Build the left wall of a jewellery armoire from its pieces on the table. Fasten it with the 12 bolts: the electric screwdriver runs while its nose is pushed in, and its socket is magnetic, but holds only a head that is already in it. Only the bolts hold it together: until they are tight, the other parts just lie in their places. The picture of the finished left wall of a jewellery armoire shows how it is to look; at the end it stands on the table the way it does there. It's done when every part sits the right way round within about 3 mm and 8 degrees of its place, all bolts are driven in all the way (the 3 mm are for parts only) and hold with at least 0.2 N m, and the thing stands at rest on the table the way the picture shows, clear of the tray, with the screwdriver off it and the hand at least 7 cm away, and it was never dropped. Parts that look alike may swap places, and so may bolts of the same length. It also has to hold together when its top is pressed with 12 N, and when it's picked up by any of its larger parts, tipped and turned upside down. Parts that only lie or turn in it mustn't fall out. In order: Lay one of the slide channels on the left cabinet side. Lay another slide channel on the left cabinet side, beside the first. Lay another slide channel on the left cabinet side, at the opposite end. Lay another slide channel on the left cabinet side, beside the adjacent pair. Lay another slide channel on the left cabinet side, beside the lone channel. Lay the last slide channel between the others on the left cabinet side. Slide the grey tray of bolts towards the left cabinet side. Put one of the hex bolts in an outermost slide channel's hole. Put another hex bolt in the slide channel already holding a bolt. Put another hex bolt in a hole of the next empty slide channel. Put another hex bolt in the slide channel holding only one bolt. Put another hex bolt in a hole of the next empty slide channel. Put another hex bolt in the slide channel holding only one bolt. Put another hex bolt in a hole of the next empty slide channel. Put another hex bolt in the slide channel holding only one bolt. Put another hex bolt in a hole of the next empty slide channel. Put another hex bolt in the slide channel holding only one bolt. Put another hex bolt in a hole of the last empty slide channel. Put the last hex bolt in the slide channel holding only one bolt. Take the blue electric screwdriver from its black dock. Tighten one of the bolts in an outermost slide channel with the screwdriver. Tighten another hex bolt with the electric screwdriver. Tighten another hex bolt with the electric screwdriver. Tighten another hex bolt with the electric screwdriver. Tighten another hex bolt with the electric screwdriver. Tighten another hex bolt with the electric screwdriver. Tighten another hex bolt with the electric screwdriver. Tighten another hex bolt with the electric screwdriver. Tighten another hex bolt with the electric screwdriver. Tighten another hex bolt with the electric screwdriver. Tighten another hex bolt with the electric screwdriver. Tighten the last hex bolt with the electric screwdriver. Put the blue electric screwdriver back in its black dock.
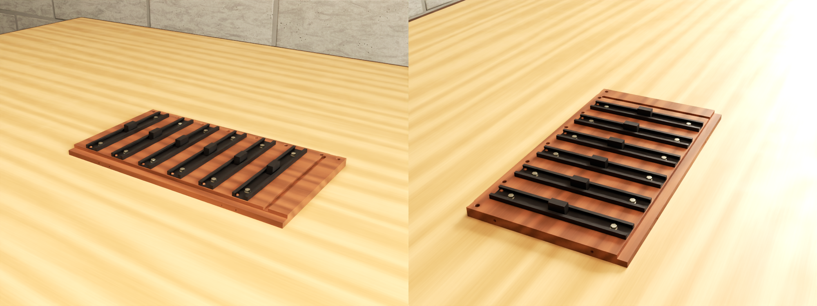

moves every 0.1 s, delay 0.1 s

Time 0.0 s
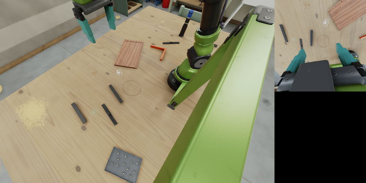C563 R469557342500600500562500578094e546508339

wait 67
R500502499500500500460
R500507497500501500460
R501515493500502500460
R501526488500503500460
R502536482500505500462
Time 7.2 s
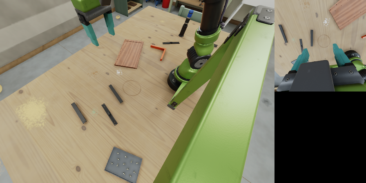C563 R469564339500600500564500577060e547508338

R503544478500506500500
R503547476500506500500
R502548476500506500500
R501548476500506500500
R501549476500507501500
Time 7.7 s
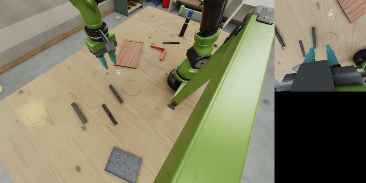C563 R470589327501600500573499569036e543509335

R501549477500507501500
R502548477500506500500
R502545478500506500500
R501540480500505500500
R500532484499504500500
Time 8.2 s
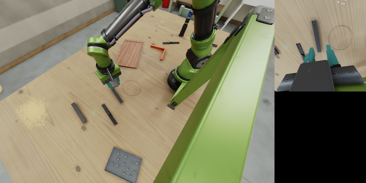C563 R470612315500600501580499560036e536513331

R500520491
R500510496500501501500
hold
R500501500
R500500500
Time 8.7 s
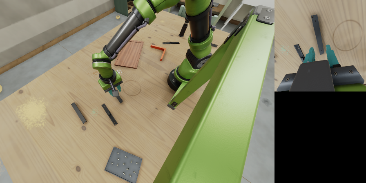C563 R470620312500600500582500558036e531516328

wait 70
R500500500500499500500
R500500500500494500500
R499499501500487500500
R499499503500477500500
R498499504500467500500
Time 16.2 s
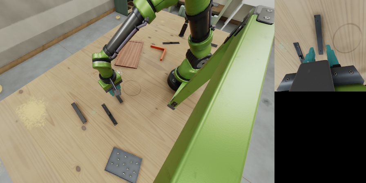C563 R470620312500600500568500573036e531516330

R498499504500459500500
R497500504500455500500
R497500504500453499500
R497500504500453499500
R497500504500453500500
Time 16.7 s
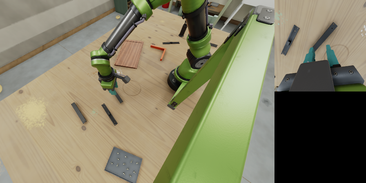C563 R469619314500600500501500600036e529517334

R497500504500453500500
R497500504500453500500
R498500504500453500500
R498500505500453500500
R497500505500453500500
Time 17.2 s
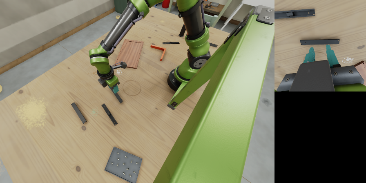C563 R467619317500600500418500558036e527519342

R496500504500453500500
R497500504500454500500
R497500504500454500500
R497500504500455500500
R498501504500460500500
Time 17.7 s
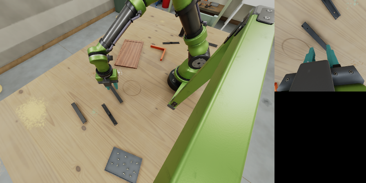C563 R466619319500600500401500483036e526521347

R499501503500467500500
R499500502500478500500
R499499501500488500500
hold
R500500500500499500500
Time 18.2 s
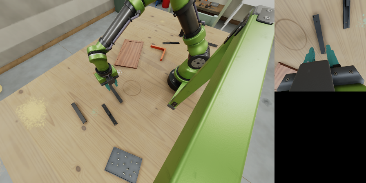C563 R465619320500600500418500442036e525522350

hold
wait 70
R500502500
R500506499
R501512499
R502519498
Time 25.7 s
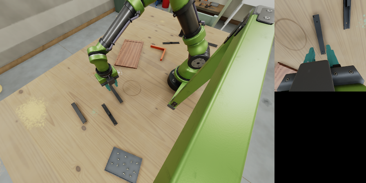C563 R465621320500600500418500442036e524522350

R503523496
R503524496
R503521497
R502516498
R501510498
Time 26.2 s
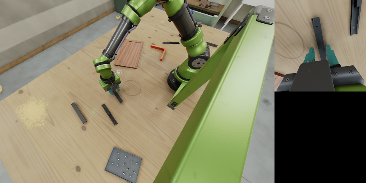C563 R466632319500600500418500442036e519527350

R501505499
hold
hold
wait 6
R501499501
R503499503
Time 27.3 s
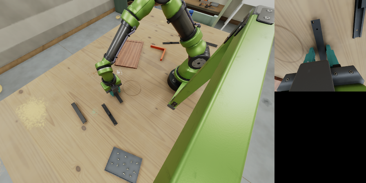C563 R467635318500600500418500442036e518528350

R504498504
R504496503
R504496502
R504496502
R503497502
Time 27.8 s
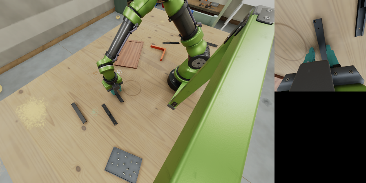C563 R469633319500600500419500442036e520526350

hold
hold
hold
hold
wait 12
R499500499
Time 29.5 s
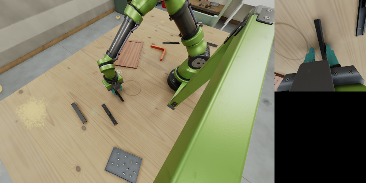C563 R469632320500600500418500442036e521525351

R497501498
R497503499
R498503500
R499503500
R500503500
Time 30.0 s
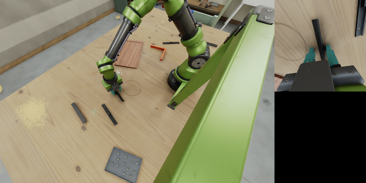C563 R468633319500600500418500442036e520526350

hold
R500501500
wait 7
R501500500
R503500502
R504499503
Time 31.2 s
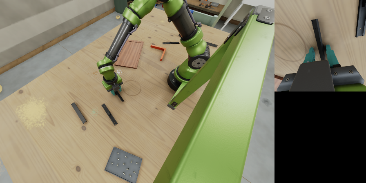C563 R468634319500600500418500442036e519527350

R505498504
R505497504
R505496504
R506495504
R506496504
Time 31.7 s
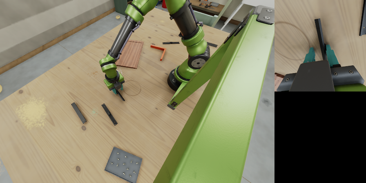C563 R471633322500600500418500442036e523524352

R506497504
R506497504
R506497504
R504498504
R503499503
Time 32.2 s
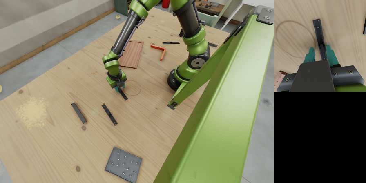C563 R474631324500600500419500442036e525522352

hold
hold
hold
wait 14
R498501499
R494502497
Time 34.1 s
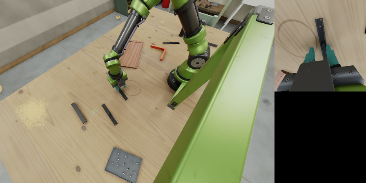C563 R475631324500600500418500442036e526522353

R493505497
R495507498
R497507499
R499505500
R500503500
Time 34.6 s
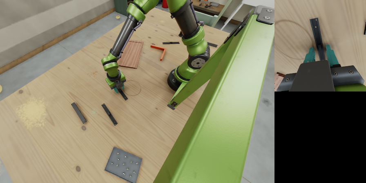C563 R473634323500600500418500442036e522524352

hold
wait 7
R500500500500500500464
hold
hold
hold
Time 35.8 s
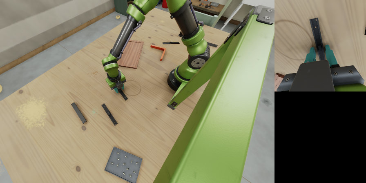C563 R473634323500600500418500442019e522524352

hold
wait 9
R500498500
R500495500
R500491501500501500500
R501486504500505500500
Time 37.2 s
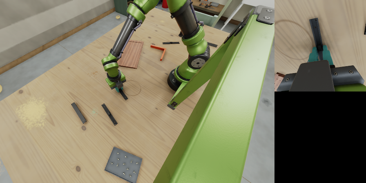C563 R473633323500600500418500442018e523523352

R502484510500512500500
R503486518500522500500
R505492527500533500500
R507497533500541500500
R508499536500545500500
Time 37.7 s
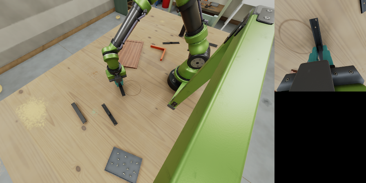C563 R474627331500600500404500471018e529519353

R508499537500547499500
R507499537500547499500
R508499538500547500500
R508499538501547500500
R507499539501547500500
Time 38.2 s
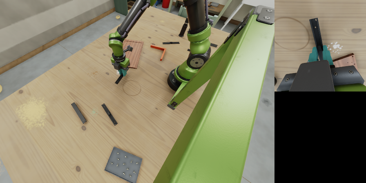C563 R479626351500600500417500555018e535516355

R507500538500547500500
R508500537500547500500
R508500534500544500500
R506500530500539500500
R504500523500530500500
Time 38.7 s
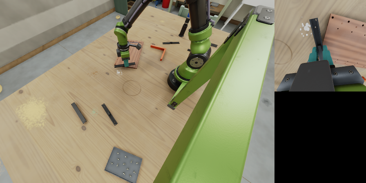C563 R483626372500600500496500600018e538515358

R503500514500518500500
R502500507500509500500
R500500503
hold
R500500500500500500500
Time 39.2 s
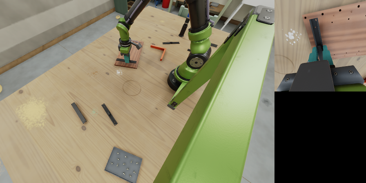C563 R485626378500600500521500598018e537515358

hold
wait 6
R500504500
R499513500
R499518501
R500513501
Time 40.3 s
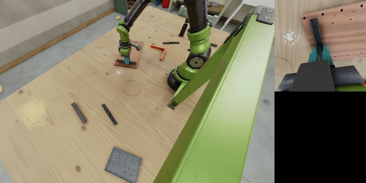C563 R484630378500600499521501598018e536516359

R500505500
hold
hold
R500502500
R500502500500500500514
R500502500500500500509
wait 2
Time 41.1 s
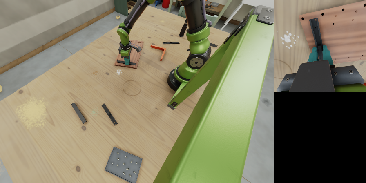C563 R484632378500600500521500598028e534518360

hold
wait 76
R500500500
R500498500
R500494499500500500509
R498489496
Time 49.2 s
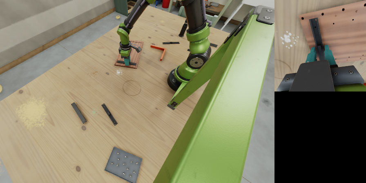C563 R484631378500600500521500598027e534518360

R495486490500501501500
R488488480501504503500
R482491470501506504500
R476494462501507505500
R472496456502508506500
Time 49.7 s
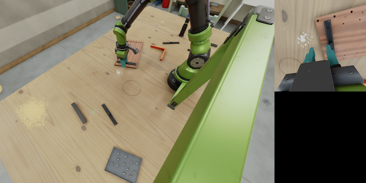C563 R478626368496600501527500596036e536515354

R471497453502508507500
R471497453502508507500
R470497454502509506500
R469498454503509506500
R467499455503509507500
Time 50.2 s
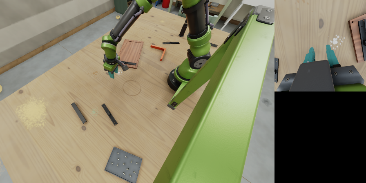C563 R462624343485599507542500591036e531516341

R466500456503508507500
R466499457503508506500
R467498457503509506500
R468497456503509506500e484521474
R470498456504508506500e483524480
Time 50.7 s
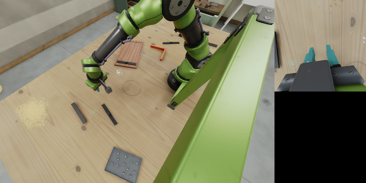C563 R443623319476596517556500583036e522524324

R472498456504508506500e482527482
R474498454504508506500e482531481
R476498454504508506500e482537479
R478498454504508505500e483544476
R481497458504507505500e486547475
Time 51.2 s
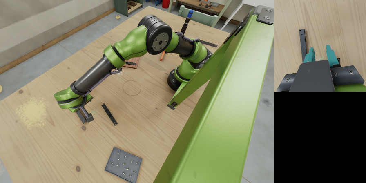C563 R429622295470591529569499573036e512540313

R486496464503506504500e489548477
R491497476502504503500
R495498489501502502500e496523493
hold
R499499499
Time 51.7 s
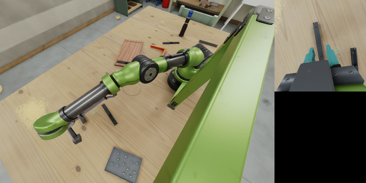C563 R423621282469588535575500567036e507562303

hold
hold
hold
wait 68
R499502501
R497505503
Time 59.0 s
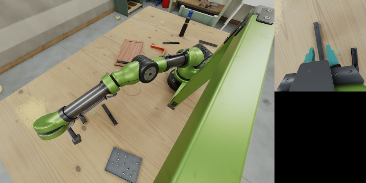C563 R423621281468588535574500567036e507562303

R495509505
R493514508
R491517509
R490519510
R491517510
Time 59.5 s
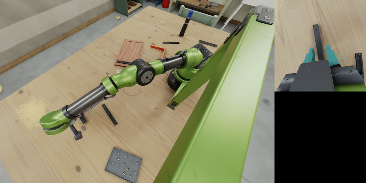C563 R419629286469588535574500567036e504569304

R492513508
R495508505
R498504502
hold
hold
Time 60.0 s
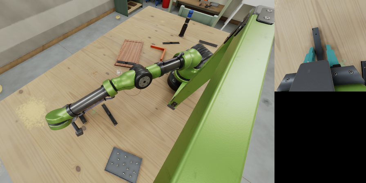C563 R417633288468588535574500567036e504574305

hold
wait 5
R501500501
R503499502
R504498503e498484510
R504496504
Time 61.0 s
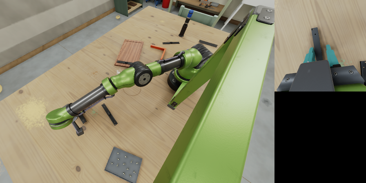C563 R418632289468588535574500567036e503570307

R504496504
R504496503
R502498502
hold
hold
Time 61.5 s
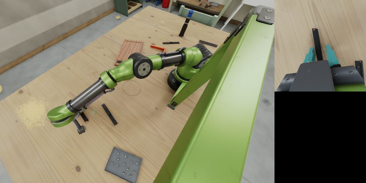C563 R419631290468588535574500567036e503565310

hold
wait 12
R499501498
R498502497
R499503497
R500503499
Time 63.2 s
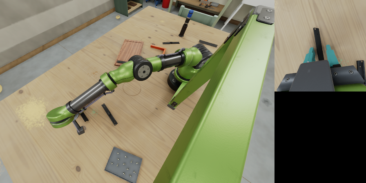C563 R419631290468588535574500567036e503566309

R500503499
R499503500
R500502500
hold
hold
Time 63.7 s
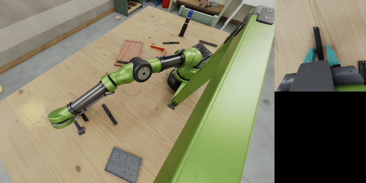C563 R419633289468588535574500567036e503568308

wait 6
R501500501
R503499503
R504498504
R505497505
R505497505
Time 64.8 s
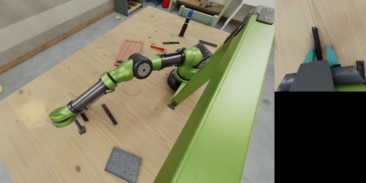C563 R420632290468588535574500567036e503565310

R505497505
R505496505
R505496505
R506497505
R506497505
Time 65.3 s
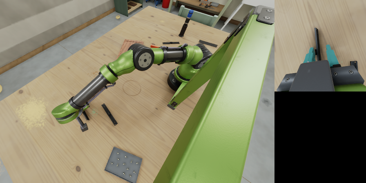C563 R423630293468588535574500567036e504558313

R504497504
R503498503
R503499502
hold
R500500500
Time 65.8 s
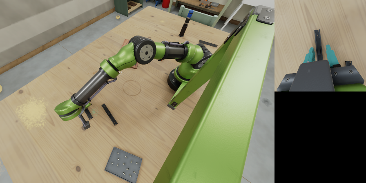C563 R425629295468588535574500567036e504553316

hold
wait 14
R500501499499500499500
R500502498497501498500
R501504497495502496500
R502506495493503494500
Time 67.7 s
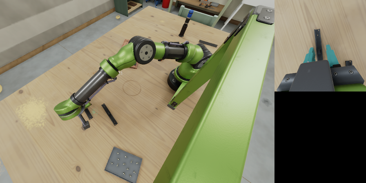C563 R425630295470589533575500567036e504554316

R502507494492503493500
R502506493492503492500
R502506494493502493500
R501505495494502496500
R500503498497501498500
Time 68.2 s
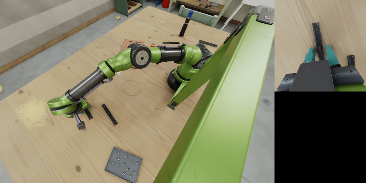C563 R426633291483596522578500563036e502560317

R500501499
hold
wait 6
R500500500500500500464
hold
hold
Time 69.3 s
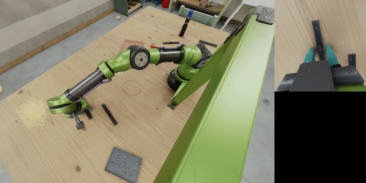C563 R426633291485597519579500562036e501562317

hold
hold
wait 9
R500499500
R500496500
R500491501
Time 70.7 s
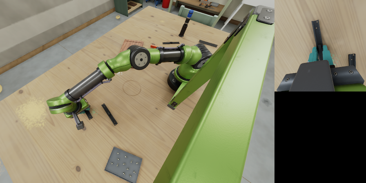C563 R426633291485597519578500562018e501561317

R501487504
R503485509500499500500
R507486518500497500500
R512490528500495499500
R517495537500493499500e509465540
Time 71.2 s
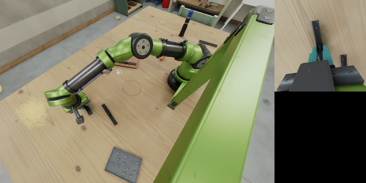C563 R429626298484597519576500565018e504550325

R521498542500492500500
R524499544500491500500
R526499543500491499500
R528500543500492499500
R530500541500492499500e523476533
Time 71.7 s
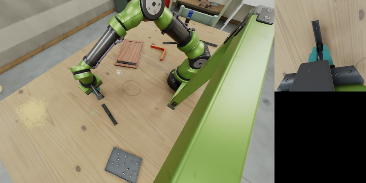C563 R442625321481597516564500577018e513533346

R531500540500491499500
R530500541500491500500
R529500542500492500500
R528500543500492499500
R526499543501491499500
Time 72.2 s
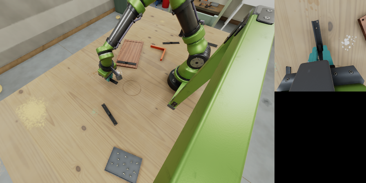C563 R457625341479597512552501585018e525524357

R525499542501491500500e527490523
R525498543500492500500
R525499544500492500500
R524499544500491500500
R525500544500491499500
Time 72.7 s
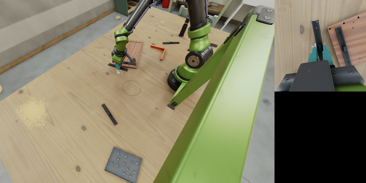C563 R471625365477597509538500593018e541518369

R526501544500492499500
R525501541500492500500
R521501535500493500500
R515500527500495500500e519504515
R509500517501497500500
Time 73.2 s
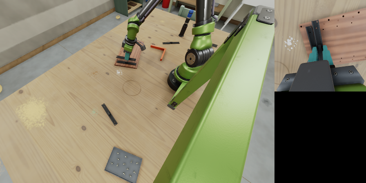C563 R484625386476597505524501597018e555518379

R505500509501498500500
hold
hold
hold
hold
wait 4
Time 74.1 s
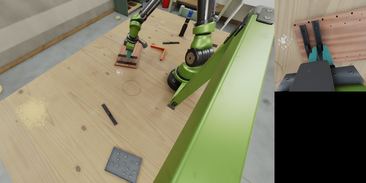C563 R486625389476597505521500598018e559518381

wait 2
R500501500
R500505500
R500513500
R500517500500499500500
R500512500
hold
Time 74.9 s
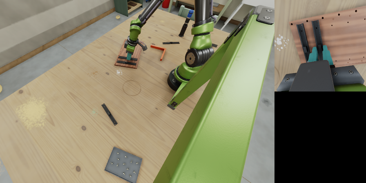C563 R486631389476597505521500598018e556520383

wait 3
R500502500500500500515
R500502500500500500509
hold
R500501500
hold
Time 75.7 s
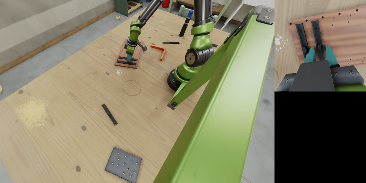C563 R486631389476597505521500598033e555521383

hold
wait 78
R500498500
R501495500500500500509
R503491501500502500500
R507488504499506500500
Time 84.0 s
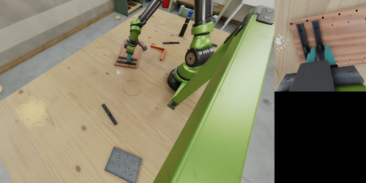C563 R486630389476597505521500598027e556520383

R515488510499515499500
R526490517499524498500
R534492524499534497500
R539495528498541497500
R542497532497544497500
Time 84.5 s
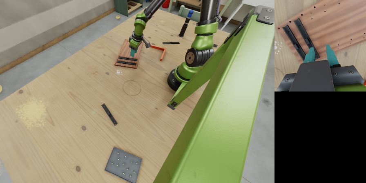C563 R497624396481598512553500585036e562514375

R543498534497544497500
R542497534497544498500
R543496532497545498500
R543496529496545499500
R544497526496544500500e511501504
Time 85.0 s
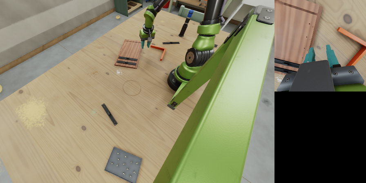C563 R523622415499599514600500508036e566511371

R546498524496544500500
R549498520496545501500
R549497517497545502500
R549497517498544502500
R546497519498544502500e503501503
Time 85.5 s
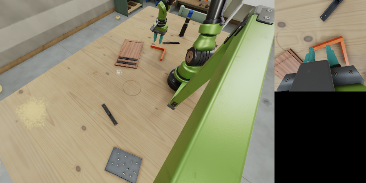C563 R546621425504600505578500437036e572511372

R544497521498543503500
R538497521499538503500
R532498519499532502500e501505509
R521498513499522501500
R511498508500512501500
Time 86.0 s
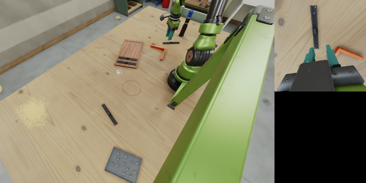C563 R568620435501600500514500401036e574513375

R505499503
R502500501
hold
hold
hold
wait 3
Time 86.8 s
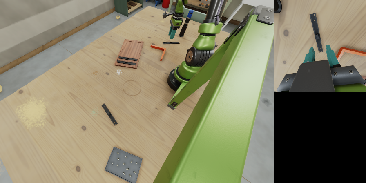C563 R572619437500600500503500400036e575513376

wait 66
R501504500
R502510501
R504517502
R505522503
R505524503
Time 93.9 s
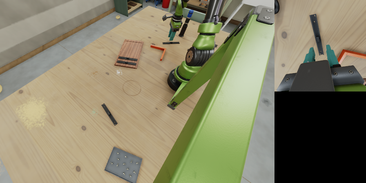C563 R573625438500600500503500400036e575515379

R505523503
R504518502
R503512502
R502506501
hold
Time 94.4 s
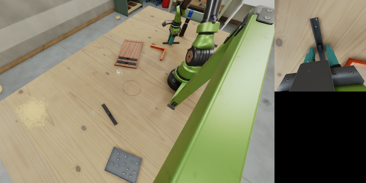C563 R575634439500600500503500400036e576520386

hold
hold
hold
hold
hold
hold
hold
R500500500500500500464
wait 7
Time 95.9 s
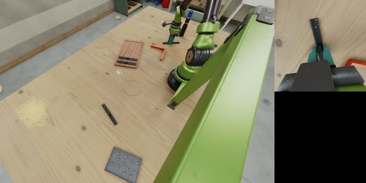C563 R575634439500600500503500400019e576520386

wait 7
R500499500
R500496500
R499492500
R497487500500497500500
R494484499500492500500
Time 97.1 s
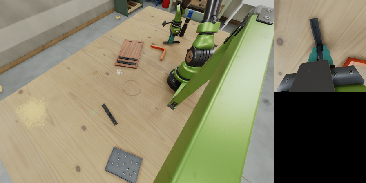C563 R575632439500600500504500400018e576519385

R485485498500484500500
R476489498500475500500
R467494497500465500500
R461498497500459500500
R458500496500456500500
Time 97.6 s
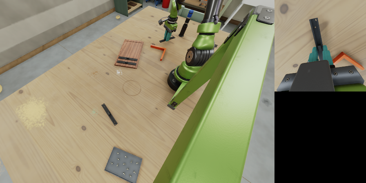C563 R562626438500600500548500412018e574516381

R457500495500456500500
R457500494500456500500
R459500495500455500500e495505507
R459500496500455500500
R459500496500456500500
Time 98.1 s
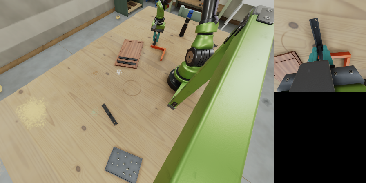C563 R537626436500600500599500485018e568519384

R457499496500455501500
R456499496500455501500
R457500496500455500500
R457501496500456500500
R458501496500456500500e486516513
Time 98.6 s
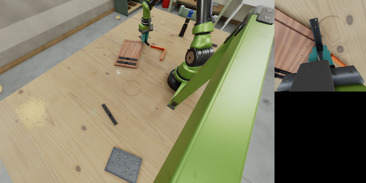C563 R516626434500600500582500558018e563523389

R460500495500457500500
R466500496500462501500
R472501497500470501500
R481500499501481500500
R490499499501490500500
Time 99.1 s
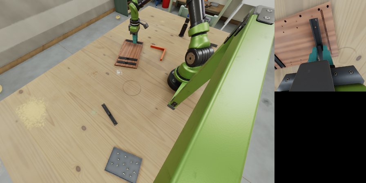C563 R498626432500600500527500596018e555531394

R496499500500495500500
hold
hold
hold
hold
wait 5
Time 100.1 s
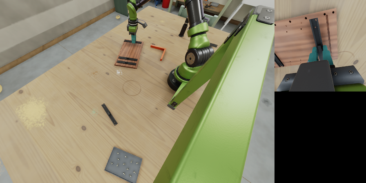C563 R496626432500600500521500598018e553532395

R500504500
R500511500
R500517500
R500514501
R500506501
R500502500
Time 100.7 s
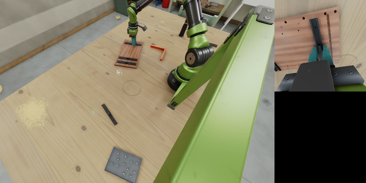C563 R496632432500600500521500598018e552535396

hold
hold
R500502500500500500514
R500502500500500500509
hold
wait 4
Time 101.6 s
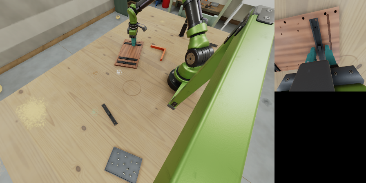C563 R496632432500600500521500598027e552535396

hold
hold
hold
hold
R500501500500500500500
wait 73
R500499500
R500497500500500500509
R500492498
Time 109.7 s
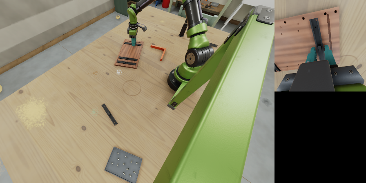C563 R496632432500600500521500598027e553535396

R499488495
R497486487500502500500
R495488476500504500500
R493492465500505500500
R491496457500505500500
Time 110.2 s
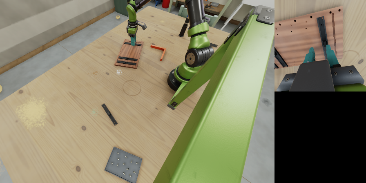C563 R495626426500600500524500597036e553530392

R491498452500506500500
R491498449500507500500
R491498448499507500500
R491497448499507500500
R491496448500507500500
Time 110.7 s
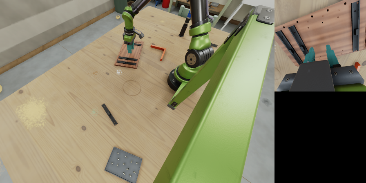C563 R490625401500600500535500594036e550521381

R490497447500507500500
R490498447499506500500
R490498448499506500500
R489498448500507500500
R488497448500507500500
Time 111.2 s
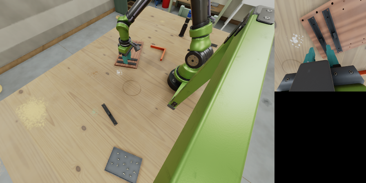C563 R484623372500600500547500589036e544516369

R488497449499507500500e487500484
R489497449499507500500
R490497448500507500500
R490498447500507500500
R490499447500506500500
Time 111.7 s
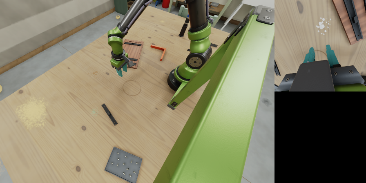C563 R478622344500600500558500581036e537516359

R490500448499506500500
R489499449499507500500e482508482
R489498450500507500500
R489497449500507500500
R489498448500507501500
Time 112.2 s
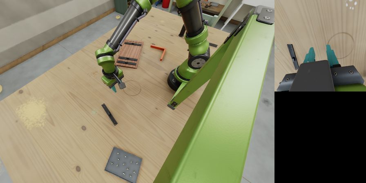C563 R471621316500600500568499574036e527519347

R489499448500506501500
R490498448499506500500
R491498454499506500500
R492498461500505500500
R494498472500504501500e492511485
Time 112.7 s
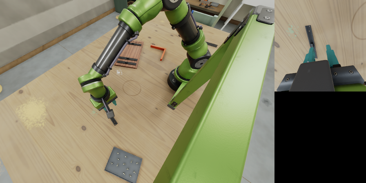C563 R466620289500600500576500565036e519526333

R497499483
R499499492
R500500497
hold
hold
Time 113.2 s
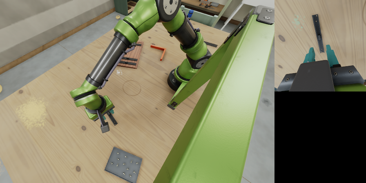C563 R464619280500600500579500562036e516529328

hold
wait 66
R500504500
R499509501
R498515502
R497520503500501500500
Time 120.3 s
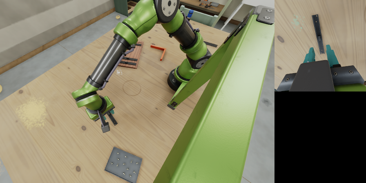C563 R463623280499600500579500562036e515531328

R497523503
R498523503
R499519503
R498513502
R499507501
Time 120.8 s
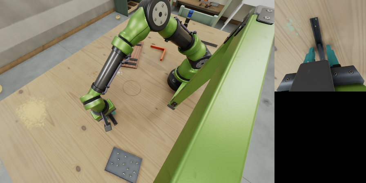C563 R462634282500600500579500561036e511536327

hold
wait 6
R500500500500500500464
hold
hold
hold
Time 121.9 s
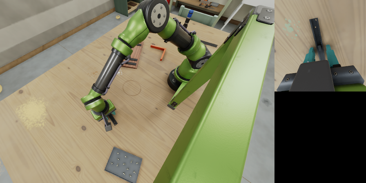C563 R462634282500600500579500561036e511536327

hold
hold
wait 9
R500498500
R499495501
R500490503
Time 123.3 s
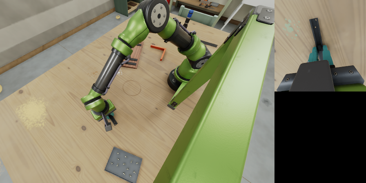C563 R462634282500600500579500561018e511536327

R501485505500499500500
R503484513500497499500
R506486524500496499500
R509491536500494500500
R510496545500492500500
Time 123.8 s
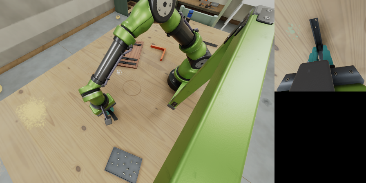C563 R464626290500600500576500565018e517528334

R511499550500492500500e514486532
R511501551500492500500
R510502552501491500500
R510501552501491499500
R511501553500491499500
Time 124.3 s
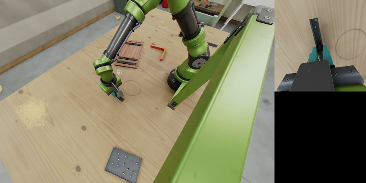C563 R470626314499600500566501575018e523523347

R512501553500491500500
R512500552501492500500
R511499551501492500500e518496524
R511499551500491500500
R511499551500491500500
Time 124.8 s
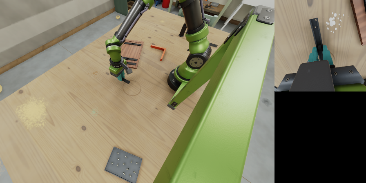C563 R476626343499600500553500585018e533519361

R510498551500491500500
R509497552501491499500
R509498552501492499500
R509500551500492500500
R510500551500491500500
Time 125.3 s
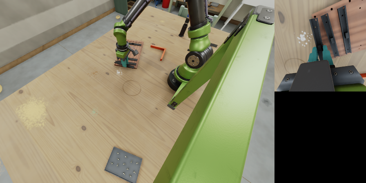C563 R483626373500600500537500593018e544519374

R509500550500491500500
R509500545500492500500
R510500538501493500500e511507516
R507500528501495500500
R504500516
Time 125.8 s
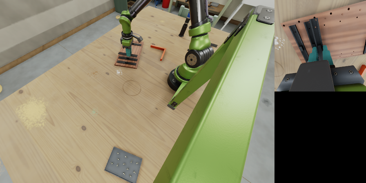C563 R488626397500600500523500597018e549522383

R501500507500499500500
hold
hold
hold
hold
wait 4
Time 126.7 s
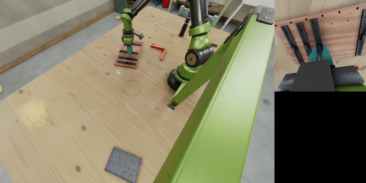C563 R488626400500600500521500598018e550523383

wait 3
R501503500
R502511500
R502516499e494504501
R501511499
R500504500
hold
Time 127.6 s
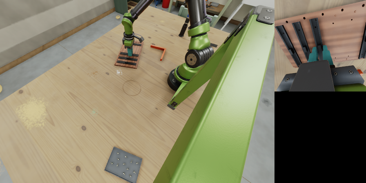C563 R489630400500600500521500598018e548524384

hold
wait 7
R500501500
R500502500
R500504500e497499497
hold
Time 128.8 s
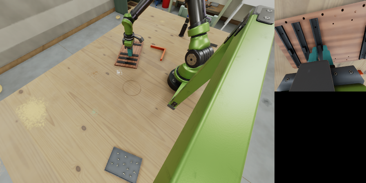C563 R489631400500600500521500598018e547524384

hold
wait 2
R500502500500500500515
R500502500500500500509
hold
hold
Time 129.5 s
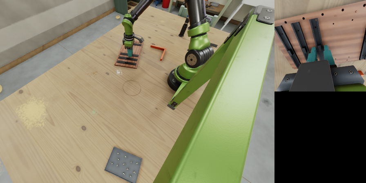C563 R489632400499600500521500598031e547524383

hold
hold
hold
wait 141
R500498500
R500495500500500500509
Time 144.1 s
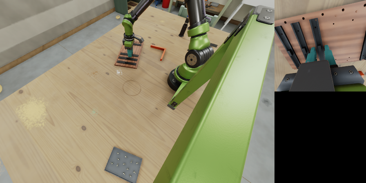C563 R489632400499600500521500598027e547524383

R503491500500502500500
R507488502500504500500
R517488504500510501500
R528490508501517501500
R538494512501524501500
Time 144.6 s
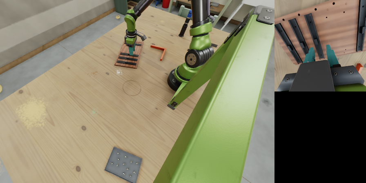C563 R494626401498600500532500595036e551520381

R544498517501529502500
R546499521501531502500
R546498524501531501500
R546498527501531501500
R546499529502531501500
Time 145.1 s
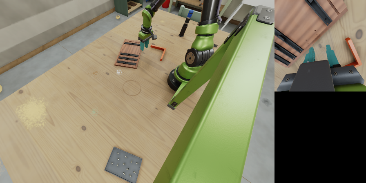C563 R518625411497600504577500564036e562513374

R546498528502531501500
R547497527502531500500
R548498523502531500500
R550499520502531500500
R552499516502531500500e514498497
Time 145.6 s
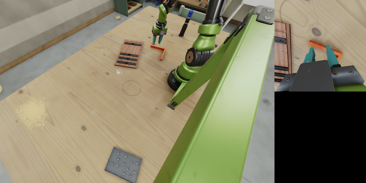C563 R544624425499600509599500510036e569511372

R554498512502531499500
R554498509502531499500e505497495
R553497506502531499500
R552498503502531499500
R553499500502532498500e502499499
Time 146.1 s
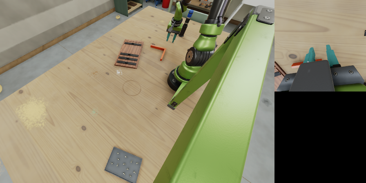C563 R573623430506599511588500453036e574510370

R554499499502531498500
R555498499502531498500
R556499503501531498500e502505511
R554499507501531498500
R553498511501531497500
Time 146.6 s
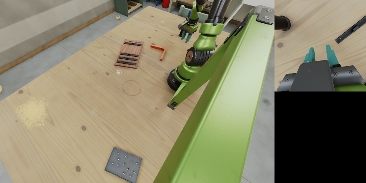C563 R606622431515599507542500409036e577512374

R554497512501531497500e503515525
R553497513500531497500
R552498514500531497500e504523531
R553498514500531498500
R551497513500530498500e509531533
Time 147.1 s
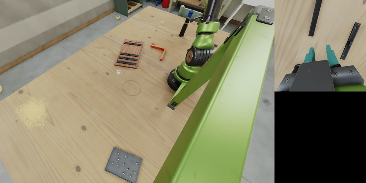C563 R632621437521598497490499401036e579520386

R545497510500527497500e505534531
R535498509500522498500e505532527
R524499506500515499500
R514500503500508499500e503514510
R506500502500503499500
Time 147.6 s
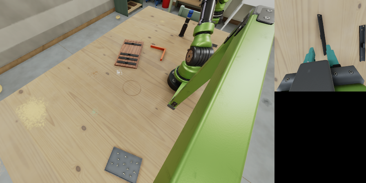C563 R651620441520597488451499413036e584536400

R501500501
hold
hold
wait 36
R500501500
R501505498501500502500
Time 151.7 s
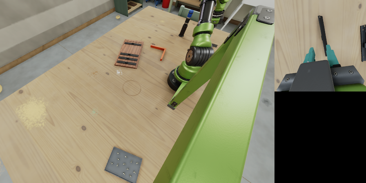C563 R652620441521597488450500414036e584538402

R502510495503500504500e504501500
R503515492504500506500e506503501
R503520490505499508500e510505501
R503522488505499510500e513506501
R502522488505499510500e514506501
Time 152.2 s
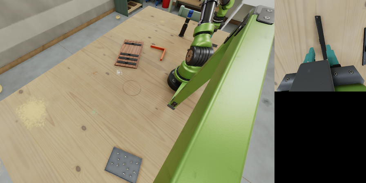C563 R653628437511599494450500413036e587539402

R502518491504500508500
R502513495503500505500e508505501
R501506498
R500502499501500501500
hold
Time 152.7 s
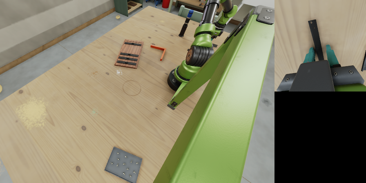C563 R654635434500600500451500413036e592542402

hold
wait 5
R500500499
R499499497e496501502
R498498495
R497498494e493499501
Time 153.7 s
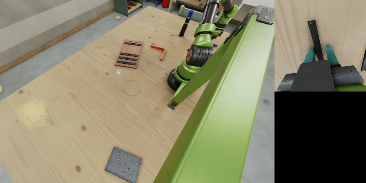C563 R654634433500600500451500413036e592542402

R497496494
R496496494e492499501
R497496494
R497497494e492500501
R497496494
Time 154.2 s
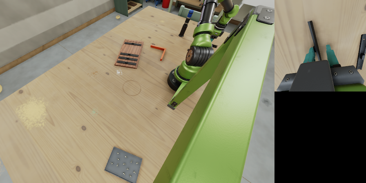C563 R652633430500600500451500413036e588541403

R497497494e493500501
R497497495
R497498495e493501502
R498499497
R499500499
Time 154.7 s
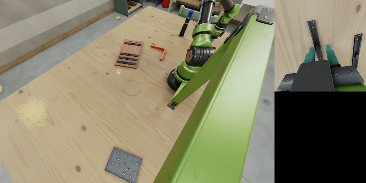C563 R651631427500600500451500413036e584540403

hold
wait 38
R501501502
R502502506
R502505506
R502507504
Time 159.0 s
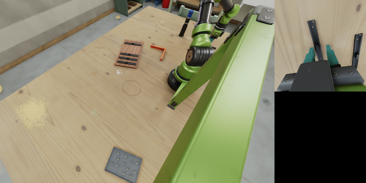C563 R651631428500600500451500413036e584541404

R501507503
R500505502
hold
hold
hold
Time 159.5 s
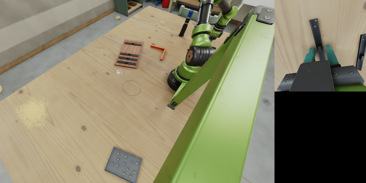C563 R651634429500600500451500413036e585544405

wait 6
R500500500500499500464
hold
hold
hold
hold
hold
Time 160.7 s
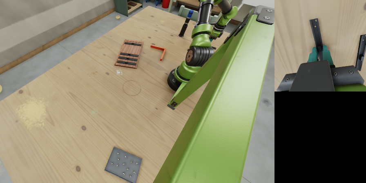C563 R651634429500600500451500413019e585543405

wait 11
R500497500
R500494500
R497488500
R492483500
R481484499500499500500
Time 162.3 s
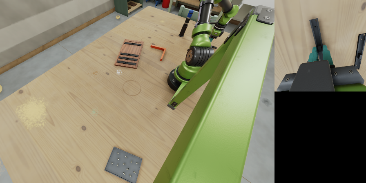C563 R651632429500600500451500413018e584542404

R469489498
R457494498499498500500
R449497498499497500500
R445500498500497500500e458488487
R445501498500497500500
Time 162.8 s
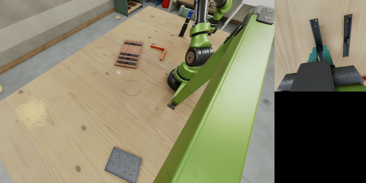C563 R629626429501600500455500411018e564532397

R444500498499497501500
R443499498500497501500
R444500498500497500500
R447500500499497500500
R448500502
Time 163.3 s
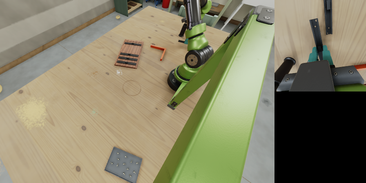C563 R602626428501600501459501409018e548528388

R447501503500498501500
R446500502500497501500
R446499500500497500500
R445498498500497500500
R445498495500497501500e475503473
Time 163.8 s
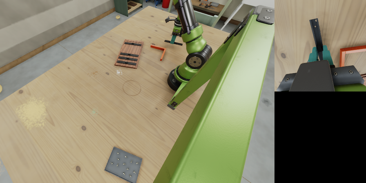C563 R573626429501600500464500407018e533527377

R445499493500497501500
R446500491500497500500
R446500491500497500500
R446499492500497501500
R446499493500497501500
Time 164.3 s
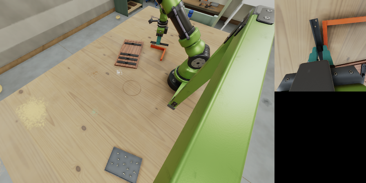C563 R543626426501600500469500405018e521530362

R446499494500497500500
R446500496500497500500
R447502497500497500500
R447502498500497501500
R448502498500497501500
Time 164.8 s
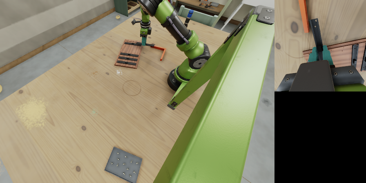C563 R514626424501600500474500403018e513535353

R452501497
R458500498500498500500
R471500499
R484500499500499501500
hold
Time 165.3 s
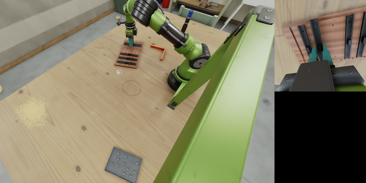C563 R490626423501600500478500402018e508543352

R499500500
R500500500
hold
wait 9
R500505500
R500512500
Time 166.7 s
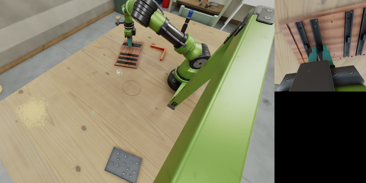C563 R489626423499600500479500402018e508543352

R501517500
R501512500
hold
R500503500500499499500
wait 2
R500501500
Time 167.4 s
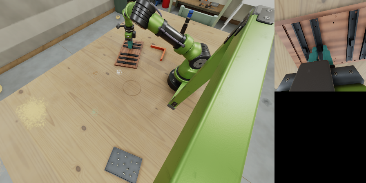C563 R489631423500600500479500402018e506545353

R500499500
R500498500e502496501
hold
hold
hold
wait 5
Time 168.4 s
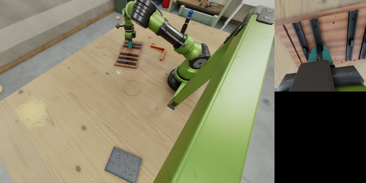C563 R489631423500600500479500402018e507544353

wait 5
R500501500
R500503500
R500504500
Re502498502
hold
hold
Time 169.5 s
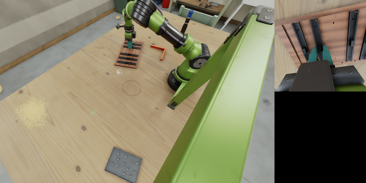C563 R489631423500600500479500402018e507544353

R500502500500500500500
R500502500500500500514
R500502500500500500509
hold
hold
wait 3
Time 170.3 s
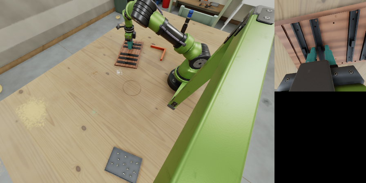C563 R489632423500600500479500402027e507544354

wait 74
R500498500
R500495500500500500509
R502491500500499500500
R506488500500496500500
R517488499500491500500
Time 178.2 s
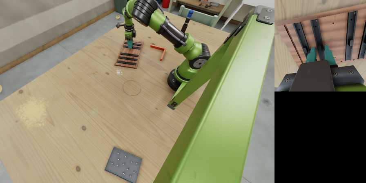C563 R489629423500600500480500402027e508543353

R529490497500484500500
R540493495500478500500
R547495495500474500500
R551497495500471500500
R552498494500470499500
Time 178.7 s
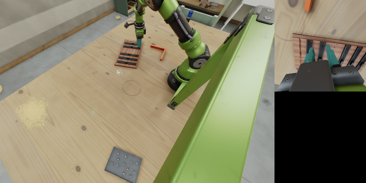C563 R509625420500600500517500402036e517530353

R552498497500470499500
R552498502499470499500
R552497508499470499500
R550497513500469500500
R551498514500469500500
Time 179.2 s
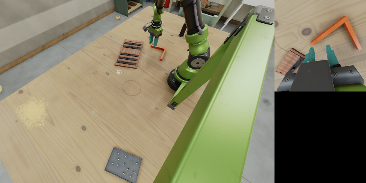C563 R537624421500600500568500426036e533518359

R553497513500470500500
R553497511500470500500
R552497509500470499500
R551497505500470499500
R552498502500470500500
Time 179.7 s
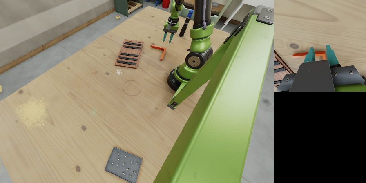C563 R565622427500600500597500474036e550514369

R553498499500470500500
R554497496500470500500
R553497492500469499500
R553498489500469499500
R551498485500470500500
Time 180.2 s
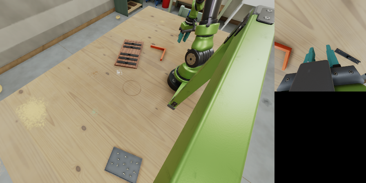C563 R597621423500600500593500536036e568512373

R550497482500470500500
R548498479500470500500
R546498476500470500500e518499497
R541498475500472499500e511500498
R534498477500476499500e508500500
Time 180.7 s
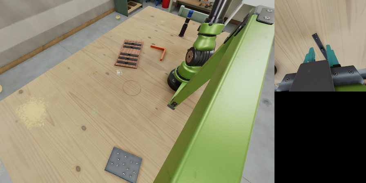C563 R620620412500600500565500576036e579511371

R525498483500483500500
R515499490500490500500e503501502
R507500496
hold
hold
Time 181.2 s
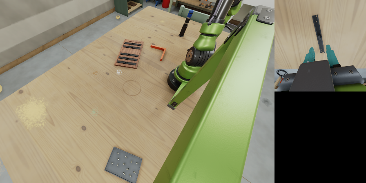C563 R629619406500600500547500588036e581511371

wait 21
R500501500
R499504500
R498510500e498505509
R497517501e496508516
R497522502e496511520
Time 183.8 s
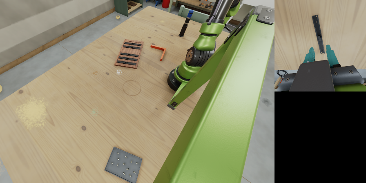C563 R629621406500600500547500588036e581512373

R497524502
R497522502e500511517
R497517501
R498511501
R499506501
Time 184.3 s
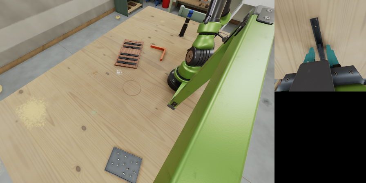C563 R627633407500600500547500588036e581518383

hold
hold
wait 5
R500500500500499500464
hold
R500500500500500500500
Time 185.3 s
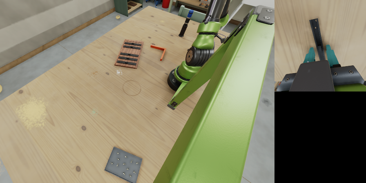C563 R627634407500600500546500589036e581518383

hold
hold
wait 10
R500499500
R500496500
R499491501
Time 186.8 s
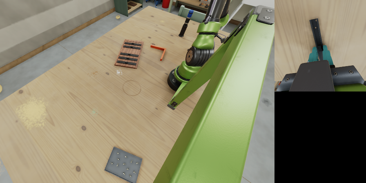C563 R627634407500600500546500589018e581518383

R497486503
R492484506500499500500
R483486511
R473490517500498500500
R463495522500498500500
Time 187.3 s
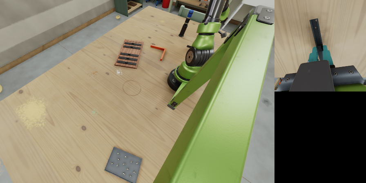C563 R622627411500600500545500589018e577515379

R456499523500497500500
R452500522500497500500e475502499
R451500521500497501500
R450499518500497501500
R449499514500497500500
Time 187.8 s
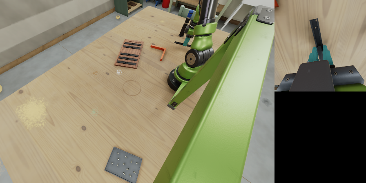C563 R597626423500600500541500591018e565515378

R449500510500497500500
R449501505
R449501502500498501500
R448500499500497501500e478501488
R448500495500497500500
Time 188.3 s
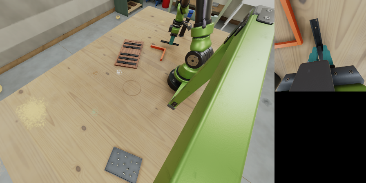C563 R570626427500600500536500593018e554515374

R449500492500497500500
R449499490500497500500
R448499488500497501500
R449500485500497501500
R451500482500497500500
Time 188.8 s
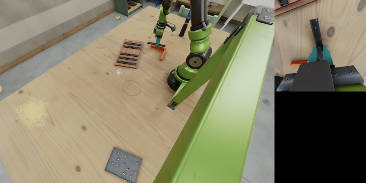C563 R541626422500600500531500595018e543515366

R452500478500497500500
R453500477500497500500
R453500482500497501500e483505485
R451500487500497501500
R449501492499497500500
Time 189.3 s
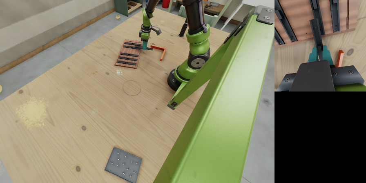C563 R515626412500600500526500597018e535517357

R450501497499497500500
R457500499
R468500500500499501500
R480500500
R490499501501499500500
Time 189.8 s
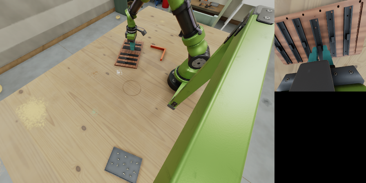C563 R493626411500600499522501598018e525524356

hold
hold
hold
R500500500
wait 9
R500503500
R500512499
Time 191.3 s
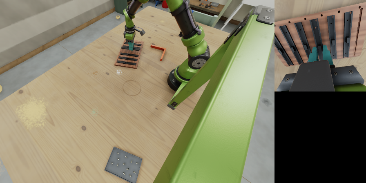C563 R491626411500600500521500598018e523524356

R500518498
R500513499
R500505500
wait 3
R500502500500500501515
R500502500500500501509
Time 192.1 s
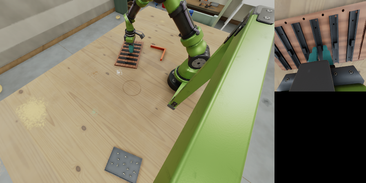C563 R491631411500600500521500598018e522527357

hold
hold
hold
hold
hold
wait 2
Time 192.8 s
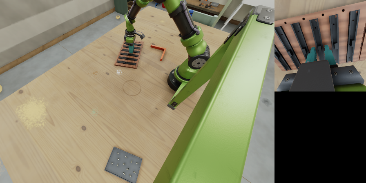C563 R491632411500600500521500598027e522527357

hold
hold
hold
hold
hold
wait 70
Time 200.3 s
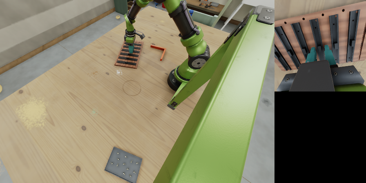C563 R491632411500600500521500598027e522527357

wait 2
R500498500
R500496500500500500540
R500492498500499500540
R499488495500497500540
R499488486500492500540
R498489475500487500540
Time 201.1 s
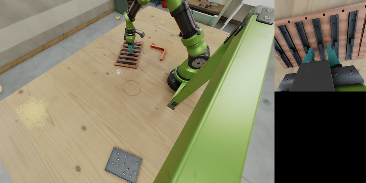C563 R491629410499600500519500598047e523525356

R497492463500481499532
R496495454500477499500
R497498448500474500500
R498498448500473500500
R495497448500473500500
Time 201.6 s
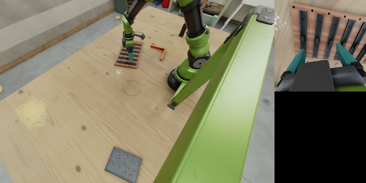C563 R489625386500600500477500597093e532515345

R492497448500473500500
R491498448499473500500
R491499448499473499500
R491498448500473499500
R492498447500473500500
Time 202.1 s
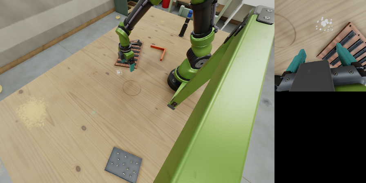C563 R484624358500600500432500574093e537512336

R494499447499473500500
R497499447499473500500
R499498448500473500500
R501498449500473500500
R501498448500474500500
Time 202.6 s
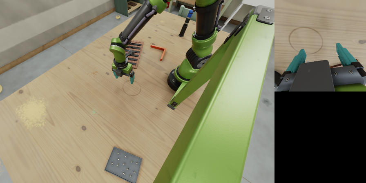C563 R482623332500600500407500535093e538512331

R499498448500474500500e496503495
R497498448499473500500
R496498449499473500500e489507495
R497499447500473500500
R497498447500473500500e485511491
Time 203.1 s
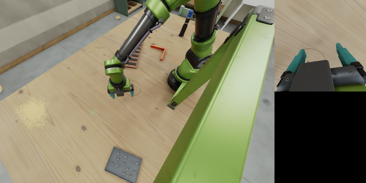C563 R481622304500600500401500485093e536514327

R497497447499473500500e482513493
R496497449499473500500e481515492
R497497448500473500500e480518489
R496498447500473500500e478522487
R495498447499473500500e476526486
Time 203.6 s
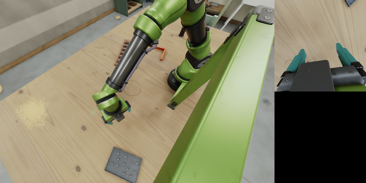C563 R478620272500600501424501434093e523524320

R494497448499474500500e476530485
R494497452499476501500e479531483
R496498458500479501500e484530482
R498499470500485500500
R499500483499492500500e495513492
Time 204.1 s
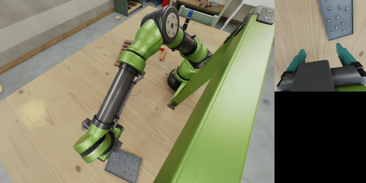C563 R476619249500600501458500409093e514538312

R499500492499496501500
hold
hold
hold
hold
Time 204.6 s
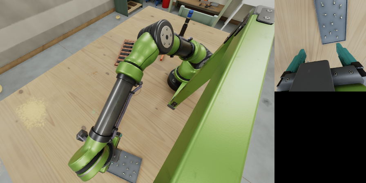C563 R475619244499600500465500406093e513541309

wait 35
R500500500500500500460
R502502499500500500460
R505505498500500500460e497504501
R510511495500500500460e494509502
R514517492500500500460e492513501
R516520490500500500460
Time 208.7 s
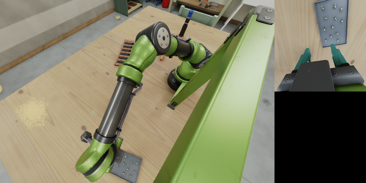C563 R479623242499600500465500406053e511544310

R516520491500500500460
R512517493500499500460e496510497
R506512496500499500468
R502507499
R500504500e496507502
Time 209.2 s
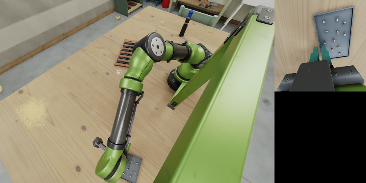C563 R484631239499600500466500406013e509548308

hold
hold
hold
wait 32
R500502500
R500506500
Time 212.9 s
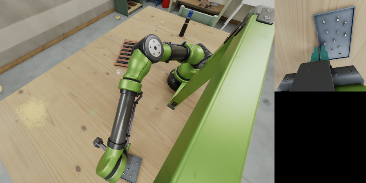C563 R484631239499600500466500406008e508550309

R500508500500501500500
R500505500
hold
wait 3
R499500502
R498500503
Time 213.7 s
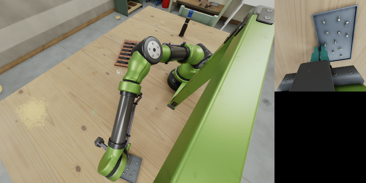C563 R484634239499600500465500406008e508551309

R498500506
R497500509
R495500514
R494500518
R494501521
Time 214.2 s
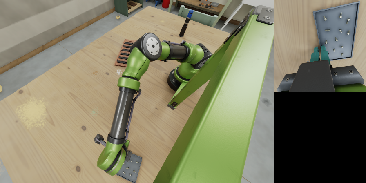C563 R483634242499600499466499406009e507550312

R494501524
R493501525
R493501526
R492501527
R493502527
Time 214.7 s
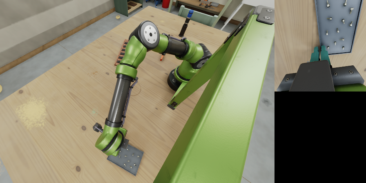C563 R479633252499600499465498406009e506547320

R490502529
R489502529502500500500
R489501529
R489500529
R489500528
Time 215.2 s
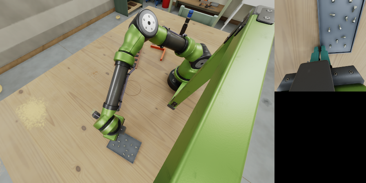C563 R476634265500600499466499406009e506544331

R489500527
R490501524
R491501523
R492501520
R492501518
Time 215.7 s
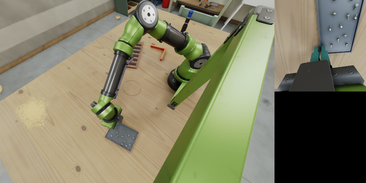C563 R473634275500600499466499406009e506542337

R493501514
R494501511
R497501507
R498501503
R499501501
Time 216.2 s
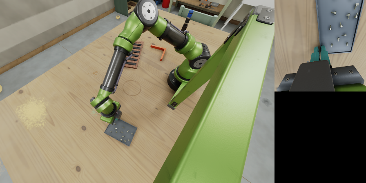C563 R471634279500600499466499406009e507542340

hold
hold
hold
hold
hold
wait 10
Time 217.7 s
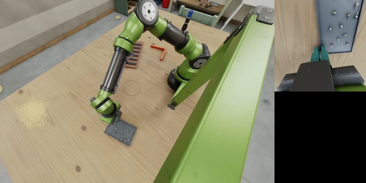C563 R471634279500600500465500406008e507542339

R499498502
R499494501500501500540
R498487500500503500540
R498480499500508501540
R499472495500518500540
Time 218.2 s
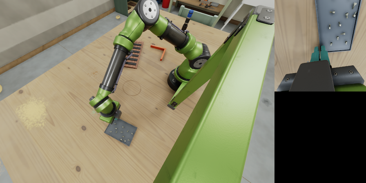C563 R471630279500600500462500407013e508539340

R499467491500527500540e508487493
R499468488501532500540
R499473489500531500540
R498481493500522500540
R499489496500513500538
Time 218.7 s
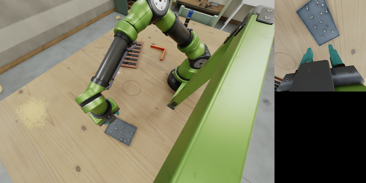C563 R470614275499600500422499437063e513533335

hold
hold
R500500500
hold
hold
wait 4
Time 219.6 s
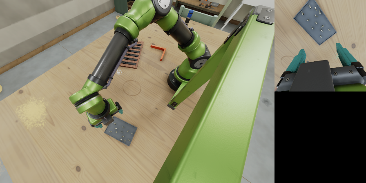C563 R470613274500600500418500443094e513532335

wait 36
R500500500500501500460
R500503497499505499460
R501507493497510498460
R502513488494519497460
R503518482491529496460
R504522477488536497460e492511505
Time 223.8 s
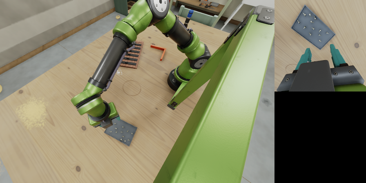C563 R470617270502600493407500462051e512534335

R504524474487539498467
R504522475487537499500
R503519479489532501500
R502513486492522501500
R501507493495513501500
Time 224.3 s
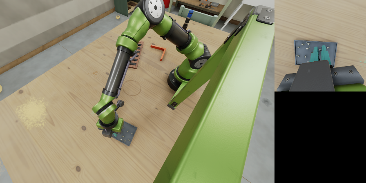C563 R472628258492596473403500525011e509537335

hold
R500500500500502500500
hold
hold
hold
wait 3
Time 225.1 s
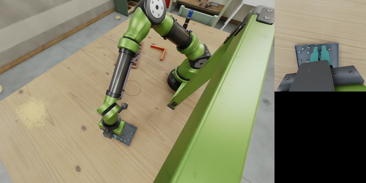C563 R472629257490595471406500533011e510536333

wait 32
R500502500500499500500
R500506500500498500500
R500510500500497500500
R501509500500497500500
hold
R500501501
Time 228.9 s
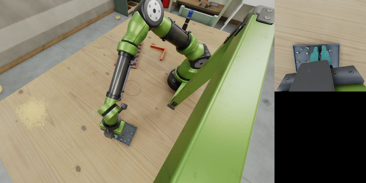C563 R472632257491595471404500530011e509538333

hold
R500500500
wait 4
R500500500500500500489
hold
hold
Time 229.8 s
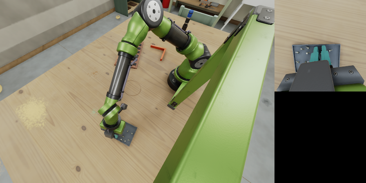C563 R472633257491595471404500529011e509539333

hold
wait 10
R500497500
R500493501
R500488503
R500484507
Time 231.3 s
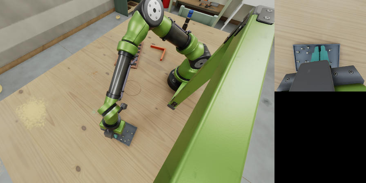C563 R472631257491595471404500529006e509538334

R502485517
R506488529500499500500
R507493541
R507498549500499500500
R509500552
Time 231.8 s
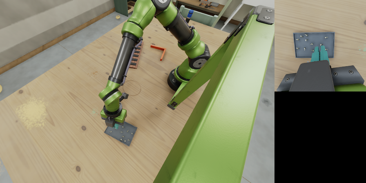C563 R474624269491595470404499529006e515531344

R510499552500498499500
R509499553
R508500553
R508501552501499500500
R508501552501498500500
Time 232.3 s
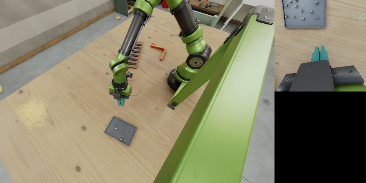C563 R480624298492595470404500527006e526526364

R508501552
R508501552500499500500
R506501552500498500500
R505501553e525508530
R504501553
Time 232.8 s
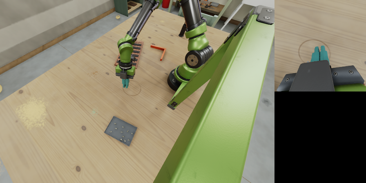C563 R484624329492595470403499523006e544526384

R505501553500499499500
R508502552
R510502550501499500500
R510502543501499500500
R509502535500499500500
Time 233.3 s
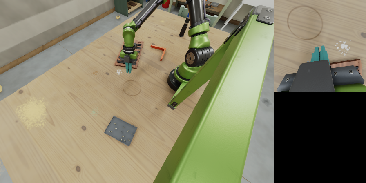C563 R489625357493595470402500522006e557530394

R507504524500499500500
R504506513
R501504506
R500502502
hold
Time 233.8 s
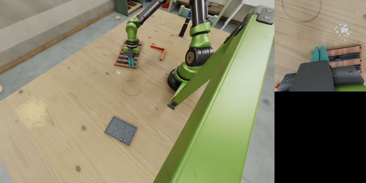C563 R491627366493595470402500521006e560532396

hold
hold
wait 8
R500503501
R500508501
R501511501
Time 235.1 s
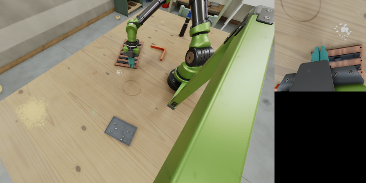C563 R492628366493595470402500521006e560532396

R501508500
hold
hold
hold
R500500500500500500515
R500500500500500500507
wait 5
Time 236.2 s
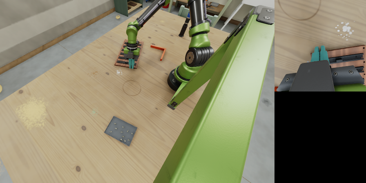C563 R492631366493595470402500521006e559533397

hold
hold
R500500500504500499500
R500500500510500498500
R500501500515500497500
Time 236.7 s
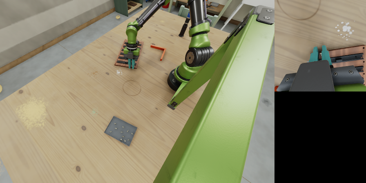C563 R492631366494596474402500521013e558532396

R501501499518500496500
R501501500521500496500
R501502500523500496500
R500502501522500495500
R500502501521500495500
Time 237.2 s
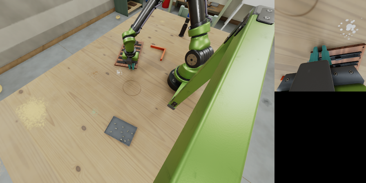C563 R492632366503599514402500521013e543521376

R499501501520500496500
R500501501517500497500
R500500501511500499500
R500500500
R500500500501500500500
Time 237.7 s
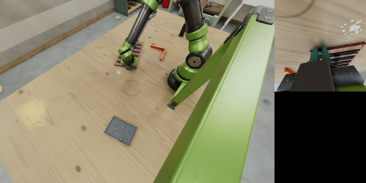C563 R492632366507592538402499521013e534521367

hold
hold
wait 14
R500502500
R500503500
hold
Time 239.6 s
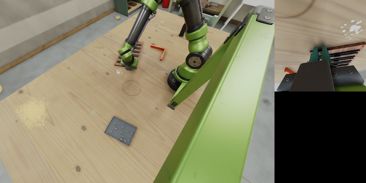C563 R492633367508592538402499521013e534521366

hold
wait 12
R500501500500500499487
hold
hold
hold
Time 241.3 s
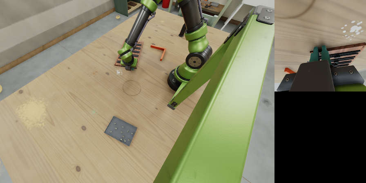C563 R492633367508592538402500521007e533521366

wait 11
R500500501
R500497501
R500492501
R500485500498500501500
R500480501494500502500
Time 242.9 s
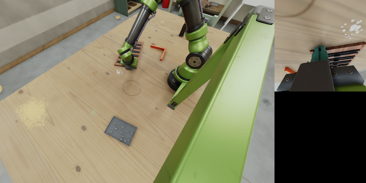C563 R492630367508592538402500521006e536519366

R501478502488500503500
R502480503481500503500
R503484504475500504500
R503488505471500506500
R502492506469500507500
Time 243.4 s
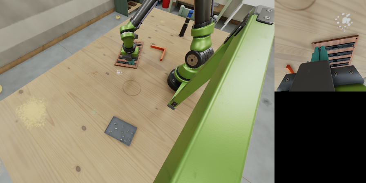C563 R493620368502600506402500521006e555515374

R502496506469500506500
R502498506469500506500
R503500505469500507500
R503504505469500507500
R504508505471500506500
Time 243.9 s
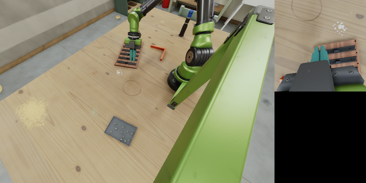C563 R494618371490589456402500521006e567529395

R503511505476500505500
R503512505482500504500
R502511503489500502500
R501509501495500501500
R500506500
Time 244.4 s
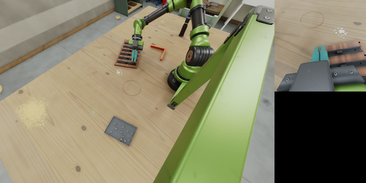C563 R496624373483563425402500522006e574551409

R500504500
hold
hold
hold
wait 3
R500500500499500500500
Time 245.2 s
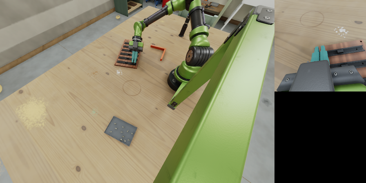C563 R496626373483563424402499522006e574553410

hold
hold
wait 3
R499502500
R499505500e495498499
R500505500
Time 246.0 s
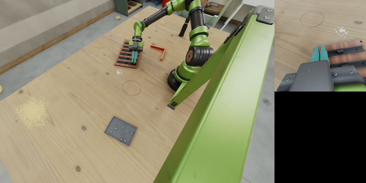C563 R496626373483562423402500522006e574554410

hold
hold
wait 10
R500500500500500501500
R500500500500500502500e500497499
hold
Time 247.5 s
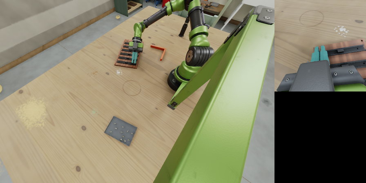C563 R496627373483562424402499522006e573553410

hold
hold
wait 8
R500501500
R500503500
R500505500e497500500
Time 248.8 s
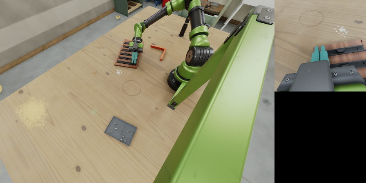C563 R496628373482562423402498522006e573553410

R500505500
hold
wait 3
R501501500500500500514
R501501500500500500505
hold
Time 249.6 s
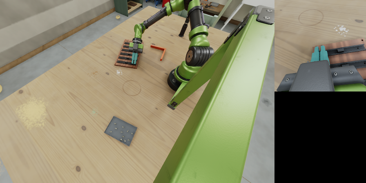C563 R495629373481561423402497522006e572553410

hold
hold
hold
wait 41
R500499500
R500497500
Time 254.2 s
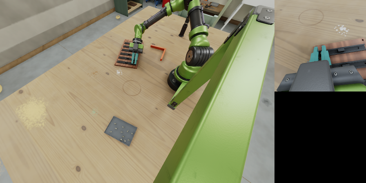C563 R496629373481562423402498522011e572553410

R500494499500499500500
R499490496501498500500
R496488490502496499500
R492490481503493499500
R489494472504488499500
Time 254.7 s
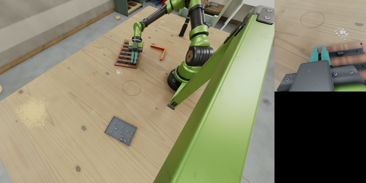C563 R495624370485563424402498517011e569549408

R486498463506484500500
R485500457507482500500
R488501453507481500500
R491501452508481501500
R495501451508481502500
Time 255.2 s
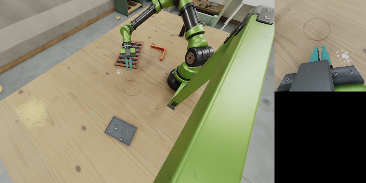C563 R488624351507571430401499489011e551546403

R497501450507481502500
R498501449507481502500
R499502449507481503500
R499503450506481504500
R499503452506481504500
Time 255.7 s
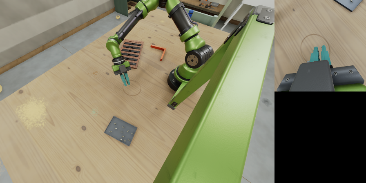C563 R486625321528581449413499451011e526542385

R498502453506481504500
R495501453506481505500
R492502453505481506500
R491502453504481506500
R490502452504481506500
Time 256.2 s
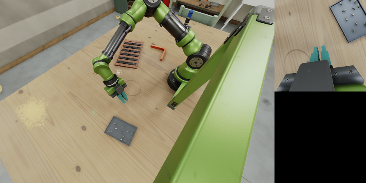C563 R483626298535588468434500425011e513542366

R490502452504481507500
R490501452504482507500
R491501455503483506500
R492503461502485506500
R494506471501489505500
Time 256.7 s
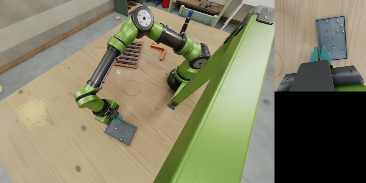C563 R478627272533594487464500407011e504547338

R497506483500494503500
R499505493500498501500
R499503498
R499502499
hold
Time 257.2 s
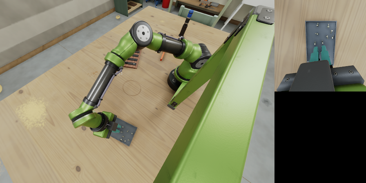C563 R476629264530595492474500403011e503551328

hold
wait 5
R500500500500499500500
hold
hold
hold
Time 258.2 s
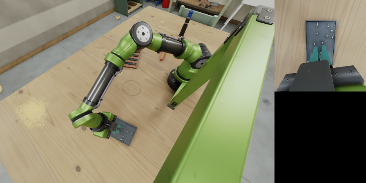C563 R476629264530595492475500403011e503551328

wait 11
R501503501500499500500
R501508501500497500500
R501510501500496500500
R500507500500497500500
hold
R500500500
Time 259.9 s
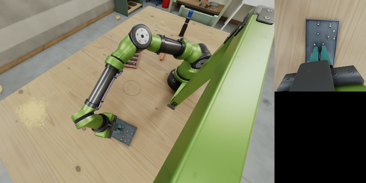C563 R476633264530595494479500402011e502553327

hold
hold
hold
hold
hold
R500500500500500500489
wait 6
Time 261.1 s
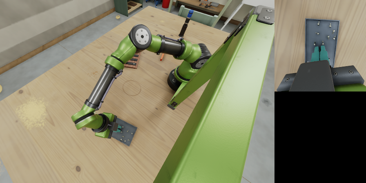C563 R476633264530595494479500402006e502553327

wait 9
R500498500
R500495500
R500490502500501500500
R501485505500502500500
R502485514500506500500
R504488524500511500500
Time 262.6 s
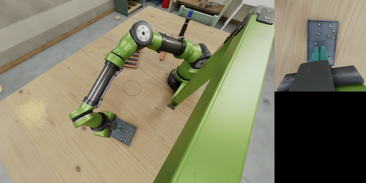C563 R476628265530595493478500402006e503550328

R505492535500515500500
R507496544500519500500
R508498549500521499500
R508499550500522499500
R507501550500522500500
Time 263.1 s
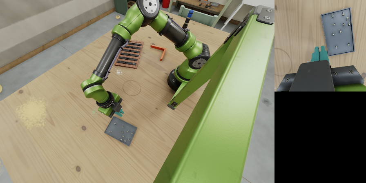C563 R479625285526595484450500413006e509539349

R507502549500522500500
R507501549501522499500
R506499550501522499500
R505498551500522500500
R504499551500522500500
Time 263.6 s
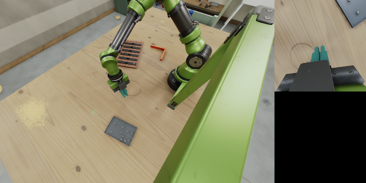C563 R484625311518595475419500442006e524530368

R502500551501522500500
R501501551501521500500
R503500550500521499500
R505500550500522499500
R507500549500522500500e528496514
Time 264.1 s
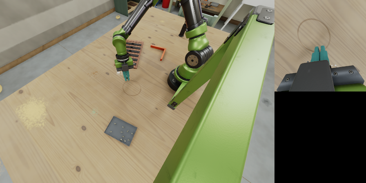C563 R486625339506595470402500479006e541524379

R509500547500521500500
R509501542501519500500
R510503535501515500500
R508505524500510500500
R504505513500506500500
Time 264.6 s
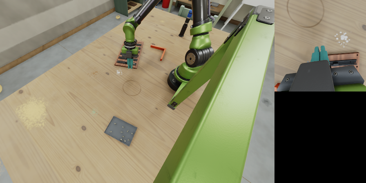C563 R491625363495595470401500516006e554522384

R502504505
hold
R500501500
hold
hold
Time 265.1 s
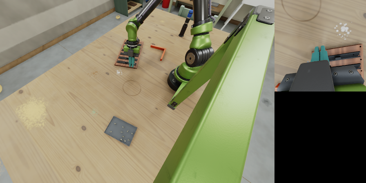C563 R492627366493595470402500521006e556522385

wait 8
R500504500
R500509500
R500511499
R500508500
R500503500
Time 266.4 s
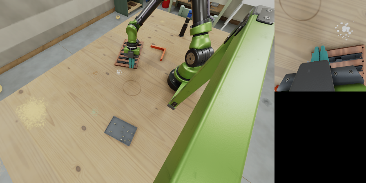C563 R492630366493595470402500521006e554524387

hold
hold
R500500500500500500514
R500500500500500500507
hold
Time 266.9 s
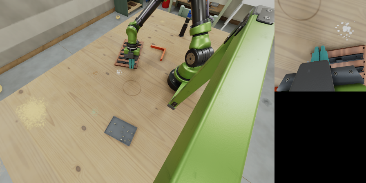C563 R492631366493595470402500521006e554524387

hold
hold
hold
hold
R500501500504500499500
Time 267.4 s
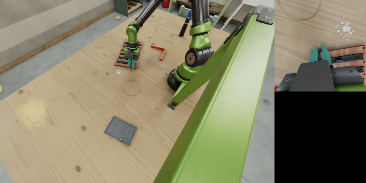C563 R492631366493595470402500521013e554524387

R500501500511500497500
R500501500516500496500
R500501500519500496500
R500501500521500496500
R500501500523500496500
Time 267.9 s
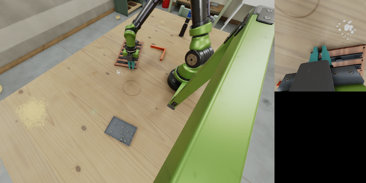C563 R492631366499600495402500521013e545517371

R500501501523500496500
R500501501521500496500
R500502501519500496500
R500502501516500497500
R500501501510500498500
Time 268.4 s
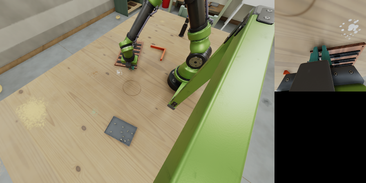C563 R492632366506595530402500521013e536516358

hold
hold
hold
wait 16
R500501500
R501502499
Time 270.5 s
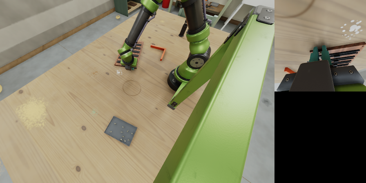C563 R492632367508592538402500521013e533517356

hold
R500500500
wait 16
R500500500500500500487
hold
hold
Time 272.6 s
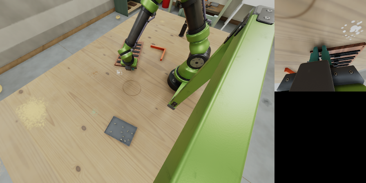C563 R492633366508592538402500521013e533517356

hold
hold
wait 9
R500499500
R500496500
R500492501
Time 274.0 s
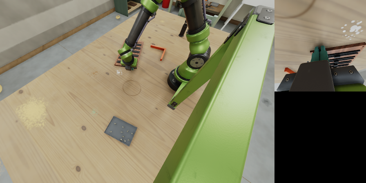C563 R492632366508592538402500521006e533517356

R499487501498500500500
R496482501495500501500
R492479504488500502500
R488480506482501504500
R483484508476501505500
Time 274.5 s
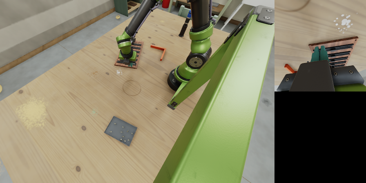C563 R490624368506596526402500521006e540514357

R481489509471500506500
R479493509469499506500
R478496509469499507500
R479498510469500507500
R480500511469500507500
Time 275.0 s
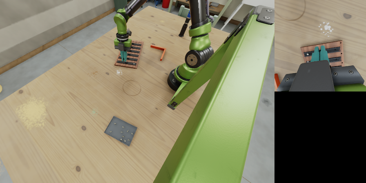C563 R478619373493594468402500521006e547523383

R480503511469500507500
R482507511471500506500
R484511510475500505500
R487512507481500504500
R492511504488500503500
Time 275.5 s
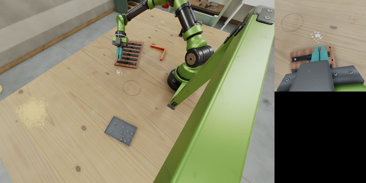C563 R469623379484566427402500521006e545550403

R497509501494500501500
R499506500
R500503500
hold
hold
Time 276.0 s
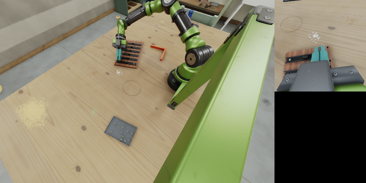C563 R468625379484562423402500521006e544554404

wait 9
R500502501
R500505501
R500506500
hold
hold
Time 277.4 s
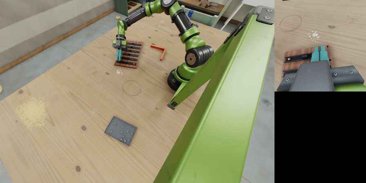C563 R468627379484562423402500521006e544555404

hold
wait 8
R500502500
R500505500
R500506500
hold
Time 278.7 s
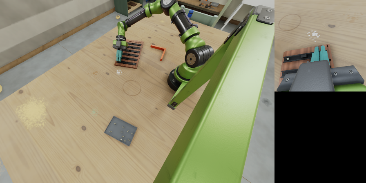C563 R468628379484562423402500521006e543556404

hold
hold
hold
R501501500500500500514
R501501500500500500505
hold
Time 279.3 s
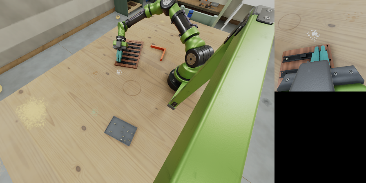C563 R468629380483562423402500521006e543556405

hold
hold
hold
hold
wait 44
R500497500
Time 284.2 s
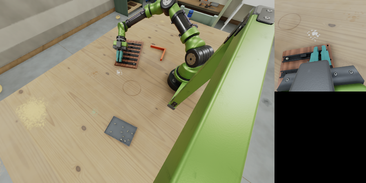C563 R468629379484562423402500521011e543557405

R500494499
R500490495501499500500
R501488490502497499500
R502489478503493499500
R503493466505489500500
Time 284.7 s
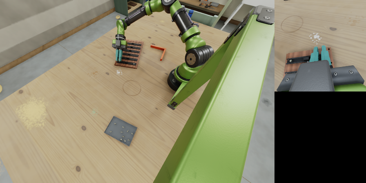C563 R468625376486564424402501518011e544553403

R504498456506486500500
R505500451507484499500
R505501448508484500500
R505502447508484501500
R504502447508483501500
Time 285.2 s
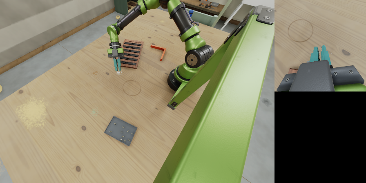C563 R470624351506573432400500491011e536545395

R503502448508483502500
R502502448508484503500
R503503447507484503500
R504502446507483503500
R505501447507483503500
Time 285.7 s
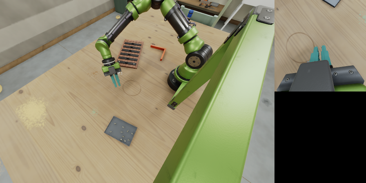C563 R471625322522583448408500460011e523540380

R504500447507484504500
R503500447506484505500
R503501448506484505500
R503501449506484505500
R503501449506484506500
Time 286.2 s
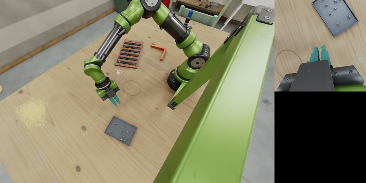C563 R473626293529590468425500434011e512539358

R503502450505484506500
R502503456504486505500
R500504465503489505500
R500506477501493503500
R500506487500497502500
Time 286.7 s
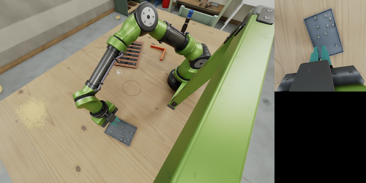C563 R474627270526595483445500417011e506543336

R499504495
R500503499
R500502501500500500500
hold
hold
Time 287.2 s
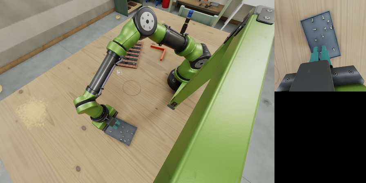C563 R474629268526595483446500416011e505544333

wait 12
R500501500
R500506500
R500512500500499500500
R501510500
hold
hold
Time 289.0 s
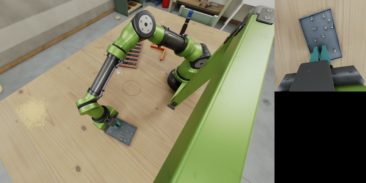C563 R474632268526595484446500416011e504546333

hold
hold
hold
hold
hold
hold
R500500500500500500489
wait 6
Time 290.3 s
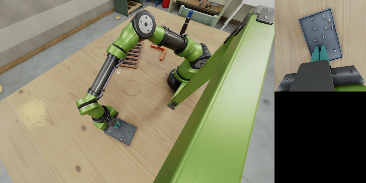C563 R474632268526595483446500416006e504546333

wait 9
R499497500
R499492501
R500486504500501500500
R502484509500503500500
R505486520500507500500
R507490531500512500500
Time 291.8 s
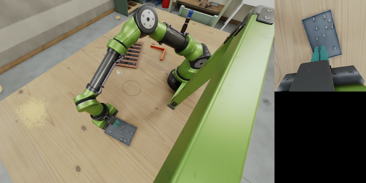C563 R474627270525595483445500417006e506543335

R508494542500515499500
R508498549500517499500
R508500552500519500500
R509500553500519500500
R510500553500518499500
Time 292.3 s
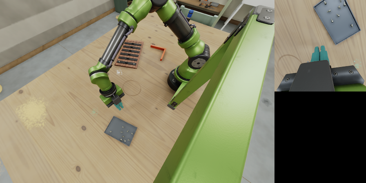C563 R478625293519595476423499436006e516531353

R510500553501518499500
R509499553501519500500
R508499553500519500500
R506500552500518500500
R505502552501518499500
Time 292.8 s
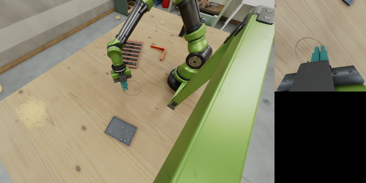C563 R484624322510595470406499467006e533522367

R505502553501518499500
R505501554500519500500
R508500554500519500500
R510500551500518500500
R510501543500515500500
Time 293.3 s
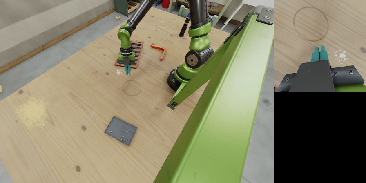C563 R488625353498595469400500505006e549519377

R509503532500512500500
R506504520501507500500
R503505510501504500500
R501504504
hold
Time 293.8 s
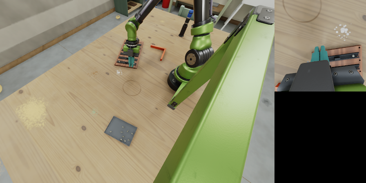C563 R492626366493595470402500521006e552519379

R500501500
hold
hold
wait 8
R500505499
R500510499
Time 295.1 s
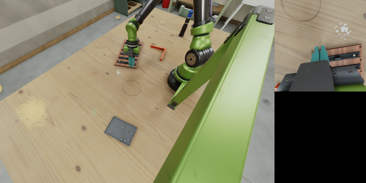C563 R492627366493595470402499521006e552519380

R500511500
R500506500
hold
hold
hold
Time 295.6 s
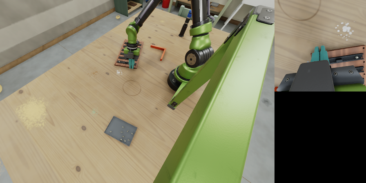C563 R492631366493595470402500521006e550521381

R500501500500500500514
R500501500500500500507
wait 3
R500500500
R500500500501500499500
R500500500506500498500
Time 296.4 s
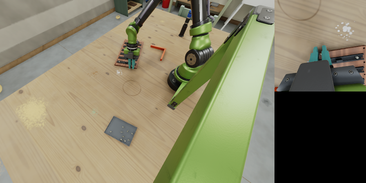C563 R492631366494595471402500521013e550521380

R500500500511500498500
R500501499516500497500
R500501500520500496500
R500501500522500495500
R500502501522500495500
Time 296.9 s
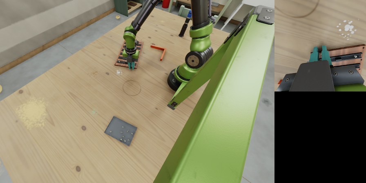C563 R492631366501600501402500521013e542515365

R500502501522500496500
R500502501521500496500
R500501501519500497500
R500501501515501497500
R501501501508501498500
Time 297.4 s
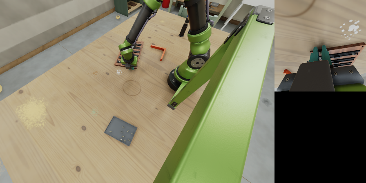C563 R492632366507594534402500521013e534515352

R500500501503500500500
hold
R500500499
hold
hold
hold
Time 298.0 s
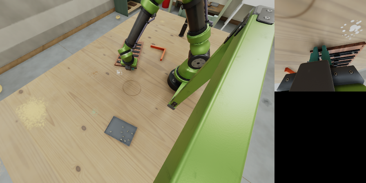C563 R492632366508592538402500521013e532516350

hold
hold
hold
hold
hold
hold
hold
hold
hold
hold
hold
hold
R500501500
R500502500
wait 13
R500500501500500500487
hold
R500500500
hold
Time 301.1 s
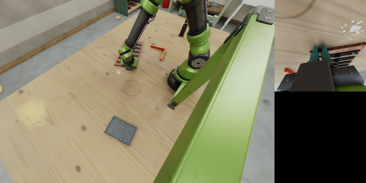C563 R492633367508592538402500521013e532516350

hold
hold
hold
hold
hold
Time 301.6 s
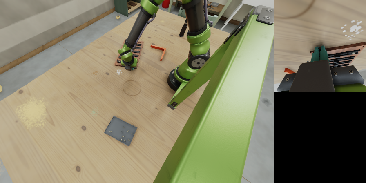C563 R492633367508592538402500521006e532516350

hold
hold
hold
hold
hold
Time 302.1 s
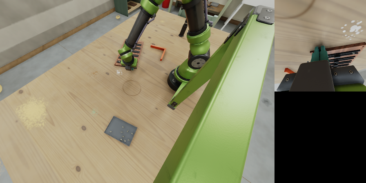C563 R492633367508592538402500521006e532516350

hold
hold
hold
R500497500
R500493500
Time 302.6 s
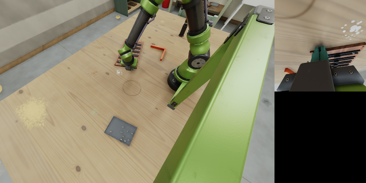C563 R492633367508592538402500521006e532516350

R500487501498500500500
R501481503495500500500
R503479506489500502500
R503479509483500503500
R504483511476500504500
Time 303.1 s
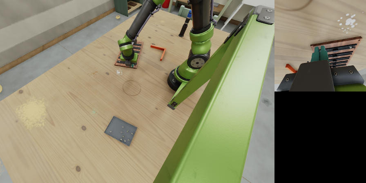C563 R492625368506595530402500521006e540512351

R504488513472500505500
R504493514470500506500
R504496514469500507500
R504498514468500507500
R505499515469500507500
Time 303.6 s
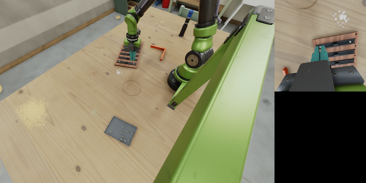C563 R495619375495597475402500522006e554514372

R505502515469499507500
R505506514470499507500
R505510513475500505500
R504512511480500504500
R503512507488500503500
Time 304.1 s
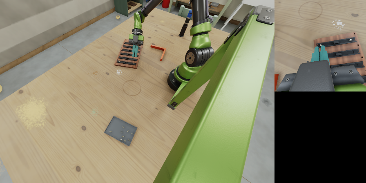C563 R498622383485569430402500521006e559533397

R502510503494500501500
R500507501498500500500
hold
hold
hold
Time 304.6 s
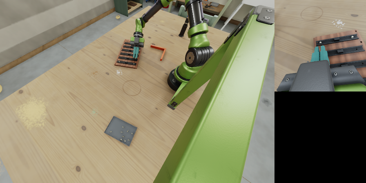C563 R498625384483562424402500521006e559538401

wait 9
R500501500
R500503500
R500505500
R499505501
hold
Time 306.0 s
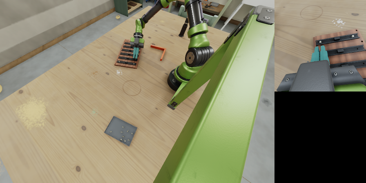C563 R498627384483562424402500521006e559539401

R500500500
hold
hold
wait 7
R500502500
R500506500
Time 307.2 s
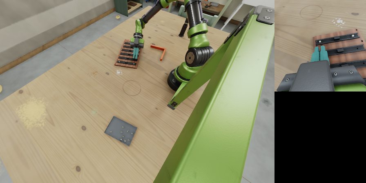C563 R498627384483562424402500521006e558539401

R500506500
hold
hold
R501501500
hold
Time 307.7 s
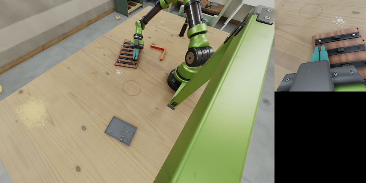C563 R498629384483562424402500521006e558540402

R501501500500500500514
R500501500500500500505
hold
hold
hold
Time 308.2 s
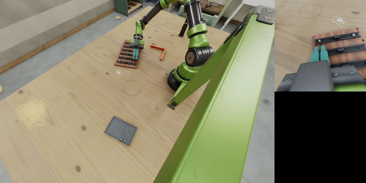C563 R498629384483562424402500521014e558540402

R500500500
hold
hold
hold
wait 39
R500497500
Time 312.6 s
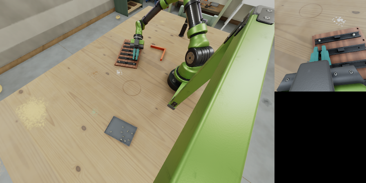C563 R498629384483562424402500521011e558540402

R500495500
R499491498501500499500
R497489494502501499500
R490490485504502499500
R484494475506503499500
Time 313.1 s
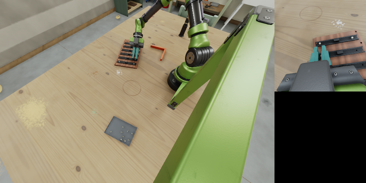C563 R497625383483564425403500523011e559537400

R480498465509504498500
R478501458511505497500
R480501454512505497500
R482501453512506497500
R486501452511506497500
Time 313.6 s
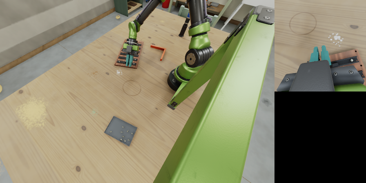C563 R486624361481578440405500530011e552526388

R490502452511506496500
R493502451512506496500
R496502449512506496500
R499502449511506495500
R502502451510506495500
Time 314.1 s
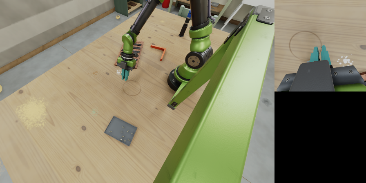C563 R481626332483591462409500542011e541514361

R506502450508505496500
R510502448506505497500
R512502449504506498500
R514501449502506499500
R513499448500506499500
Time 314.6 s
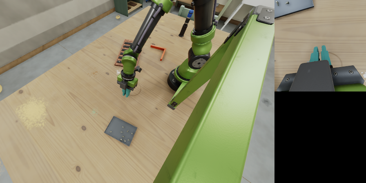C563 R485627307484595474413499550011e539511343

R510498447500506500500
R504498446500506500500
R500499447499505500500
R498500447499505500500e494508472
R498501448500506500500e491511475
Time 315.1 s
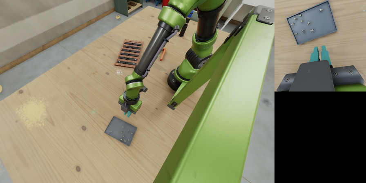C563 R488626279482595475419500559011e539512325

R497502455500505500500
R497503465499504500500
R498505477499503500500
R499505488
R499504495500501500500e492504501
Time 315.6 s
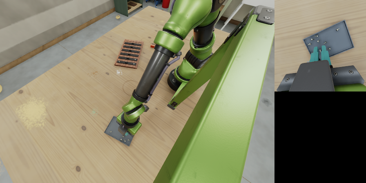C563 R486628260480595477424500564011e534518315

R500503498
hold
hold
hold
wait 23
R500503500e495503503
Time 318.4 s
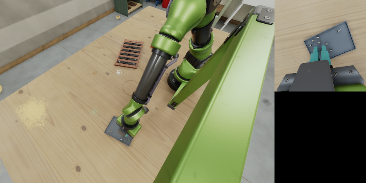C563 R486629259480595477424500565011e532519315

R500508500500499500500e489506505
R500510500e487508506
R500508499e489507506
R500504499
hold
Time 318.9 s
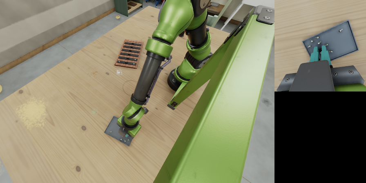C563 R486632259480595477423500564011e527522318

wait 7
R500500500500500500489
hold
hold
hold
hold
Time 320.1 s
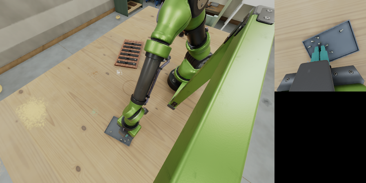C563 R486633258480595476423500564006e527522318

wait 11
R500498500
R499495500e499499506
R500490502
R500485506500499500500
R500485515500498500500
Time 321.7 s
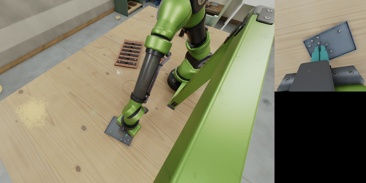C563 R486629259480595476423500564006e527521320

R500488527500497500500
R501492539500495500500
R502496548500494500500
R503499552500493500500
R503501552500493499500
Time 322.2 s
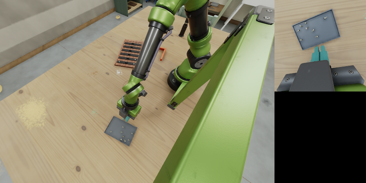C563 R487624278482595474418500557006e531516334

R501501552500493499500
R498500552501493500500
R495500552501494500500
R494500552500494500500
R493501553500493500500
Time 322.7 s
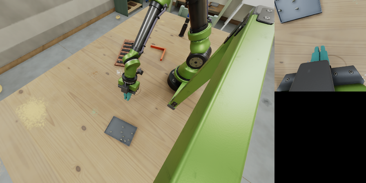C563 R486625306485595473412500547006e537515355

R493502553500493500500
R495501554500493500500
R499501554501493500500
R502501553501493500500
R504501551501494500500e519511529
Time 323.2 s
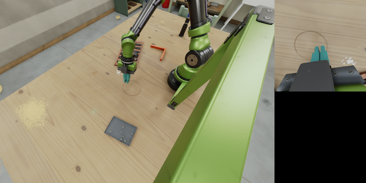C563 R485625338489595471406500533006e546521379

R508501550500494500500
R512500549500493500500
R512501544501494500500
R511502536501495499500
R508503524
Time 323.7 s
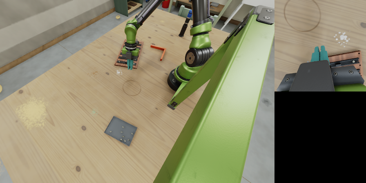C563 R490625361492595470403500524006e556525389

R504504513500498500500
R502504506
R500503503
hold
hold
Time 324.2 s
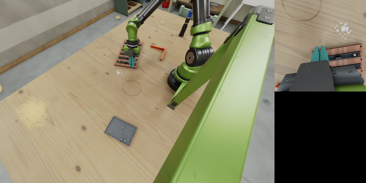C563 R492627366493595470402500521006e559527391

hold
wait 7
R500503500
R500508500
R499511499
R500508500
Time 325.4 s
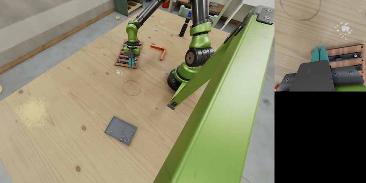C563 R492629366493595470402500521006e558528392

hold
R500500500
hold
R500500500500500500514
R500500500500500500507
hold
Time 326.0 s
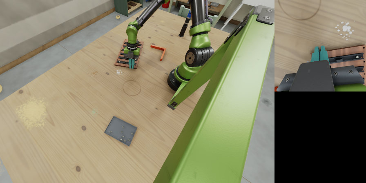C563 R492631366493595470402500521006e557528392

hold
hold
R500500500504500499500
R500501500509500498500
R500501500515500497500
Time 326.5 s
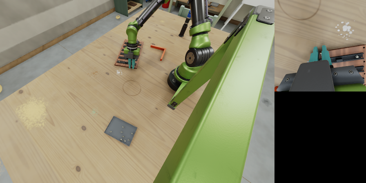C563 R492631366494596472402500521013e556528391

R500501499519500496500
R500501500521500496500
R501501500522500495500
R501501501522500495500
R500501501522500496500
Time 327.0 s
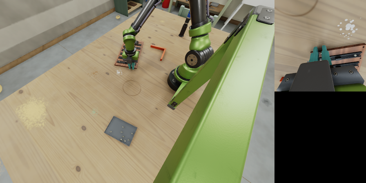C563 R492631366502600506402500521013e545519374

R500501501520500497500
R500501501516500497500
R500501501511500497500
R500501500505500499500
hold
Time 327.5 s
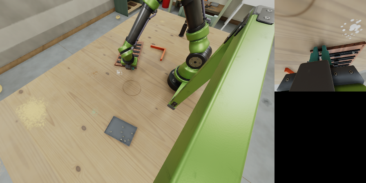C563 R492632367508592538402500521013e533519361

R500500500
hold
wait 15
R500501500
R500502500e498500496
hold
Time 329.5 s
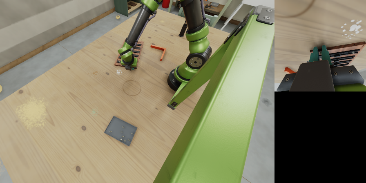C563 R492632367508592538402500521013e533519361

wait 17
R500500500500500500487
hold
hold
hold
hold
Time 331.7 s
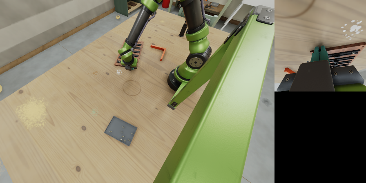C563 R492632367508592538402500521006e533519360

hold
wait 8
R500499500
R500496500
R500491501499500500500
R499485502498500500500
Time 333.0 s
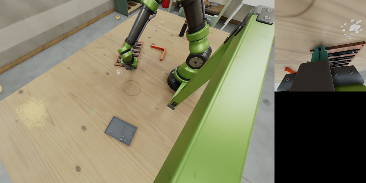C563 R492631367508592538402500521006e534518360

R496481504493500501500
R492479508486500503500
R488481512480500504500
R485485516474500505500
R482490519471500506500
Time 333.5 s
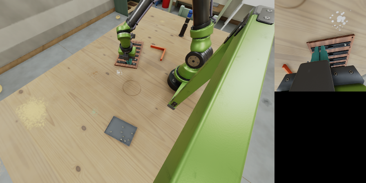C563 R488621371504599515402500521006e544514364

R481494520469500507500
R481497519469500507500
R481499519469500507500
R481501520469499507500
R481505520470499507500
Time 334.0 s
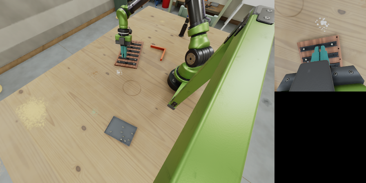C563 R478619382491591459402500522006e551529390

R483509518472500506500
R486512516477500505500
R490513512483500503500
R494511507490500502500
R497508503
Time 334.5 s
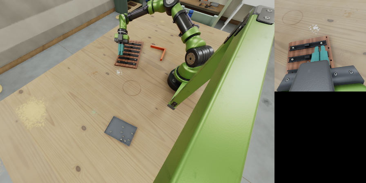C563 R471624390484564425402500521006e547557406

hold
R500502500500500500500
hold
hold
hold
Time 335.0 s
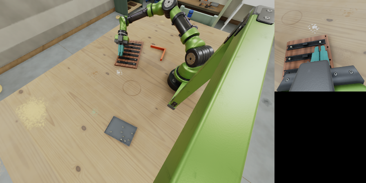C563 R470626391483562424402500521006e546560407

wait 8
R500501500
R500503500
R500505499
hold
hold
R500500500
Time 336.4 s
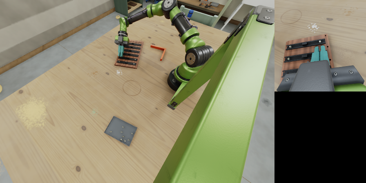C563 R470627390483562424402500521006e546561407

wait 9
R500503500
R500506500
R500506500
hold
hold
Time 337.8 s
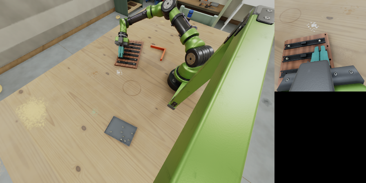C563 R470629390483562424402500521006e546562407

hold
hold
R500501500500500500514
R500501500500500500505
hold
hold
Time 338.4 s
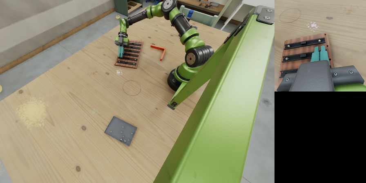C563 R470629390483562423402500521007e546562408

hold
hold
hold
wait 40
R501499500
R501496500
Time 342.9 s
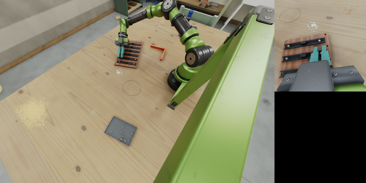C563 R470629390483562424402500521011e546562407

R500493498500499500500
R500490495501498500500
R501488487502495499500
R501489476504491499500
R502494464505487500500
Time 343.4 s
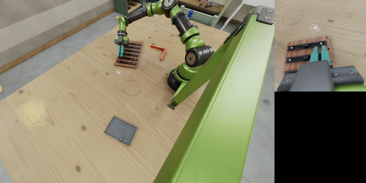C563 R471624386488564424401500516011e545557405

R502499454507484500500
R503501448508482500500
R503502447508481500500
R503502449508481501500
R501501450508481502500
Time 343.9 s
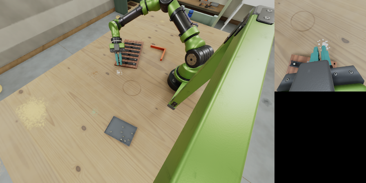C563 R472624361511574434401500484011e535548396

R500501450508480503500
R501502449508481503500
R502503449508481503500
R501503449507481504500
R501503449506481505500
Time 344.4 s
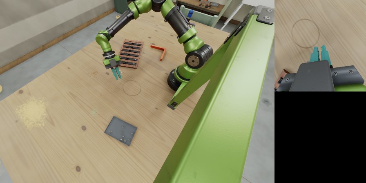C563 R472625336527583451412500453011e524544385

R501503450506481505500
R500502450506481506500
R499501449506481506500
R499501448505481507500
R499501448504481507500
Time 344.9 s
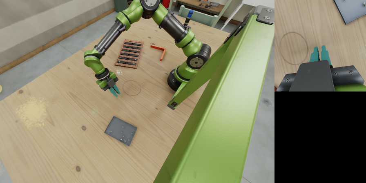C563 R472626308532591472435500424011e512543365

R498501449504481507500
R498501447504481508500
R497501447503481508500
R498501449502482508500
R499502454501483508500
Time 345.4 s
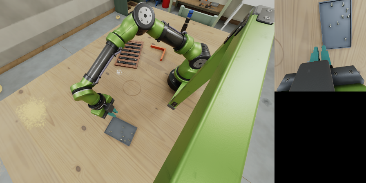C563 R470627277525596492469500405011e504547334

R500503460501485507500e499511466
R499504470501489505500
R499505482500494503500
R499505492500497502500
R500504498
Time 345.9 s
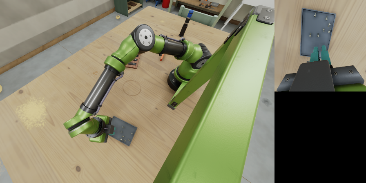C563 R469629261518598498489500401011e504551322

hold
hold
R500500500
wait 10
R500501500500501500500
R500506500500506500500
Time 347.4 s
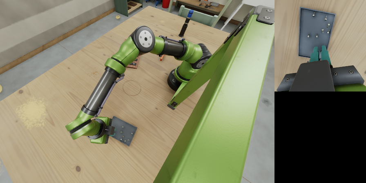C563 R469630260517599499490500401011e504551322

R500510499500510500500
R499509499500509500500
hold
R500501500
hold
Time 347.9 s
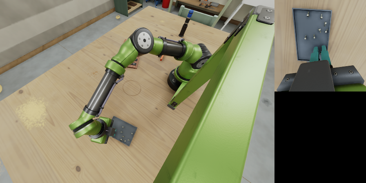C563 R469633260516599497479500402011e503553322

hold
hold
hold
hold
hold
R500500500500501500489
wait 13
R500497500
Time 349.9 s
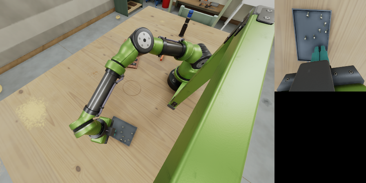C563 R469633260516599497478500402006e503552322

R500493501
R501487503500501500500
R502484507500503500500
R503486518500508500500
R505490530500512499500
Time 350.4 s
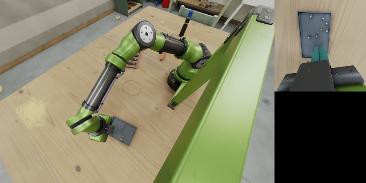C563 R470627262516599496475500403006e504549324

R508494540500516499500
R510497546500520500500
R510500550500522500500
R510500551500521499500
R510500551500521499500e520483540
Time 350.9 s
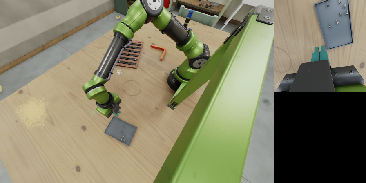C563 R475625286514599490443499418006e510537344

R510501551500522500500
R510501551500522500500
R510500552501521499500
R509499552501521499500
R509500552500521500500
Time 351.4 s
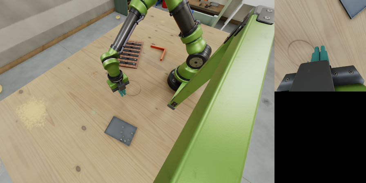C563 R481625317508599485413500451006e527526366

R509501552500522500500
R509501552500522499500
R509500552501521499500
R508499552501521500500
R509499551500521500500
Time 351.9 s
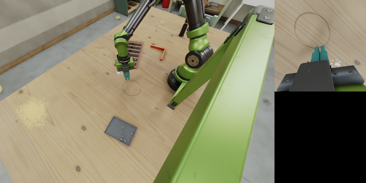C563 R486625342503598483401500485006e540521373

R509499550500521500500
R510501543500518500500
R509503533501514500500
R506505521501509500500
R503505511500504500500
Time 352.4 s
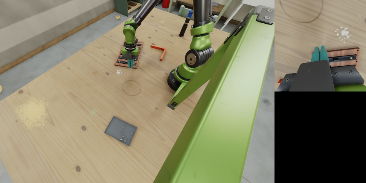C563 R491626365496599483402500519006e552518378

hold
R500502501
hold
hold
hold
R500500500500501500500
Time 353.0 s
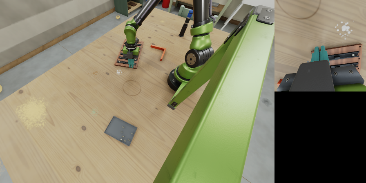C563 R492627366496598483402500520006e552519379

hold
hold
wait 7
R500502500
R500508500
R501511500
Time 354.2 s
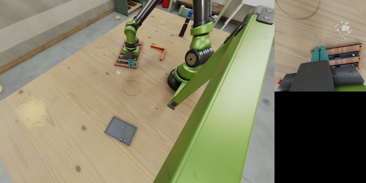C563 R492628366496598483402500521006e552519379

R501508500
hold
R500501500
hold
hold
R500500500500500500514
R500500500500500500507
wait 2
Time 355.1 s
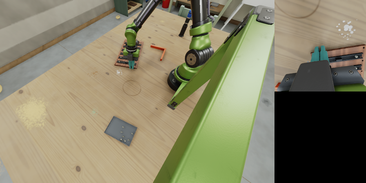C563 R492631366496598483402500521006e550520380

hold
hold
R500500500504500499500
R500501500510500498500
R500501500515500497500
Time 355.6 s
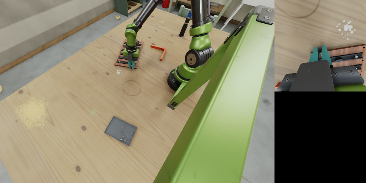C563 R492631366497599485402500521013e549520379

R500501501519500496500
R500501501522500495500
R500502501523500495500
R500501501521500496500
R500501501518500497500
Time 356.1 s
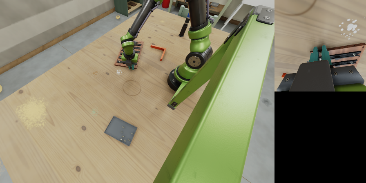C563 R492632366505598520402500521013e539516363

R500501501512500498500
R500500500506500499500
R500500500
hold
hold
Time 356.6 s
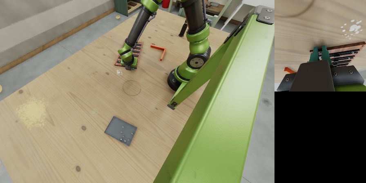C563 R492632367508592539402500521013e533517356

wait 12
R500501500
R501501499
hold
hold
hold
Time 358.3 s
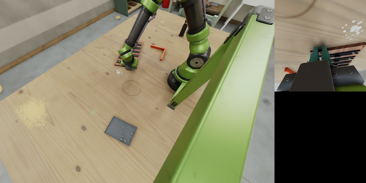C563 R492633366508592538402500521013e533517356

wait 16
R500500500500501500487
hold
R500500500500500500500
hold
hold
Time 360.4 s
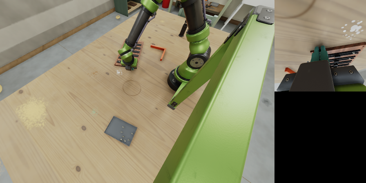C563 R492632366508592538402500521006e533517356

hold
hold
hold
hold
hold
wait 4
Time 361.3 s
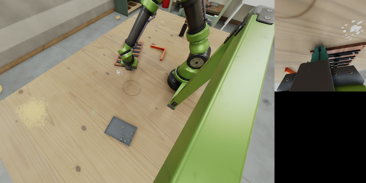C563 R492632366508592538402500521006e533517356

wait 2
R500497500
R500494501
R500488502498500500500
R501482503495500501500
R502479507490500502500
R503479513483500503500
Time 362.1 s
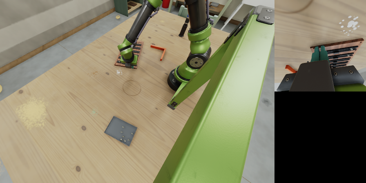C563 R492626367507594534402500521006e541513357

R505483518477500504500
R506487521472500505500
R505492523470500506500
R505496524469500507500
R506498523469500507500
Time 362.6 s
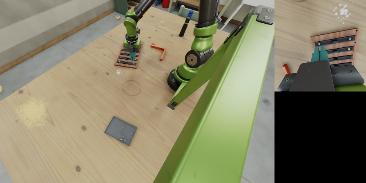C563 R495619378498599487402501522006e557514374

R506499523469500507500
R507503524469499507500
R507507524470499506500
R507510521474500505500
R506511517480500504500
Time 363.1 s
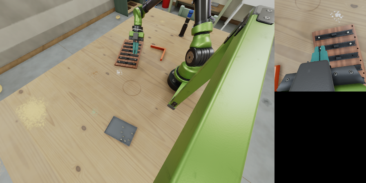C563 R499620391486575436402500521006e565536401

R504511511487500503500
R502510506493500501500
R501507503
R500504501500500500500
hold
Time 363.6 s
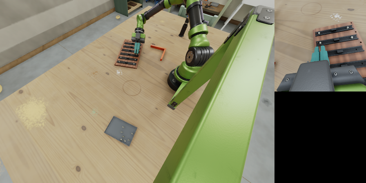C563 R500625395484562423402500521006e566546406

hold
hold
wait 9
R500501500
R500503500
R500505501
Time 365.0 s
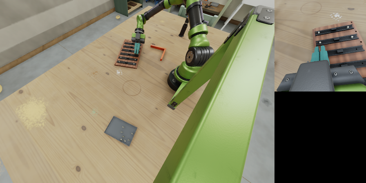C563 R500625395483563424402500521006e566546406

R499505501
hold
R500500500
hold
hold
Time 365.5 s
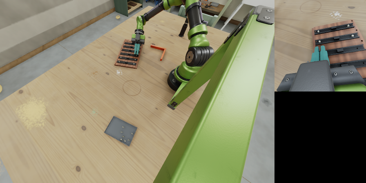C563 R500627395483563424402500521006e565547407

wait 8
R500500500499500501500
R500500500498500501500
hold
hold
hold
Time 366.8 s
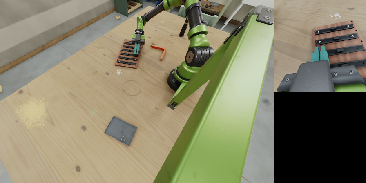C563 R500627395483561423402500521006e566548407

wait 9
R500501500
R500504500
R500507500
R500505500
hold
hold
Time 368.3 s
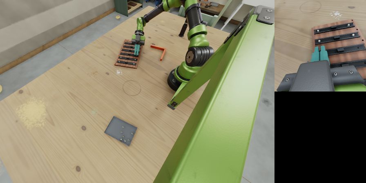C563 R500629395483561422402500521006e565549408

hold
R501501500500500500514
R501501500500500500505
hold
R500501500
hold
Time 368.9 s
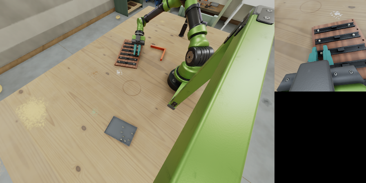C563 R500629395483561422402500521020e565549408

hold
hold
hold
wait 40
R500498500
R500495500
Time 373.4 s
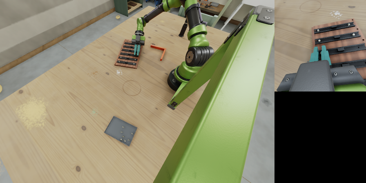C563 R500629395483561422402500521011e565549408

R500491498501499500500
R500488495501498500500
R497489487501496500500
R494492477502493499500
R489495467503489499500
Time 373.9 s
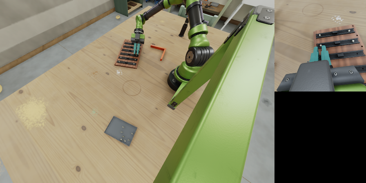C563 R499624391486562423401499517011e565546406

R484497459503486500500
R481499455504484500500
R481501455505484500500
R483502454504484500500
R485502454504485501500
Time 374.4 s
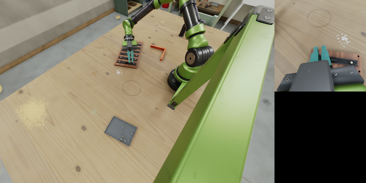C563 R489623366510568428401500486011e548542399

R488501453504485501500
R491501451504484501500
R494501451504484502500
R497501451504484502500
R500501451504485502500
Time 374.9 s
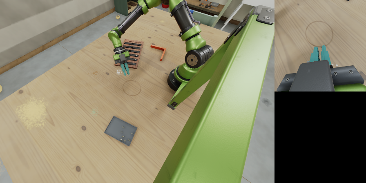C563 R485624343527573438408500460011e535540392

R503501450504485503500
R506501450504484503500
R509501449503484503500
R511501450503485503500
R512501452503485503500
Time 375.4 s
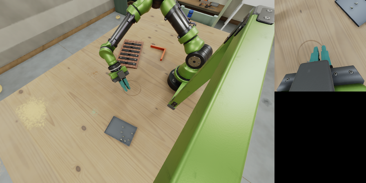C563 R488625312540579455426500433011e520538375

R511502453503484503500
R507502452503484503500
R502501451503485504500
R499500451502485504500
R497500451502484504500
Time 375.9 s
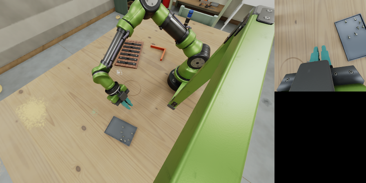C563 R491625289546584471446500416011e511540359

R495500452501484504500
R494501453501485504500
R494502454501485504500
R495503459501487504500
R495504466501490503500
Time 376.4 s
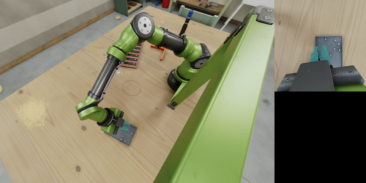C563 R488626263546588487473500404011e504547332

R496505477500493503500
R498506488500496502500
R499504495
R499503498
R499501500499500500500
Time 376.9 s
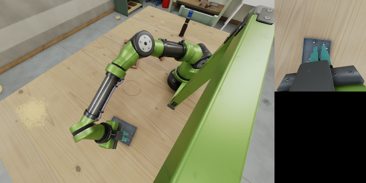C563 R486628254544589492482500402011e503553319

hold
R500500500
hold
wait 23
R500504500500498500500
R500509500500496500500
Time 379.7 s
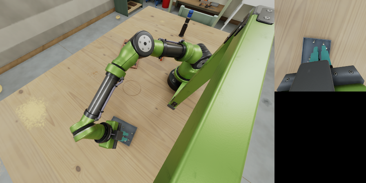C563 R486629254544589492483500402011e503553320

R500511500500495500500
R500507500
R500502500500499500500
hold
hold
hold
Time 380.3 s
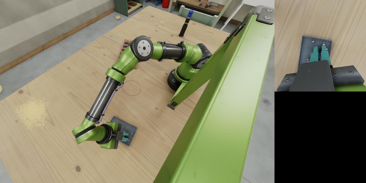C563 R486632254545589494488500401011e503556318

hold
hold
hold
R500500500500500500489
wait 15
R500498500
R500494500
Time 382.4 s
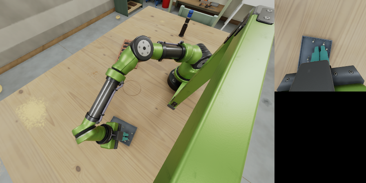C563 R486632254545589494488500401006e503556318

R500489502500501500500
R501485506500503500500
R501485516500506500500
R501488526501511500500
R502493536500516500500
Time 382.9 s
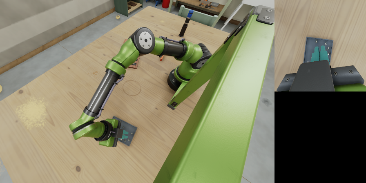C563 R486626258544589492483500401006e504550322

R504497543500519499500
R504499548500520499500
R503499549500520500500
R502499550500521500500
R502499550500521499500
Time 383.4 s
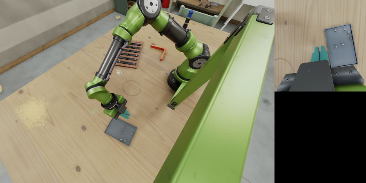C563 R488624281539589477451499413006e510538348

R501501551501521499500
R501502551501521500500
R499501550500521500500e527490534
R496500550500521500500
R493500549500521499500
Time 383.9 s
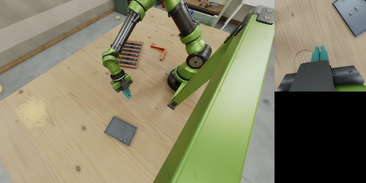C563 R489624308527589464420499440006e525529368

R493500548500521499500
R494501548501520500500
R497501549501521500500
R501501550500521500500
R504501551500521500500
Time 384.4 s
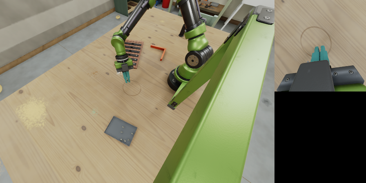C563 R486624335511589456403500475006e539526380

R506501549500520500500
R508501546500520500500
R509501539501517500500
R508502531501513500500
R505503520500509500500
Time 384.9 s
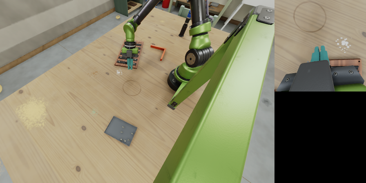C563 R490625360494589455401500512006e553523386

R503504510500505499500
R501503504
hold
hold
hold
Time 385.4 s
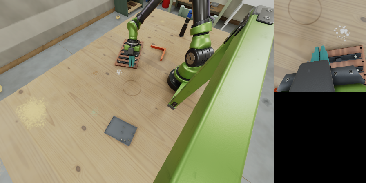C563 R492626366491589456402500521006e555524387

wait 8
R500501500
R500504501
R500509501
R500511501
R500507500
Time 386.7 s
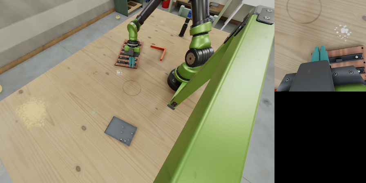C563 R492629366491589456402500521006e554525388

hold
hold
hold
R500500500500500501515
R500500500500500501507
hold
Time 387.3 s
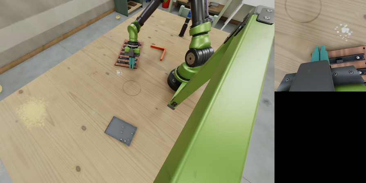C563 R492630366490589456402499521006e554526389

hold
hold
R500500500504500499500
R500501500510500498500
R500501500515500496500
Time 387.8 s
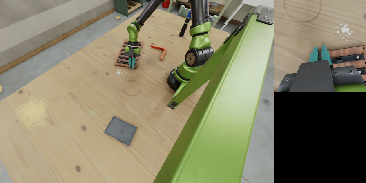C563 R492630366491591460402500521013e554525388

R500501500519500496500
R499502500521500496500
R500502501522500495500
R500501501523500495500
R500502501523500495500
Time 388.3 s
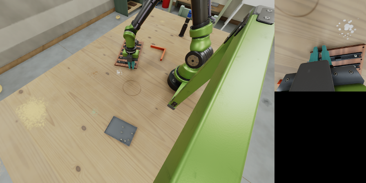C563 R492631366499600496402500521013e545516370

R500502501522500496500
R500502501521500496500
R500501500519500497500
R500501500515500497500
R501501500509501498500
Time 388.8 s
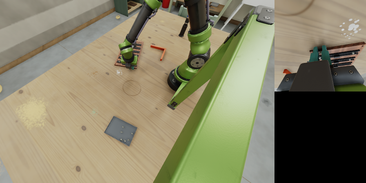C563 R492632367507594533402500520013e535515353

R500501500
R500500500501500500500
R500500500
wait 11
R500501499
R501502499
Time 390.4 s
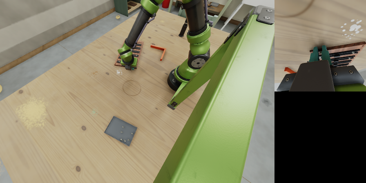C563 R492632367508592538402500521013e532516350

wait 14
R500500500500500500487
hold
hold
hold
hold
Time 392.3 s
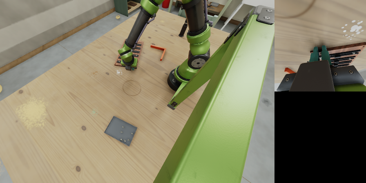C563 R492633367508592538402500521007e532516350

hold
hold
hold
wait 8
R500497500
R499493500
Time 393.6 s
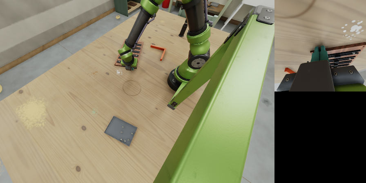C563 R492633367508592538402500521006e532516350

R499488501498500500500
R498483504496500501500
R494480510490500502500
R490480515483500503500
R487484521477500504500
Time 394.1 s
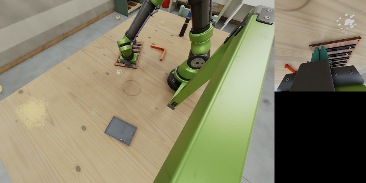C563 R491625369507595531402500521006e539513352

R485488526472500506500
R484492529470500506500
R483495530469500507500
R483497529469500507500
R483499529469499507500
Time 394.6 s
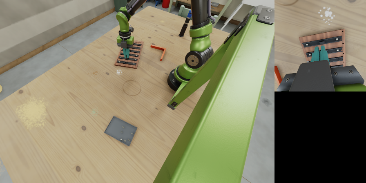C563 R483619382497598481402501522006e546518374

R483503528469499507500
R484507527470500507500
R486511524475500506500
R490513520480500504500
R494512512487500503500
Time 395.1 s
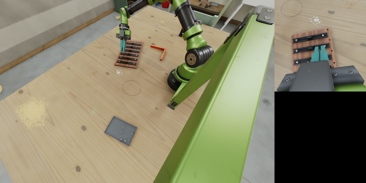C563 R474622399485570430402500521006e542552402

R497510506493500502500
R499506502
R499503501
hold
R500501500
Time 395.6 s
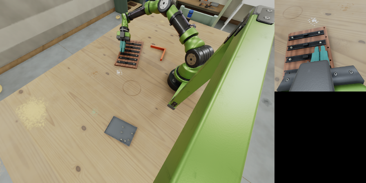C563 R473626401483562424402500521006e541559404

hold
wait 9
R500501500
R500503500
R499504500
R499503500
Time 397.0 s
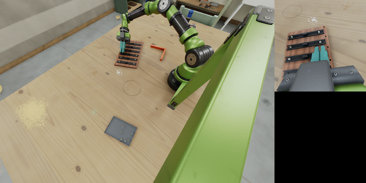C563 R473627401483563424402500521006e541559404

hold
hold
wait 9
R500501500
R500505500
R500507500
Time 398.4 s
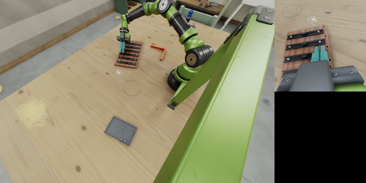C563 R473627401483563424402500521006e540560404

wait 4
R500501500500500500514
R500501500500500500505
hold
hold
hold
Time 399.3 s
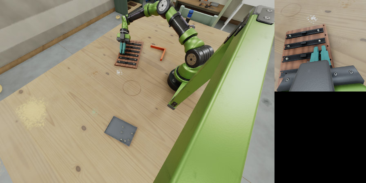C563 R473629401483562424402500521011e540561404

hold
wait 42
R500497500
R500494500
R500491497501501500500
R500489492502503499500
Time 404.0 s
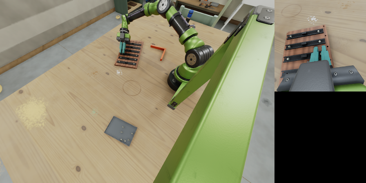C563 R473627401483563424402500522011e541559404

R501489482505508499500
R503492470508512498500
R504497460511516496500
R505500453512519495500
R506501450512521494500
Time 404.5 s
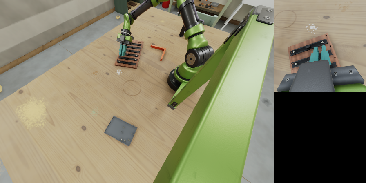C563 R474624383470575441411500545011e550535395

R507502450512521493500
R508503450511520491500
R510504450510520490500
R509504451510520490500
R507503453509520490500
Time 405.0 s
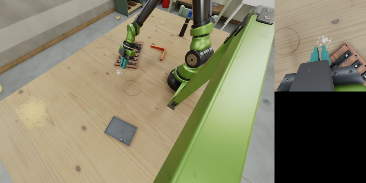C563 R477625359466588467431500573011e549517375

R505502454507519490500e489485445
R505502456506518490500e491491451
R506501455506518490500e493495455
R507501452505519490500
R507501450503520491500e495500462
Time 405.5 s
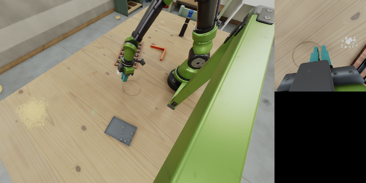C563 R480626334476597490460500592011e543510347

R509500448501521493500
R510500447501522496500
R511501446500521498500e501502472
R512501446499521499500e498504478
R511502448500521500500e495506480
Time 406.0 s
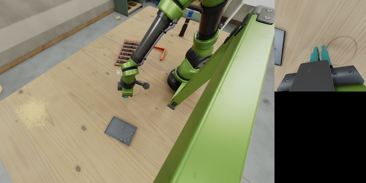C563 R485626306483599500498500600011e542511328

R509502448500521500500e492508480
R507502447499521500500
R507502446499521500500
R509501447500521500500
R509501452500520500500
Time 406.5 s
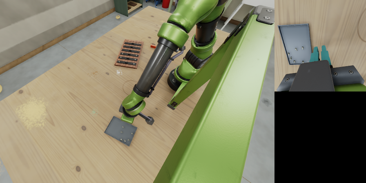C563 R489627277484599507536499593011e536516317

R506503459499517501500
R504505469499513501500e480518492
R502506481499507500500
R501505491499503500500e491508498
R500503497500501500500
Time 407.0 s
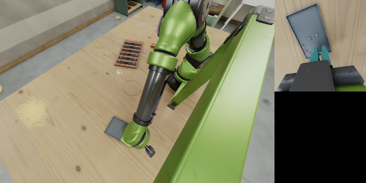C563 R491629260485598510557500582011e526525311

hold
hold
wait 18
R500501500e496502503
R500504500500499500500e491506505
R499508501500498500500e486510507
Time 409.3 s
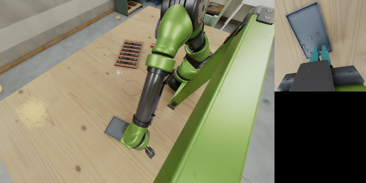C563 R491630260486598510557500582011e525526311

R498510500500497500500e484512508
R498507499
hold
hold
hold
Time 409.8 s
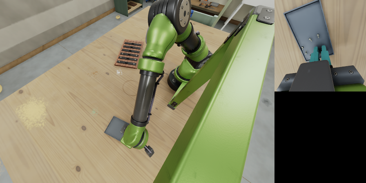C563 R491633260485598509554500584011e519531314

hold
hold
hold
hold
hold
R500500500500500500489
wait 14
R500497500e497501504
R500493500
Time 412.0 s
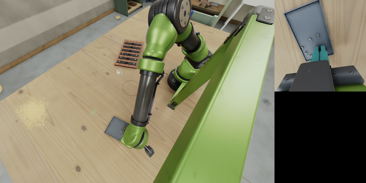C563 R491633260485598509554500584006e519530314

R500489503500498500500
R500485506500496500500
R501485516500492500500e505488519
R500488527500486500500
R498493539500480499500
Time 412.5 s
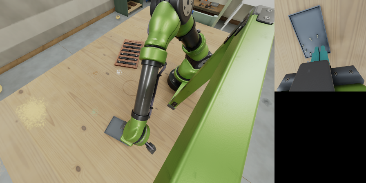C563 R491627263484598508549500587006e521527319

R498497548500476499500
R498501552500474500500
R498502552501474500500
R496501551501474500500
R492500551500473500500e513496542
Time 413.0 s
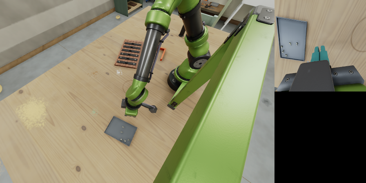C563 R490626291482598500502500600006e530517344

R489500551500473500500
R487501551501473500500
R488501550501473500500
R491501551501473500500
R495501552500473500500e516514546
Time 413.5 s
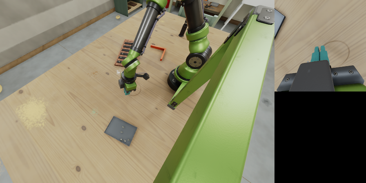C563 R485626316484598492458500591006e535518362

R498501552500473500500
R501499552501473500500
R505497551501473500500
R509498551500473500500
R512500549500473500500e527516530
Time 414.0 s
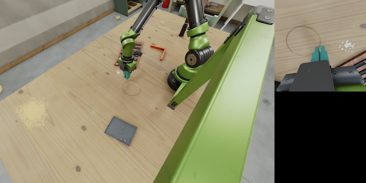C563 R486625346490598485416500555006e550527388

R512502543501476500500
R511504536501480500500
R507504524501487500500
R504504513500493500500
R502504505500497500500
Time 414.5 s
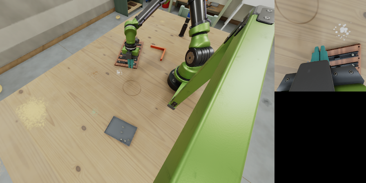C563 R491626364495598483403500524006e558532396

hold
R500501500
hold
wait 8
R500503500
R500509500
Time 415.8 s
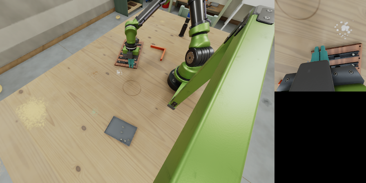C563 R492627366496598483402500521006e558532396

R501512500e493500498
R501508500
hold
hold
R500500501
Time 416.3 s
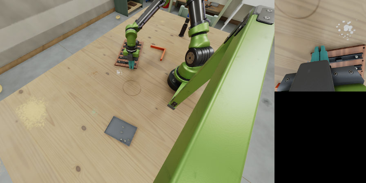C563 R492631366496598483402500521006e557533396

hold
R500500500500500500514
R500500500500500500507
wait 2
R500500500503500499500
R500500500509500498500
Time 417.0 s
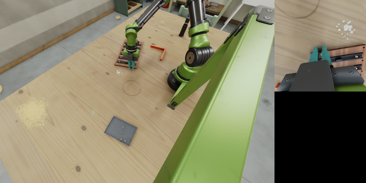C563 R492631366496598483402500521013e557533396

R500501500515500497500
R500501500519500496500
R500501501522500495500
R500501501523500495500
R500501501521500496500
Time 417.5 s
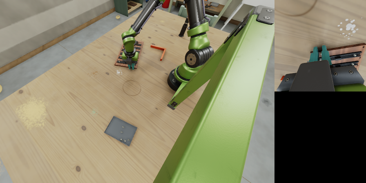C563 R492632366503599511402500521013e545525383

R500501501518500497500
R500500501513500498500
R500499500506499499500
hold
hold
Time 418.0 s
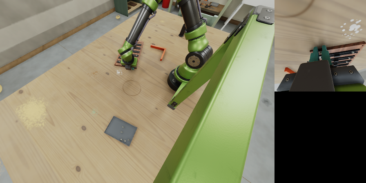C563 R492632367508592538402500521013e535523372

R500501500
hold
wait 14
R500501500
R501502500e498499495
hold
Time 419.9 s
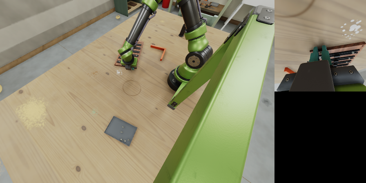C563 R492632367508592538402500521013e534523372

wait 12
R500500500500500500487
hold
hold
hold
hold
hold
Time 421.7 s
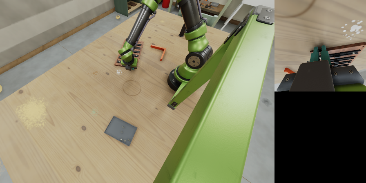C563 R492633367508592538402500521006e534523371

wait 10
R500499500
R500496500
R500491501
R500485502498500500500
R502480506494501501500
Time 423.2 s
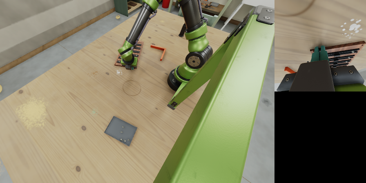C563 R492631367508592538402500521006e535522370

R504479514487501502500
R505481521480500504500
R507485526475500505500e548501532
R508489530471500506500
R508493533469500507500
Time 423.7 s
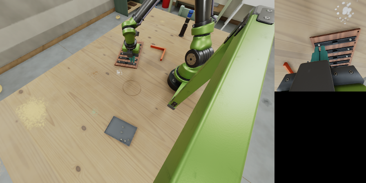C563 R495621375503599511402500521006e555517378

R507496534469500507500
R508499534469500506500
R510502533469499506500e517540534
R511505533470499506500e507538526
R509507531473500506500
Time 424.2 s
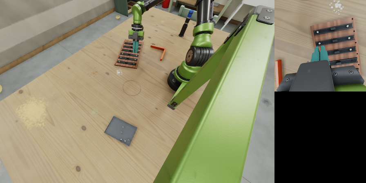C563 R499619393490588454402500522006e573536401

R507511526477500505500
R505513519482499504500
R503512511489499502500
R501509505495500501500
R500505502
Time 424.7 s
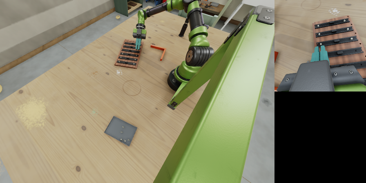C563 R503624405484563424402500521006e573557411

R500503500
R500501500
hold
hold
hold
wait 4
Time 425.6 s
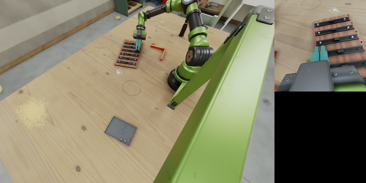C563 R503625406483562424402500521006e573558412

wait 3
R500501500
R499504501
R499505501e495501500
R499504501
hold
hold
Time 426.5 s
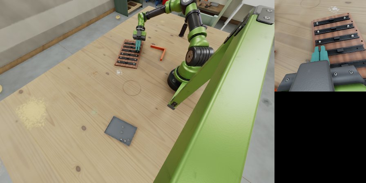C563 R503627406483562423402500521006e571558412

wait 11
R500500500499500500500
R500500500498500501500e497500500
hold
hold
hold
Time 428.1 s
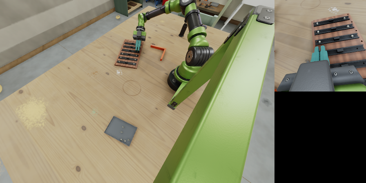C563 R503627406483561422402499521006e571558412

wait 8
R500501500
R500504500
R500506500
R500504500
hold
hold
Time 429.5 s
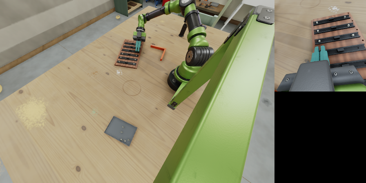C563 R503629406483561422402499521006e571559412

hold
R500501500500500500515
R500501500500500500505
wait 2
R500500500
hold
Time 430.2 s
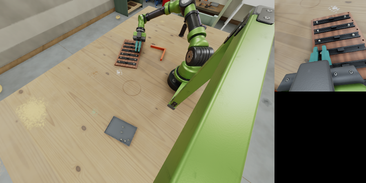C563 R503629406483560422402499521011e571560412

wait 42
R500498500
R500495500
R499491498500500498500
R497488495501500496500
R490488488503501489500
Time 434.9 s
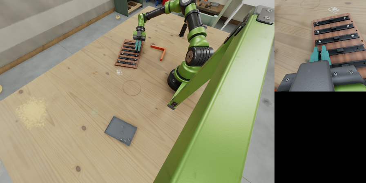C563 R502626406484561422402501521011e570557411

R484491480504503481500
R478494471507505474500
R474495464511507470500
R473493459514508470500
R474491459517510471500
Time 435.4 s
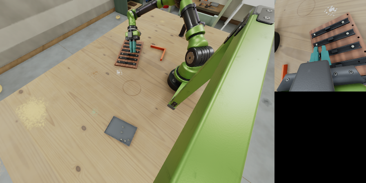C563 R493622394503571430411533530011e555547405

R476491459520511474500
R478493459522513477500
R480497457524514481500
R481500456525515484500
R483500454525516488500
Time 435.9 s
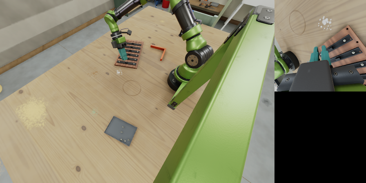C563 R479619369529587460445550567011e530534381

R484499452525517492500
R486500452525517496500
R488501452524517499500
R489501452522518502500
R490501452521518506500
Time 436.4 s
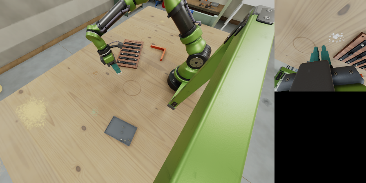C563 R471619343531595492476516596011e520528357

R493501451519518509500
R496501449516518511500
R499502449513518512500e501495466
R502504450511517514500
R504506450509516515500
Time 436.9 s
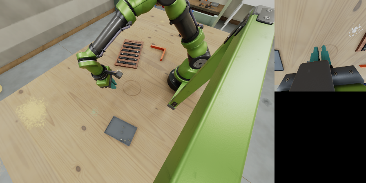C563 R468620318517598513506486599011e519525340

R505508450506516515500
R507509450503516516500
R511509449501516516500
R514509450499515516500e505502475
R515509450497514516500e500506482
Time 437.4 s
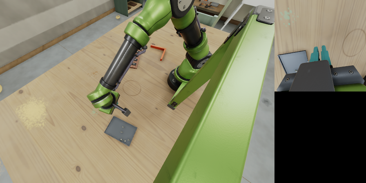C563 R472624288492597522542483589011e523525319

R515508456496513514500e497507487
R514507464495510511500e497507490
R510506476496507507500e496506494
R507506486497504504500
R503505494e496505500
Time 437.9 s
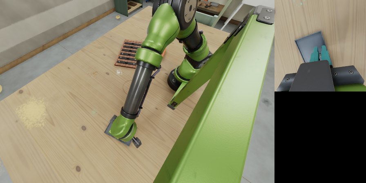C563 R478628269476595519559499581011e521528314

R500503498
R499501500
hold
hold
hold
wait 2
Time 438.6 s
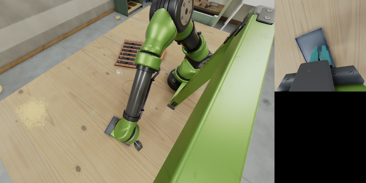C563 R479629268475595518560500580011e520529315

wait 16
R500501500
R500505500500499500500
R501509500500498500500
R501509500500497500500
hold
hold
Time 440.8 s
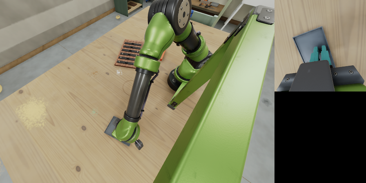C563 R479633268475595518557500582011e519530314

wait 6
R500500500500500500489
hold
hold
hold
hold
hold
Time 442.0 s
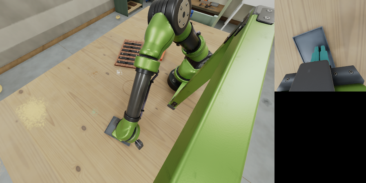C563 R479632268475595518557500582006e519530314

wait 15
R500499500
R500495500e498500505
R500490502500499500500
R500486506500497500500
R501484515500492500500
R501486527500485500500
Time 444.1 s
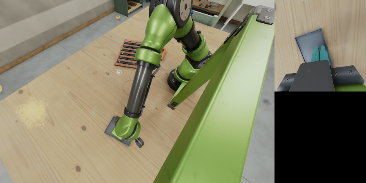C563 R479628270474595516554500584006e520528317

R502491537500479500500
R504497545500474500500
R506501549501471500500e518482542
R505502550501470500500
R504501551500470500500
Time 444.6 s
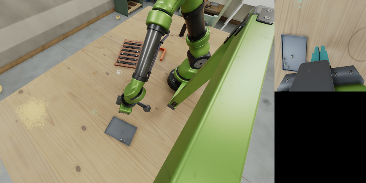C563 R481625292469595504512500599006e529517335

R504500552500470499500
R504499552500470500500
R501499552501471500500
R499499553501471500500
R499500554500470500500e518524570
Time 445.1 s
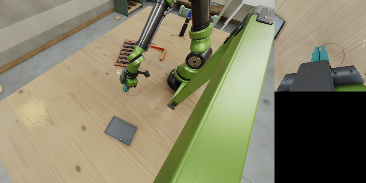C563 R483624323473595485452500588006e543515366

R501501554500470500500
R503501554501470500500
R506501554501469500500
R511501553501469500500
R514502548501471500500e526526530
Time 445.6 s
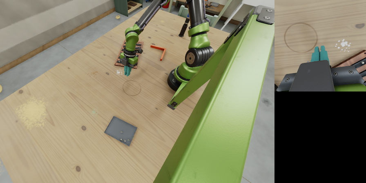C563 R486625349483595473416500554006e554529392

R514503541501475500500
R512504531500481500500
R507504519500489500500
R503504510501495500500
R501503504
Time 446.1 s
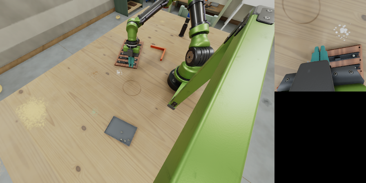C563 R492626366493595470402500522006e564539402

R500502501
hold
hold
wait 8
R500503500
R500508500e495501500
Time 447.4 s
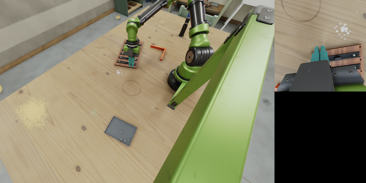C563 R492627366493595470402500521006e563539402

R500511500
R501508500e496499499
hold
hold
hold
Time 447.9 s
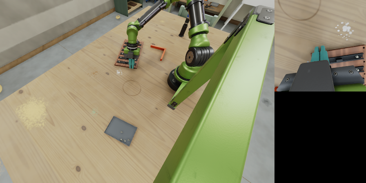C563 R492630366493595470402500521006e562539402

hold
R500500500500499500514
R500500500500499500507
R499500500500500500500
hold
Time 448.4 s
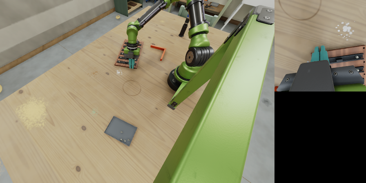C563 R492630366493595470402500521007e562539402

hold
hold
R500500500503500499500
R500500500508500498500
R500501500514500498500
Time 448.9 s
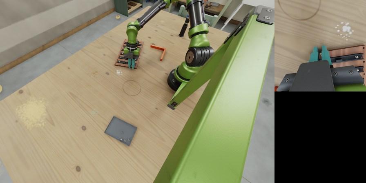C563 R492631366494596472402500521013e561539401

R501501500518500497500
R501501500520500495500
R501502500522500495500
R500503501523500496500
R500502502522500496500
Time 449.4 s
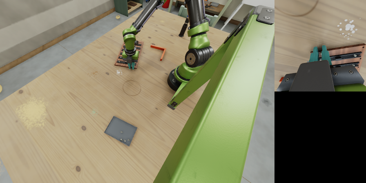C563 R492631366502600509402500521013e545525383

R500501502520500496500
R500501501517500497500e476501480
R500501501512501498500
R500500500506500499500
hold
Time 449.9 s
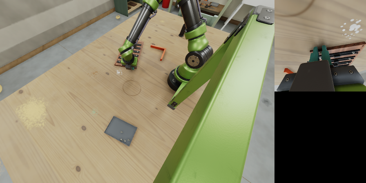C563 R492632367508593537402499521013e535524374

hold
hold
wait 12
R500501500e499499496
R501502500
Re499497494
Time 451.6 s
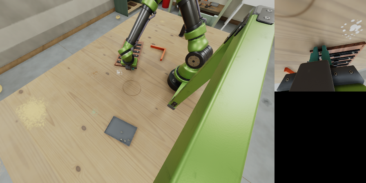C563 R492632367508592538402499521013e534524373

hold
hold
hold
hold
hold
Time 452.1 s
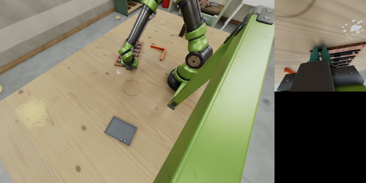C563 R492633367508592538402499521013e534523372

hold
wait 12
R500500500500500499487
hold
hold
hold
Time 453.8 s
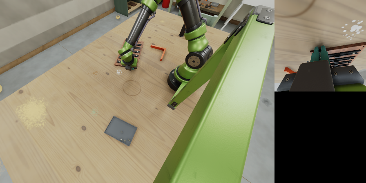C563 R492633367508592538402500521006e534523372

hold
hold
hold
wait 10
R500498500
R500495500
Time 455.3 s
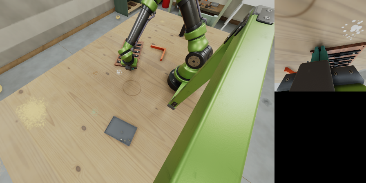C563 R492633367508592538402500521006e534523372

R500489501499502501500
R500484501498504501500
R499482504496510501500
R497483508493519502500
R496485511490527504500
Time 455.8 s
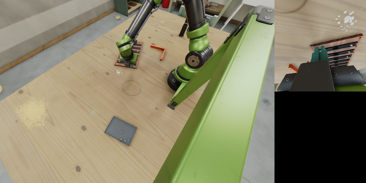C563 R492624369512594531407500536006e540520372

R494488513488534507500
R492491515487538509500e518503519
R490492516488539511500
R489494517490539513500
R489496518493539515500
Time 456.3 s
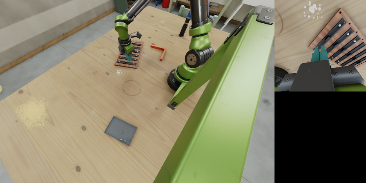C563 R488619376507600504445500584006e548520379

R489498519495539516500
R488499520497539516500e516495500
R488499521499539516500
R488500522502539517500
R489500523504538516500
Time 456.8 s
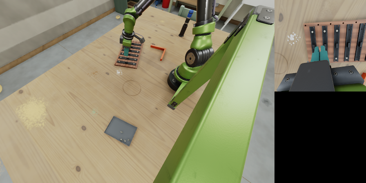C563 R482619387478597504516500599006e557517379

R491499523506536514500
R493498522507533512500
R494498520508531510500
R495499518508530509500e477498474
R496501519509530508500
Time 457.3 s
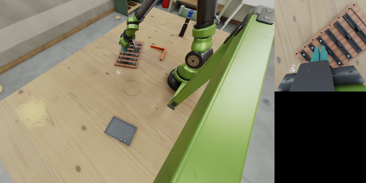C563 R477618398468588534571499570006e549512364

R496503522511533508500
R496504524514536507500
R497506524516538506500
R498507523516537504500
R499509519514533501500
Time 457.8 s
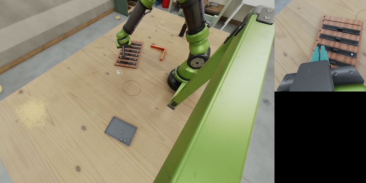C563 R476621412495571571600500507006e527522356

R500510514511526500500
R501510508507516500500
R501509504503508500500
R500506502
hold
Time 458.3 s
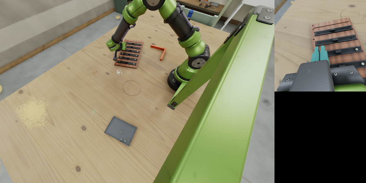C563 R476625416516562577598500479006e516532356

R500501500500500500500
hold
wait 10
R500501500
R500503500
R499504500
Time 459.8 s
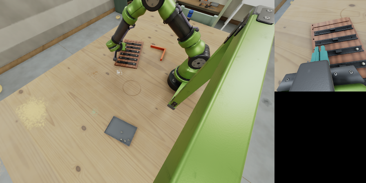C563 R476626416516562577598500479006e516532356

R499503500
hold
hold
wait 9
R500501500
R500504500
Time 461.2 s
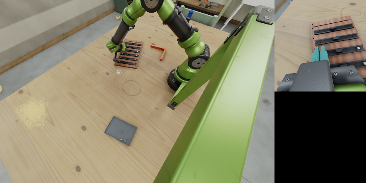C563 R475627416516562577598500479006e515533356

R500507500
hold
hold
hold
hold
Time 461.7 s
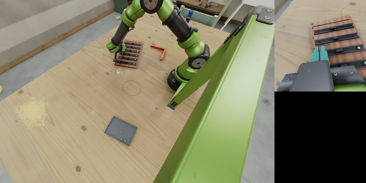C563 R475628416517562577598500479006e515534356

hold
R500504500
R500501501
R501499501
R501498501
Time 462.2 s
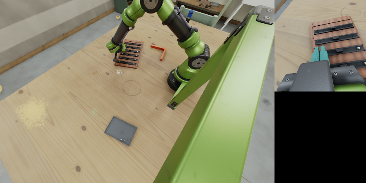C563 R475628416516562577598500479006e515534356

hold
hold
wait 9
R500503500
R500506500
R500506500
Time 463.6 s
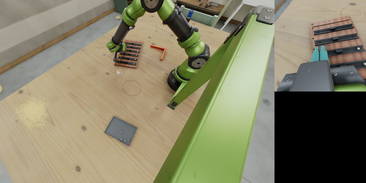C563 R476628417516562577598500479006e515533356

hold
hold
hold
hold
R500504500
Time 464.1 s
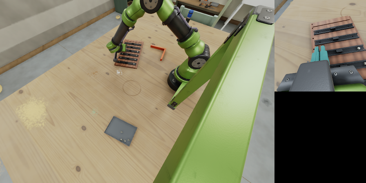C563 R476628417516562577598500479006e515534356

R500501499
R500499498
R500498499
hold
hold
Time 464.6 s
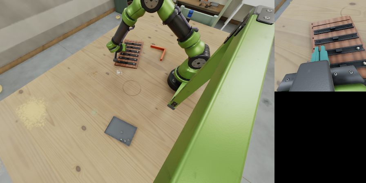C563 R476627416516562577598500479006e515533356

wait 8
R500502500
R500505500
R500506500
hold
hold
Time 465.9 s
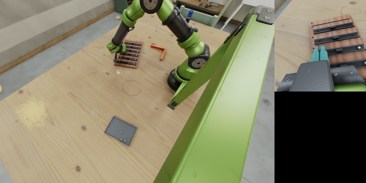C563 R476629416516562577598500479006e514534356

hold
hold
R500501500500500500514
R500501500500500500505
hold
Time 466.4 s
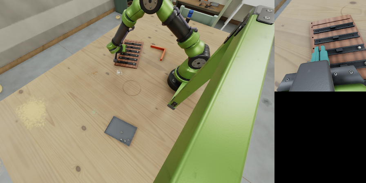C563 R476629416516562577598500479006e514534356

hold
hold
hold
hold
hold
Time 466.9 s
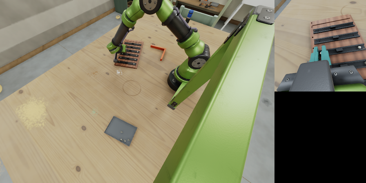C563 R476629416516562577598500479011e514534356

hold
hold
hold
hold
hold
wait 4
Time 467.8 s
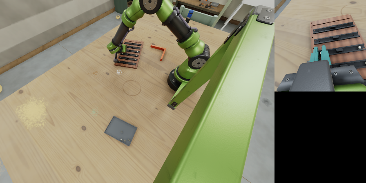C563 R476629416516562577598500479011e514534356

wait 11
R500498500
R499496500
R499492497499499500500
R500488493499498500500
R501488483498495500500
R500491470496491501500
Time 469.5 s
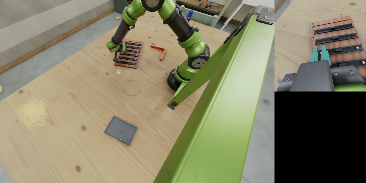C563 R476625414514563576598500481011e518530354

R499495459494488501500
R498499451493485500500
R498501446493484499500
R499502444492484499500
R499503443492484499500
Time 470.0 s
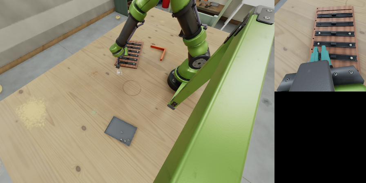C563 R475623392497570571600500504011e524522348

R499503443492484499500
R500503444492484498500
R501503444493483497500
R500503443493483497500
R500503442493484497500
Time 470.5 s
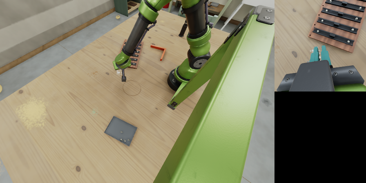C563 R474625361479580556594500535011e531516341

R500503442493484496500
R501502443493483495500
R502501443493483495500
R502501443494484495500
R502502443494484495500
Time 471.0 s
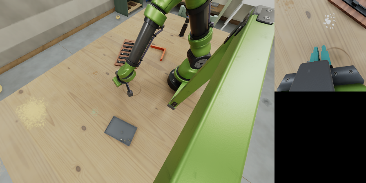C563 R474626330470588537578500562011e532515335

R502503443494483495500
R502502443495483494500
R502501443496484494500
R503500444496484494500e485512492
R503500445496483493500
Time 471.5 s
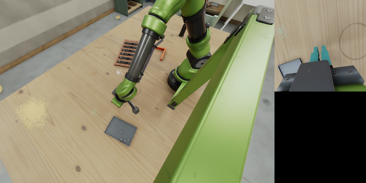C563 R475627296472594518553500585011e526520329

R502500445496483493500
R502501444496484493500
R502502450497486494500
R502502459498488495500
R501504471499491496500
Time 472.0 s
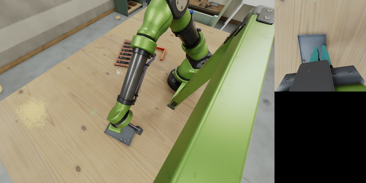C563 R476627269480598506529500596011e519528323

R501506484499495498500
R501505494499498499500
R500503498500499500500
hold
R500501500
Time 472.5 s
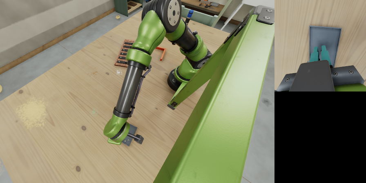C563 R476629261483598503520500598011e516532319

hold
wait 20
R500501500
R500505500
R501510500500499500500
R501510499e494507501
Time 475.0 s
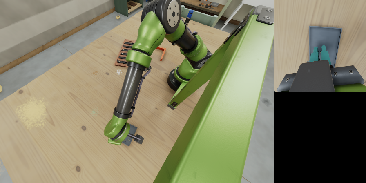C563 R476631261483598504520500598011e515533318

R500506499
hold
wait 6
R500500500500500500489
hold
hold
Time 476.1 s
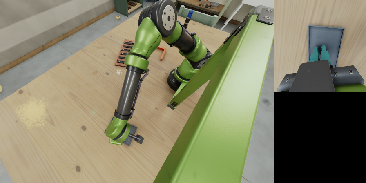C563 R476633261483598503519500598011e514535318

hold
hold
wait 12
R500498500
R500495500
R500490501500499500500
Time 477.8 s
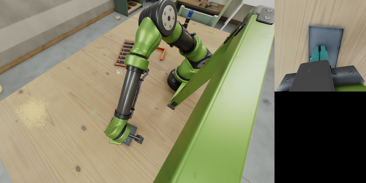C563 R476633261483598503519500598006e514535318

R500486505500498500500
R499485513500495500500
R498487525500490500500
R497491536500486500500
R495495545500482500500
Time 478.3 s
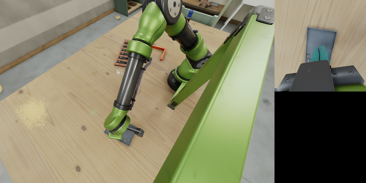C563 R476626266482598502510500599006e517529325

R494498550500480499500
R495501554500479499500
R495502555501479500500
R494501554501479500500e510498543
R494501553500478500500
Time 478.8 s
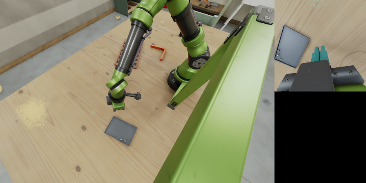C563 R474625294483598495474500597006e522523346

R495501552500478500500
R495500552501479500500
R494500553501479500500
R494501553500478500500
R493501553500478500500
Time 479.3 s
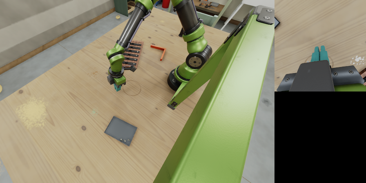C563 R471625325486598489435500576006e531526373

R494501553500478500500e512517535
R494502554501479500500
R494502553501479500500
R495501552501478500500
R496501549500480500500
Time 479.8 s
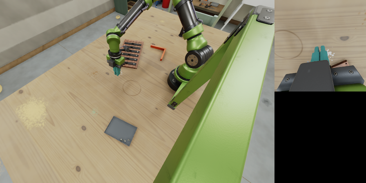C563 R468626351491598485412500548006e537533386

R497502543500483500500
R498504533501487500500
R499504519501492500500
R499503508500496500500
hold
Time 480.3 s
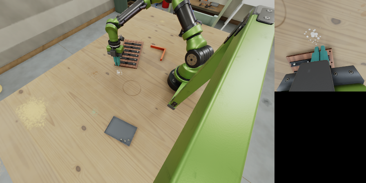C563 R467627371496598483403500523006e539539393

R500501500
hold
hold
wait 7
R500501500
R500506499
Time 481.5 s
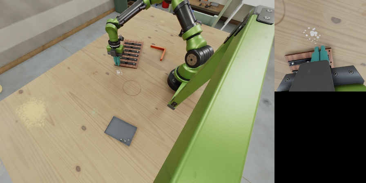C563 R467628372496598483402500521006e539540394

R501510499
R501509499
hold
hold
R500500500
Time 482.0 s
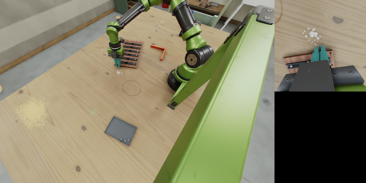C563 R467631371496598483402500521006e538541394

hold
R500500500500500500515
R500500500500500500507
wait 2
R500500500502500500500
R500500500508500499500
R500500500514500497500
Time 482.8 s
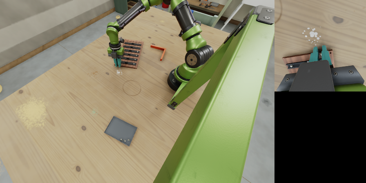C563 R467631371497599488402500521013e537539392

R500500500518500496500
R501501501521500495500
R501501501523500495500
R500501501522500496500
R500501501519500497500
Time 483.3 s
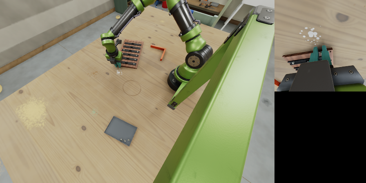C563 R467632372505597522402500521013e528534379

R500501501514500497500
R500500500508500498500
R500500500
hold
hold
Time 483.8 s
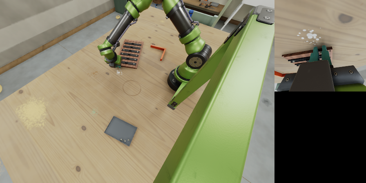C563 R468632372508592538402500521013e522533370

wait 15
R500501500
R500502501
R500502501
hold
hold
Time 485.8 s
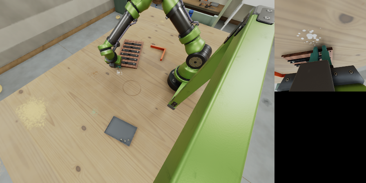C563 R468633372508592538402500521013e522533370

hold
hold
hold
hold
hold
hold
hold
hold
hold
hold
hold
hold
R500500500500500500487
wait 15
R500499500
R500495500
R502489502499500500500
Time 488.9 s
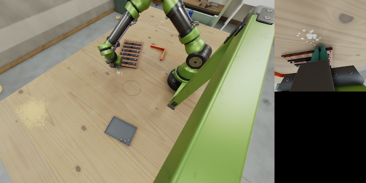C563 R468632372508592538402500521006e522533370

R504483505497500501500
R508480510492500502500
R514479518485500503500
R521482526479500504500
R526487533474500505500
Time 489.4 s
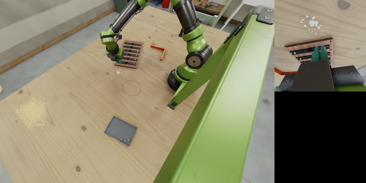C563 R471624377505596527402500521006e532527375

R529491536471500505500e554509545
R530494538469500506500
R530496538469500506500
R530498535469500506500
R531502534470500506500
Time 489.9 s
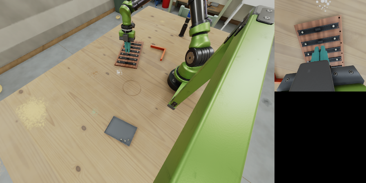C563 R487619395494596474402500521006e560533397

R530506535471500506500
R527509534473499506500
R523512530477499505500
R518512522483500503500
R510511512490500502500
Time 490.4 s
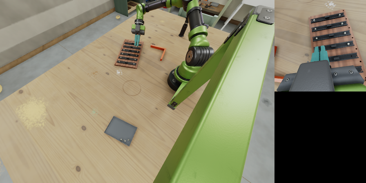C563 R503622415484567428402500522006e570559412

R504508505496499501500
R502505502499499500500
R501503500
hold
hold
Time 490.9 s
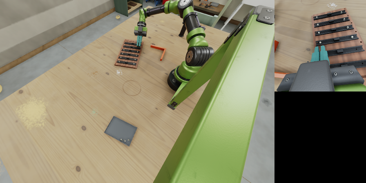C563 R505625417483562423402500521006e570563413

hold
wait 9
R500502500
R500504501
R500505501
hold
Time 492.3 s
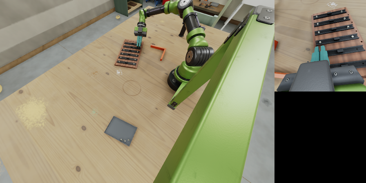C563 R505626417483562424402500521006e569563413

hold
hold
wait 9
R500500500501500501500
Re500495499
R500500500501500501500
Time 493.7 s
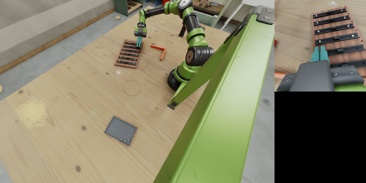C563 R505627417483563424402499521006e570563413

hold
hold
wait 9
R500502500
R500505500
R500506500
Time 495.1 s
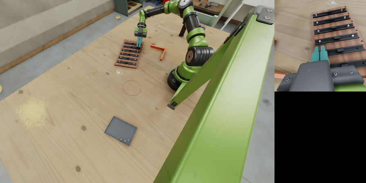C563 R505628417483563424402498521006e570562413

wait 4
R500501500500500500514
R500501500500500500505
hold
hold
hold
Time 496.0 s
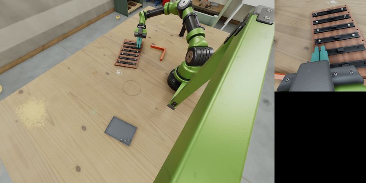C563 R505629417482563424402498521011e569563413

hold
R500500500
hold
hold
hold
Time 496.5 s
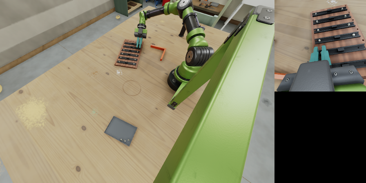C563 R505629417482563424402498521011e569563413

hold
hold
hold
hold
hold
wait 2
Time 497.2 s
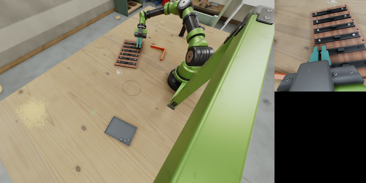C563 R505629417482563424402498521011e569563413

hold
hold
hold
hold
hold
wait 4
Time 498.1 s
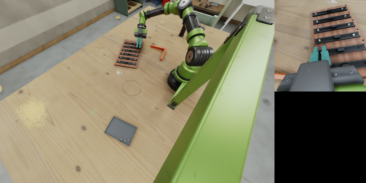C563 R505629417482563424402498521011e569563413

hold
hold
hold
hold
hold
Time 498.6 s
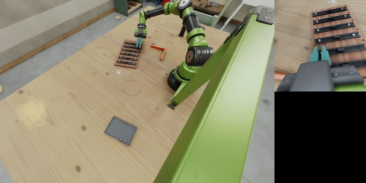C563 R505629417482563424402498521011e569563413

hold
hold
hold
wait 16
R500498500
R500495500
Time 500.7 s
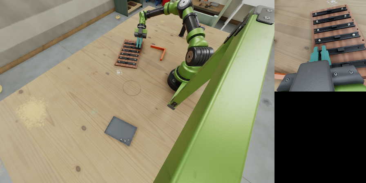C563 R505629417482563424402498521011e569563413

R500490497500499500500
R500487492501498500500
R499489481502496499500
R498492470503494499500
R497496460504491500500
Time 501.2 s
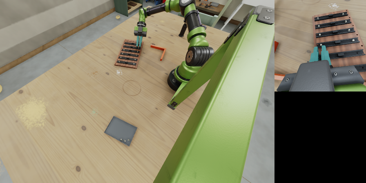C563 R505624413485564425402498518011e570558412

R495499454504490500500
R489500452504489499500
R484500452505489499500
R479501454505489500500
R477502455505489501500
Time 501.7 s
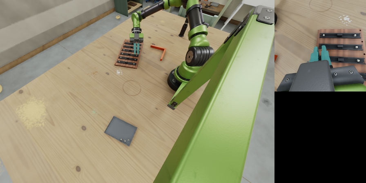C563 R499623386501571430400499497011e564548407

R477502455505489501500
R479502454505489501500
R482502452504489501500
R486501450504489501500
R489499450505489501500
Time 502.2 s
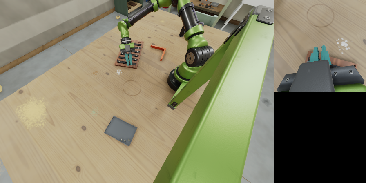C563 R488625364513577437402499478011e550546403

R491499451505489502500
R495500450504489502500
R498501450504489502500
R501501450505489502500
R504501450504489502500
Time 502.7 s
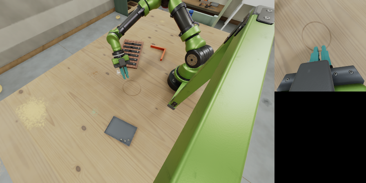C563 R484625336523582448409499458011e535543393

R508502450504489503500
R510502450504489503500
R513502450504489503500
R515501450504490503500
R516500451503490503500e482497469
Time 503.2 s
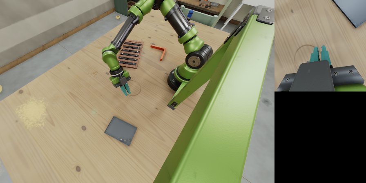C563 R488626309529587461420499439011e522540378

R516500452503489503500
R512500452503489504500
R506500451503489504500
R501501450503489504500
R498501449503489504500
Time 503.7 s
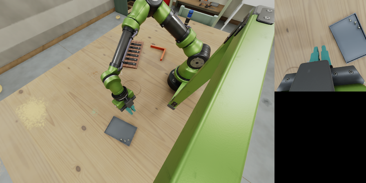C563 R494626282530591473435499424011e512539358

R495501449503489504500
R493503452502490504500
R495504459502491503500
R498505467501493503500
R499505478500496502500
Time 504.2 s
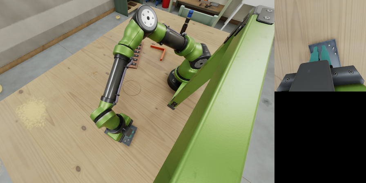C563 R492627256529594484451500413011e505545331

R499505489500498501500
R500503495500499501500
hold
R500501500
hold
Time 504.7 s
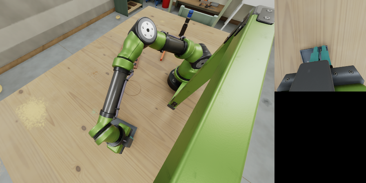C563 R491629250527595486455500411011e505547325

hold
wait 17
R500504500
R501509500
R501510500
R500506500500499500500
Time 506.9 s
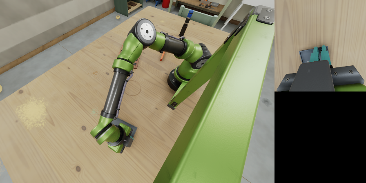C563 R492632250527595486455500411011e504548324

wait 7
R500500500500500500489
hold
hold
hold
hold
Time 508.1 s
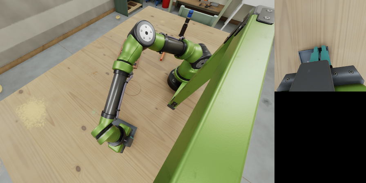C563 R492633250528595486456500410007e504549324

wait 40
R500499500
R500496500
R501491502
R500486505500501500500
R500484511500503500500
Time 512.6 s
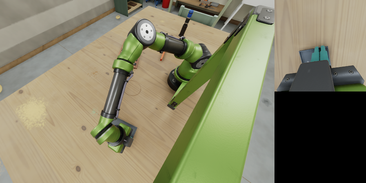C563 R492631250527595486456500410006e505548325

R501485522500505500500
R503489533500506500500
R504495543500508499500
R505499549500509499500
R505500551500510500500
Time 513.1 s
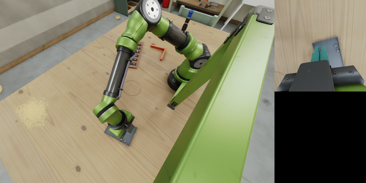C563 R493624267526595483445499416006e510537343

R502500551501510500500
R498500550501509499500
R493500549500509499500
R488499550500510500500
R484500550501510500500
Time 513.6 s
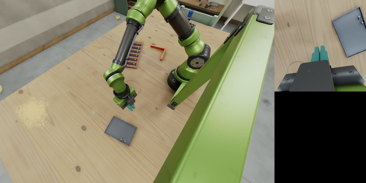C563 R493624291523595478432499427006e518531359

R482500549501510500500
R483500550500510500500
R486500551500510500500
R489500552501509500500
R492500551501509500500
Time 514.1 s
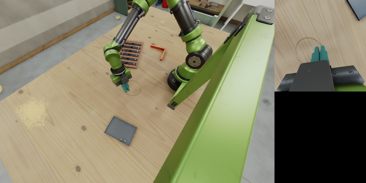C563 R485624319518595475419499441006e528529374

R496501551500510500500e519502522
R499501551500510500500
R502501551500510500500
R505501552501510500500
R509501552501510499500
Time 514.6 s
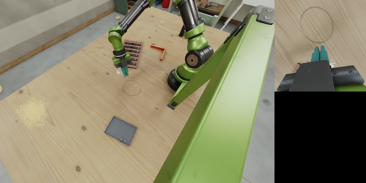C563 R484624350512595472409499459006e542529386

R513500551500510499500
R517500549500510500500
R519500548500510500500
R521501547500509500500
R524501547501509500500
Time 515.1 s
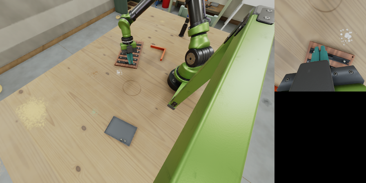C563 R493624377507595470403500476006e556528392

R525501547501510500500
R523501547500510500500e523505510
R518502548500510500500
R512502550500510499500
R507501551500510499500
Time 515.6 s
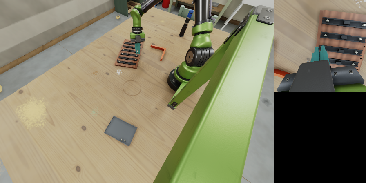C563 R504625400502595469400499493006e566530396

R504501552501510500500
R503500552501510500500
R503500550500510500500
R503500546500509500500
R503502539501507500500
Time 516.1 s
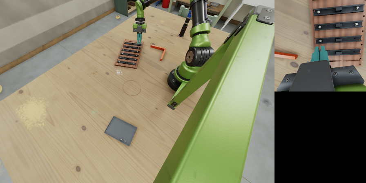C563 R507625428496595469401500512006e565539402

R503504528501505500500
R501505516500503500500
R500503507
R500502502
R500501501
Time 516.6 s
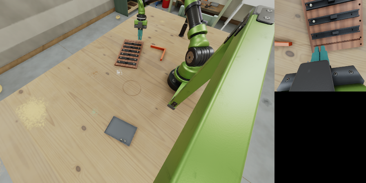C563 R508627441494595469402500520006e563546406

hold
hold
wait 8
R500501500
R499506500
R498511500
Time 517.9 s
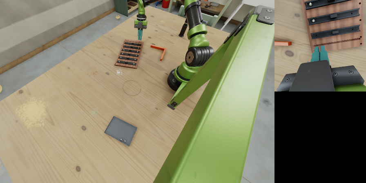C563 R508627441494595470402500520006e563546406

R499510500
hold
hold
hold
R500500500500501500500
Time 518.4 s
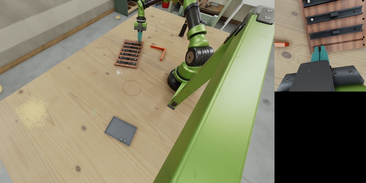C563 R508631441494595470402500520006e562548407

hold
R500500500500500500515
R500500500500500500507
hold
hold
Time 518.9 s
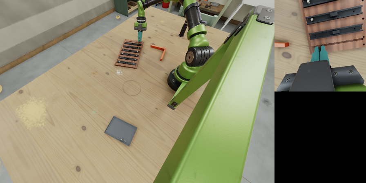C563 R508631441494595470402500521006e562548407

hold
hold
hold
R499498500
R499495500
R499492500501502500500
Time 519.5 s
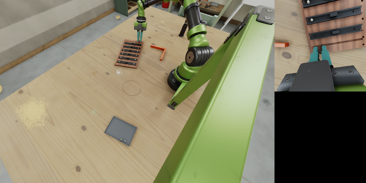C563 R508630441494595470402500521013e562548407

R500490501502507500500
R500492502504516499500
R499494503505525498500
R500498505506534496500
R500500506507540495500
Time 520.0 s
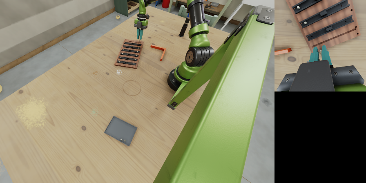C563 R508626442488597481416500555013e565540403

R500501506507543493500
R501501505506544492500
R502501505505544491500
R503501505504544490500
R503501504502544490500
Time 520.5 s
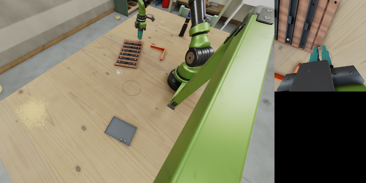C563 R508627445496600499482500598013e557532396

R503501503500544490500
R503501501498544490500
R503501500497544490500
R502501500495544491500
R501501500494544492500
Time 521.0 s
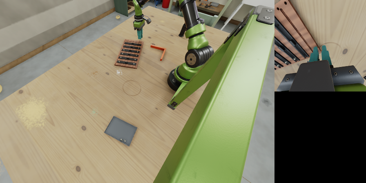C563 R510627446511599491561500580013e546537395

R501501500493544493500e493520511
R500502499492543495500
R500502499491543496500
R498501500491542498500
R498502501492536499500
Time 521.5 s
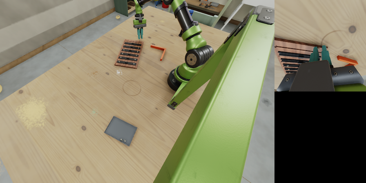C563 R510628446506595470598500518013e544545400

R498504500493529500500
R499507501496519501500
R499508501498510501500
R499506500
R500503500
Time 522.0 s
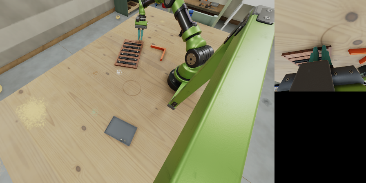C563 R509631446492592462598500479013e547550403

hold
hold
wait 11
R500501500
R500503500
R500505500
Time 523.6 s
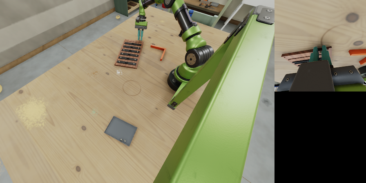C563 R509631446492592462598500479013e547550403

R500505500
hold
hold
hold
hold
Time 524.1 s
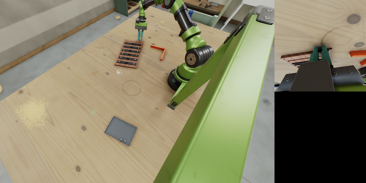C563 R509633446492592462598500479013e547551404

hold
hold
hold
hold
hold
hold
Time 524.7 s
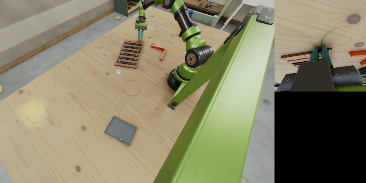C563 R509633446492592462598500479013e547551404

hold
hold
hold
R500501500500500500487
hold
hold
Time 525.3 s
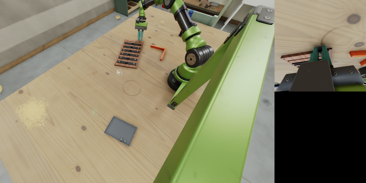C563 R509633446492592462598500479012e547551404

hold
hold
hold
hold
hold
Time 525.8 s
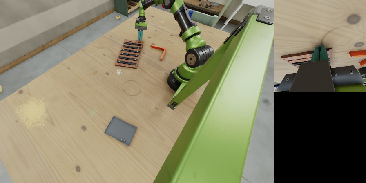C563 R509633446492592462598500479006e547551404

hold
hold
hold
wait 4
R500498500
R499494499
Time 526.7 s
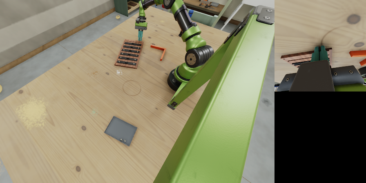C563 R509633446492592462598500479006e547551404

R498487499502500499500
R497481498504500499500
R492478495510500498500
R486479491516500497500
R480482489523500495500
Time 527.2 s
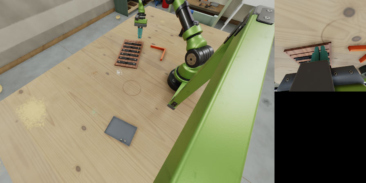C563 R507625445493595469598500479006e546543399

R476486488528500494500
R474491486530500493500
R474495485531500493500
R474497485531500494500
R474499485531500494500
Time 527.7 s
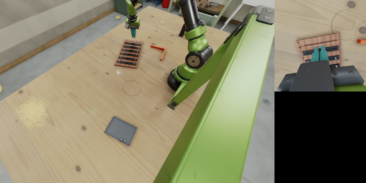C563 R495619438505598519598499479006e536525376

R474503484531500494500
R474506483530500495500
R478509485526500496500
R482510488522500496500
R488510492514500497500
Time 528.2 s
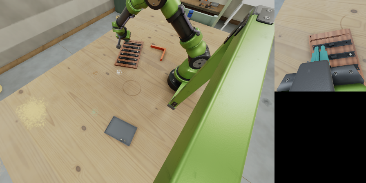C563 R481621430514573567598500479006e516530349

R493509495507500499500
R498507497503500500500
hold
R500501500
R500501500
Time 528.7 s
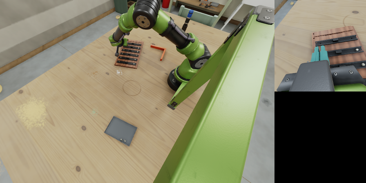C563 R478625427516562577598500480006e509538341

hold
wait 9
R500503500
R500506499500501500500
R500505499
R500502499500500500500
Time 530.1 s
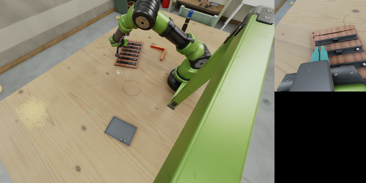C563 R478627427517562577598500479006e508539341

hold
R500500500
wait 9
R500503500
R500506500
R500505500
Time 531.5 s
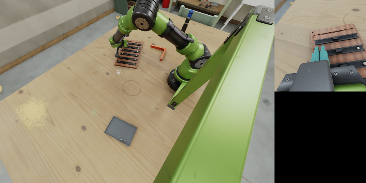C563 R478628427517562577598500479006e508540341

hold
hold
hold
hold
R499501499500500500514
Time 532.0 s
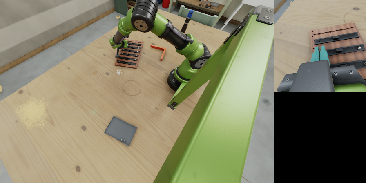C563 R478629427517562577598500479006e507541341

R499501499500500500505
hold
hold
hold
R501500501
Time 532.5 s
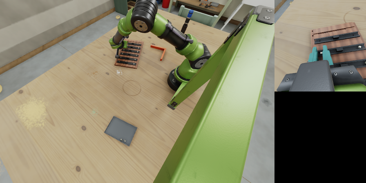C563 R478629427517562577598500479011e507541341

hold
hold
hold
hold
hold
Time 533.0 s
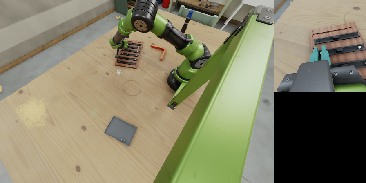C563 R478629427517562577598500479011e507541341

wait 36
R500499500
R500497500
R500493499500499500504
R500489495499498500500
R499487487498495500500
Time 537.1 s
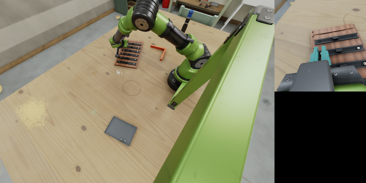C563 R478627427516562577598500480011e508540341

R499490475496491501500
R500494464495486501500
R500498455494482500500
R500500449492480499500
R501502446492479499500
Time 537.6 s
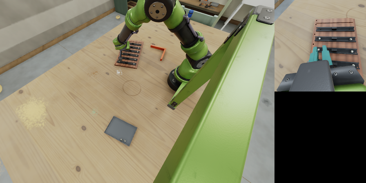C563 R478623409497569573600500504015e517528332

R501503444492479499500e529476493
R501504444492479498500e529476507
R500503445492478497500e527479510
R500502444493478496500e524483510
R500501444493479496500
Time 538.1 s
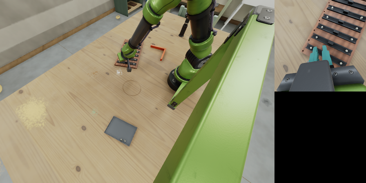C563 R478625378473579555590500544015e532516329

R501501444493479496500
R502501443493478495500
R502501443494478494500
R502502444495478494500
R503503444495479494500
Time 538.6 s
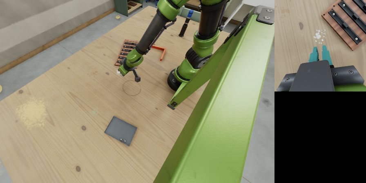C563 R478625345463588530562500579015e543510330

R503502443496479494500
R503501443497478496500
R503501444498478497500
R502501444499478498500e495503497
R502502444500478499500
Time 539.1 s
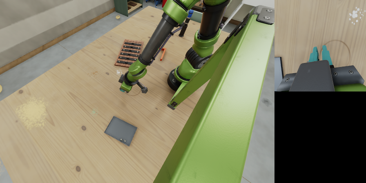C563 R479626314461591510525500597015e543510328

R502502444500479500500e489506495
R503501442499478500500
R503501444499479500500e486508496
R504501445500478500500
R504501445500478500500
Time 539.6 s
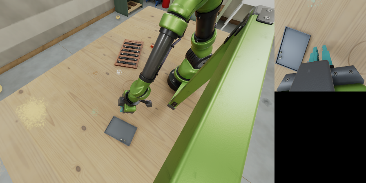C563 R480627283460592494485499599015e536514324

R505501444499478500500e481513493
R505500444499479500500
R504499448499480500500
R504501455500483500500e483516490
R503504466500487501500e483516494
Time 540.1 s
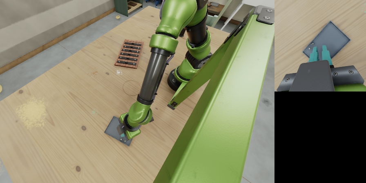C563 R483627255465592480450500586015e526522319

R502505480499492501500
R501505490499496500500
R500504496
hold
hold
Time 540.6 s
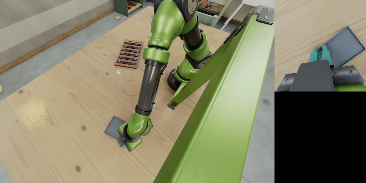C563 R483629249467591477443500582015e522526318

R500500500
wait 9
R500503500e495504502
R500508500
R499510500e491508501
hold
R499502500
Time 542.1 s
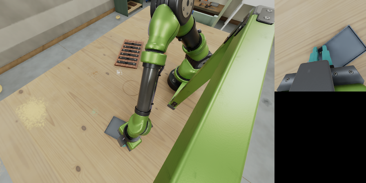C563 R483632249467591477443500582015e520528318

hold
hold
hold
R500500500500500500485
hold
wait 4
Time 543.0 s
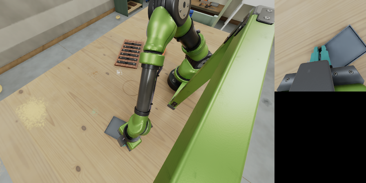C563 R483632248466591476443500582004e520528318

R500502501
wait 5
R501502501
R503502501
R505502500
R506502500
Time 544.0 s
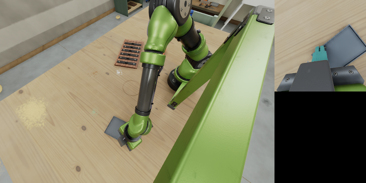C563 R484632249466591476443500582002e520528318

R506502500
R506502500
R505501500
hold
R502501500
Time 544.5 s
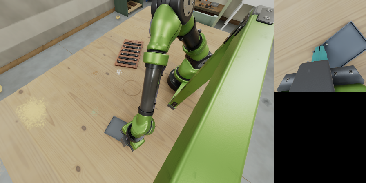C563 R486632249466591476443500582002e521527318

hold
hold
hold
R500501500500500500514
R500501500500500500513
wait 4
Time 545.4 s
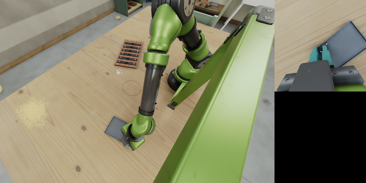C563 R486632249466591477443500582015e521527318

hold
R501497499
R501493499
R501490499
R499490501500500500514
R499492501
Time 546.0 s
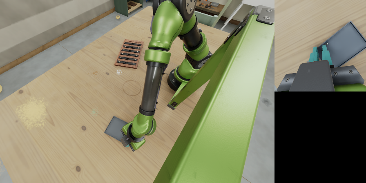C563 R486630249466591476443500582015e522526318

R500494500
hold
hold
hold
hold
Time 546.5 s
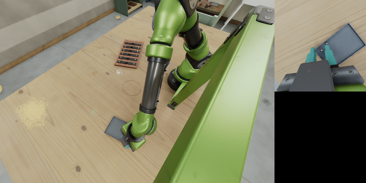C563 R486627249466591476443500582029e523525320

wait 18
R500500500500499500482
R500500499500496500500
R500500499500490500500
R500501498500481500500
R501501498499473501500
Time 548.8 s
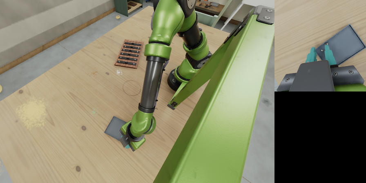C563 R486627248468591474437500578021e522525321

R501501498499466501500
R503502498499461500500e470529536
R502502498499460500500e467540538
R502501498498459501500
R502501499498458501500
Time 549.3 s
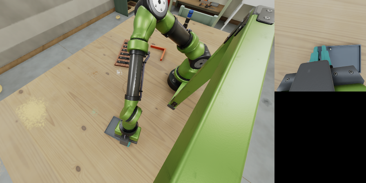C563 R487628247489591459403500526011e509537337

R503501500498459500500
R503502500499463500500
R502502501499469500500
R502501501499478500500
R501500500499488500500
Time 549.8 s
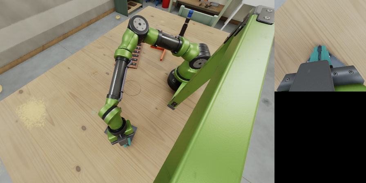C563 R488629248521589460411500455011e500556341

R500500500500495500500
R500500500
hold
hold
hold
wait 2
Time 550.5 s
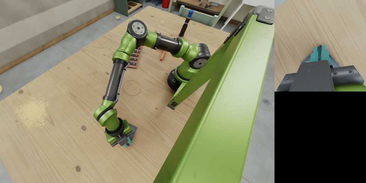C563 R489629247524589461415500448011e500557341

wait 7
R500501500500499500500
R500503501500496500500
R501507501500492500500
R502509501500490500500
R503508501500491500500
hold
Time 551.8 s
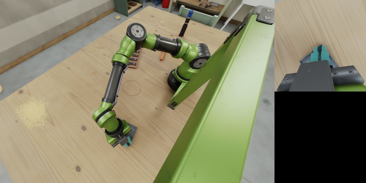C563 R489631248528589464420500440011e499559339

Re501497498
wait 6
R500500500500500500489
hold
hold
hold
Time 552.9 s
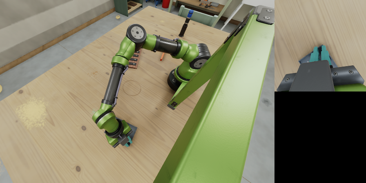C563 R490632248529589465423500437011e499559338

hold
hold
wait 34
R500499500
R500496501
R499491502
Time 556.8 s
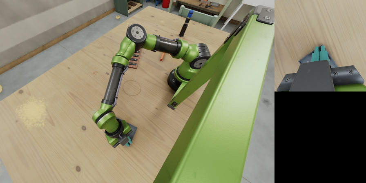C563 R490631248529589465423500437006e499558338

R498487504500502500500
R497485510500505500500
R496486521500511500500
R494490532500517500500
R491495543500521500500
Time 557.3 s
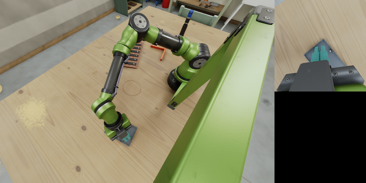C563 R488625255524589462415500447006e502553344

R489499550500524500500
R488501552500525499500e523485547
R488501552500526499500
R487500552501526500500
R487500554501526500500
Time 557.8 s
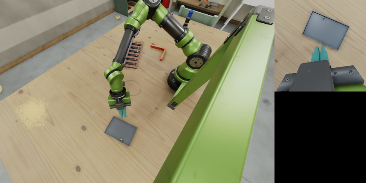C563 R482624282504589454400500490006e513544369

R488500555500525500500
R489500555500525500500e534486526
R489500554500526500500
R488500554500526500500
R488500555501526499500
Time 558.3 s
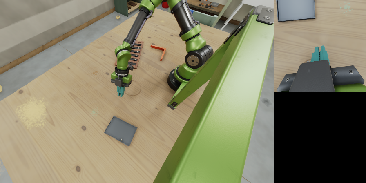C563 R476624312482589458408500538006e532534383

R488500555501526499500
R488500554500526500500
R488500554500526500500
R489500555501526500500
R489500556501525500500
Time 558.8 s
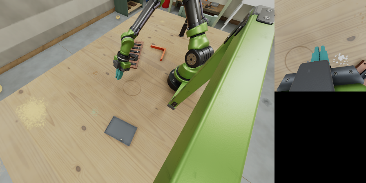C563 R470624345464589473441500580006e547526386

R489500557500525500500e511495500
R488500557500526500500
R489501557501526500500
R489501557501526500500
R489501556500526500500
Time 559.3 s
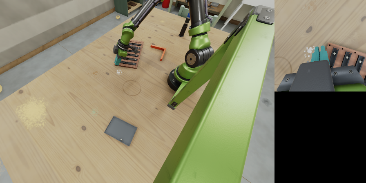C563 R464625376455589493485500599006e550524384

R491501554500525500500
R494502546501521500500
R496502536501516500500e493502499
R497502521501510500500
R499504510500505500500
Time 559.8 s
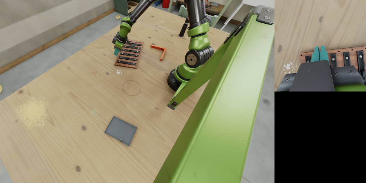C563 R461625397456589508518500598006e547524384

R499503503
R500502500500501500500
hold
hold
hold
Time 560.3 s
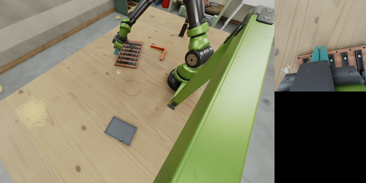C563 R461626398456589510521500598006e545525383

R500500500
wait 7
R500503500
R501509500
R501511499
R501507500
R500502500
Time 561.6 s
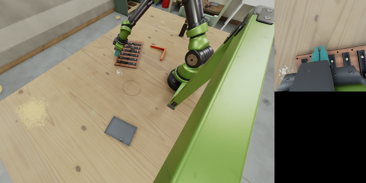C563 R461630398456589510521500598006e544526383

hold
R500500500
R500500500500500500514
R500500500500500500507
hold
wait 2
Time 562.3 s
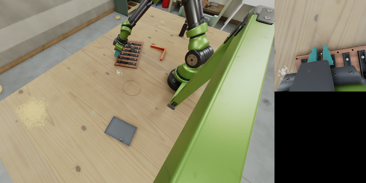C563 R461630398456589510521500598013e543526383

hold
hold
R500500501500500497500
R500500501498500491500
R500501500497500486500
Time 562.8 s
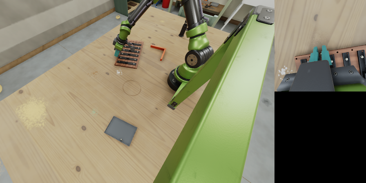C563 R461630399459591509521499598013e543526384

R500501500496500482500
R499502500496499480500
R500502500496500478500
R501503500496500477500
R501503499495500476500
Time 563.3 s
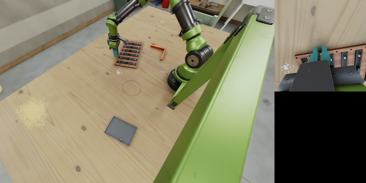C563 R461631399498600501521500598013e530537385

R502502499495500477500
R502501499496500479500
R501501500497501481500
R501502499497501484500
R501501499498500490500
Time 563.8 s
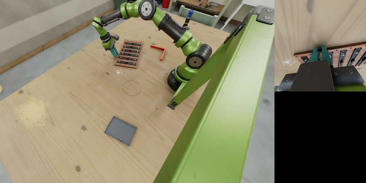C563 R462632399532594493521500598013e515552380

R500500500499500496500
hold
R500500500
hold
hold
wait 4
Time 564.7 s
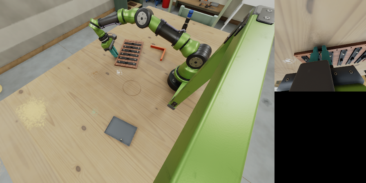C563 R462632398538592492521500598013e511559377

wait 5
R500501500
R500502500
R500503499
hold
hold
hold
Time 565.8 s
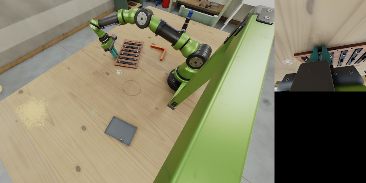C563 R462633398538592492521500598013e511559377

hold
hold
hold
hold
hold
hold
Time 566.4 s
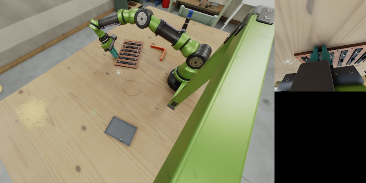C563 R462633398538592492521500598013e511559377

hold
hold
hold
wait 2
R500501500500500500487
hold
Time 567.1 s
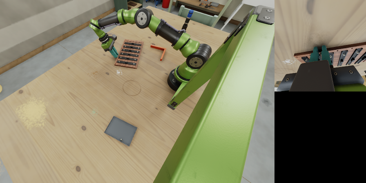C563 R462633398538592492521500598013e511559377

hold
hold
hold
hold
hold
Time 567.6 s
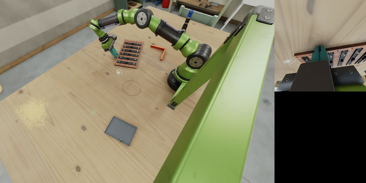C563 R462633398538592492521500598006e511559377

hold
hold
hold
hold
hold
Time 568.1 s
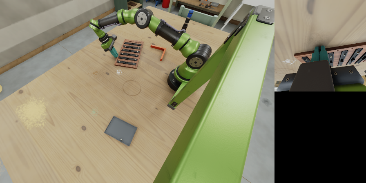C563 R462633398538592492521500598006e511559377

hold
hold
hold
hold
R501500501
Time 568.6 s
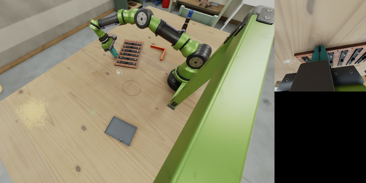C563 R462633398538592492521500598006e511560377

R501497500
R500493500
R500487501500502501500
R503483504501504503500
R509481507502510508500
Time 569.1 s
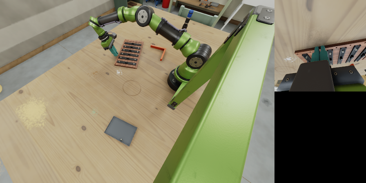C563 R462628399536593492524500597006e513555378

R514481510504516512500
R518483514507521516500
R521486516509525519500
R523490518512528520500
R525493521514529519500
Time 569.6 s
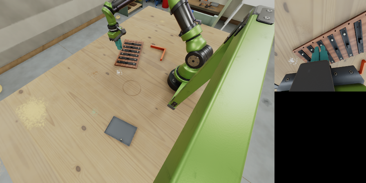C563 R471620405507600496556499583006e531534383

R526496522516528517500
R526498523518528515500
R526499522519527512500
R526498521519526510500
R525499520519524508500
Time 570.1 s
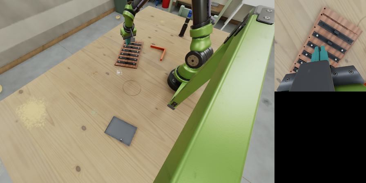C563 R486619417486594531590499543006e546516371

R525502519518523506500
R526504518518523504500
R527506519519524503500
R527508519520524502500
R525508517518521500500
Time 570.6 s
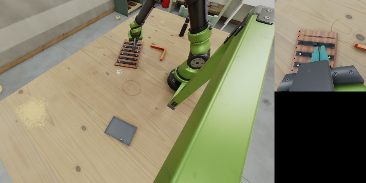C563 R500621427500576565600499501006e536515356

R520509513515517499500
R513509508510511499500
R507508504505506500500
R503505502
hold
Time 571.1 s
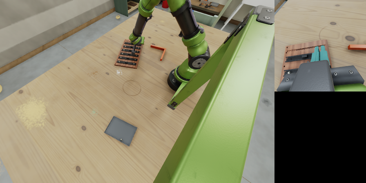C563 R508625432516562577598500479006e523524353

R500501500
hold
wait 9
R500502500
R500504500
R500505500
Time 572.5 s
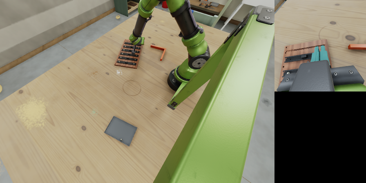C563 R508626432516562576598500479006e523524353

R500503500
hold
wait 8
R500502500
R500505500
R500506500
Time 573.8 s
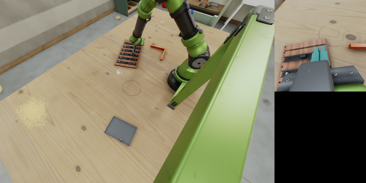C563 R508627432516562577598500479006e521526354

hold
hold
hold
hold
R499501499500500500514
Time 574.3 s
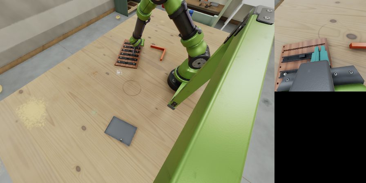C563 R508629432517562577598500479006e521526354

R499501499500500500505
hold
hold
hold
hold
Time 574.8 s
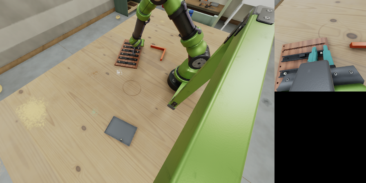C563 R508629432517562577598500479020e520527354

hold
hold
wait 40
R500498500
R500496500
R500492498499500500500
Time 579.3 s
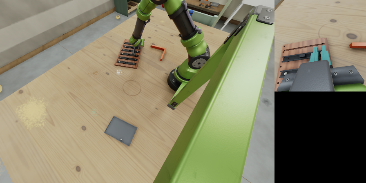C563 R508628432516562577598500479011e521526354

R500488494
R498489484498500500500
R496493472497501501500
R494496461496501501500
R493499453495501501500
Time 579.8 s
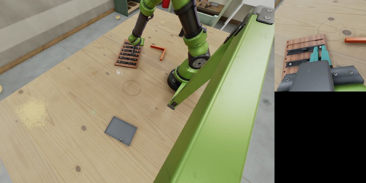C563 R507623423516565574598501478011e526521351

R491501449494501501500
R488501448494501501500
R483502449494501501500
R480503450493502501500
R478504452493502501500
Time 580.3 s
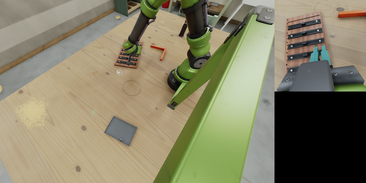C563 R499624396516573567597500477011e530517342

R477503453494501501500
R477502452494501501500
R479501450494501502500
R482502449494501502500
R485502449493501502500
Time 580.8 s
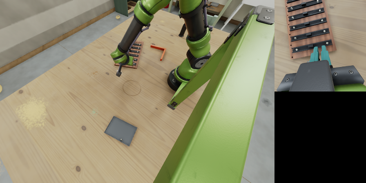C563 R487625369515580558597500475011e528518336

R489502447493501501500
R493501445494501501500
R497501445494501502500
R500501446494501502500
R504501446494501502500
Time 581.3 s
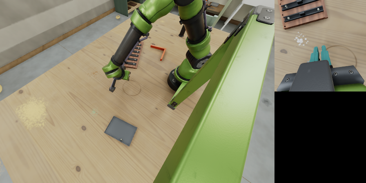C563 R483626337513587547596500472011e527520328

R508500446494501502500
R509500447494502502500e502501491
R510500447493502501500e498503496
R509501447493501501500
R505501447494501502500e492508494
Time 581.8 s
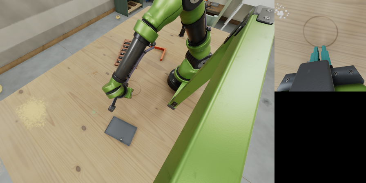C563 R487626308511593536595500470011e527521322

R501502446494501502500
R497502447494501502500e485515492
R494503446494501502500e483520490
R491503446494501502500e481523488
R491503445493501502500e482526486
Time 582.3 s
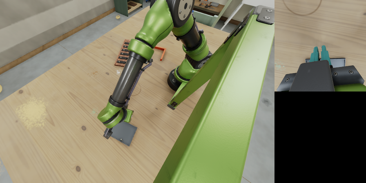C563 R485627281509596527595500468011e521527318

R492503447493501502500e482528487
R494503453494501502500e484528488
R496504461496501502500e487526489
R498505474497500501500
R499505486e494513496
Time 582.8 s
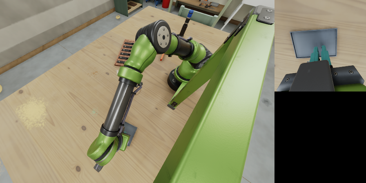C563 R482629255506598517594500466011e511544310

R498504494499500501500
R499503499
R500501500
hold
hold
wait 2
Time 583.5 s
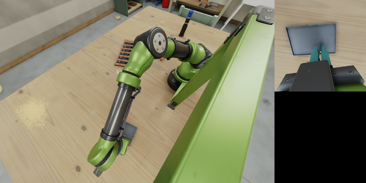C563 R481630254505598517594501466011e510546310

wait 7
R500503500
R499507501
R499510501
hold
R500503500
hold
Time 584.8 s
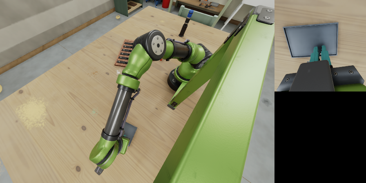C563 R481633254505598517594500466011e509547310

R500500500
R500499500500500500489
hold
R500500500
hold
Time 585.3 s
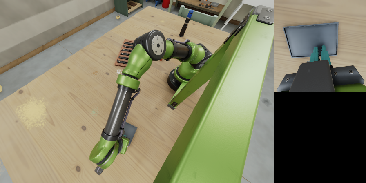C563 R481633254505598517594501466006e509547310

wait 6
R501500500
R502500501
R503500501
R504500502
R505500502
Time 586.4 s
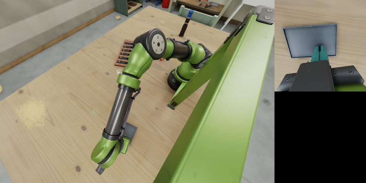C563 R482633255505598517594501466006e510547310

R505500502
R504500501
R503500501
hold
hold
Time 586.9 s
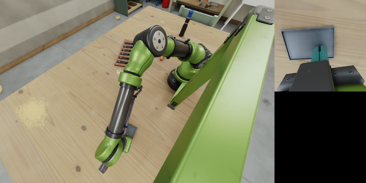C563 R484633255505598517594500466006e510545311

hold
hold
hold
R500500500500500500514
R500500500500500500506
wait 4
R500498500
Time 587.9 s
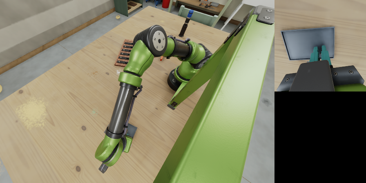C563 R484633255505598517594500466012e510545311

R500495500
R500492500
R500491500
R500492500500500500514
R500493500
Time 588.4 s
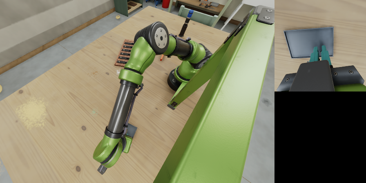C563 R484629255505598517594501467012e511543312

R500495500
hold
hold
hold
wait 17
R500500500500498500486
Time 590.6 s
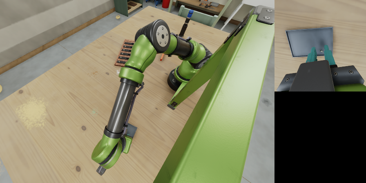C563 R484628255505598517594501467026e511542312

R500500501501493499500
R499501501503484499500e499504496
R498502500506473499500e495511495
R497502499507467500500e495514495
R496502499507466501500e496510495
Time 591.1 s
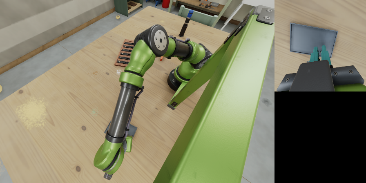C563 R484629256501597523600500496012e510545310

R496502500506471501500e498507497
R498501499504481501500
R499500499502491500500e499503500
R499500500501497500500
hold
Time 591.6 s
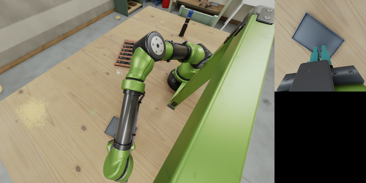C563 R482629255490595529594500533012e509548309

hold
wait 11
R500504500
R500509500500499500500
R501511500
R501507500e501500498
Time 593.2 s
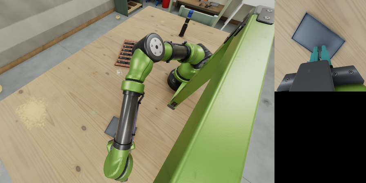C563 R482631255489595529594500534012e509549309

R500502500
hold
hold
hold
R500500500
hold
hold
R500500500500500500488
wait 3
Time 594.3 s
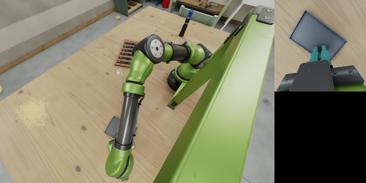C563 R482633255489595529594500534012e509549308

hold
hold
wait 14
R500498500
R500495500
R500491501500499500500
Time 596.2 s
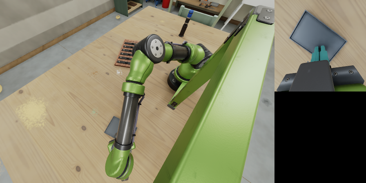C563 R482632255489595529594500534006e509549308

R500487504500497500500
R500486513500492500500
R500487522500485500500
R500491533500478500500
R500494542500472500500e502476546
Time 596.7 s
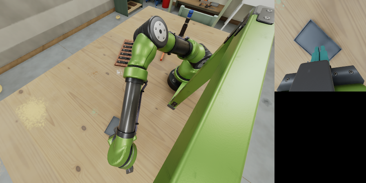C563 R482625265483595526584501554006e511539319

R500497548500469499500
R501500550501468499500
R502501550501468500500
R503500550500467500500e519483555
R503500550500467499500
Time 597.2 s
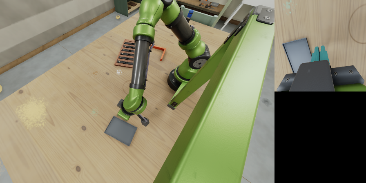C563 R483625288472595513544500590006e515530341

R502501550501468499500
R499502550501468500500
R497502549500468500500e531500553
R496501548500468500500
R495501547500468500500
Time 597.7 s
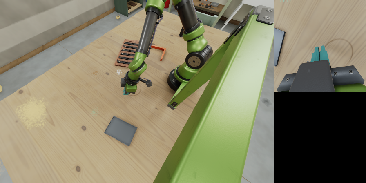C563 R484625317470595493478501598006e535526376

R496501547501469500500
R498500546501469500500e530522544
R501500545501469500500e531530544
R505500546500469500500
R508500548500468500500
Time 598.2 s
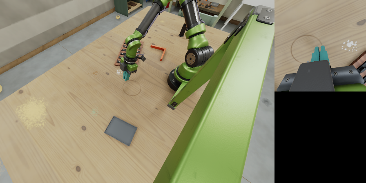C563 R483625340477595479433500574006e549535395

R511501548501468500500e529523523
R513501545501469500500
R513502537501473500500
R511504528501480500500
R507504517501488500500
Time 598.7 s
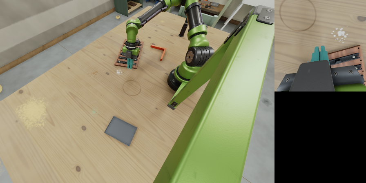C563 R490626363491595470404500530006e564546406

R503504508501494500500
R501503503
R500501501500499500500
hold
hold
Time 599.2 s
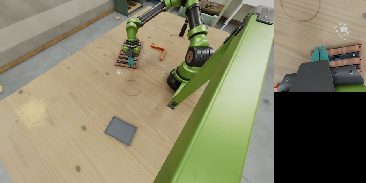C563 R491627366493595470402500521006e565547407

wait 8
R500501500
R500504500
R501509500e497499499
R502510500
R501506500
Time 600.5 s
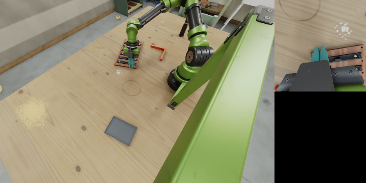C563 R492630366493595470402500521006e565547407

hold
hold
hold
R500500500500500500514
R500500500500500500507
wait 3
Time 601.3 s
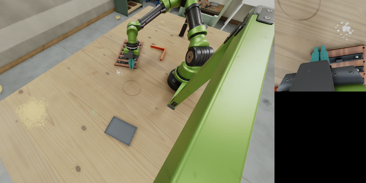C563 R492630366493595470402500521014e564548407

R500500500504500499500
R500500500509500498500
R500501500515500497500
R500501500519500496500
R500501500521500496500
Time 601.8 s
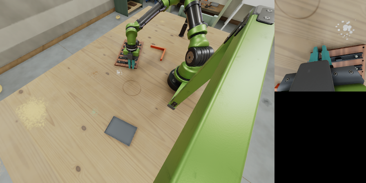C563 R492631366496598482402500521013e560542403

R501502500522500495500
R500502501522500495500
R500501501522500496500
R500501501519500496500
R500501501516500497500
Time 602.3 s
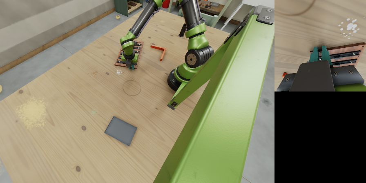C563 R492632366505597522402500521013e542530387

R500501501511500498500
hold
hold
hold
hold
hold
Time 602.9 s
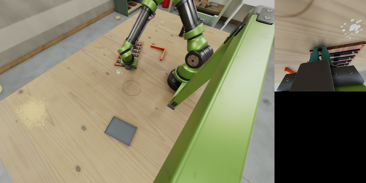C563 R492632367508592538402500521013e535529380

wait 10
R500501500
R500502500e498498496
hold
hold
R501500500
hold
hold
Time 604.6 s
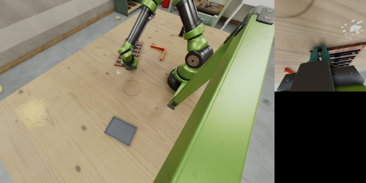C563 R492633367508592538402500521013e535528379

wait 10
R500500500501500500487
hold
R500500500500500500500
hold
hold
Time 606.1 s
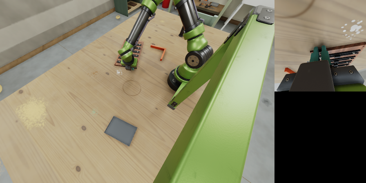C563 R492633367508592538402500521006e534528379

hold
hold
hold
hold
hold
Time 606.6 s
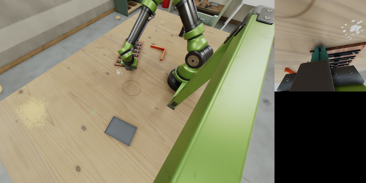C563 R492633367508592538402500521006e535528379

hold
hold
hold
hold
hold
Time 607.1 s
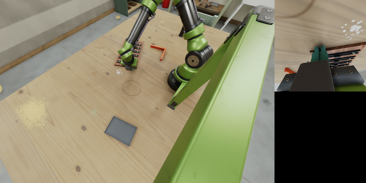C563 R492633367508592538402500521006e535528379

hold
hold
hold
hold
hold
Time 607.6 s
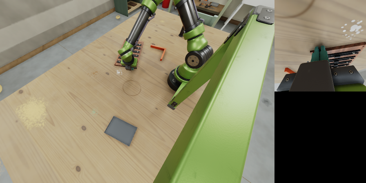C563 R492633367508592538402500521006e535528379

R500497500
R500493500
R500488501499502500500
R499484503498505500500
R498483508495512502500
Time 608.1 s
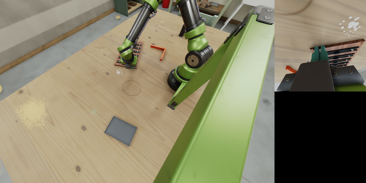C563 R492629367509592537403500523006e536526378

R497484513492521503500
R496486518489529505500e521502518
R495488522487535508500
R494491525488538510500
R493493525489539512500
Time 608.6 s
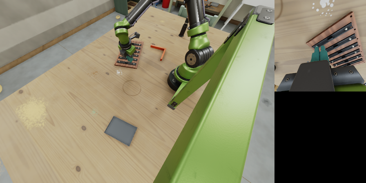C563 R490621378511599511431499572006e550526387

R492495526491539514500e528505517
R491496528493539515500
R490497530495539516500
R490498531497539516500
R490499532500540516500e516495498
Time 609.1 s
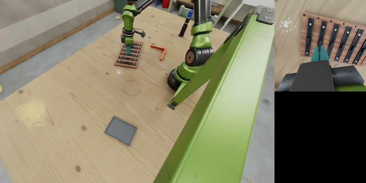C563 R485619391487599500491499600006e561527392

R490500533503540516500
R491500533505539516500
R492499532507538515500
R494499532508536513500
R496500530509534511500e466484464
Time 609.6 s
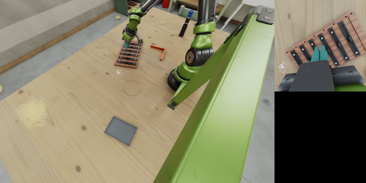C563 R481619409467591525559499580006e563521386

R497501530511535509500
R497500532513536509500
R498503534515538508500
R500506535516539505500
R501508533516537503500
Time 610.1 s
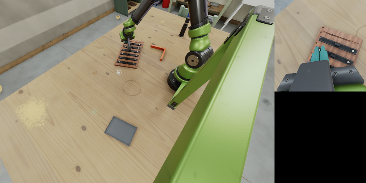C563 R480620426483577562596500526006e544519374

R501509527514532501500
R502510520511526500500
R502509511507516499500
R501507504504508499500
R500505501
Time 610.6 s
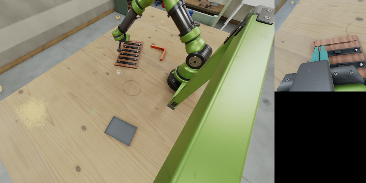C563 R481625438516562577598500480006e524535376

hold
hold
hold
R500501500
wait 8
R500501500
R499504500
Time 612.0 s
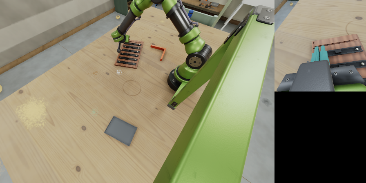C563 R481626438517562577598500479006e524535376

R498505500
R499503500
hold
hold
hold
hold
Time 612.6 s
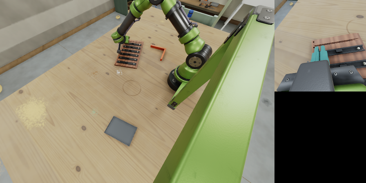C563 R480627438517562577598500479006e523537376

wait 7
R500503500
R500506500
R500505500
R500503500e501502504
hold
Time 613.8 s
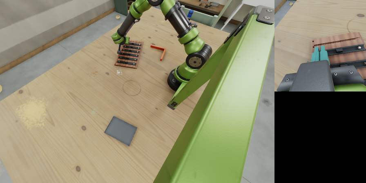C563 R480629438517562577598500479006e523538377

hold
hold
R500501500500500500514
R500501500500500500505
hold
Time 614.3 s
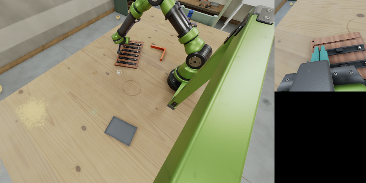C563 R480629438517562577598500479006e523538377

hold
hold
hold
hold
hold
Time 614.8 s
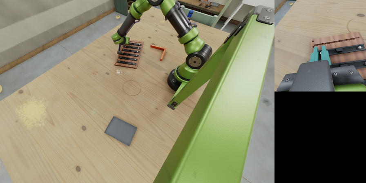C563 R480629438517562577598500479011e523538377

hold
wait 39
R500497500
R500491500500500500540
R501483500499500500540
R504476501499499500540
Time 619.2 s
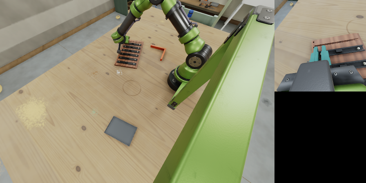C563 R480626438517562577598500479011e523537377

R509468503498499500540
R514462505497498501540
R520458506495498501528
R525456506495498501500
R527455507495498501500
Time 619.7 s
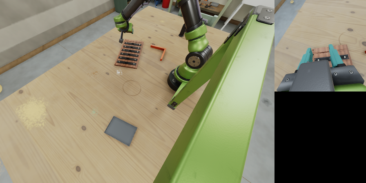C563 R489604440513567573598500483051e539520372

R527456508494497500500
R527457508494497500500
R528458508494497501500
R531460509493497501500
R533464510493497500500
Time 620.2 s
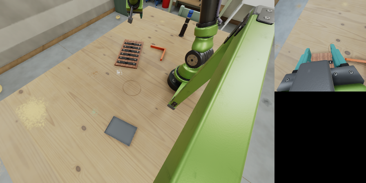C563 R503583444508574567599500488060e555510365

R538474512492496500500
R543484513491495500500
R547493514490495500500
R549498515490495500500
R550501516489495500500
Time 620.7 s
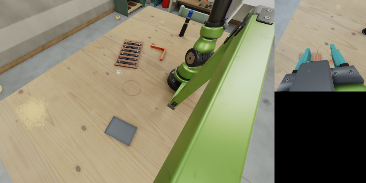C563 R526573450503584554600500496060e567506358

R550501516489495500500
R551502516489495500500
R551502515489494499500e507505515
R551501515490494499500
R550502514490494499500e503508521
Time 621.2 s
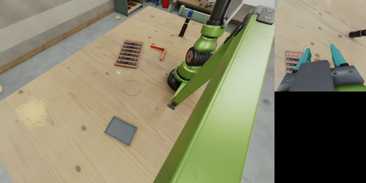C563 R556574459497594534600500507060e574508365

R552505514489495498500
R549507513490494498500e503514529
R551510513490495498500
R548512513490495498500e505521534
R551512513490495498500e505525536
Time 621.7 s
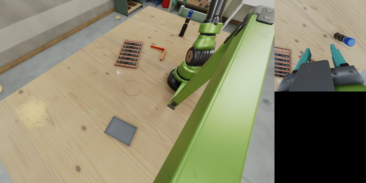C563 R581577465497599516599500515060e576514377

R547509512491494498500e506528536
R542507510492495498500e508529533
R533505508494497498500
R521505505496498498500e505520518
R512505503498499499500
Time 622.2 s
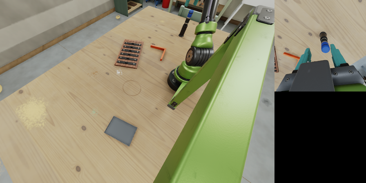C563 R604582470500600501597500523060e581530396

hold
R502501500e497502502
hold
hold
hold
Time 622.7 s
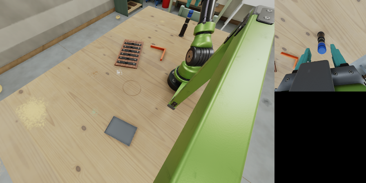C563 R605583471500600500597500524060e580532398

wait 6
R501502497
R503505493
R504507490
R504507490
R503508493
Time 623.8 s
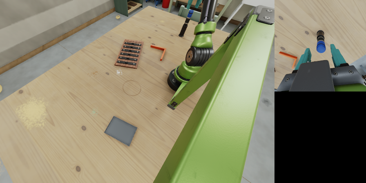C563 R606585468500600500597500524060e579529395

R502510496
R500515499
R499520500
R500524500
R500524500
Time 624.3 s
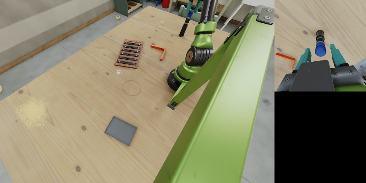C563 R607593466500600500597500524060e578528394

R500520500
R500514500
R500507500
R500502500
hold
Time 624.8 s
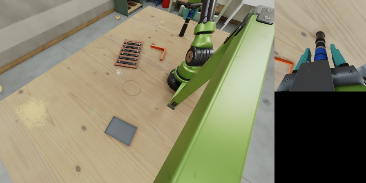C563 R607601466500600500597500524060e578529395

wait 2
R500500500500500500460
R500500500500500500460
R500500500500500500460
hold
R500500500500500500460
R500500500500500500460
R500500500500500500490
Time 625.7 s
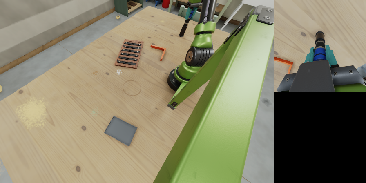C563 R607601466500600500597500524032e578529395

R499501500500500500490
R499501500500500500490
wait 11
R500499500
R500496499
R500489500
R500479500
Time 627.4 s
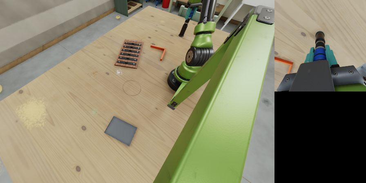C563 R607600466500600500597500524032e578529395

R501470500
R500463500500500500500
R500460500
R501459500
R501467500
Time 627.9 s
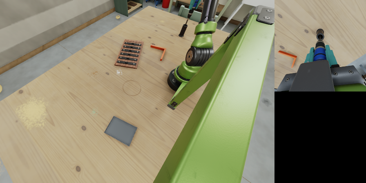C563 R607580466500600500597500524032e579527393

R500483501
R499495500
R496498498500499500500
R489498496500496500500
R479500493500493500500
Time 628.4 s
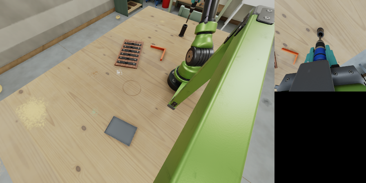C563 R605575466500600500597500525032e580527393

R468502489500490500500
R459504485500487500500
R454506482500486500500
R453507481499485500500
R454508481499485500500
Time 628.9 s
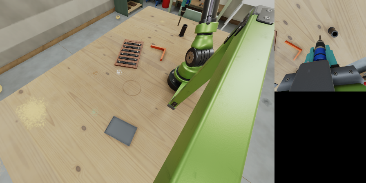C563 R585578459500600500589499545032e571518383

R454508481500485500500
R452507481500484501500
R451505481500484501500
R451504482500485500500
R452505481500485500500
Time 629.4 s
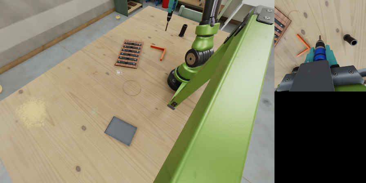C563 R559582449500600501572499569032e564512373

R452507481499485500500
R452507482499484500500
R451508483500484500500
R451509483500485500500
R452508482500485501500
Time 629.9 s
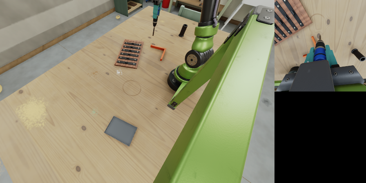C563 R530587438501600500546500589032e557511368

R453506483500485501500
R455505484500486500500
R461505487500488500500
R472503490500491500500
R483502494500494500500
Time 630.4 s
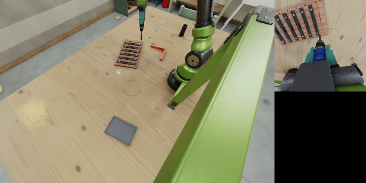C563 R508590431501600500524500597032e550513368

R492500497500497501500
R497499499
hold
hold
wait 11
R500501500
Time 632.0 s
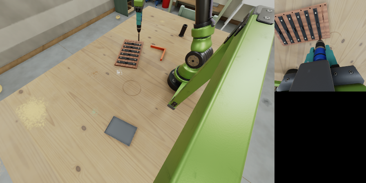C563 R506590430500600500522500598032e550514369

R502509499
R505518498
R506519498
R503510499
hold
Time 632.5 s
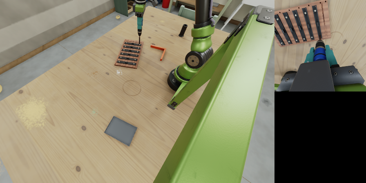C563 R508597430500600500522500598032e550514369

hold
hold
hold
hold
R500500500
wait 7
R500502500
R500507500
R500511500
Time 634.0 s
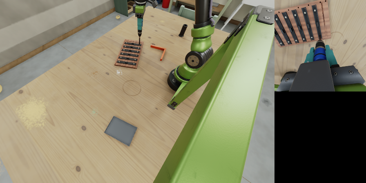C563 R508598430500600500522500598032e550514369

R500511500
R500509500
hold
hold
hold
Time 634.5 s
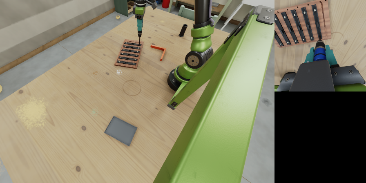C563 R508599430500600500522500598032e549514370

hold
hold
hold
hold
hold
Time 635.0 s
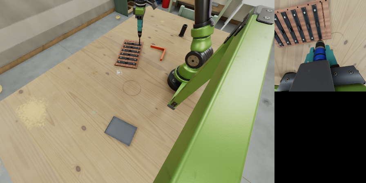C563 R508600430500600500522500598032e549514370

hold
hold
hold
hold
hold
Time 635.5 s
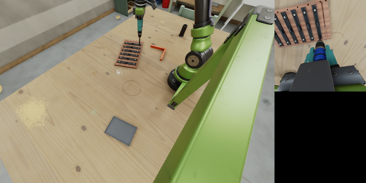C563 R508600430500600500522500598032e549514370

hold
hold
hold
hold
hold
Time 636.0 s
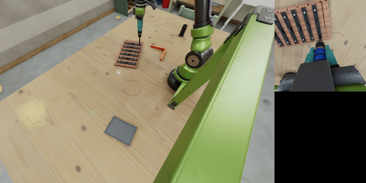C563 R508600430500600500522500598032e549514370

hold
hold
hold
hold
hold
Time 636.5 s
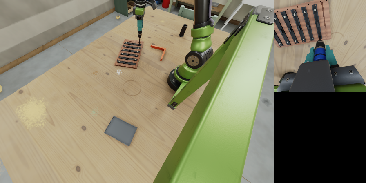C563 R508600430500600500521500598032e549514370

hold
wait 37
R500503500
R502500500500499501500
R503498499501499502500
R505499499501499504500
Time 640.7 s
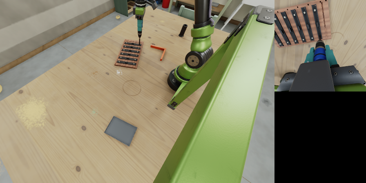C563 R508599430499600500521500598032e550514370

R506500499501500505500
R507501498501500505500
R507501497501500506500
R508501497501500507500
R508501497501500506500
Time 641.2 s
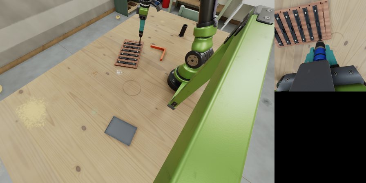C563 R512599429488599503521500598032e556510366

R507501498500500506500
R507501499500500506500
R507501499500500506500
R507501498501500506500
R508502498501500507500
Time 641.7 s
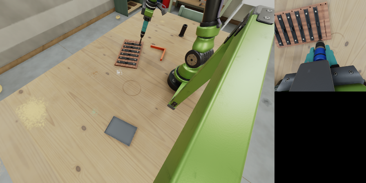C563 R515600428477597505521500598032e560509364

R508502498501500507500
R507503499501500506500
R506503499501500506500
R507503498501500506500
R506503498501500506500
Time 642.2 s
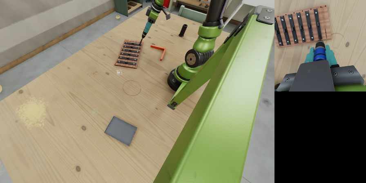C563 R519601427464593508521500598032e565507361

R506502499501500505500
R504501499500500504500
R502498499
R500495500
R499490500
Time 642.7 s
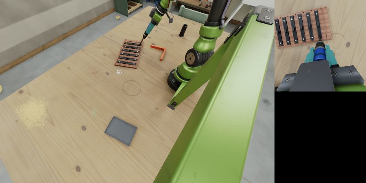C563 R522602427457590509521500598032e567507360

R500488501
R500490501
R499492500500500499500
R496489498500500497500
R489486495499500492500
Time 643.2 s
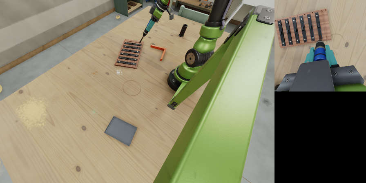C563 R522597427457590509521500598032e568506358

R479487490496500485500
R471489487495500480500
R469492486496500477500
R472494488497500479500
R482496492498501487500
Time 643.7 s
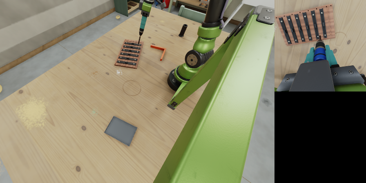C563 R510591421486599503521500598032e560508360

R491497496499501494500
hold
R499500500500500499500
hold
R500499500
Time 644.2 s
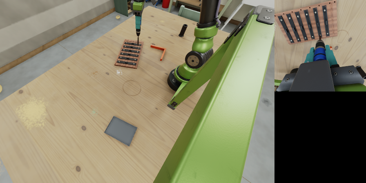C563 R505590419500600501522500598032e554510363

hold
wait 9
R501501501499500501500
R502502503497499501500
R503504505495500502500
R503505507495500502500
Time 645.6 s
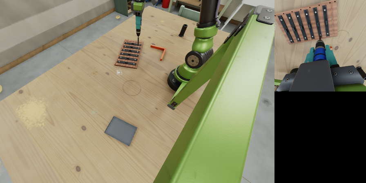C563 R505591420499600499521502598032e554510364

R505507508494500503500
R505507509494500503500
R506507509493500503500
R506506508493500503500
R505506507494500503500
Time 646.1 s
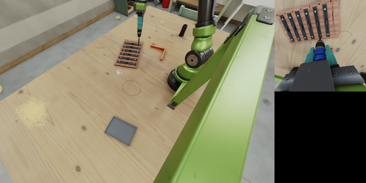C563 R508595425493599486521516597032e554514372

R504505507496500502500
R502503504497500502500
R501501502497501501500
R500500501
R500500501500500500500
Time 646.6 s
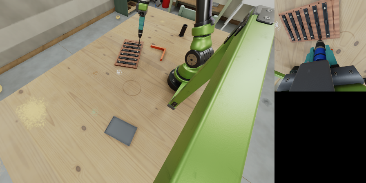C563 R510597427489597479521523595032e554516376

hold
hold
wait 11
R500500499
R500501499
hold
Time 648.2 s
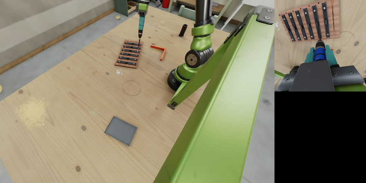C563 R509598427489597479520523595032e554516376

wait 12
R500500500
R500502499
R500504499
R499502499
hold
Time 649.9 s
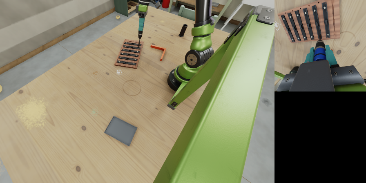C563 R509599426489597479520523595032e554516376

hold
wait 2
R500501499
R499501498
hold
hold
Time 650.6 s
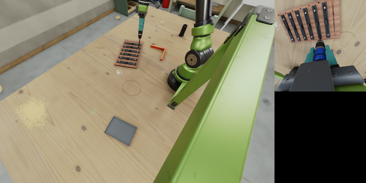C563 R509599426490597480521522595032e554516376

hold
hold
hold
R500499498501500499500
R498500494504500497500
R495500488509500494500
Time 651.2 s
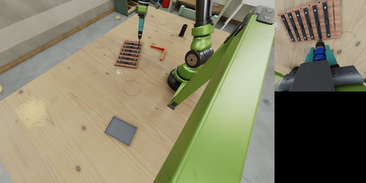C563 R509599425491598482521520596032e553515374

R493499484513500492500
R494499484513500494500
R496499489509500497500
hold
hold
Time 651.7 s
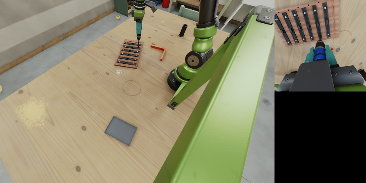C563 R506598419499600501522500598032e553511364

R500500500500500500500
hold
hold
hold
hold
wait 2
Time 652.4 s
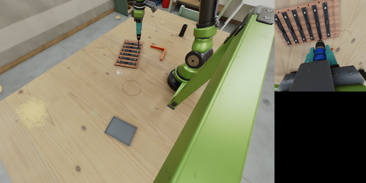C563 R506598419499600501522499598032e553511364

hold
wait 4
R500501500
R500505500
R500509500
R500509500
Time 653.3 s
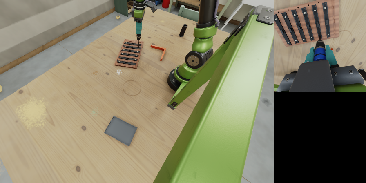C563 R506599419499600501522500598032e553511364

hold
hold
hold
hold
hold
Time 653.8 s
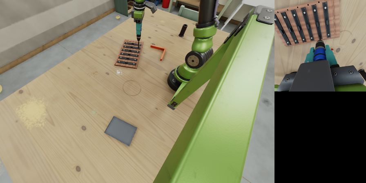C563 R506599419500600500522500598032e552511364

hold
hold
hold
hold
hold
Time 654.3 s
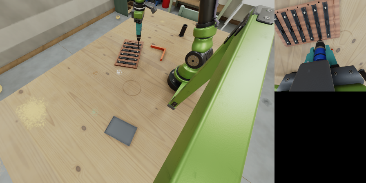C563 R506600419499600500522500598032e552511364

hold
hold
hold
hold
hold
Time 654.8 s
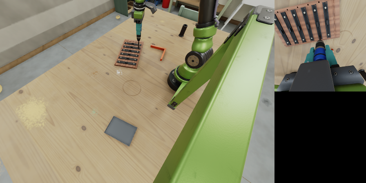C563 R506600419499600500522500598032e552511365

hold
hold
hold
hold
hold
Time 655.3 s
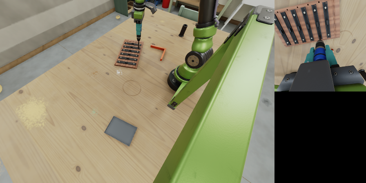C563 R506600419499600500522500598032e552511365

hold
hold
hold
hold
hold
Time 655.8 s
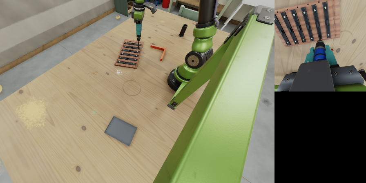C563 R506600419499600500522500598032e552511365

hold
hold
hold
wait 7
R501501500500500501500
R502498500500500502500
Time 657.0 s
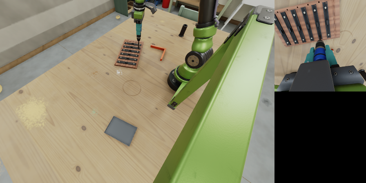C563 R506600419499600500522500598032e552511365

R503498499501500503500
R504500499501500504500
R506501499501500505500
R507501498501500506500
R508501498502500506500
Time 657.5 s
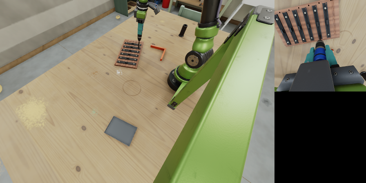C563 R509599418490600502522500598032e557509361

R508501498501500506500
R508501499501500507500
R507501498501500506500
R507501498501500506500
R507502498501500506500
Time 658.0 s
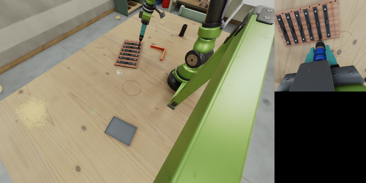C563 R512600417479598505521500598032e562507358

R507502498501500506500
R507502498501500506500
R508502498501500507500
R507502498501500507500
R507502498501500506500
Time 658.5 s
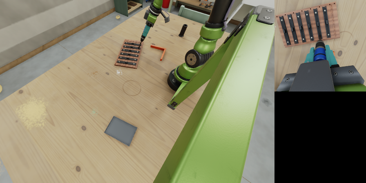C563 R517601416465593508522500598032e567505354

R507502499501500506500
R506502499501500505500
R505501499501500504500
R503499500
R502497500500500501500
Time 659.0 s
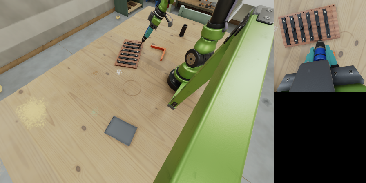C563 R519602416457590510522499598032e568504352

R500493500
R500489500
R500489500
R500492500
R497491499500500498500
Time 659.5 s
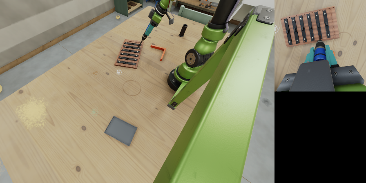C563 R520598416457590510521500598032e569504350

R493487497499500496500
R483486492497500489500
R474487488495500481500
R469490486495499477500
R469492487496500478500
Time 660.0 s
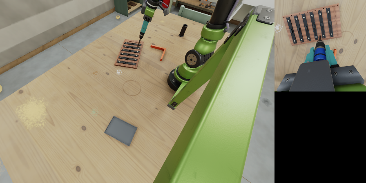C563 R511592412478597504521500598032e567504350

R477495491497500484500
R487497495499500490500
R494498498
R498499499500500499500
hold
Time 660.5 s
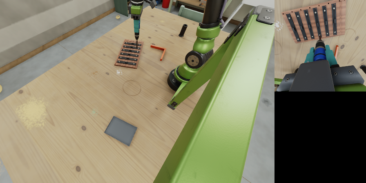C563 R502590408499600501521499598032e557508358

R500499500
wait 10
R500502500
R501510499
R503519499
R503519499
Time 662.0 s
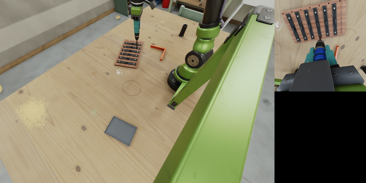C563 R502592408499600501521499598032e557508358

R502510499
hold
hold
hold
hold
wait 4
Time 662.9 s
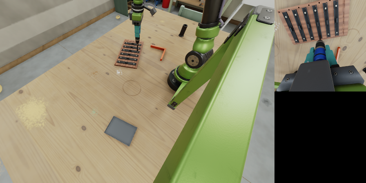C563 R503597408499600501521500598032e556508359

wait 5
R500504500
R500509500
R500511500
R500510500
hold
hold
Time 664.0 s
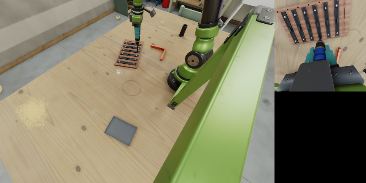C563 R503599408500600501521499598031e555509360

hold
hold
hold
hold
hold
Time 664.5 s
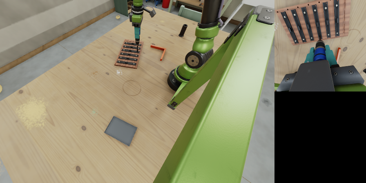C563 R503599408500600501521500598031e555509360

hold
hold
hold
hold
hold
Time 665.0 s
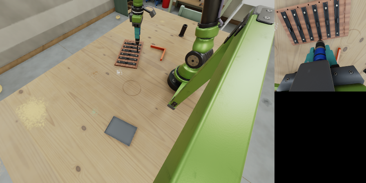C563 R503600408500600501521500598031e555509360

hold
hold
hold
hold
hold
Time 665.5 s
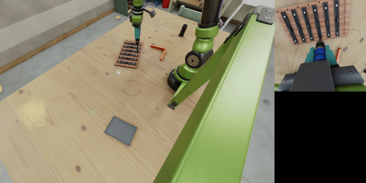C563 R503600408500600501521499598031e555509360

hold
hold
hold
hold
hold
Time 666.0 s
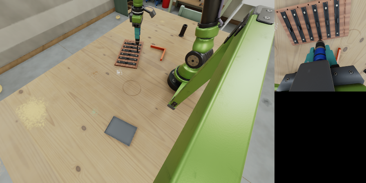C563 R503600408500600501521499598031e555509360

hold
hold
hold
hold
hold
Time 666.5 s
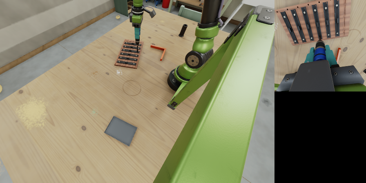C563 R503600408500600501521499598031e555509360

hold
hold
hold
hold
hold
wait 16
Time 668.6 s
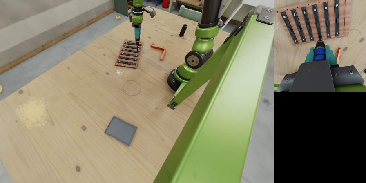C563 R503600408500600501521499598031e555509360

hold
hold
hold
hold
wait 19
R501503499
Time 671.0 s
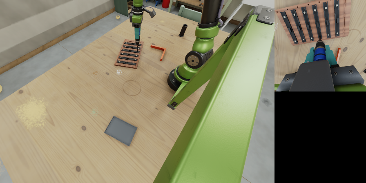C563 R503600408500600501521499598031e555509360

R501499499500500501500
R502497500500500502500
R504499499501500504500
R506500499501500505500
R507500499501500506500
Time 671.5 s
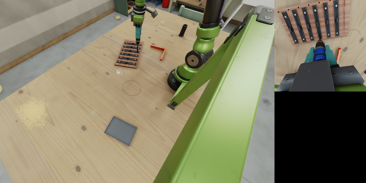C563 R505599408495600502521499598031e557508359

R507500498501500506500
R507501498501500506500
R508501498501500506500
R508501498501500507500
R507501498501500507500
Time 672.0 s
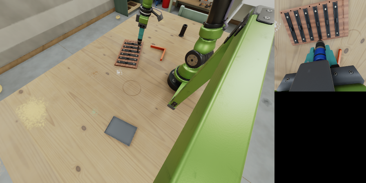C563 R509599407483598504521499598031e563505354

R507502498501500506500
R507502499501500506500
R507502499501500507500
R507502498501500507500
R507502498501500506500
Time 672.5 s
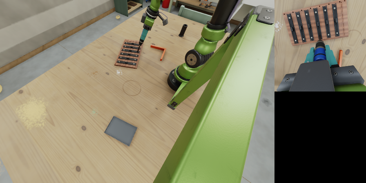C563 R513600406470595507521500598031e567504349

R506502498501500506500
R507503498501500507500
R507503498501500506500
R506502499501500505500
R504501499500500503500
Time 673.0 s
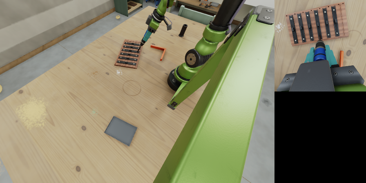C563 R517602405458590510521499598031e570503345

R502498500500500502500
R501495500
R500490500
R500488501
R500490501
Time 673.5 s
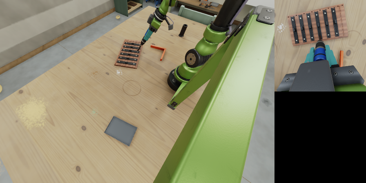C563 R517599405457590510521499598031e571503343

R499491500500500499500
R496489498499500497500
R489487495498500492500
R479487490496500485500
R471489487496500479500
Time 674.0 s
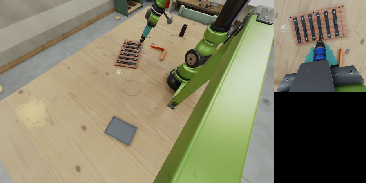C563 R514594403465594508521500598031e571503341

R467491486496500477500
R471494488496500480500
R481497492498501487500
R491498496499501494500
R497499498499500498500
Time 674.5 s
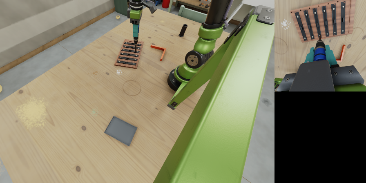C563 R500590398498600501522499598031e560506354

hold
R499499500
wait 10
R500500500
R501506500
R503516500
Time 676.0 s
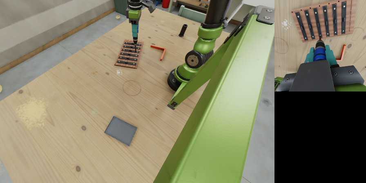C563 R500590397499600500521500598031e559506355

R504519499
R504513499
hold
hold
hold
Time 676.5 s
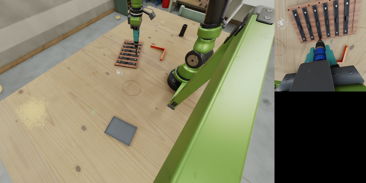C563 R501597397499600500521500598031e559507356

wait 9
R500500500
R500505500
R500510500
R500511500
R500509500
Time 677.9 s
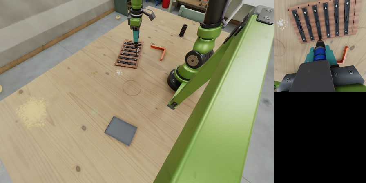C563 R501599397499600500521500598031e558507357

hold
hold
hold
hold
hold
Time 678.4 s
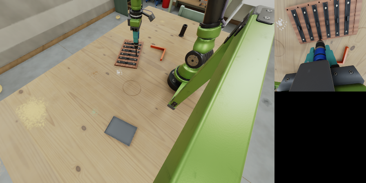C563 R501599397500600500521500598031e558507357

hold
hold
hold
hold
hold
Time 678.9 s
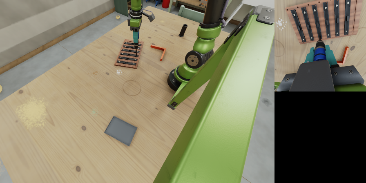C563 R501600397500600500521500598031e558507357

hold
hold
hold
hold
hold
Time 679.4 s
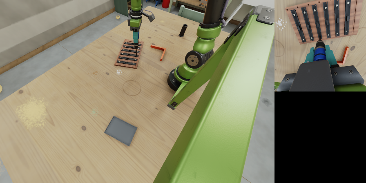C563 R501600397499600500521500598031e558507357

hold
hold
hold
hold
hold
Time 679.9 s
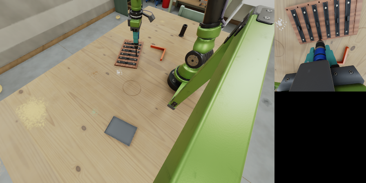C563 R501600397499600500521500598031e558507357

hold
hold
hold
hold
hold
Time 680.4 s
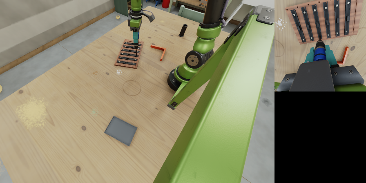C563 R501600397499600500521500598031e558507357

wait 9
R500502500500500500500
R499499500500500498500
R497498500499500497500
R496500501499500496500
R495501501499500495500
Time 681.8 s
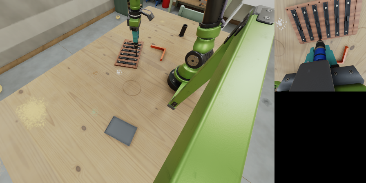C563 R500599397502600500521500598031e557508358

R494501501499500494500
R493501502499500493500
R492502502498500493500
R492502501498500494500
R493502501499500494500
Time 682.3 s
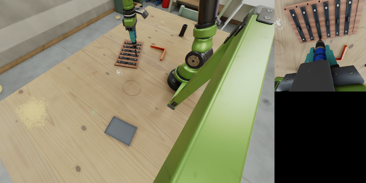C563 R496599398513599497521500598031e550511363

R492502501499500494500
R492502502498500494500
R492503502498500494500
R493503501499500494500
R493503501499500494500
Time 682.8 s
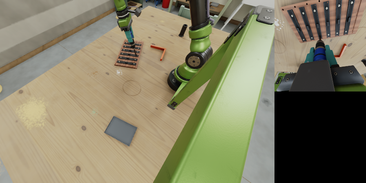C563 R492600399526596494521500598031e541517368

R493503501499500494500
R493503501498500494500
R493503501498500494500
R494502501499500494500
R495502501499500495500
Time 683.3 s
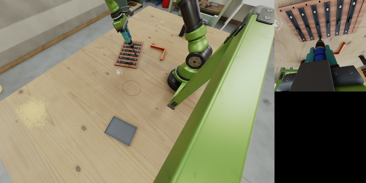C563 R488601400538592492521500598031e533524371

R497500501499500497500
R499498501
R499494500
R499489500
R499488500
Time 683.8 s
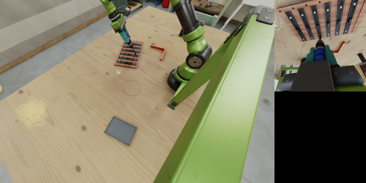C563 R487600400542590491521500598031e529527371

R500490500
R502491499500500501500
R503488496501500503500
R509487489502500510500
R516487481503500518500
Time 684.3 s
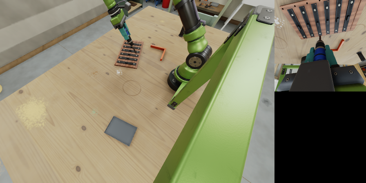C563 R488595400540591492520500598031e532524370

R519489477504501522500
R519492476505501522500
R515495481504500518500
R510496488502500511500
R505498494501500505500
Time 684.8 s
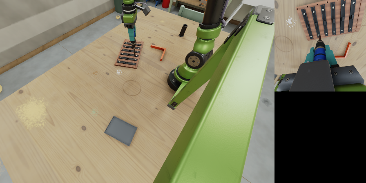C563 R496591388504600499521500598031e557506353

hold
R500499500
R500499500500500500500
R500499500
hold
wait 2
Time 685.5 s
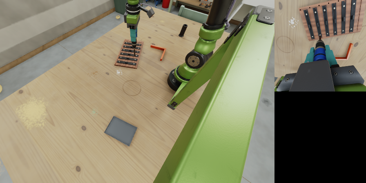C563 R497590387500600500521500598031e560505350

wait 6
R500501500
R501507500
R502517499
R503519499
R502511499
hold
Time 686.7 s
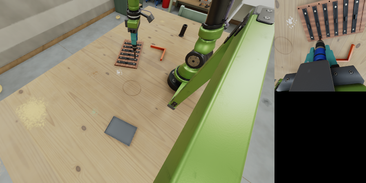C563 R498597387500600500521500598031e559506351

hold
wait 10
R500500500
R500505500
R500511500
R500511500
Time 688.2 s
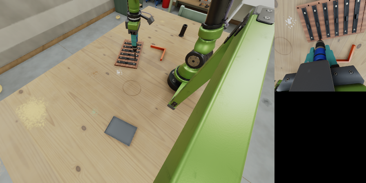C563 R498598387500600500521500598031e559506352

hold
hold
R501506500
hold
hold
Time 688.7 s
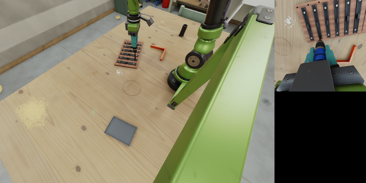C563 R498599387500600500521500598031e558506352

hold
hold
hold
hold
hold
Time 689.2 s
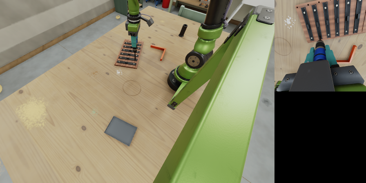C563 R498600386500600500521500598031e558506352

hold
hold
hold
hold
hold
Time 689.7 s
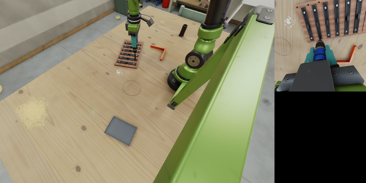C563 R498600386500600500521500598031e558506352

hold
hold
hold
hold
R500504500
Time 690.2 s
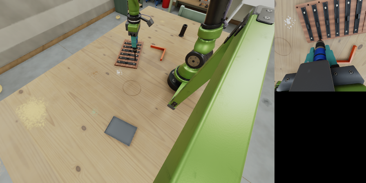C563 R498600386500600500521500598031e558506352

hold
hold
hold
hold
hold
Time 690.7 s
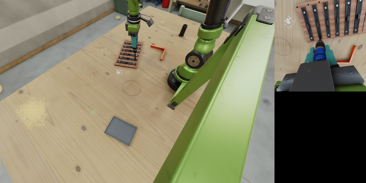C563 R498600386500600500521500598031e558506352

hold
hold
hold
hold
hold
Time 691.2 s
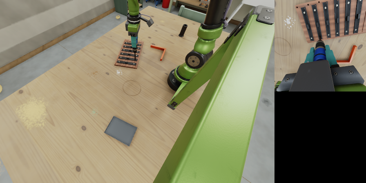C563 R498600386500600500521500598031e558506352

hold
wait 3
R500503500
R499500501500500499500
R498498501499499498500
R497499501499500497500
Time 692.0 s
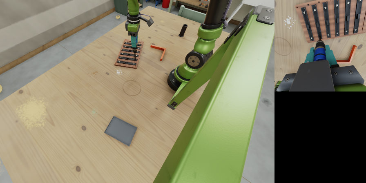C563 R498599387501600500521500598031e558506353

R496501501500500496500
R494501501499500495500
R493501502499500494500
R493501501499500494500
R494502501499500494500
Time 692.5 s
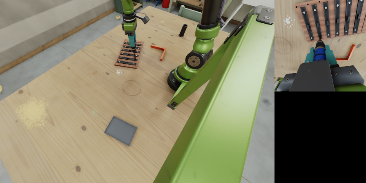C563 R495599387510600498521500598031e552508357

R493502501499500494500
R493502502498501494500
R492502502498500494500
R492502502499500494500
R492503501499500493500
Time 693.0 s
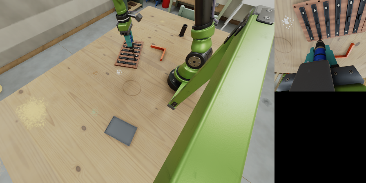C563 R491600388521598495521500598031e544513362

R493503501499500494500
R493503501499500494500
R493502501498500494500
R493503502498500494500
R493503501499500494500
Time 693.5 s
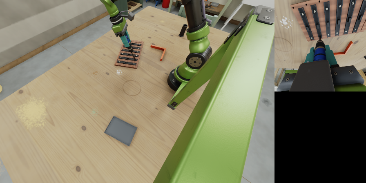C563 R487601389534594493521500598031e535519365

R494502501499500495500
R495501501499500496500
R497499501
R499496500
R500492500
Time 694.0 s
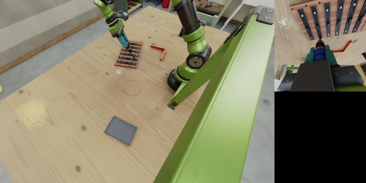C563 R485602390542590491521500598031e529525367

R500489500500500499500
R499490500
R500491499500500500500
R502490497500500503500
R505487494501500506500
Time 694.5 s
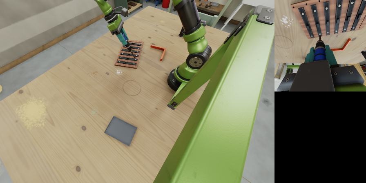C563 R485597389542590491521500598031e531523366

R510486487503500513500
R516487481504500519500
R519490477504500522500
R518493477504501522500
R513495483503501516500
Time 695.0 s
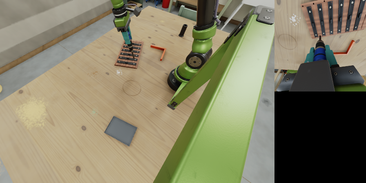C563 R492591380512599498521500598031e555506351

R508497490502500509500
hold
hold
hold
hold
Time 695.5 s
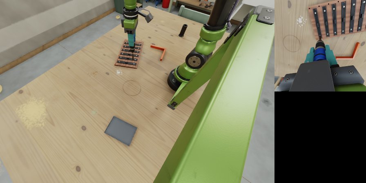C563 R495590376500600500521500598031e561504346

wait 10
R500500499
R502507499
R504516499
R505519499
R503512499
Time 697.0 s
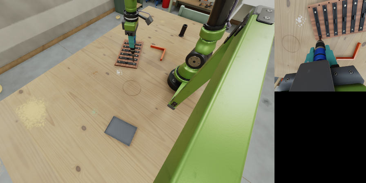C563 R495594376500600500521500598031e561505347

hold
hold
R500499500
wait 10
R500501500
R500506500
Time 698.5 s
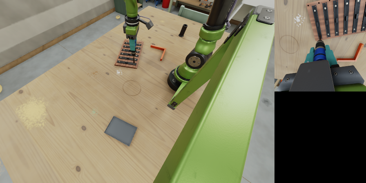C563 R496597376500600500521500598031e560505347

R500510500
R500511500
R500508500
hold
hold
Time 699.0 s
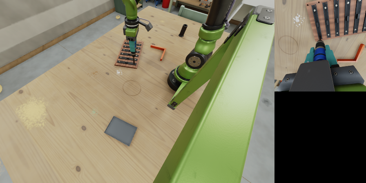C563 R496599376500600500521500598031e559505348

hold
hold
hold
hold
hold
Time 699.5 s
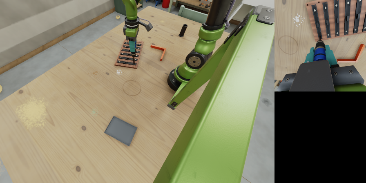C563 R496600376500600500521500598031e559505348

hold
hold
hold
hold
hold
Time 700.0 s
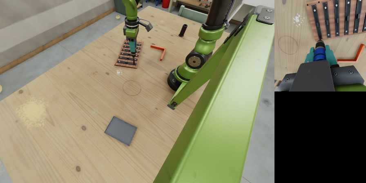C563 R496600376500600500521500598031e559505349

hold
hold
hold
hold
hold
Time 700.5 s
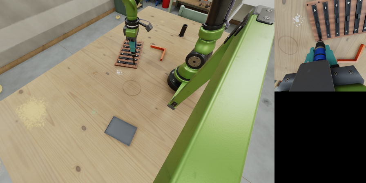C563 R496600376500600500521500598031e559505349

hold
hold
hold
hold
hold
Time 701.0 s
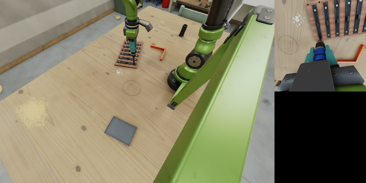C563 R496600376500600500520500598031e559505349

hold
hold
hold
hold
hold
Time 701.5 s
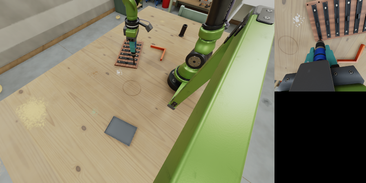C563 R496600376500600500521500598031e559505349

hold
hold
hold
hold
hold
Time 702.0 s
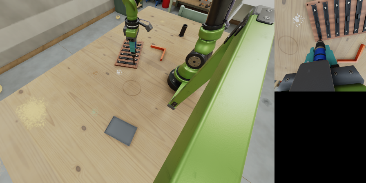C563 R496600376500600500521500598031e559505349

hold
hold
hold
hold
hold
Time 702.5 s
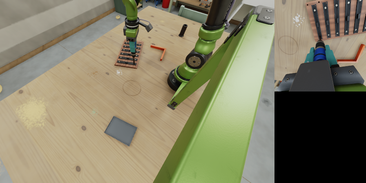C563 R496600376500600500521500598031e559505349

hold
hold
hold
hold
hold
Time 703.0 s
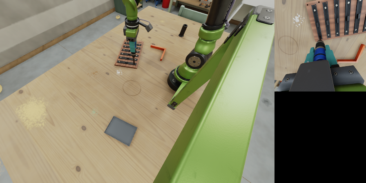C563 R496600376500600500521500598031e559505349

hold
hold
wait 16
R500502500500500500500
R499499500500500499500
R497498501499500497500
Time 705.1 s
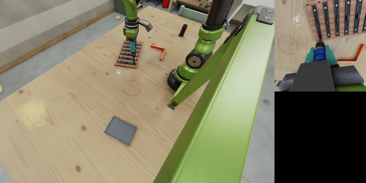C563 R496599376501600500521500598031e559505349

R496500501499500496500
R495501501499500496500
R494501501499500495500
R493501501499500494500
R493502501499500494500
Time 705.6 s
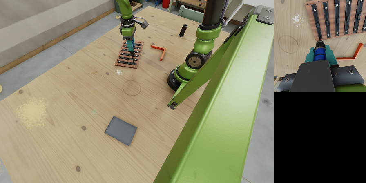C563 R493599376510599498521500598031e552508353

R493502501499500494500
R493502501498500493500
R493502502498500493500
R493502502498501494500
R493503502499501494500
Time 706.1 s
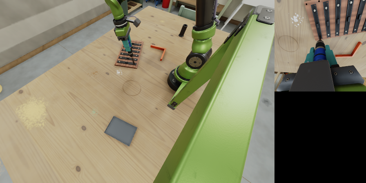C563 R489600377522598496521500598031e545511357

R493503501499500493500
R492504501498500493500
R492504502498500494500
R493503502498500494500
R493503502499500494500
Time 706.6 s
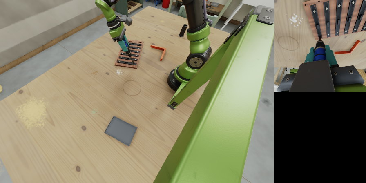C563 R485601378536593493521500598031e534519362

R494503501499500495500
R495503501499500495500
R496501500499500497500
R498499500
R499495500
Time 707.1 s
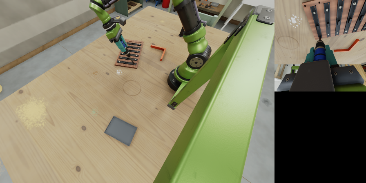C563 R483602379543590491521500598031e528523363

R500490500
R500488500
R500490499
R499491500500500501500
R496488501501500503500
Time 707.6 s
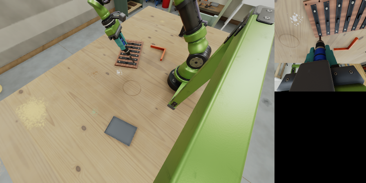C563 R482597379541591491521500598031e530522362

R489486502502500509500
R479487504503500517500
R474490506504500522500
R473493506505500523500
R477495504504500519500
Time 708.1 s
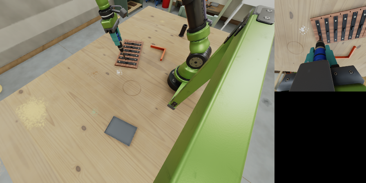C563 R472592381512599498521500598031e537516360

R485496503503500513500
R492498501501500507500
R497499500
hold
hold
hold
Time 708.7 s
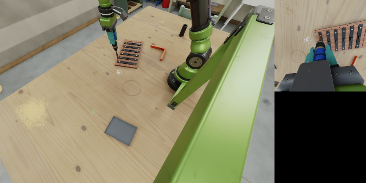C563 R467591382500600500521500598031e540514359

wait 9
R501504500
R503514500
R504519500
R503514500
R502505500
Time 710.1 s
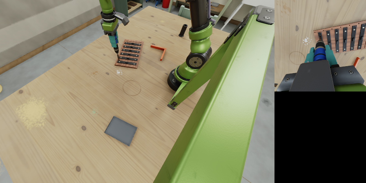C563 R469597382500600500521500598031e539515360

hold
hold
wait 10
R500504500
R500510500
R501512500
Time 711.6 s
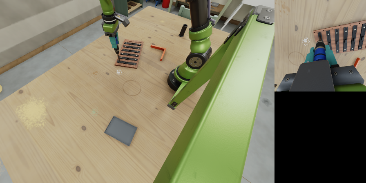C563 R469598382499600500521500598031e539515360

R501509500
hold
hold
hold
hold
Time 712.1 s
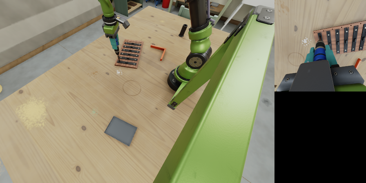C563 R469599382499600500521500598031e539515361

hold
hold
hold
hold
hold
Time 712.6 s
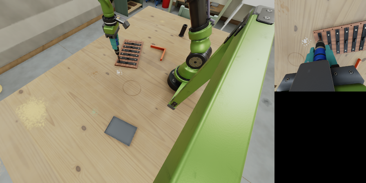C563 R469600382499600500521500598031e539515361

hold
hold
hold
hold
hold
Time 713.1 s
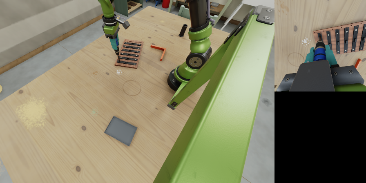C563 R469600382499600500521500598031e539515361

hold
hold
hold
hold
hold
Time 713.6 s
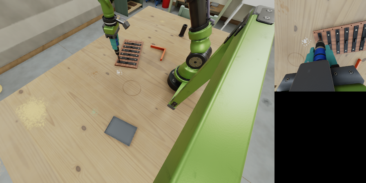C563 R469600382499600500521500598031e539515361

hold
hold
hold
hold
hold
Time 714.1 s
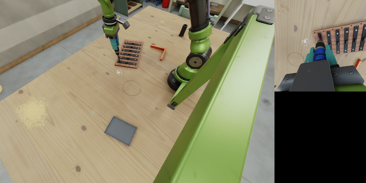C563 R469600382499600500521500598031e539515361

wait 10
R502501500500500501500
R503499499501500502500
R504499499501500503500
R504501499501500504500
R506502499501500505500
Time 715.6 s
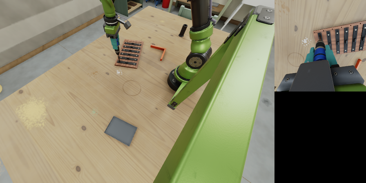C563 R470599381496600501521500598031e541514359

R507502499501500506500
R508502499501500507500
R507502499501500506500
R507502499502500506500
R508502499502500506500
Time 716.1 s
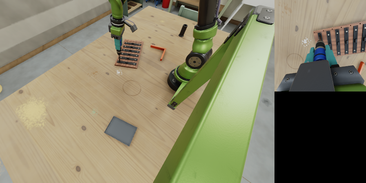C563 R473600381485599503521500598031e549510356

R508502499502500507500
R508503499502500506500
R507503499501500506500
R507503498501500506500
R507503498502500506500
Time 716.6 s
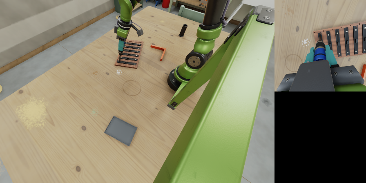C563 R478600380471596505520501598031e557506351

R507503498502500506500
R507503498501500507500
R506503498501500506500
R505503498501500505500
R504502498501500504500
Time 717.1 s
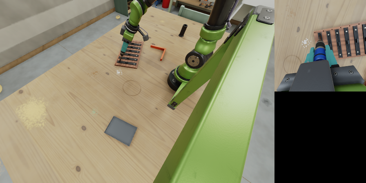C563 R482602379460591508521500598031e563504347

R503500499
R501497500
R500492501
R499489501500500501500
R500490501
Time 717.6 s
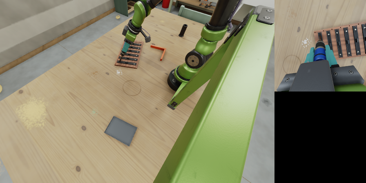C563 R483600379457590509520500598031e565504345

R500491501500500500500
R497489503499500498500
R493487506499500494500
R486487513498500487500
R480487521496499481500
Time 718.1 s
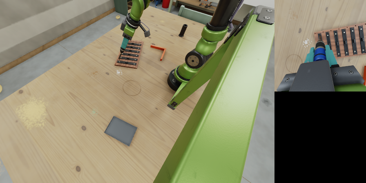C563 R481595380461592508520500598031e564504345

R477490525496500477500
R477493524496500478500
R483495517498500485500
R490497510499501492500
R495498504
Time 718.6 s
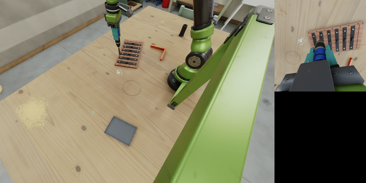C563 R471591391497600501520500598031e543514363

R498499501500500499500
hold
hold
hold
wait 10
R501503500
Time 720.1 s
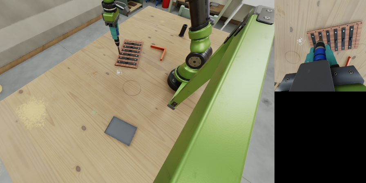C563 R470590392500600501520500598031e540516364

R502513500
R503520500
R503516499
hold
hold
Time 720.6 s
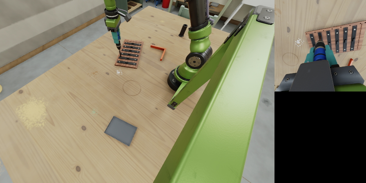C563 R471597392500600501520500598031e540516365

R500499500
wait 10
R500503500
R500508500
R500512500
R500510500
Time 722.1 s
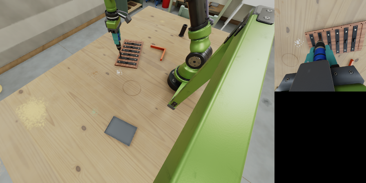C563 R471599392500600501520499598031e540516365

hold
hold
hold
hold
hold
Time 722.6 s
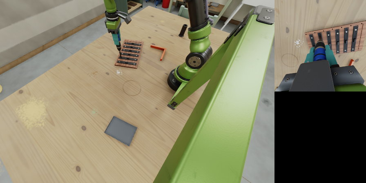C563 R471599392500600501520499598031e539517365

hold
hold
hold
hold
hold
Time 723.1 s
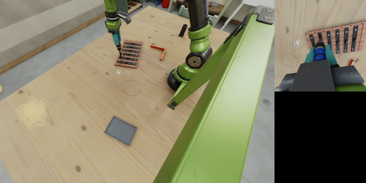C563 R471600392500600501520499598031e539517365

hold
hold
hold
hold
hold
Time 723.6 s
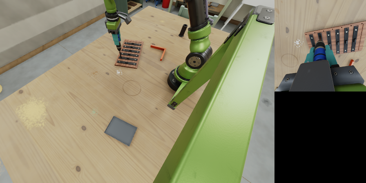C563 R471600392500600501520499598031e539517365

hold
hold
hold
hold
hold
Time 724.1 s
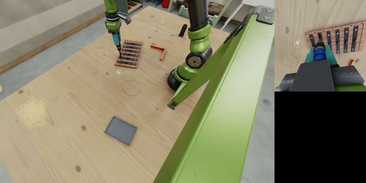C563 R471600392500600501520499598031e539517365

hold
hold
hold
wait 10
R501503500
R501500500500500501500
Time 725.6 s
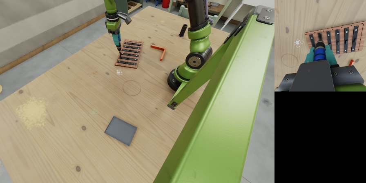C563 R471600392500600501520499598031e539517365

R502498500500500502500
R504500499501500504500
R506501499501500505500
R507501499501500506500
R508502499502500506500
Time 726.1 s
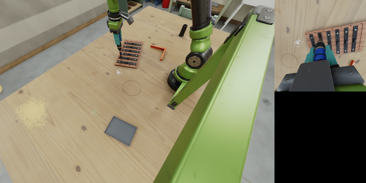C563 R472599392495600501520500598031e543514364

R507502498502500506500
R507502499501500506500
R507502499501500506500
R508503498502500507500
R507503498502500507500
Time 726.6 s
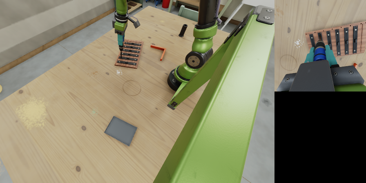C563 R476600391482598504520500598031e551510360

R507503498501500506500
R507503498501500506500
R507503498501500507500
R507503498501499506500
R506503498501499506500
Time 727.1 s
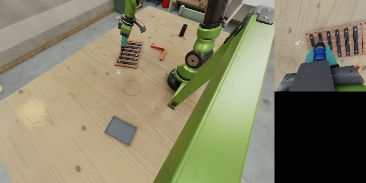C563 R481601390468594507520500598031e559506354

R507504498501500506500
R507504499501500506500
R506503499501500505500
R504502499501500503500
R502499499
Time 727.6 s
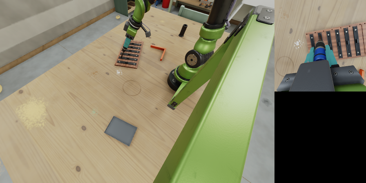C563 R484602390458590509520500598031e563505351

R501496500500500500500
R500492500
R500489500
R500489500
R499490502500500500500
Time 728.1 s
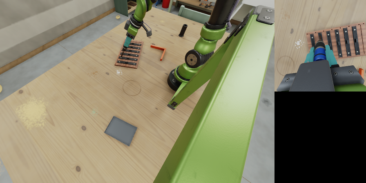C563 R485599389457590509520499598031e564504349

R496489504499500498500
R491486508498500493500
R483486515497499485500
R478488522496500480500
R476491526496501478500
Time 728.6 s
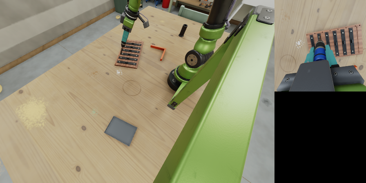C563 R481593393468595506519500598031e560506354

R478494524497500479500
R485496517498500486500
R492497509499501493500
R497498504
R499499501
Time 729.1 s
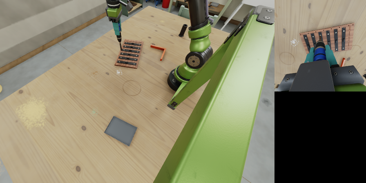C563 R472590403500600500521500598031e541518369

hold
hold
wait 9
R500501500
R502509499
R504518499
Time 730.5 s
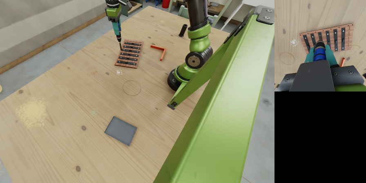C563 R472591404499600500521500598031e541518369

R504518499
R502510499
hold
hold
hold
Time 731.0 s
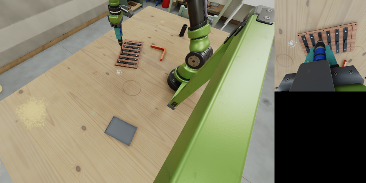C563 R473597403499600500521500598031e541518370

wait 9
R500501500
R500506500
R500511500
R500512500
hold
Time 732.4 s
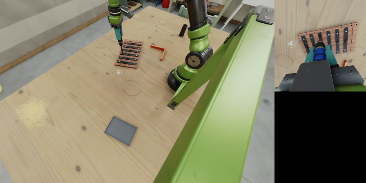C563 R473599403499600501521500598031e540519370

R500510499
hold
hold
hold
hold
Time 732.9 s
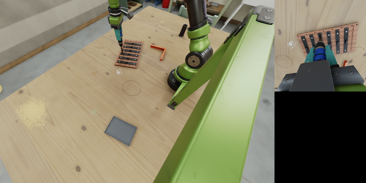C563 R473599403499600501521500598031e540519370

hold
hold
hold
hold
hold
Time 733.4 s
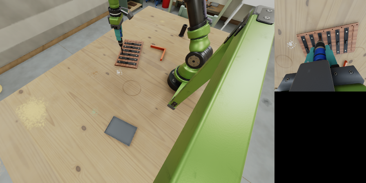C563 R473600403499600501521500598031e540519370

hold
hold
hold
hold
hold
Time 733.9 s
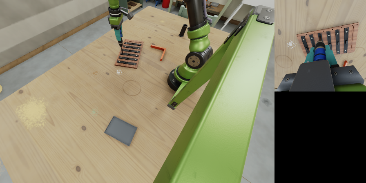C563 R473600403499600501521500598031e540519370

hold
hold
hold
hold
hold
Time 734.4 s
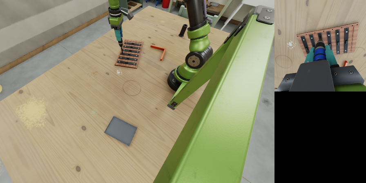C563 R473600403499600500521500598031e540519370

hold
hold
hold
hold
hold
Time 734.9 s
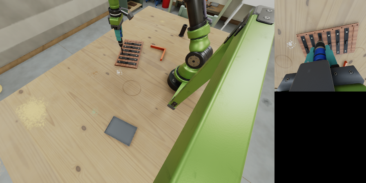C563 R473600403499600501520500598031e540519371

hold
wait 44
R501503500
R502500500500500501500
R504499499501500503500
R505500499501500504500
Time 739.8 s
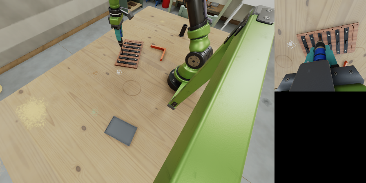C563 R474599403498600501521500598031e542518370

R506501499501500505500
R507502499501500505500
R507502498502500506500
R507502499502500506500
R507502499501500506500
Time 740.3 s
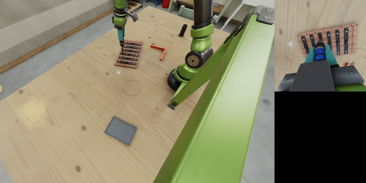C563 R477599402488599503520500598031e548514367

R508502499501500507500
R508502498501500507500
R507503498501500506500
R507503498501500506500
R507503498501500506500
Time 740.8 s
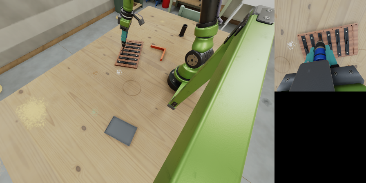C563 R481600402476597505521500598031e555510363

R507503498501500506500
R507503498501500506500
R507503498501500506500
R507503498501500506500
R506503499501500506500
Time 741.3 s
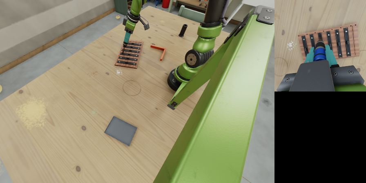C563 R485601401463593508521500598031e561507359

R505503499501500505500
R503501499501500503500
R501499500
R500495500
R500490500
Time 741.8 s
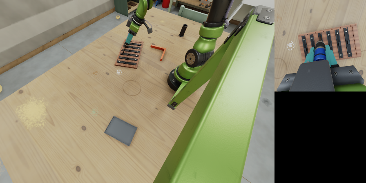C563 R487602400456589510521500598031e564506357

R500488500
R500490500
R498490501500500499500
R495488504499500497500
R489487510498499491500
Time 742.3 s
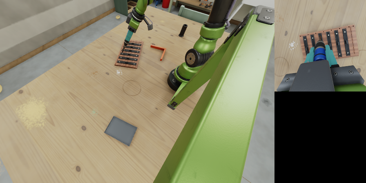C563 R487597400457590510521499598031e565505355

R482488519497499484500
R477489525496500479500
R477491526496501478500
R481493522497501481500
R487496514498500488500
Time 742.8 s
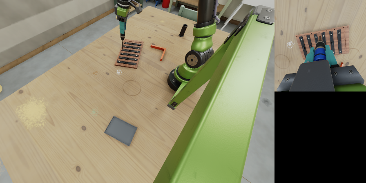C563 R477591411490600502520500598031e545518373

R493498508499500494500
hold
hold
hold
hold
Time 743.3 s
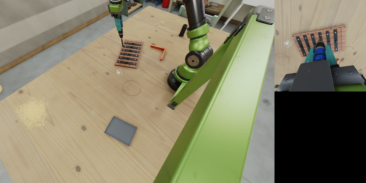C563 R474590415499600500520500598031e541521375

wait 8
R500500500
R501506500
R503516499
R504520499
R503513499
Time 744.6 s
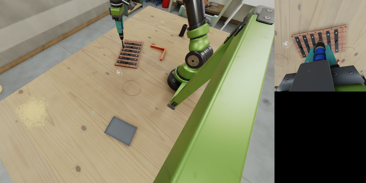C563 R475595414499600500520500598031e541521375

hold
hold
hold
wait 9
R500502500
R500507500
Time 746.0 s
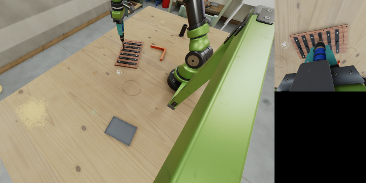C563 R475597414499600500520500598031e541521375

R500512500
R500512500
hold
hold
hold
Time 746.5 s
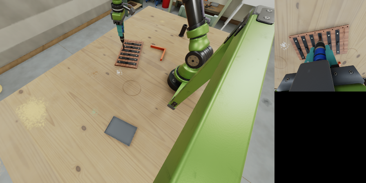C563 R475599414499600500520500598031e541522376

hold
hold
hold
hold
hold
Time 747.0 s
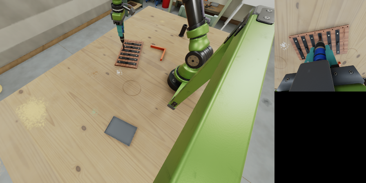C563 R475600414499600500520500598031e541522376

hold
hold
hold
hold
hold
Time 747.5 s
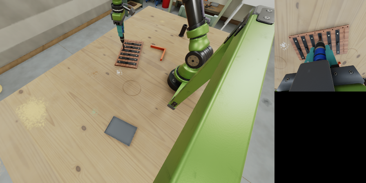C563 R475600414499600500520500598031e541522376

hold
hold
hold
hold
hold
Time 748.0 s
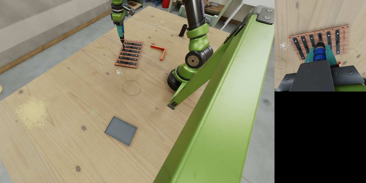C563 R475600414499600500520500598031e541522376

hold
hold
hold
hold
hold
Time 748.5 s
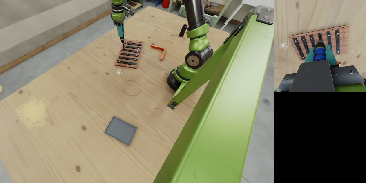C563 R475600414499600500520500598031e541522376

hold
hold
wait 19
R501503500
R502500500500500501500
R503499499501500503500
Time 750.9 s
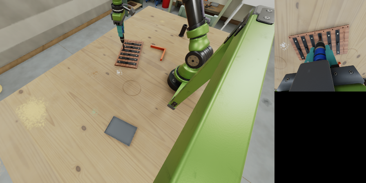C563 R475600414498600500520500598031e541521376

R505500499501500504500
R505501499501500505500
R507501499501500506500
R507501499501500506500
R507502499502500506500
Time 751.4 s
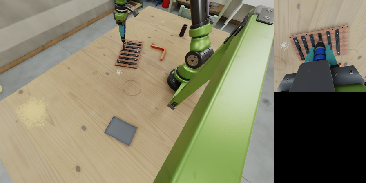C563 R478599414490600502520500598031e547518374

R507502499502500506500
R507502499501500507500
R507502499501500507500
R507502498502500507500
R507502498502500507500
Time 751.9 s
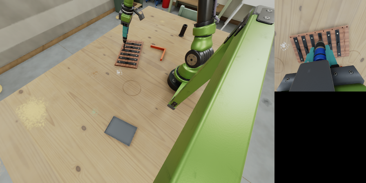C563 R482600413478597504520500598031e554513371

R507503498501500506500
R507503498501500506500
R507503498501500507500
R506503498501500507500
R506503497501500506500
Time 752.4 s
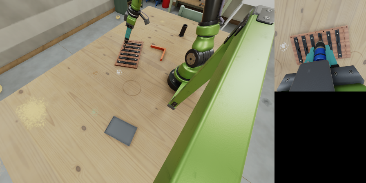C563 R486601412465593507520500598031e561510367

R506503498501500506500
R505503499501500505500
R503501499501500503500
R501499499500500501500
R500495500
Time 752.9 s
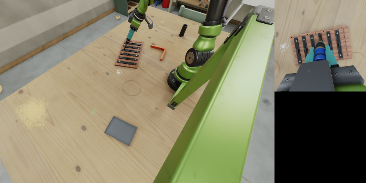C563 R489602411456589510521499598031e565508365

R499490500
R499488501
R500490501
R499491502500500500500
R497489504500500497500
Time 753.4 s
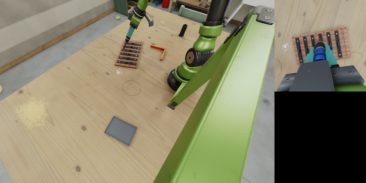C563 R489598411456589509520500598031e566507362

R491487509498500492500
R483487517496499484500
R478488524496500479500
R477491525497500478500
R480494522497500481500
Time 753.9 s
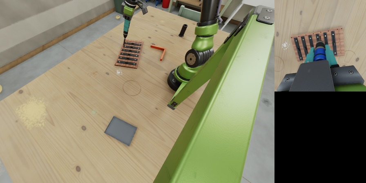C563 R483592418477597504520501598031e556513372

R486496515498501487500
R492497508499501493500
R496498504
hold
R500499500
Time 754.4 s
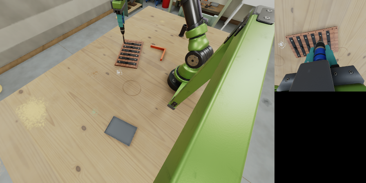C563 R476590425499600500520500598031e540525380

hold
hold
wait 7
R500500500
R501506500
R503516500
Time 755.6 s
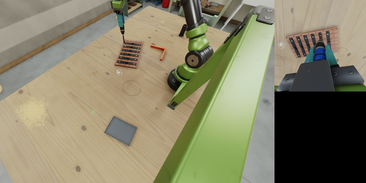C563 R476591425498600500520500598031e540525380

R504519499
R503512499
R502504500
R501500500
hold
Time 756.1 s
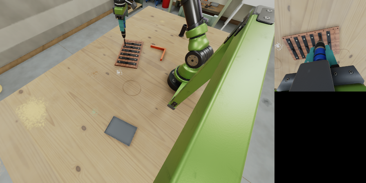C563 R478597425498600500520500598031e541525381

hold
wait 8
R500501500
R500506500
R500511500
R500511500
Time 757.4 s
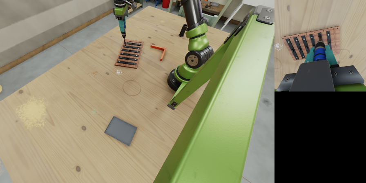C563 R478598425498600501520500598031e541525381

hold
hold
hold
hold
hold
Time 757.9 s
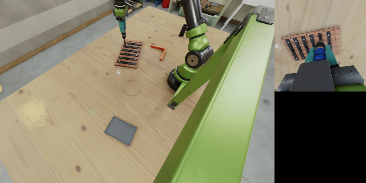C563 R478599425498600500520500598031e541526381

hold
hold
hold
hold
hold
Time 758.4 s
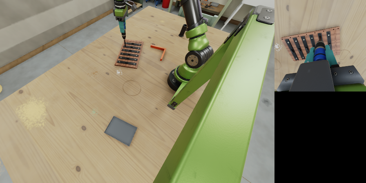C563 R478600425498600500520500598031e541526381

hold
hold
hold
hold
hold
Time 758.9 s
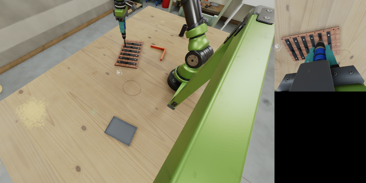C563 R478600425498600500520500598031e541526381

hold
hold
hold
hold
hold
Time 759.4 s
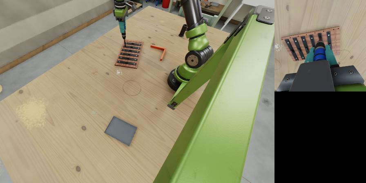C563 R478600425498600500520500598031e541526381

hold
hold
hold
hold
hold
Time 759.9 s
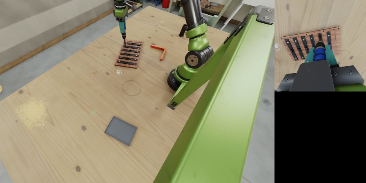C563 R478600425498600500519500598031e541526381

hold
hold
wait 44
R501502500500500501500
R502499499500500502500
R503499499501500503500
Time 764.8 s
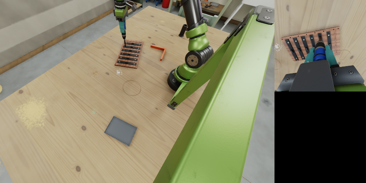C563 R478599425497600500521500598031e541525381

R504501499501500504500
R505501499501500505500
R507501499501500506500
R507502499501500507500
R507502498501500507500
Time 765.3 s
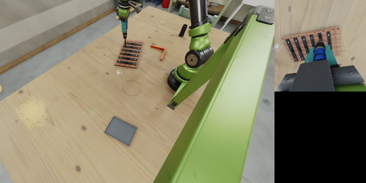C563 R481599424487599502520501598031e549520379

R507502498502500506500
R507502498502500506500
R507502499501500507500
R508502499501500507500
R507502499501500507500
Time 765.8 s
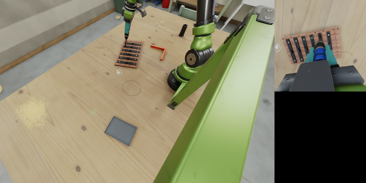C563 R485600423474596505520500598031e557515376

R507502499501500506500
R507503499501500506500
R507503498502500507500
R507503498501500507500
R506503499501500506500
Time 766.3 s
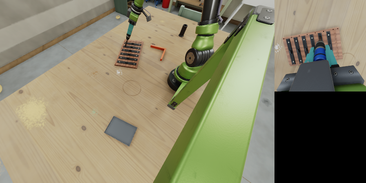C563 R489601423463593508520500598031e562513374

R505503499501500505500
R505502498501500504500
R503500499501500503500
R501498500
R500493500
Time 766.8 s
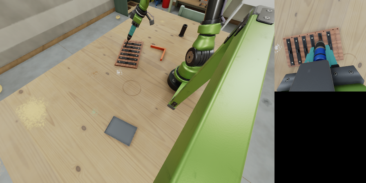C563 R492602422456589509520500598031e567511372

R499488500
R499488501
R500491501
R498490503500500498500
R495487505499500495500
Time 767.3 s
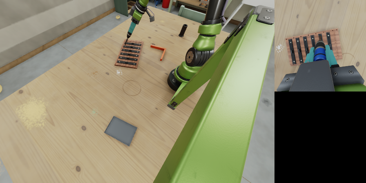C563 R491597422456589509520500598031e568510370

R487487512497500489500
R479489521496500482500
R478492524497500479500
R481494523497500480500
R484494519498500484500
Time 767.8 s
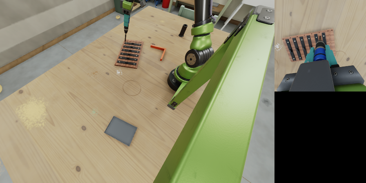C563 R483592431484599503520500598031e554518379

R489496512499501489500
R493497506499501494500
R497498503
hold
hold
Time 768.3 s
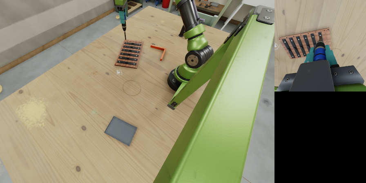C563 R479591436498600500521500598031e539531386

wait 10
R501505500
R502514500
R503519499
R502514499
R501505500
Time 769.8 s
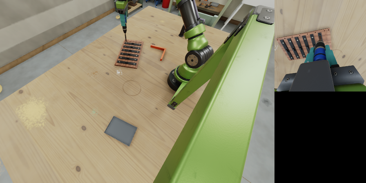C563 R480596436498600500521500598031e540530386

hold
hold
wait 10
R500503500
R500508500
R500512500
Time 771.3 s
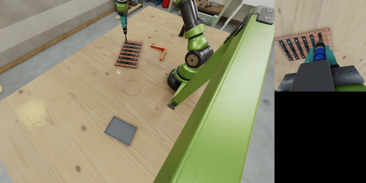C563 R480598436498600500521500598031e540531386

R500510500
hold
hold
hold
hold
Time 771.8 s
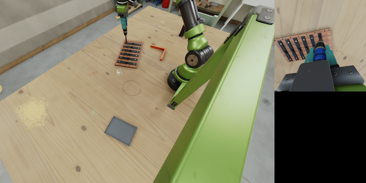C563 R480599436498600500521500598031e540531386

hold
R500507500
hold
hold
hold
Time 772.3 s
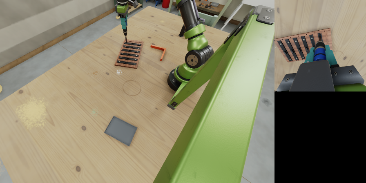C563 R480599436498600500521500598031e540531387

hold
hold
hold
hold
hold
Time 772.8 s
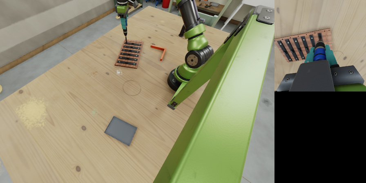C563 R480600436498600500521500598031e540531387

hold
hold
hold
hold
hold
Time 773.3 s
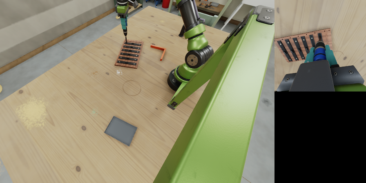C563 R480600436498600500521500598031e540531387

hold
hold
hold
hold
hold
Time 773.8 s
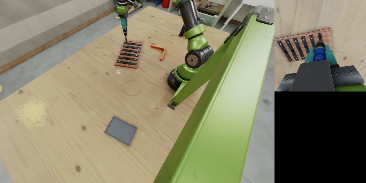C563 R480600436498600500520500598031e540531387

hold
hold
hold
hold
hold
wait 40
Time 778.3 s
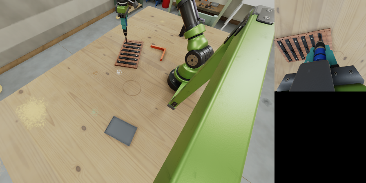C563 R480600436498600500521500598031e540531387

hold
R500504500
R501501500500500501500
R502498500501500502500
R504499499501500503500
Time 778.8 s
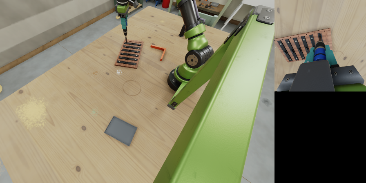C563 R480599436497600501521500598031e541530386

R505501499501500505500
R506501499501500506500
R507501498501500506500
R507501498501500506500
R508502499501500507500
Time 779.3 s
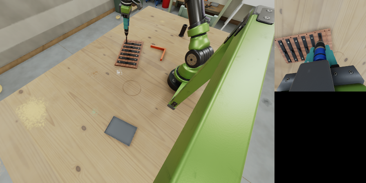C563 R483599435487599503521500598031e547525385

R508502498501500507500
R507502498501500506500
R507503498501500506500
R508503499501500507500
R508503499501500507500
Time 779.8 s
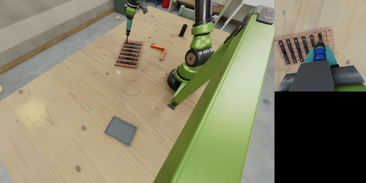C563 R488600434475597505520500598031e556520382

R507503499501500506500
R506503498501500506500
R507504498501500506500
R507504498501500506500
R506503499501500506500
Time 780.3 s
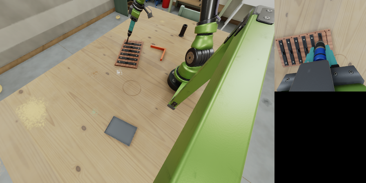C563 R492601433462592508520500598031e564516380

R505503499501500505500
R504502499501500504500
R502500500
R500497500
R500492500
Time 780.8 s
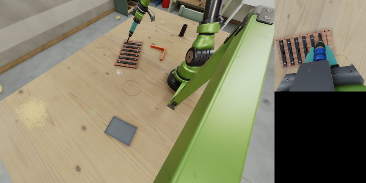C563 R494602433456589509521500598031e569515379

R500488500
R500489500
R500491500
R502488501500501500500
R506482502500502500500
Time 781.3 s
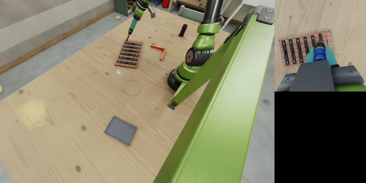C563 R494597433456589509521500598031e569514377

R514475505500504499500
R522469508499507497500
R531465510499509496500e501489477
R536463511499510496500
R539463513499511496500
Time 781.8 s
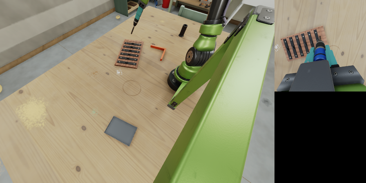C563 R505582436461591513532500595031e571510369

R542466515498512496500e500495485
R544473516498513496500
R545481515498513495500
R550491516497514495500
R552497517496515495500
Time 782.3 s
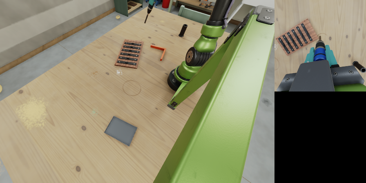C563 R529567444473595517553500585031e572507361

R554500517496515495500e502502506
R554500516496515495500
R552500516496515495500
R552501517496516496500e502506515
R553502516496516496500
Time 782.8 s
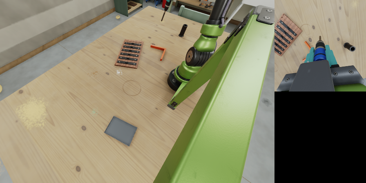C563 R558568452486598515575501566031e574508365

R553502515496515496500
R554504515495515496500e503512523
R552507515495515497500
R550509516495514497500e504518530
R551509516495514497500
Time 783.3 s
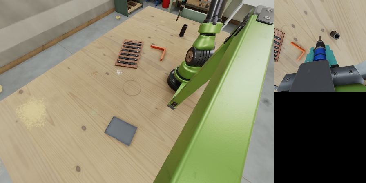C563 R590571461497600507592500540031e577516381

R543507515496513498500e506524531
R536505512497511498500
R522503508498506499500
R513501504499504500500
R505499502
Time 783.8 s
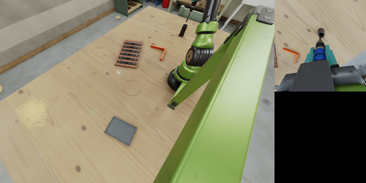C563 R606574466499600502597500524031e581526392

hold
hold
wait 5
R500502500e496501502
R500506500
R500512499499500499500
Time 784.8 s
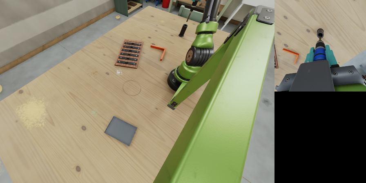C563 R607574466499600502597500523031e581526393

R500516499
R500521500500500500500
R499525500
R499527499
R499527500
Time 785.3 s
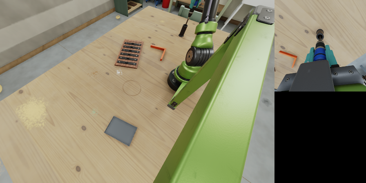C563 R606586466500600501597500523031e579526393

R500525500
R500523500
R500517500
R500511500
R500505500
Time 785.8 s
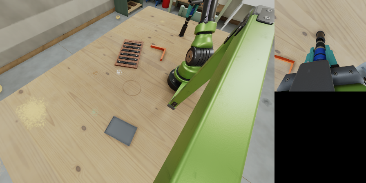C563 R606598466500600501597500523031e579528394

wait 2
R500499500
hold
R500501500
R501505500
R501507500
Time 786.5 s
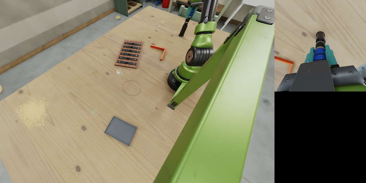C563 R606599466500600502597500523031e579528394

hold
R500501499
hold
hold
R500502499499500500529
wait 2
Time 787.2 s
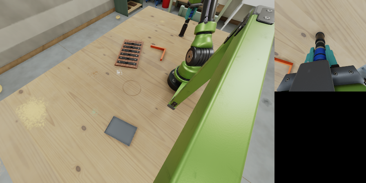C563 R607601466500600502597499523037e579528394

hold
hold
hold
hold
R500495500
R500489500
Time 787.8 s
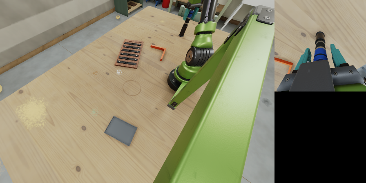C563 R607601466500600501597500523060e579528395

R500479500
R501472500
R501469500
R500469500
R500474500
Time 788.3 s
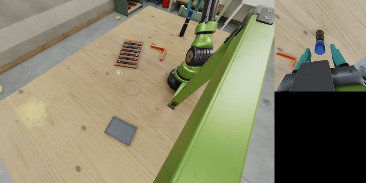C563 R607586466500600501597500523060e579526393

R500481499
R500490499
R500497500
hold
hold
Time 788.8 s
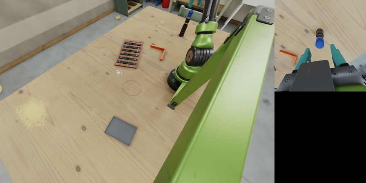C563 R607581466500600501597499523060e580526392

hold
hold
hold
hold
hold
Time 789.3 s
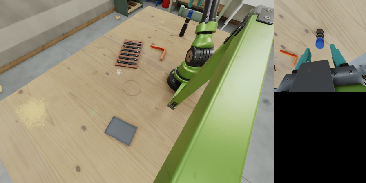C563 R607581466500600501597500523060e580526392

hold
hold
hold
hold
hold
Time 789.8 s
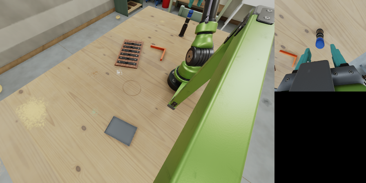C563 R607581466500600501597500523060e580526392

done
